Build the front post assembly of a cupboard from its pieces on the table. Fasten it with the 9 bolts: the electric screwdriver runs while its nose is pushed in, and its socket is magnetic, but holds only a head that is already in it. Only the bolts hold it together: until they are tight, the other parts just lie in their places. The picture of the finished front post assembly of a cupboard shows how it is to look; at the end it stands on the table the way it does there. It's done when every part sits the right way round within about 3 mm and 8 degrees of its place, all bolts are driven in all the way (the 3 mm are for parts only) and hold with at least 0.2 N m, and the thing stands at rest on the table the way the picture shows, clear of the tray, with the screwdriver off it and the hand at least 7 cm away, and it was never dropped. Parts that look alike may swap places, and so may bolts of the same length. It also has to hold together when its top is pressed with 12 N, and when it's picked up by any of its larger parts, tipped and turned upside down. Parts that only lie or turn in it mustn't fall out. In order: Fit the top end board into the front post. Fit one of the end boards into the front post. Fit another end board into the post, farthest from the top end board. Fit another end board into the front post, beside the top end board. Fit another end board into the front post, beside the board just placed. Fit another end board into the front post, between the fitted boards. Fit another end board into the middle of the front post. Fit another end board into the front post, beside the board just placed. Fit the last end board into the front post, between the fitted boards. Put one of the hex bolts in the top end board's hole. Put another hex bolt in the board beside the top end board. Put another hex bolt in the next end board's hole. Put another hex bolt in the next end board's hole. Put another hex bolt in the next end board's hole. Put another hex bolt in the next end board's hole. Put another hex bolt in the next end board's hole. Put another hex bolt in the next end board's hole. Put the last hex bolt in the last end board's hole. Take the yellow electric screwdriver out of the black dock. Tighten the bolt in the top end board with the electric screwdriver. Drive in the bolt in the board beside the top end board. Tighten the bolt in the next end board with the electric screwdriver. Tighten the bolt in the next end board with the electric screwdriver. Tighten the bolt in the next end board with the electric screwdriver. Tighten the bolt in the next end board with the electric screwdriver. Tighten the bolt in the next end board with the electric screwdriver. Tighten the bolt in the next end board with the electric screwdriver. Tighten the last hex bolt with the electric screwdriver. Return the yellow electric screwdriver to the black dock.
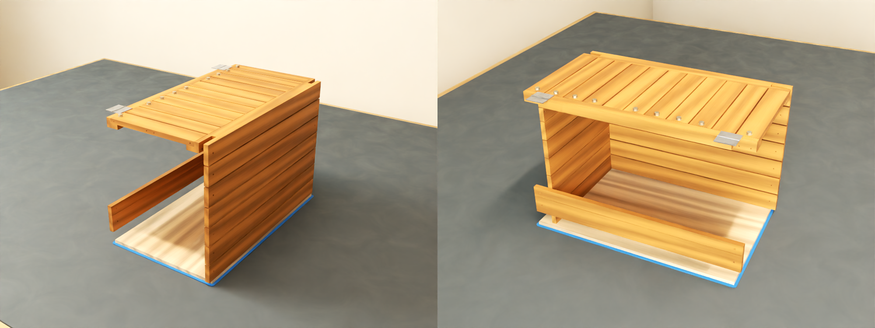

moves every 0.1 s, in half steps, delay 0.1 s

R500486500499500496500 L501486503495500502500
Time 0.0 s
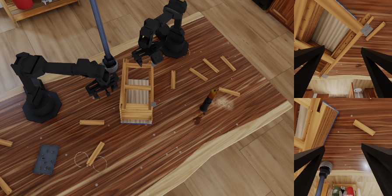C561 R464740382499600500416499446066 L516733429501600501585499553066

hold
hold
hold
hold
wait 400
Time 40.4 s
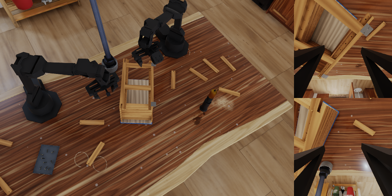C561 R464740382499600500416499446066 L516733429501600501585499553066

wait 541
R497488497499504496500
R492490493498512495500
R486498485496526494500
R482510473492546497500
R477522463492564499500
R473540455491582501500
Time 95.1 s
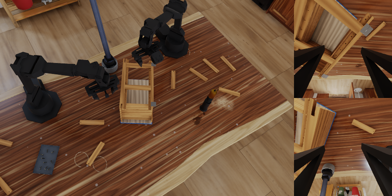C561 R463743380497600498408497461066 L516733429501600501585499553066

R470558452490592503500
R470574452490600505500
R471584454489602507500
R473588457489602507500
R474594457487602506500
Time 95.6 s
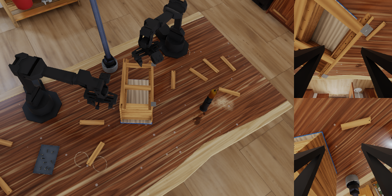C561 R458757373490599497403491522066 L516733429501600501585499553066

R476598460485602506500
R476600460484600505500
R477600463482598502500
R476594464480592502500
R479586469480582502500
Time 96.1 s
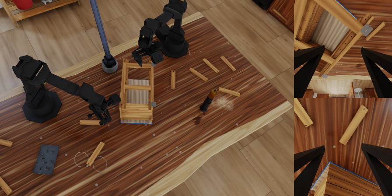C561 R452779364482598497451494587066 L516733429501600501585499553066

R480572472480568502500
R484556478483550501500
R489538483487534500500
R493522489492520499500
R496510492494510498500
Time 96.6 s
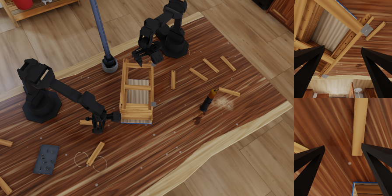C561 R449792360479598494490504599066 L516733429501600501585499553066

hold
hold
R499498496
hold
hold
hold
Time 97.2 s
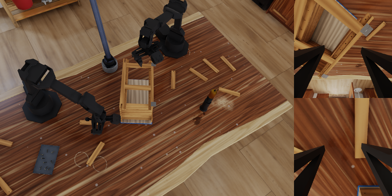C561 R448793360479597493493506600066 L516733429501600501585499553066

hold
hold
hold
hold
hold
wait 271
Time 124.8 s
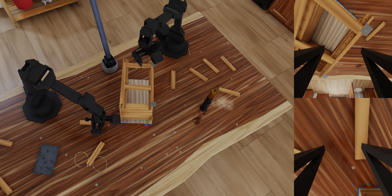C561 R448794360478597493493506600066 L516733429501600501585499553066

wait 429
R507490498499502497474
R509492503498500499500
R511494512499500504500
R514498526497500509500
R514502539497500514500
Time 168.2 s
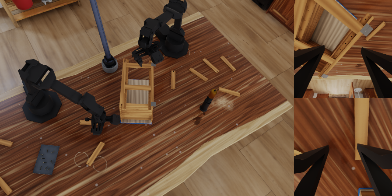C561 R448794361476597493494506600042 L516733429501600501585499553066

R514506545497500516500
R515510543497500514500
R514512532497500509500
R512514521498500506500
R507514511499500504500
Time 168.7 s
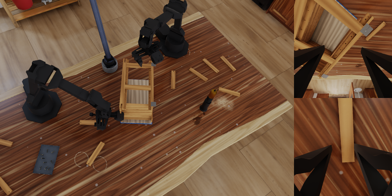C561 R449798369466594492494506600040 L516733429501600501585499553066

R501512504499500502500
R501506503
hold
hold
R501500503
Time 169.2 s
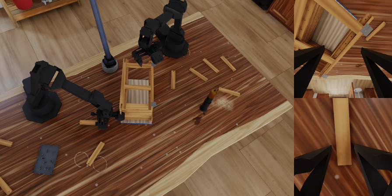C561 R449800370464593492494506600040 L516733429501600501585499553066

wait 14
R504498501
hold
hold
hold
hold
hold
R504496501500498500491
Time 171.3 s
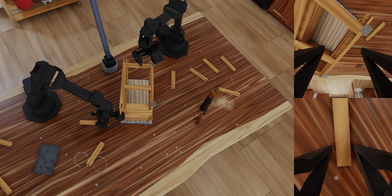C561 R449800370464593492494506600040 L516733429501600501585499553066

hold
hold
R504494499499500497491
R506494500
R506494500499500497491
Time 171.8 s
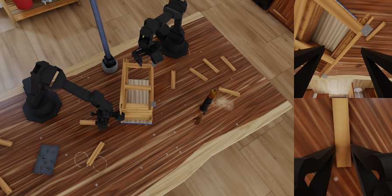C561 R448801370463593492494506600026 L516733429501600501585499553066

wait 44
R506492500 L502484501
R508480501499498496500 L511482506497502503500
R513464500498496493500 L525480513497504508500
R516446508499490491500 L547486523500508513500
R522426516498480487500 L569490528501510517474
R528408531499464483500 L588506534502512520500
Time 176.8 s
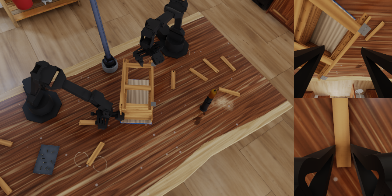C561 R448799371463593492491505599026 L519734430498600504587500550065

R530396548501448479500 L597524537501514522500
R535384565501432477500 L598542540497516520500
R537378578502420475500 L596556539492516518500
R537374583503412473500 L590572539487516513500
R539372585501410473500 L585584535485516507500
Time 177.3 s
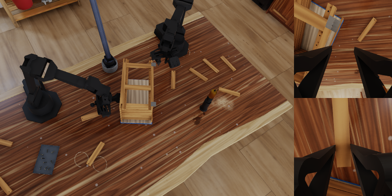C561 R453782382478596482451505587026 L538744437487599507592510539040

R537368584501412473500 L579594535485516501500
R537368584501412473500 L572602535484518497500
R537366584501412473500 L565606537485520495500
R539366583499410472500 L559610537486522493500
R541368584496410473500 L552614539490524492500
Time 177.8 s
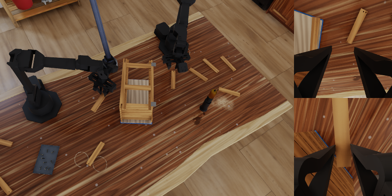C561 R459763397502597478412512546026 L552763443487599502596512526040

R542372586496410475500 L543616540494526492500
R547384590493408478500 L533606539498526493500
R551396591491406482500 L522596535499524496500
R559410594486402485500 L513578530503518497500
R565426594482402490500 L506558521503514499500
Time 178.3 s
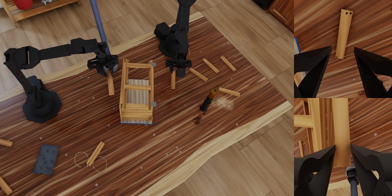C561 R469741416529595485406524474026 L561788451491600502599509506040

R571444594479400493500 L500536513
R575462591475400498500 L498520506500506500500
R577490585472402501500
R576512581471408505500
R571532571472416507500
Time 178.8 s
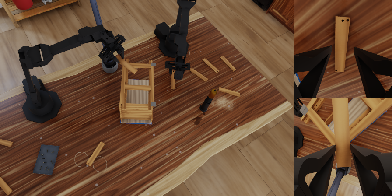C561 R482735432536593492443515419026 L561794454492600504600508501040

R562542559474426508500 L498500499
R548540544480442508500
R536530529485458506500
R523516519493474502500
R515502512496486499500
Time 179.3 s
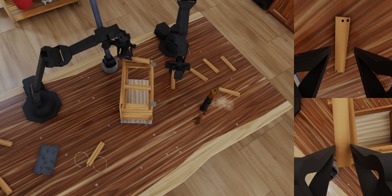C561 R494745443532594493490496401026 L561794454492600504600508501040

R508492507
R504486506501496496500
hold
hold
hold
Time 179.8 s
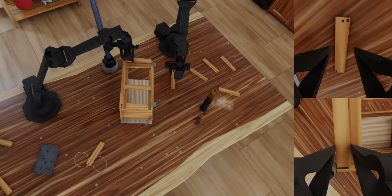C561 R496748444531595492496493400026 L561794454492600504600508501040

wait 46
R497474503502500494500
R493468502504500493500
R493470502
R492476504
R496486505504500495500
R500494506501500496500
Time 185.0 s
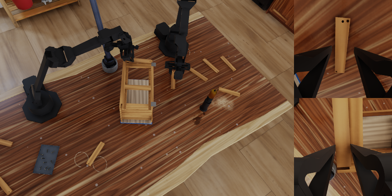C561 R496750444531595492496493400026 L561794454492600504600508501040

R503486503502500494500
R506480500503500492500
R504470495503502491500
R501464492503500491500
R500464494502500488500
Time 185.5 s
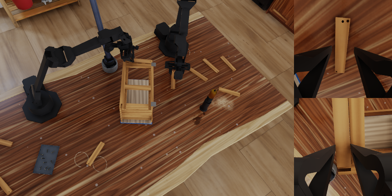C561 R496750444531595492496493400026 L561794454492600504600508501040

R499462496
R501462496503500486500
R501462496
R501464496
hold
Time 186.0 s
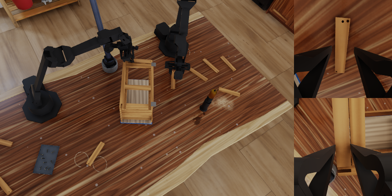C561 R496751444533594492496493400026 L561794454492600504600508501040

hold
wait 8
R499464496503500491500
hold
hold
hold
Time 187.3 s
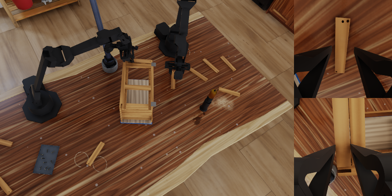C561 R496751444534594493496493400026 L561794454492600504600508501040

hold
hold
hold
hold
hold
hold
R499464496503500491515
R499464496503500491507
R499464496
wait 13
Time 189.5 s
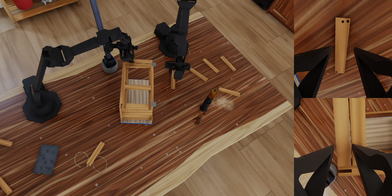C561 R496751445534594493496494400033 L561795454492600504600508501040

hold
hold
hold
hold
hold
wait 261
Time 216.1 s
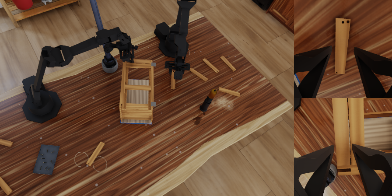C561 R496750444535593493496494400033 L561795454492600505600508501040

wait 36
R503472497502502494500 L498504495
R506476496503502497500 L496516494500500500500
R506470487511508499500 L495528496
R509464474521518505507 L494532500
R512454445537532510500 L496528501
R516448415554546516500 L496522499
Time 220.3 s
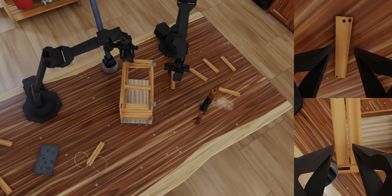C561 R496748443532595497492500400038 L560799454492600505600508501040

R519450388569558521500 L496514499
R522456368579566527500
R522466362585568529500
R519474363589566530500
R518474367590562527500
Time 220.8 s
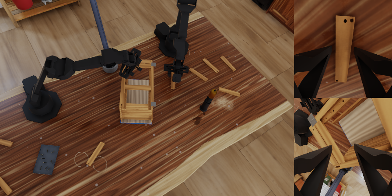C561 R500742417520591537443541429040 L560801454492600505600508501040

R517472369591558525500
R517472370592554521500
R516468368592550517500
R513466369591544512500
R511462369589540505500
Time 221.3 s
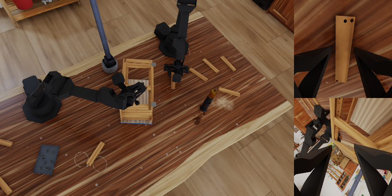C561 R504739392529563572419557483040 L560801454492600505600508501040

R509462370589534499500
R506462371585530493500
R503464374580526487500
R500468382574522481500
R499472398562518479500
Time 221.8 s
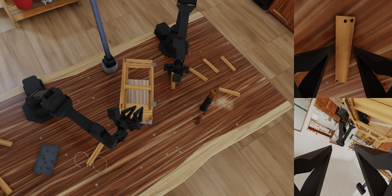C561 R506735363550510586423550539040 L560801454492600505600508501040

R496478418549514479500
R495480446535508484500
R496482469521504488500
R497484484511502491500
hold
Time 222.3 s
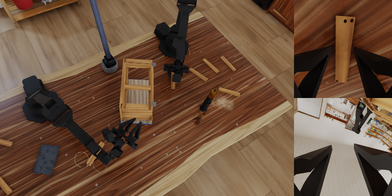C561 R505734352555485582430545555040 L560801454492600505600508501040

hold
hold
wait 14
L499498497498500499491
hold
hold
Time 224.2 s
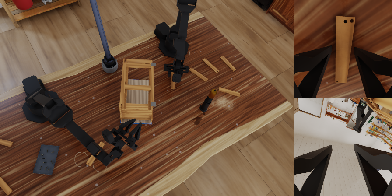C561 R506734352555484582430544556040 L560801454492600505600508501036

L499498497498500499491
hold
L499498497498500499491
hold
hold
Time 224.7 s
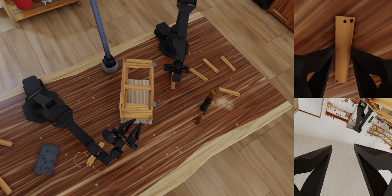C561 R506734352555484582430544556040 L560801454492600505600508501025

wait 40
L498490493497502501500
L499476485494502500500
L498460476491504501500
L497446465487506502500
L495430447480512504500
L492418430475518506500
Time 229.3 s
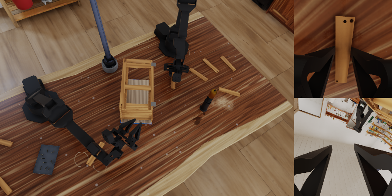C561 R506734352555484582430544556040 L560798453492600504600508500025

L490404412468524508500
L489394397461528508500
L488390388457530509500
L483392382452528509500
L481392382451526508500
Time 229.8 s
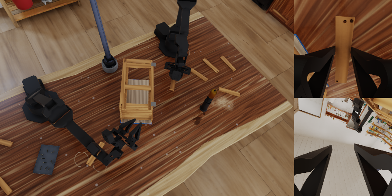C561 R506734352555484582430544556040 L557782436485598486597511477025

L479390381450524510500
L478390380448522510500
L478392380447520512500
L472394376447518512500
L467398375448516510500
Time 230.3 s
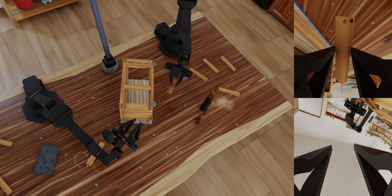C561 R506734351555484582430544556040 L553765416475589462591508459025

L463404373448516510500
L459408374449516508500
L455412373449516506500
L451416371452514505500
L445422371453516503500
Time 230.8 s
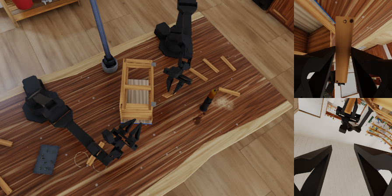C561 R506734351555484582430544556040 L545748390464570438584495446025

L438428373453518501500
L428434378454518499500
L422440382454518497500
L417446391457520496500
L417452404458520494500
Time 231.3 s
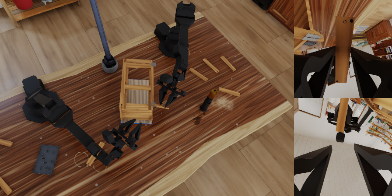C561 R506734351555484582430544556040 L532740366456551426576477439025

L425458422464516494500
L438462441470512496500
L452466460477508499500
L470466475484506499500
L484468486
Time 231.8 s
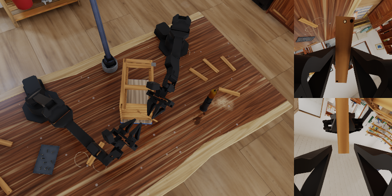C561 R506734351555484582430544556040 L519738353450539423567462437025

hold
hold
hold
L496472501493500502500
hold
hold
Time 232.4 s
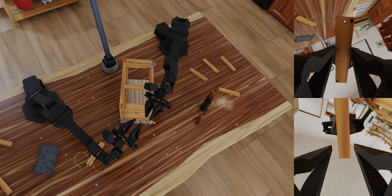C561 R506734351555484582430544556040 L518737352449538423567460437025

L497474501
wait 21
R496478501
R498464512497500490500
R502444526494500487500
R505440534494498487500
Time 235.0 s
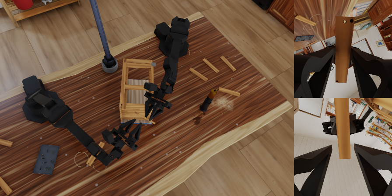C561 R506734351556484582430545556040 L518737351449538423567460437025

R506442538
R501440534
R499440523
R495442515
hold
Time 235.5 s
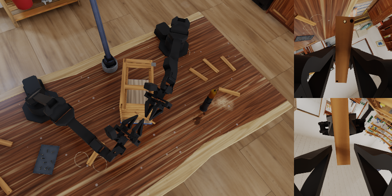C561 R508733356554484582430545555040 L518737351449538423567460437025

hold
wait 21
R492448510
R492448512
R494448513
hold
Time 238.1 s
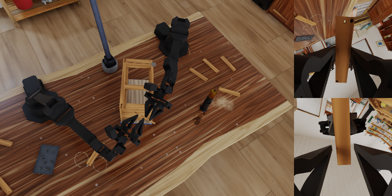C561 R508733356555484582430546555040 L518737351449538423567460437025

hold
hold
hold
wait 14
R492450510497500490491
hold
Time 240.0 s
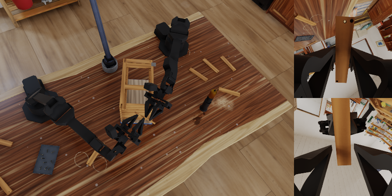C561 R508733357554484582430546555037 L518737351449538423567461437025

hold
R490452509497500490491
hold
R491452508495500490491
hold
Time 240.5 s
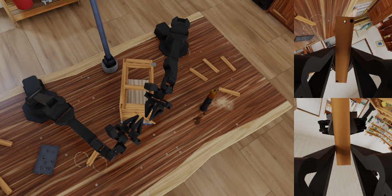C561 R508732357554483582430546555026 L518737351449538422567461437025

hold
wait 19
L497474501496500501515
L497474501496500501514
hold
hold
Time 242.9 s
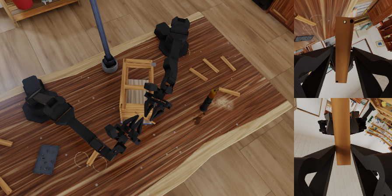C561 R508732357554483582430546555026 L518737351449538422567461437039

hold
hold
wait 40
R489452509489500490500 L500464506493500502500
R482450511477498486500 L506452513
R478448522458496481500 L515444524492498504500
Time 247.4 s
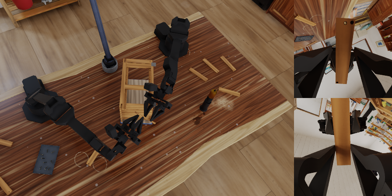C561 R508732357554484582430546555026 L518737351449538423567460437039

R476444540436492476500 L526438536496496505500
R476446559416488473500 L544434551502492507500
R480452576399486474500 L563440562508488507500
R483458587391482473500 L580456576518482510500
R486462590387478472500 L592472589526478511500
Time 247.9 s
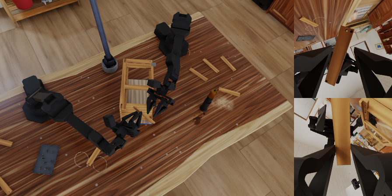C561 R506733364549519585433571522026 L524736358451542423570467437039

R483470587387474472500 L595486598532474513500
R480482582388468474500 L593500604536474512500
R473488578389462477500 L588512606538472511500
R468496574392456482500 L583524609541472510500
R464502568396450488500 L576532611541470510500
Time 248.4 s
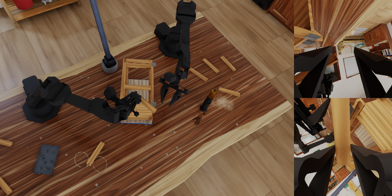C561 R503736381537571560447569451026 L543742376460559430583491446039

R460504562401444494500 L570538611541470510500
R457506553407440500500 L568544610540470507500
R455506544414440504500 L566548609540468507500
R462510531425446508500 L567550607542466506500
R470518519439454513500 L567552607542464506500
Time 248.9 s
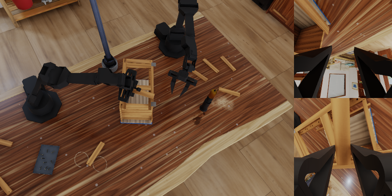C561 R498744392521596520475525407026 L555754395469576443593511464039

R480514510456468512500 L565554607542462506500
R486506504472480507500 L565556607541460503500
R492504499484492505500 L565554607541458503500
L566554605540456501500
L570552604537454502500
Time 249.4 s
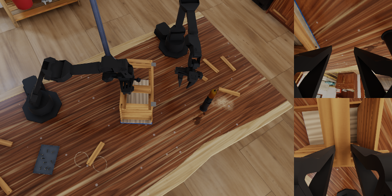C561 R494748395511599494497494400026 L570771419479592466597523500039

L572552605536450500500
L574550606534448501500
L573550607534444499500
L571548607530442500500
L572548605526438498500
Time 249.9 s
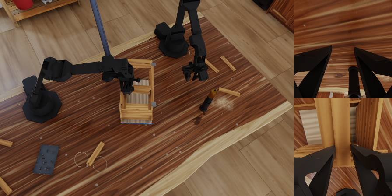C561 R494748395510599493497493400026 L583783437486598485591519537039

L568542599520440496500
L562536591516442495500
L549528578510450495500
L538520562506460496500
L527512543503472497500
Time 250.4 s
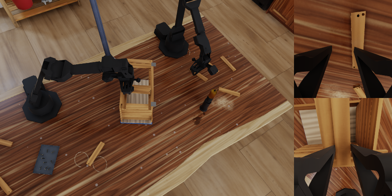C561 R494749395510599493497493400026 L595793457490599497567509574039

L519504525501484496500
hold
hold
L504492499497498497500
hold
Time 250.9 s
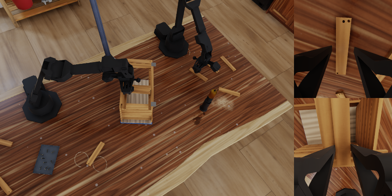C561 R494749395510599493497493400026 L599796463491600499557506582039

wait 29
R500492500
R502498501
R503500499
R503504497
R506500496
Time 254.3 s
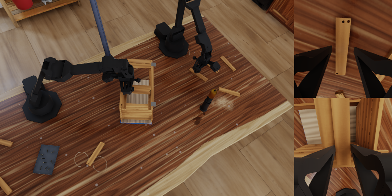C561 R494749395510599493497493400026 L598796464491600499557506582039

R510494497499500496500
R508484496500500494500
R504470495499500489500
R502464494500500487500
R499464496500500487500
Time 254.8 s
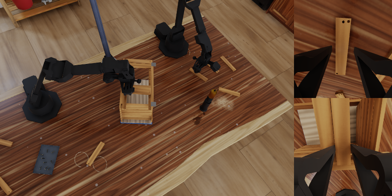C561 R494751395510599493497493400026 L598796464491600499557506582039

R499466496500500487500
R499468496500500487500
R499468496500500487500
R499468496500500487500
hold
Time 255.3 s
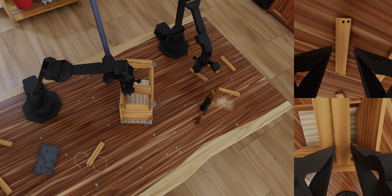C561 R494751395511599493497493400026 L598796464491600499557506582039

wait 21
R501472498501500492500
R503478499500500494500
R502476501501500496500
R502474501
R502472501
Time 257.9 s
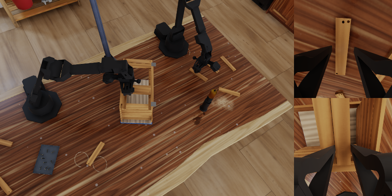C561 R494750395512599493497493400026 L598796464491600499557506582039

R500474500501500498500
R498474499
R498474499501500498500
hold
hold
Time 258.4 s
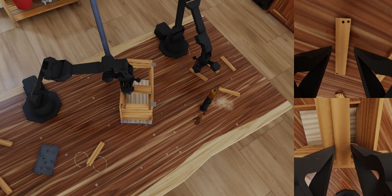C561 R494749395511599493497493400026 L598796464491600499557506582039

hold
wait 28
R503486499501500498500
R503490499
R503494499
R503496499501500498500
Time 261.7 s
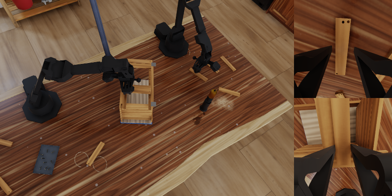C561 R494749395510599493497493400026 L598796464491600499557506582039

R503496499
R504498499
R503488499499500496500
R501476498501500492500
R501472498499500489500
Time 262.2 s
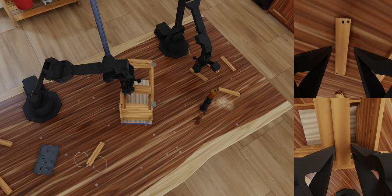C561 R494750395510599493497493400026 L598796464491600499557506582039

hold
R499472497500500487500
R499472497
hold
R499470497499500489500
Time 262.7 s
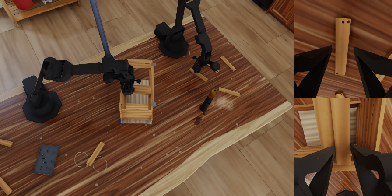C561 R494751395511599493498493400026 L598796464491600499557506582039

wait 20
R501474498500500494500
R504478499
R504476499501500496500
R503474499
R502472501
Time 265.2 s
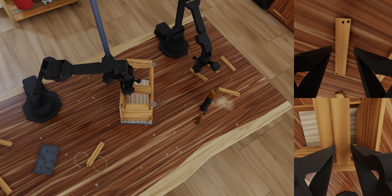C561 R494750395512599493497493400026 L598796464491600499557506582039

R499474497501502498500
R499476497
R499478497500502500500
hold
R499482497
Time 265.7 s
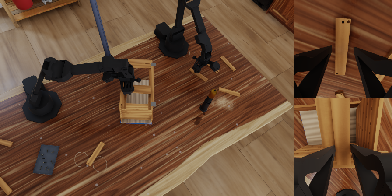C561 R494748395510599493497493400026 L598796464491600499557506582039

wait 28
R501488498499500497500
R499496497500500500500
R498504499499500502500
R501506498
R503502499
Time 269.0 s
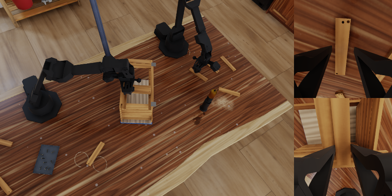C561 R494749395509599493497493400026 L598796464491600499557506582039

R507494498499500496500
R505482498501500492500
R503470499499500489500
R499464497499500489500
R499464497500500487500
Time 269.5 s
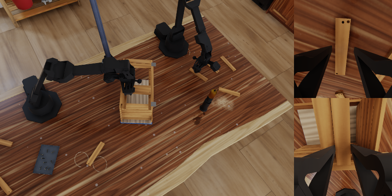C561 R494751395508599493497493400026 L598796464491600499557506582039

R499466497
R499468497501500485500
hold
R499466497500500487500
R499466497
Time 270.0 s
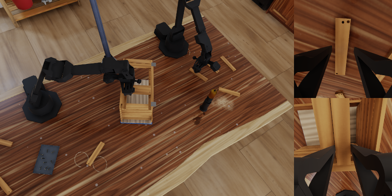C561 R494751395510599493497493400026 L598796464491600499557506582039

hold
hold
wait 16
R499464497499500489515
R499464497499500489507
hold
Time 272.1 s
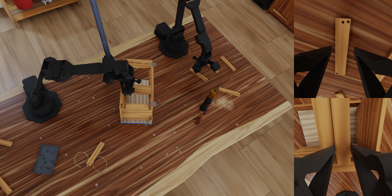C561 R495751395511599493497493400033 L598796464491600499557506582039

hold
hold
hold
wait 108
R502470501 L502502494
R506474502500500494500 L498516493498500499500
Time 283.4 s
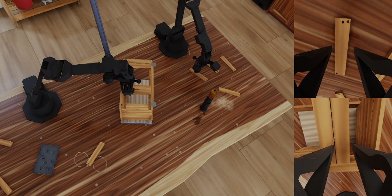C561 R495751395512599493497493400033 L598796464491600499557506582039

R516468508502500488500 L498526495499500502500
R531458515503502480507 L495528496501500503500
R547442529508504465500 L497522497
R565420545516506448500 L499518497
R584428565529508440500
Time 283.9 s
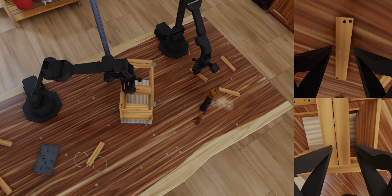C561 R499747396521598494495495400040 L598800463490600499557506582039

R598444578540512438500
R604452586555516438500 L499502497
R605454589566518442500
R604452591576520446500
R604454591579520449500
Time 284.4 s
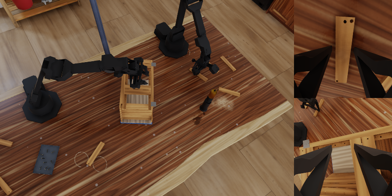C561 R519741412557580519488530405040 L598801463490600499556506582039

R597454580576520452500
R587454568566520455500
R569458553553518463500
R550464538539514471500
R533470526526510479500
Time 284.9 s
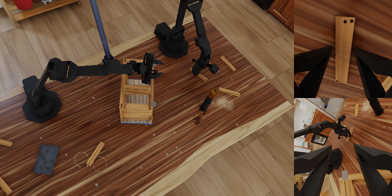C561 R536735424579549538492569428040 L598801463490600499556506582039

R520476515515506486500
hold
hold
hold
hold
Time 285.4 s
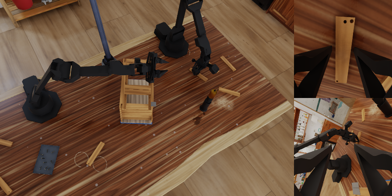C561 R541735427584539539494577437040 L598802463490600500556506582039

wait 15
L501498498498500499491
hold
hold
L501498498498500499491
hold
L501498498498500499491
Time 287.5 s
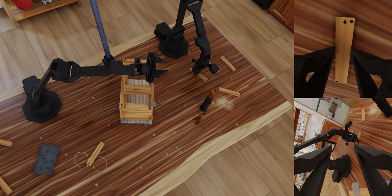C561 R541735427584539539494577437040 L598802463490600499556506582026

hold
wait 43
L502490494
L505478491494498498500
L503464486492494499500
L499452478489486502500
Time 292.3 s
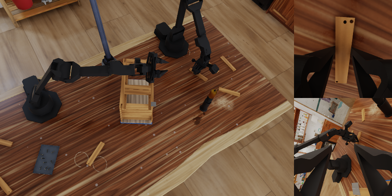C561 R541735427584539539494577437040 L598802463490599500556506582025

L488438466483472511500
L475428456477456524500
L459416441473440537500
L448408429468428550500
L438398422469422561500
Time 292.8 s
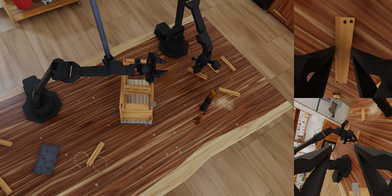C561 R541735427584539539494577437040 L592791458476596486531521593025

L435390419470422570500
L434388420475426578500
L432388426481432587500
L437390432487438593500
L439392437492446599500
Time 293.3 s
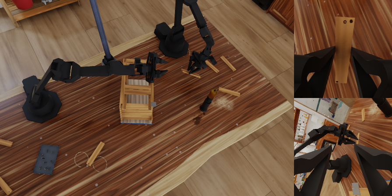C561 R541735427584539539494577437040 L579775445450575457470532590025

L443394445497452602500
L450398449502460606500
L457402453505468609500
L462404457507476610500
L467408461509482611500
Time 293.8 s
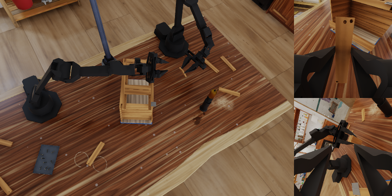C561 R541735427584539539494577437040 L568754433429526435431487571025

L472412465510490613500
L476414466510496613500
L479416468510504613500
L483420471506508606500
L483426475502512598500
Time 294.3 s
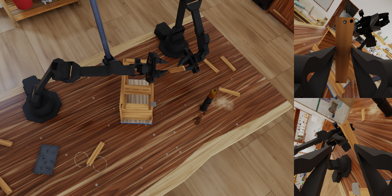C561 R541735427584539539494577437040 L562738426431476431460434563025

L488432479499512582500
L491440482495510564500
L496454488493508544500
L498466493493504527500
L501476496
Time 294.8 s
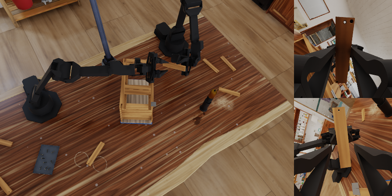C561 R541735427584539539494577437040 L559727423445447436501423563025

hold
hold
hold
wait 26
R503474510501500492500
R510474520501498490500
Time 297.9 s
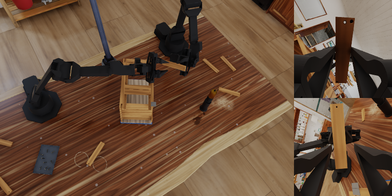C561 R541735427584539539494577437040 L559726422447444436504423564025

R514474528
R514476528501498490500
R511474523
R508474513
hold
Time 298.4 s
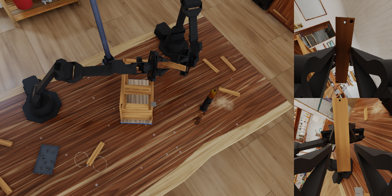C561 R543736431584537540496578437040 L559726422447444436504423564025

R503472503
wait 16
R501472504
hold
hold
hold
hold
hold
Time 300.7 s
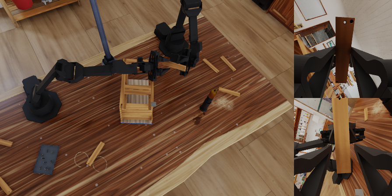C561 R544736431584537540496578437040 L559726422447444436504423564025

R499470502503500492491
hold
hold
R499474502502500494491
hold
R497474503499500496491
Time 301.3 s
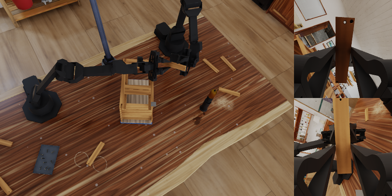C561 R544736431584536540496578437026 L559726422447444436504423564025

hold
hold
hold
hold
hold
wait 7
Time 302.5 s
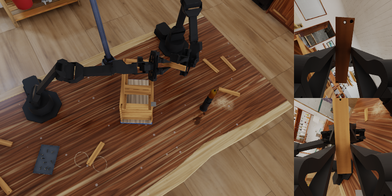C561 R544736431584536540496578437026 L559726422447444436504423564025

hold
hold
hold
hold
hold
hold
hold
hold
L500488500496500501514
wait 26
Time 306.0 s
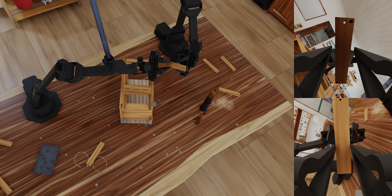C561 R544736431584536540496578437026 L559726422447444437505423564039

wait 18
R496466501 L501492503
R486452491496498492500 L506498506498500499500
R472438478491496495500 L514506515498498495500
R455434459479492499500 L523514525496492486500
R437426436469490504500 L531522534494488475500
R423432417457488509500 L538534543490482454500
R411446402450488517500 L545544549488478435500
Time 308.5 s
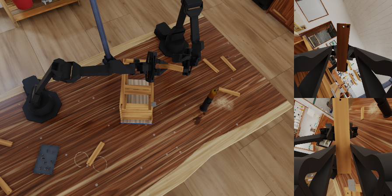C561 R537735425579548538495567426026 L564731426444449434491425565039

R402458390448488522500 L551552554483474414500
R398464383449492525500 L555560555481474401500
R399468381451494526500 L559568556482480392500
R401474382453496526500 L563570557483486389500
R402480384454496529500 L569570557484492387500
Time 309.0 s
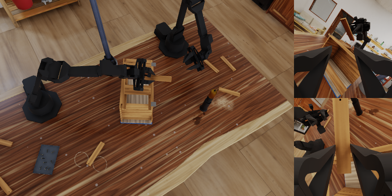C561 R519737403563575522490536407026 L575745436433483428439458567039

R405486387456496529500 L576568556484498387500
R409494391458494530500 L584568558486504387500
R417502398460492531500 L590568558489510389500
R430518408466488533500 L596570560495516392500
R444528424471488530500 L600570560499520398500
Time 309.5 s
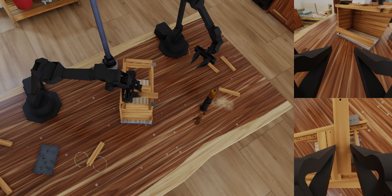C561 R503743382541591502491506401026 L591761448435528429431517570039

R459522441477488524500 L603566563501526403500
R474516457483490518500 L606562566503530406500
R486506472 L610560569505536411500
R493498483494496504500 L611558570508540416500
L613554572510544421500
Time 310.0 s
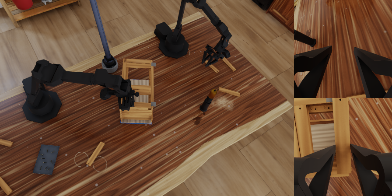C561 R498748374528596494498495400026 L609773460449563441467549581039

L615552573513550424500
L616548576516554427500
L616548576520560431500
L616546576520564435500
L616544576523570440500
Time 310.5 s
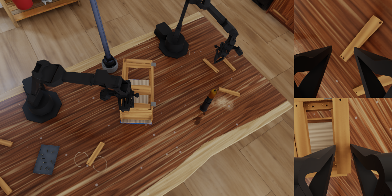C561 R497748374527596494498494400026 L632786476471590467531541586039

L611540572523570446500
L604534565524566453500
L588526553521558463500
L571518541517546470500
L550510526511530480500
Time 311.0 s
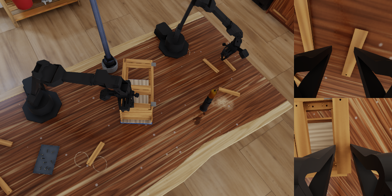C561 R497748374527596494498494400026 L648794487488599488572517567039

L537502515507518486500
hold
hold
hold
hold
hold
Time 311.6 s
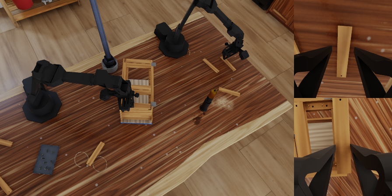C561 R497748373527596493498494400026 L652796490492600494580510560039

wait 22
R501482498498500495500
R497478501
R496480505496500492500
R498494506498500495500
R502500505499500497500
R505488504
R505478504500500494500
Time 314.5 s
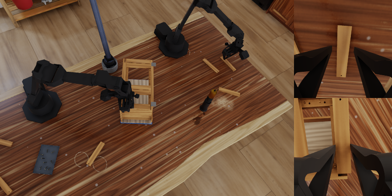C561 R497751374526596493498493400026 L652796490492600494580510560039

R504468506499500491500
R502462505499500489500
R501462503498498487500
R500466500
R498468499498498487500
R498470499500500487500
R498472499500500487500
R498474499500500487500
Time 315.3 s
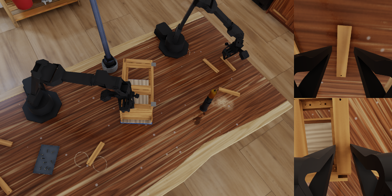C561 R498751374529595493498493400026 L652796490492600494580510560039

hold
hold
hold
hold
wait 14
R498464499499500491514
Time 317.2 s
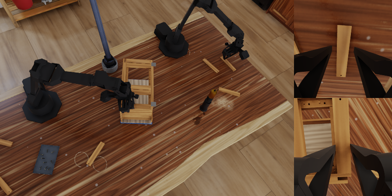C561 R498752374531595493498493400026 L652796490493600494580510560039

R498464499499500491507
hold
hold
hold
hold
hold
hold
hold
hold
hold
hold
hold
hold
hold
hold
L509492499
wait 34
R498466499
hold
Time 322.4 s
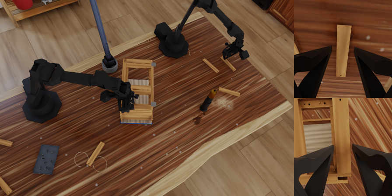C561 R498752374531595493498493400033 L652796490493600494580509560039

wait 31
R498464499 L504500499
R499458496501504492500 L500514500501500498500
R495444490503512491500 L497524501
R489424482508524488500 L496528501
R478420465515542488507 L498522499
R466428450521560488500 L500514500501500498500
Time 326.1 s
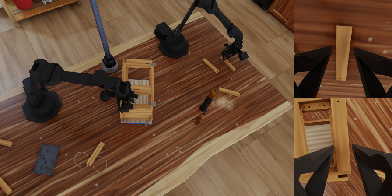C561 R497749373531595493491496401033 L652799491493600494580509560039

R456448432527578490500 L501508498
R453472422530590493500 L501504498
R446506416530594498500
R444532417529594501500
R442558421523590506500
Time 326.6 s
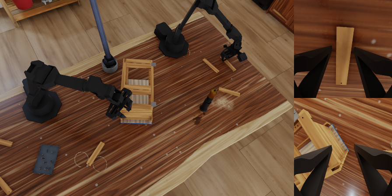C561 R489749359527596495437513424040 L652801491493600494580509560039

R441584425520586511500
R437598430517580512500
R433606435514576515500
R430608438510572514500
R425604441507570515500
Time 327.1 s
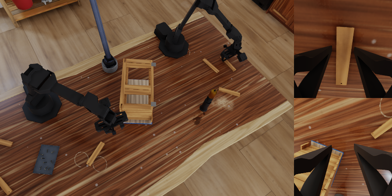C561 R478767346516599496405514470040 L652801491493600494580509560039

R422596444504568514500
R419592447502566513500
R419582451500562513500
R422570456498556512500
R435556463499548510500
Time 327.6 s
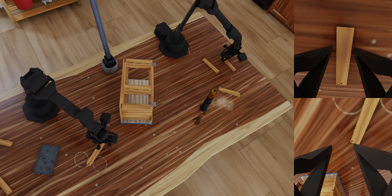C561 R461789335501600496403502524040 L652801491493600494580509560039

R449540470497538508500
R465526478497526503500
R478512484497516501500
R489504490
hold
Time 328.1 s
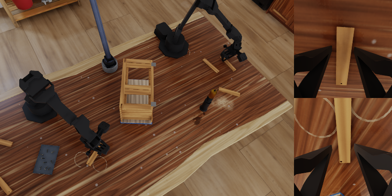C561 R452796330496600496411498545040 L652801491493600494580509560039

hold
hold
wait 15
L503496499501500498491
hold
L503496499501500498491
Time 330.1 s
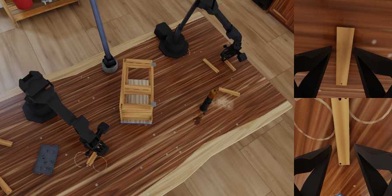C561 R451797330495600496411498546040 L652801491493600494580509560035

L503496497501500498491
L503496497501500498491
hold
hold
hold
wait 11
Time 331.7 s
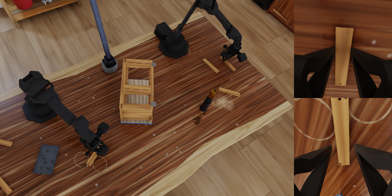C561 R451797330495600496411498546040 L651801491493600495579509560025

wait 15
R501494496
hold
hold
hold
hold
hold
hold
hold
hold
hold
hold
L505490498499500497500
L508474494498500495500
L508456490
L501440484
L491422470498498495500
L473414455499496497500
L450408441501494503500
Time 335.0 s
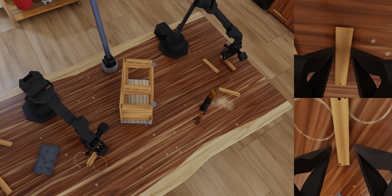C561 R451797330495600496411497546040 L650797490492600495579510561025

L432404432502494505500
L419402428504494506500
L411402427505494504500
L406404428508494503500
L401406430508494501500
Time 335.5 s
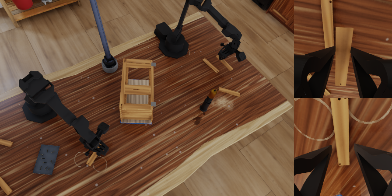C561 R451797330495600496411497546040 L635783478485599499574512566025

L398408433507496498500
L396410439506496496500
L393412442506496494500
L390416445505496491500
L387420449504496489500
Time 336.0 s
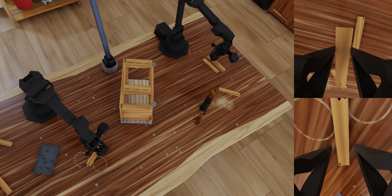C561 R451797330495600496411497546040 L614768466482598506570508571025

L385422452502496488500
L387424455500494487500
L385426459498494487500
L385430461496492486500
L381432464494490485500
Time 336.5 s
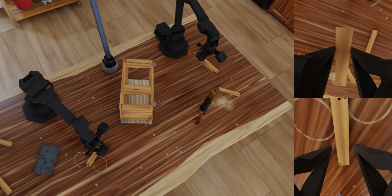C561 R451797330495600496411497546040 L588755456488599511566500576025

L379436465492490487500
L379444465491488489500
L376448466492486493500
L376450466491484495500
L374454467492482497500
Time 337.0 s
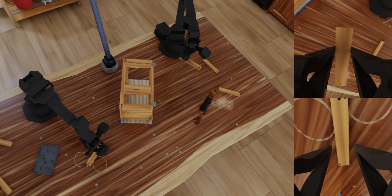C561 R451797330495600496411497546040 L566747450494599509558496581025

L370458466492480499500
L369464468491478501500
L367468467493476502500
L367474467494474504500
L366482467496472505500
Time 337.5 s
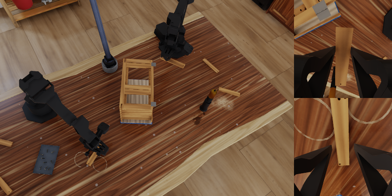C561 R451797330495600496411497546040 L538740444495600504541498591025

L366490465497468508500
L367498463499466508500
L372504460502464507500
L382510462504466508500
L396514464504468506500
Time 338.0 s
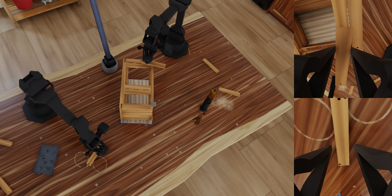C561 R451797330495600496411497546040 L514741438491600504520497598025

L417514472504474506500
L438510477502480505500
L459502484501488504500
L476496490499492504500
hold
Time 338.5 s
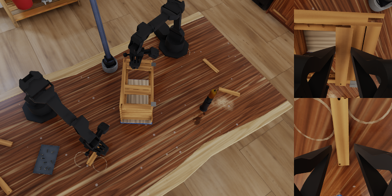C561 R451797330495600496411497546040 L499746433489599507501493600025

L491488497
hold
hold
hold
hold
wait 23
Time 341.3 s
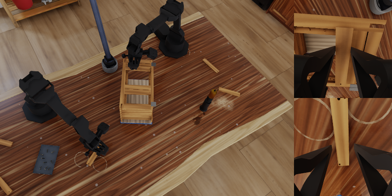C561 R451797330495600496411497546040 L497747433488599508500492600025

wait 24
L500486500
L504486501496500505500
L506488502
L508488503
L509484503494500504500
L509478503
L509482503495500502500
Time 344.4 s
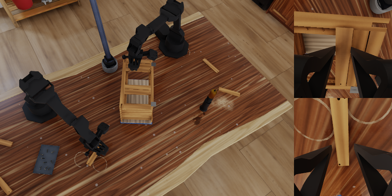C561 R451797330495600496411497546040 L498749433488599509500491600026

L508492501498500499500
L506494500
L505492498497500497500
L503492497496500494500
L503494497496498492500
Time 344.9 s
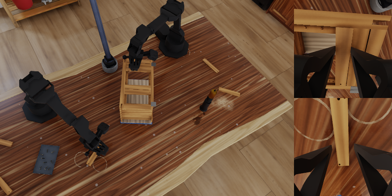C561 R451797330495600496411497546040 L498749433490599508501492600025

L502494494
hold
hold
hold
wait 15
L502490494497500501515
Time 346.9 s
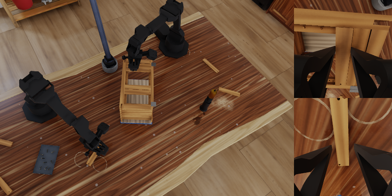C561 R451797330495600496411497546040 L498750433492599508500492600025

L502490494497500501507
hold
L501490496
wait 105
R506494496 L501486498
R505508498 L501474498495504502500
R507520498 L499458496489510507500
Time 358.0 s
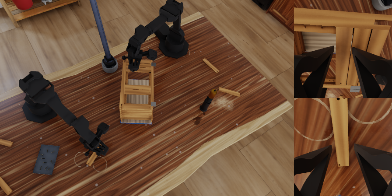C561 R451798330495600496411497546040 L498750433492599508500492600032

R504524499498498499500 L492442491481522513500
R504518501 L487434483473540518507
L477432473463558523500
L469436462454574529500
L458440450444586534500
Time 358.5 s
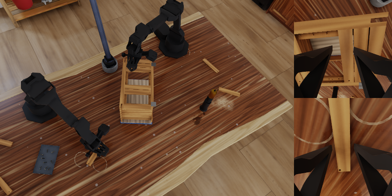C561 R451802330495600496411497545040 L496745430486599501525503597040

L450444436435590535500
L444458424430588533500
L439470414426584532500
L439472407419578527500
L441476400413572521500
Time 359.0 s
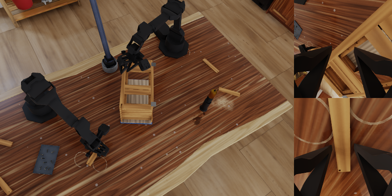C561 R451802330495600496411497545040 L486741418462590480570543557040

L445482395409564513500
L450482392405556506500
L456478394406548497500
L463476405413538494500
L467478423429528491500
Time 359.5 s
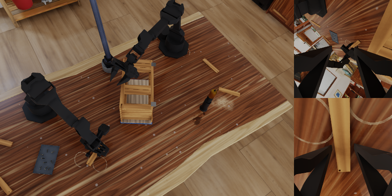C561 R451802330495600496411497545040 L474739396438563453578558476040

L473472444445518494500
R504496499 L481472464463510496500
L487472481477506500500
L491472490487502502500
hold
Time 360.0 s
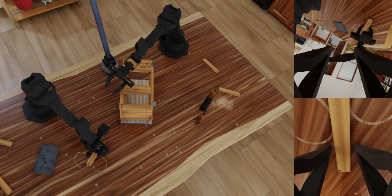C561 R451802330495600496411497545040 L470739387436552444577543452039

hold
hold
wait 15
R504494499499500497491
hold
hold
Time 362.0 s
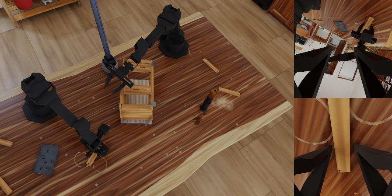C561 R451802330495600496411497545039 L470739387436552443577542452039

R504494499499500497491
hold
R504494499499500497491
hold
hold
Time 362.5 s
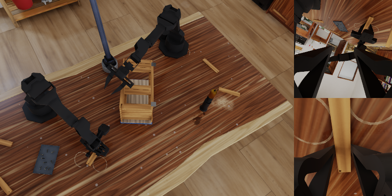C561 R451802330495600496411497545026 L470739387436552443577542452039

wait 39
R507482498497500497500
R509460492496500492500
R512440496499504489500
R513424505507510486500
R516410522520518477500
R514404547539526473500
R513398572558534467500
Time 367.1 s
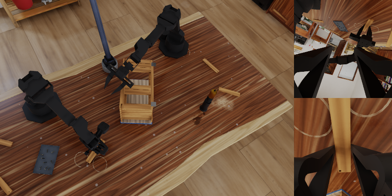C561 R451796333499600504414497550026 L470739387436552443577542452039

R517392592572538461500
R521388606586540460500
R522386615596538461500
R523382618602536461500
R523374611607532460500
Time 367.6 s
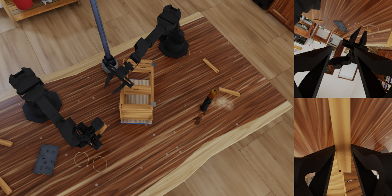C561 R454779353527581553427481566026 L470739387436552443577542452039

R524370603608528457500
R525370593610524455500
R527370583608522450500
R525368570602520444500
R522372560588518439500
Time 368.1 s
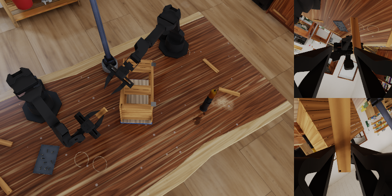C561 R459754374555507583428454552026 L470739386436552443577542452039

R515376554572518438500
R508392545555518445500
R503414535539516454500
R500436525524512466500
R496452518513508475500
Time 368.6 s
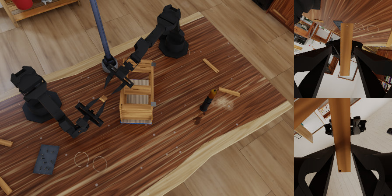C561 R462738382558459571419461544026 L470739386436551443577542452039

hold
R494472506
hold
hold
hold
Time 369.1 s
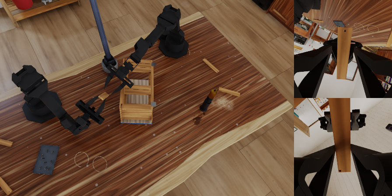C561 R462735383557453567418464544026 L469739386436551443577542452039

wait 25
L496478499
L492480497
L489482494
L487484489
L487480487495500502500
L488480485
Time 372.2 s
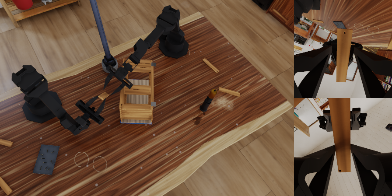C561 R462735383557453567418464544026 L468740386436552443577542452039

L489480488
L491480490
L491478495
L492478497496502501500
hold
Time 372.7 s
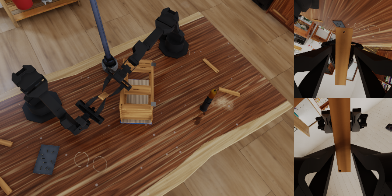C561 R462735383557453567418464544026 L467741384436552443577542452039

hold
hold
L496474499
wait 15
L496474499497500503491
hold
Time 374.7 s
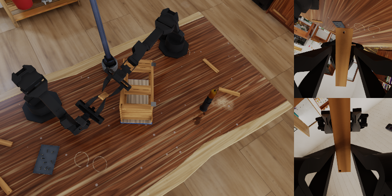C561 R462735383557453567418464544026 L467741384436552444577542452035

L498474499495500502491
L498474499495500502491
L498474499495500502491
hold
hold
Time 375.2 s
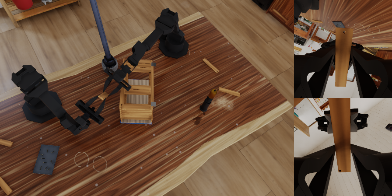C561 R462735383557453567418464544026 L467741383436553444577542452025

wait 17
R494482504500500494514
hold
hold
R494484504498500495500
hold
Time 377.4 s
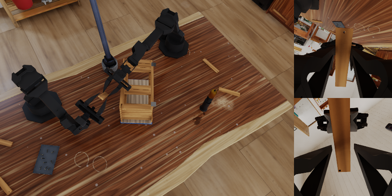C561 R462735384557452567418464544040 L467741383436553444577542452025

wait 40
R496486501 L501472503
R491494495499500497500 L511458512494504500500
R484506486498500499500 L524440523492508493500
R470518477496498505500 L541420540489518483500
R454532467494496513500 L560396554486530474500
R433542462484494522500 L577396573485542459500
R412550459477492530500 L590410588485552446500
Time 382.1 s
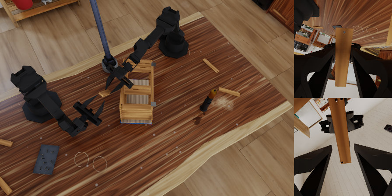C561 R459738381557455569418463544040 L471739388437558449576534444025

R394556457470492538500 L599430601486558436500
R381558459466492543500 L602450609489564433500
R374560461465496547500 L602474609494566430500
R371562462462500548500 L602498603501566429500
R369562464460504550500 L599528593511564430500
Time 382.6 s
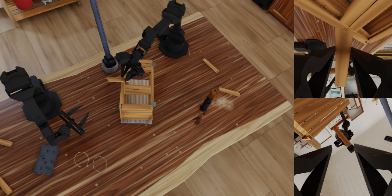C561 R436752371562487577430448548040 L491735408455585473548497412025

R368564465459508552500 L594546583521560433500
R368562465457512553500 L585544573526554441500
R369562464456516555500 L575536564528546450500
R369560462455520557500 L559530550526534462500
R367560461457522559500 L545522536522524474500
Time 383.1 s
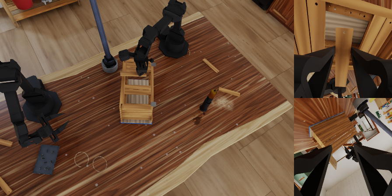C561 R410765364564531570454443568040 L508745422490599499508500400025

R368558459457524559500 L528512524514514484500
R369556457458524562500 L516504516510508491500
R367554457458522562500 L508500507504504495500
R365550456462522563500
R362546457462520561500 L501494503
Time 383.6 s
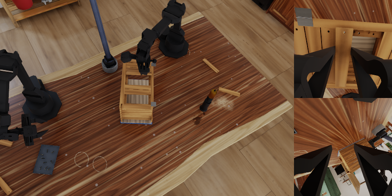C561 R387776356554569548486451586040 L513748426500600509500509400025

R362544459466518562500
R359540460466516562500
R359538462468512563500
R361538463470508562500
R364538464476504559500
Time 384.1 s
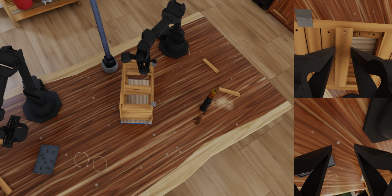C561 R357786348519595523516473595040 L513748426500600509500509400025

R375534464477500555500
R389532466479496550500
R409526469482492540500
R431520474487492532500
R454514480491494520500
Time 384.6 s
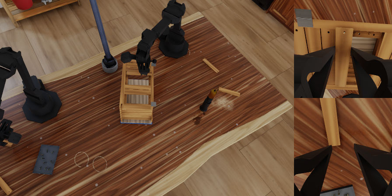C561 R334793341485598509521495598040 L513748426500600509500509400025

R473508487
hold
R492500497499498504500
hold
hold
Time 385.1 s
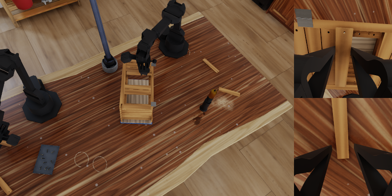C561 R330795339478597506520498598040 L513748426500600509500509400025

hold
hold
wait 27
L499492502496500501500
L498496499
L496502499
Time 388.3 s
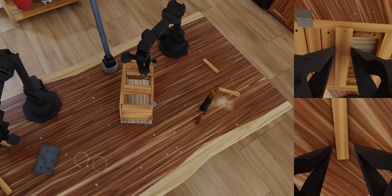C561 R330795340478597506519498598040 L513748426501600509500509400025

L492498499
L488492498497500503500
L490486499496500505500
L493480502494500506500
L497478501493500508500
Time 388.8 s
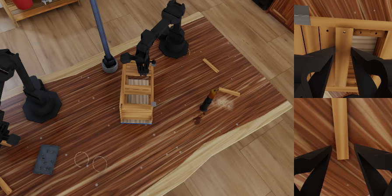C561 R330795340478597506519498598040 L512749426500600509500509400025

L497480503494500511500
L496480505494500511500
hold
hold
hold
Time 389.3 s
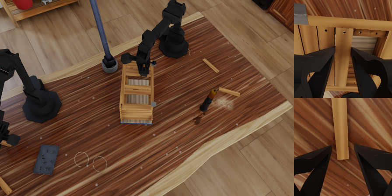C561 R330795340478597506519498598040 L512750426497600508500508400025

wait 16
L498476506494502504515
L498476506494502504507
hold
hold
hold
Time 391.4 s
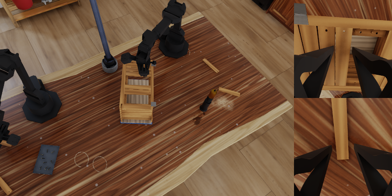C561 R330795340478597506519498598040 L512750426497600508500508400033

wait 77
R497498497 L501468503494498504500
R497502497 L506456500492496504500
R497508497 L519442500492486504500
R497516497 L538434500492474504507
R497520497 L569436502495454502500
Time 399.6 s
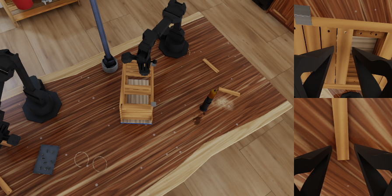C561 R330796339478597506519499598040 L513748426497600509504509400032

R499520497 L597444506497436503500
R499516497498498499500 L621458505499422502500
R498512499 L635476506502412501500
R498508499 L639490507503410499500
R498504499 L638500509503408499500
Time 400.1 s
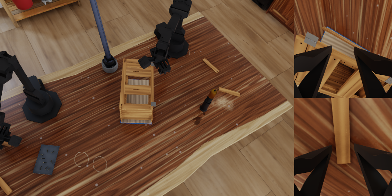C561 R330799339478597505518499598040 L537744426493599510556512418039

R498502499 L635508512503408499500
L633514514503408497500
L632520516501410496500
L631526517501410496500
R498500499 L631536517503412497500
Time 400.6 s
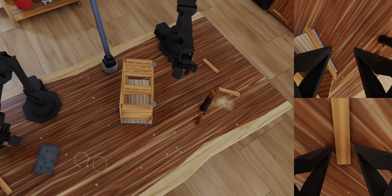C561 R330800339478597505518499598040 L561750427491599510593513464039

L631546517505412498500
L631550519505412498500
L631554519506412496500
L629558519506414496500
L630560517505418498500
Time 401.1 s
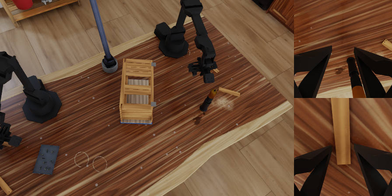C561 R330800339478597505518499598040 L588760430487599509596510527039

L631560513503422497500
L634558510499424496500
L633562505498428495500
L632564503498432495500
L630566496496436492500
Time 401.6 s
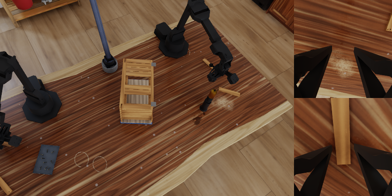C561 R330800339478597505518499598040 L614774433486599504567506574039

L628566489496440492500
L622564484494448492500
L613562484494456492500
L598552485492466491500
L579542485494474494500
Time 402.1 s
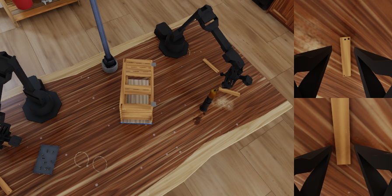C561 R330800339478597505518499598040 L639791432488599499532505594039

L558524486494482494500
L538510488
L523498489
hold
L511488491495498496500
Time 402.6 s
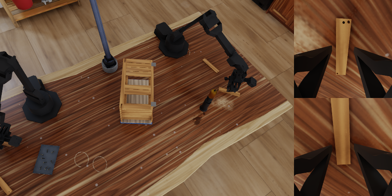C561 R330800339478597505518499598040 L645796431490599497525505597039

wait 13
L509486492
hold
hold
R497500497497500501491
hold
R496498499499500502491
R498498499500500500491
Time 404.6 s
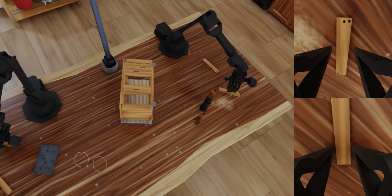C561 R330800339478597505518499598031 L645796431490599497525506597039

R498498499500500500491
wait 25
L509486492497498497500
hold
hold
hold
hold
hold
hold
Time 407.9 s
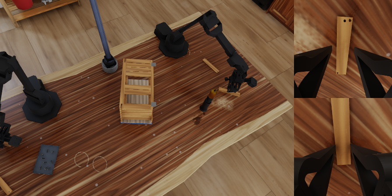C561 R330800339478597505518499598026 L645796431490599497525506597039

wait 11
R498488495497500501500
R498476489495498502500
R505464487497494503500
R514450484497488503500
R536440483501474504500
R558432484507460504500
R586428485511444504500
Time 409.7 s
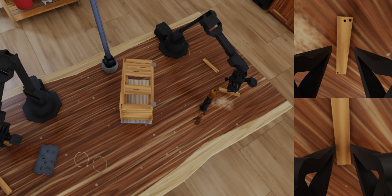C561 R333794339477597506510497599026 L645796431490599497525506597039

R607424490514432503500
R620424495514424503500
R625424500513420500500
R627426505511418498500
R627426512508418496500
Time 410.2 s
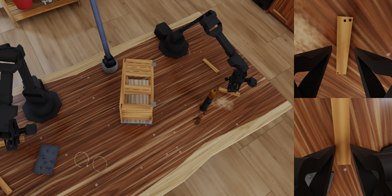C561 R355782339473596506461484591026 L645796431490599497525506597039

R628426516506418494500
R626426520505418491500
R626426526506416489500
R627426531505416487500
R627428537506416487500
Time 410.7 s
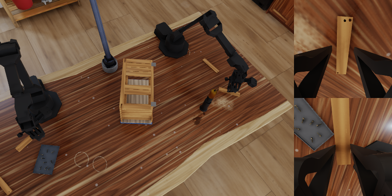C561 R380770343476597498416480551026 L645796431490599497525506597039

R627430543506418487500
R625432547506418487500
R622430550505420485500
R622430552505420485500
R622430557507422486500
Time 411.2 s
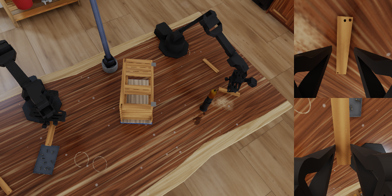C561 R402759351485599493401485500026 L645796431490599497525506597039

R624432559506424487500
R623432561505426487500
R623434561504428489500
R625436562502430488500
R627442562502432488500
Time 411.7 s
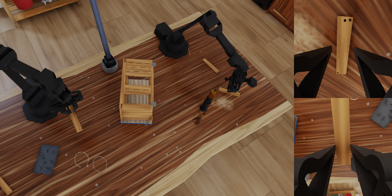C561 R428746364498600493417494444026 L645796431490599497525506597039

R629448563502434488500
R630454564501438490500
R633462562501440490500
R634472560499444491500
R635482557497446490500
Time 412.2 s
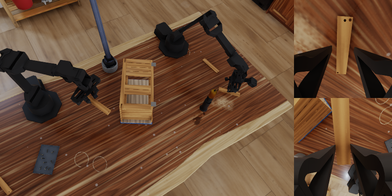C561 R454739375506600495451498413026 L646796431490599497525506597039

R634494552494450492500
R634504548494452494500
R628516540493458496500
R617524534493462496500
R597526525493470496500
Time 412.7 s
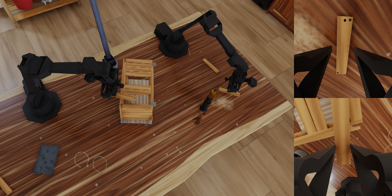C561 R478740384509599495480497402026 L646796431490599497525506597039

R576520518494476494500
R553510512496484494500
R534500505
R520492503
R510488501
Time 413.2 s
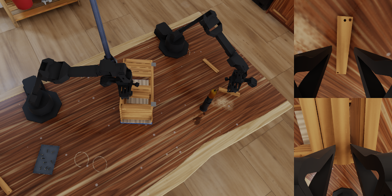C561 R493747388511599493497493400026 L646796431490599497525506597039

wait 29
R501486503
R501496503499500497500
R501506503498500499500
R501510503
R504508501
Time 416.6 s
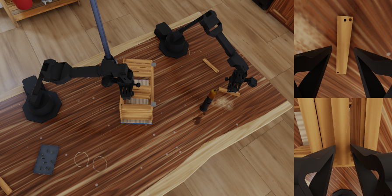C561 R494749388510599493497493400026 L646796431490599497525506597039

R506498502
R508488503499500496500
R506474502501500492500
R501464503500500487500
R499464504500498487500
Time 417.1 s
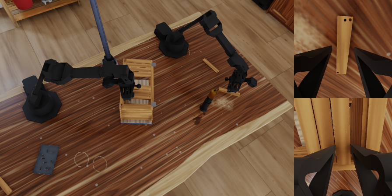C561 R494750388510599492497493400026 L646796431490599497525506597039

R499468504501498485500
R499468504501498484500
R499470504
R499470504
hold
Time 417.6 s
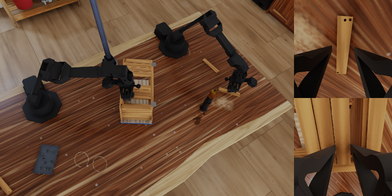C561 R495751388513599493497493400026 L646796431490599497525506597039

hold
hold
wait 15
R499464504499498489514
R499466504499498489507
hold
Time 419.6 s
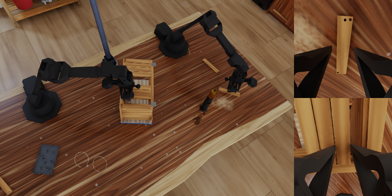C561 R495751388514599493497493400031 L646796431490599497525506597039

hold
R497464503501500492500
hold
hold
hold
hold
hold
hold
hold
hold
hold
hold
hold
hold
hold
R497466503
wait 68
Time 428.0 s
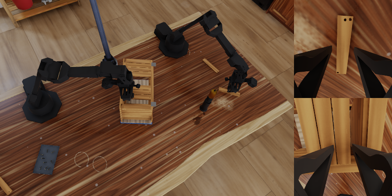C561 R495751388515599493497493400033 L646796431490599497524506597039

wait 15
R499470504 L503492497
R503474503 L499504497499500497500
R510466508501502490500 L497514497501502498500
R518440517503504478500 L496520499
R532420530507508467507 L497520497
R553412550514512454500 L499516497
R572412569523518445500 L501510498
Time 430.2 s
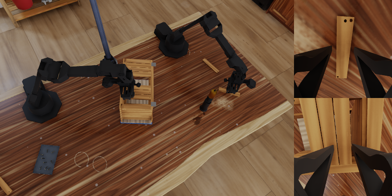C561 R497749389519598494494495400035 L645799431490599497525505597039

R587434585533526441500
R597452594545532442500
R603456601557536444500
R603462601567538447500
R602466596574538451500
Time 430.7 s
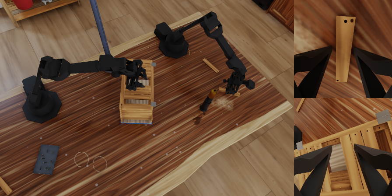C561 R514741404552585508476523406040 L645801431490599497525505597039

R599466589576536456500
R590464577573532459500
R577464560565528465500
R559462543551522469500
R541466529536514476500
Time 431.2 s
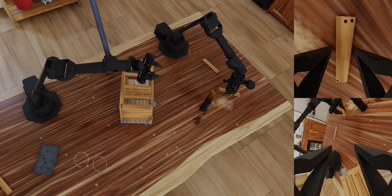C561 R533737420577558527468571437040 L645801431490599497525505597039

R526472517522508484500
R514478509512504489500
R506478506
R502474505
hold
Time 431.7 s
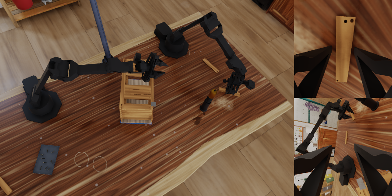C561 R539736423584546529471583452040 L645801431490599497525505597039

hold
hold
L501494496
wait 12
L501494496498500499491
hold
L501492496498500499491
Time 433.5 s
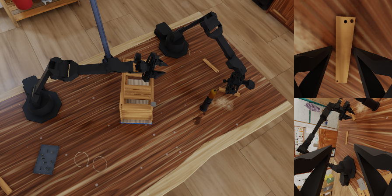C561 R539735423584546529472583452040 L645802431490599498525505597031

L501492496498500499491
L503492497498500499491
hold
hold
hold
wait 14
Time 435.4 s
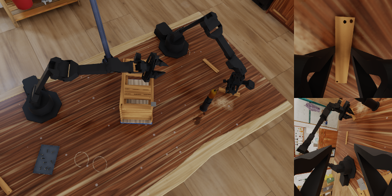C561 R539736423584546529471583452040 L645802431490599498525505597025

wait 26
L504480495497500497500
L506458489493498496500
L500438487491494497500
L487422489489486502500
L468406487485476512500
L444398483483462524500
L419398483483450538500
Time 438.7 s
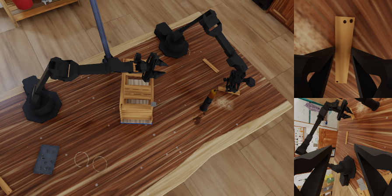C561 R539736423584546529471583452040 L640794430483598492513510599025

L399394480481442549500
L386394480482442557500
L377396481486442565500
L373398482490446573500
L371400481493450576500
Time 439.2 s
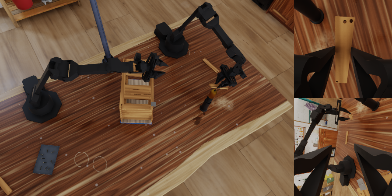C561 R539736423584546529471583452040 L620780427455586475471512595025

L371400481496454581500
L375400483498458586500
L377396483501460591500
L381392483504464594500
L387388485506466599500
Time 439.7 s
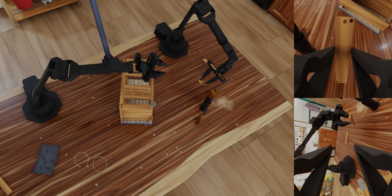C561 R539736423584546529471583452040 L595765424424549457442480579025

L393384485507470604500
L404382484508474606500
L413382483509480609500
L419386485511486611500
L422392486511492611500
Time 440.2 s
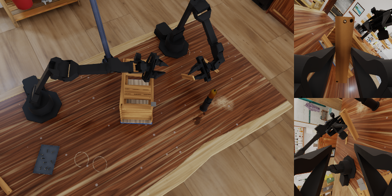C561 R539736423584546529471583452040 L574745420419489442466429562025

L425400489511498605500
L429410491508504594500
L438424496507506578500
L449438500503506560500
L463452502500506542500
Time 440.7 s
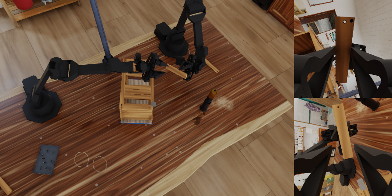C561 R539736423584546529471583452040 L560731417438449440518417552025

L477462505497504527500
hold
L496476507
hold
hold
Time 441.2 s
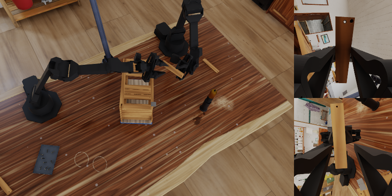C561 R539736423584546529471583452040 L557729417444443440528419551025

hold
hold
hold
hold
hold
hold
hold
hold
hold
R499474504502500494500
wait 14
R501474504
R502474507500500494500
R507474511501500492500
R509474516
R513472519
R512474521501498492500
R513476519
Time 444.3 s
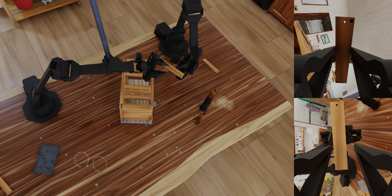C561 R540736425584545529472583452040 L557729417444443440528419551025

R509478516
hold
R504474508
hold
hold
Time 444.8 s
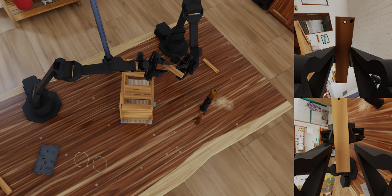C561 R542737427584545530473583452040 L557729417444443440528419551025

R501474504
hold
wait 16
R499472504500500494491
hold
hold
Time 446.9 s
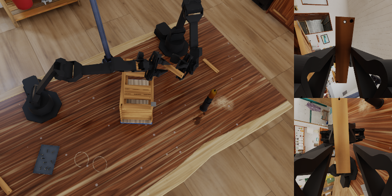C561 R543737427584545529473583452032 L557729417444443440528419551025

R499472504502500494491
hold
R499474502502500494491
hold
hold
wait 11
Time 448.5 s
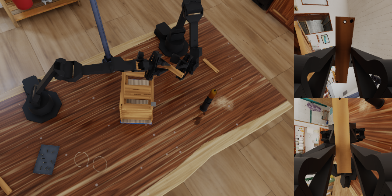C561 R543737427585544530473583452026 L557729417444443440528419551025

hold
hold
hold
hold
hold
L498480506495500502515
L498480506495500502514
hold
hold
L499482508
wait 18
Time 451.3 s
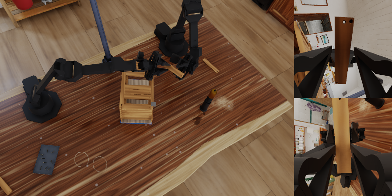C561 R543737427585544530473583452026 L557728417444443440528419551039

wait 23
R494468500500500494500 L502486507
R484452490496498494500 L508496509496498499500
R470440481487496495500 L516506514496496494500
R452434469473490499500 L529516520494492485500
R431432453458484505500 L541522529490488473500
R407444443443478512500 L552528541484480454500
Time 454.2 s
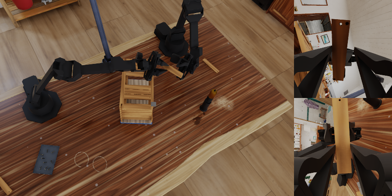C561 R540737427582549529472579446026 L558730419443443440525419553039

R389458441433472522500 L553532550478476435500
R374470448431468529500 L553536556472476416500
R367480457431464536500 L548540559470478403500
R367490461434464539500 L541552559470482395500
R376502466440462541500 L538560557474488390500
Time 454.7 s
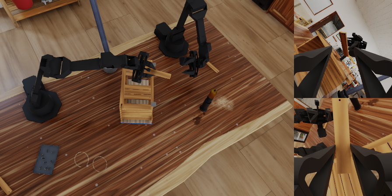C561 R518739415562577515476537410026 L570740428431466436473430566039

R398514471446464541500 L538566555475496388500
R417522476453468539500 L541570554477502387500
R439514479464476532500 L545574553480508385500
R456506485473482523500 L550574553482514386500
R474500491482490515500 L560576554484520387500
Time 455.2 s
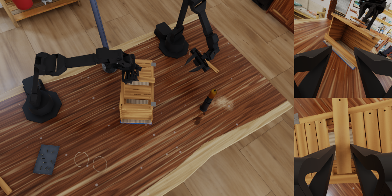C561 R500746410534594497493499400026 L578756439423514437436479574039

R489494496 L569576557486526387500
R496488499496496501500 L579574559489534390500
L589570560493540392500
L597566563496548395500
L604562565497554398500
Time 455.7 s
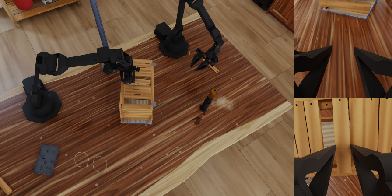C561 R498748409528596493498493400026 L591773451439562450458529586039

L610560567501562405500
L614558569507568412500
L614554569511572419500
L612552568514576427500
L605546563517576438500
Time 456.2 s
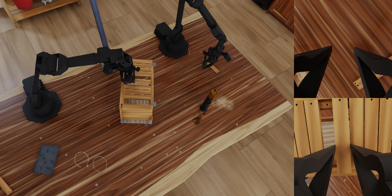C561 R498748409528596493498493400026 L609786464466590471517536592039

L593540555519570450500
L579530542517558462500
L562520530514546471500
L545510517508530482500
L531502508504518489500
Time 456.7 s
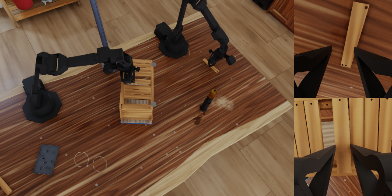C561 R498748409528596493498493400026 L625795475490599494568512573039

L520498503
hold
hold
hold
hold
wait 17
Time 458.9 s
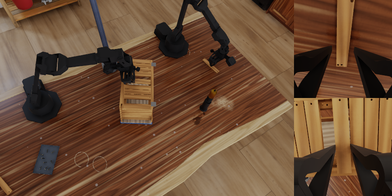C561 R498748409528596493498493400026 L627796476492600496572509569039

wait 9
R497474501501500492500
R496468501501500490500
R494468500500500487500
R494466498
R496466499501502485500
R500472500
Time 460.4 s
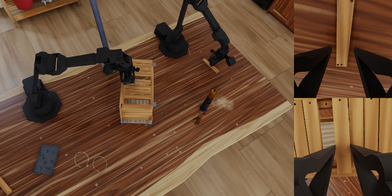C561 R498749409530595492497493400026 L627796476492600496572509569039

R506480502
R508484503501500492500
R504476501501500492500
R499470502499498489500
R497470501
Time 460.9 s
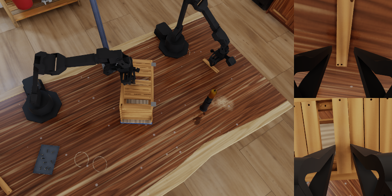C561 R498750409532595492496493400026 L627796476492600496572509569039

R497470501500498487500
R500468500501500485500
hold
R499468502
R500466500502500488500
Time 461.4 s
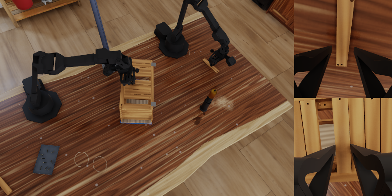C561 R498751409534594492497493400026 L627796476492600496572509569039

hold
hold
hold
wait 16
R500464500501498490515
R500464500501498490507
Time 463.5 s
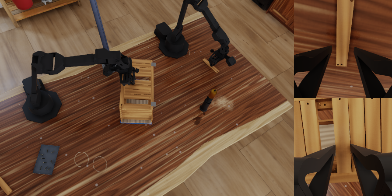C561 R498751409535593492497493400026 L627796476492600496572509569039

hold
R496466499501500492500
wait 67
R503466503 L505504498
R509468505503502492500 L500516500501500498500
R523456512508504484500 L497524501
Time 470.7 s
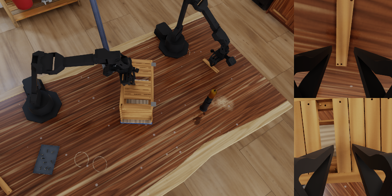C561 R498751409535593492497493400033 L627796476492600496572509569039

R541444522513508475507 L496526501
R565436537526516460500 L496522499
R584428552540522450500 L499516497
R600424566559530444500 L501510498
R609424571574534443500
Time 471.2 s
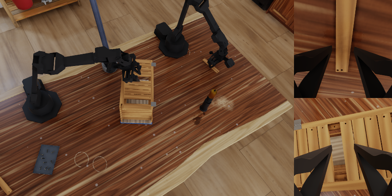C561 R509743414552585501486510401040 L627801476492600496572508569039

R613426572588536446500
R613430566595538450500
R607432558596536455500
R597436550588532458500
R579440540574526464500
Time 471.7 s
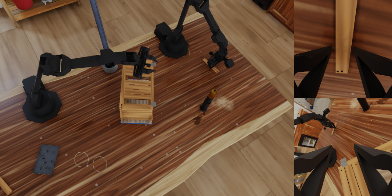C561 R528735427577559524475563427040 L627801476492600496572508569039

R560446529557520471500
R539452522539512478500
R522458516525506483500
R511464510
hold
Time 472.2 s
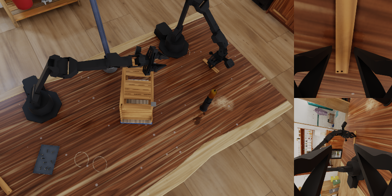C561 R540730432589535530479589459040 L627801476492600496572508569039

hold
hold
hold
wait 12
L501498498500498500491
hold
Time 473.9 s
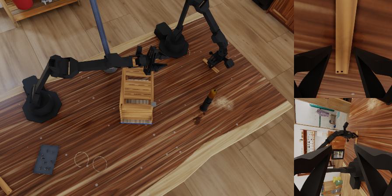C561 R541730432589534531479590461040 L627802477492600496572508569039

L501498498500500500491
L501498498500500500491
L501498498500500500491
hold
hold
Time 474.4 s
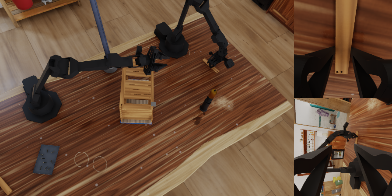C561 R541730432589533531480590461040 L627802477492600497571508570025

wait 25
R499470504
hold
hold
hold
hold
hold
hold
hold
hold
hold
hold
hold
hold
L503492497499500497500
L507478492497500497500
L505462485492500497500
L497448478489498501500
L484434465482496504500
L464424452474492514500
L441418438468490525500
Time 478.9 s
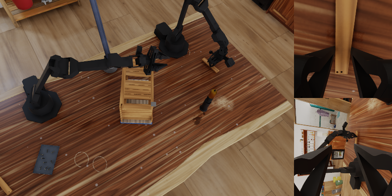C561 R541730432589533531480590461040 L625798475489599494570512571025

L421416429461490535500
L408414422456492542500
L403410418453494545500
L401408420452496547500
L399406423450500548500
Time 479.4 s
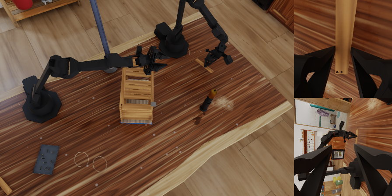C561 R541730432589533531480590461040 L607782461463587467556549567026

L403402427449502550500
L404398429447504550500
L408396430446504551500
L413398434444506553500
L418396436442506552500
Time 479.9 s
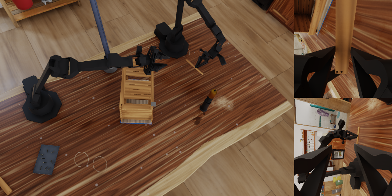C561 R541730432589533531480590461040 L588765447436553444532584543025

L421394439440504553500
L425392442440502551500
L428390444436500550500
L431392447435498548500
L435394448435496543500
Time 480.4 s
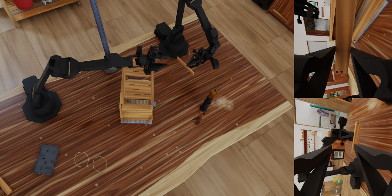C561 R541730432589533531480590461040 L574747437425508435504600509025

L440400454438492538500
L445410462445490532500
L453424471455488527500
L463440479466490520500
L474456485476492515500
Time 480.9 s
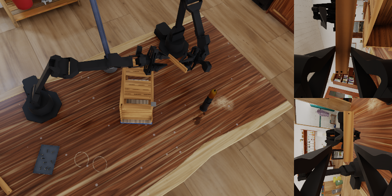C561 R541730432589533531480590461040 L562729428430464438480593469025

L484470490484494509500
L493482496489496507500
L499488497
hold
hold
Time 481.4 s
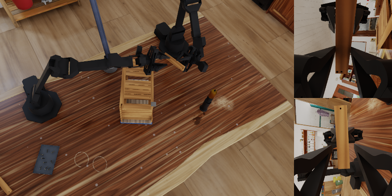C561 R541730432589533531480590461040 L558724426436453440475587458025

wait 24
R499472504
R500474506
R501476509
R506476513499498496500
R509476516
R511478518
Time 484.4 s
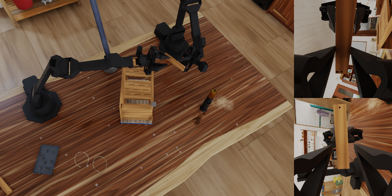C561 R541730433589533531479590462040 L558724426436453440475587458025

R511480518
R509478518
R507478515
hold
hold
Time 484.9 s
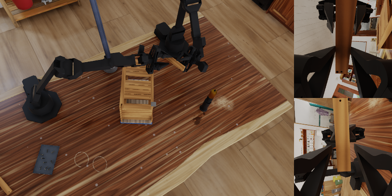C561 R544731436589534531479590461040 L558724426436453440475587458025

R501474503
hold
hold
hold
hold
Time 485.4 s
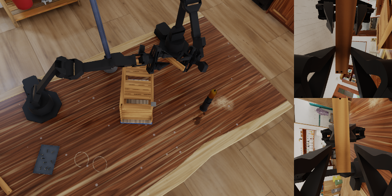C561 R544732436589534531479590461040 L558724426436453440475587458025

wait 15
R497472501502500494491
hold
R497472501502500494491
R497472501502500494491
R497472501502500494491
hold
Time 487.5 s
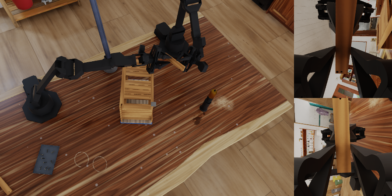C561 R544732436589534531479590461026 L558724426436453440475587458025

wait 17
L499492502498500499514
hold
hold
hold
hold
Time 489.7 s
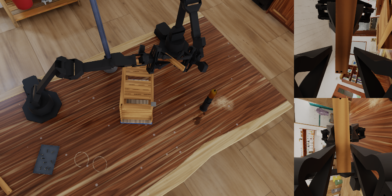C561 R544732436589534531479590461026 L558724426436453439475588459039

hold
hold
hold
hold
hold
hold
hold
hold
hold
hold
hold
hold
L499492502
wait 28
R487458495499500496500 L504496506
R475442487496498494500 L511500510499500502500
R455440476485494501500 L523510514506500506500
R436434463471488505500 L537520517515498512516
R412444449456482517500 L555532512528496522500
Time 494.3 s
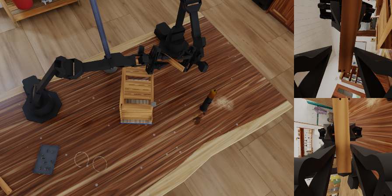C561 R542733435587539532477587456026 L560725427436453439473588461039

R392462438442476527500 L568542506543494536500
R373480438431470534500 L579552497557490549500
R363492445426466536500 L586556489565484558500
R361502450426460538500 L596560480568476566500
R366510454427458541500 L601562471570470568500
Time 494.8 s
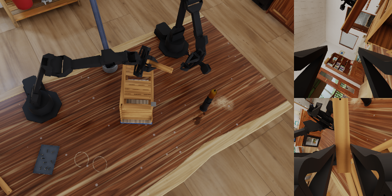C561 R521736425567570523473553419026 L574735426453463420448585491055

R383518460431456542500 L605558466566464571500
R403526467435458541500 L610554464560460573500
R426520475445464536500 L608556463554456578500
R447510482458472530500 L604558462547454579500
R470502490472482520500 L595552463537454576500
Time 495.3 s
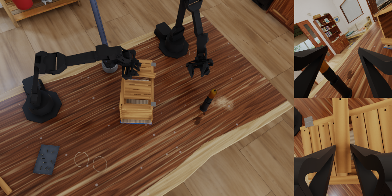C561 R502745418539592503489507401026 L592749420485488402413549508055

R486496493483490511500 L583544463529458571500
L565534470518466559500
R498484499 L551520475510472546500
R500482500498498495500 L536508481505482529500
L522498484501488517500
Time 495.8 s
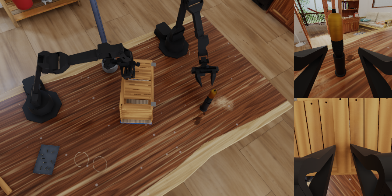C561 R497748416528596493497494400026 L608761414514511402401500486055

R501482503499498496500
L507490492
hold
hold
hold
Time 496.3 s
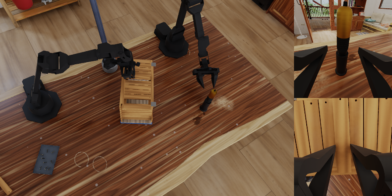C561 R498748416529596493498493400026 L610762413517513402402495483055

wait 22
R499478502500500494500
R496468501501500492500
R496466501501500490500
R496470501502500488500
R496470501
R497470501
R501476503
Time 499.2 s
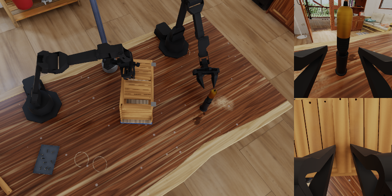C561 R498749416530595493497493400026 L610762413517513402402495483055

R507484504
hold
R499474502501500490500
R496470499499498489500
R496468499500498487500 L502486494
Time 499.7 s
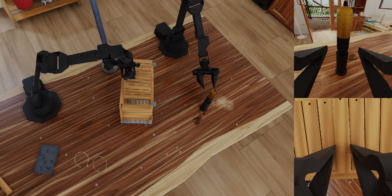C561 R498750416531595493497493400026 L610762413517513402402495483055

R498464499501498485500
R498466499
R498466499503500486500
R498466499
hold
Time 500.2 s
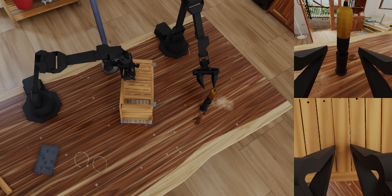C561 R498751416533594493498493400026 L610762413517513402402495483055

R498464499501500490500
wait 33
R500470500500500494500
R502476501501500496500
hold
R503472499501500498500
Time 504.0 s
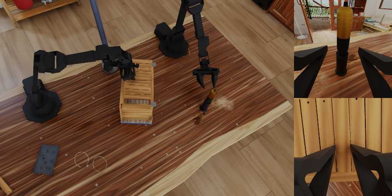C561 R498751416534594493498493400026 L610762413517513402402495483055

R503472499502500501500
R501472498501502503500
R501472498502502505500
R499474497501502504500
R499476497501502503500
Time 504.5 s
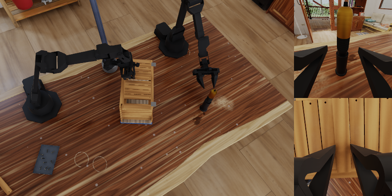C561 R498749416531595493498493400026 L610762413517513402402495483055

R501478498502500501500
hold
hold
hold
hold
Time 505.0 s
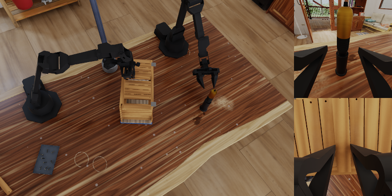C561 R497748416528596493498493400026 L610762413517513402402495483055

hold
R503484497
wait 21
R503486499
R503490499499502497500
R503494499
R504496499
R506494502
R508494503
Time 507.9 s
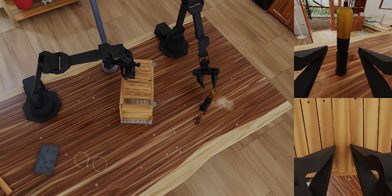C561 R498749416527596492497493400026 L610762413517513402402495483055

R506484502502500494500
R502472501501500490500
R502468501502498488500
R499470502502498488500
R499468502503498486500
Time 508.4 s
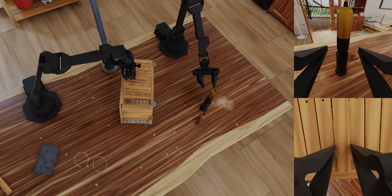C561 R498750416528596492497493400026 L610762413517513402402495483055

R499468502501498485500
hold
hold
hold
hold
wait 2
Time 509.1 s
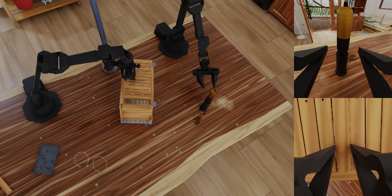C561 R498751416530595492497493400026 L610762413517513402402495482055

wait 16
R499466502501500490514
R499466502501500490507
R497466501
hold
hold
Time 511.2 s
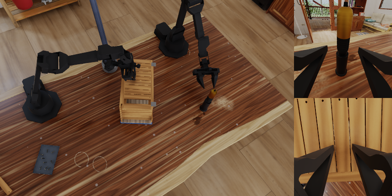C561 R498751416530595492497493400033 L610762413517513402402495482055

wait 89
R496456499
R495446496503500491500
R487434487505500491500
R479424476508498494500
R459422454510496501500
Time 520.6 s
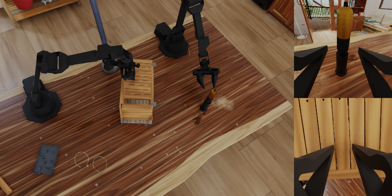C561 R497749415529595493498494400033 L610762413517513402402495482055

R439430432512494508507
R418444417514494515500
R403460408514496520500
R394476402514496522500
R389484403511496523500
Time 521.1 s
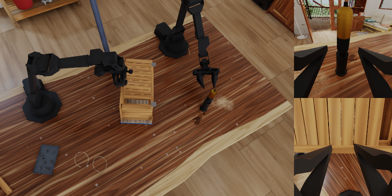C561 R483744400516599502503501400040 L610762413517513402402495482055

R389494405511498523500
R387502409511500523500
R387508411511502523500
R386512412509502522500
R386514414509504522500
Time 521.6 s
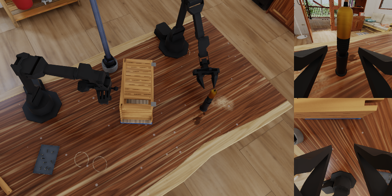C561 R463748382498600509504509400040 L610762413517513402402495482055

R386518419510506520500
R386522421513508519500
R385526423513510517500
R385528423514510515500
R386530425513512511500
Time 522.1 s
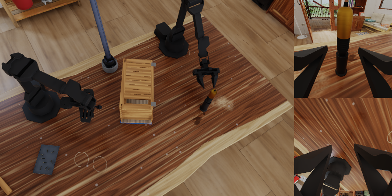C561 R439756364481596519497519402040 L610762413517513402402495482055

R386532425512514508500
R385536427513516506500
R387542428512518502500
R389550428513520500500
R392552427510522497500
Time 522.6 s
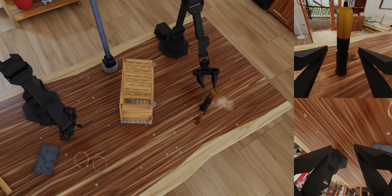C561 R416766349477592532486529405040 L610762413517513402402495482055

R392552425507524492500
R396554422504524489500
R398554421498526487500
R399552419494526485500
R401550418491526484500
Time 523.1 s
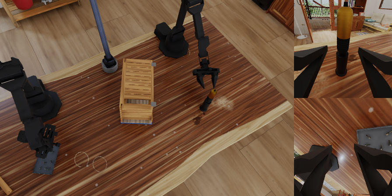C561 R395777334490592537473533410040 L610762413517513402402495482055

R401546413484526484500
R400540409480526485500
R400536409475526485500
R398532408473526487500
R396528409470526490500
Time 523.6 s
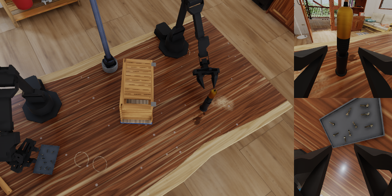C561 R375786318505596527461526412040 L610762413517513402402495482055

R391526412468524493500
R387522415468524495500
R384518418467524497500
R383514422468524500500
R383512428468522502500
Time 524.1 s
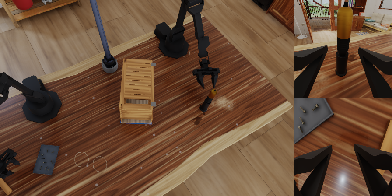C561 R354792305511599509449513415040 L610762413517513402402495482055

R394508438472518503500
R409504450475516504500
R433498462482512504500
R455494470486508504500
R474490478
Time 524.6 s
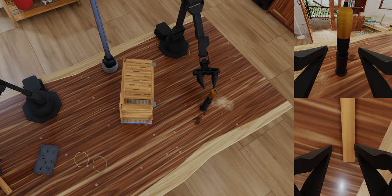C561 R336795296509599493439500421040 L610762413517513402402495482055

R485490482
hold
hold
hold
hold
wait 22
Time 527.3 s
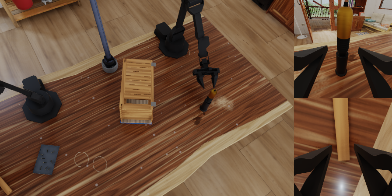C561 R334796295509599492438499421040 L610762413517513402402495482055

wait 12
R495488490
hold
hold
R496500494
R496514499498500499500
R497524501
R499526504
R497518501
R498510499
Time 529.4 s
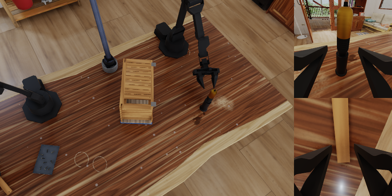C561 R334799295509599492439499421040 L610762413517513402402495482055

hold
R497500497
R497498497
R497498497
hold
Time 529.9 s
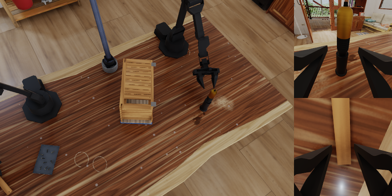C561 R334801296509599492439499421040 L610762413517513402402495482055

hold
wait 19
R497496497497500501491
hold
hold
R497494497497500501491
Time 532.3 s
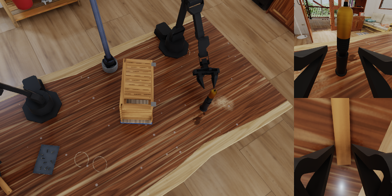C561 R334801296509599492439499421031 L610762413517513402402495482055

hold
R497494497497500501491
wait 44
R498484495496500501500
R498464487493500502500
R506446483
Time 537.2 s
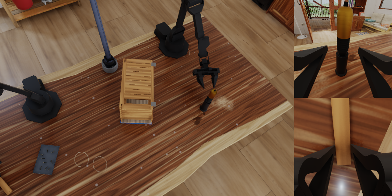C561 R334801296509599492439499421026 L610762413517513402402495482055

R515430480
R535416478493502502500
R558410480496502501500
R582408488501504498500
R597404499505506498500
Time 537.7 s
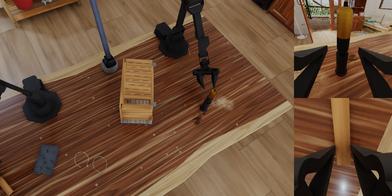C561 R342792295510599494436502423026 L610762413517513402402495482055

R606406517511506498500
R606408536517506499500
R602412554524506504500
R598414567527504507500
R594416570528502512500
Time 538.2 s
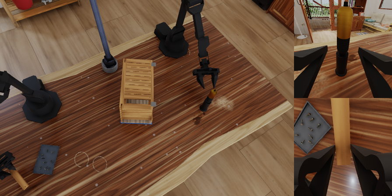C561 R363779303511599512432516429026 L610762413517513402402495482055

R595416568525498515500
R602422560521492520500
R610432548516486520500
R621440535510482520500
R628442522500478519500
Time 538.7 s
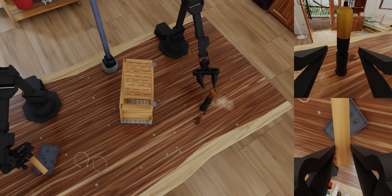C561 R381769315499595530431521430026 L610762413517513402402495482055

R634446516495476515500
R638454511490474511500
R642458512487474508500
R640460516484474503500
R640464523483474501500
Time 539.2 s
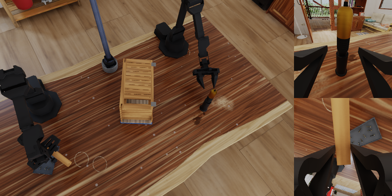C561 R408761319485595526442512420026 L610762413517513402402495482055

R640466529482476498500
R640468535481476494500
R639468543482476492500
R637470551482476490500
R635472557481476487500
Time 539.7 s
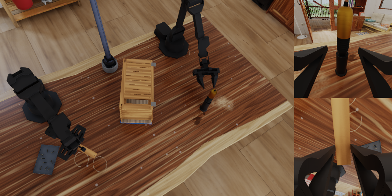C561 R436757326483598512456504410026 L610762413517513402402495482055

R630472564482476485500
R628470571484476484500
R621470577485478482500
R617470584487478483500
R613470591487478481500
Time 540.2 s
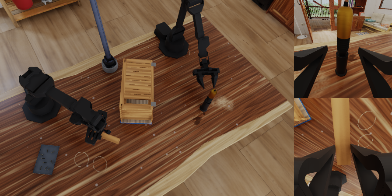C561 R461754340489599501471498404026 L610762413517513402402495482055

R608470598490478480500
R602470605491478478500
R596468609491478478500
R589468611493480478500
R583468611494480479500
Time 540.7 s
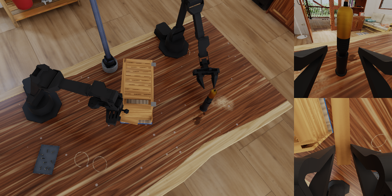C561 R483750362501600494487494401026 L610762413517513402402495482055

R570472604496482480500
R556474589496484482500
R542478580499484485500
R532478566
R519480532499494491500
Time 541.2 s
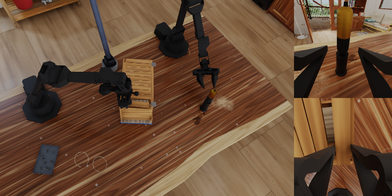C561 R493748380510599493497493400026 L610762413517513402402495482055

R510482508
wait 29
R502486501501500496500
R502490501501500498500
R502494501502498501500
R502496501501498503500
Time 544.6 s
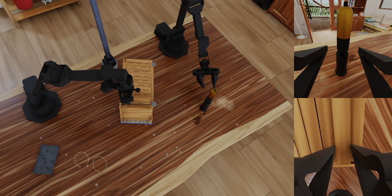C561 R494748381510599493497493400026 L610762413517513402402495482055

R503494499
R503492499500500500500
R505490498
R505486498499500496500
R503474499499500491500
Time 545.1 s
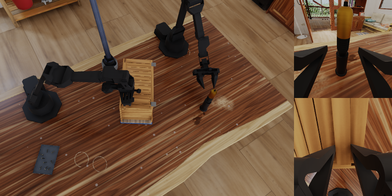C561 R494750381507600494498494400026 L610762413517513402402495482055

R501466498500500487500
R501468498498500487500
R499468497499500485500
R499468497
R499470497
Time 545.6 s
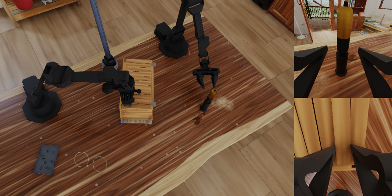C561 R494751381509599494498494400026 L610762413517513402402495482055

R499468497500500487500
hold
hold
hold
hold
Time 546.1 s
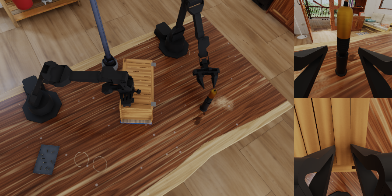C561 R494751381511599494498494400026 L610762413517513402402495482055

hold
hold
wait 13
R499466497499500491515
R499466497499500491507
hold
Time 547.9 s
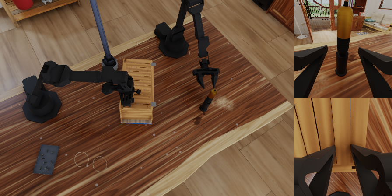C561 R494751381511599494498494400033 L610762413517513402402495482055

hold
hold
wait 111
R498468499
R496466499501502492500
R491458497504506493500
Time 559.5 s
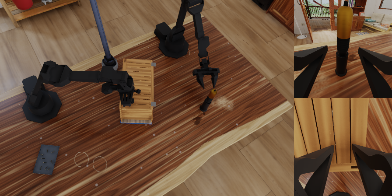C561 R494751381511599494498494400033 L610762413517513402402495482055

R475446492511514493500
R456434481518528496491
R431428468527546496500
R410440454535562502500
R392460444542576508491
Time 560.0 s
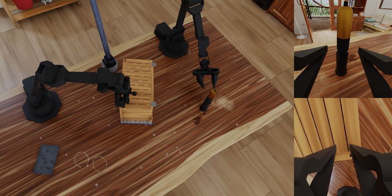C561 R486746377509599505476507403024 L610762413517513402402495482055

R383480439544584513500
R377500435542588519496
R376514436537588521500
R378524437535588522500
R383530439531588521500
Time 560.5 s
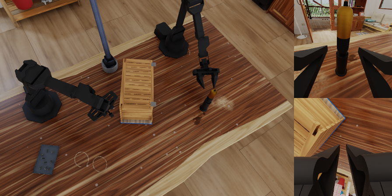C561 R463750364503596529422521441011 L610762413517513402402495482055

R388538438529588520500
R392542438525590519500
R395548437521590518500
R397550437519590517500
R397552437516588514500
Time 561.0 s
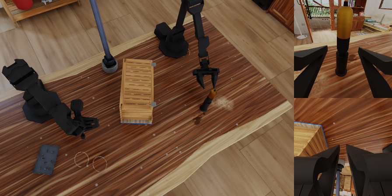C561 R443761352509590542401511496011 L610762413517513402402495482055

R397552437513588511500
R397552437509588510500
R398552440506588508500
R397552442504586508500
R397552442500586506500
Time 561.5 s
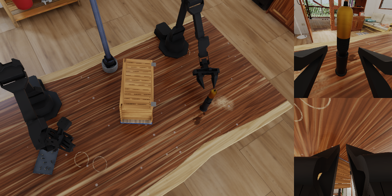C561 R421775339525587541417497556011 L610762413517513402402495482055

R395550441498584506500
R393548442494582504500
R392544444490580505500
R391542448488576504500
R393536453487572506500
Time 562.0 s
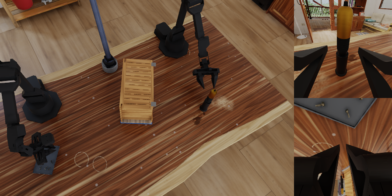C561 R399787329539589523461494592011 L610762413517513402402495482055

R400532459487564506500
R415524469489552507500
R434516475490540505500
R457506483490526503500
R475500487493516502500
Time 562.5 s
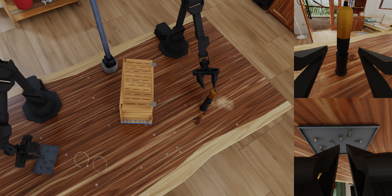C561 R381795323539592503499497600011 L610762413517513402402495482055

hold
hold
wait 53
R506498496
R513510498498502499500
R522518499500500500500
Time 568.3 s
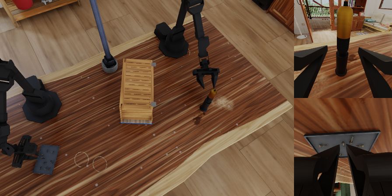C561 R379796322539592500503499600011 L610762413517513402402495482055

R527522501
R523520500
R517516499
R509514499
R504512499
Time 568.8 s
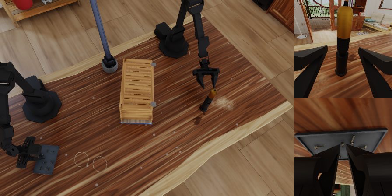C561 R383799322539592501503498600011 L610762413517513402402495482055

R503510499
R503510499
hold
hold
hold
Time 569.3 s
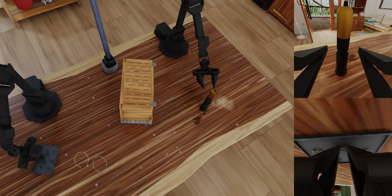C561 R383802322539592500503498600012 L610762413517513402402495482055

R503502499501498498500
hold
hold
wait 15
R503502499500498500488
hold
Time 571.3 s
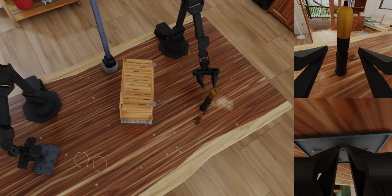C561 R383802322540592501503498600011 L610762413517513402402495482055

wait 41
R503496499497498501500
R504482493496498501500
R511466493493492502500
R524450498489478502500
R543436504484460503500
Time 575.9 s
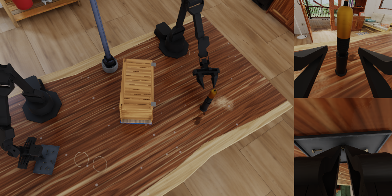C561 R384801322539592501502497600006 L610762413517513402402495482055

R566432516479436506500
R585430531476416509500
R599430544473402510500
R606428555469394511500
R606426560467390510500
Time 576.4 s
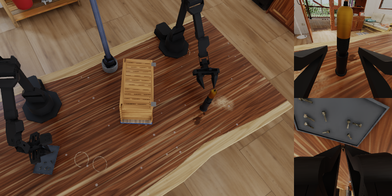C561 R398790329532594509453507588006 L610762413517513402402495482055

R605424563464388507500
R604422567463388504500
R604420572461390502500
R605418576461394497500
R604418578461398495500
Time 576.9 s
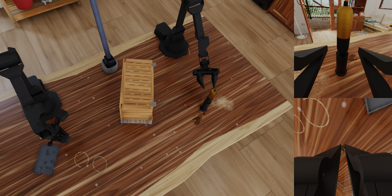C561 R419779344519598508405516526006 L610762413517513402402495482055

R604416580463402491500
R605416582464406488500
R604420584467410486500
R606424587467416485500
R607422589469420481500
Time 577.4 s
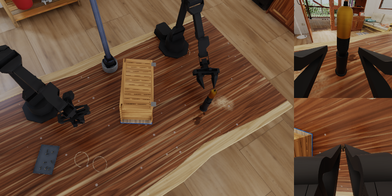C561 R439766361520598499412518456006 L610762413517513402402495482055

R608422592471426480500
R607424594474430476500
R606428598476434477500
R605430601479438476500
R604434603481442476500
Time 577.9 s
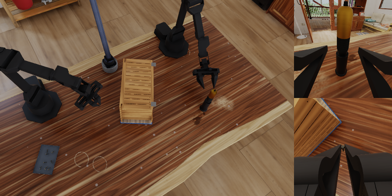C561 R459754380533594495448514416006 L610762413517513402402495482055

R603436607483446475500
R603440607485448476500
R602444611486452474500
R602450611488454475500
R601454613490458473500
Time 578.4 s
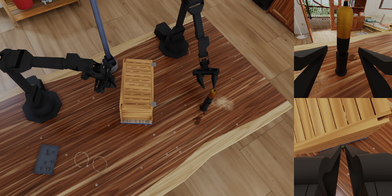C561 R478745401546589500484508402006 L610762413517513402402495482055

R603460613492460474500
R603466613492462474500
R602474615494464475500
R602482615494466475500
R600488610496470475500
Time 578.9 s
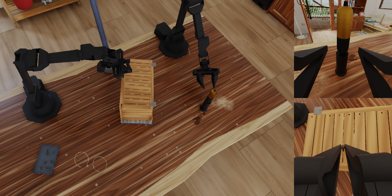C561 R496741421556583508510503401006 L610762413517513402402495482055

R597496605498472476500
R588500594500476477500
R577502579501480479500
R559498562501486484500
R540490543501490485500
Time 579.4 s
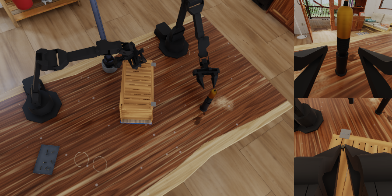C561 R514745440563576517529497404006 L610762413517513402402495482055

R524484527
hold
hold
hold
hold
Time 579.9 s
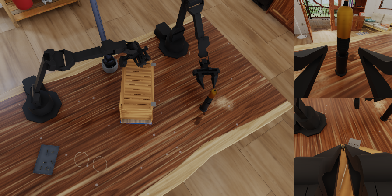C561 R519747446565574519532496405006 L610762413517513402402495482055

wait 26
R499468502
R496460499503500491500
R494460498504500489500
R495462496
R496460494
R496460494
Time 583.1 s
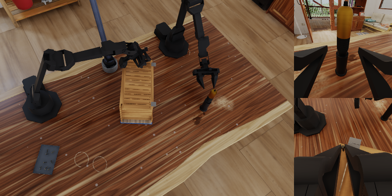C561 R519749446565573519532496405006 L610762413517513402402495482055

R498476495503500491500
R501494498502500494500
R505496498
R509492499
R507494498
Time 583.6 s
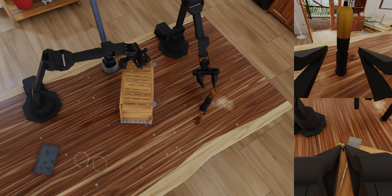C561 R519750446567572520532496405006 L610762413517513402402495482055

R507500498
R503492499503498492500
R500470500506498483500
R497460501511498474500
R497460501513498468500
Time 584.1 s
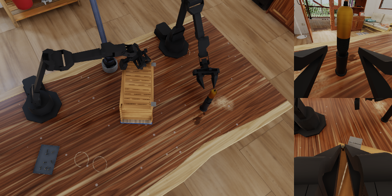C561 R519751446568570521533496406006 L610762413517513402402495482055

R495462502514496467500
R494462500513496468500
R492462499511498474500
R492464497508500482500
R493464496
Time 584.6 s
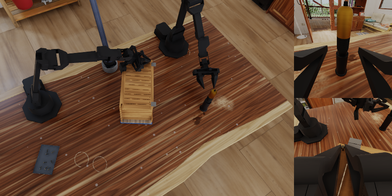C561 R519751447578556527535496406006 L610762413517513402402495482055

hold
R496464494503500492500
hold
hold
hold
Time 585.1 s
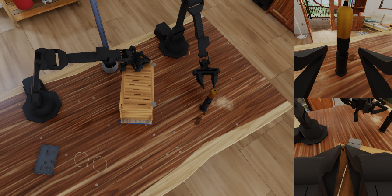C561 R519751447579555528535496406006 L610762413517513402402495482055

hold
R496464494
R496464494502502494514
R496464494502502494505
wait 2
R496464494
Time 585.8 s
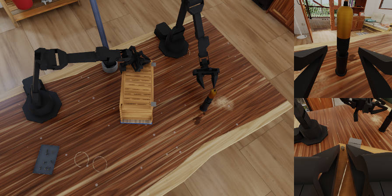C561 R519751447579555527535496406011 L610762413517513402402495482055

hold
hold
hold
hold
hold
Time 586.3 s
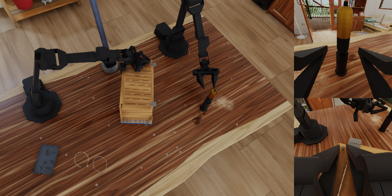C561 R519751447579555527535496406011 L610762413517513402402495482055

hold
hold
hold
hold
hold
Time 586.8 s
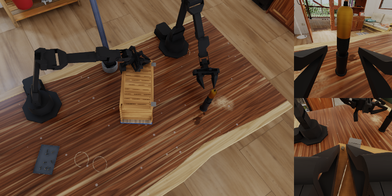C561 R519751447579555527535496406011 L610762413517513402402495482055

hold
hold
hold
hold
hold
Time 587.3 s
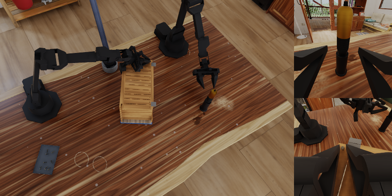C561 R519751447579555527535496406011 L610762413517513402402495482055

hold
hold
hold
hold
hold
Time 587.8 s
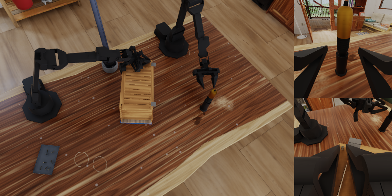C561 R519751447579555527535496406011 L610762413517513402402495482055

hold
hold
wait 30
R496460494
R492446491504502493500
R487434483
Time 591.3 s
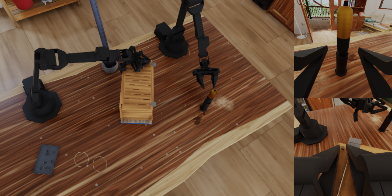C561 R518751447579555527535496406011 L610762413517513402402495482055

R477422469507506498500
R464412450508510501500
R451410428510516508500
R438414409513520513500
R426420394515524518500
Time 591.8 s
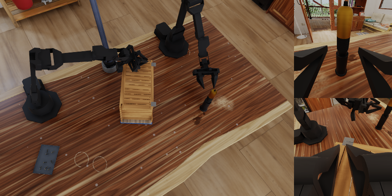C561 R513744440577558525530501404011 L610762413517513402402495482055

R415432389516526520500
R410448387518528523500
R405464389519530525500
R402480392519532525500
R399492394518534527500
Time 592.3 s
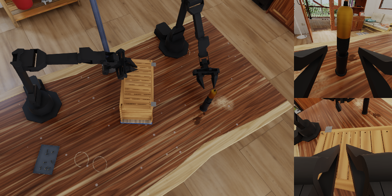C561 R499739420570569518512514402011 L610762413517513402402495482055

R400504396516536527500
R402514397516536529500
R405522400516538529500
R407530401517540529500
R407534403518544527500
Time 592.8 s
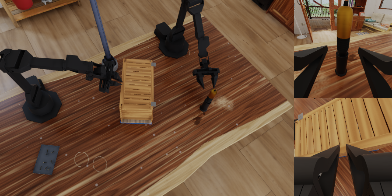C561 R480744399556582511483524404011 L610762413517513402402495482055

R408538405518546527500
R408540405518548527500
R409546408518548527500
R409554408519550530500
R411560408521552531500
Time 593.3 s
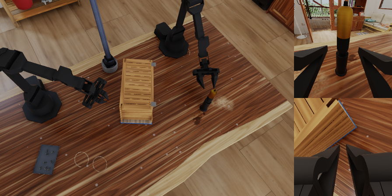C561 R462755380539592506448527419011 L610762413517513402402495482055

R410558410522554529500
R410560412524556527500
R407562413524560527500
R405560415527562526500
R404558416528564524500
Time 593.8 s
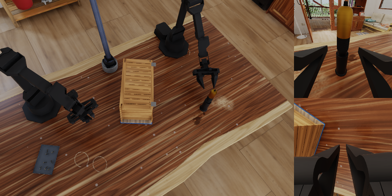C561 R444768361522597509417523449011 L610762413517513402402495482055

R401556420530564523500
R400556421531566521500
R399556425532566517500
R396554428533568515500
R394552432533570514500
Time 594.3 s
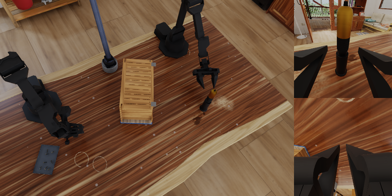C561 R424780345513597521401514496011 L610762413517513402402495482055

R392548431532570511500
R396544433530570506500
R399542436528566503500
R409536444525560500500
R422530456522550499500
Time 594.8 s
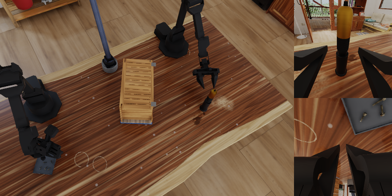C561 R402791332519592535410501544011 L610762413517513402402495482055

R441520469515538499500
R461510478509526499500
R480502485
R494498487501508498500
hold
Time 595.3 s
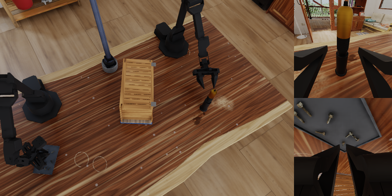C561 R390796327529587540425494566011 L610762413517513402402495482055

hold
hold
R501492492
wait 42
R505494498496502499500
R513496506494504498500
R519502513494506498500
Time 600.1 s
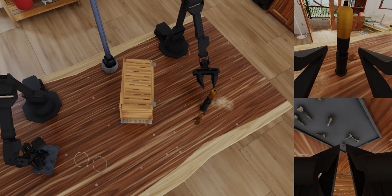C561 R390797327530587540426494567011 L610762413517513402402495482055

R523502519494508498500
R521506513496506499500
R514510509498502499500
R508510503
R504512501
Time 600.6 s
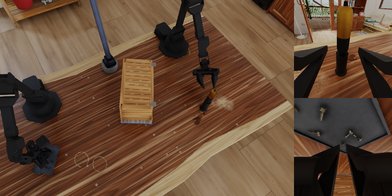C561 R393800330531587539428495569011 L610762413517513402402495482055

R504512501
R502510501
hold
hold
hold
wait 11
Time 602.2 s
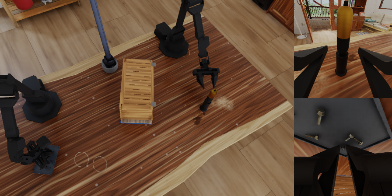C561 R393801330531587539428495569011 L610762413517513402402495482055

hold
hold
hold
hold
R502502501500500500489
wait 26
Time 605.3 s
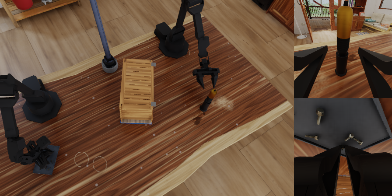C561 R393801330531587539428495569006 L610762413517513402402495482055

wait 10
R503500499
R504486495496498499500
R507472492494496500500
R518456496490488499500
R532442500485478499500
R555430512482462498500
R574426525480448497500
R592422540476434496500
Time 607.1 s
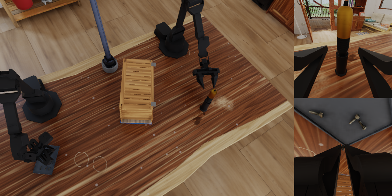C561 R399794333524589539417497556006 L610762413517513402402495482055

R600420549472426495500
R603416556468420493500
R602414560465418490500
R601412562462418487500
R601410562463420485500
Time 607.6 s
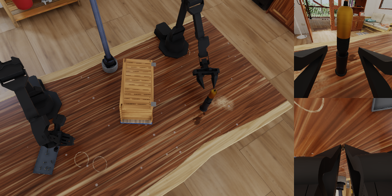C561 R419781345507595531400506505006 L610762413517513402402495482055

R603406563462424481500
R603404563463426479500
R604402565462430474500
R606402566464432471500
R608408569466436469500
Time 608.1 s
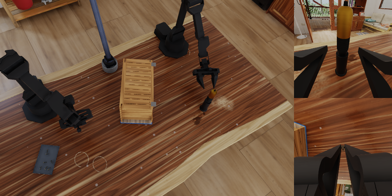C561 R439766359507599513413512453006 L610762413517513402402495482055

R610414569470438471500
R608414573472442469500
R607414577473444468500
R608418579475446468500
R608422579477448469500
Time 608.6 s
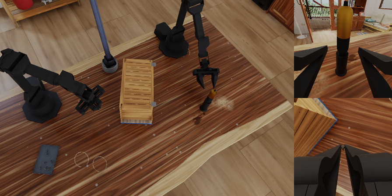C561 R459752374522597500442514419006 L610762413517513402402495482055

R609424582479452469500
R611428584481454468500
R613434589483456469500
R612442593485456470500
R611450595486458472500
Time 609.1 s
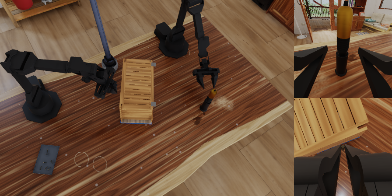C561 R478742389538592498471510405006 L610762413517513402402495482055

R610458599486460472500
R607470600488462473500
R605480606489462475500
R604490605489464475500
R600498604491466478500
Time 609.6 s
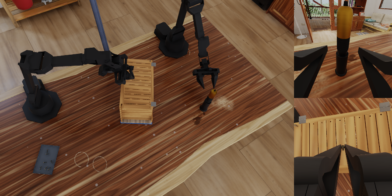C561 R499739408551586503500504400006 L610762413517513402402495483055

R592506601491470478500
R581514596492472480500
R568514580493476483500
R552508564496480486500
R536498542498488489500
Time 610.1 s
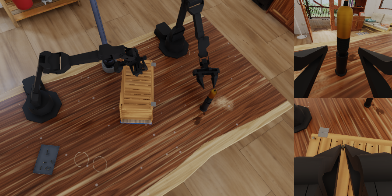C561 R515745427557581509520497402006 L610762413517513402402495483055

R525488525
R516482516501496492500
hold
hold
hold
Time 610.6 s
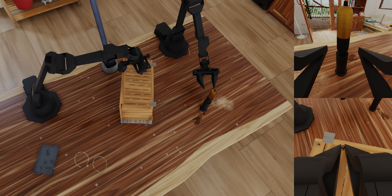C561 R519747431558580510524495403006 L610762413517513402402495482055

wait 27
R503476503
R499470502503500492500
R496462499503500491500
R494464498
R495466496
R495464496
R496466494
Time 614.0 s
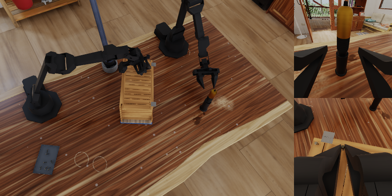C561 R519749431558580511524495403006 L610762413517513402402495482055

R498478495502500494500
R501494496501500496500
R503496497501500498500
R505492498
R503482497502500494500
R501470496503500491500
R503468499505500485500
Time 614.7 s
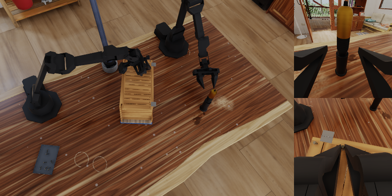C561 R519750431559580511524495403006 L610762413517513402402495482055

R501466498505498480500
R500460500507498473500
R497462501509496467500
R496462501510498465500
R494464500509498467500
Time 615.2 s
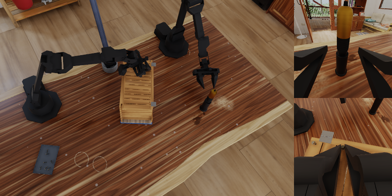C561 R519751432567573514526495403006 L610762413517513402402495482055

R494464498507498475500
R492464497506498481500
hold
hold
hold
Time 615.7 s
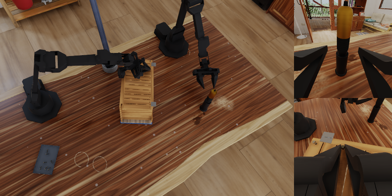C561 R519751432574565517527495404006 L610762413517513402402495482055

R496464494502502494500
hold
hold
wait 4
R496464494502500494514
R496464494502500494505
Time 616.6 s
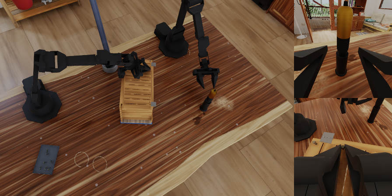C561 R519751432574565518526496404011 L610762413517513402402495482055

hold
hold
hold
hold
hold
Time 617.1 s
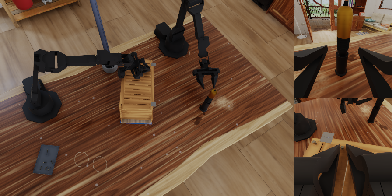C561 R519751432574565518527496404011 L610762413517513402402495482055

hold
hold
hold
hold
hold
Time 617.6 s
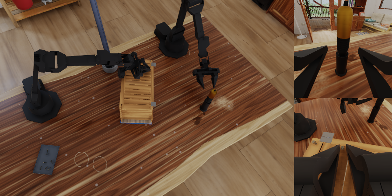C561 R519751432574565518527496404011 L610762413517513402402495482055

hold
hold
hold
hold
hold
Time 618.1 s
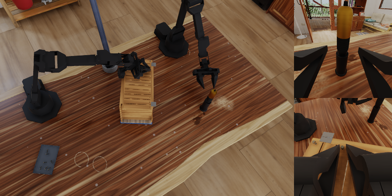C561 R519751432574565518527496404011 L610762413517513402402495482055

hold
hold
hold
hold
hold
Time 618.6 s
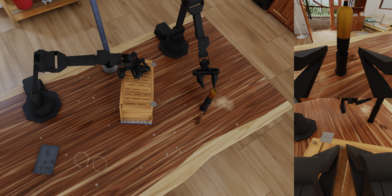C561 R519751432574565518527496404011 L610762413517513402402495482055

hold
hold
hold
hold
hold
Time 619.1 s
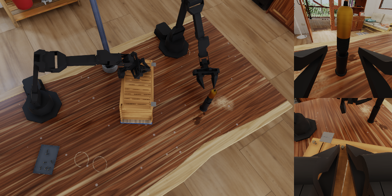C561 R519751432574565518527496404011 L610762413517513402402495482055

hold
hold
hold
hold
hold
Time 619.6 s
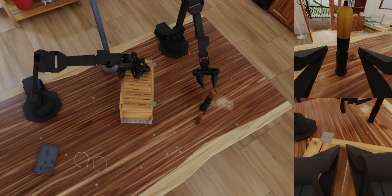C561 R519751432574565518527496404011 L610762413517513402402495482055

R497464497
hold
hold
hold
hold
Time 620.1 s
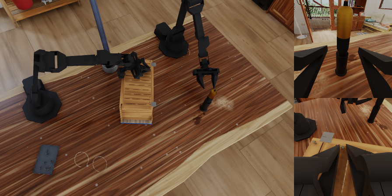C561 R519751432574565518527496404011 L610762413517513402402495482055

hold
hold
hold
hold
hold
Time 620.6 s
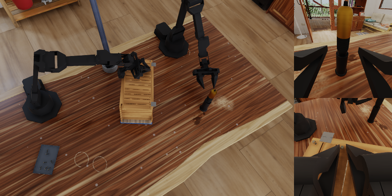C561 R519751432574565518527496404011 L610762413517513402402495482055

hold
hold
hold
hold
hold
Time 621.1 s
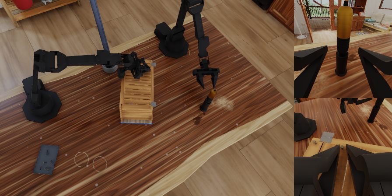C561 R519751432574565518527496404011 L610762413517513402402495482055

hold
hold
hold
hold
hold
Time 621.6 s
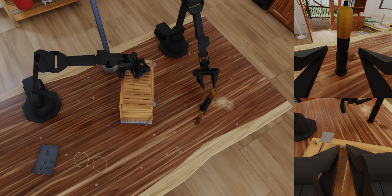C561 R519751432574565518527496404011 L610762413517513402402495482055

hold
hold
hold
hold
hold
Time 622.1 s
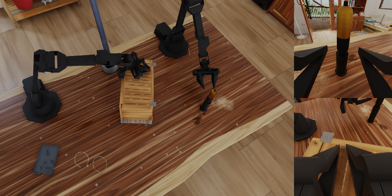C561 R519751432574565518527496404011 L610762413517513402402495482055

hold
hold
hold
hold
hold
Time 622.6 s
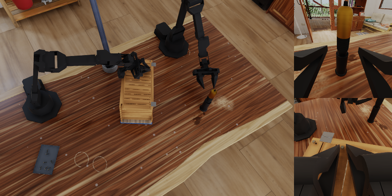C561 R519751432574565518527496404011 L610762413517513402402495482055

hold
hold
hold
hold
hold
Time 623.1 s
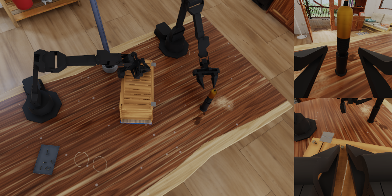C561 R519751432574565518527496404011 L610762413517513402402495482055

hold
hold
hold
hold
hold
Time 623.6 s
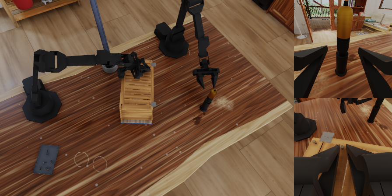C561 R519751432574565518527496404011 L610762413517513402402495482055

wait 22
R497456497503502492500
R494440494505502491500
R484428486510506495500
R466420476518512502500
R446416460530520510500
R424418444542528519500
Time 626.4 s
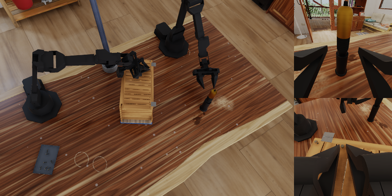C561 R517749431573566518524500403011 L610762413517513402402495482055

R405426432550536528500
R392434421553542531500
R385446416552544535500
R384460414548546533500
R385476410543546534500
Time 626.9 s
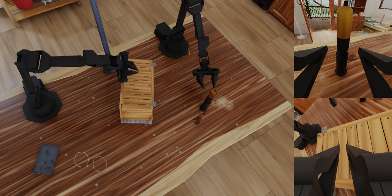C561 R497741416562575523492536407011 L610762413517513402402495482055

R388490407538548532500
R391504406534550531500
R394512402530550529500
R398520404526552528500
R403526401524552527500
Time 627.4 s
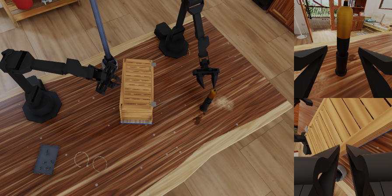C561 R476744397550584524451549428011 L610762413517513402402495482055

R407532403523554527500
R408536403523554527500
R410540404521556526500
R412542404519556524500
R414544405519556524500
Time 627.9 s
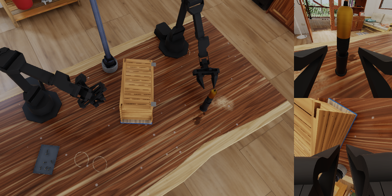C561 R458754377539590520419544462011 L610762413517513402402495482055

R413550407521556524500
R413554409522558522500
R412556411522560522500
R412556411523560520500
R410554410523560519500
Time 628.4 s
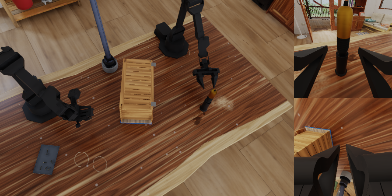C561 R442765360532593519405533500011 L610762413517513402402495482055

R410552412524560517500
R410552412523560514500
R408552416523560512500
R406552417523560508500
R404548416521560505500
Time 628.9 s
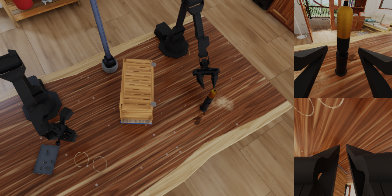C561 R422777340529593521413516547011 L610762413517513402402495482055

R402544416520560503500
R400544415518560502500
R397544418517560499500
R396542420514558496500
R396544426514556496500
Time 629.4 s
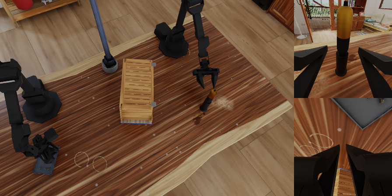C561 R401787325535591523439504579011 L610762413517513402402495482055

R404540435512550496500
R417534446508542494500
R438522460504532495500
R459512471501520496500
R478502478499512497500
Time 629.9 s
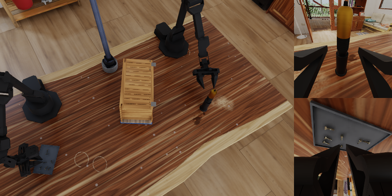C561 R385795317544588519465497593011 L610762413517513402402495482055

R491496482498506499500
R496494486
hold
hold
hold
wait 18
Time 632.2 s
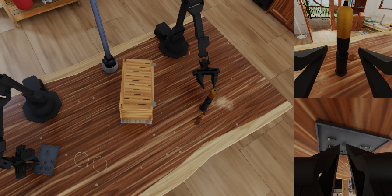C561 R382797315545587518469496595011 L610762413517513402402495482055

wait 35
R508494494496504499500
R517494499494508500500
R526500505494510498500
R532502507494510498500
R528504505496508499500
R518508502498506499500
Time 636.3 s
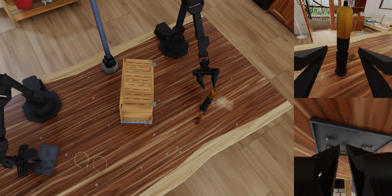C561 R385799316546587516473496596011 L610762413517513402402495482055

R510508501
R504510499
R504510501
R504508499
R503504499
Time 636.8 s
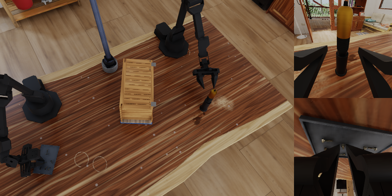C561 R386801317546587515475497597011 L610762413517513402402495482055

hold
hold
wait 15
R503500499500500500489
hold
hold
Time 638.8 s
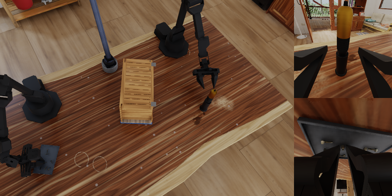C561 R386802317547587515476497597007 L610762413517513402402495482055

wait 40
R503490497498498499500
R505474491494498500500
R515458493490492499500
R529440495485482499500
R553430505480468497500
R575426521476454496500
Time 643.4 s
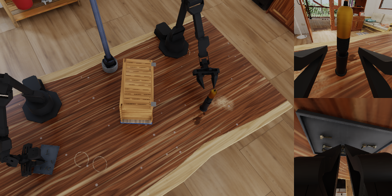C561 R389798318546587516471498596006 L610762413517513402402495482055

R595424532472442497500
R608418541468434495500
R612418549464428494500
R614416556463424491500
R610416563463424491500
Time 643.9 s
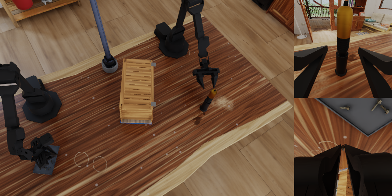C561 R408786326541589519434515574006 L610762413517513402402495482055

R608414569463424491500
R603414575463424490500
R599414580463424490500
R595412585462424487500
R594410589462424487500
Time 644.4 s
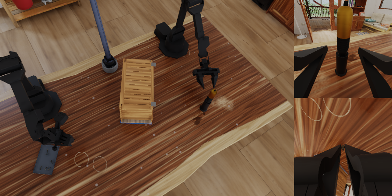C561 R428773341535592520408530526006 L610762413517513402402495482055

R592408591461424485500
R589408592461424485500
R589410592460424482500
R593414593462426483500
R595416592462428481500
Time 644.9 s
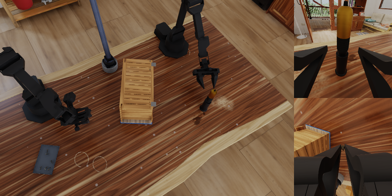C561 R446759360532593516412536468006 L610762413517513402402495482055

R599414593463430479500
R602420592463434477500
R603424594466436476500
R607430594466440476500
R611436595467442474500
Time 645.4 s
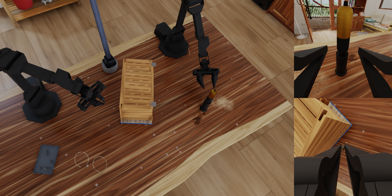C561 R465746379538592510443531424006 L610762413517513402402495482055

R613444596469446474500
R615452596471448473500
R618460595473452474500
R618468595473454474500
R619480596475456475500
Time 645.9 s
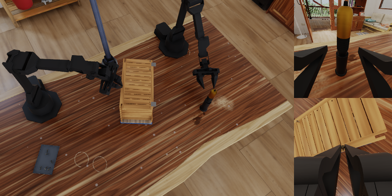C561 R487739398547588507480519404006 L610762413517513402402495483055

R619492596475458475500
R614502594479462476500
R607510589481466476500
R596512579482470479500
R579512565485476482500
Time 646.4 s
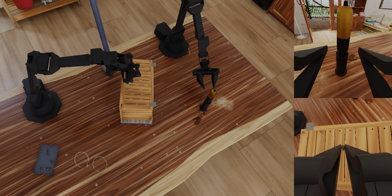C561 R509742416556582508509504400006 L610762413517513402402495483055

R559504550489482483500
R540496533494488487500
R525486519
hold
hold
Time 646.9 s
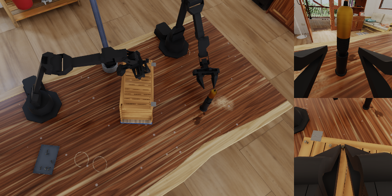C561 R518747424559580509519497402006 L610762413517513402402495482055

hold
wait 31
R501478503
R499480502
R497484501
R497488503499498496500
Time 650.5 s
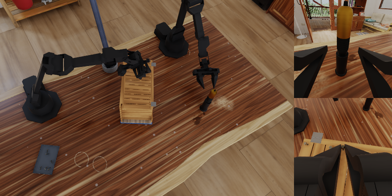C561 R519748424559580509520496402006 L610762413517513402402495482055

R497488503
R497486503
R501488504
R505488504
R505488504499498496500
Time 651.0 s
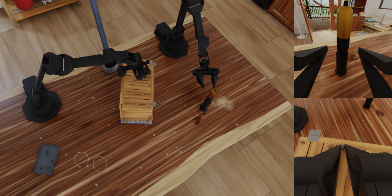C561 R519750424559580509520496402006 L610762413517513402402495482055

R505490504
R503484503
R501474504501500492500
R500468506503498486500
R500468506505498480500
R498464506507496473500
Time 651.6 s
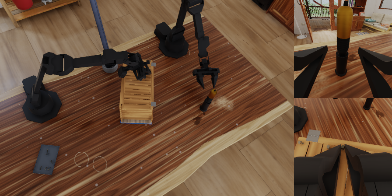C561 R519751424561579509520496402006 L610762413517513402402495482055

R497466503508496469500
R495466502509498467500
R494466500508498469500
R494464500507498473500
R492464497
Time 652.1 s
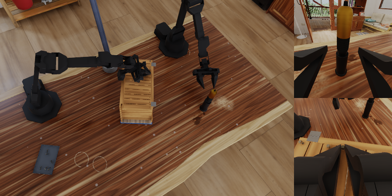C561 R519751425573567514522496403006 L610762413517513402402495482055

R492464497503500486500
hold
R495464496
hold
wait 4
R495464496503500492514
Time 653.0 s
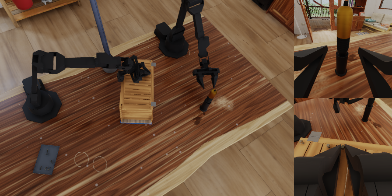C561 R519751425575565514522496403006 L610762413517513402402495482055

R495464496503500492505
hold
hold
hold
hold
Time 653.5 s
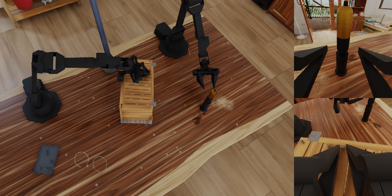C561 R518751425575565515522496403011 L610762413517513402402495482055

hold
hold
hold
hold
hold
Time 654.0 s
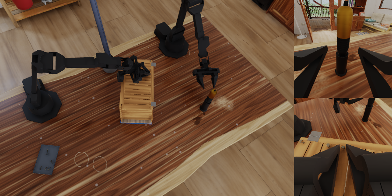C561 R518751425575565515522496403011 L610762413517513402402495482055

hold
hold
hold
hold
hold
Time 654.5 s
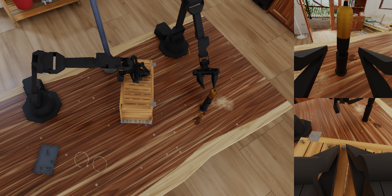C561 R518751425575565515522496403011 L610762413517513402402495482055

hold
hold
hold
hold
hold
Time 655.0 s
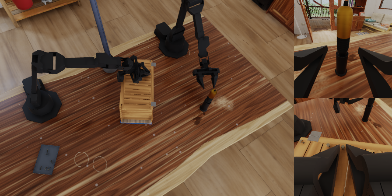C561 R518751425575565515522496403011 L610762413517513402402495482055

hold
hold
hold
hold
hold
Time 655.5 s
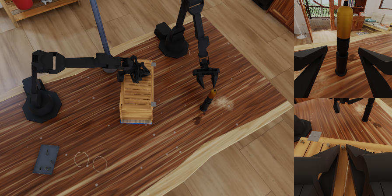C561 R518751425575565515522496403011 L610762413517513402402495482055

hold
hold
hold
hold
hold
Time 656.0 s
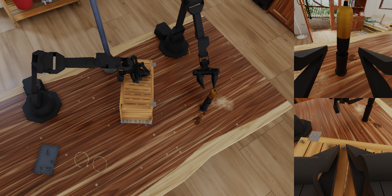C561 R518751425575565515522496403011 L610762413517513402402495482055

hold
hold
hold
hold
hold
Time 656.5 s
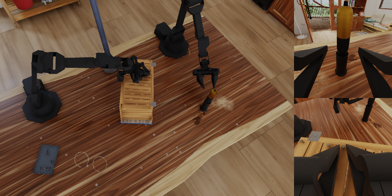C561 R518751425575565515522496403011 L610762413517513402402495482055

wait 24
R497458497
R494444492501502492500
R488428485503504492500
R477414469501506496500
R464404450502510501500
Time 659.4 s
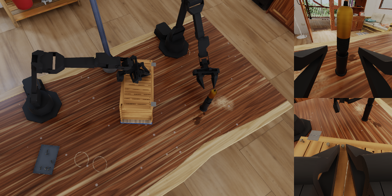C561 R518751425574566514522497403011 L610762413517513402402495482055

R445408426503516510500
R427418410505522516500
R413428396505524523500
R404442391506526525500
R398456389505528527500
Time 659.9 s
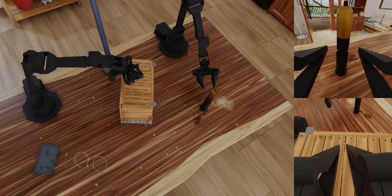C561 R506742410565576507511500401011 L610762413517513402402495482055

R396468390507530528500
R395478392507532528500
R395488392510532527500
R395498392510534527500
R397506393512534527500
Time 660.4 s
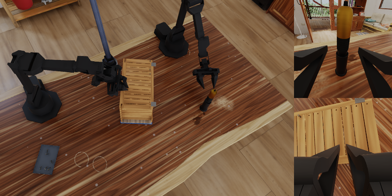C561 R488741390548588500491504401011 L610762413517513402402495482055

R399514394512536527500
R403522395512538527500
R407534396514540528500
R408542397514540528500
R410544399516540527500
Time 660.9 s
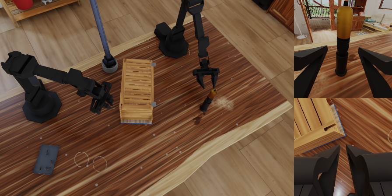C561 R467750366525597498462508408011 L610762413517513402402495482055

R410546399516542527500
R411548402516544527500
R411548402516544527500
R408548405517544525500
R406548404518542523500
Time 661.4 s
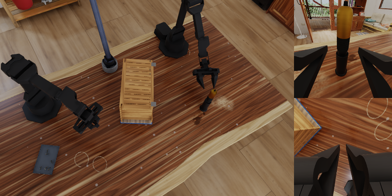C561 R451758348508600503438507422011 L610762413517513402402495482055

R407546403518544521500
R407544403516544520500
R406544404517544518500
R403542408517542518500
R399544413518542517500
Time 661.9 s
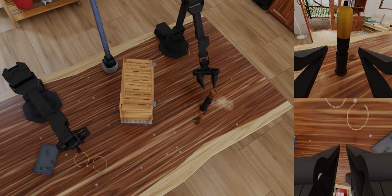C561 R430771327494598518415504447011 L610762413517513402402495482055

R394546419518544517500
R391548425518544515500
R389548428518542515500
R385548433519542513500
R383548439519540513500
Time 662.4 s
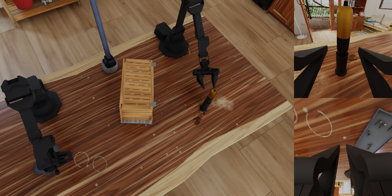C561 R410781314490594533404499472011 L610762413517513402402495482055

R385548448518540510500
R390546456516536510500
R406538466514530509500
R426528475511524506500
R451516481507516504500
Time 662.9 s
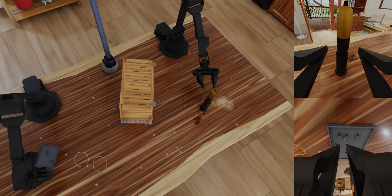C561 R386793305494587549400493500011 L610762413517513402402495482055

R473506487
hold
R496492492
hold
hold
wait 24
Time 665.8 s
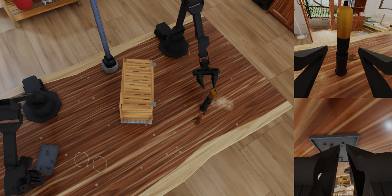C561 R381796304495585552400491504011 L610762413517513402402495483055

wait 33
R499488496496502499500
R501482498494502498500
R503482503492502497500
R501486509492504497500
R503488510
R503490510492506499500
R501498511494506498500
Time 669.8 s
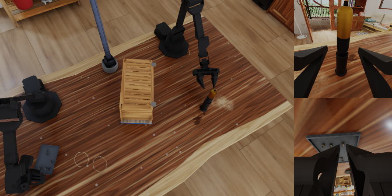C561 R381797306496585552401492506011 L610762413517513402402495482055

R499506508498504499500
R500508506
R499508502
R500508500
R500506500
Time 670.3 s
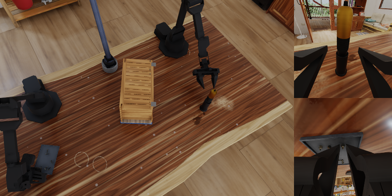C561 R381800308497585552401492507011 L610762413517513402402495482055

hold
hold
R501500498
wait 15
R501500498500500500489
hold
hold
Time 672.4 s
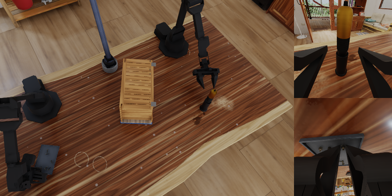C561 R382800308497585552401492507007 L610762413517513402402495482055

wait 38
R499494497498500499500
R503474492494500500500
R511456493492496499500
R523442501490490499500
R542430512488482498500
R567426525486472497500
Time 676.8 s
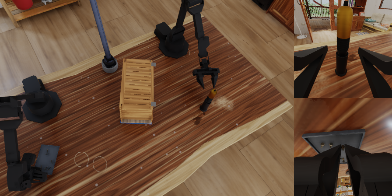C561 R384796309495586551400492504006 L610762413517513402402495482055

R586426538484462497500
R603424544481454494500
R610420548477450492500
R613420553476450490500
R612420555475452487500
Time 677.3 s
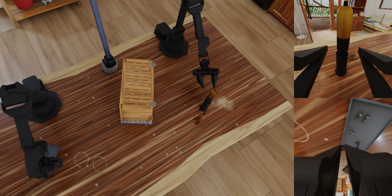C561 R401786316485590541403494479006 L610762413517513402402495483055

R611420559474452485500
R608418562472452482500
R607412564472454478500
R606408566472454476500
R606410568473456474500
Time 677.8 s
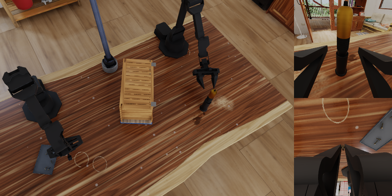C561 R423773329483596522414497449006 L610762413517513402402495482055

R607410570474456470500
R606410572473458468500
R605408576476458466500
R602408577476458464500
R601408581479458463500
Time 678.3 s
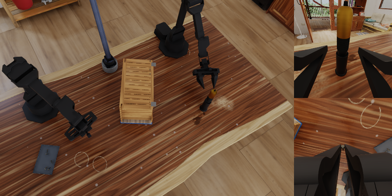C561 R445759345497600504435500424006 L610762413517513402402495483055

R600410585479460463500
R601414587481462462500
R603422588484462465500
R603430588486462466500
R602434590488464466500
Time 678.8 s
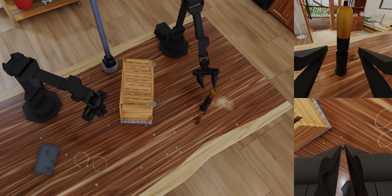C561 R465747363517598495459503409006 L610762413517513402402495483055

R603442594488464466500
R604446597490464467500
R605450601490466467500
R607456602490466467500
R607462602492468468500
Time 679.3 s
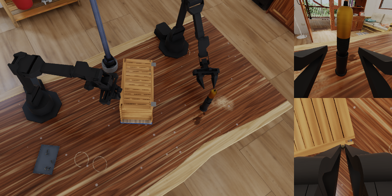C561 R485740382537593496482502402006 L610762413517513402402495483055

R607470602492468468500
R605480601493470470500
R605492601493472470500
R601502600495474473500
R594508596494476475500
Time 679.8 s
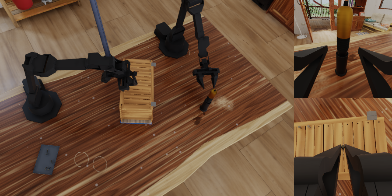C561 R505740402552585501503499400006 L610762413517513402402495483055

R585512586495478477500
R568510572496482482500
R553504554497486484500
R536494536498490487500
R525486521
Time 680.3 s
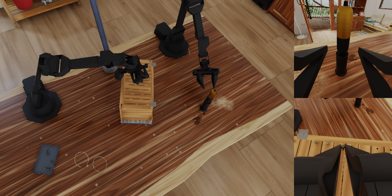C561 R518746416559581505515496401006 L610762413517513402402495483055

hold
hold
R507478504
hold
hold
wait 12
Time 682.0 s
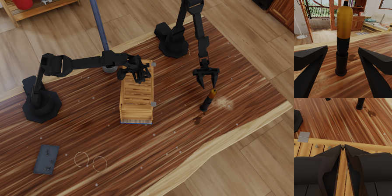C561 R519747416560580506516495401006 L610762413517513402402495482055

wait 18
R502474505
R497468503501500492500
R494464504503500491500
R492468504
R492468506
R494466506
R496472507
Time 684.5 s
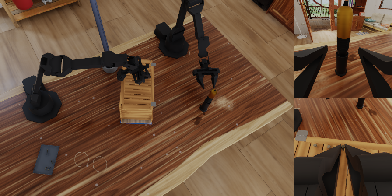C561 R519749417560580506516496401006 L610762413517513402402495482055

R498488506502498494500
R502496505501498496500
R504494506
R507488504501500496500
R502478505502500494500
R501470504501498490500
R500470506503498484500
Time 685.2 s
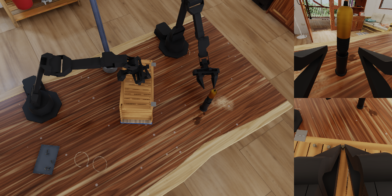C561 R519750417561579506516496401006 L610762413517513402402495483055

R498470506503496478500
R499464504506496470500
R497464503507496467500
R495466502507498467500
R493466502506498470500
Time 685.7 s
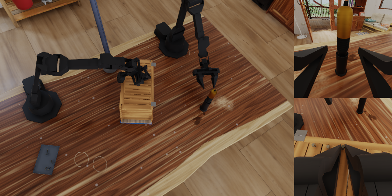C561 R519751418569572509518496402006 L610762413517513402402495482055

R492468499506500477500
hold
R492468497504500489500
hold
hold
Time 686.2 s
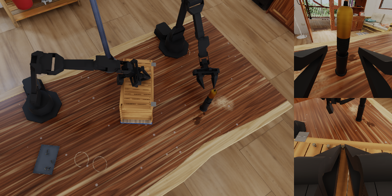C561 R519751418576564511518496402006 L610762413517513402402495482055

hold
hold
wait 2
R494468498502500494514
R494468498502500494505
hold
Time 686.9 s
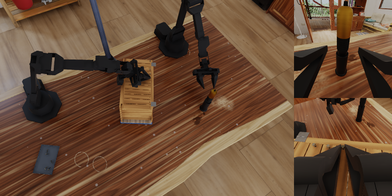C561 R519751418576564512518496402010 L610762413517513402402495483055

hold
hold
hold
hold
hold
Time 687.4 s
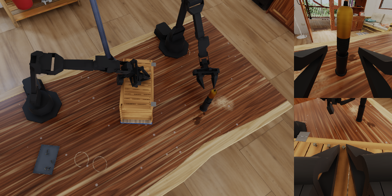C561 R519751418576564512518496402011 L610762413517513402402495482055

hold
hold
hold
hold
hold
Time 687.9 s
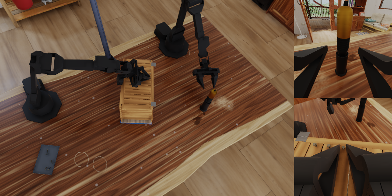C561 R518751418576564512518496402011 L610762413517513402402495482055

hold
hold
hold
hold
hold
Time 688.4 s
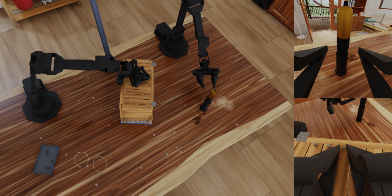C561 R518751418576564512518496402011 L610762413517513402402495482055

hold
hold
hold
hold
hold
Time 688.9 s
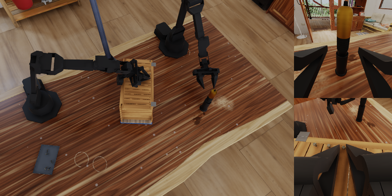C561 R518751418576564512518496402011 L610762413517513402402495482055

hold
hold
hold
hold
hold
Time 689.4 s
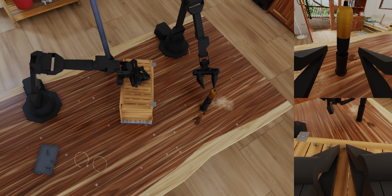C561 R518751418576564512518496402011 L610762413517513402402495482055

hold
hold
hold
hold
hold
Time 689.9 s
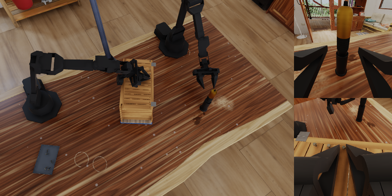C561 R518751418576564512518496402011 L610762413517513402402495482055

hold
hold
hold
hold
hold
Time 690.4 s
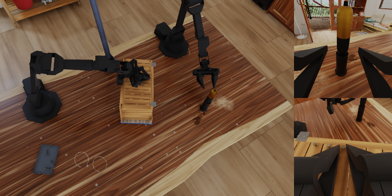C561 R518751418576564512518496402011 L610762413517513402402495482055

hold
hold
hold
hold
hold
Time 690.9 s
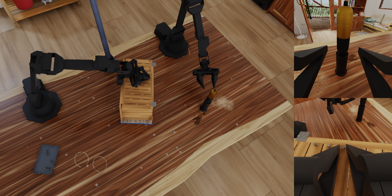C561 R518751418576564512518496402011 L610762413517513402402495482055

hold
hold
hold
hold
hold
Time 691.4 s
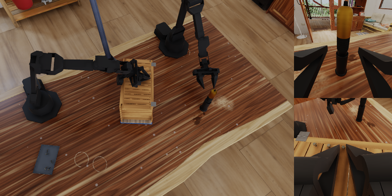C561 R518751418576564512518496402011 L610762413517513402402495482055

hold
hold
hold
hold
hold
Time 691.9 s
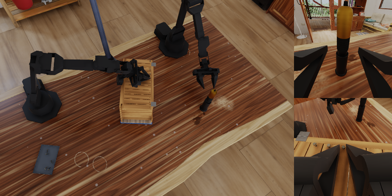C561 R518751418576564512518496402011 L610762413517513402402495482055

hold
hold
hold
R496464494502502494500
R489454494504504493500
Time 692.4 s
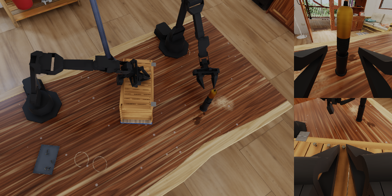C561 R518751418576564512518496402011 L610762413517513402402495482055

R481440487512508496500
R468424476523516495500
R453412459539528497500
R434410439557542500500
R418418423570552505500
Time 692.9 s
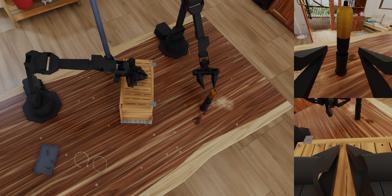C561 R512745414576564513505515401011 L610762413517513402402495482055

R403430412578560508500
R393446404579564510500
R388462402578566512500
R385478404576566513500
R386494408571566514500
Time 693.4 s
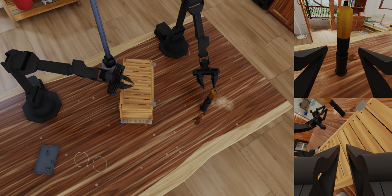C561 R493740395575565513460561431011 L610762413517513402402495482055

R387506411568566513500
R389518411565566514500
R391528412563568513500
R393536413561572512500
R394542413558574509500
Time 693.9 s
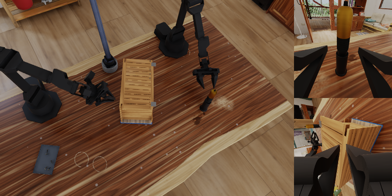C561 R471747377572569508432573491011 L610762413517513402402495482055

R398546414554574508500
R400552415552576507500
R402556416551578505500
R403558418549580504500
R403558418547582504500
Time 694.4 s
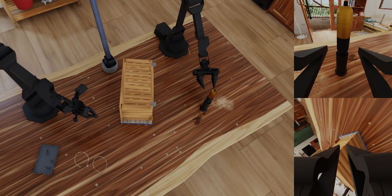C561 R451760360568573497440558554011 L610762413517513402402495482055

R406560417546584501500
R406564417544586502500
R406566417540588501500
R405568419538588500500
R403570420534588499500
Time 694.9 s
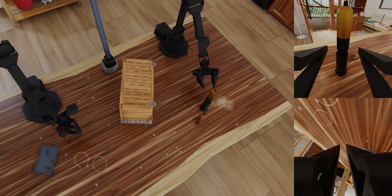C561 R431774343560578482486533593011 L610762413517513402402495482055

R400568421533588496500
R397564425529588495500
R396562428527586496500
R394558432525584496500
R397556437520580496500
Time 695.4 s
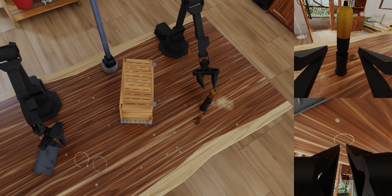C561 R413786330547582468539513591011 L610762413517513402402495482055

R404550446516574497500
R417542457511562498500
R438532470509546499500
R458520479504528499500
R477512488503516499500
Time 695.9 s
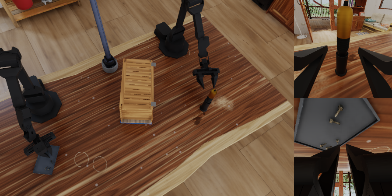C561 R396795321532586459575503566011 L610762413517513402402495483055

R487504494
hold
hold
hold
hold
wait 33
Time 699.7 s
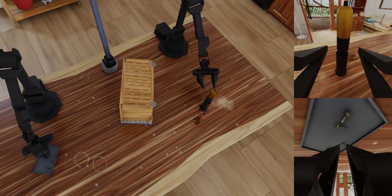C561 R394796321530586459578502563011 L610762413517513402402495482055

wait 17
R503498492498502499500
R508500482496504499500
R515502474
R522502467496504499500
R522504467496504499500
R515508480498504499500
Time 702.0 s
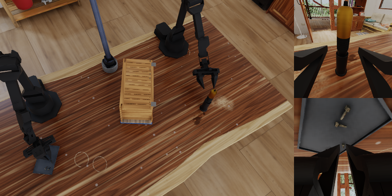C561 R396799318530586459579502561011 L610762413517513402402495483055

R510510491
R504508493497500501500
R504506495
R503508497500500500500
R503506499
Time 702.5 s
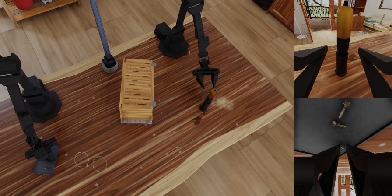C561 R397801317529586458579503561011 L610762413517513402402495482055

hold
hold
hold
hold
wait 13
R500502500502500501489
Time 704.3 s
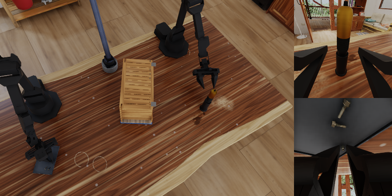C561 R397801317529586458580502561011 L610762413517513402402495482055

hold
hold
hold
hold
hold
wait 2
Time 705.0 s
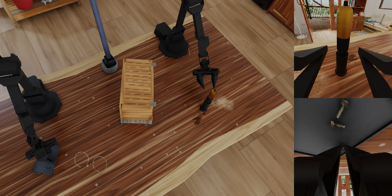C561 R397801317529586459580502561006 L610762413517513402402495483055

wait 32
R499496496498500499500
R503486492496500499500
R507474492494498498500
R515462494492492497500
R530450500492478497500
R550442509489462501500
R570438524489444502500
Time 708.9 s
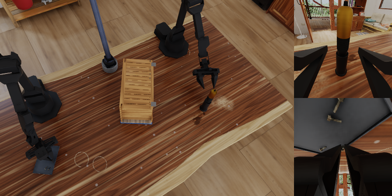C561 R399798318532586460576502565006 L610762413517513402402495482055

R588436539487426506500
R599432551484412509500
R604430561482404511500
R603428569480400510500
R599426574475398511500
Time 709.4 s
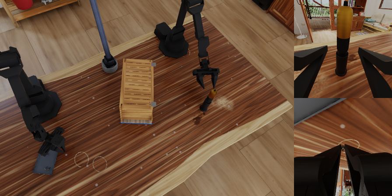C561 R416789328544586476530511595006 L610762413517513402402495483055

R594424577471396509500
R589420579467394510500
R586418582465394509500
R584414582461396508500
R584412582458396505500
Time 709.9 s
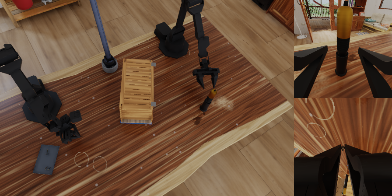C561 R435776347546589497451529582006 L610762413517513402402495483055

R582414581456396504500
R582414581454396503500
R582410581451398500500
R587408580450400498500
R591410580449404493500
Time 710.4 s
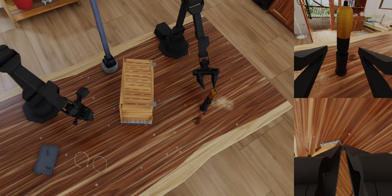C561 R449763362543590502412541525006 L610762413517513402402495483055

R596410579448406491500
R600412579449410489500
R602414577449414489500
R606418579450418487500
R608426579450422485500
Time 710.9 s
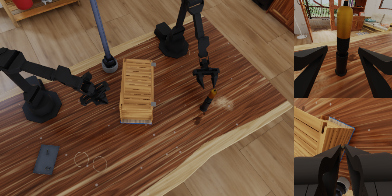C561 R470746380547589499425539446006 L610762413517513402402495483055

R614434581453424484500
R618446581453428484500
R620458581455430484500
R623470580455432484500
R625480579456436485500
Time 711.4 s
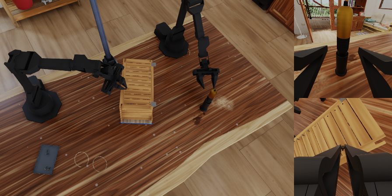C561 R491739394554584498463521410006 L610762413517513402402495483055

R623492574458440486500
R613504564462446487500
R598512555466454488500
R579512540472464488500
R560506529480474489500
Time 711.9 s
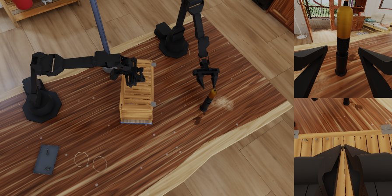C561 R514744408559581497505493400006 L610762413517513402402495483055

R540496518488482492500
hold
R513480505
hold
hold
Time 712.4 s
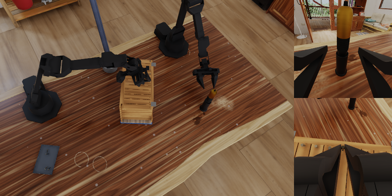C561 R519746410560580498513488402006 L610762413517513402402495482055

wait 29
R497472501501500492500
R494468500
R494470498
R493468496
R495470496
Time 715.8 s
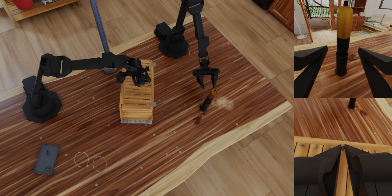C561 R519748410560580498513488402006 L610762413517513402402495482055

R497474497
R501486498502500494500
R503498497501500498500
R507496498501502498500
R509490499501502496500
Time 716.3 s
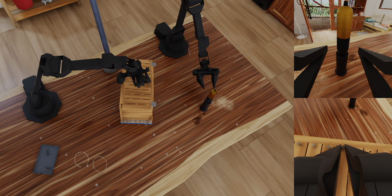C561 R519749410560580498513488402006 L610762413517513402402495483055

R507480498502500494500
R503472499501500490500
R501470498501500484500
R501472498503498478500
R498466499504498470500
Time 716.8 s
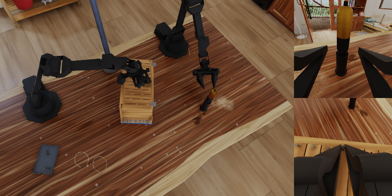C561 R519750410563578499513488402006 L610762413517513402402495482055

R498466499503496465500
R496466501505496466500
R494468500504498470500
R492466497504498476500
R492466497
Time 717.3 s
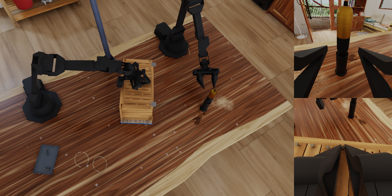C561 R519751411574567502513489402006 L610762413517513402402495482055

hold
hold
hold
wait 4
R495466496500500494515
R495466496500500494505
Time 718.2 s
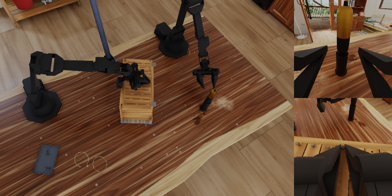C561 R519751411576565503513488402006 L610762413517513402402495482055

hold
R494466498
hold
hold
hold
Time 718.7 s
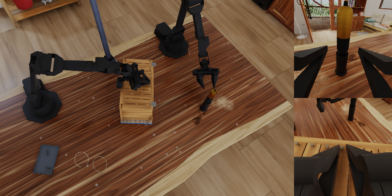C561 R519751410576565502513488402011 L610762413517513402402495483055

hold
hold
hold
hold
hold
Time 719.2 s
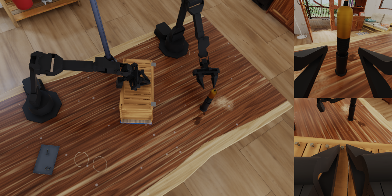C561 R519751410576565502513488402011 L610762413517513402402495483055

hold
hold
hold
hold
hold
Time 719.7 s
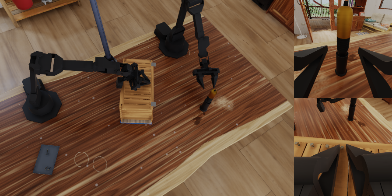C561 R519751410576565502513488402011 L610762413517513402402495483055

hold
hold
hold
hold
hold
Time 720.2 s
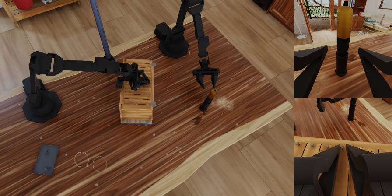C561 R519751410576565502513488402011 L610762413517513402402495483055

hold
hold
hold
hold
hold
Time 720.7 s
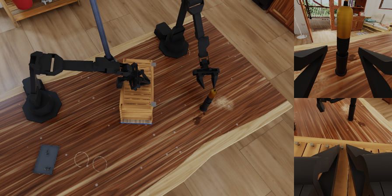C561 R519751410576565502513488402011 L610762413517513402402495482055

hold
hold
hold
hold
hold
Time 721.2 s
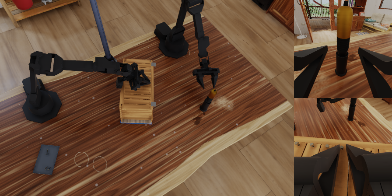C561 R519751410576565502513488402011 L610762413517513402402495482055

hold
hold
hold
hold
hold
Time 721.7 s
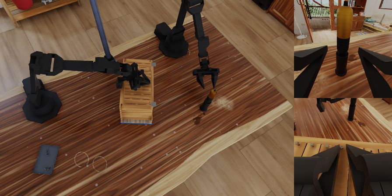C561 R519751410576565502513488402011 L610762413517513402402495482055

hold
hold
hold
hold
hold
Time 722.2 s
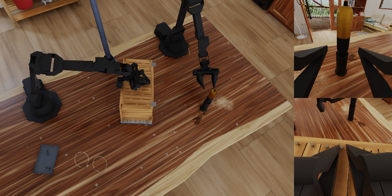C561 R519751410576565502513488402011 L610762413517513402402495482055

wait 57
R496464499501500492500
R495454496
R490440492497498490500
R477426481490494492500
R460414469480488491500
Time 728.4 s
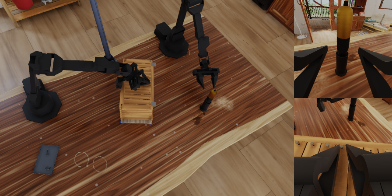C561 R518750410576565502514487402011 L610762413517513402402495483055

R438408453467482493500
R419412441457476496500
R401424430448470499500
R388442426444466504500
R380464425444466510500
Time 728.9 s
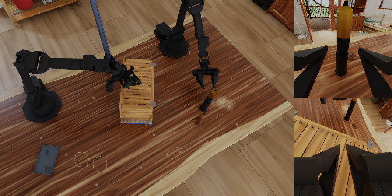C561 R505740401575566497531461413011 L610762413517513402402495482055

R375484426446466515500
R376502430451468521500
R376514430454470522500
R378526431460474524500
R380534430464476526500
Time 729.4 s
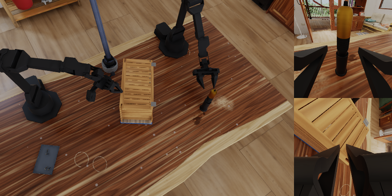C561 R481743387565575489558441444011 L610762413517513402402495482055

R385542429465476528500
R387548430467478529500
R390552431471478528500
R391554429473480529500
R394556428475480530500
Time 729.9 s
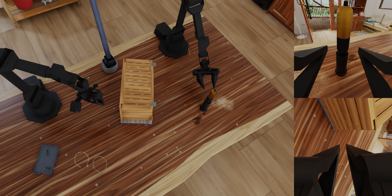C561 R457756372549585480581447473011 L610762413517513402402495482055

R393558430478482528500
R395558430478482528500
R395560430480484527500
R397558431482484528500
R397558431483486526500
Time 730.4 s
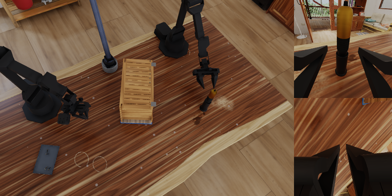C561 R435770358532591473593465492011 L610762413517513402402495482055

R395558430487486527500
R395560430487486527500
R390558431488488528500
R390558433489488526500
R389556437492490525500
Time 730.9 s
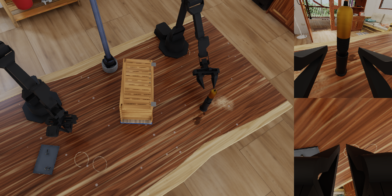C561 R413782345516593467599485505011 L610762413517513402402495482055

R390554439494490523500
R394550447495492521500
R400544453495492520500
R416536463497494516500
R433526473496496511500
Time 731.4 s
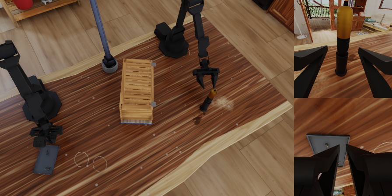C561 R392792334504594465599501513011 L610762413517513402402495482055

R457518483497498508500
R474510491
hold
hold
hold
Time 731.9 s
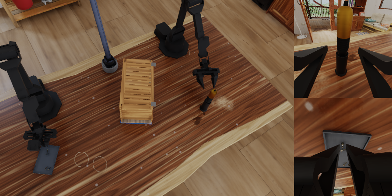C561 R386795333501593465599504514011 L610762413517513402402495482055

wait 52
R500498494
R504494489496502499500
R506496483
R508500477497504497500
R508504475497504497500
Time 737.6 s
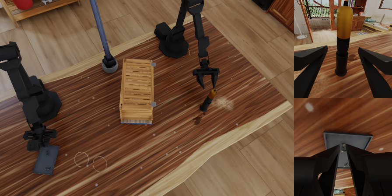C561 R386795332500594465599505512011 L610762413517513402402495482055

R507508473497506497500
R505512479496506499500
R505514485498504499500
R504514493
R506512496
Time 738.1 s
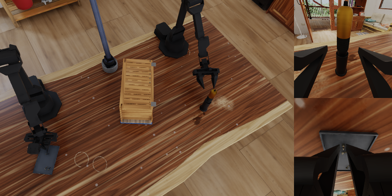C561 R387799330499594465600504508011 L610762413517513402402495483055

R505510498
R503510499
hold
hold
R500502500
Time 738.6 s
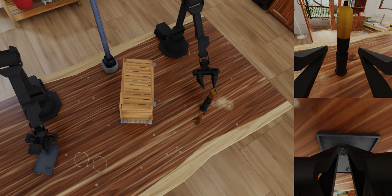C561 R387801330500593464600504509011 L610762413517513402402495482055

hold
hold
hold
hold
hold
hold
hold
hold
hold
hold
hold
hold
hold
hold
hold
R500502500500500500489
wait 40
R504500501
R504490495498500499500
R508476490496500499500
R517462489495502496500
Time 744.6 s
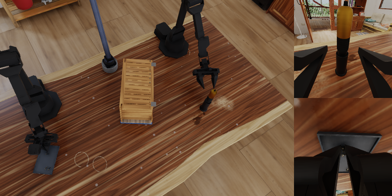C561 R387801330499593464600504509006 L610762413517513402402495482055

R532450486492504493500
R560438487490506486500
R584432491490510480500
R609424497489512475500
R624418502491514470500
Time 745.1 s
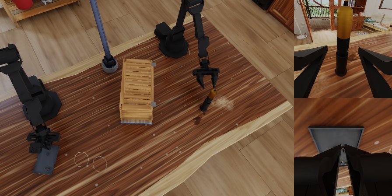C561 R395793329503593462600498504006 L610762413517513402402495482055

R633414512493514466500
R635412519495516465500
R632410528496518463500
R629408536499518460500
R625404543502518458500
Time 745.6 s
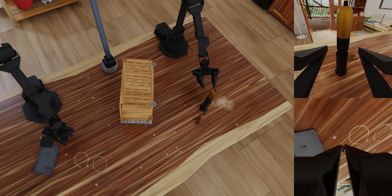C561 R417781332516590460598479492006 L610762413517513402402495483055

R622402546504520457500
R618406551509522456500
R616410557511522455500
R612410562516524455500
R610410567519524456500
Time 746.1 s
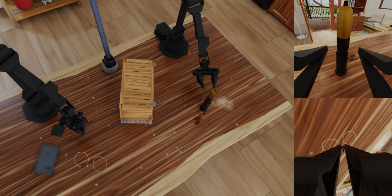C561 R443764343535585461584453473006 L610762413517513402402495483055

R609412571524524455500
R609414575528524457500
R609414577532526456500
R611416578536526457500
R611418578540526457500
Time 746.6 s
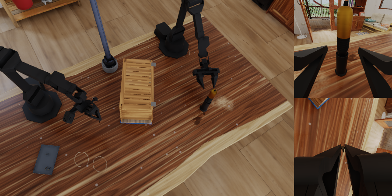C561 R461751356551579467563439451006 L610762413517513402402495483055

R612424581544526458500
R616432582547526461500
R619442585550526464500
R623454586551526467500
R625468587555526470500
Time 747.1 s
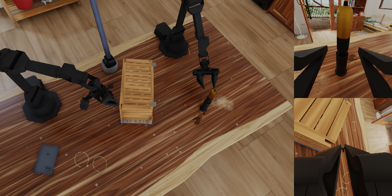C561 R485739373566573480531450419006 L610762413517513402402495483055

R625482587555524474500
R621496586554522478500
R613506579551520481500
R603512571545518486500
R586512559538514488500
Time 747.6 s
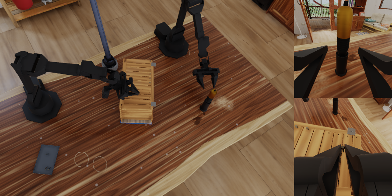C561 R508741389572569494510481402006 L610762413517513402402495483055

R567508544529510491500
R547498531520506492500
R530490519
R518482510507502492500
hold
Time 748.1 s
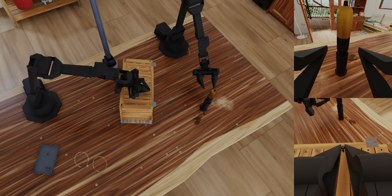C561 R519747396573568500503497400006 L610762413517513402402495482055

R506476506503500492500
hold
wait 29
R501488503501500496500
R499500502501500498500
R499508502500498500500
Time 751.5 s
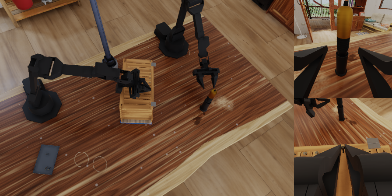C561 R519747396574567501503498400006 L610762413517513402402495482055

R499512502
R501510504
R502504505501500498500
R505496504
R507492504501500496500
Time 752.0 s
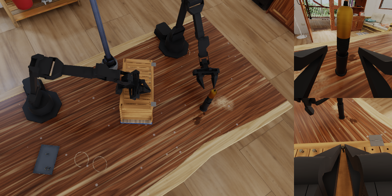C561 R519750397573568501503498400006 L610762413517513402402495482055

R509492505
R509490505
R504482506500498494500
R500474506501498490500
R499474508501498484500
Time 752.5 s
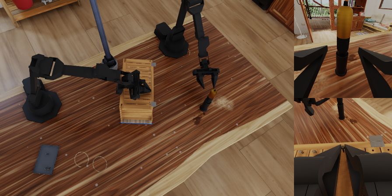C561 R520750397574567501504498400006 L610762413517513402402495482055

R497474508501498477500
R496468505503498473500
R495468502501498473500
R494468500501498477500
R492468499502500482500
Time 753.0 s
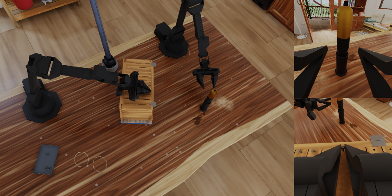C561 R519751398581559503505498400006 L610762413517513402402495482055

R492468497
hold
hold
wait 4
R495468496500500494514
R495468496500500494505
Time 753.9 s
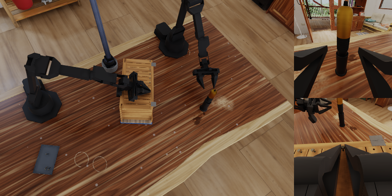C561 R519751398583556503505498400006 L610762413517513402402495482055

hold
hold
R495468496
hold
hold
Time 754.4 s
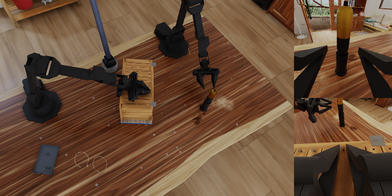C561 R519751398583556503505498400011 L610762413517513402402495482055

hold
hold
hold
hold
hold
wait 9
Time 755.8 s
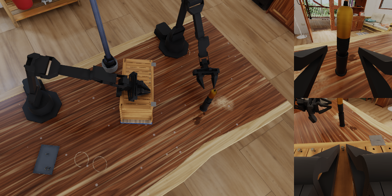C561 R519751398583556503505498400011 L610762413517513402402495482055

hold
hold
hold
hold
hold
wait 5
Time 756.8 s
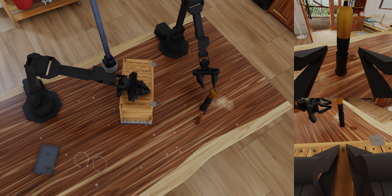C561 R519751398583556503505498400011 L610762413517513402402495482055

hold
hold
hold
hold
hold
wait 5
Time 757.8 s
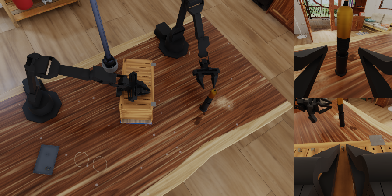C561 R519751398583556503505498400011 L610762413517513402402495482055

hold
hold
hold
hold
hold
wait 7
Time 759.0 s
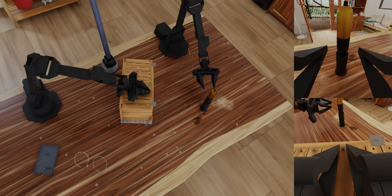C561 R519751398583556503505498400011 L610762413517513402402495482055

hold
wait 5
R497464497
R494448494501502492500
R487434489503504492500
R472424478508508496500
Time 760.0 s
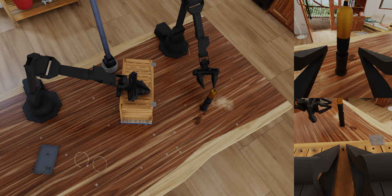C561 R518751397582557503505499400011 L610762413517513402402495482055

R455416464513512498500
R437416444520518503500
R418422430527526507500
R401436418534532512500
R392450414537538515500
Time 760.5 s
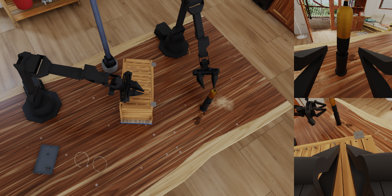C561 R507742388578562501491513401011 L610762413517513402402495482055

R384466414539540515500
R380482417541542516500
R379496421541544516500
R378508424541548516500
R379518427541550516500
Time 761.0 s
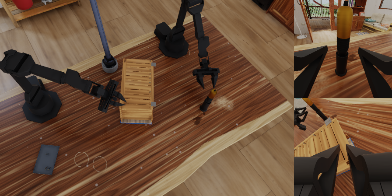C561 R486743372569572498462534414011 L610762413517513402402495482055

R380526430540552514500
R380532431540554514500
R381540434540556514500
R382544436540556514500
R385548442540558514500
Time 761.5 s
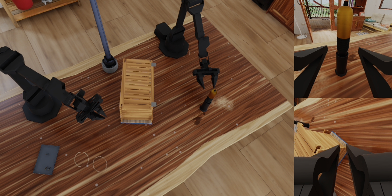C561 R463752358558582496430547447011 L610762413517513402402495482055

R386552444540562512500
R385556446542564512500
R385562448542566512500
R384564450544568513500
R385564454545570511500
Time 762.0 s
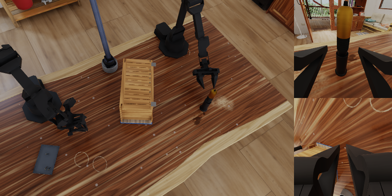C561 R437767345546589499411546504011 L610762413517513402402495482055

R386562457545572509500
R385564459545574509500
R385564459545576509500
R387564459544578507500
R387562459545578505500
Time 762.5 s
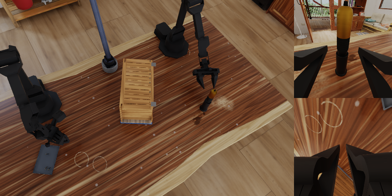C561 R416779337541591505423532555011 L610762413517513402402495482055

R388560462544578500500
R388556464543574498500
R392550463539570497500
R402542464533564496500
R422532469525552496500
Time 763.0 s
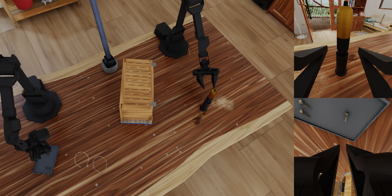C561 R391793329544589510467506594011 L610762413517513402402495482055

R439520473516538495500
R460510480510524495500
R477504486505516498500
hold
hold
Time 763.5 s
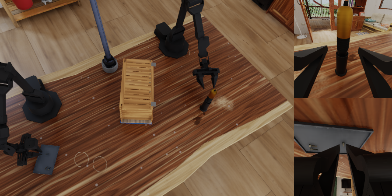C561 R383796327548587510485497599011 L610762413517513402402495483055

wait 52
R501496492
R510502497
R519510500500500500500
R528516505
R530518506
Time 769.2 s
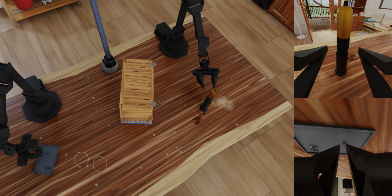C561 R384798327548587510485497599011 L610762413517513402402495483055

R524516504
R515514501499500497500
R508512501
R504510501
R502510501
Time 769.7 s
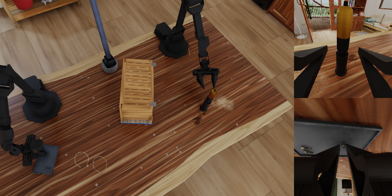C561 R387801328548587510484497599011 L610762413517513402402495482055

R502508501500500500500
hold
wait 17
R503502499500500500489
hold
hold
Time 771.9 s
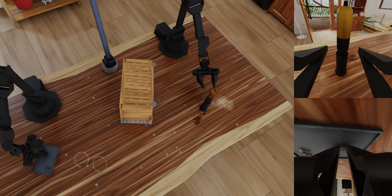C561 R387802328548587510484497599009 L610762413517513402402495482055

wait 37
R501500498
R502486494496498501500
R505468491492496499500
R516450491487486500500
R532432492482474498500
R556418498473454497500
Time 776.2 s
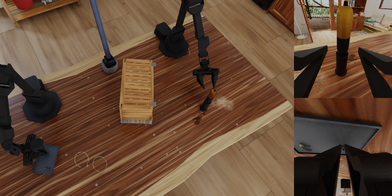C561 R389797328548587511479500598006 L610762413517513402402495482055

R576408507465436497500
R594400515459422497500
R607396522454414497500
R613396528453410496500
R615398533451408496500
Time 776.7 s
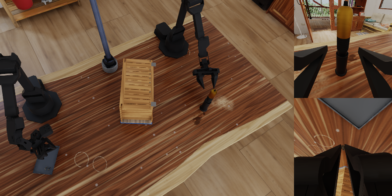C561 R407781332543589514434521572006 L610762413517513402402495483055

R617400534449408493500
R619400534448410493500
R621400537446414490500
R624402540447418488500
R624408545450422487500
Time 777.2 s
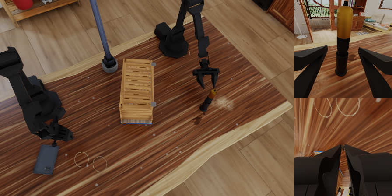C561 R430766340538592510408537510006 L610762413517513402402495482055

R627414548451424488500
R631416551452428486500
R631420555455430484500
R632424560457434483500
R630428564460438482500
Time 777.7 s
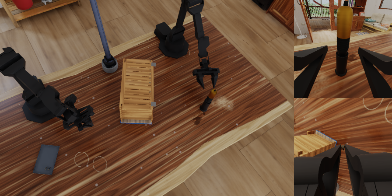C561 R452753350541591503418538457006 L610762413517513402402495483055

R631432568460442482500
R630436570462444481500
R630442572462446481500
R629446574464446481500
R630454576464450481500
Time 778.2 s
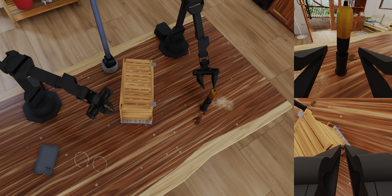C561 R480743365550587499451527418006 L610762413517513402402495483055

R630462578466452482500
R629474580468454483500
R628486578468456483500
R621498573472460484500
R613506566473466487500
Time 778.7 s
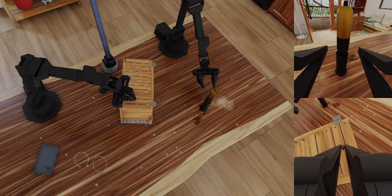C561 R502741379557582498479512403006 L610762413517513402402495483055

R592508553479474488500
R571506539482480490500
R549496523488486492500
R532488511
hold
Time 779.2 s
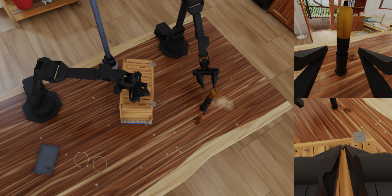C561 R517747388560580498496500400006 L610762413517513402402495483055

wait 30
R503482503
R501492503499498497500
R499500504
R499506504498498499500
R499508504
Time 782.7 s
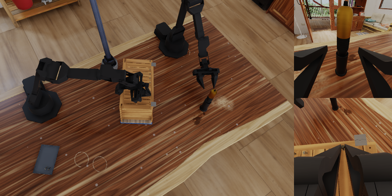C561 R519747388560580497497499400006 L610762413517513402402495482055

R501504504498498499500
R501504504
R502504505
R503502503
R503498503
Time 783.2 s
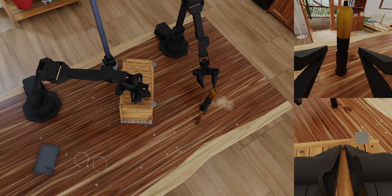C561 R519750389559580497497499400006 L610762413517513402402495482055

R503490503499500497500
R503480503499500496500
R501472504499498489500
R501472503501498485500
R500472500501498477500
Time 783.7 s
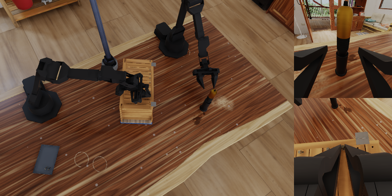C561 R519751389560580497497498400006 L610762413517513402402495482055

R497466501502498469500
R497466501502498465500
R495466502501498466500
R494466500500498470500
R494468500500498477500
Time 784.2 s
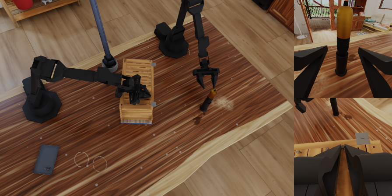C561 R519751389570571499499499400006 L610762413517513402402495482055

R492468497
hold
hold
hold
hold
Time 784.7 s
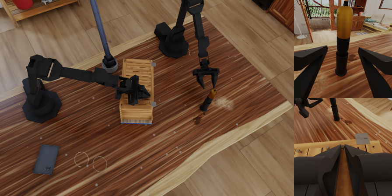C561 R519751390576566499500499400006 L610762413517513402402495482055

hold
hold
hold
R495468496500502494514
R495468496500502494505
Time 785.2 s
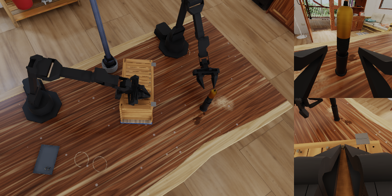C561 R519751390576565499500499400006 L610762413517513402402495482055

hold
hold
hold
hold
hold
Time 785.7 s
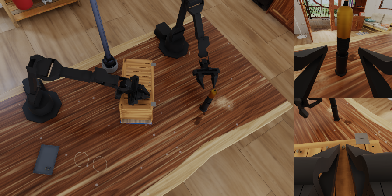C561 R519751390576566499500499400011 L610762413517513402402495482055

hold
hold
hold
hold
hold
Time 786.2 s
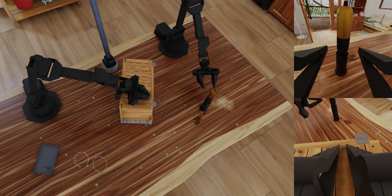C561 R519751390576566499500499400011 L610762413517513402402495482055

hold
hold
hold
hold
hold
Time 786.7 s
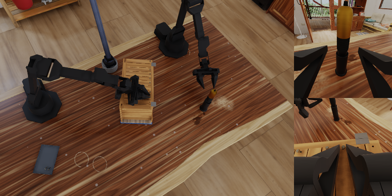C561 R519751390576566499500499400011 L610762413517513402402495482055

hold
hold
hold
hold
hold
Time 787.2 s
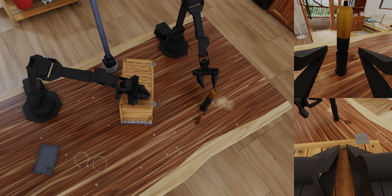C561 R518751390576566499500499400011 L610762413517513402402495482055

hold
hold
hold
hold
hold
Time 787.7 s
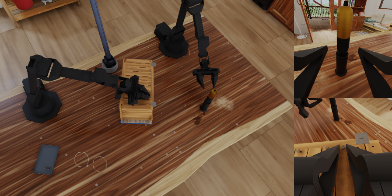C561 R518751390576566499500499400011 L610762413517513402402495482055

hold
hold
hold
hold
hold
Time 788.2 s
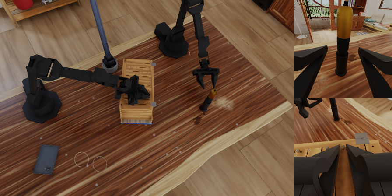C561 R518751390576566499500499400011 L610762413517513402402495482055

hold
hold
hold
hold
hold
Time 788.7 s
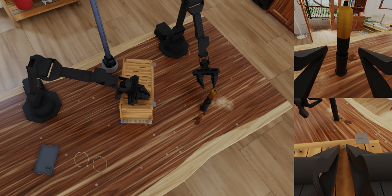C561 R518751390576566499500499400011 L610762413517513402402495482055

hold
hold
hold
hold
hold
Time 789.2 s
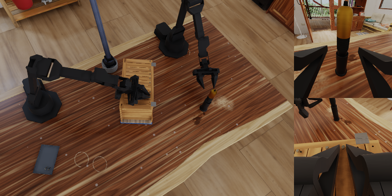C561 R518751390576566499500499400011 L610762413517513402402495482055

hold
hold
hold
hold
hold
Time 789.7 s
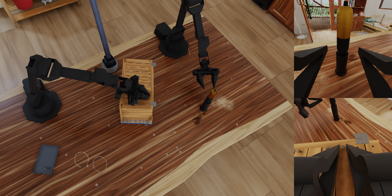C561 R518751390576566499500499400011 L610762413517513402402495482055

hold
hold
hold
hold
hold
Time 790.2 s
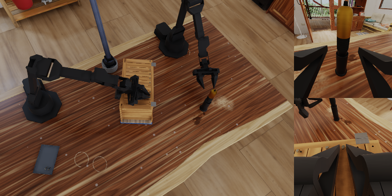C561 R518751390576566499500499400011 L610762413517513402402495482055

hold
hold
hold
hold
hold
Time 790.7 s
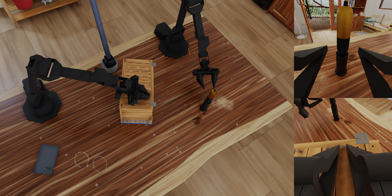C561 R518751390576566499500499400011 L610762413517513402402495482055

hold
hold
hold
hold
hold
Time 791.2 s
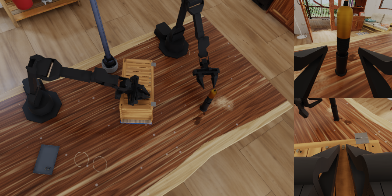C561 R518751390576566499500499400011 L610762413517513402402495482055

hold
hold
hold
hold
hold
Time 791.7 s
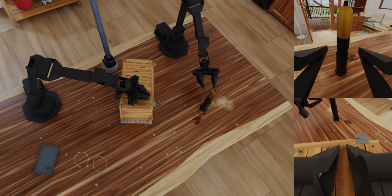C561 R518751390576566499500499400011 L610762413517513402402495482055

hold
hold
hold
hold
hold
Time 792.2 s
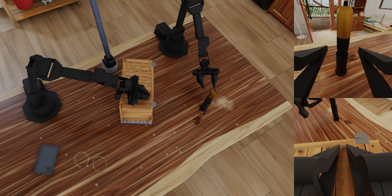C561 R518751390576566499500499400011 L610762413517513402402495482055

hold
hold
hold
hold
hold
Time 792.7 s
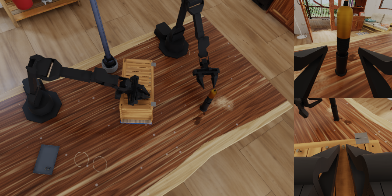C561 R518751390576566499500499400011 L610762413517513402402495482055

hold
hold
hold
hold
hold
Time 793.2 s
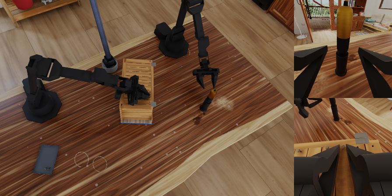C561 R518751390576566499500499400011 L610762413517513402402495482055

hold
hold
hold
hold
hold
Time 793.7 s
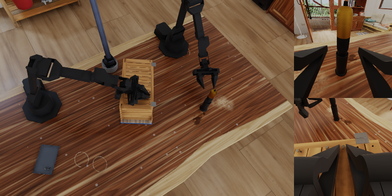C561 R518751390576566499500499400011 L610762413517513402402495482055

hold
hold
hold
hold
hold
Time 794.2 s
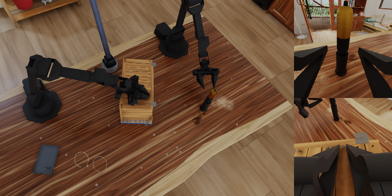C561 R518751390576566499500499400011 L610762413517513402402495482055

hold
hold
hold
hold
R495454496503502492500
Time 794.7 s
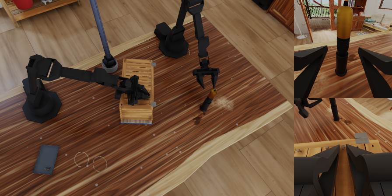C561 R518751390576566499500499400011 L610762413517513402402495482055

R492438491504504493500
R481424483512508496500
R469410468520516498500
R449404451533524503500
R431408436543534510500
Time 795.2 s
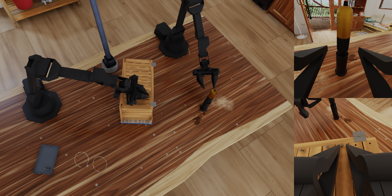C561 R516749388573568500497504400011 L610762413517513402402495482055

R410426423549540517500
R396448416551542524500
R387468415546542526500
R382488418542542527500
R386500421535544527500
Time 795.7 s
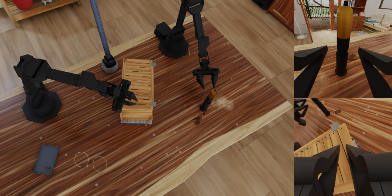C561 R497743372559580506464533413011 L610762413517513402402495482055

R387508421530544525500
R390516420526544524500
R393520417521542524500
R393524417519544524500
R395528418519544524500
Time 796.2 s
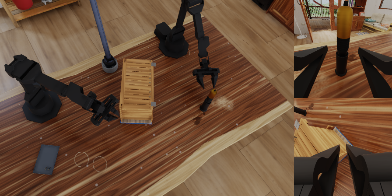C561 R478750357545589507435538435011 L610762413517513402402495482055

R394536419519544524500
R397546418519544524500
R396550420519544524500
R396552422519544524500
R395556424519544524500
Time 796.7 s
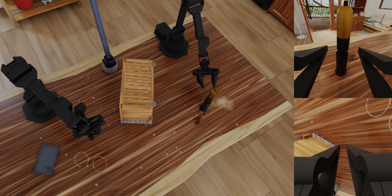C561 R455761339529595510411531467011 L610762413517513402402495482055

R394554426519544524500
R394554428520544522500
R392554431521546520500
R392554433521546518500
R389554435521546518500
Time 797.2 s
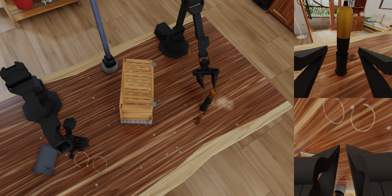C561 R436772325519597516402520497011 L610762413517513402402495482055

R389552437520544515500
R389548435519544513500
R388548438520544511500
R388548443520544511500
R391546448518544508500
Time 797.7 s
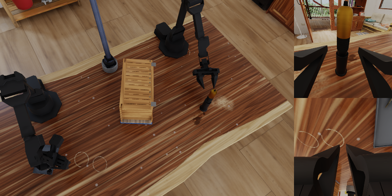C561 R414784313515596525405507530011 L610762413517513402402495482055

R396544452518542508500
R410538461515536505500
R427530467512528502500
R450516474508520501500
R470506481
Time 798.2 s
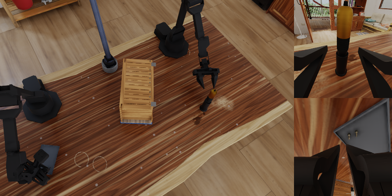C561 R393795305518592534418495556011 L610762413517513402402495482055

R487498487
hold
hold
hold
hold
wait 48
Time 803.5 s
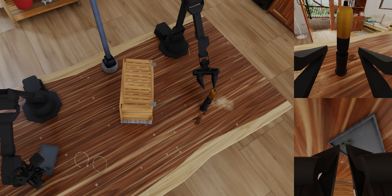C561 R390796304519591536420494559011 L610762413517513402402495482055

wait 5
R502492494499500497500
R504494495502500494500
R506498500507498492500
R509500503513496487500
R511504506518496485500
R513504506520496486500
R511506504517498487500
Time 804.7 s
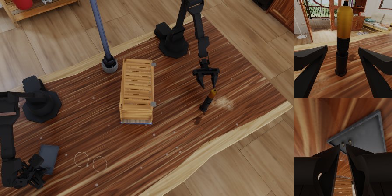C561 R391797306523587543418493557011 L610762413517513402402495483055

R508506501512498489500
R506506496
R503504492
R502504494
R501506498499500497500
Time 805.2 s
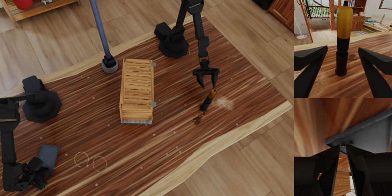C561 R392800308527581552417493555011 L610762413517513402402495483055

hold
R500502500501500498500
hold
hold
hold
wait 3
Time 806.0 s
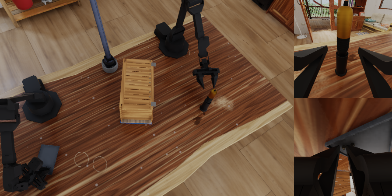C561 R393801308528581552417493555011 L610762413517513402402495482055

hold
hold
hold
hold
hold
hold
hold
hold
hold
hold
R500500500500500500489
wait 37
R503488497496498499500
R507468492492498499500
R518450491490492499500
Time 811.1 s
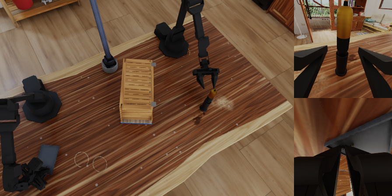C561 R392801308528581552417493555006 L610762413517513402402495482055

R537436498486482497500
R561426506483466494500
R589424518479452493500
R611424527476440490500
R626424534472432488500
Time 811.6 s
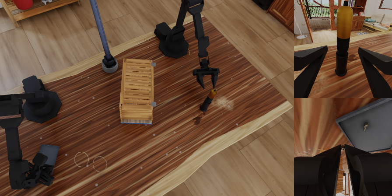C561 R401794310520583552408497539006 L610762413517513402402495482055

R633424539468430487500
R634422540465430486500
R634418540462434483500
R633414539460436480500
R632410541459440478500
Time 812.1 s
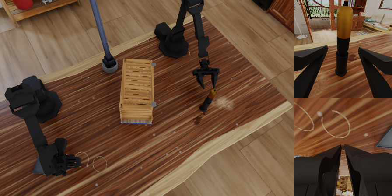C561 R427784320503590543401507491006 L610762413517513402402495483055

R631406545457442477500
R632402547456444474500
R631398549457446471500
R628394552458450469500
R625390555459454465500
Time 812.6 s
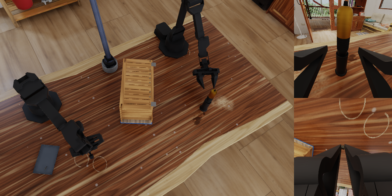C561 R455770331503598519416512448006 L610762413517513402402495483055

R622386558462456464500
R618384564462458462500
R615392565464460462500
R614402569468462464500
R613408572470462464500
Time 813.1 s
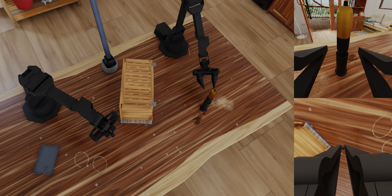C561 R478756344519598501438513423006 L610762413517513402402495482055

R611410578472462465500
R609416582472462465500
R609426588474462466500
R610436593477462469500
R609450596479460469500
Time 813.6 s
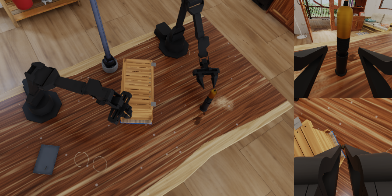C561 R499743360540591492463508408006 L610762413517513402402495482055

R600470598481462475500
R590488594484464480500
R574500580486470485500
R556506564489476490500
R540502543492482491500
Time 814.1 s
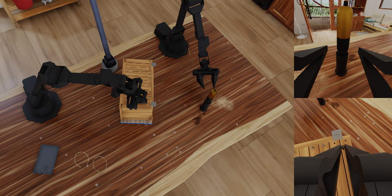C561 R516744378550586494486501401006 L610762413517513402402495483055

R525494525
R515486512
R509482505
hold
hold
hold
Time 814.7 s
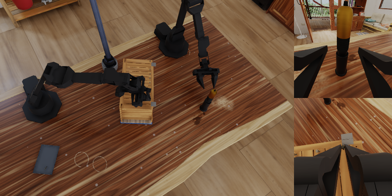C561 R518747381551586495491500400006 L610762413517513402402495483055

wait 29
R501480503
R497480503
R495478502
R493474502500498494500
R495468502
R495468502
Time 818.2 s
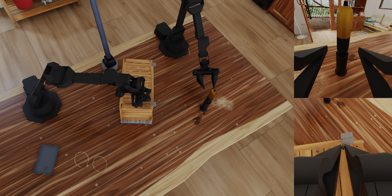C561 R518749381550586495491500400006 L610762413517513402402495483055

R497478501500500494500
R502494501501500498500
R504498501
R506494500501500498500
R506486502499500496500
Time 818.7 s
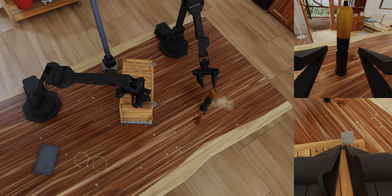C561 R518750381550586495491500400006 L610762413517513402402495483055

R502474501499500491500
R502470501499498485500
R500470500499498478500
R500462500499496472500
R497462501499496466500
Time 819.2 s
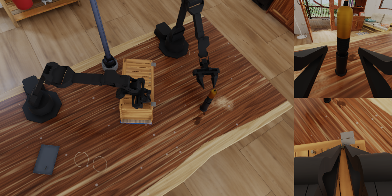C561 R519751381553585495492500400006 L610762413517513402402495482055

R496464501500496464500
R493464502499498466500
R494464500499500472500
R492464499
hold
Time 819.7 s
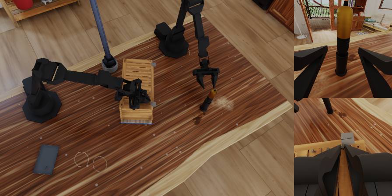C561 R519751382567574496494500400006 L610762413517513402402495482055

hold
hold
hold
hold
hold
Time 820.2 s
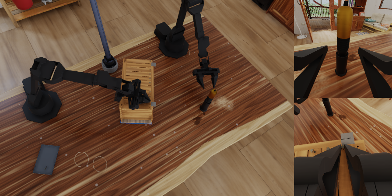C561 R518751382568573496494500400006 L610762413517513402402495483055

hold
hold
R494466498500500494515
R494466498500500494505
hold
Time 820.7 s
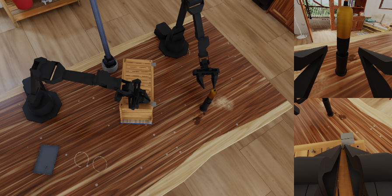C561 R518751382568573496494500400008 L610762413517513402402495483055

hold
hold
hold
hold
hold
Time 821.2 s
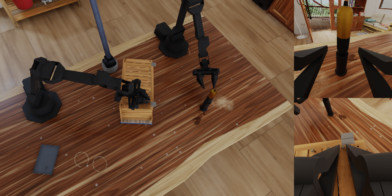C561 R518751382568573496494500400011 L610762413517513402402495483055

hold
hold
hold
hold
hold
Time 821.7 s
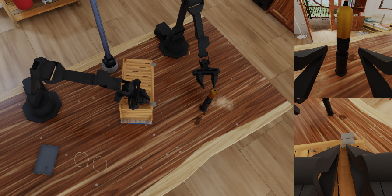C561 R518751382568573496494500400011 L610762413517513402402495483055

hold
hold
R495466496
hold
hold
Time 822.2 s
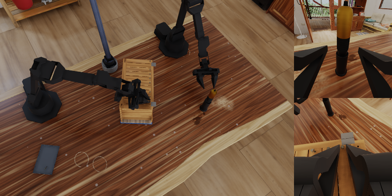C561 R518751382568573496494500400011 L610762413517513402402495483055

hold
hold
hold
hold
hold
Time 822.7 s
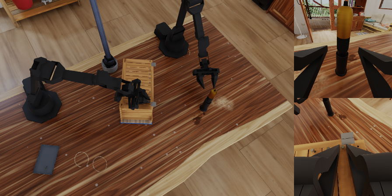C561 R518751382568573496495500400011 L610762413517513402402495483055

hold
hold
hold
hold
hold
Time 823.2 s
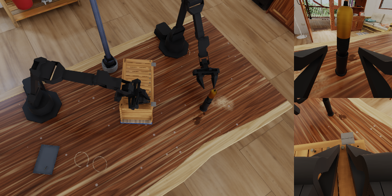C561 R518751382568573496495500400011 L610762413517513402402495483055

hold
hold
hold
hold
hold
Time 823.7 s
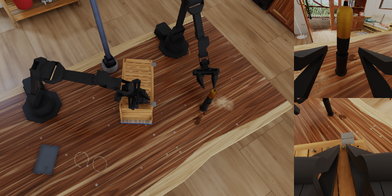C561 R518751382568573496495500400011 L610762413517513402402495483055

hold
hold
hold
hold
hold
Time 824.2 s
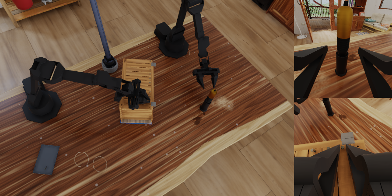C561 R518751382568573496494500400011 L610762413517513402402495483055

hold
hold
hold
hold
hold
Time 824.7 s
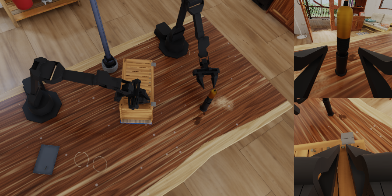C561 R518751382568573496494500400011 L610762413517513402402495483055

hold
hold
hold
hold
hold
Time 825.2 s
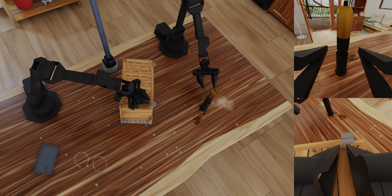C561 R518751382568573496494500400011 L610762413517513402402495483055

hold
hold
hold
hold
hold
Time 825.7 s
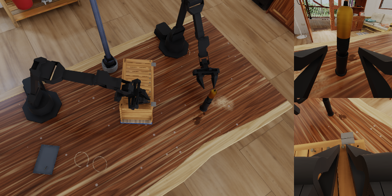C561 R518751382568573496494500400011 L610762413517513402402495483055

hold
hold
hold
hold
hold
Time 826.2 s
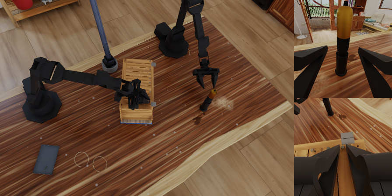C561 R518751382568573496494500400011 L610762413517513402402495483055

R495460496
R492446493501502492500
R486430487503504491500
R476414473505508491500
R459408452509514492500
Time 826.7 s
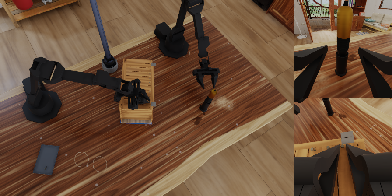C561 R517751382567574497494501400011 L610762413517513402402495483055

R439416431513522500500
R417432415516526508500
R398458408521530518500
R385480410524532523500
R378496418526532528500
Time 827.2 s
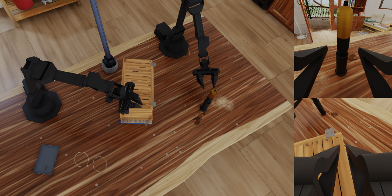C561 R504744368560580495478510403011 L610762413517513402402495482055

R375508428527532532500
R373520438526532534500
R374528442526532536500
R375532445526534536500
R375536445528536537500
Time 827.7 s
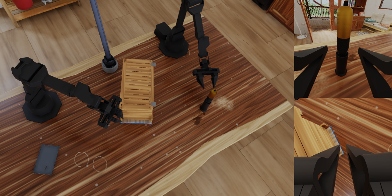C561 R482752354538593499455518412011 L610762413517513402402495482055

R375546445529538539500
R376552443531540540500
R376552441531542540500
R377554439531544538500
R378552437531548534500
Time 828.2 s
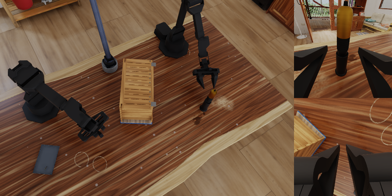C561 R457763343511599513429517432011 L610762413517513402402495483055

R378550435529550531500
R379550433528552529500
R382548432527552526500
R384548433524554523500
R384546431523556519500
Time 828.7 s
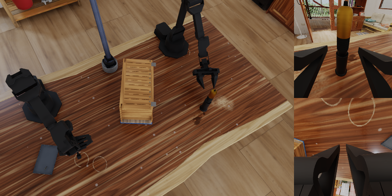C561 R433774329497595531407509464011 L610762413517513402402495482055

R385546427520556515500
R386544425517556512500
R387544423511556510500
R388544426508554509500
R390544431506552506500
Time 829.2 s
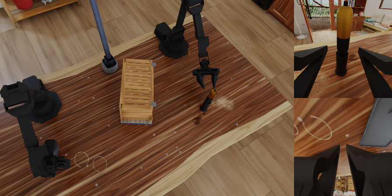C561 R409785315501589545400499503011 L610762413517513402402495483055

R398540440504548506500
R414534449503542503500
R433524460501532503500
R457514471499520502500
R477504480497512501500
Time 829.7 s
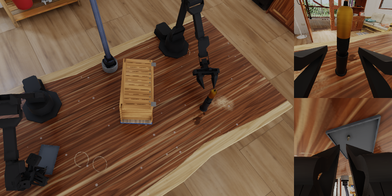C561 R389794306511586549406493534011 L610762413517513402402495482055

hold
hold
hold
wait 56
R502492494496500499500
R507488504494496498500
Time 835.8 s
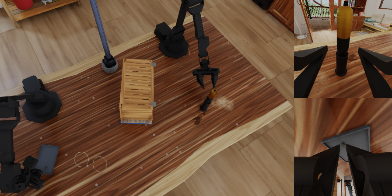C561 R386796304513586549408492538011 L610762413517513402402495483055

R510490514494492498500
R514494522494488498500
R513494517
R509504511496492499500
R504508506498496499500
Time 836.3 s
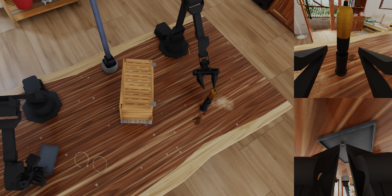C561 R388799308511586550406492533011 L610762413517513402402495482055

R502508501
R503508499
R503510499
hold
hold
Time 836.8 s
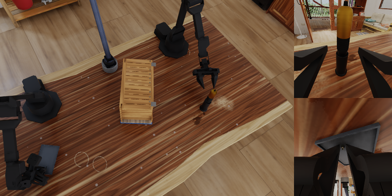C561 R388801308511586550406493533011 L610762413517513402402495483055

R502500501
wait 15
R502500501500498500489
hold
hold
hold
hold
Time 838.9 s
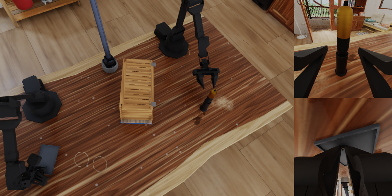C561 R388801308511586550406492533006 L610762413517513402402495482055

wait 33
R506488496496498501500
R508468490492498499500
R519452487488492498500
R536438489484484497500
R563428488479474495500
R591426493473462493500
R614426501467454491500
R631426511466446488500
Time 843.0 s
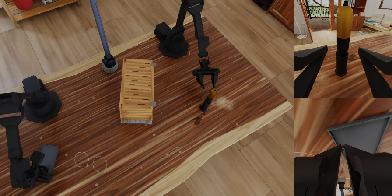C561 R397794309505589545402496520006 L610762413517513402402495483055

R634428523464444488500
R631426536465444486500
R624422545463446485500
R620418552462446483500
R614414556460448482500
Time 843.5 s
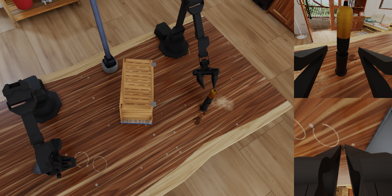C561 R420785314498596530401502485006 L610762413517513402402495483055

R612410555457450479500
R612402549454452474500
R618396538451452471500
R624402532453454469500
R632414528457456471500
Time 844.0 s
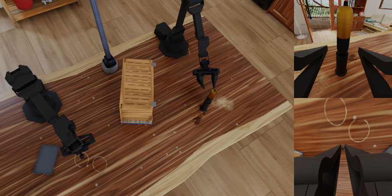C561 R445770326505600501415505448006 L610762413517513402402495482055

R636422530462456470500
R638426535465456471500
R638432541469458473500
R638442547472458476500
R637448557476458477500
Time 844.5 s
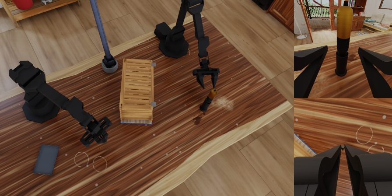C561 R468760332522596484433503425006 L610762413517513402402495483055

R632448566476458477500
R627450575478460478500
R620450583481460476500
R614450592482462477500
R608452598482462477500
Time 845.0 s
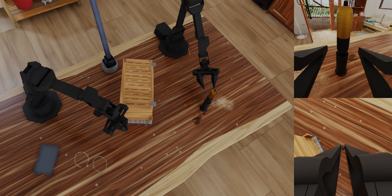C561 R495753347541589480460498408006 L610762413517513402402495483055

R602452603482464477500
R595454606484464480500
R580456599486468480500
R566460586489472483500
R549464561491480484500
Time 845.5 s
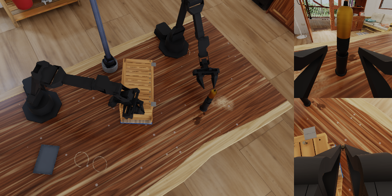C561 R512749366553583483481492402006 L610762413517513402402495483055

R531468538494488487500
R519470519
hold
R508474503498498493500
hold
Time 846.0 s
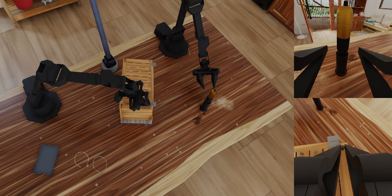C561 R518747374558580485490489401006 L610762413517513402402495483055

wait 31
R504486501499500496500
R502496501501500498500
R499504502
R499510502502500501500
R499510502
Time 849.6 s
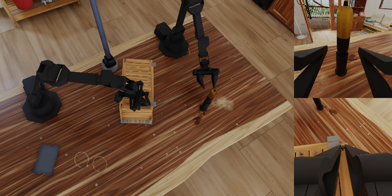C561 R518748374558580485490489401006 L610762413517513402402495482055

R502506501
R504498499
R506492500501502496500
R509490499
R511490499
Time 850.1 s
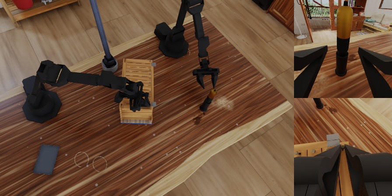C561 R518749374558580486490490401006 L610762413517513402402495483055

R506484500500500494500
R500474500499500491500
R497470501499498485500
R497466501496498480500
R497462501497498472500
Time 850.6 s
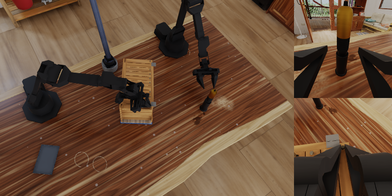C561 R519751375559579486490490401006 L610762413517513402402495482055

R496462499496498467500
R496464501497498465500
R494464500496498469500
R492466499498498474500
R492466499498498482500
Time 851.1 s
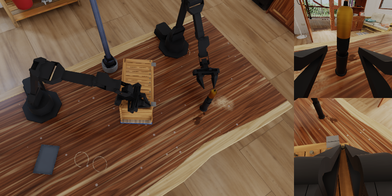C561 R519751375572568486490490401006 L610762413517513402402495482055

R492466497498498487500
hold
hold
hold
hold
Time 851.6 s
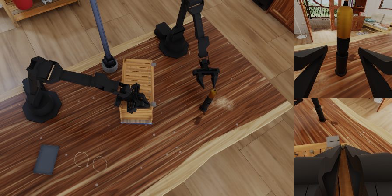C561 R519751376575565486491490401006 L610762413517513402402495483055

hold
hold
hold
hold
R493466496500502494515
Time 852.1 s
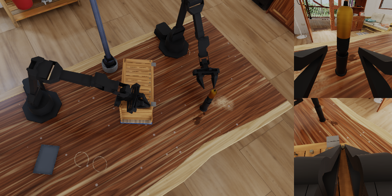C561 R519751376575565486491490401006 L610762413517513402402495483055

R493466496500502494505
hold
hold
hold
hold
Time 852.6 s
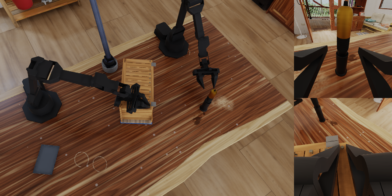C561 R519751375575565486490490401011 L610762413517513402402495483055

hold
hold
hold
hold
hold
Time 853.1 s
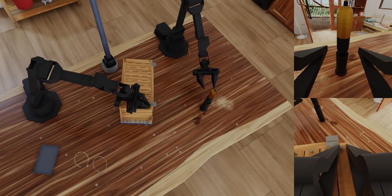C561 R519751375575565486490490401011 L610762413517513402402495483055

hold
hold
hold
hold
hold
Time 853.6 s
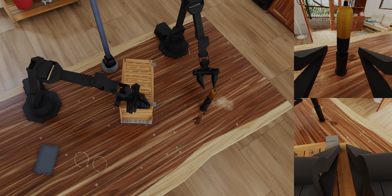C561 R519751375575565486490490401011 L610762413517513402402495483055

hold
hold
hold
hold
hold
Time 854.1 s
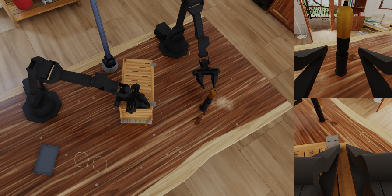C561 R518751375575565486490490401011 L610762413517513402402495483055

hold
hold
hold
hold
hold
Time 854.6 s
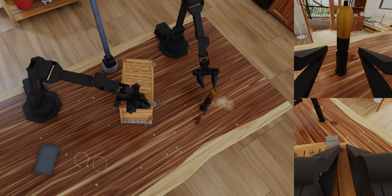C561 R518751375575565486490490401011 L610762413517513402402495483055

hold
hold
hold
hold
hold
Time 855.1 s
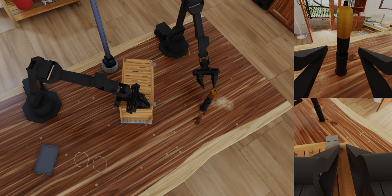C561 R518751375575565486490490401011 L610762413517513402402495483055

hold
hold
hold
hold
hold
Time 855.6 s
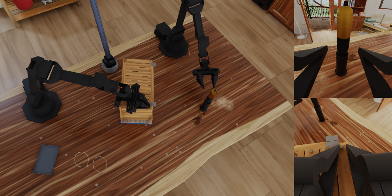C561 R518751375574565486490490401011 L610762413517513402402495483055

hold
hold
hold
hold
hold
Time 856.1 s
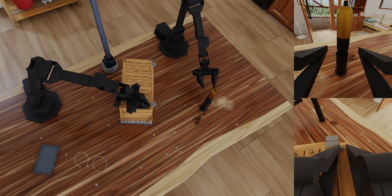C561 R518751375574565486490490401011 L610762413517513402402495483055

hold
hold
hold
hold
hold
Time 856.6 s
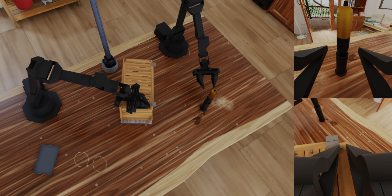C561 R518751375574565486490490401011 L610762413517513402402495483055

hold
hold
hold
hold
hold
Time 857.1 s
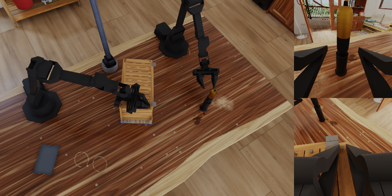C561 R518751375574565486490490401011 L610762413517513402402495483055

hold
hold
hold
hold
hold
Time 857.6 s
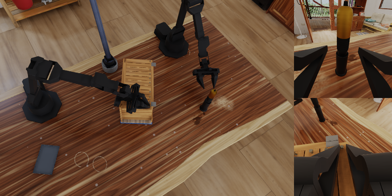C561 R518751375574565486490490401011 L610762413517513402402495483055

hold
hold
hold
hold
hold
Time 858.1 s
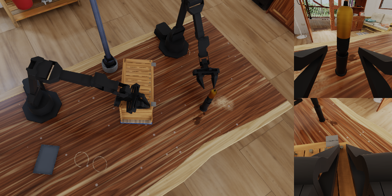C561 R518751375574565486490490401011 L610762413517513402402495483055

hold
hold
hold
hold
hold
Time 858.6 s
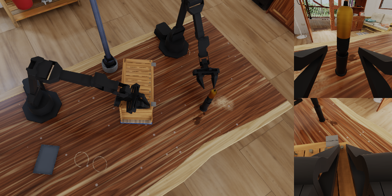C561 R518751375574565486490490401011 L610762413517513402402495483055

hold
hold
hold
hold
hold
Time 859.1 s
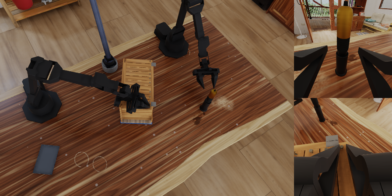C561 R518751375574565486490490401011 L610762413517513402402495483055

hold
hold
hold
hold
hold
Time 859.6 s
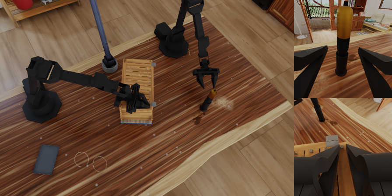C561 R518751375574565486490490401011 L610762413517513402402495483055

hold
hold
hold
hold
hold
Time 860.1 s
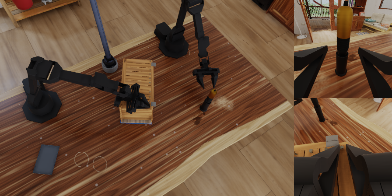C561 R518751375574565486490490401011 L610762413517513402402495483055

hold
hold
hold
hold
hold
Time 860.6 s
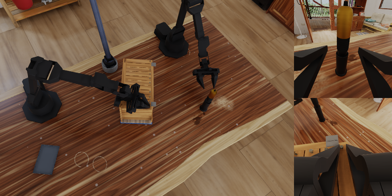C561 R518751375574565486490490401011 L610762413517513402402495483055

hold
hold
hold
hold
hold
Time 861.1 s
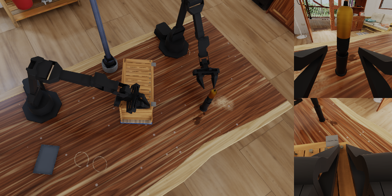C561 R518751375574565486490490401011 L610762413517513402402495483055

hold
hold
hold
hold
hold
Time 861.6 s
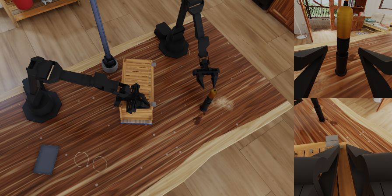C561 R518751375574565486490490401011 L610762413517513402402495483055

hold
hold
hold
hold
hold
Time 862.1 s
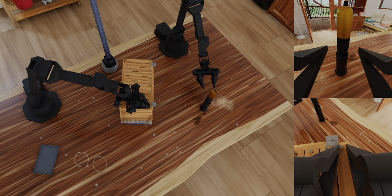C561 R518751375574565486490490401011 L610762413517513402402495483055

hold
hold
hold
hold
hold
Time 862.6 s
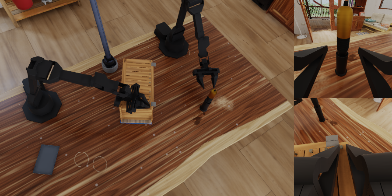C561 R518751375574565486490490401011 L610762413517513402402495483055

hold
R497454497 L503486491
R495440496 L504490482
R492440493502494501500 L505492466
R489442490503488510540 L506496451
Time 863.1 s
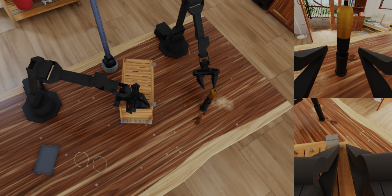C561 R518750375573566486490490401011 L610762412517513402402495482055

R475444487509474522540 L507498441
R458448488517460531540 L509500436
R439452494524436534540 L511498438
R424448499531418527533 L509496444
R416440499534406512500 L507494454
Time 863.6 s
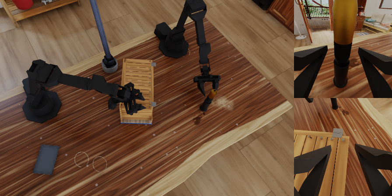C561 R509744374556581516527500404051 L611765400517513402402495483055

R415434496537400498500 L507492462
R422434492536400481500 L506488470
R432440487534404469500 L505486479
R448448484527418463500 L503484484
R461458485523436463500
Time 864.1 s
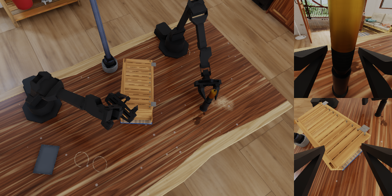C561 R494735372534568564582512444066 L612766396517513402402495483055

R474468489517456470500
R483474494510472478500 L503484492
R490478499505484485500
hold
hold
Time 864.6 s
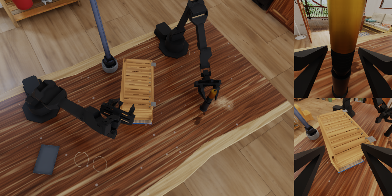C561 R490733370527559576593504463066 L612766396517513402402495483055

hold
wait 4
L503484492496500499460
L503484492496500499460
L503484492496500499460
L502484494496500499460
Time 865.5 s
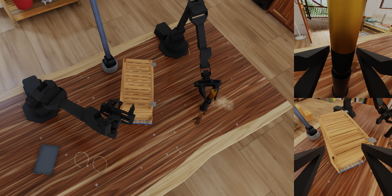C561 R490733370527559576593504464066 L612766396517513402402495482043

L502484494496500499466
hold
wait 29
L502468494495500496500
L502444494491500495500
L502426494489502494500
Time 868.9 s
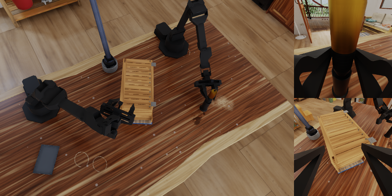C561 R490733370527559576593504464066 L612766395517514402402494482034

L500412494487502495500
L500394494
L499384496487502495500
L497372497
L494362498487504495500
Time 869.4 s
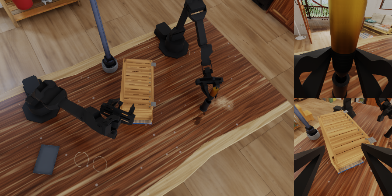C561 R490733370527559576593504464066 L612758395515513402402493484034

L489356501487504494500
L484356503487506494500
L473364512489510494500
L455376521489514496500
L434386532487520495500
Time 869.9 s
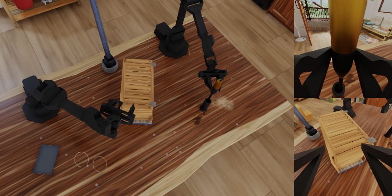C561 R490733370527559576593504464066 L608739397511512401401490488034

L412392542484526497500
L391400554482532496500
L376410559484536499500
L369416563484540497500
L365420566486542497500
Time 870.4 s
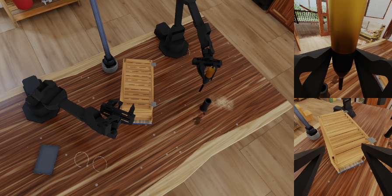C561 R490733370527559576593504464066 L592726404494506400401488506034

L367424569487542495500
L366428570489542494500
L368432571490544492500
L367436573492544493500
L368436577492546491500
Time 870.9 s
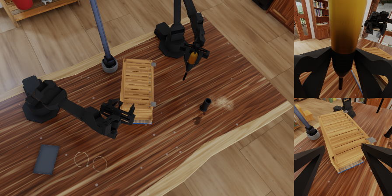C561 R490733370527559576593504464066 L566716417465502406407490534034

L367432579492546491500
L371436581495546490500
L373440581496546488500
L379446583498546489500
L382452584498546489500
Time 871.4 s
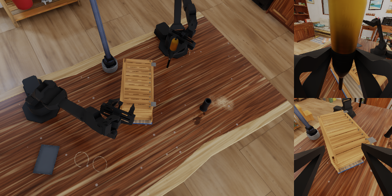C561 R490733370527559576593504464066 L539709433436507424423492564034

L392458581499544491500
L403462575498540493500
L421466564498534495500
L440468551495526496500
L462468538494518498500
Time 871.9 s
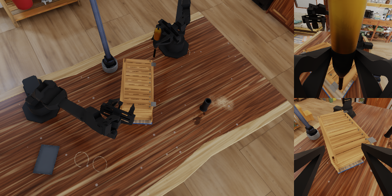C561 R490733370527559576593504464066 L520707446419514444442492581034

L478468526
hold
hold
L497470509
L497470509
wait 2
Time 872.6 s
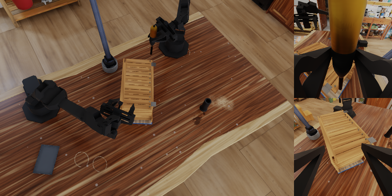C561 R490733370527559576593504464066 L518707448416515447446492584034

hold
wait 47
L499476508
L499484508490500505500
L501492511485498506500
L502498513480498508500
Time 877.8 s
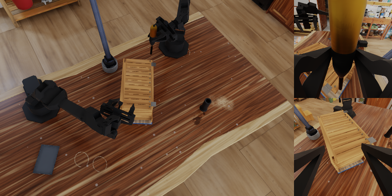C561 R490733370527559576593504464066 L518706448416514447446493584034

L504502512478496507500
L505500510476496509500
L507500504480494508500
L507498498
L506496496
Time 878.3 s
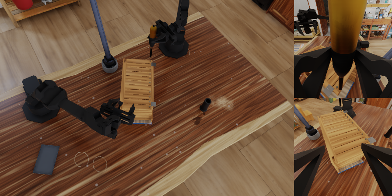C561 R490733370527559576593504464066 L518710449417506445445503584034

L506492496494496506500
L504492495
hold
hold
hold
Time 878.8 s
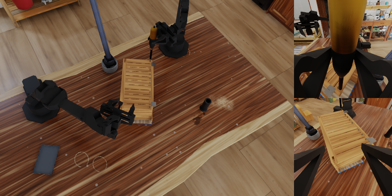C561 R490733370527559576593504464066 L519711448418503443444504582034

hold
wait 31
L501484498
L499480496495500502500
L500478494
L500480494494500500500
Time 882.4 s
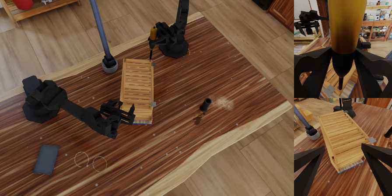C561 R490733370527559576593504464066 L519712448418504443443504582034

L500478494
L501480492
L501482492496500501500
L501482492
L501480492
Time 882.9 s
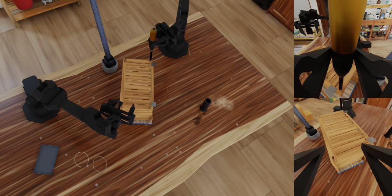C561 R490733370527559576593504464066 L519713447418504443444504582034

L500480494
L500480494495500502500
L500480494
L500480494497500503500
L501480492
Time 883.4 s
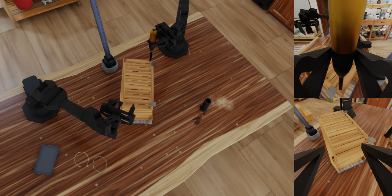C561 R490733370527559576593504464066 L518713446418504444444504583034

L500482494
L499484496496502501500
L499484496498502499500
L499486496500502500500
L500484494502502501500
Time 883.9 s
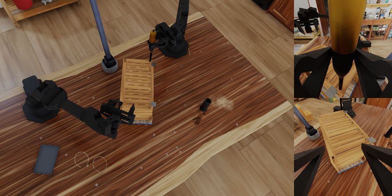C561 R490733370527559576593504464066 L518713445417506444444503583034

L499486491504502501500
L499486489504502499500
L499486489504500499500
L499486491504500499500
L501488492503500499500
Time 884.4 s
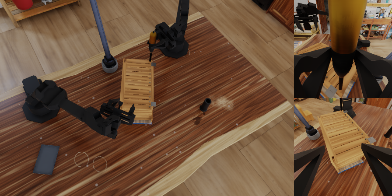C561 R490733370527559576593504464066 L518714443417509445445498584034

L500492494502500501500
L501498498502500501500
L500500500
L500500500
hold
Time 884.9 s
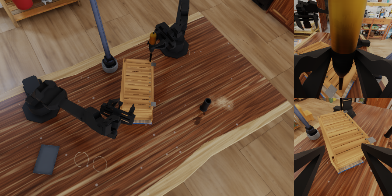C561 R490733370527559576593504464066 L518714443417510446445497583034

hold
hold
hold
hold
hold
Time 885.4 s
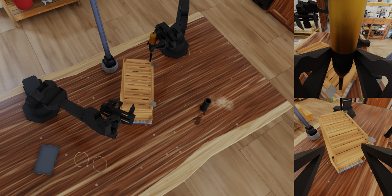C561 R490733370527559576593504464066 L518714443417510446445497583034

hold
hold
hold
hold
hold
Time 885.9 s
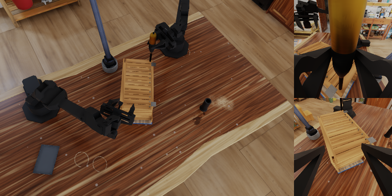C561 R490733370527559576593504464066 L518714443417510446445497583034

hold
hold
hold
hold
hold
hold
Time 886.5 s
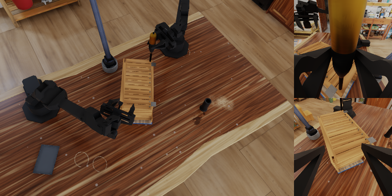C561 R490733370527559576593504464066 L518714443417510446445497583034

hold
hold
L500500500
hold
hold
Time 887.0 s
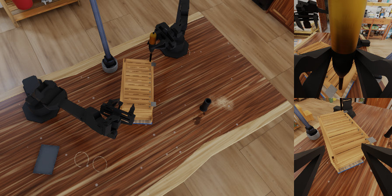C561 R490733370527559576593504464066 L518714443417510446445497583034

hold
hold
hold
hold
hold
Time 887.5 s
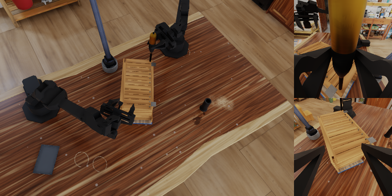C561 R490733370527559576593504464066 L518714443417510446445497583034

hold
hold
L501502498502500501500
L501506496504500499500
L502510494
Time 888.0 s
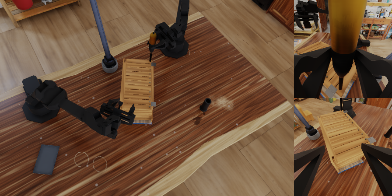C561 R490733370527559576593504464066 L518714443417510446445497583034

L503512492506498500500
L505516491509498499500
L505518491
L505520491
hold
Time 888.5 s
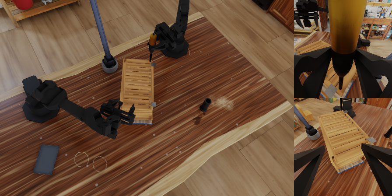C561 R490733370527559576593504464066 L518715442417511445445495583034

hold
L503516492
hold
L502516494505500498500
hold
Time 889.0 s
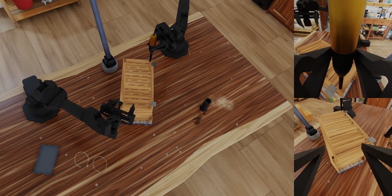C561 R490733370527559576593504464066 L518715442417511445444494583034

hold
hold
L502516494
hold
hold
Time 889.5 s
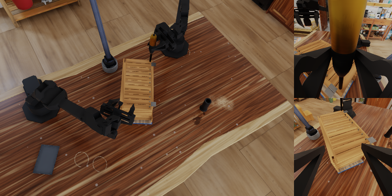C561 R490733370527559576593504464066 L518715442417511445444493583034

hold
hold
L501516496
hold
hold
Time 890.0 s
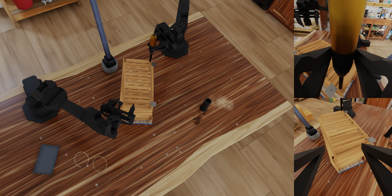C561 R490733370527559576593504464066 L518715441417511445444493583034

hold
hold
hold
L501516496
hold
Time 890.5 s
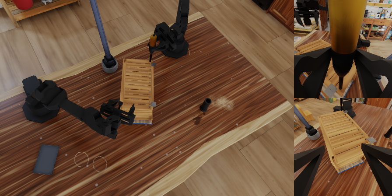C561 R490733370527559576593504464066 L518715441417511445444493583034

hold
hold
L501516498
L498516499
hold
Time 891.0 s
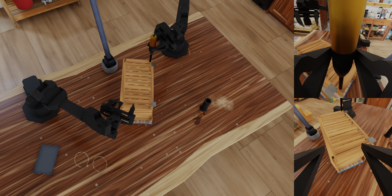C561 R490733370527559576593504464066 L518716441417511445444493583034

hold
L498516499
L496516499
hold
hold
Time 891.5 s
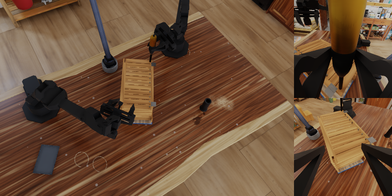C561 R490733370527559576593504464066 L518716441417511445444493583034

hold
hold
hold
hold
hold
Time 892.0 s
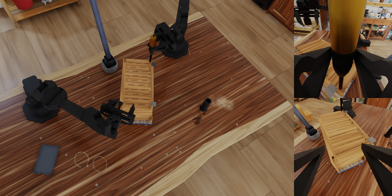C561 R490733370527559576593504464066 L518716441417512445444493583034

hold
hold
hold
L498514499
hold
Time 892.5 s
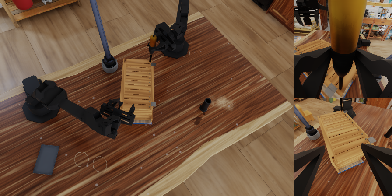C561 R490733370527559576593504464066 L518716441417512445444493583034

hold
hold
hold
hold
hold
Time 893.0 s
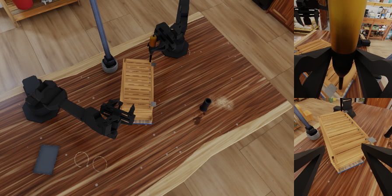C561 R490733370527559576593504464066 L518716441417512445444493583034

hold
hold
hold
hold
hold
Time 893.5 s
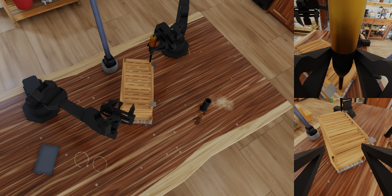C561 R490733370527559576593504464066 L518716441417512445444493583034

hold
hold
hold
hold
hold
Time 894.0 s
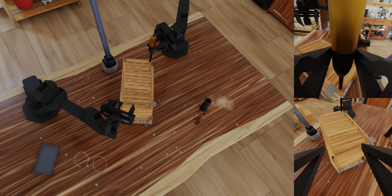C561 R490733370527559576593504464066 L518716441417512445444493583034

hold
hold
hold
hold
hold
hold
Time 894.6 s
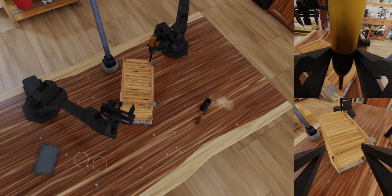C561 R490733370527559576593504464066 L518716441417512445444493583034

hold
hold
hold
hold
hold
hold
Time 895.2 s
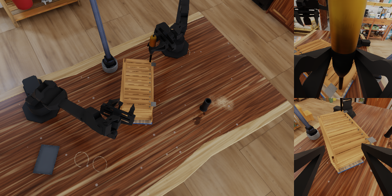C561 R490733370527559576593504464066 L518716441417512445444493583034

hold
hold
hold
hold
hold
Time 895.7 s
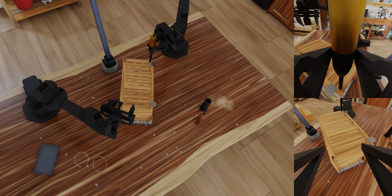C561 R490733370527559576593504464066 L518716441417512445444493583034

hold
hold
hold
hold
hold
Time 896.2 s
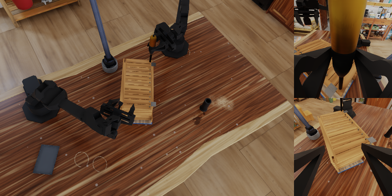C561 R490733370527559576593504464066 L518716441417511445444493583034

hold
hold
hold
hold
hold
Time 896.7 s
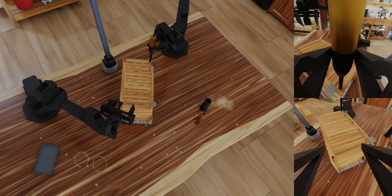C561 R490733370527559576593504464066 L518716441417511445444493583034

hold
hold
hold
hold
hold
hold
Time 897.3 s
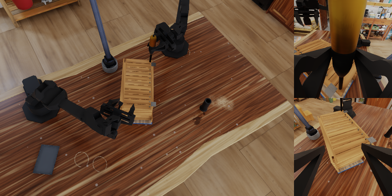C561 R490733370527559576593504464066 L518716441417511445444493583034

hold
hold
hold
hold
hold
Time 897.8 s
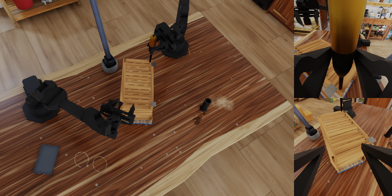C561 R490733370527559576593504464066 L518716441417511445444493583034

hold
hold
hold
hold
hold
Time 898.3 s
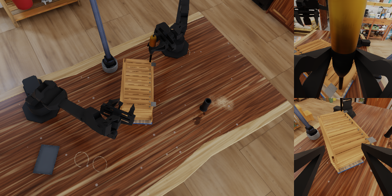C561 R490733370527559576593504464066 L518716441417511445444493583034

hold
hold
hold
hold
hold
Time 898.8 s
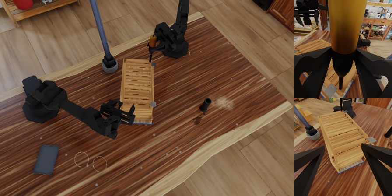C561 R490733370527559576593504464066 L518716441417511445444493583034

hold
hold
hold
hold
hold
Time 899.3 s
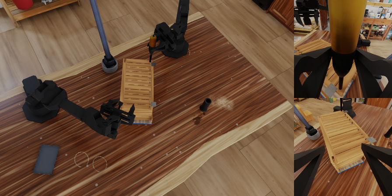C561 R490733370527559576593504464066 L518716441417511445444493583034

hold
hold
hold
hold
hold
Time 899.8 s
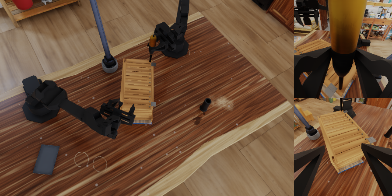C561 R490733370527559576593504464066 L518716441417511445444493583034

hold
hold
hold
hold
L500508500
L499502502
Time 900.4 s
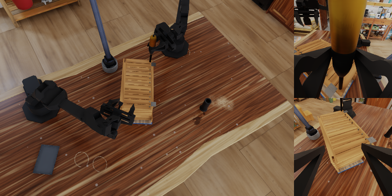C561 R490733370527559576593504464066 L518716441417511445444493583034

L501484504498500499500
L502464507496500501500
L500454506493500502500
L499448504490500503500
L499442496486498504500
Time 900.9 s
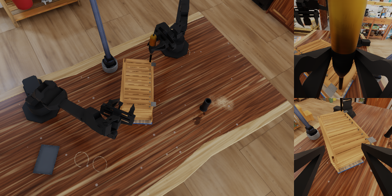C561 R490733370527559576593504464066 L518714442417512445444493583034

L501444485484494505500
L503458478481492506500
L504474470483490507500
L505484468484490505500
L505488472487490506500
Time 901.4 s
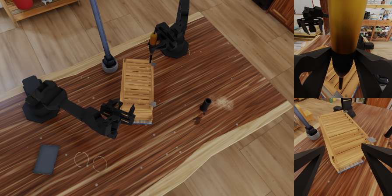C561 R490733370527559576593504464066 L519711437420506441441500580034

L503492478490492505500
L501494484
L500492487494496504500
L500492494
L499490497
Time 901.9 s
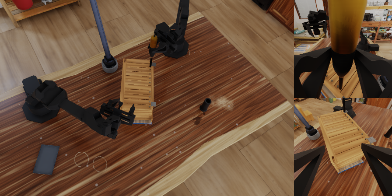C561 R490733370527559576593504464066 L519711434422503438438503578034

hold
hold
hold
hold
L500488500
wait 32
L500484500
L501480496495500502500
L500478494494500500500
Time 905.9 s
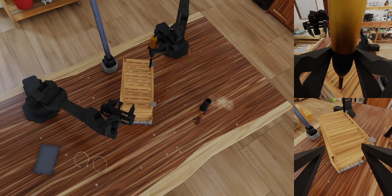C561 R490733370527559576593504464066 L519712433422503437437502578034

L501480492
L501478492
L501480492
L501478492
L501476492493500502500
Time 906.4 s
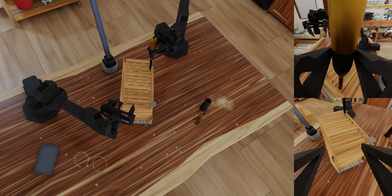C561 R490733370527559576593504464066 L519713432422504437437503578034

L500476494
L502476494495500502500
L502478494
L502478494
L500478494
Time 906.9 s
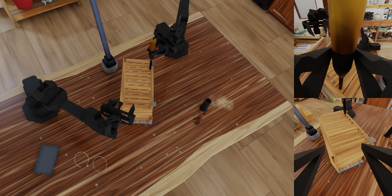C561 R490733370527559576593504464066 L519713431422504437438504578034

L500480494497500501500
L499482496
L498482495500502500500
L498482493502502501500
L497484490504504499500
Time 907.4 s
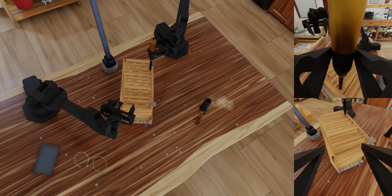C561 R490733370527559576593504464066 L519713430422505438438502578034

L498484489504502499500
L498484489507502498500
L498484489
L499486491503502499500
L499488496500502500500
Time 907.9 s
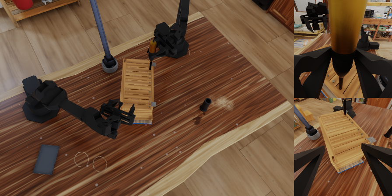C561 R490734370527559576593504464066 L518714428421510439439497579034

L500496500500500500500
L500500500502500501500
hold
hold
L500500500
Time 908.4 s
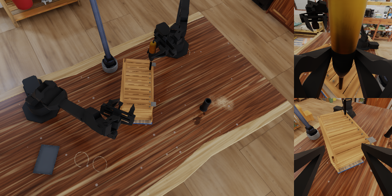C561 R490734370527559576593504464066 L518714428421511440439496579034

hold
hold
hold
hold
hold
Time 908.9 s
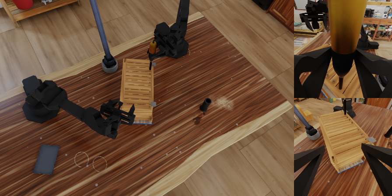C561 R490734370527559576593504464066 L518714428421511440439496579034

hold
hold
hold
hold
hold
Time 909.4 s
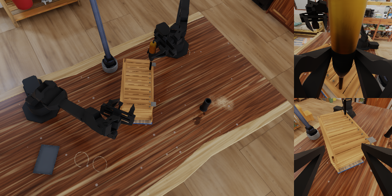C561 R490734370527559576593504464066 L518714428421511440439496579034

hold
hold
hold
hold
hold
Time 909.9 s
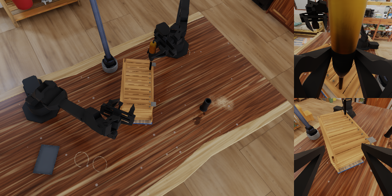C561 R490734370527559576593504464066 L518714428421511440439496579034

hold
hold
hold
hold
hold
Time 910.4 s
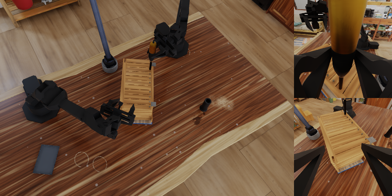C561 R490734370527559576593504464066 L518714428421511440439496579034

hold
hold
hold
hold
hold
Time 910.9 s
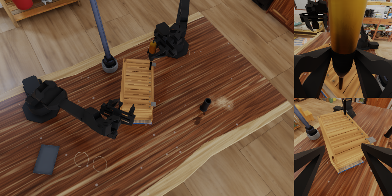C561 R490734370527559576593504464066 L518714428421511440439496579034

hold
hold
hold
hold
hold
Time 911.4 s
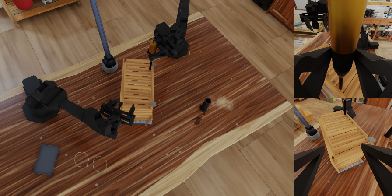C561 R490734370527559576593504464066 L518714428421511440439496579034

L499504497502500501500
L499508496504498499500
L500512494506498500500
L501516492509498499500
L499520491
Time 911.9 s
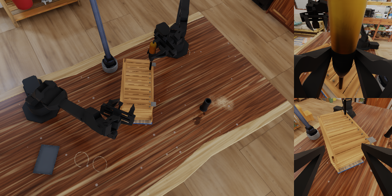C561 R490734370527559576593504464066 L519715428421512439439495579034

L498522493510500497500
L500520494507500498500
L500518494
hold
hold
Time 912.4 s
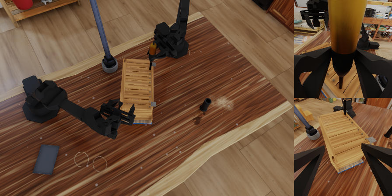C561 R490734370527559576593504464066 L519715427422512439438493578034

hold
hold
hold
L499518497
hold
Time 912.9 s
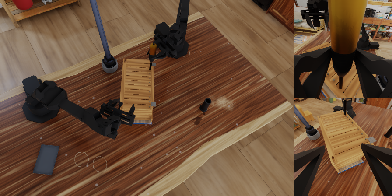C561 R490734370527559576593504464066 L519715427422513439438492578034

hold
L499518497
hold
hold
L499518497
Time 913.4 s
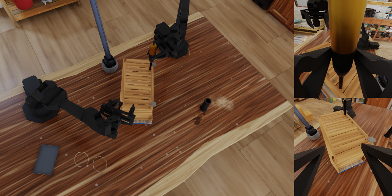C561 R490734370527559576593504464066 L519715427422513439438492578034

hold
hold
L499518497
hold
hold
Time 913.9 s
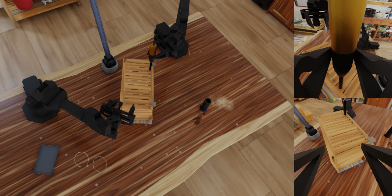C561 R490734370527559576593504464066 L519716427422513439438492578034

L499518497
hold
hold
hold
L499518497
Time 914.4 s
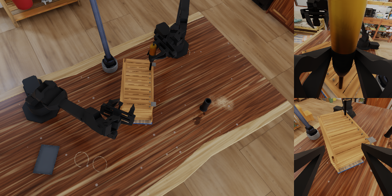C561 R490734370527559576593504464066 L519716427422513439438492578034

hold
hold
L499518497
hold
hold
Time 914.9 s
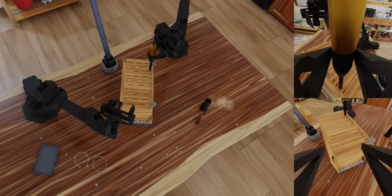C561 R490734370527559576593504464066 L519716427422513439438492578034

hold
hold
hold
hold
hold
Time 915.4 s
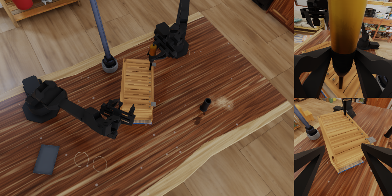C561 R490734370527559576593504464066 L519716427422513439438492578034

hold
hold
L498516499
hold
hold
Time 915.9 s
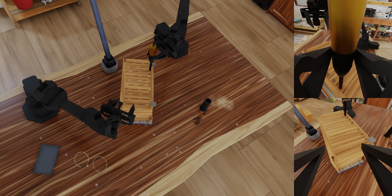C561 R490734370527559576593504464066 L519716427422513439438491578034

hold
hold
hold
hold
hold
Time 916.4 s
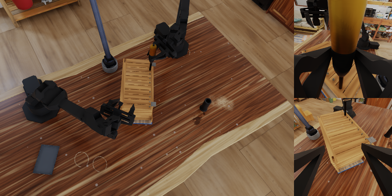C561 R490734370527559576593504464066 L519716427422513439438491578034

hold
hold
hold
hold
hold
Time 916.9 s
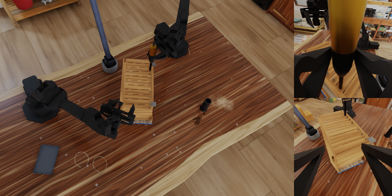C561 R490734370527559576593504464066 L519716427422513439438491578034

hold
hold
hold
hold
hold
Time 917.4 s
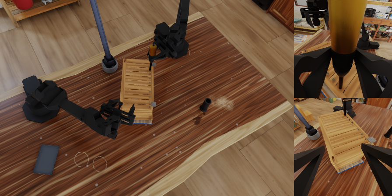C561 R490734370527559576593504464066 L519716427422513439438491578034

hold
hold
hold
hold
hold
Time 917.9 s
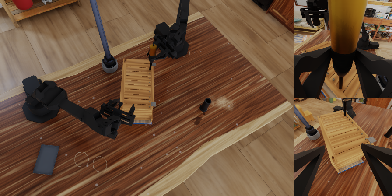C561 R490734370527559576593504464066 L519716427422513439438492578034

hold
hold
hold
hold
hold
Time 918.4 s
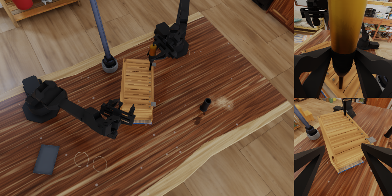C561 R490734370527559576593504464066 L519716427422513439438492578034

hold
hold
hold
hold
hold
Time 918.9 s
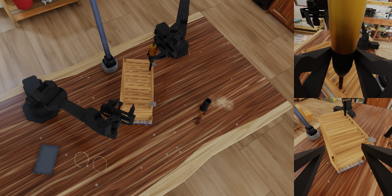C561 R490734370527559576593504464066 L519716427422513439438492578034

hold
hold
hold
hold
hold
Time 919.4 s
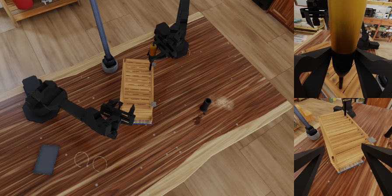C561 R490734370527559576593504464066 L519716427422513439438492578034

hold
hold
L498512499
L500504500503500499500
L499488502498500499500
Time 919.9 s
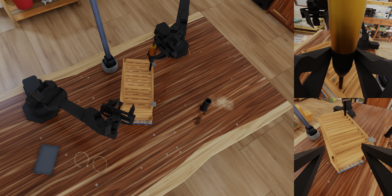C561 R490734370527559576593504464066 L519716427422513439438492578034

L500464506494500500500
L499450508491500501500
L499442508487500502500
L501440509484498505500
L503442510479494506500
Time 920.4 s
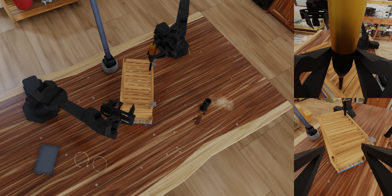C561 R490734370527559576593504464066 L518715427421514440438492578034

L505450510475494504500
L504460508475492504500
L505476504481494506500
L503484499
L501488498
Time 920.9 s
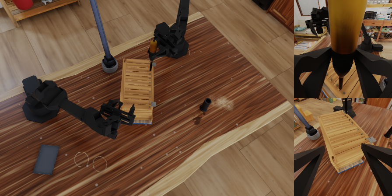C561 R490734370527559576593504464066 L519711427424506435435501576034

L501488496
L501490496497498503500
hold
hold
hold
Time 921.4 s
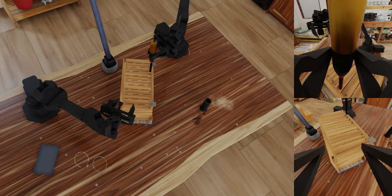C561 R490734370527559576593504464066 L520712426424504435435502576034

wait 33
L500482500
L499478496495500502500
L500476494493500502500
L501476492494500500500
L501476492
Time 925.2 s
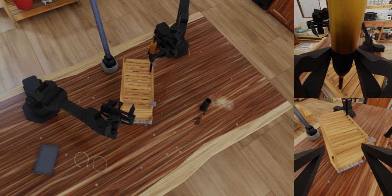C561 R490734370527559576593504464066 L519712425424504435435502576034

L501476492
L501478492
L501478492
hold
L500476494495500502500
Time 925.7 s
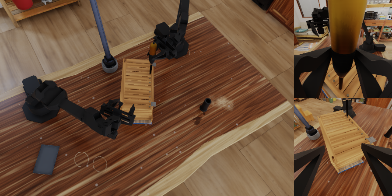C561 R490734370527559576593504464066 L519713424424505435435502576034

L502476494
L502476494
L502478494
L500480494497500501500
L500482494499500502500
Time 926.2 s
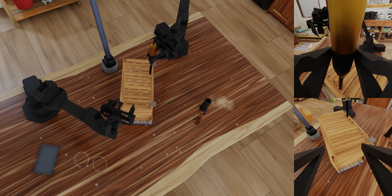C561 R490734370527559576593504464066 L519713423424505435435501576034

L499482491500502500500
L499484491503502499500
L499486489504502499500
L498486489507502498500
L498488487507502498500
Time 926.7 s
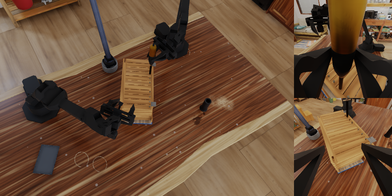C561 R490734370527559576593504464066 L519713422424509436436498577034

L499488489507502498500
L501488492
L502492494502500501500
L501498498502500501500
L502498501500500500500
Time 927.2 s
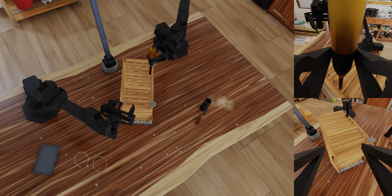C561 R490734370527559576593504464066 L519714420423513437436494577034

L500500500
hold
hold
hold
hold
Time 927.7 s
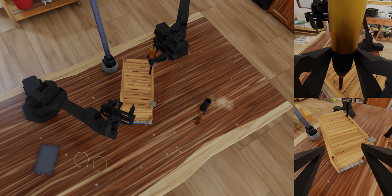C561 R490734370527559576593504464066 L519714420423513437436494577034

hold
hold
hold
hold
hold
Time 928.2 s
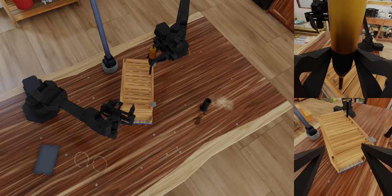C561 R490734370527559576593504464066 L519714420423513437436494577034

hold
hold
hold
hold
hold
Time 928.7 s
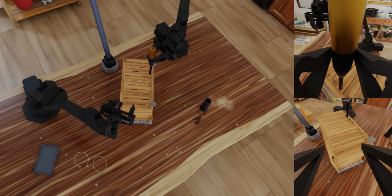C561 R490734370527559576593504464066 L519714420423513437436494577034

hold
hold
hold
hold
hold
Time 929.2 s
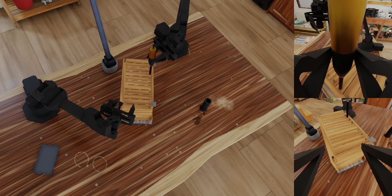C561 R490734370527559576593504464066 L519714420423513437436494577034

hold
hold
hold
hold
hold
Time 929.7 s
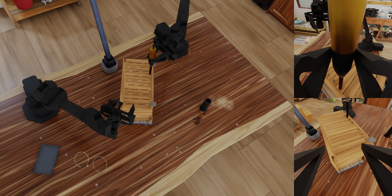C561 R490734370527559576593504464066 L519714420423513437436494577034

hold
hold
hold
hold
hold
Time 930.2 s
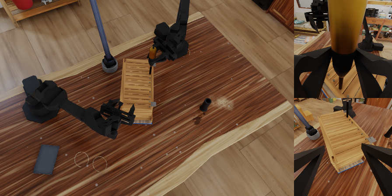C561 R490734370527559576593504464066 L519714420423513437436494577034

hold
hold
hold
hold
hold
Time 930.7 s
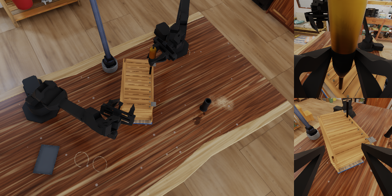C561 R490734370527559576593504464066 L519714420423513437436494577034

hold
L500500500
L501506498503500499500
L502514494504498499500
L503520492507498498500
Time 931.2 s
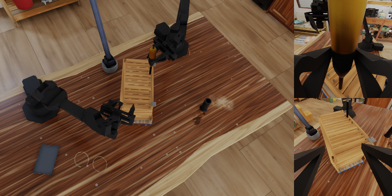C561 R490734370527559576593504464066 L519714420423513437436494577034

L503524492
hold
L499518496
hold
L499518497
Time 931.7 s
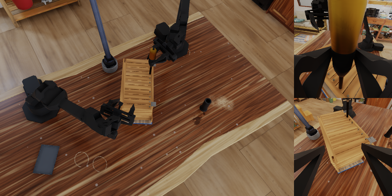C561 R490734370527559576593504464066 L519715419424514437436492576034

hold
hold
hold
hold
L498518499
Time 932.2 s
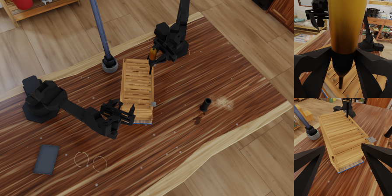C561 R490734370527559576593504464066 L519715419424514437435491576034

hold
hold
hold
L498518499
hold
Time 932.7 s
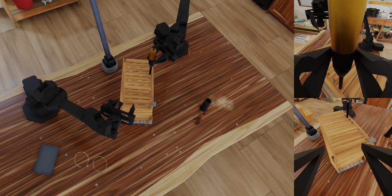C561 R490734370527559576593504464066 L519716419424514437435492576034

hold
L499518497
hold
hold
hold
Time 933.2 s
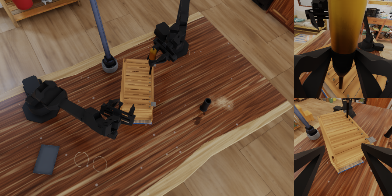C561 R490734370527559576593504464066 L519716419424514437435492576034

hold
L499518497
hold
hold
L499518497
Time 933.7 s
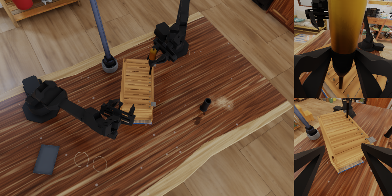C561 R490734370527559576593504464066 L519716419424514437435492576034

hold
hold
L498520499
hold
hold
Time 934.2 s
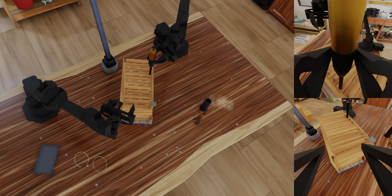C561 R490734370527559576593504464066 L519716419424513437435492576034

hold
hold
hold
hold
hold
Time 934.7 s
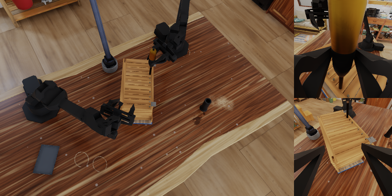C561 R490734370527559576593504464066 L519716419424513437435492576034

hold
hold
hold
hold
hold
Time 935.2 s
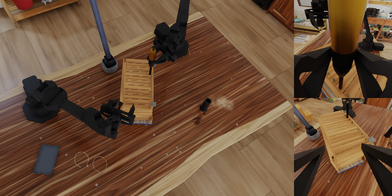C561 R490734370527559576593504464066 L519716419424513437436492576034

hold
hold
hold
hold
hold
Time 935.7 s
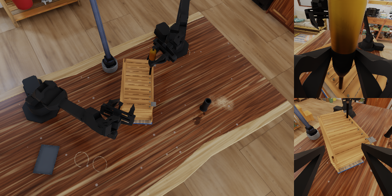C561 R490734370527559576593504464066 L519716419424514437435492576034

hold
hold
hold
hold
hold
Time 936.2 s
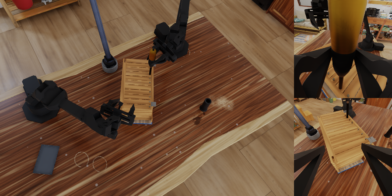C561 R490734370527559576593504464066 L519716419424514437436492576034

hold
hold
hold
hold
hold
hold
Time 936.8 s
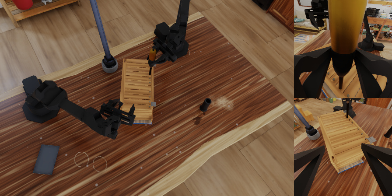C561 R490734370527559576593504464066 L519716419424514437436492576034

hold
hold
hold
hold
hold
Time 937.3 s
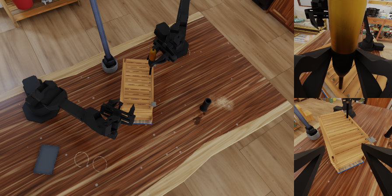C561 R490734370527559576593504464066 L519716419424514437436492576034

hold
hold
hold
hold
hold
hold
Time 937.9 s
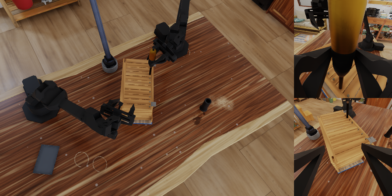C561 R490734370527559576593504464066 L519716419424514437435492576034

hold
hold
hold
hold
hold
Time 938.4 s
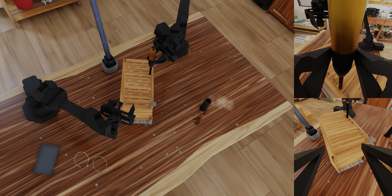C561 R490734370527559576593504464066 L519716419424514437435492576034

hold
hold
hold
hold
hold
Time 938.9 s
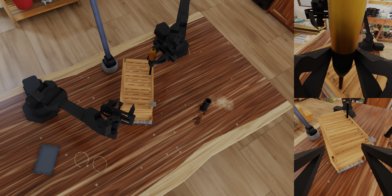C561 R490734370527559576593504464066 L519716419424514437435492576034

hold
L501512498
L500506500503500499500
L501488503498500499500
L502464505494500500500
L502446505489500501500
L504438506487498502500
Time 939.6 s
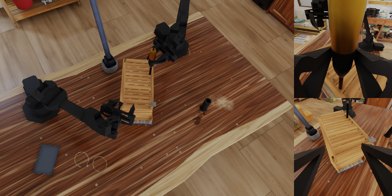C561 R490734370527559576593504464066 L519715420424513437435492576034

L504434506482498504500
L505438510477496505500
L505450510475494506500
L506458508477494507500
L504474506481494506500
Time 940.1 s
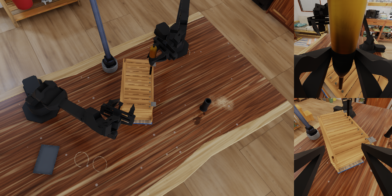C561 R490734370527559576593504464066 L519711419425508435434498575034

L504484501
L503488499492496506500
L501486498
hold
hold
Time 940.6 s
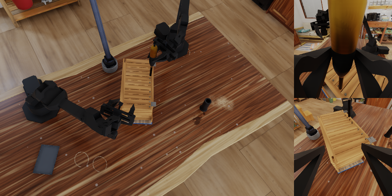C561 R490734370527559576593504464066 L520712419426504432432501574034

hold
hold
hold
hold
L499486502
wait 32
L500482500
L501478498495500502500
L500476494493500502500
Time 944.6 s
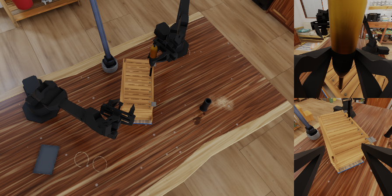C561 R490734370527559576593504464066 L520712419426504432432501574034

L501476492
L501474492
L501474492493500502500
L501474492
L501476492495500502500
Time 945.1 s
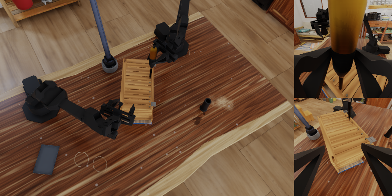C561 R490734370527559576593504464066 L520713417426504432432501574034

hold
L502476494
L502476494495500502500
L502476494
L502476494497500503500
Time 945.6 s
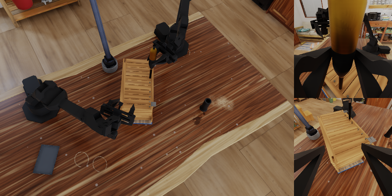C561 R490734370527559576593504464066 L520713416426504433433501574034

L500478494497500501500
L501480492499500502500
L499480491500500500500
L499480489501502498500
L498482489504502499500
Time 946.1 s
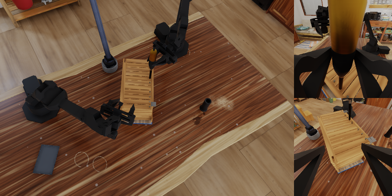C561 R490734370527559576593504464066 L519714415426507433433498574034

L498482489504502499500
L498482489504502499500
L497484490504502499500
L498484493503502499500
L499486496503502499500
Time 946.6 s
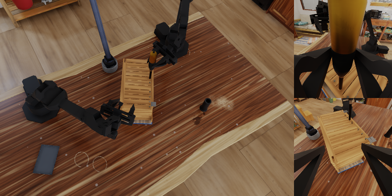C561 R490734370527559576593504464066 L519714413425512434433493574034

L499494497
L498498499500500500500
L498500499500500500500
hold
hold
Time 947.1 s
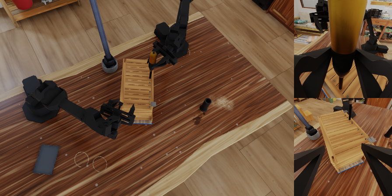C561 R490734370527559576593504464066 L519714413425513435434493575034

hold
hold
hold
hold
hold
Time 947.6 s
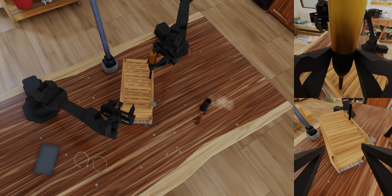C561 R490734370527559576593504464066 L519714413425513435434492575034

hold
hold
hold
hold
hold
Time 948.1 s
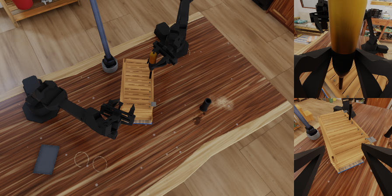C561 R490734370527559576593504464066 L519714413425513435434492574034

hold
hold
hold
hold
hold
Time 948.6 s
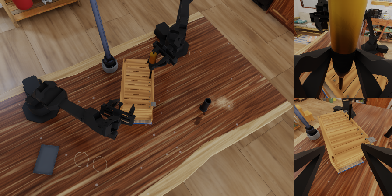C561 R490734370527559576593504464066 L519714413425513435434492574034

hold
hold
hold
hold
hold
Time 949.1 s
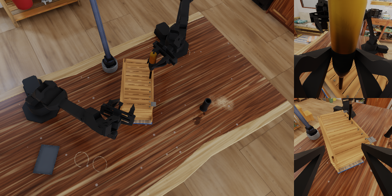C561 R490734370527559576593504464066 L519714413425513435434492574034

hold
hold
hold
hold
hold
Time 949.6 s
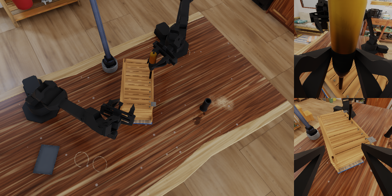C561 R490734370527559576593504464066 L519714413425513435434492574034

hold
hold
L498500499
L498506499503500499500
L499514497503500497500
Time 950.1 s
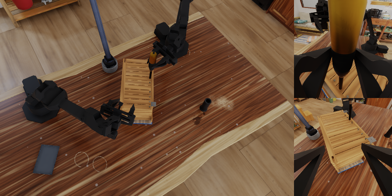C561 R490734370527559576593504464066 L519714413425513435434492574034

L498522495505500498500
L499524496505500498500
L499522496
hold
hold
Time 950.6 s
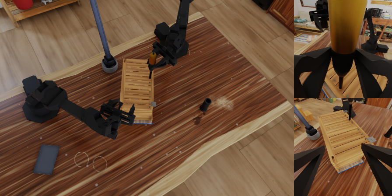C561 R490734370527559576593504464066 L519715412425514435434492574034

hold
hold
hold
L499520497
hold
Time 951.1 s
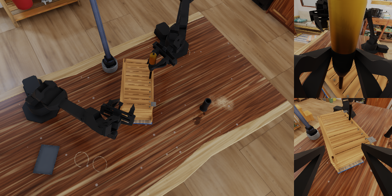C561 R490734370527559576593504464066 L519715412425514435434492574034

hold
hold
hold
hold
L499520497
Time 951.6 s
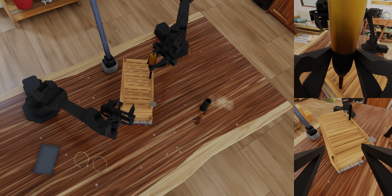C561 R490734370527559576593504464066 L519716412425514435434491574034

hold
hold
hold
hold
L498520499
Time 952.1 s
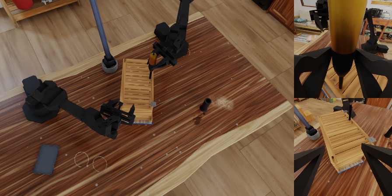C561 R490734370527559576593504464066 L519716412425514435433491574034

hold
hold
L498520499
hold
hold
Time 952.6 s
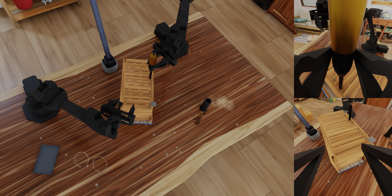C561 R490734370527559576593504464066 L519716412425514435433491574034

L498520499
hold
hold
L498522499
hold
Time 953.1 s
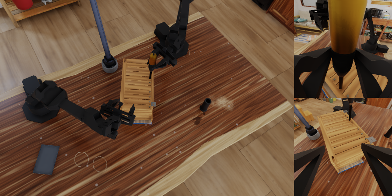C561 R490734370527559576593504464066 L519716412425514435433491574034

hold
hold
hold
hold
hold
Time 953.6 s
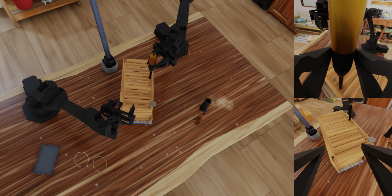C561 R490734370527559576593504464066 L519716412425514435433491574034

hold
hold
hold
hold
hold
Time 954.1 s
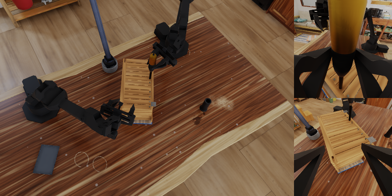C561 R490734370527559576593504464066 L519716412425514435434492574034

hold
hold
hold
hold
hold
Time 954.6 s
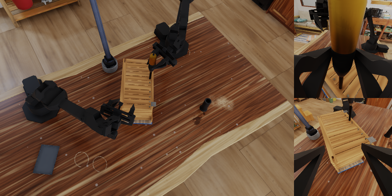C561 R490734370527559576593504464066 L519716412425514435434492574034

hold
hold
hold
hold
hold
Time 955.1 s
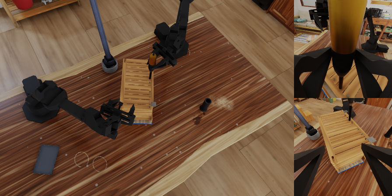C561 R490734370527559576593504464066 L519716412425514435434492574034

hold
hold
hold
hold
hold
hold
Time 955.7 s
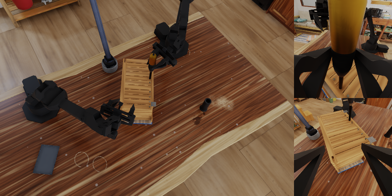C561 R490734370527559576593504464066 L519716412425514435434492574034

hold
hold
hold
hold
hold
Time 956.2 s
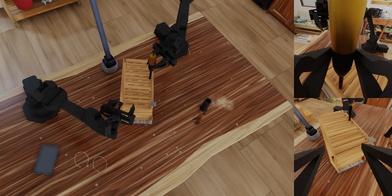C561 R490734370527559576593504464066 L519716412425514435434492574034

hold
hold
hold
hold
hold
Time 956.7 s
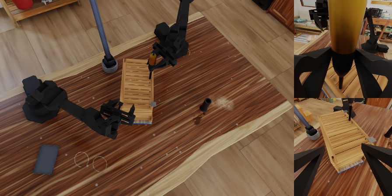C561 R490734370527559576593504464066 L519716412425514435434492574034

hold
hold
hold
hold
hold
hold
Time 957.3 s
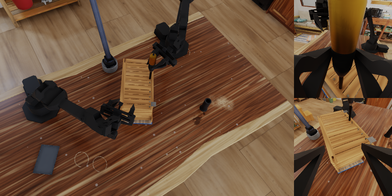C561 R490734370527559576593504464066 L519716412425514435434492574034

hold
hold
hold
hold
hold
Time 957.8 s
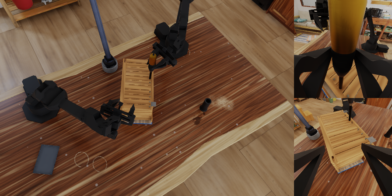C561 R490734370527559576593504464066 L519716412425514435434492574034

hold
hold
hold
hold
hold
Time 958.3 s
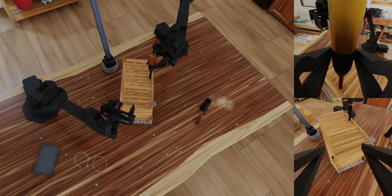C561 R490734370527559576593504464066 L519716412425514435434492574034

hold
hold
hold
hold
hold
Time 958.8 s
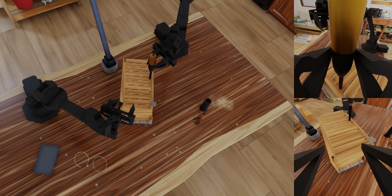C561 R490734370527559576593504464066 L519716412425514435434492574034

hold
hold
hold
hold
hold
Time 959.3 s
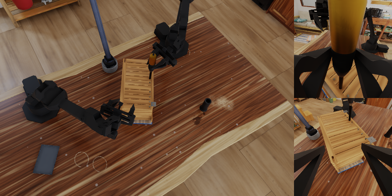C561 R490734370527559576593504464066 L519716412425514435434492574034

hold
hold
hold
hold
hold
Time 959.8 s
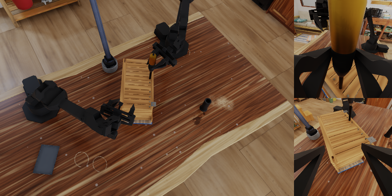C561 R490734370527559576593504464066 L519716412425514435434492574034

hold
hold
hold
hold
hold
hold
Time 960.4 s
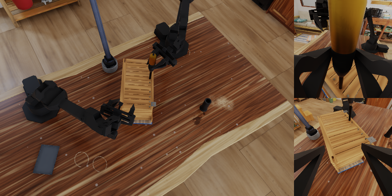C561 R490734370527559576593504464066 L519716412425514435434492574034

hold
hold
hold
hold
hold
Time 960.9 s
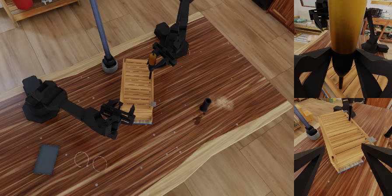C561 R490734370527559576593504464066 L519716412425514435434492574034

hold
hold
hold
hold
hold
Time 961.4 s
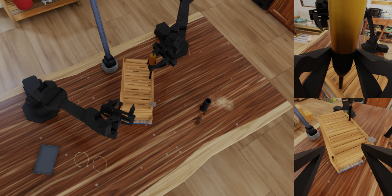C561 R490734370527559576593504464066 L519716412425514435434492574034

hold
hold
hold
hold
hold
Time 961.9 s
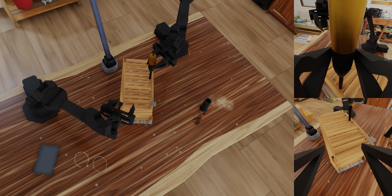C561 R490734370527559576593504464066 L519716412425514435434492574034

hold
hold
hold
hold
hold
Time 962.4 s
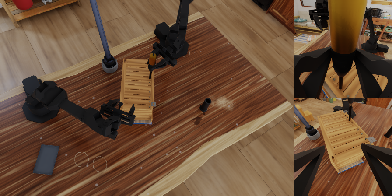C561 R490734370527559576593504464066 L519716412425514435434492574034

hold
hold
hold
hold
hold
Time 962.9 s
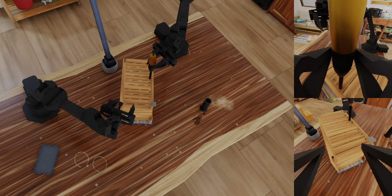C561 R490734370527559576593504464066 L519716412425514435434492574034

hold
hold
hold
L501516498
L500510500
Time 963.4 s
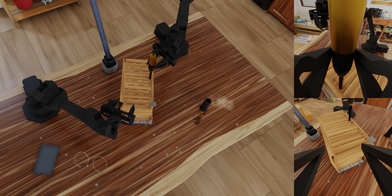C561 R490734370527559576593504464066 L519716412425514435434492574034

L501500503501500498500
L502474505496500501500
L504450508491500501500
L503438510489500502500
L502432511484500503500
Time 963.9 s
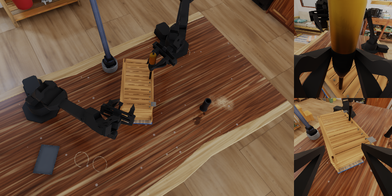C561 R490734370527559576593504464066 L519715412425514435434492575034

L504430512479498506500
L504438512475496506500
L506448508475494506500
L506464506477492505500
L506478502
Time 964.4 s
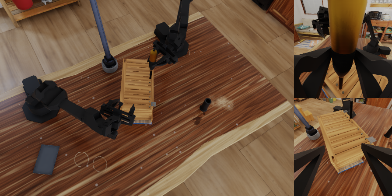C561 R490734370527559576593504464066 L520711412426507433432499574034

L503486499490496505500
L503486499
L501486498
hold
hold
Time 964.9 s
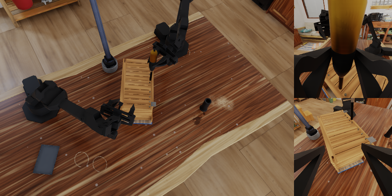C561 R490734370527559576593504464066 L520712412428504431431501572034

hold
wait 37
L500482500
L501476496495500502500
L502474494493500502500
L501472492
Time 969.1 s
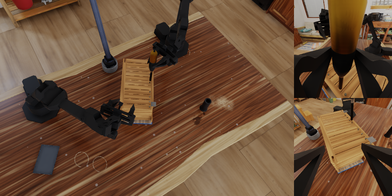C561 R490734370527559576593504464066 L520712411428504431431501572034

L501472492
L501474492493500502500
L502474494
L502474494495500502500
L502472494
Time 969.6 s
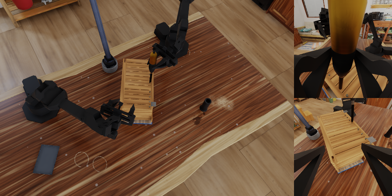C561 R490734370527559576593504464066 L520713410428505431431501572034

L500474494
L500474494
L499476496495500502500
L499478496
L500480494497500501500
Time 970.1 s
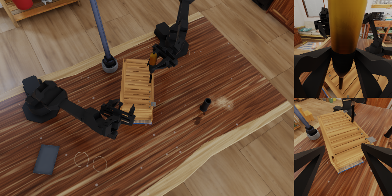C561 R490734370527559576593504464066 L520713409428505431431501572034

L500480494499500502500
L499482491502500501500
L499482489504500501500
L498482487504500499500
L498482487507502498500
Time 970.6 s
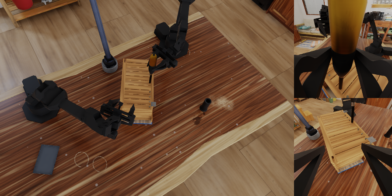C561 R490734370527559576593504464066 L520714408428507431431498572034

L498484489507502498500
L497484490504502499500
L498484493503502499500
L498486495
L498492499500502500500
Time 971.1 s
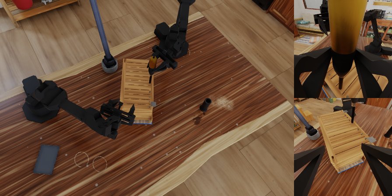C561 R490734370527559576593504464066 L519714406427513433432493573034

L499498502500502500500
L499500502
hold
hold
hold
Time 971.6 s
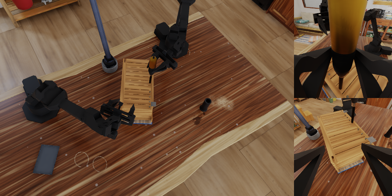C561 R490734370527559576593504464066 L519714406427513433432493573034

hold
hold
hold
hold
hold
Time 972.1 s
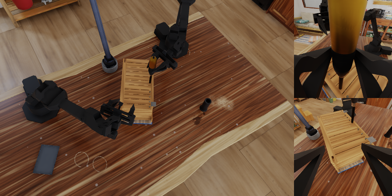C561 R490734370527559576593504464066 L519714406427513433432493573034

hold
hold
hold
hold
hold
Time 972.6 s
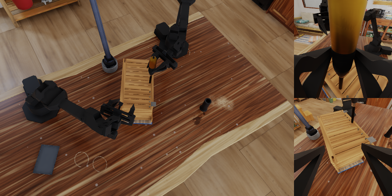C561 R490734370527559576593504464066 L519714406427513433432493573034

hold
hold
hold
hold
hold
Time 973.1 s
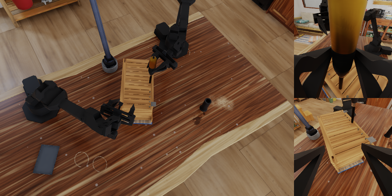C561 R490734370527559576593504464066 L519714406427513433432493573034

hold
hold
hold
hold
hold
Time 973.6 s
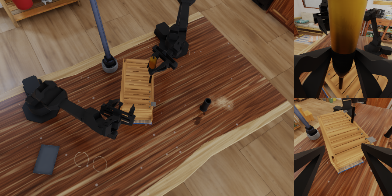C561 R490734370527559576593504464066 L519714406427513433432493573034

hold
hold
hold
hold
hold
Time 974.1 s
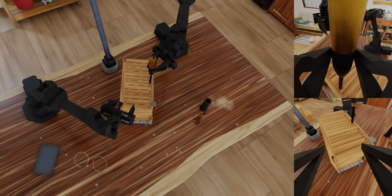C561 R490734370527559576593504464066 L519714406427513433432493573034

hold
hold
L499504497502500501500
L499510497503500499500
L499518496505500498500
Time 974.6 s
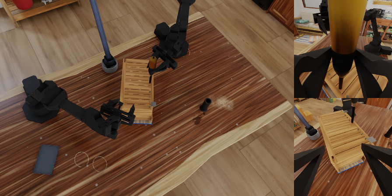C561 R490734370527559576593504464066 L519714406427513433432492573034

L499524496
L499524496505498498500
hold
hold
hold
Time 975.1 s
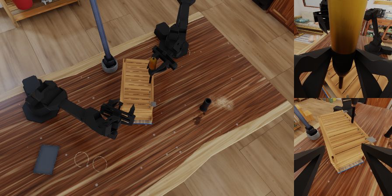C561 R490734370527559576593504464066 L519715405427514433432491572034

hold
hold
L498520499
hold
hold
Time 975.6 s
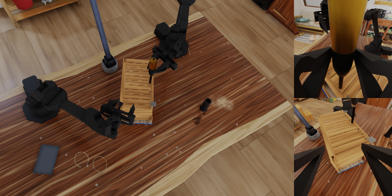C561 R490734370527559576593504464066 L519716405427514433432491572034

L498520499
hold
hold
L499520497
hold
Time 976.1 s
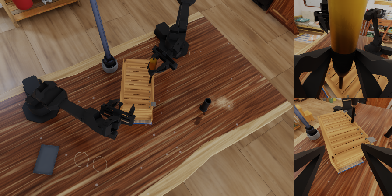C561 R490734370527559576593504464066 L519716405427514433432491572034

L499520497
hold
hold
L498520499
hold
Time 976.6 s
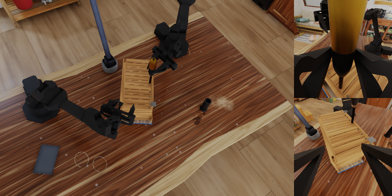C561 R490734370527559576593504464066 L519716405427514433432491572034

L498522499
hold
hold
hold
hold
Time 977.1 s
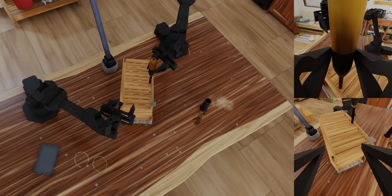C561 R490734370527559576593504464066 L519716405427514433432491572034

hold
hold
L499522497
hold
hold
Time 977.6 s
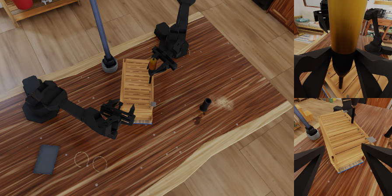C561 R490734370527559576593504464066 L519716405427514433432491572034

hold
hold
hold
hold
hold
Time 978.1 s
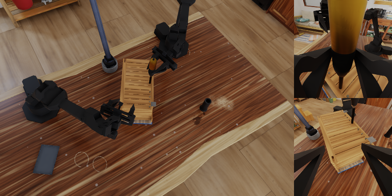C561 R490734370527559576593504464066 L519716405427514433432491572034

hold
hold
hold
hold
hold
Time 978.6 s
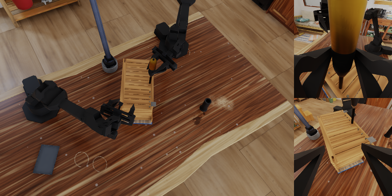C561 R490734370527559576593504464066 L519716405427514433432491572034

hold
hold
L498518499
hold
hold
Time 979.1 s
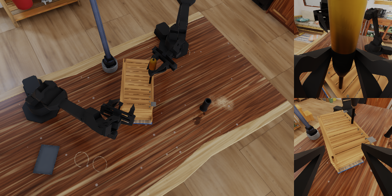C561 R490734370527559576593504464066 L519717405427514433432491572034

hold
hold
hold
hold
hold
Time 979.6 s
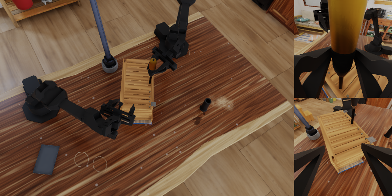C561 R490734370527559576593504464066 L519717405427514433432491572034

hold
hold
hold
hold
hold
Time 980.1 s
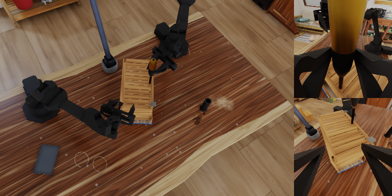C561 R490734370527559576593504464066 L519717405427514433432491572034

hold
hold
hold
hold
hold
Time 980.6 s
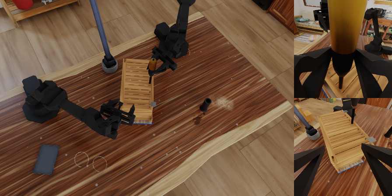C561 R490734370527559576593504464066 L519717405427514433431491572034

hold
hold
hold
hold
hold
hold
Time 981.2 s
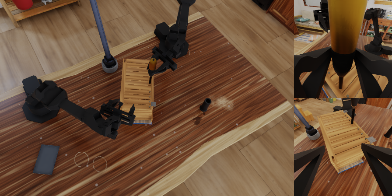C561 R490734370527559576593504464066 L519717405427514433431491572034

hold
hold
hold
hold
hold
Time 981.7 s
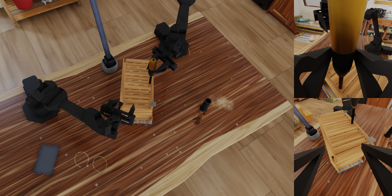C561 R490734370527559576593504464066 L519717405427514433431491572034

hold
hold
hold
hold
hold
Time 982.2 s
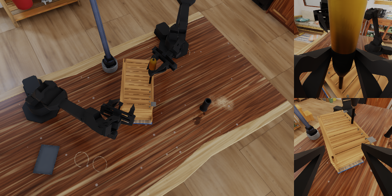C561 R490734370527559576593504464066 L519717405427514433432491572034

hold
hold
hold
L498512499
L500504500501500498500
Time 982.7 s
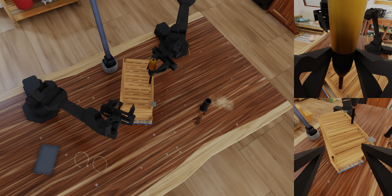C561 R490734370527559576593504464066 L519717405427514433432491572034

L501482503498500499500
L502452507493500502500
L504436508489500501500
L504432506487498502500
L505430498484498503500
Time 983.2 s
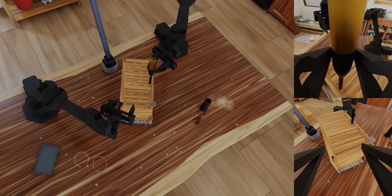C561 R490734370527559576593504464066 L519715405427515433432491572034

L502438488482496504500
L503448480480496504500
L503456472479494506500
L504466470479494506500
L505468472481492506500
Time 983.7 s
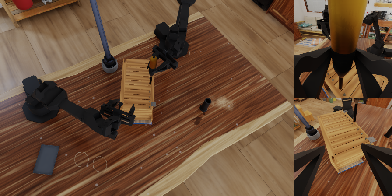C561 R490734370527559576593504464066 L519711401429509431430497572034

L506470477484494505500
L504470482487496506500
L502472488
hold
hold
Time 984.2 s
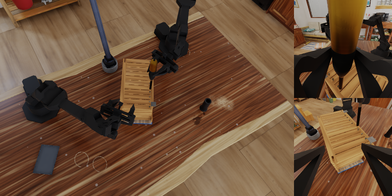C561 R490734370527559576593504464066 L520711398431504428428500570034

hold
hold
hold
L500468500
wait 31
L500470500
L501474496493500502500
L502476494
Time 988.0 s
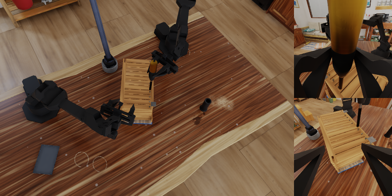C561 R490734370527559576593504464066 L520712397431504428428500569034

L500476494494500500500
L502474494
L502474494
L502476494
L502474494
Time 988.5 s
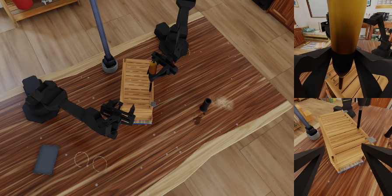C561 R490734370527559576593504464066 L520713396431505428428500570034

L502472494
L502472494
L502474494
L502476494495500502500
L502478494496500501500
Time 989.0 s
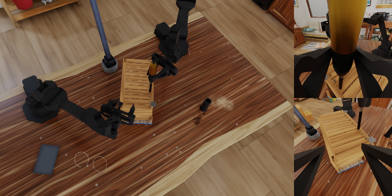C561 R490734370527559576593504464066 L520713395431505428428500570034

L500478494497500501500
L500478494500502500500
L498478493502502501500
L497480490504502499500
L497482490507502498500
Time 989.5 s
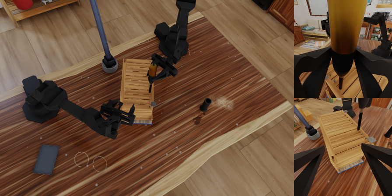C561 R490734370527559576593504464066 L520714393430507429429498570034

L497484490507502498500
L497484490505502498500
L496482492503502499500
L498484495501502498500
L499490497500502500500
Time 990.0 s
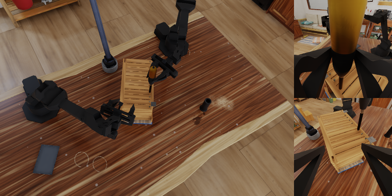C561 R490734370527559576593504464066 L519714392430513430429493570034

L498498499500502500500
L500498500500500500500
L498498499
hold
hold
L497498501
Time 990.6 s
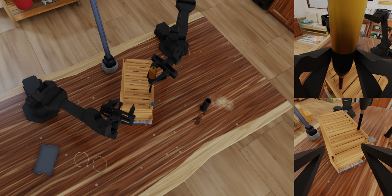C561 R490734370527559576593504464066 L519715391429514431429492570034

hold
hold
hold
hold
hold
hold
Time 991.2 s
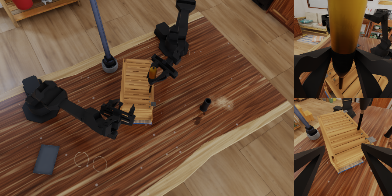C561 R490734370527559576593504464066 L519715391429514431429492570034

hold
hold
hold
hold
hold
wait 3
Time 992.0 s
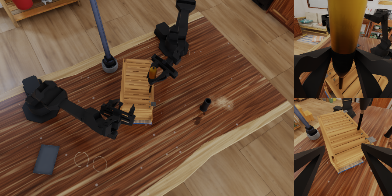C561 R490734370527559576593504464066 L519715391429514431429492570034

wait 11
L497502501
L498510499503500499500
L497518497
L498526495505500498500
L498528495
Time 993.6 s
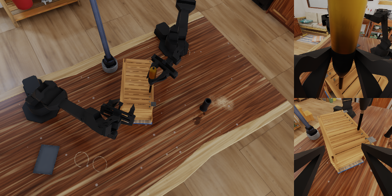C561 R490734370527559576593504464066 L519715391430514431429492570034

hold
hold
hold
hold
hold
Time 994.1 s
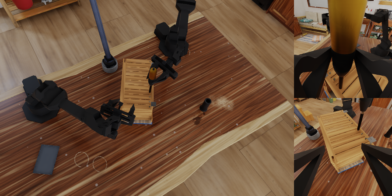C561 R490734370527559576593504464066 L519716391430514430429491570034

hold
hold
hold
hold
hold
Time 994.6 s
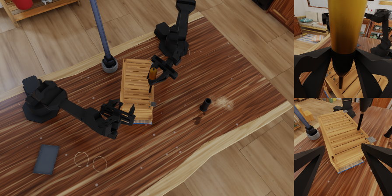C561 R490734370527559576593504464066 L519716391430514430429491570034

hold
L496522499
hold
hold
L496522499
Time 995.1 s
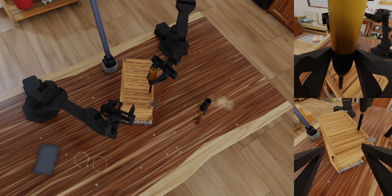C561 R490734370527559576593504464066 L519716391430514430429491570034

hold
hold
L496522499
hold
hold
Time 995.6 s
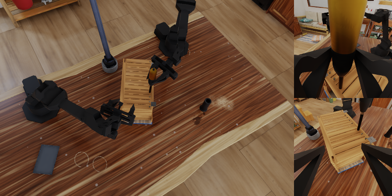C561 R490734370527559576593504464066 L519716391430514430429491570034

L498524499
hold
hold
L496524499
hold
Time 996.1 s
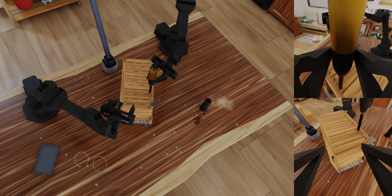C561 R490734370527559576593504464066 L519716391430514430429491570034

hold
hold
hold
hold
hold
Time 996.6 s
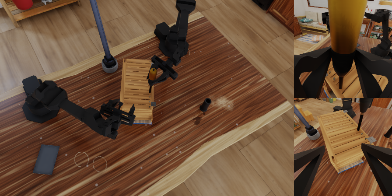C561 R490734370527559576593504464066 L519716391430514430429491570034

hold
hold
hold
hold
hold
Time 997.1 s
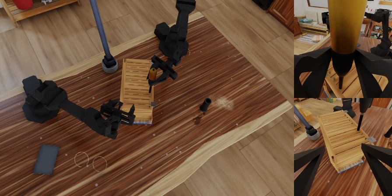C561 R490734370527559576593504464066 L519716391430514430429491570034

hold
hold
hold
hold
hold
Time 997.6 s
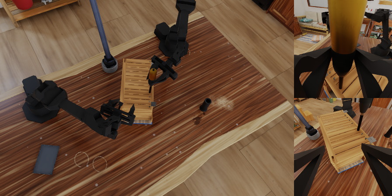C561 R490734370527559576593504464066 L519717391430514430429491570034

hold
hold
hold
hold
hold
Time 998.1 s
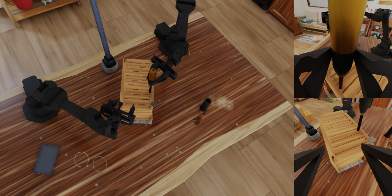C561 R490734370527559576593504464066 L519717391430515430429491570034

hold
hold
hold
hold
hold
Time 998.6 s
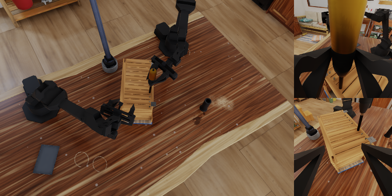C561 R490734370527559576593504464066 L519717391430515430429491570034

hold
hold
hold
hold
hold
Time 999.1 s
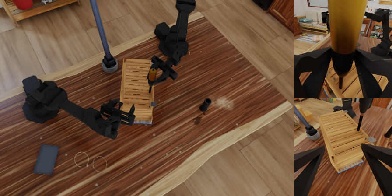C561 R490734370527559576593504464066 L519717391430514430429491570034

hold
hold
hold
hold
hold
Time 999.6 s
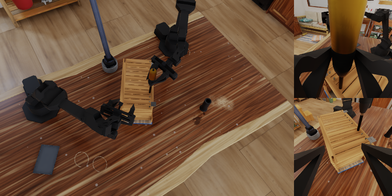C561 R490734370527559576593504464066 L519717391430514430429491570034

hold
hold
hold
hold
hold
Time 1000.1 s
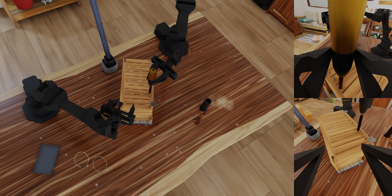C561 R490734370527559576593504464066 L519717391430514430429491570034

hold
hold
hold
hold
hold
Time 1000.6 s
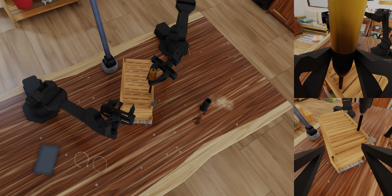C561 R490734370527559576593504464066 L519717391430514430429491570034

hold
hold
hold
hold
hold
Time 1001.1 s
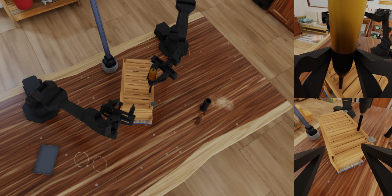C561 R490734370527559576593504464066 L519717391430514430429491570034

L498514499
L500506500501500498500
L501482504498502499500
L501448511491502501500
L502428513487500502500
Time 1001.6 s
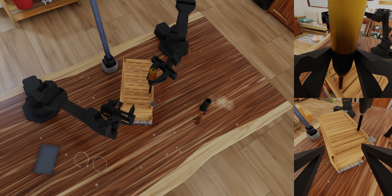C561 R490734370527559576593504464066 L519717391430514430429491570034

L502420513482498502500
L504416514479498506500
L503418516473496505500
L504428512469496504500
L504454506475494504500
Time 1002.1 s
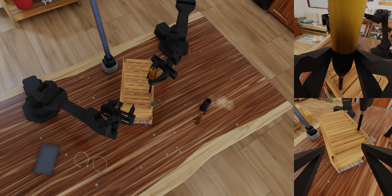C561 R490734370527559576593504464066 L520713391430511430429495570034

L504476501485494506500
L504480501490496505500
L502478501492498506500
hold
hold
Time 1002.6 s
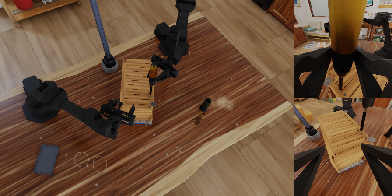C561 R490734370527559576593504464066 L520712390432505427427500568034

hold
hold
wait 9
L499484504495500502500
hold
hold
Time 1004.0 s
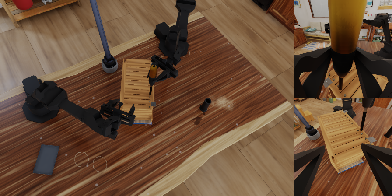C561 R490734370527559576593504464066 L520712390432504427427500568034

L499482504
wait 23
L499478502
L501472498495500502500
L499470496493500502500
L500468494
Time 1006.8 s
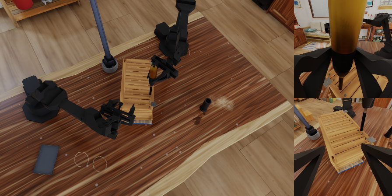C561 R490734370527559576593504464066 L520713390432504427427499568034

L500468494
L500470494
L500472494
L501472496493500502500
L501470496
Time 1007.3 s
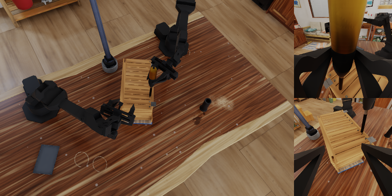C561 R490734370527559576593504464066 L520713388432504427427500568034

L501470496
L501472496495500502500
L501472496
L501474496
L500474494497500501500
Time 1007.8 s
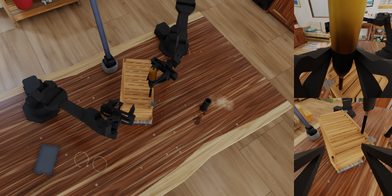C561 R490734370527559576593504464066 L520713387432505427427500568034

L500476494500502500500
L498478493502502501500
L499480491504502499500
L497482490506502500500
L498484489509502499500
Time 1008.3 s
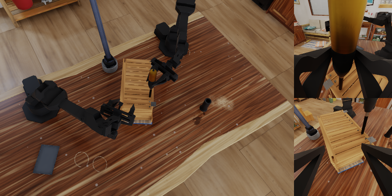C561 R490734370527559576593504464066 L520713386431507428427498569034

L497484490509502499500
L498484493
L499484496503502499500
L499488497
L500496500502500501500
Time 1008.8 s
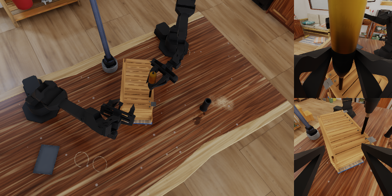C561 R490734370527559576593504464066 L519714384431514429428493569034

L500500500502500501500
hold
hold
L500500500502500501500
hold
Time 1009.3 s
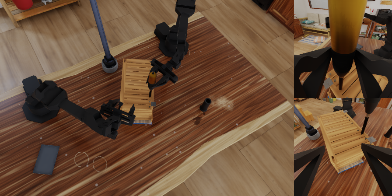C561 R490734370527559576593504464066 L519714384430514430428493569034

hold
hold
hold
hold
hold
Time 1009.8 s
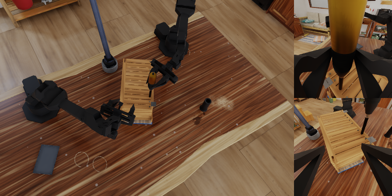C561 R490734370527559576593504464066 L519715384431515430428492569034

hold
hold
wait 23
L503502499
L505510498500498500500
L508518494502498501500
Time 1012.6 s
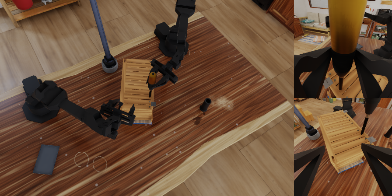C561 R490734370527559576593504464066 L519715384430514430428492569034

L508524494503498499500
L508524494
L506524494
hold
hold
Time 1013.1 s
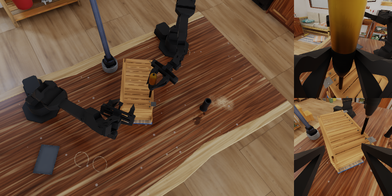C561 R490734370527559576593504464066 L520716384431514429428491569034

hold
hold
L503522497502500494500
hold
hold
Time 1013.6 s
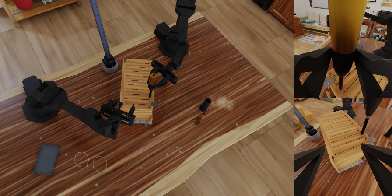C561 R490734370527559576593504464066 L520716384431514429428490568034

L503522497
hold
L503524497
hold
hold
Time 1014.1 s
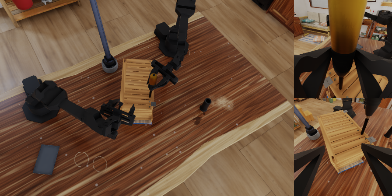C561 R490734370527559576593504464066 L520716384431514429428490569034

hold
hold
hold
hold
L503524497
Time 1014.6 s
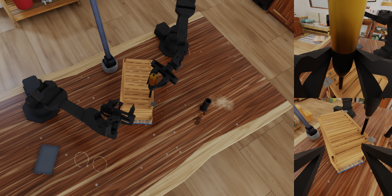C561 R490734370527559576593504464066 L520716384431514429428490569034

hold
hold
L504524495
hold
hold
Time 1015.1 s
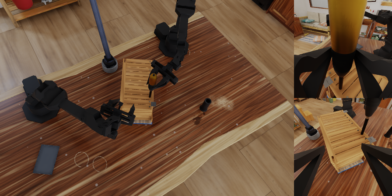C561 R490734370527559576593504464066 L520716384431514429428490569034

L503524497
hold
L503524497
hold
hold
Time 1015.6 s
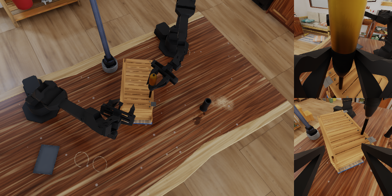C561 R490734370527559576593504464066 L520716384431514429428490569034

hold
hold
hold
hold
hold
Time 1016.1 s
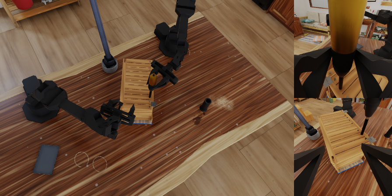C561 R490734370527559576593504464066 L520716384431514429428491569034

hold
hold
hold
hold
hold
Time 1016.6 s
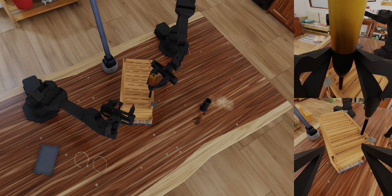C561 R490734370527559576593504464066 L520717384431514429428491569034

hold
hold
hold
hold
hold
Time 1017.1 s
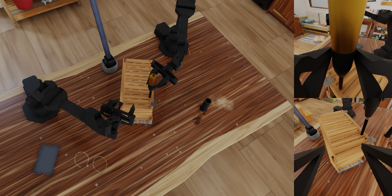C561 R490734370527559576593504464066 L519717384431514429428491569034

hold
hold
hold
hold
hold
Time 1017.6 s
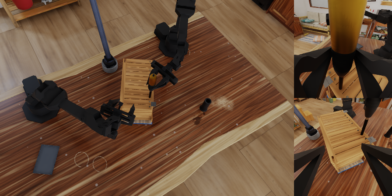C561 R490734370527559576593504464066 L519717384431514429428491569034

hold
hold
hold
hold
hold
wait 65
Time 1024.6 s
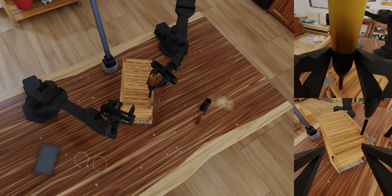C561 R490734370527559576593504464066 L519717384431514429428491569034

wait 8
L503512499501500496500
L500502500501500498500
L500474506496502501500
L500438513489502501500
L501420517485500501500
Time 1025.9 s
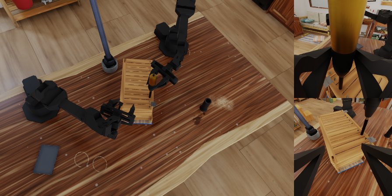C561 R490734370527559576593504464066 L520716384430514429428490569034

L501414517480500502500
L503412516477498505500
L504414518473496505500
L504426512469494504500
L502454505
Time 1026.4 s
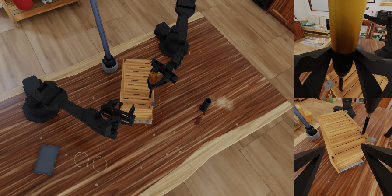C561 R490734370527559576593504464066 L520713384431510428428496569034

L502476501483496507500
L502478501
L502480501492498506500
L502482501
hold
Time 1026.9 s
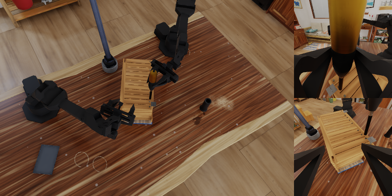C561 R490734370527559576593504464066 L520711383432503426426500568034

hold
hold
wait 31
L501478503
L500472500493500502500
L501470496491500501500
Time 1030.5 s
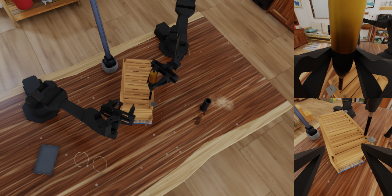C561 R490734370527559576593504464066 L520712383432503426426500568034

L500470494
L500468494491500501500
L501470496
L501470496
L501470496
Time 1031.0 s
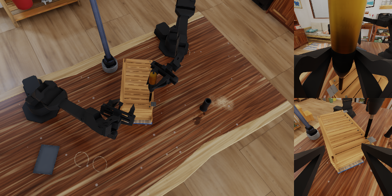C561 R490734370527559576593504464066 L520713382433504426426501568034

L501468496
L501468496493500502500
L501470496
L501472496495500502500
L501472496
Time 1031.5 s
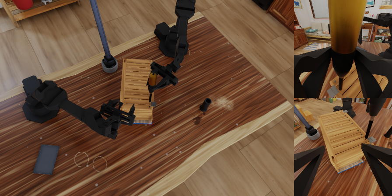C561 R490734370527559576593504464066 L520713380433504426426500568034

L501474496496500501500
L499476496496502499500
L498478493500502500500
L498478493504502499500
L497480490507502498500
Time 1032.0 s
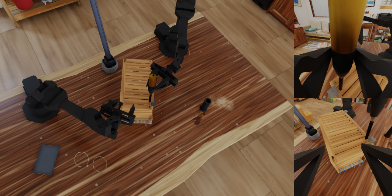C561 R490734370527559576593504464066 L520713379432506427427498568034

L495482490507504498500
L495484490507502498500
L496484492505502498500
L496484494
L497488497501502498500
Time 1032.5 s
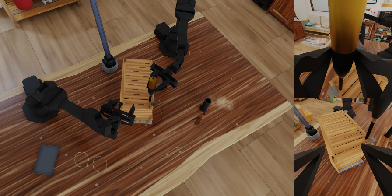C561 R490734370527559576593504464066 L519714377431512428427493568034

L498494499501502498500
L497500501
L499500502
L499500502500500500500
L499496502500500500500
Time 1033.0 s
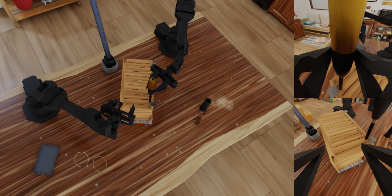C561 R490734370527559576593504464066 L519715377431514429428493569034

hold
hold
hold
hold
hold
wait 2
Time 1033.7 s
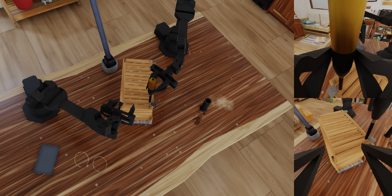C561 R490734370527559576593504464066 L519715377431514429428492569034

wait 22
L499496502
L500504500500500500500
L503512497502498501500
L504520495504498501500
L504526495504498499500
L502526494
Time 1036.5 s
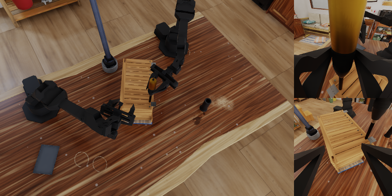C561 R490734370527559576593504464066 L519715377431514429427491568034

hold
hold
L499524496
hold
hold
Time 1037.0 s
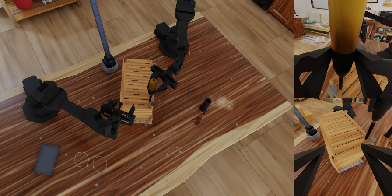C561 R490734370527559576593504464066 L520716377432513428427491568034

hold
L499524497
hold
L499526497
L499526497502500494500
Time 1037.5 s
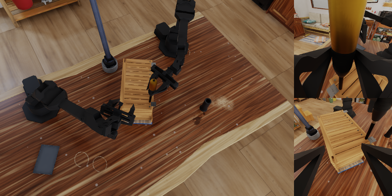C561 R490734370527559576593504464066 L520716376432513428427490568034

hold
hold
hold
hold
hold
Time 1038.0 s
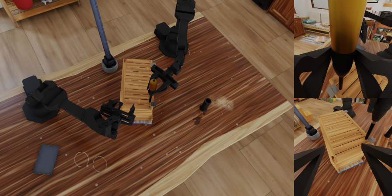C561 R490734370527559576593504464066 L520716376432513428427490567034

hold
hold
hold
L499526497
hold
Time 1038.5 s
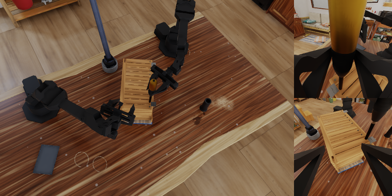C561 R490734370527559576593504464066 L520716376432513428427490568034

hold
hold
hold
hold
hold
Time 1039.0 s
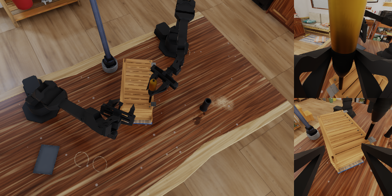C561 R490734370527559576593504464066 L520716377432514428427490568034

hold
L499526496
hold
hold
hold
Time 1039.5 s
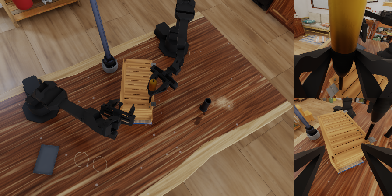C561 R490734370527559576593504464066 L520716377432514428427491568034

hold
hold
hold
hold
hold
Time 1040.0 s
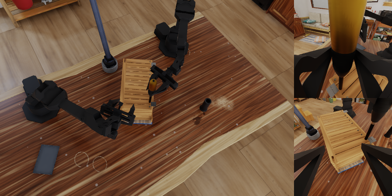C561 R490734370527559576593504464066 L520717376432514428427490568034

hold
hold
hold
hold
hold
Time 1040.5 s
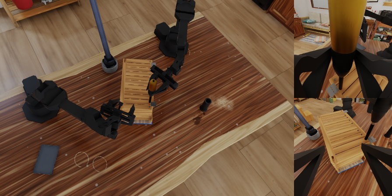C561 R490734370527559576593504464066 L520717376432514428427490568034

hold
hold
hold
hold
hold
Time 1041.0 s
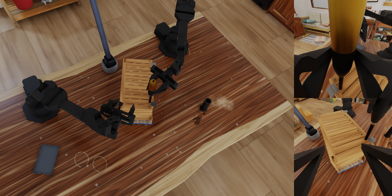C561 R490734370527559576593504464066 L520717376432514428427490568034

hold
hold
hold
hold
hold
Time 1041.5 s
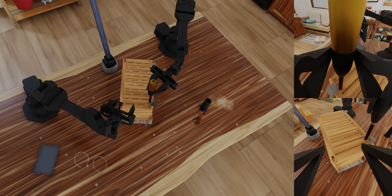C561 R490734370527559576593504464066 L520717376432514428427490568034

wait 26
L501516498
L500506500501500498500
L501482504498500499500
L500444513491500501500
L501420517485500501500
L502410518482500502500
L504406518477498505500
L506408519473498505500
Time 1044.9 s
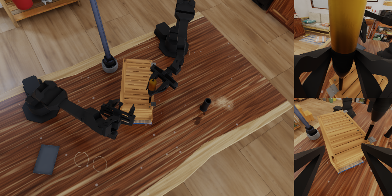C561 R490734370527559576593504464066 L520716376432514428427490568034

L506416519469496504500
L507432517473496505500
L509452511479494506500
L508472503485496506500
L506480500
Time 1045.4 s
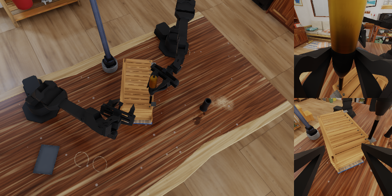C561 R490734370527559576593504464066 L520712376433505426426499567034

L504482499494498504500
hold
hold
hold
hold
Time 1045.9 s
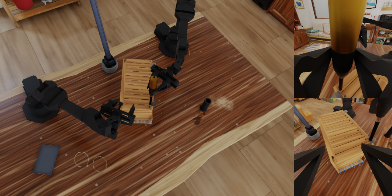C561 R490734370527559576593504464066 L521712376434503425425499566034

hold
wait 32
L502472501495500502500
L501468498493500502500
L501468496
L501466496491500501500
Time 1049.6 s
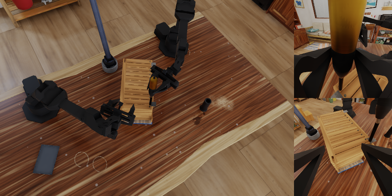C561 R490734370527559576593504464066 L521713375434503425425499566034

L501466496
L501468496
L501468496
L501470496
L501468496
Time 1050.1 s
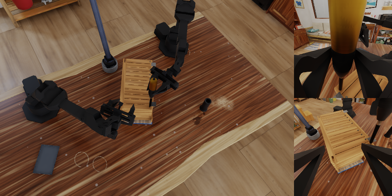C561 R490734370527559576593504464066 L521713374434503425425500566034

L501468496
L501470496
L501472496495500502500
L501474496
L501476496497500501500
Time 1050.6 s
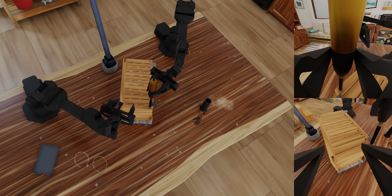C561 R490734370527559576593504464066 L520713373434503425425500566034

L499478496502502501500
L498480493504502499500
L497482490506502500500
L495484490507502498500
L494484492507502498500
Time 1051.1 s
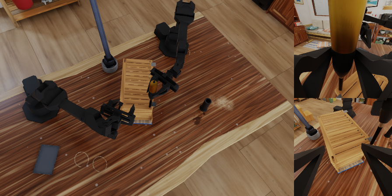C561 R490734370527559576593504464066 L520714371433507426426495567034

L494486492507502498500
L496486494505502498500
L495486496503502499500
L496492499501502498500
L497500501503502499500
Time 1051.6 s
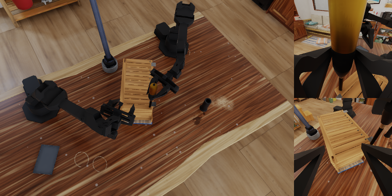C561 R490734370527559576593504464066 L520714370433513427426491567034

L497502501
hold
L499500502
hold
hold
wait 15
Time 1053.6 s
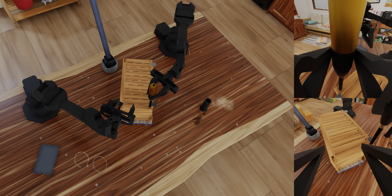C561 R490734370527559576593504464066 L520715370433513427426491567034

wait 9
L499494502
L501464509494500500500
L502436518487500502500
L502428524485500501500
L503432528482500502500
L500428538480500504500
L500426544477498505500
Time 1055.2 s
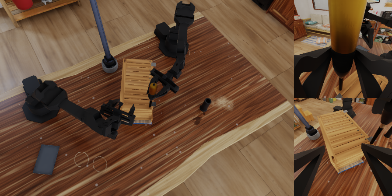C561 R490734370527559576593504464066 L520714370433513427426492567034

L501428547477498507500
L501430547477498507500
L502436543477498507500
L503444535479498506500
L503462522485498506500
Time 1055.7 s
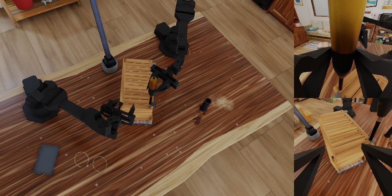C561 R490734370527559576593504464066 L520711376433505426426499567034

L501478509492498506500
L501478504
L501476504
hold
hold
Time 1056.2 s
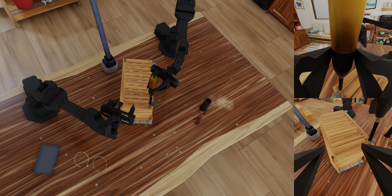C561 R490734370527559576593504464066 L521712376434502425425499566034

hold
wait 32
L501474504
L500468500493500502500
L501466496491500501500
L502466494
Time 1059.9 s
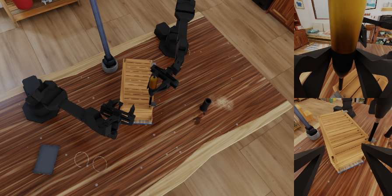C561 R490734370527559576593504464066 L521713376434502425425499566034

L502466494
L501468496491500501500
L501470496
hold
L503468497
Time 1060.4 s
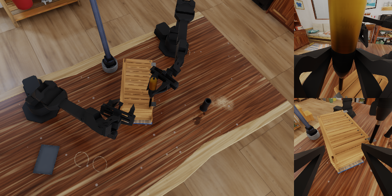C561 R490734370527559576593504464066 L520713374434502425425500566034

hold
L503468497493500502500
L501470496
L501472496496500501500
L499472497
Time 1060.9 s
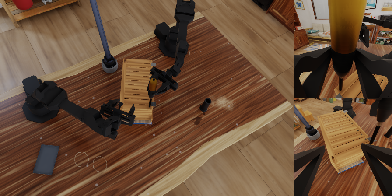C561 R490734370527559576593504464066 L520713374434502425425500566034

L499472497500502500500
L498474493502502501500
L497476490504502499500
L497476490505502498500
L494478492505504498500
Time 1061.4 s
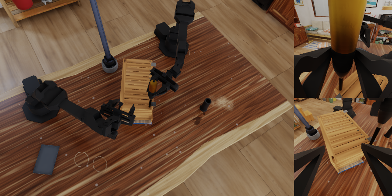C561 R490734370527559576593504464066 L520714372433506426426496567034

L494480492505502498500
L496480494503502497500
L497480497501502498500
L496482499499502497500
L497490501499502497500
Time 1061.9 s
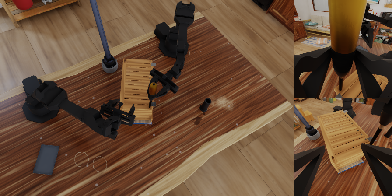C561 R490734370527559576593504464066 L520715370432512427426492567034

L497496501501500498500
hold
L499496502
hold
hold
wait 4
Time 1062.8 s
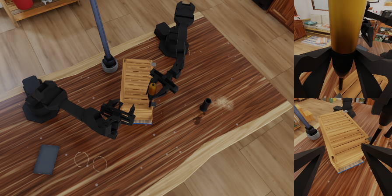C561 R490734370527559576593504464066 L519715370432513428427493567034

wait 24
L500496500
L501504498502500501500
L503514497504500499500
L504524493
L507528492507498498500
L507526492
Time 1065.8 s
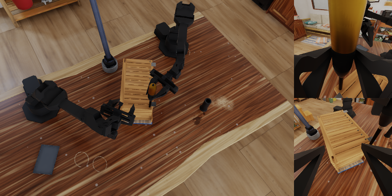C561 R490734370527559576593504464066 L519716370432514428427492567034

hold
hold
L506524494503500497500
hold
hold
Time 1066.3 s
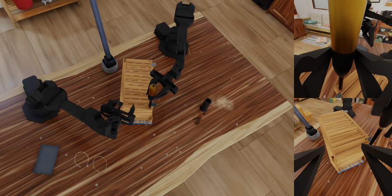C561 R490734370527559576593504464066 L520716370433514427426491567034

L504524493
hold
L504524495
hold
L504524495
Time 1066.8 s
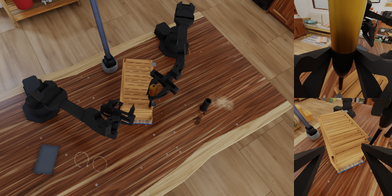C561 R490734370527559576593504464066 L520716370433514427426490567034

hold
L504524495
hold
L504526495
hold
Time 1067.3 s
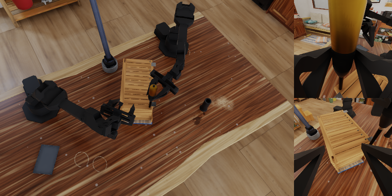C561 R490734370527559576593504464066 L520716370433514427426490567034

hold
hold
hold
L503526497
hold
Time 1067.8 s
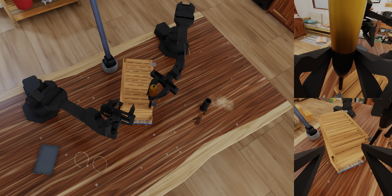C561 R490734370527559576593504464066 L520716369433514427426490567034

hold
L501526496502500494500
hold
hold
L501526496
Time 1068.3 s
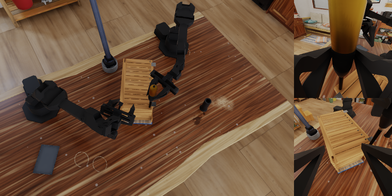C561 R490734370527559576593504464066 L520716369432513427426490567034

hold
hold
hold
hold
hold
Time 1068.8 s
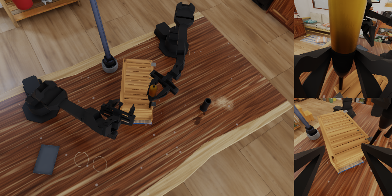C561 R490734370527559576593504464066 L520717369432514427426490567034

hold
hold
hold
hold
hold
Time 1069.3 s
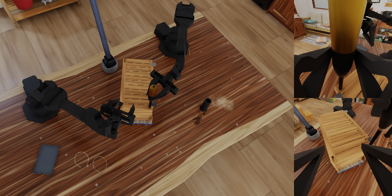C561 R490734370527559576593504464066 L520717369432514428426490567034

hold
hold
L504524495
hold
hold
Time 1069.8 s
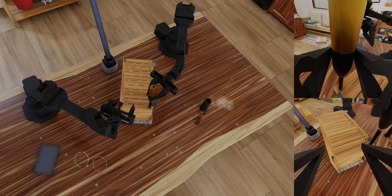C561 R490734370527559576593504464066 L520717369432514428426490567034

hold
hold
hold
hold
L503522497
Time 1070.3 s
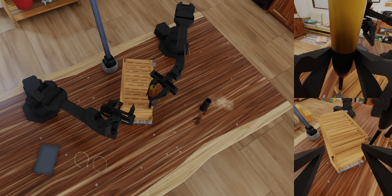C561 R490734370527559576593504464066 L520717369432514428426490567034

hold
hold
hold
hold
hold
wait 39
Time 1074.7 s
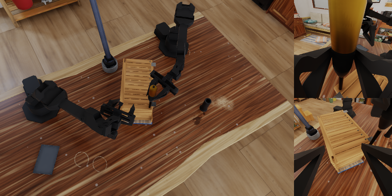C561 R490734370527559576593504464066 L520717369432514428426490567034

hold
hold
hold
hold
hold
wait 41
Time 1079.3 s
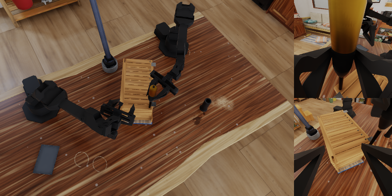C561 R490734370527559576593504464066 L520717369433514427426490567034

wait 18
L503518497
L501510498501500498500
L501488503498500499500
L502448511491500501500
L507420517487500502500
L514414520487498502500
L528410522484494505500
L555402525480486508500
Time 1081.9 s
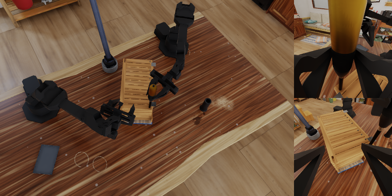C561 R490734370527559576593504464066 L520716370432514428426490567034

L585396531476478509500
L615410535474470508500
L629438538480468510500
L634460542483468511500
L634472546487468513500
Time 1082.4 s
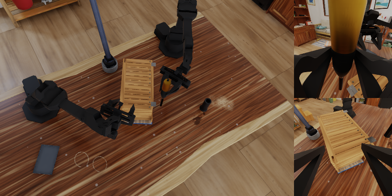C561 R490734370527559576593504464066 L537711372444506418417493556034

L634480546490466511500
L632488547490466511500
L629494548490464509500
L627498550491464508500
L626502552494464506500
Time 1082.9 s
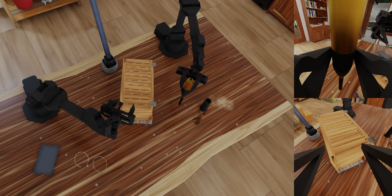C561 R490734370527559576593504464066 L564718378464503407407490536034

L625504553494464506500
L625508555495462502500
L622510557496462501500
L617512555497462497500
L611510553498464495500
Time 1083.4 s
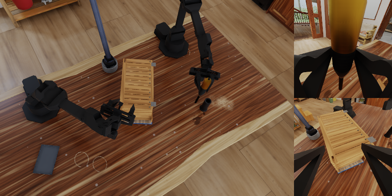C561 R490734370527559576593504464066 L592729388491505401401488508034

L600506549498466493500
L584504544500470494500
L567506533501476496500
L547506523501482498500
L529496514
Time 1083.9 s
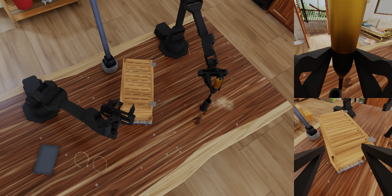C561 R490734370527559576593504464066 L608737394509511401401492490034

L516488508496494499500
hold
hold
L503484503
hold
hold
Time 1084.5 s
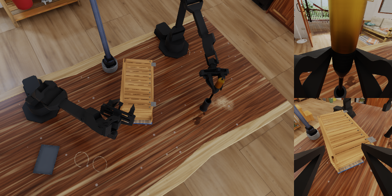C561 R490734370527559576593504464066 L610739395513511401401492486034

hold
L502480501
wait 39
R492470506 L502482501
R485456507498500493500 L500486500
R473442510 L500494500
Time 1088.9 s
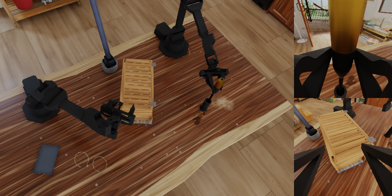C561 R490734370527559576593504464066 L611739396513512402401492486034

R464426511 L502502501
R458418511 L502510501
R458420511 L504518501
R463430510 L506524502494498498500
R469440511 L508530501
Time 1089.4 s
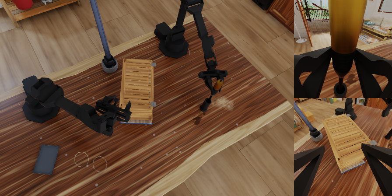C561 R485726371527559576593504464066 L611745396513511402401493486034

R476450509 L506536500
L504540499494498500500
L503542499494496498500
L504542499
L503536499
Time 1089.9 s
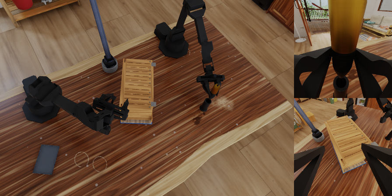C561 R484724371527558577593505464066 L612754396515511402401495485034

R487466506 L502530501496498501500
L502520501
L502514501494498498500
R487466506 L503508499494498498500
L501504498
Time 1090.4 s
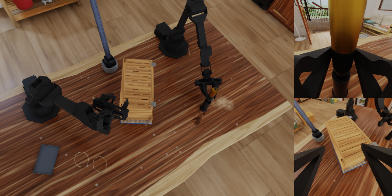C561 R484724371527558576593504464066 L612763396516511402402495483034

L501500498
L499496497
L499494497
hold
hold
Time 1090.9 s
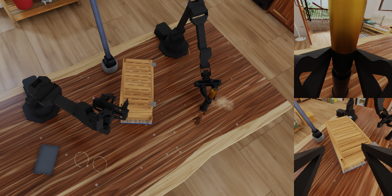C561 R484724371527558576593504464066 L612765396517510402402495483034

L499490497496500499500
hold
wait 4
L498488499496500499522
hold
hold
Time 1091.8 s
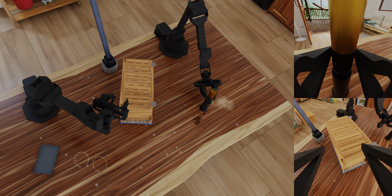C561 R484724371527558576593504464066 L612765396517510402402495482045

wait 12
L498486499
L499478504494500498500
L500472513
L499468523
L499462534
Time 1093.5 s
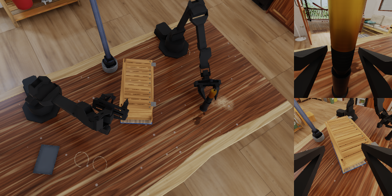C561 R484724371527558577593504464066 L612766397517511402402495483056

L499462546
L496464554
L494466561
L493466565
L493468559495500496500
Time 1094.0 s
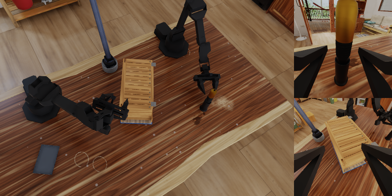C561 R484724371527558577593504464066 L611764406517510402402495482056

L492470548
L493472533
L495474521
hold
hold
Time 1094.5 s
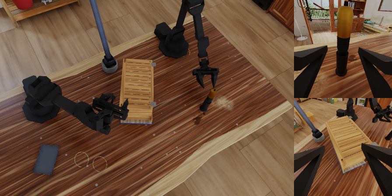C561 R484724371527558577593504464066 L610762414517510402402495482056

hold
hold
hold
hold
hold
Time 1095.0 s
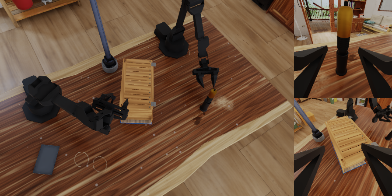C561 R484724371527558577593504464066 L610762414517510402402495482056

hold
hold
hold
hold
hold
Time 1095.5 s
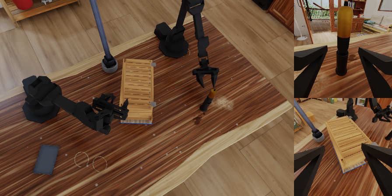C561 R484724371527558577593504464066 L610762414517510402402495482056

done
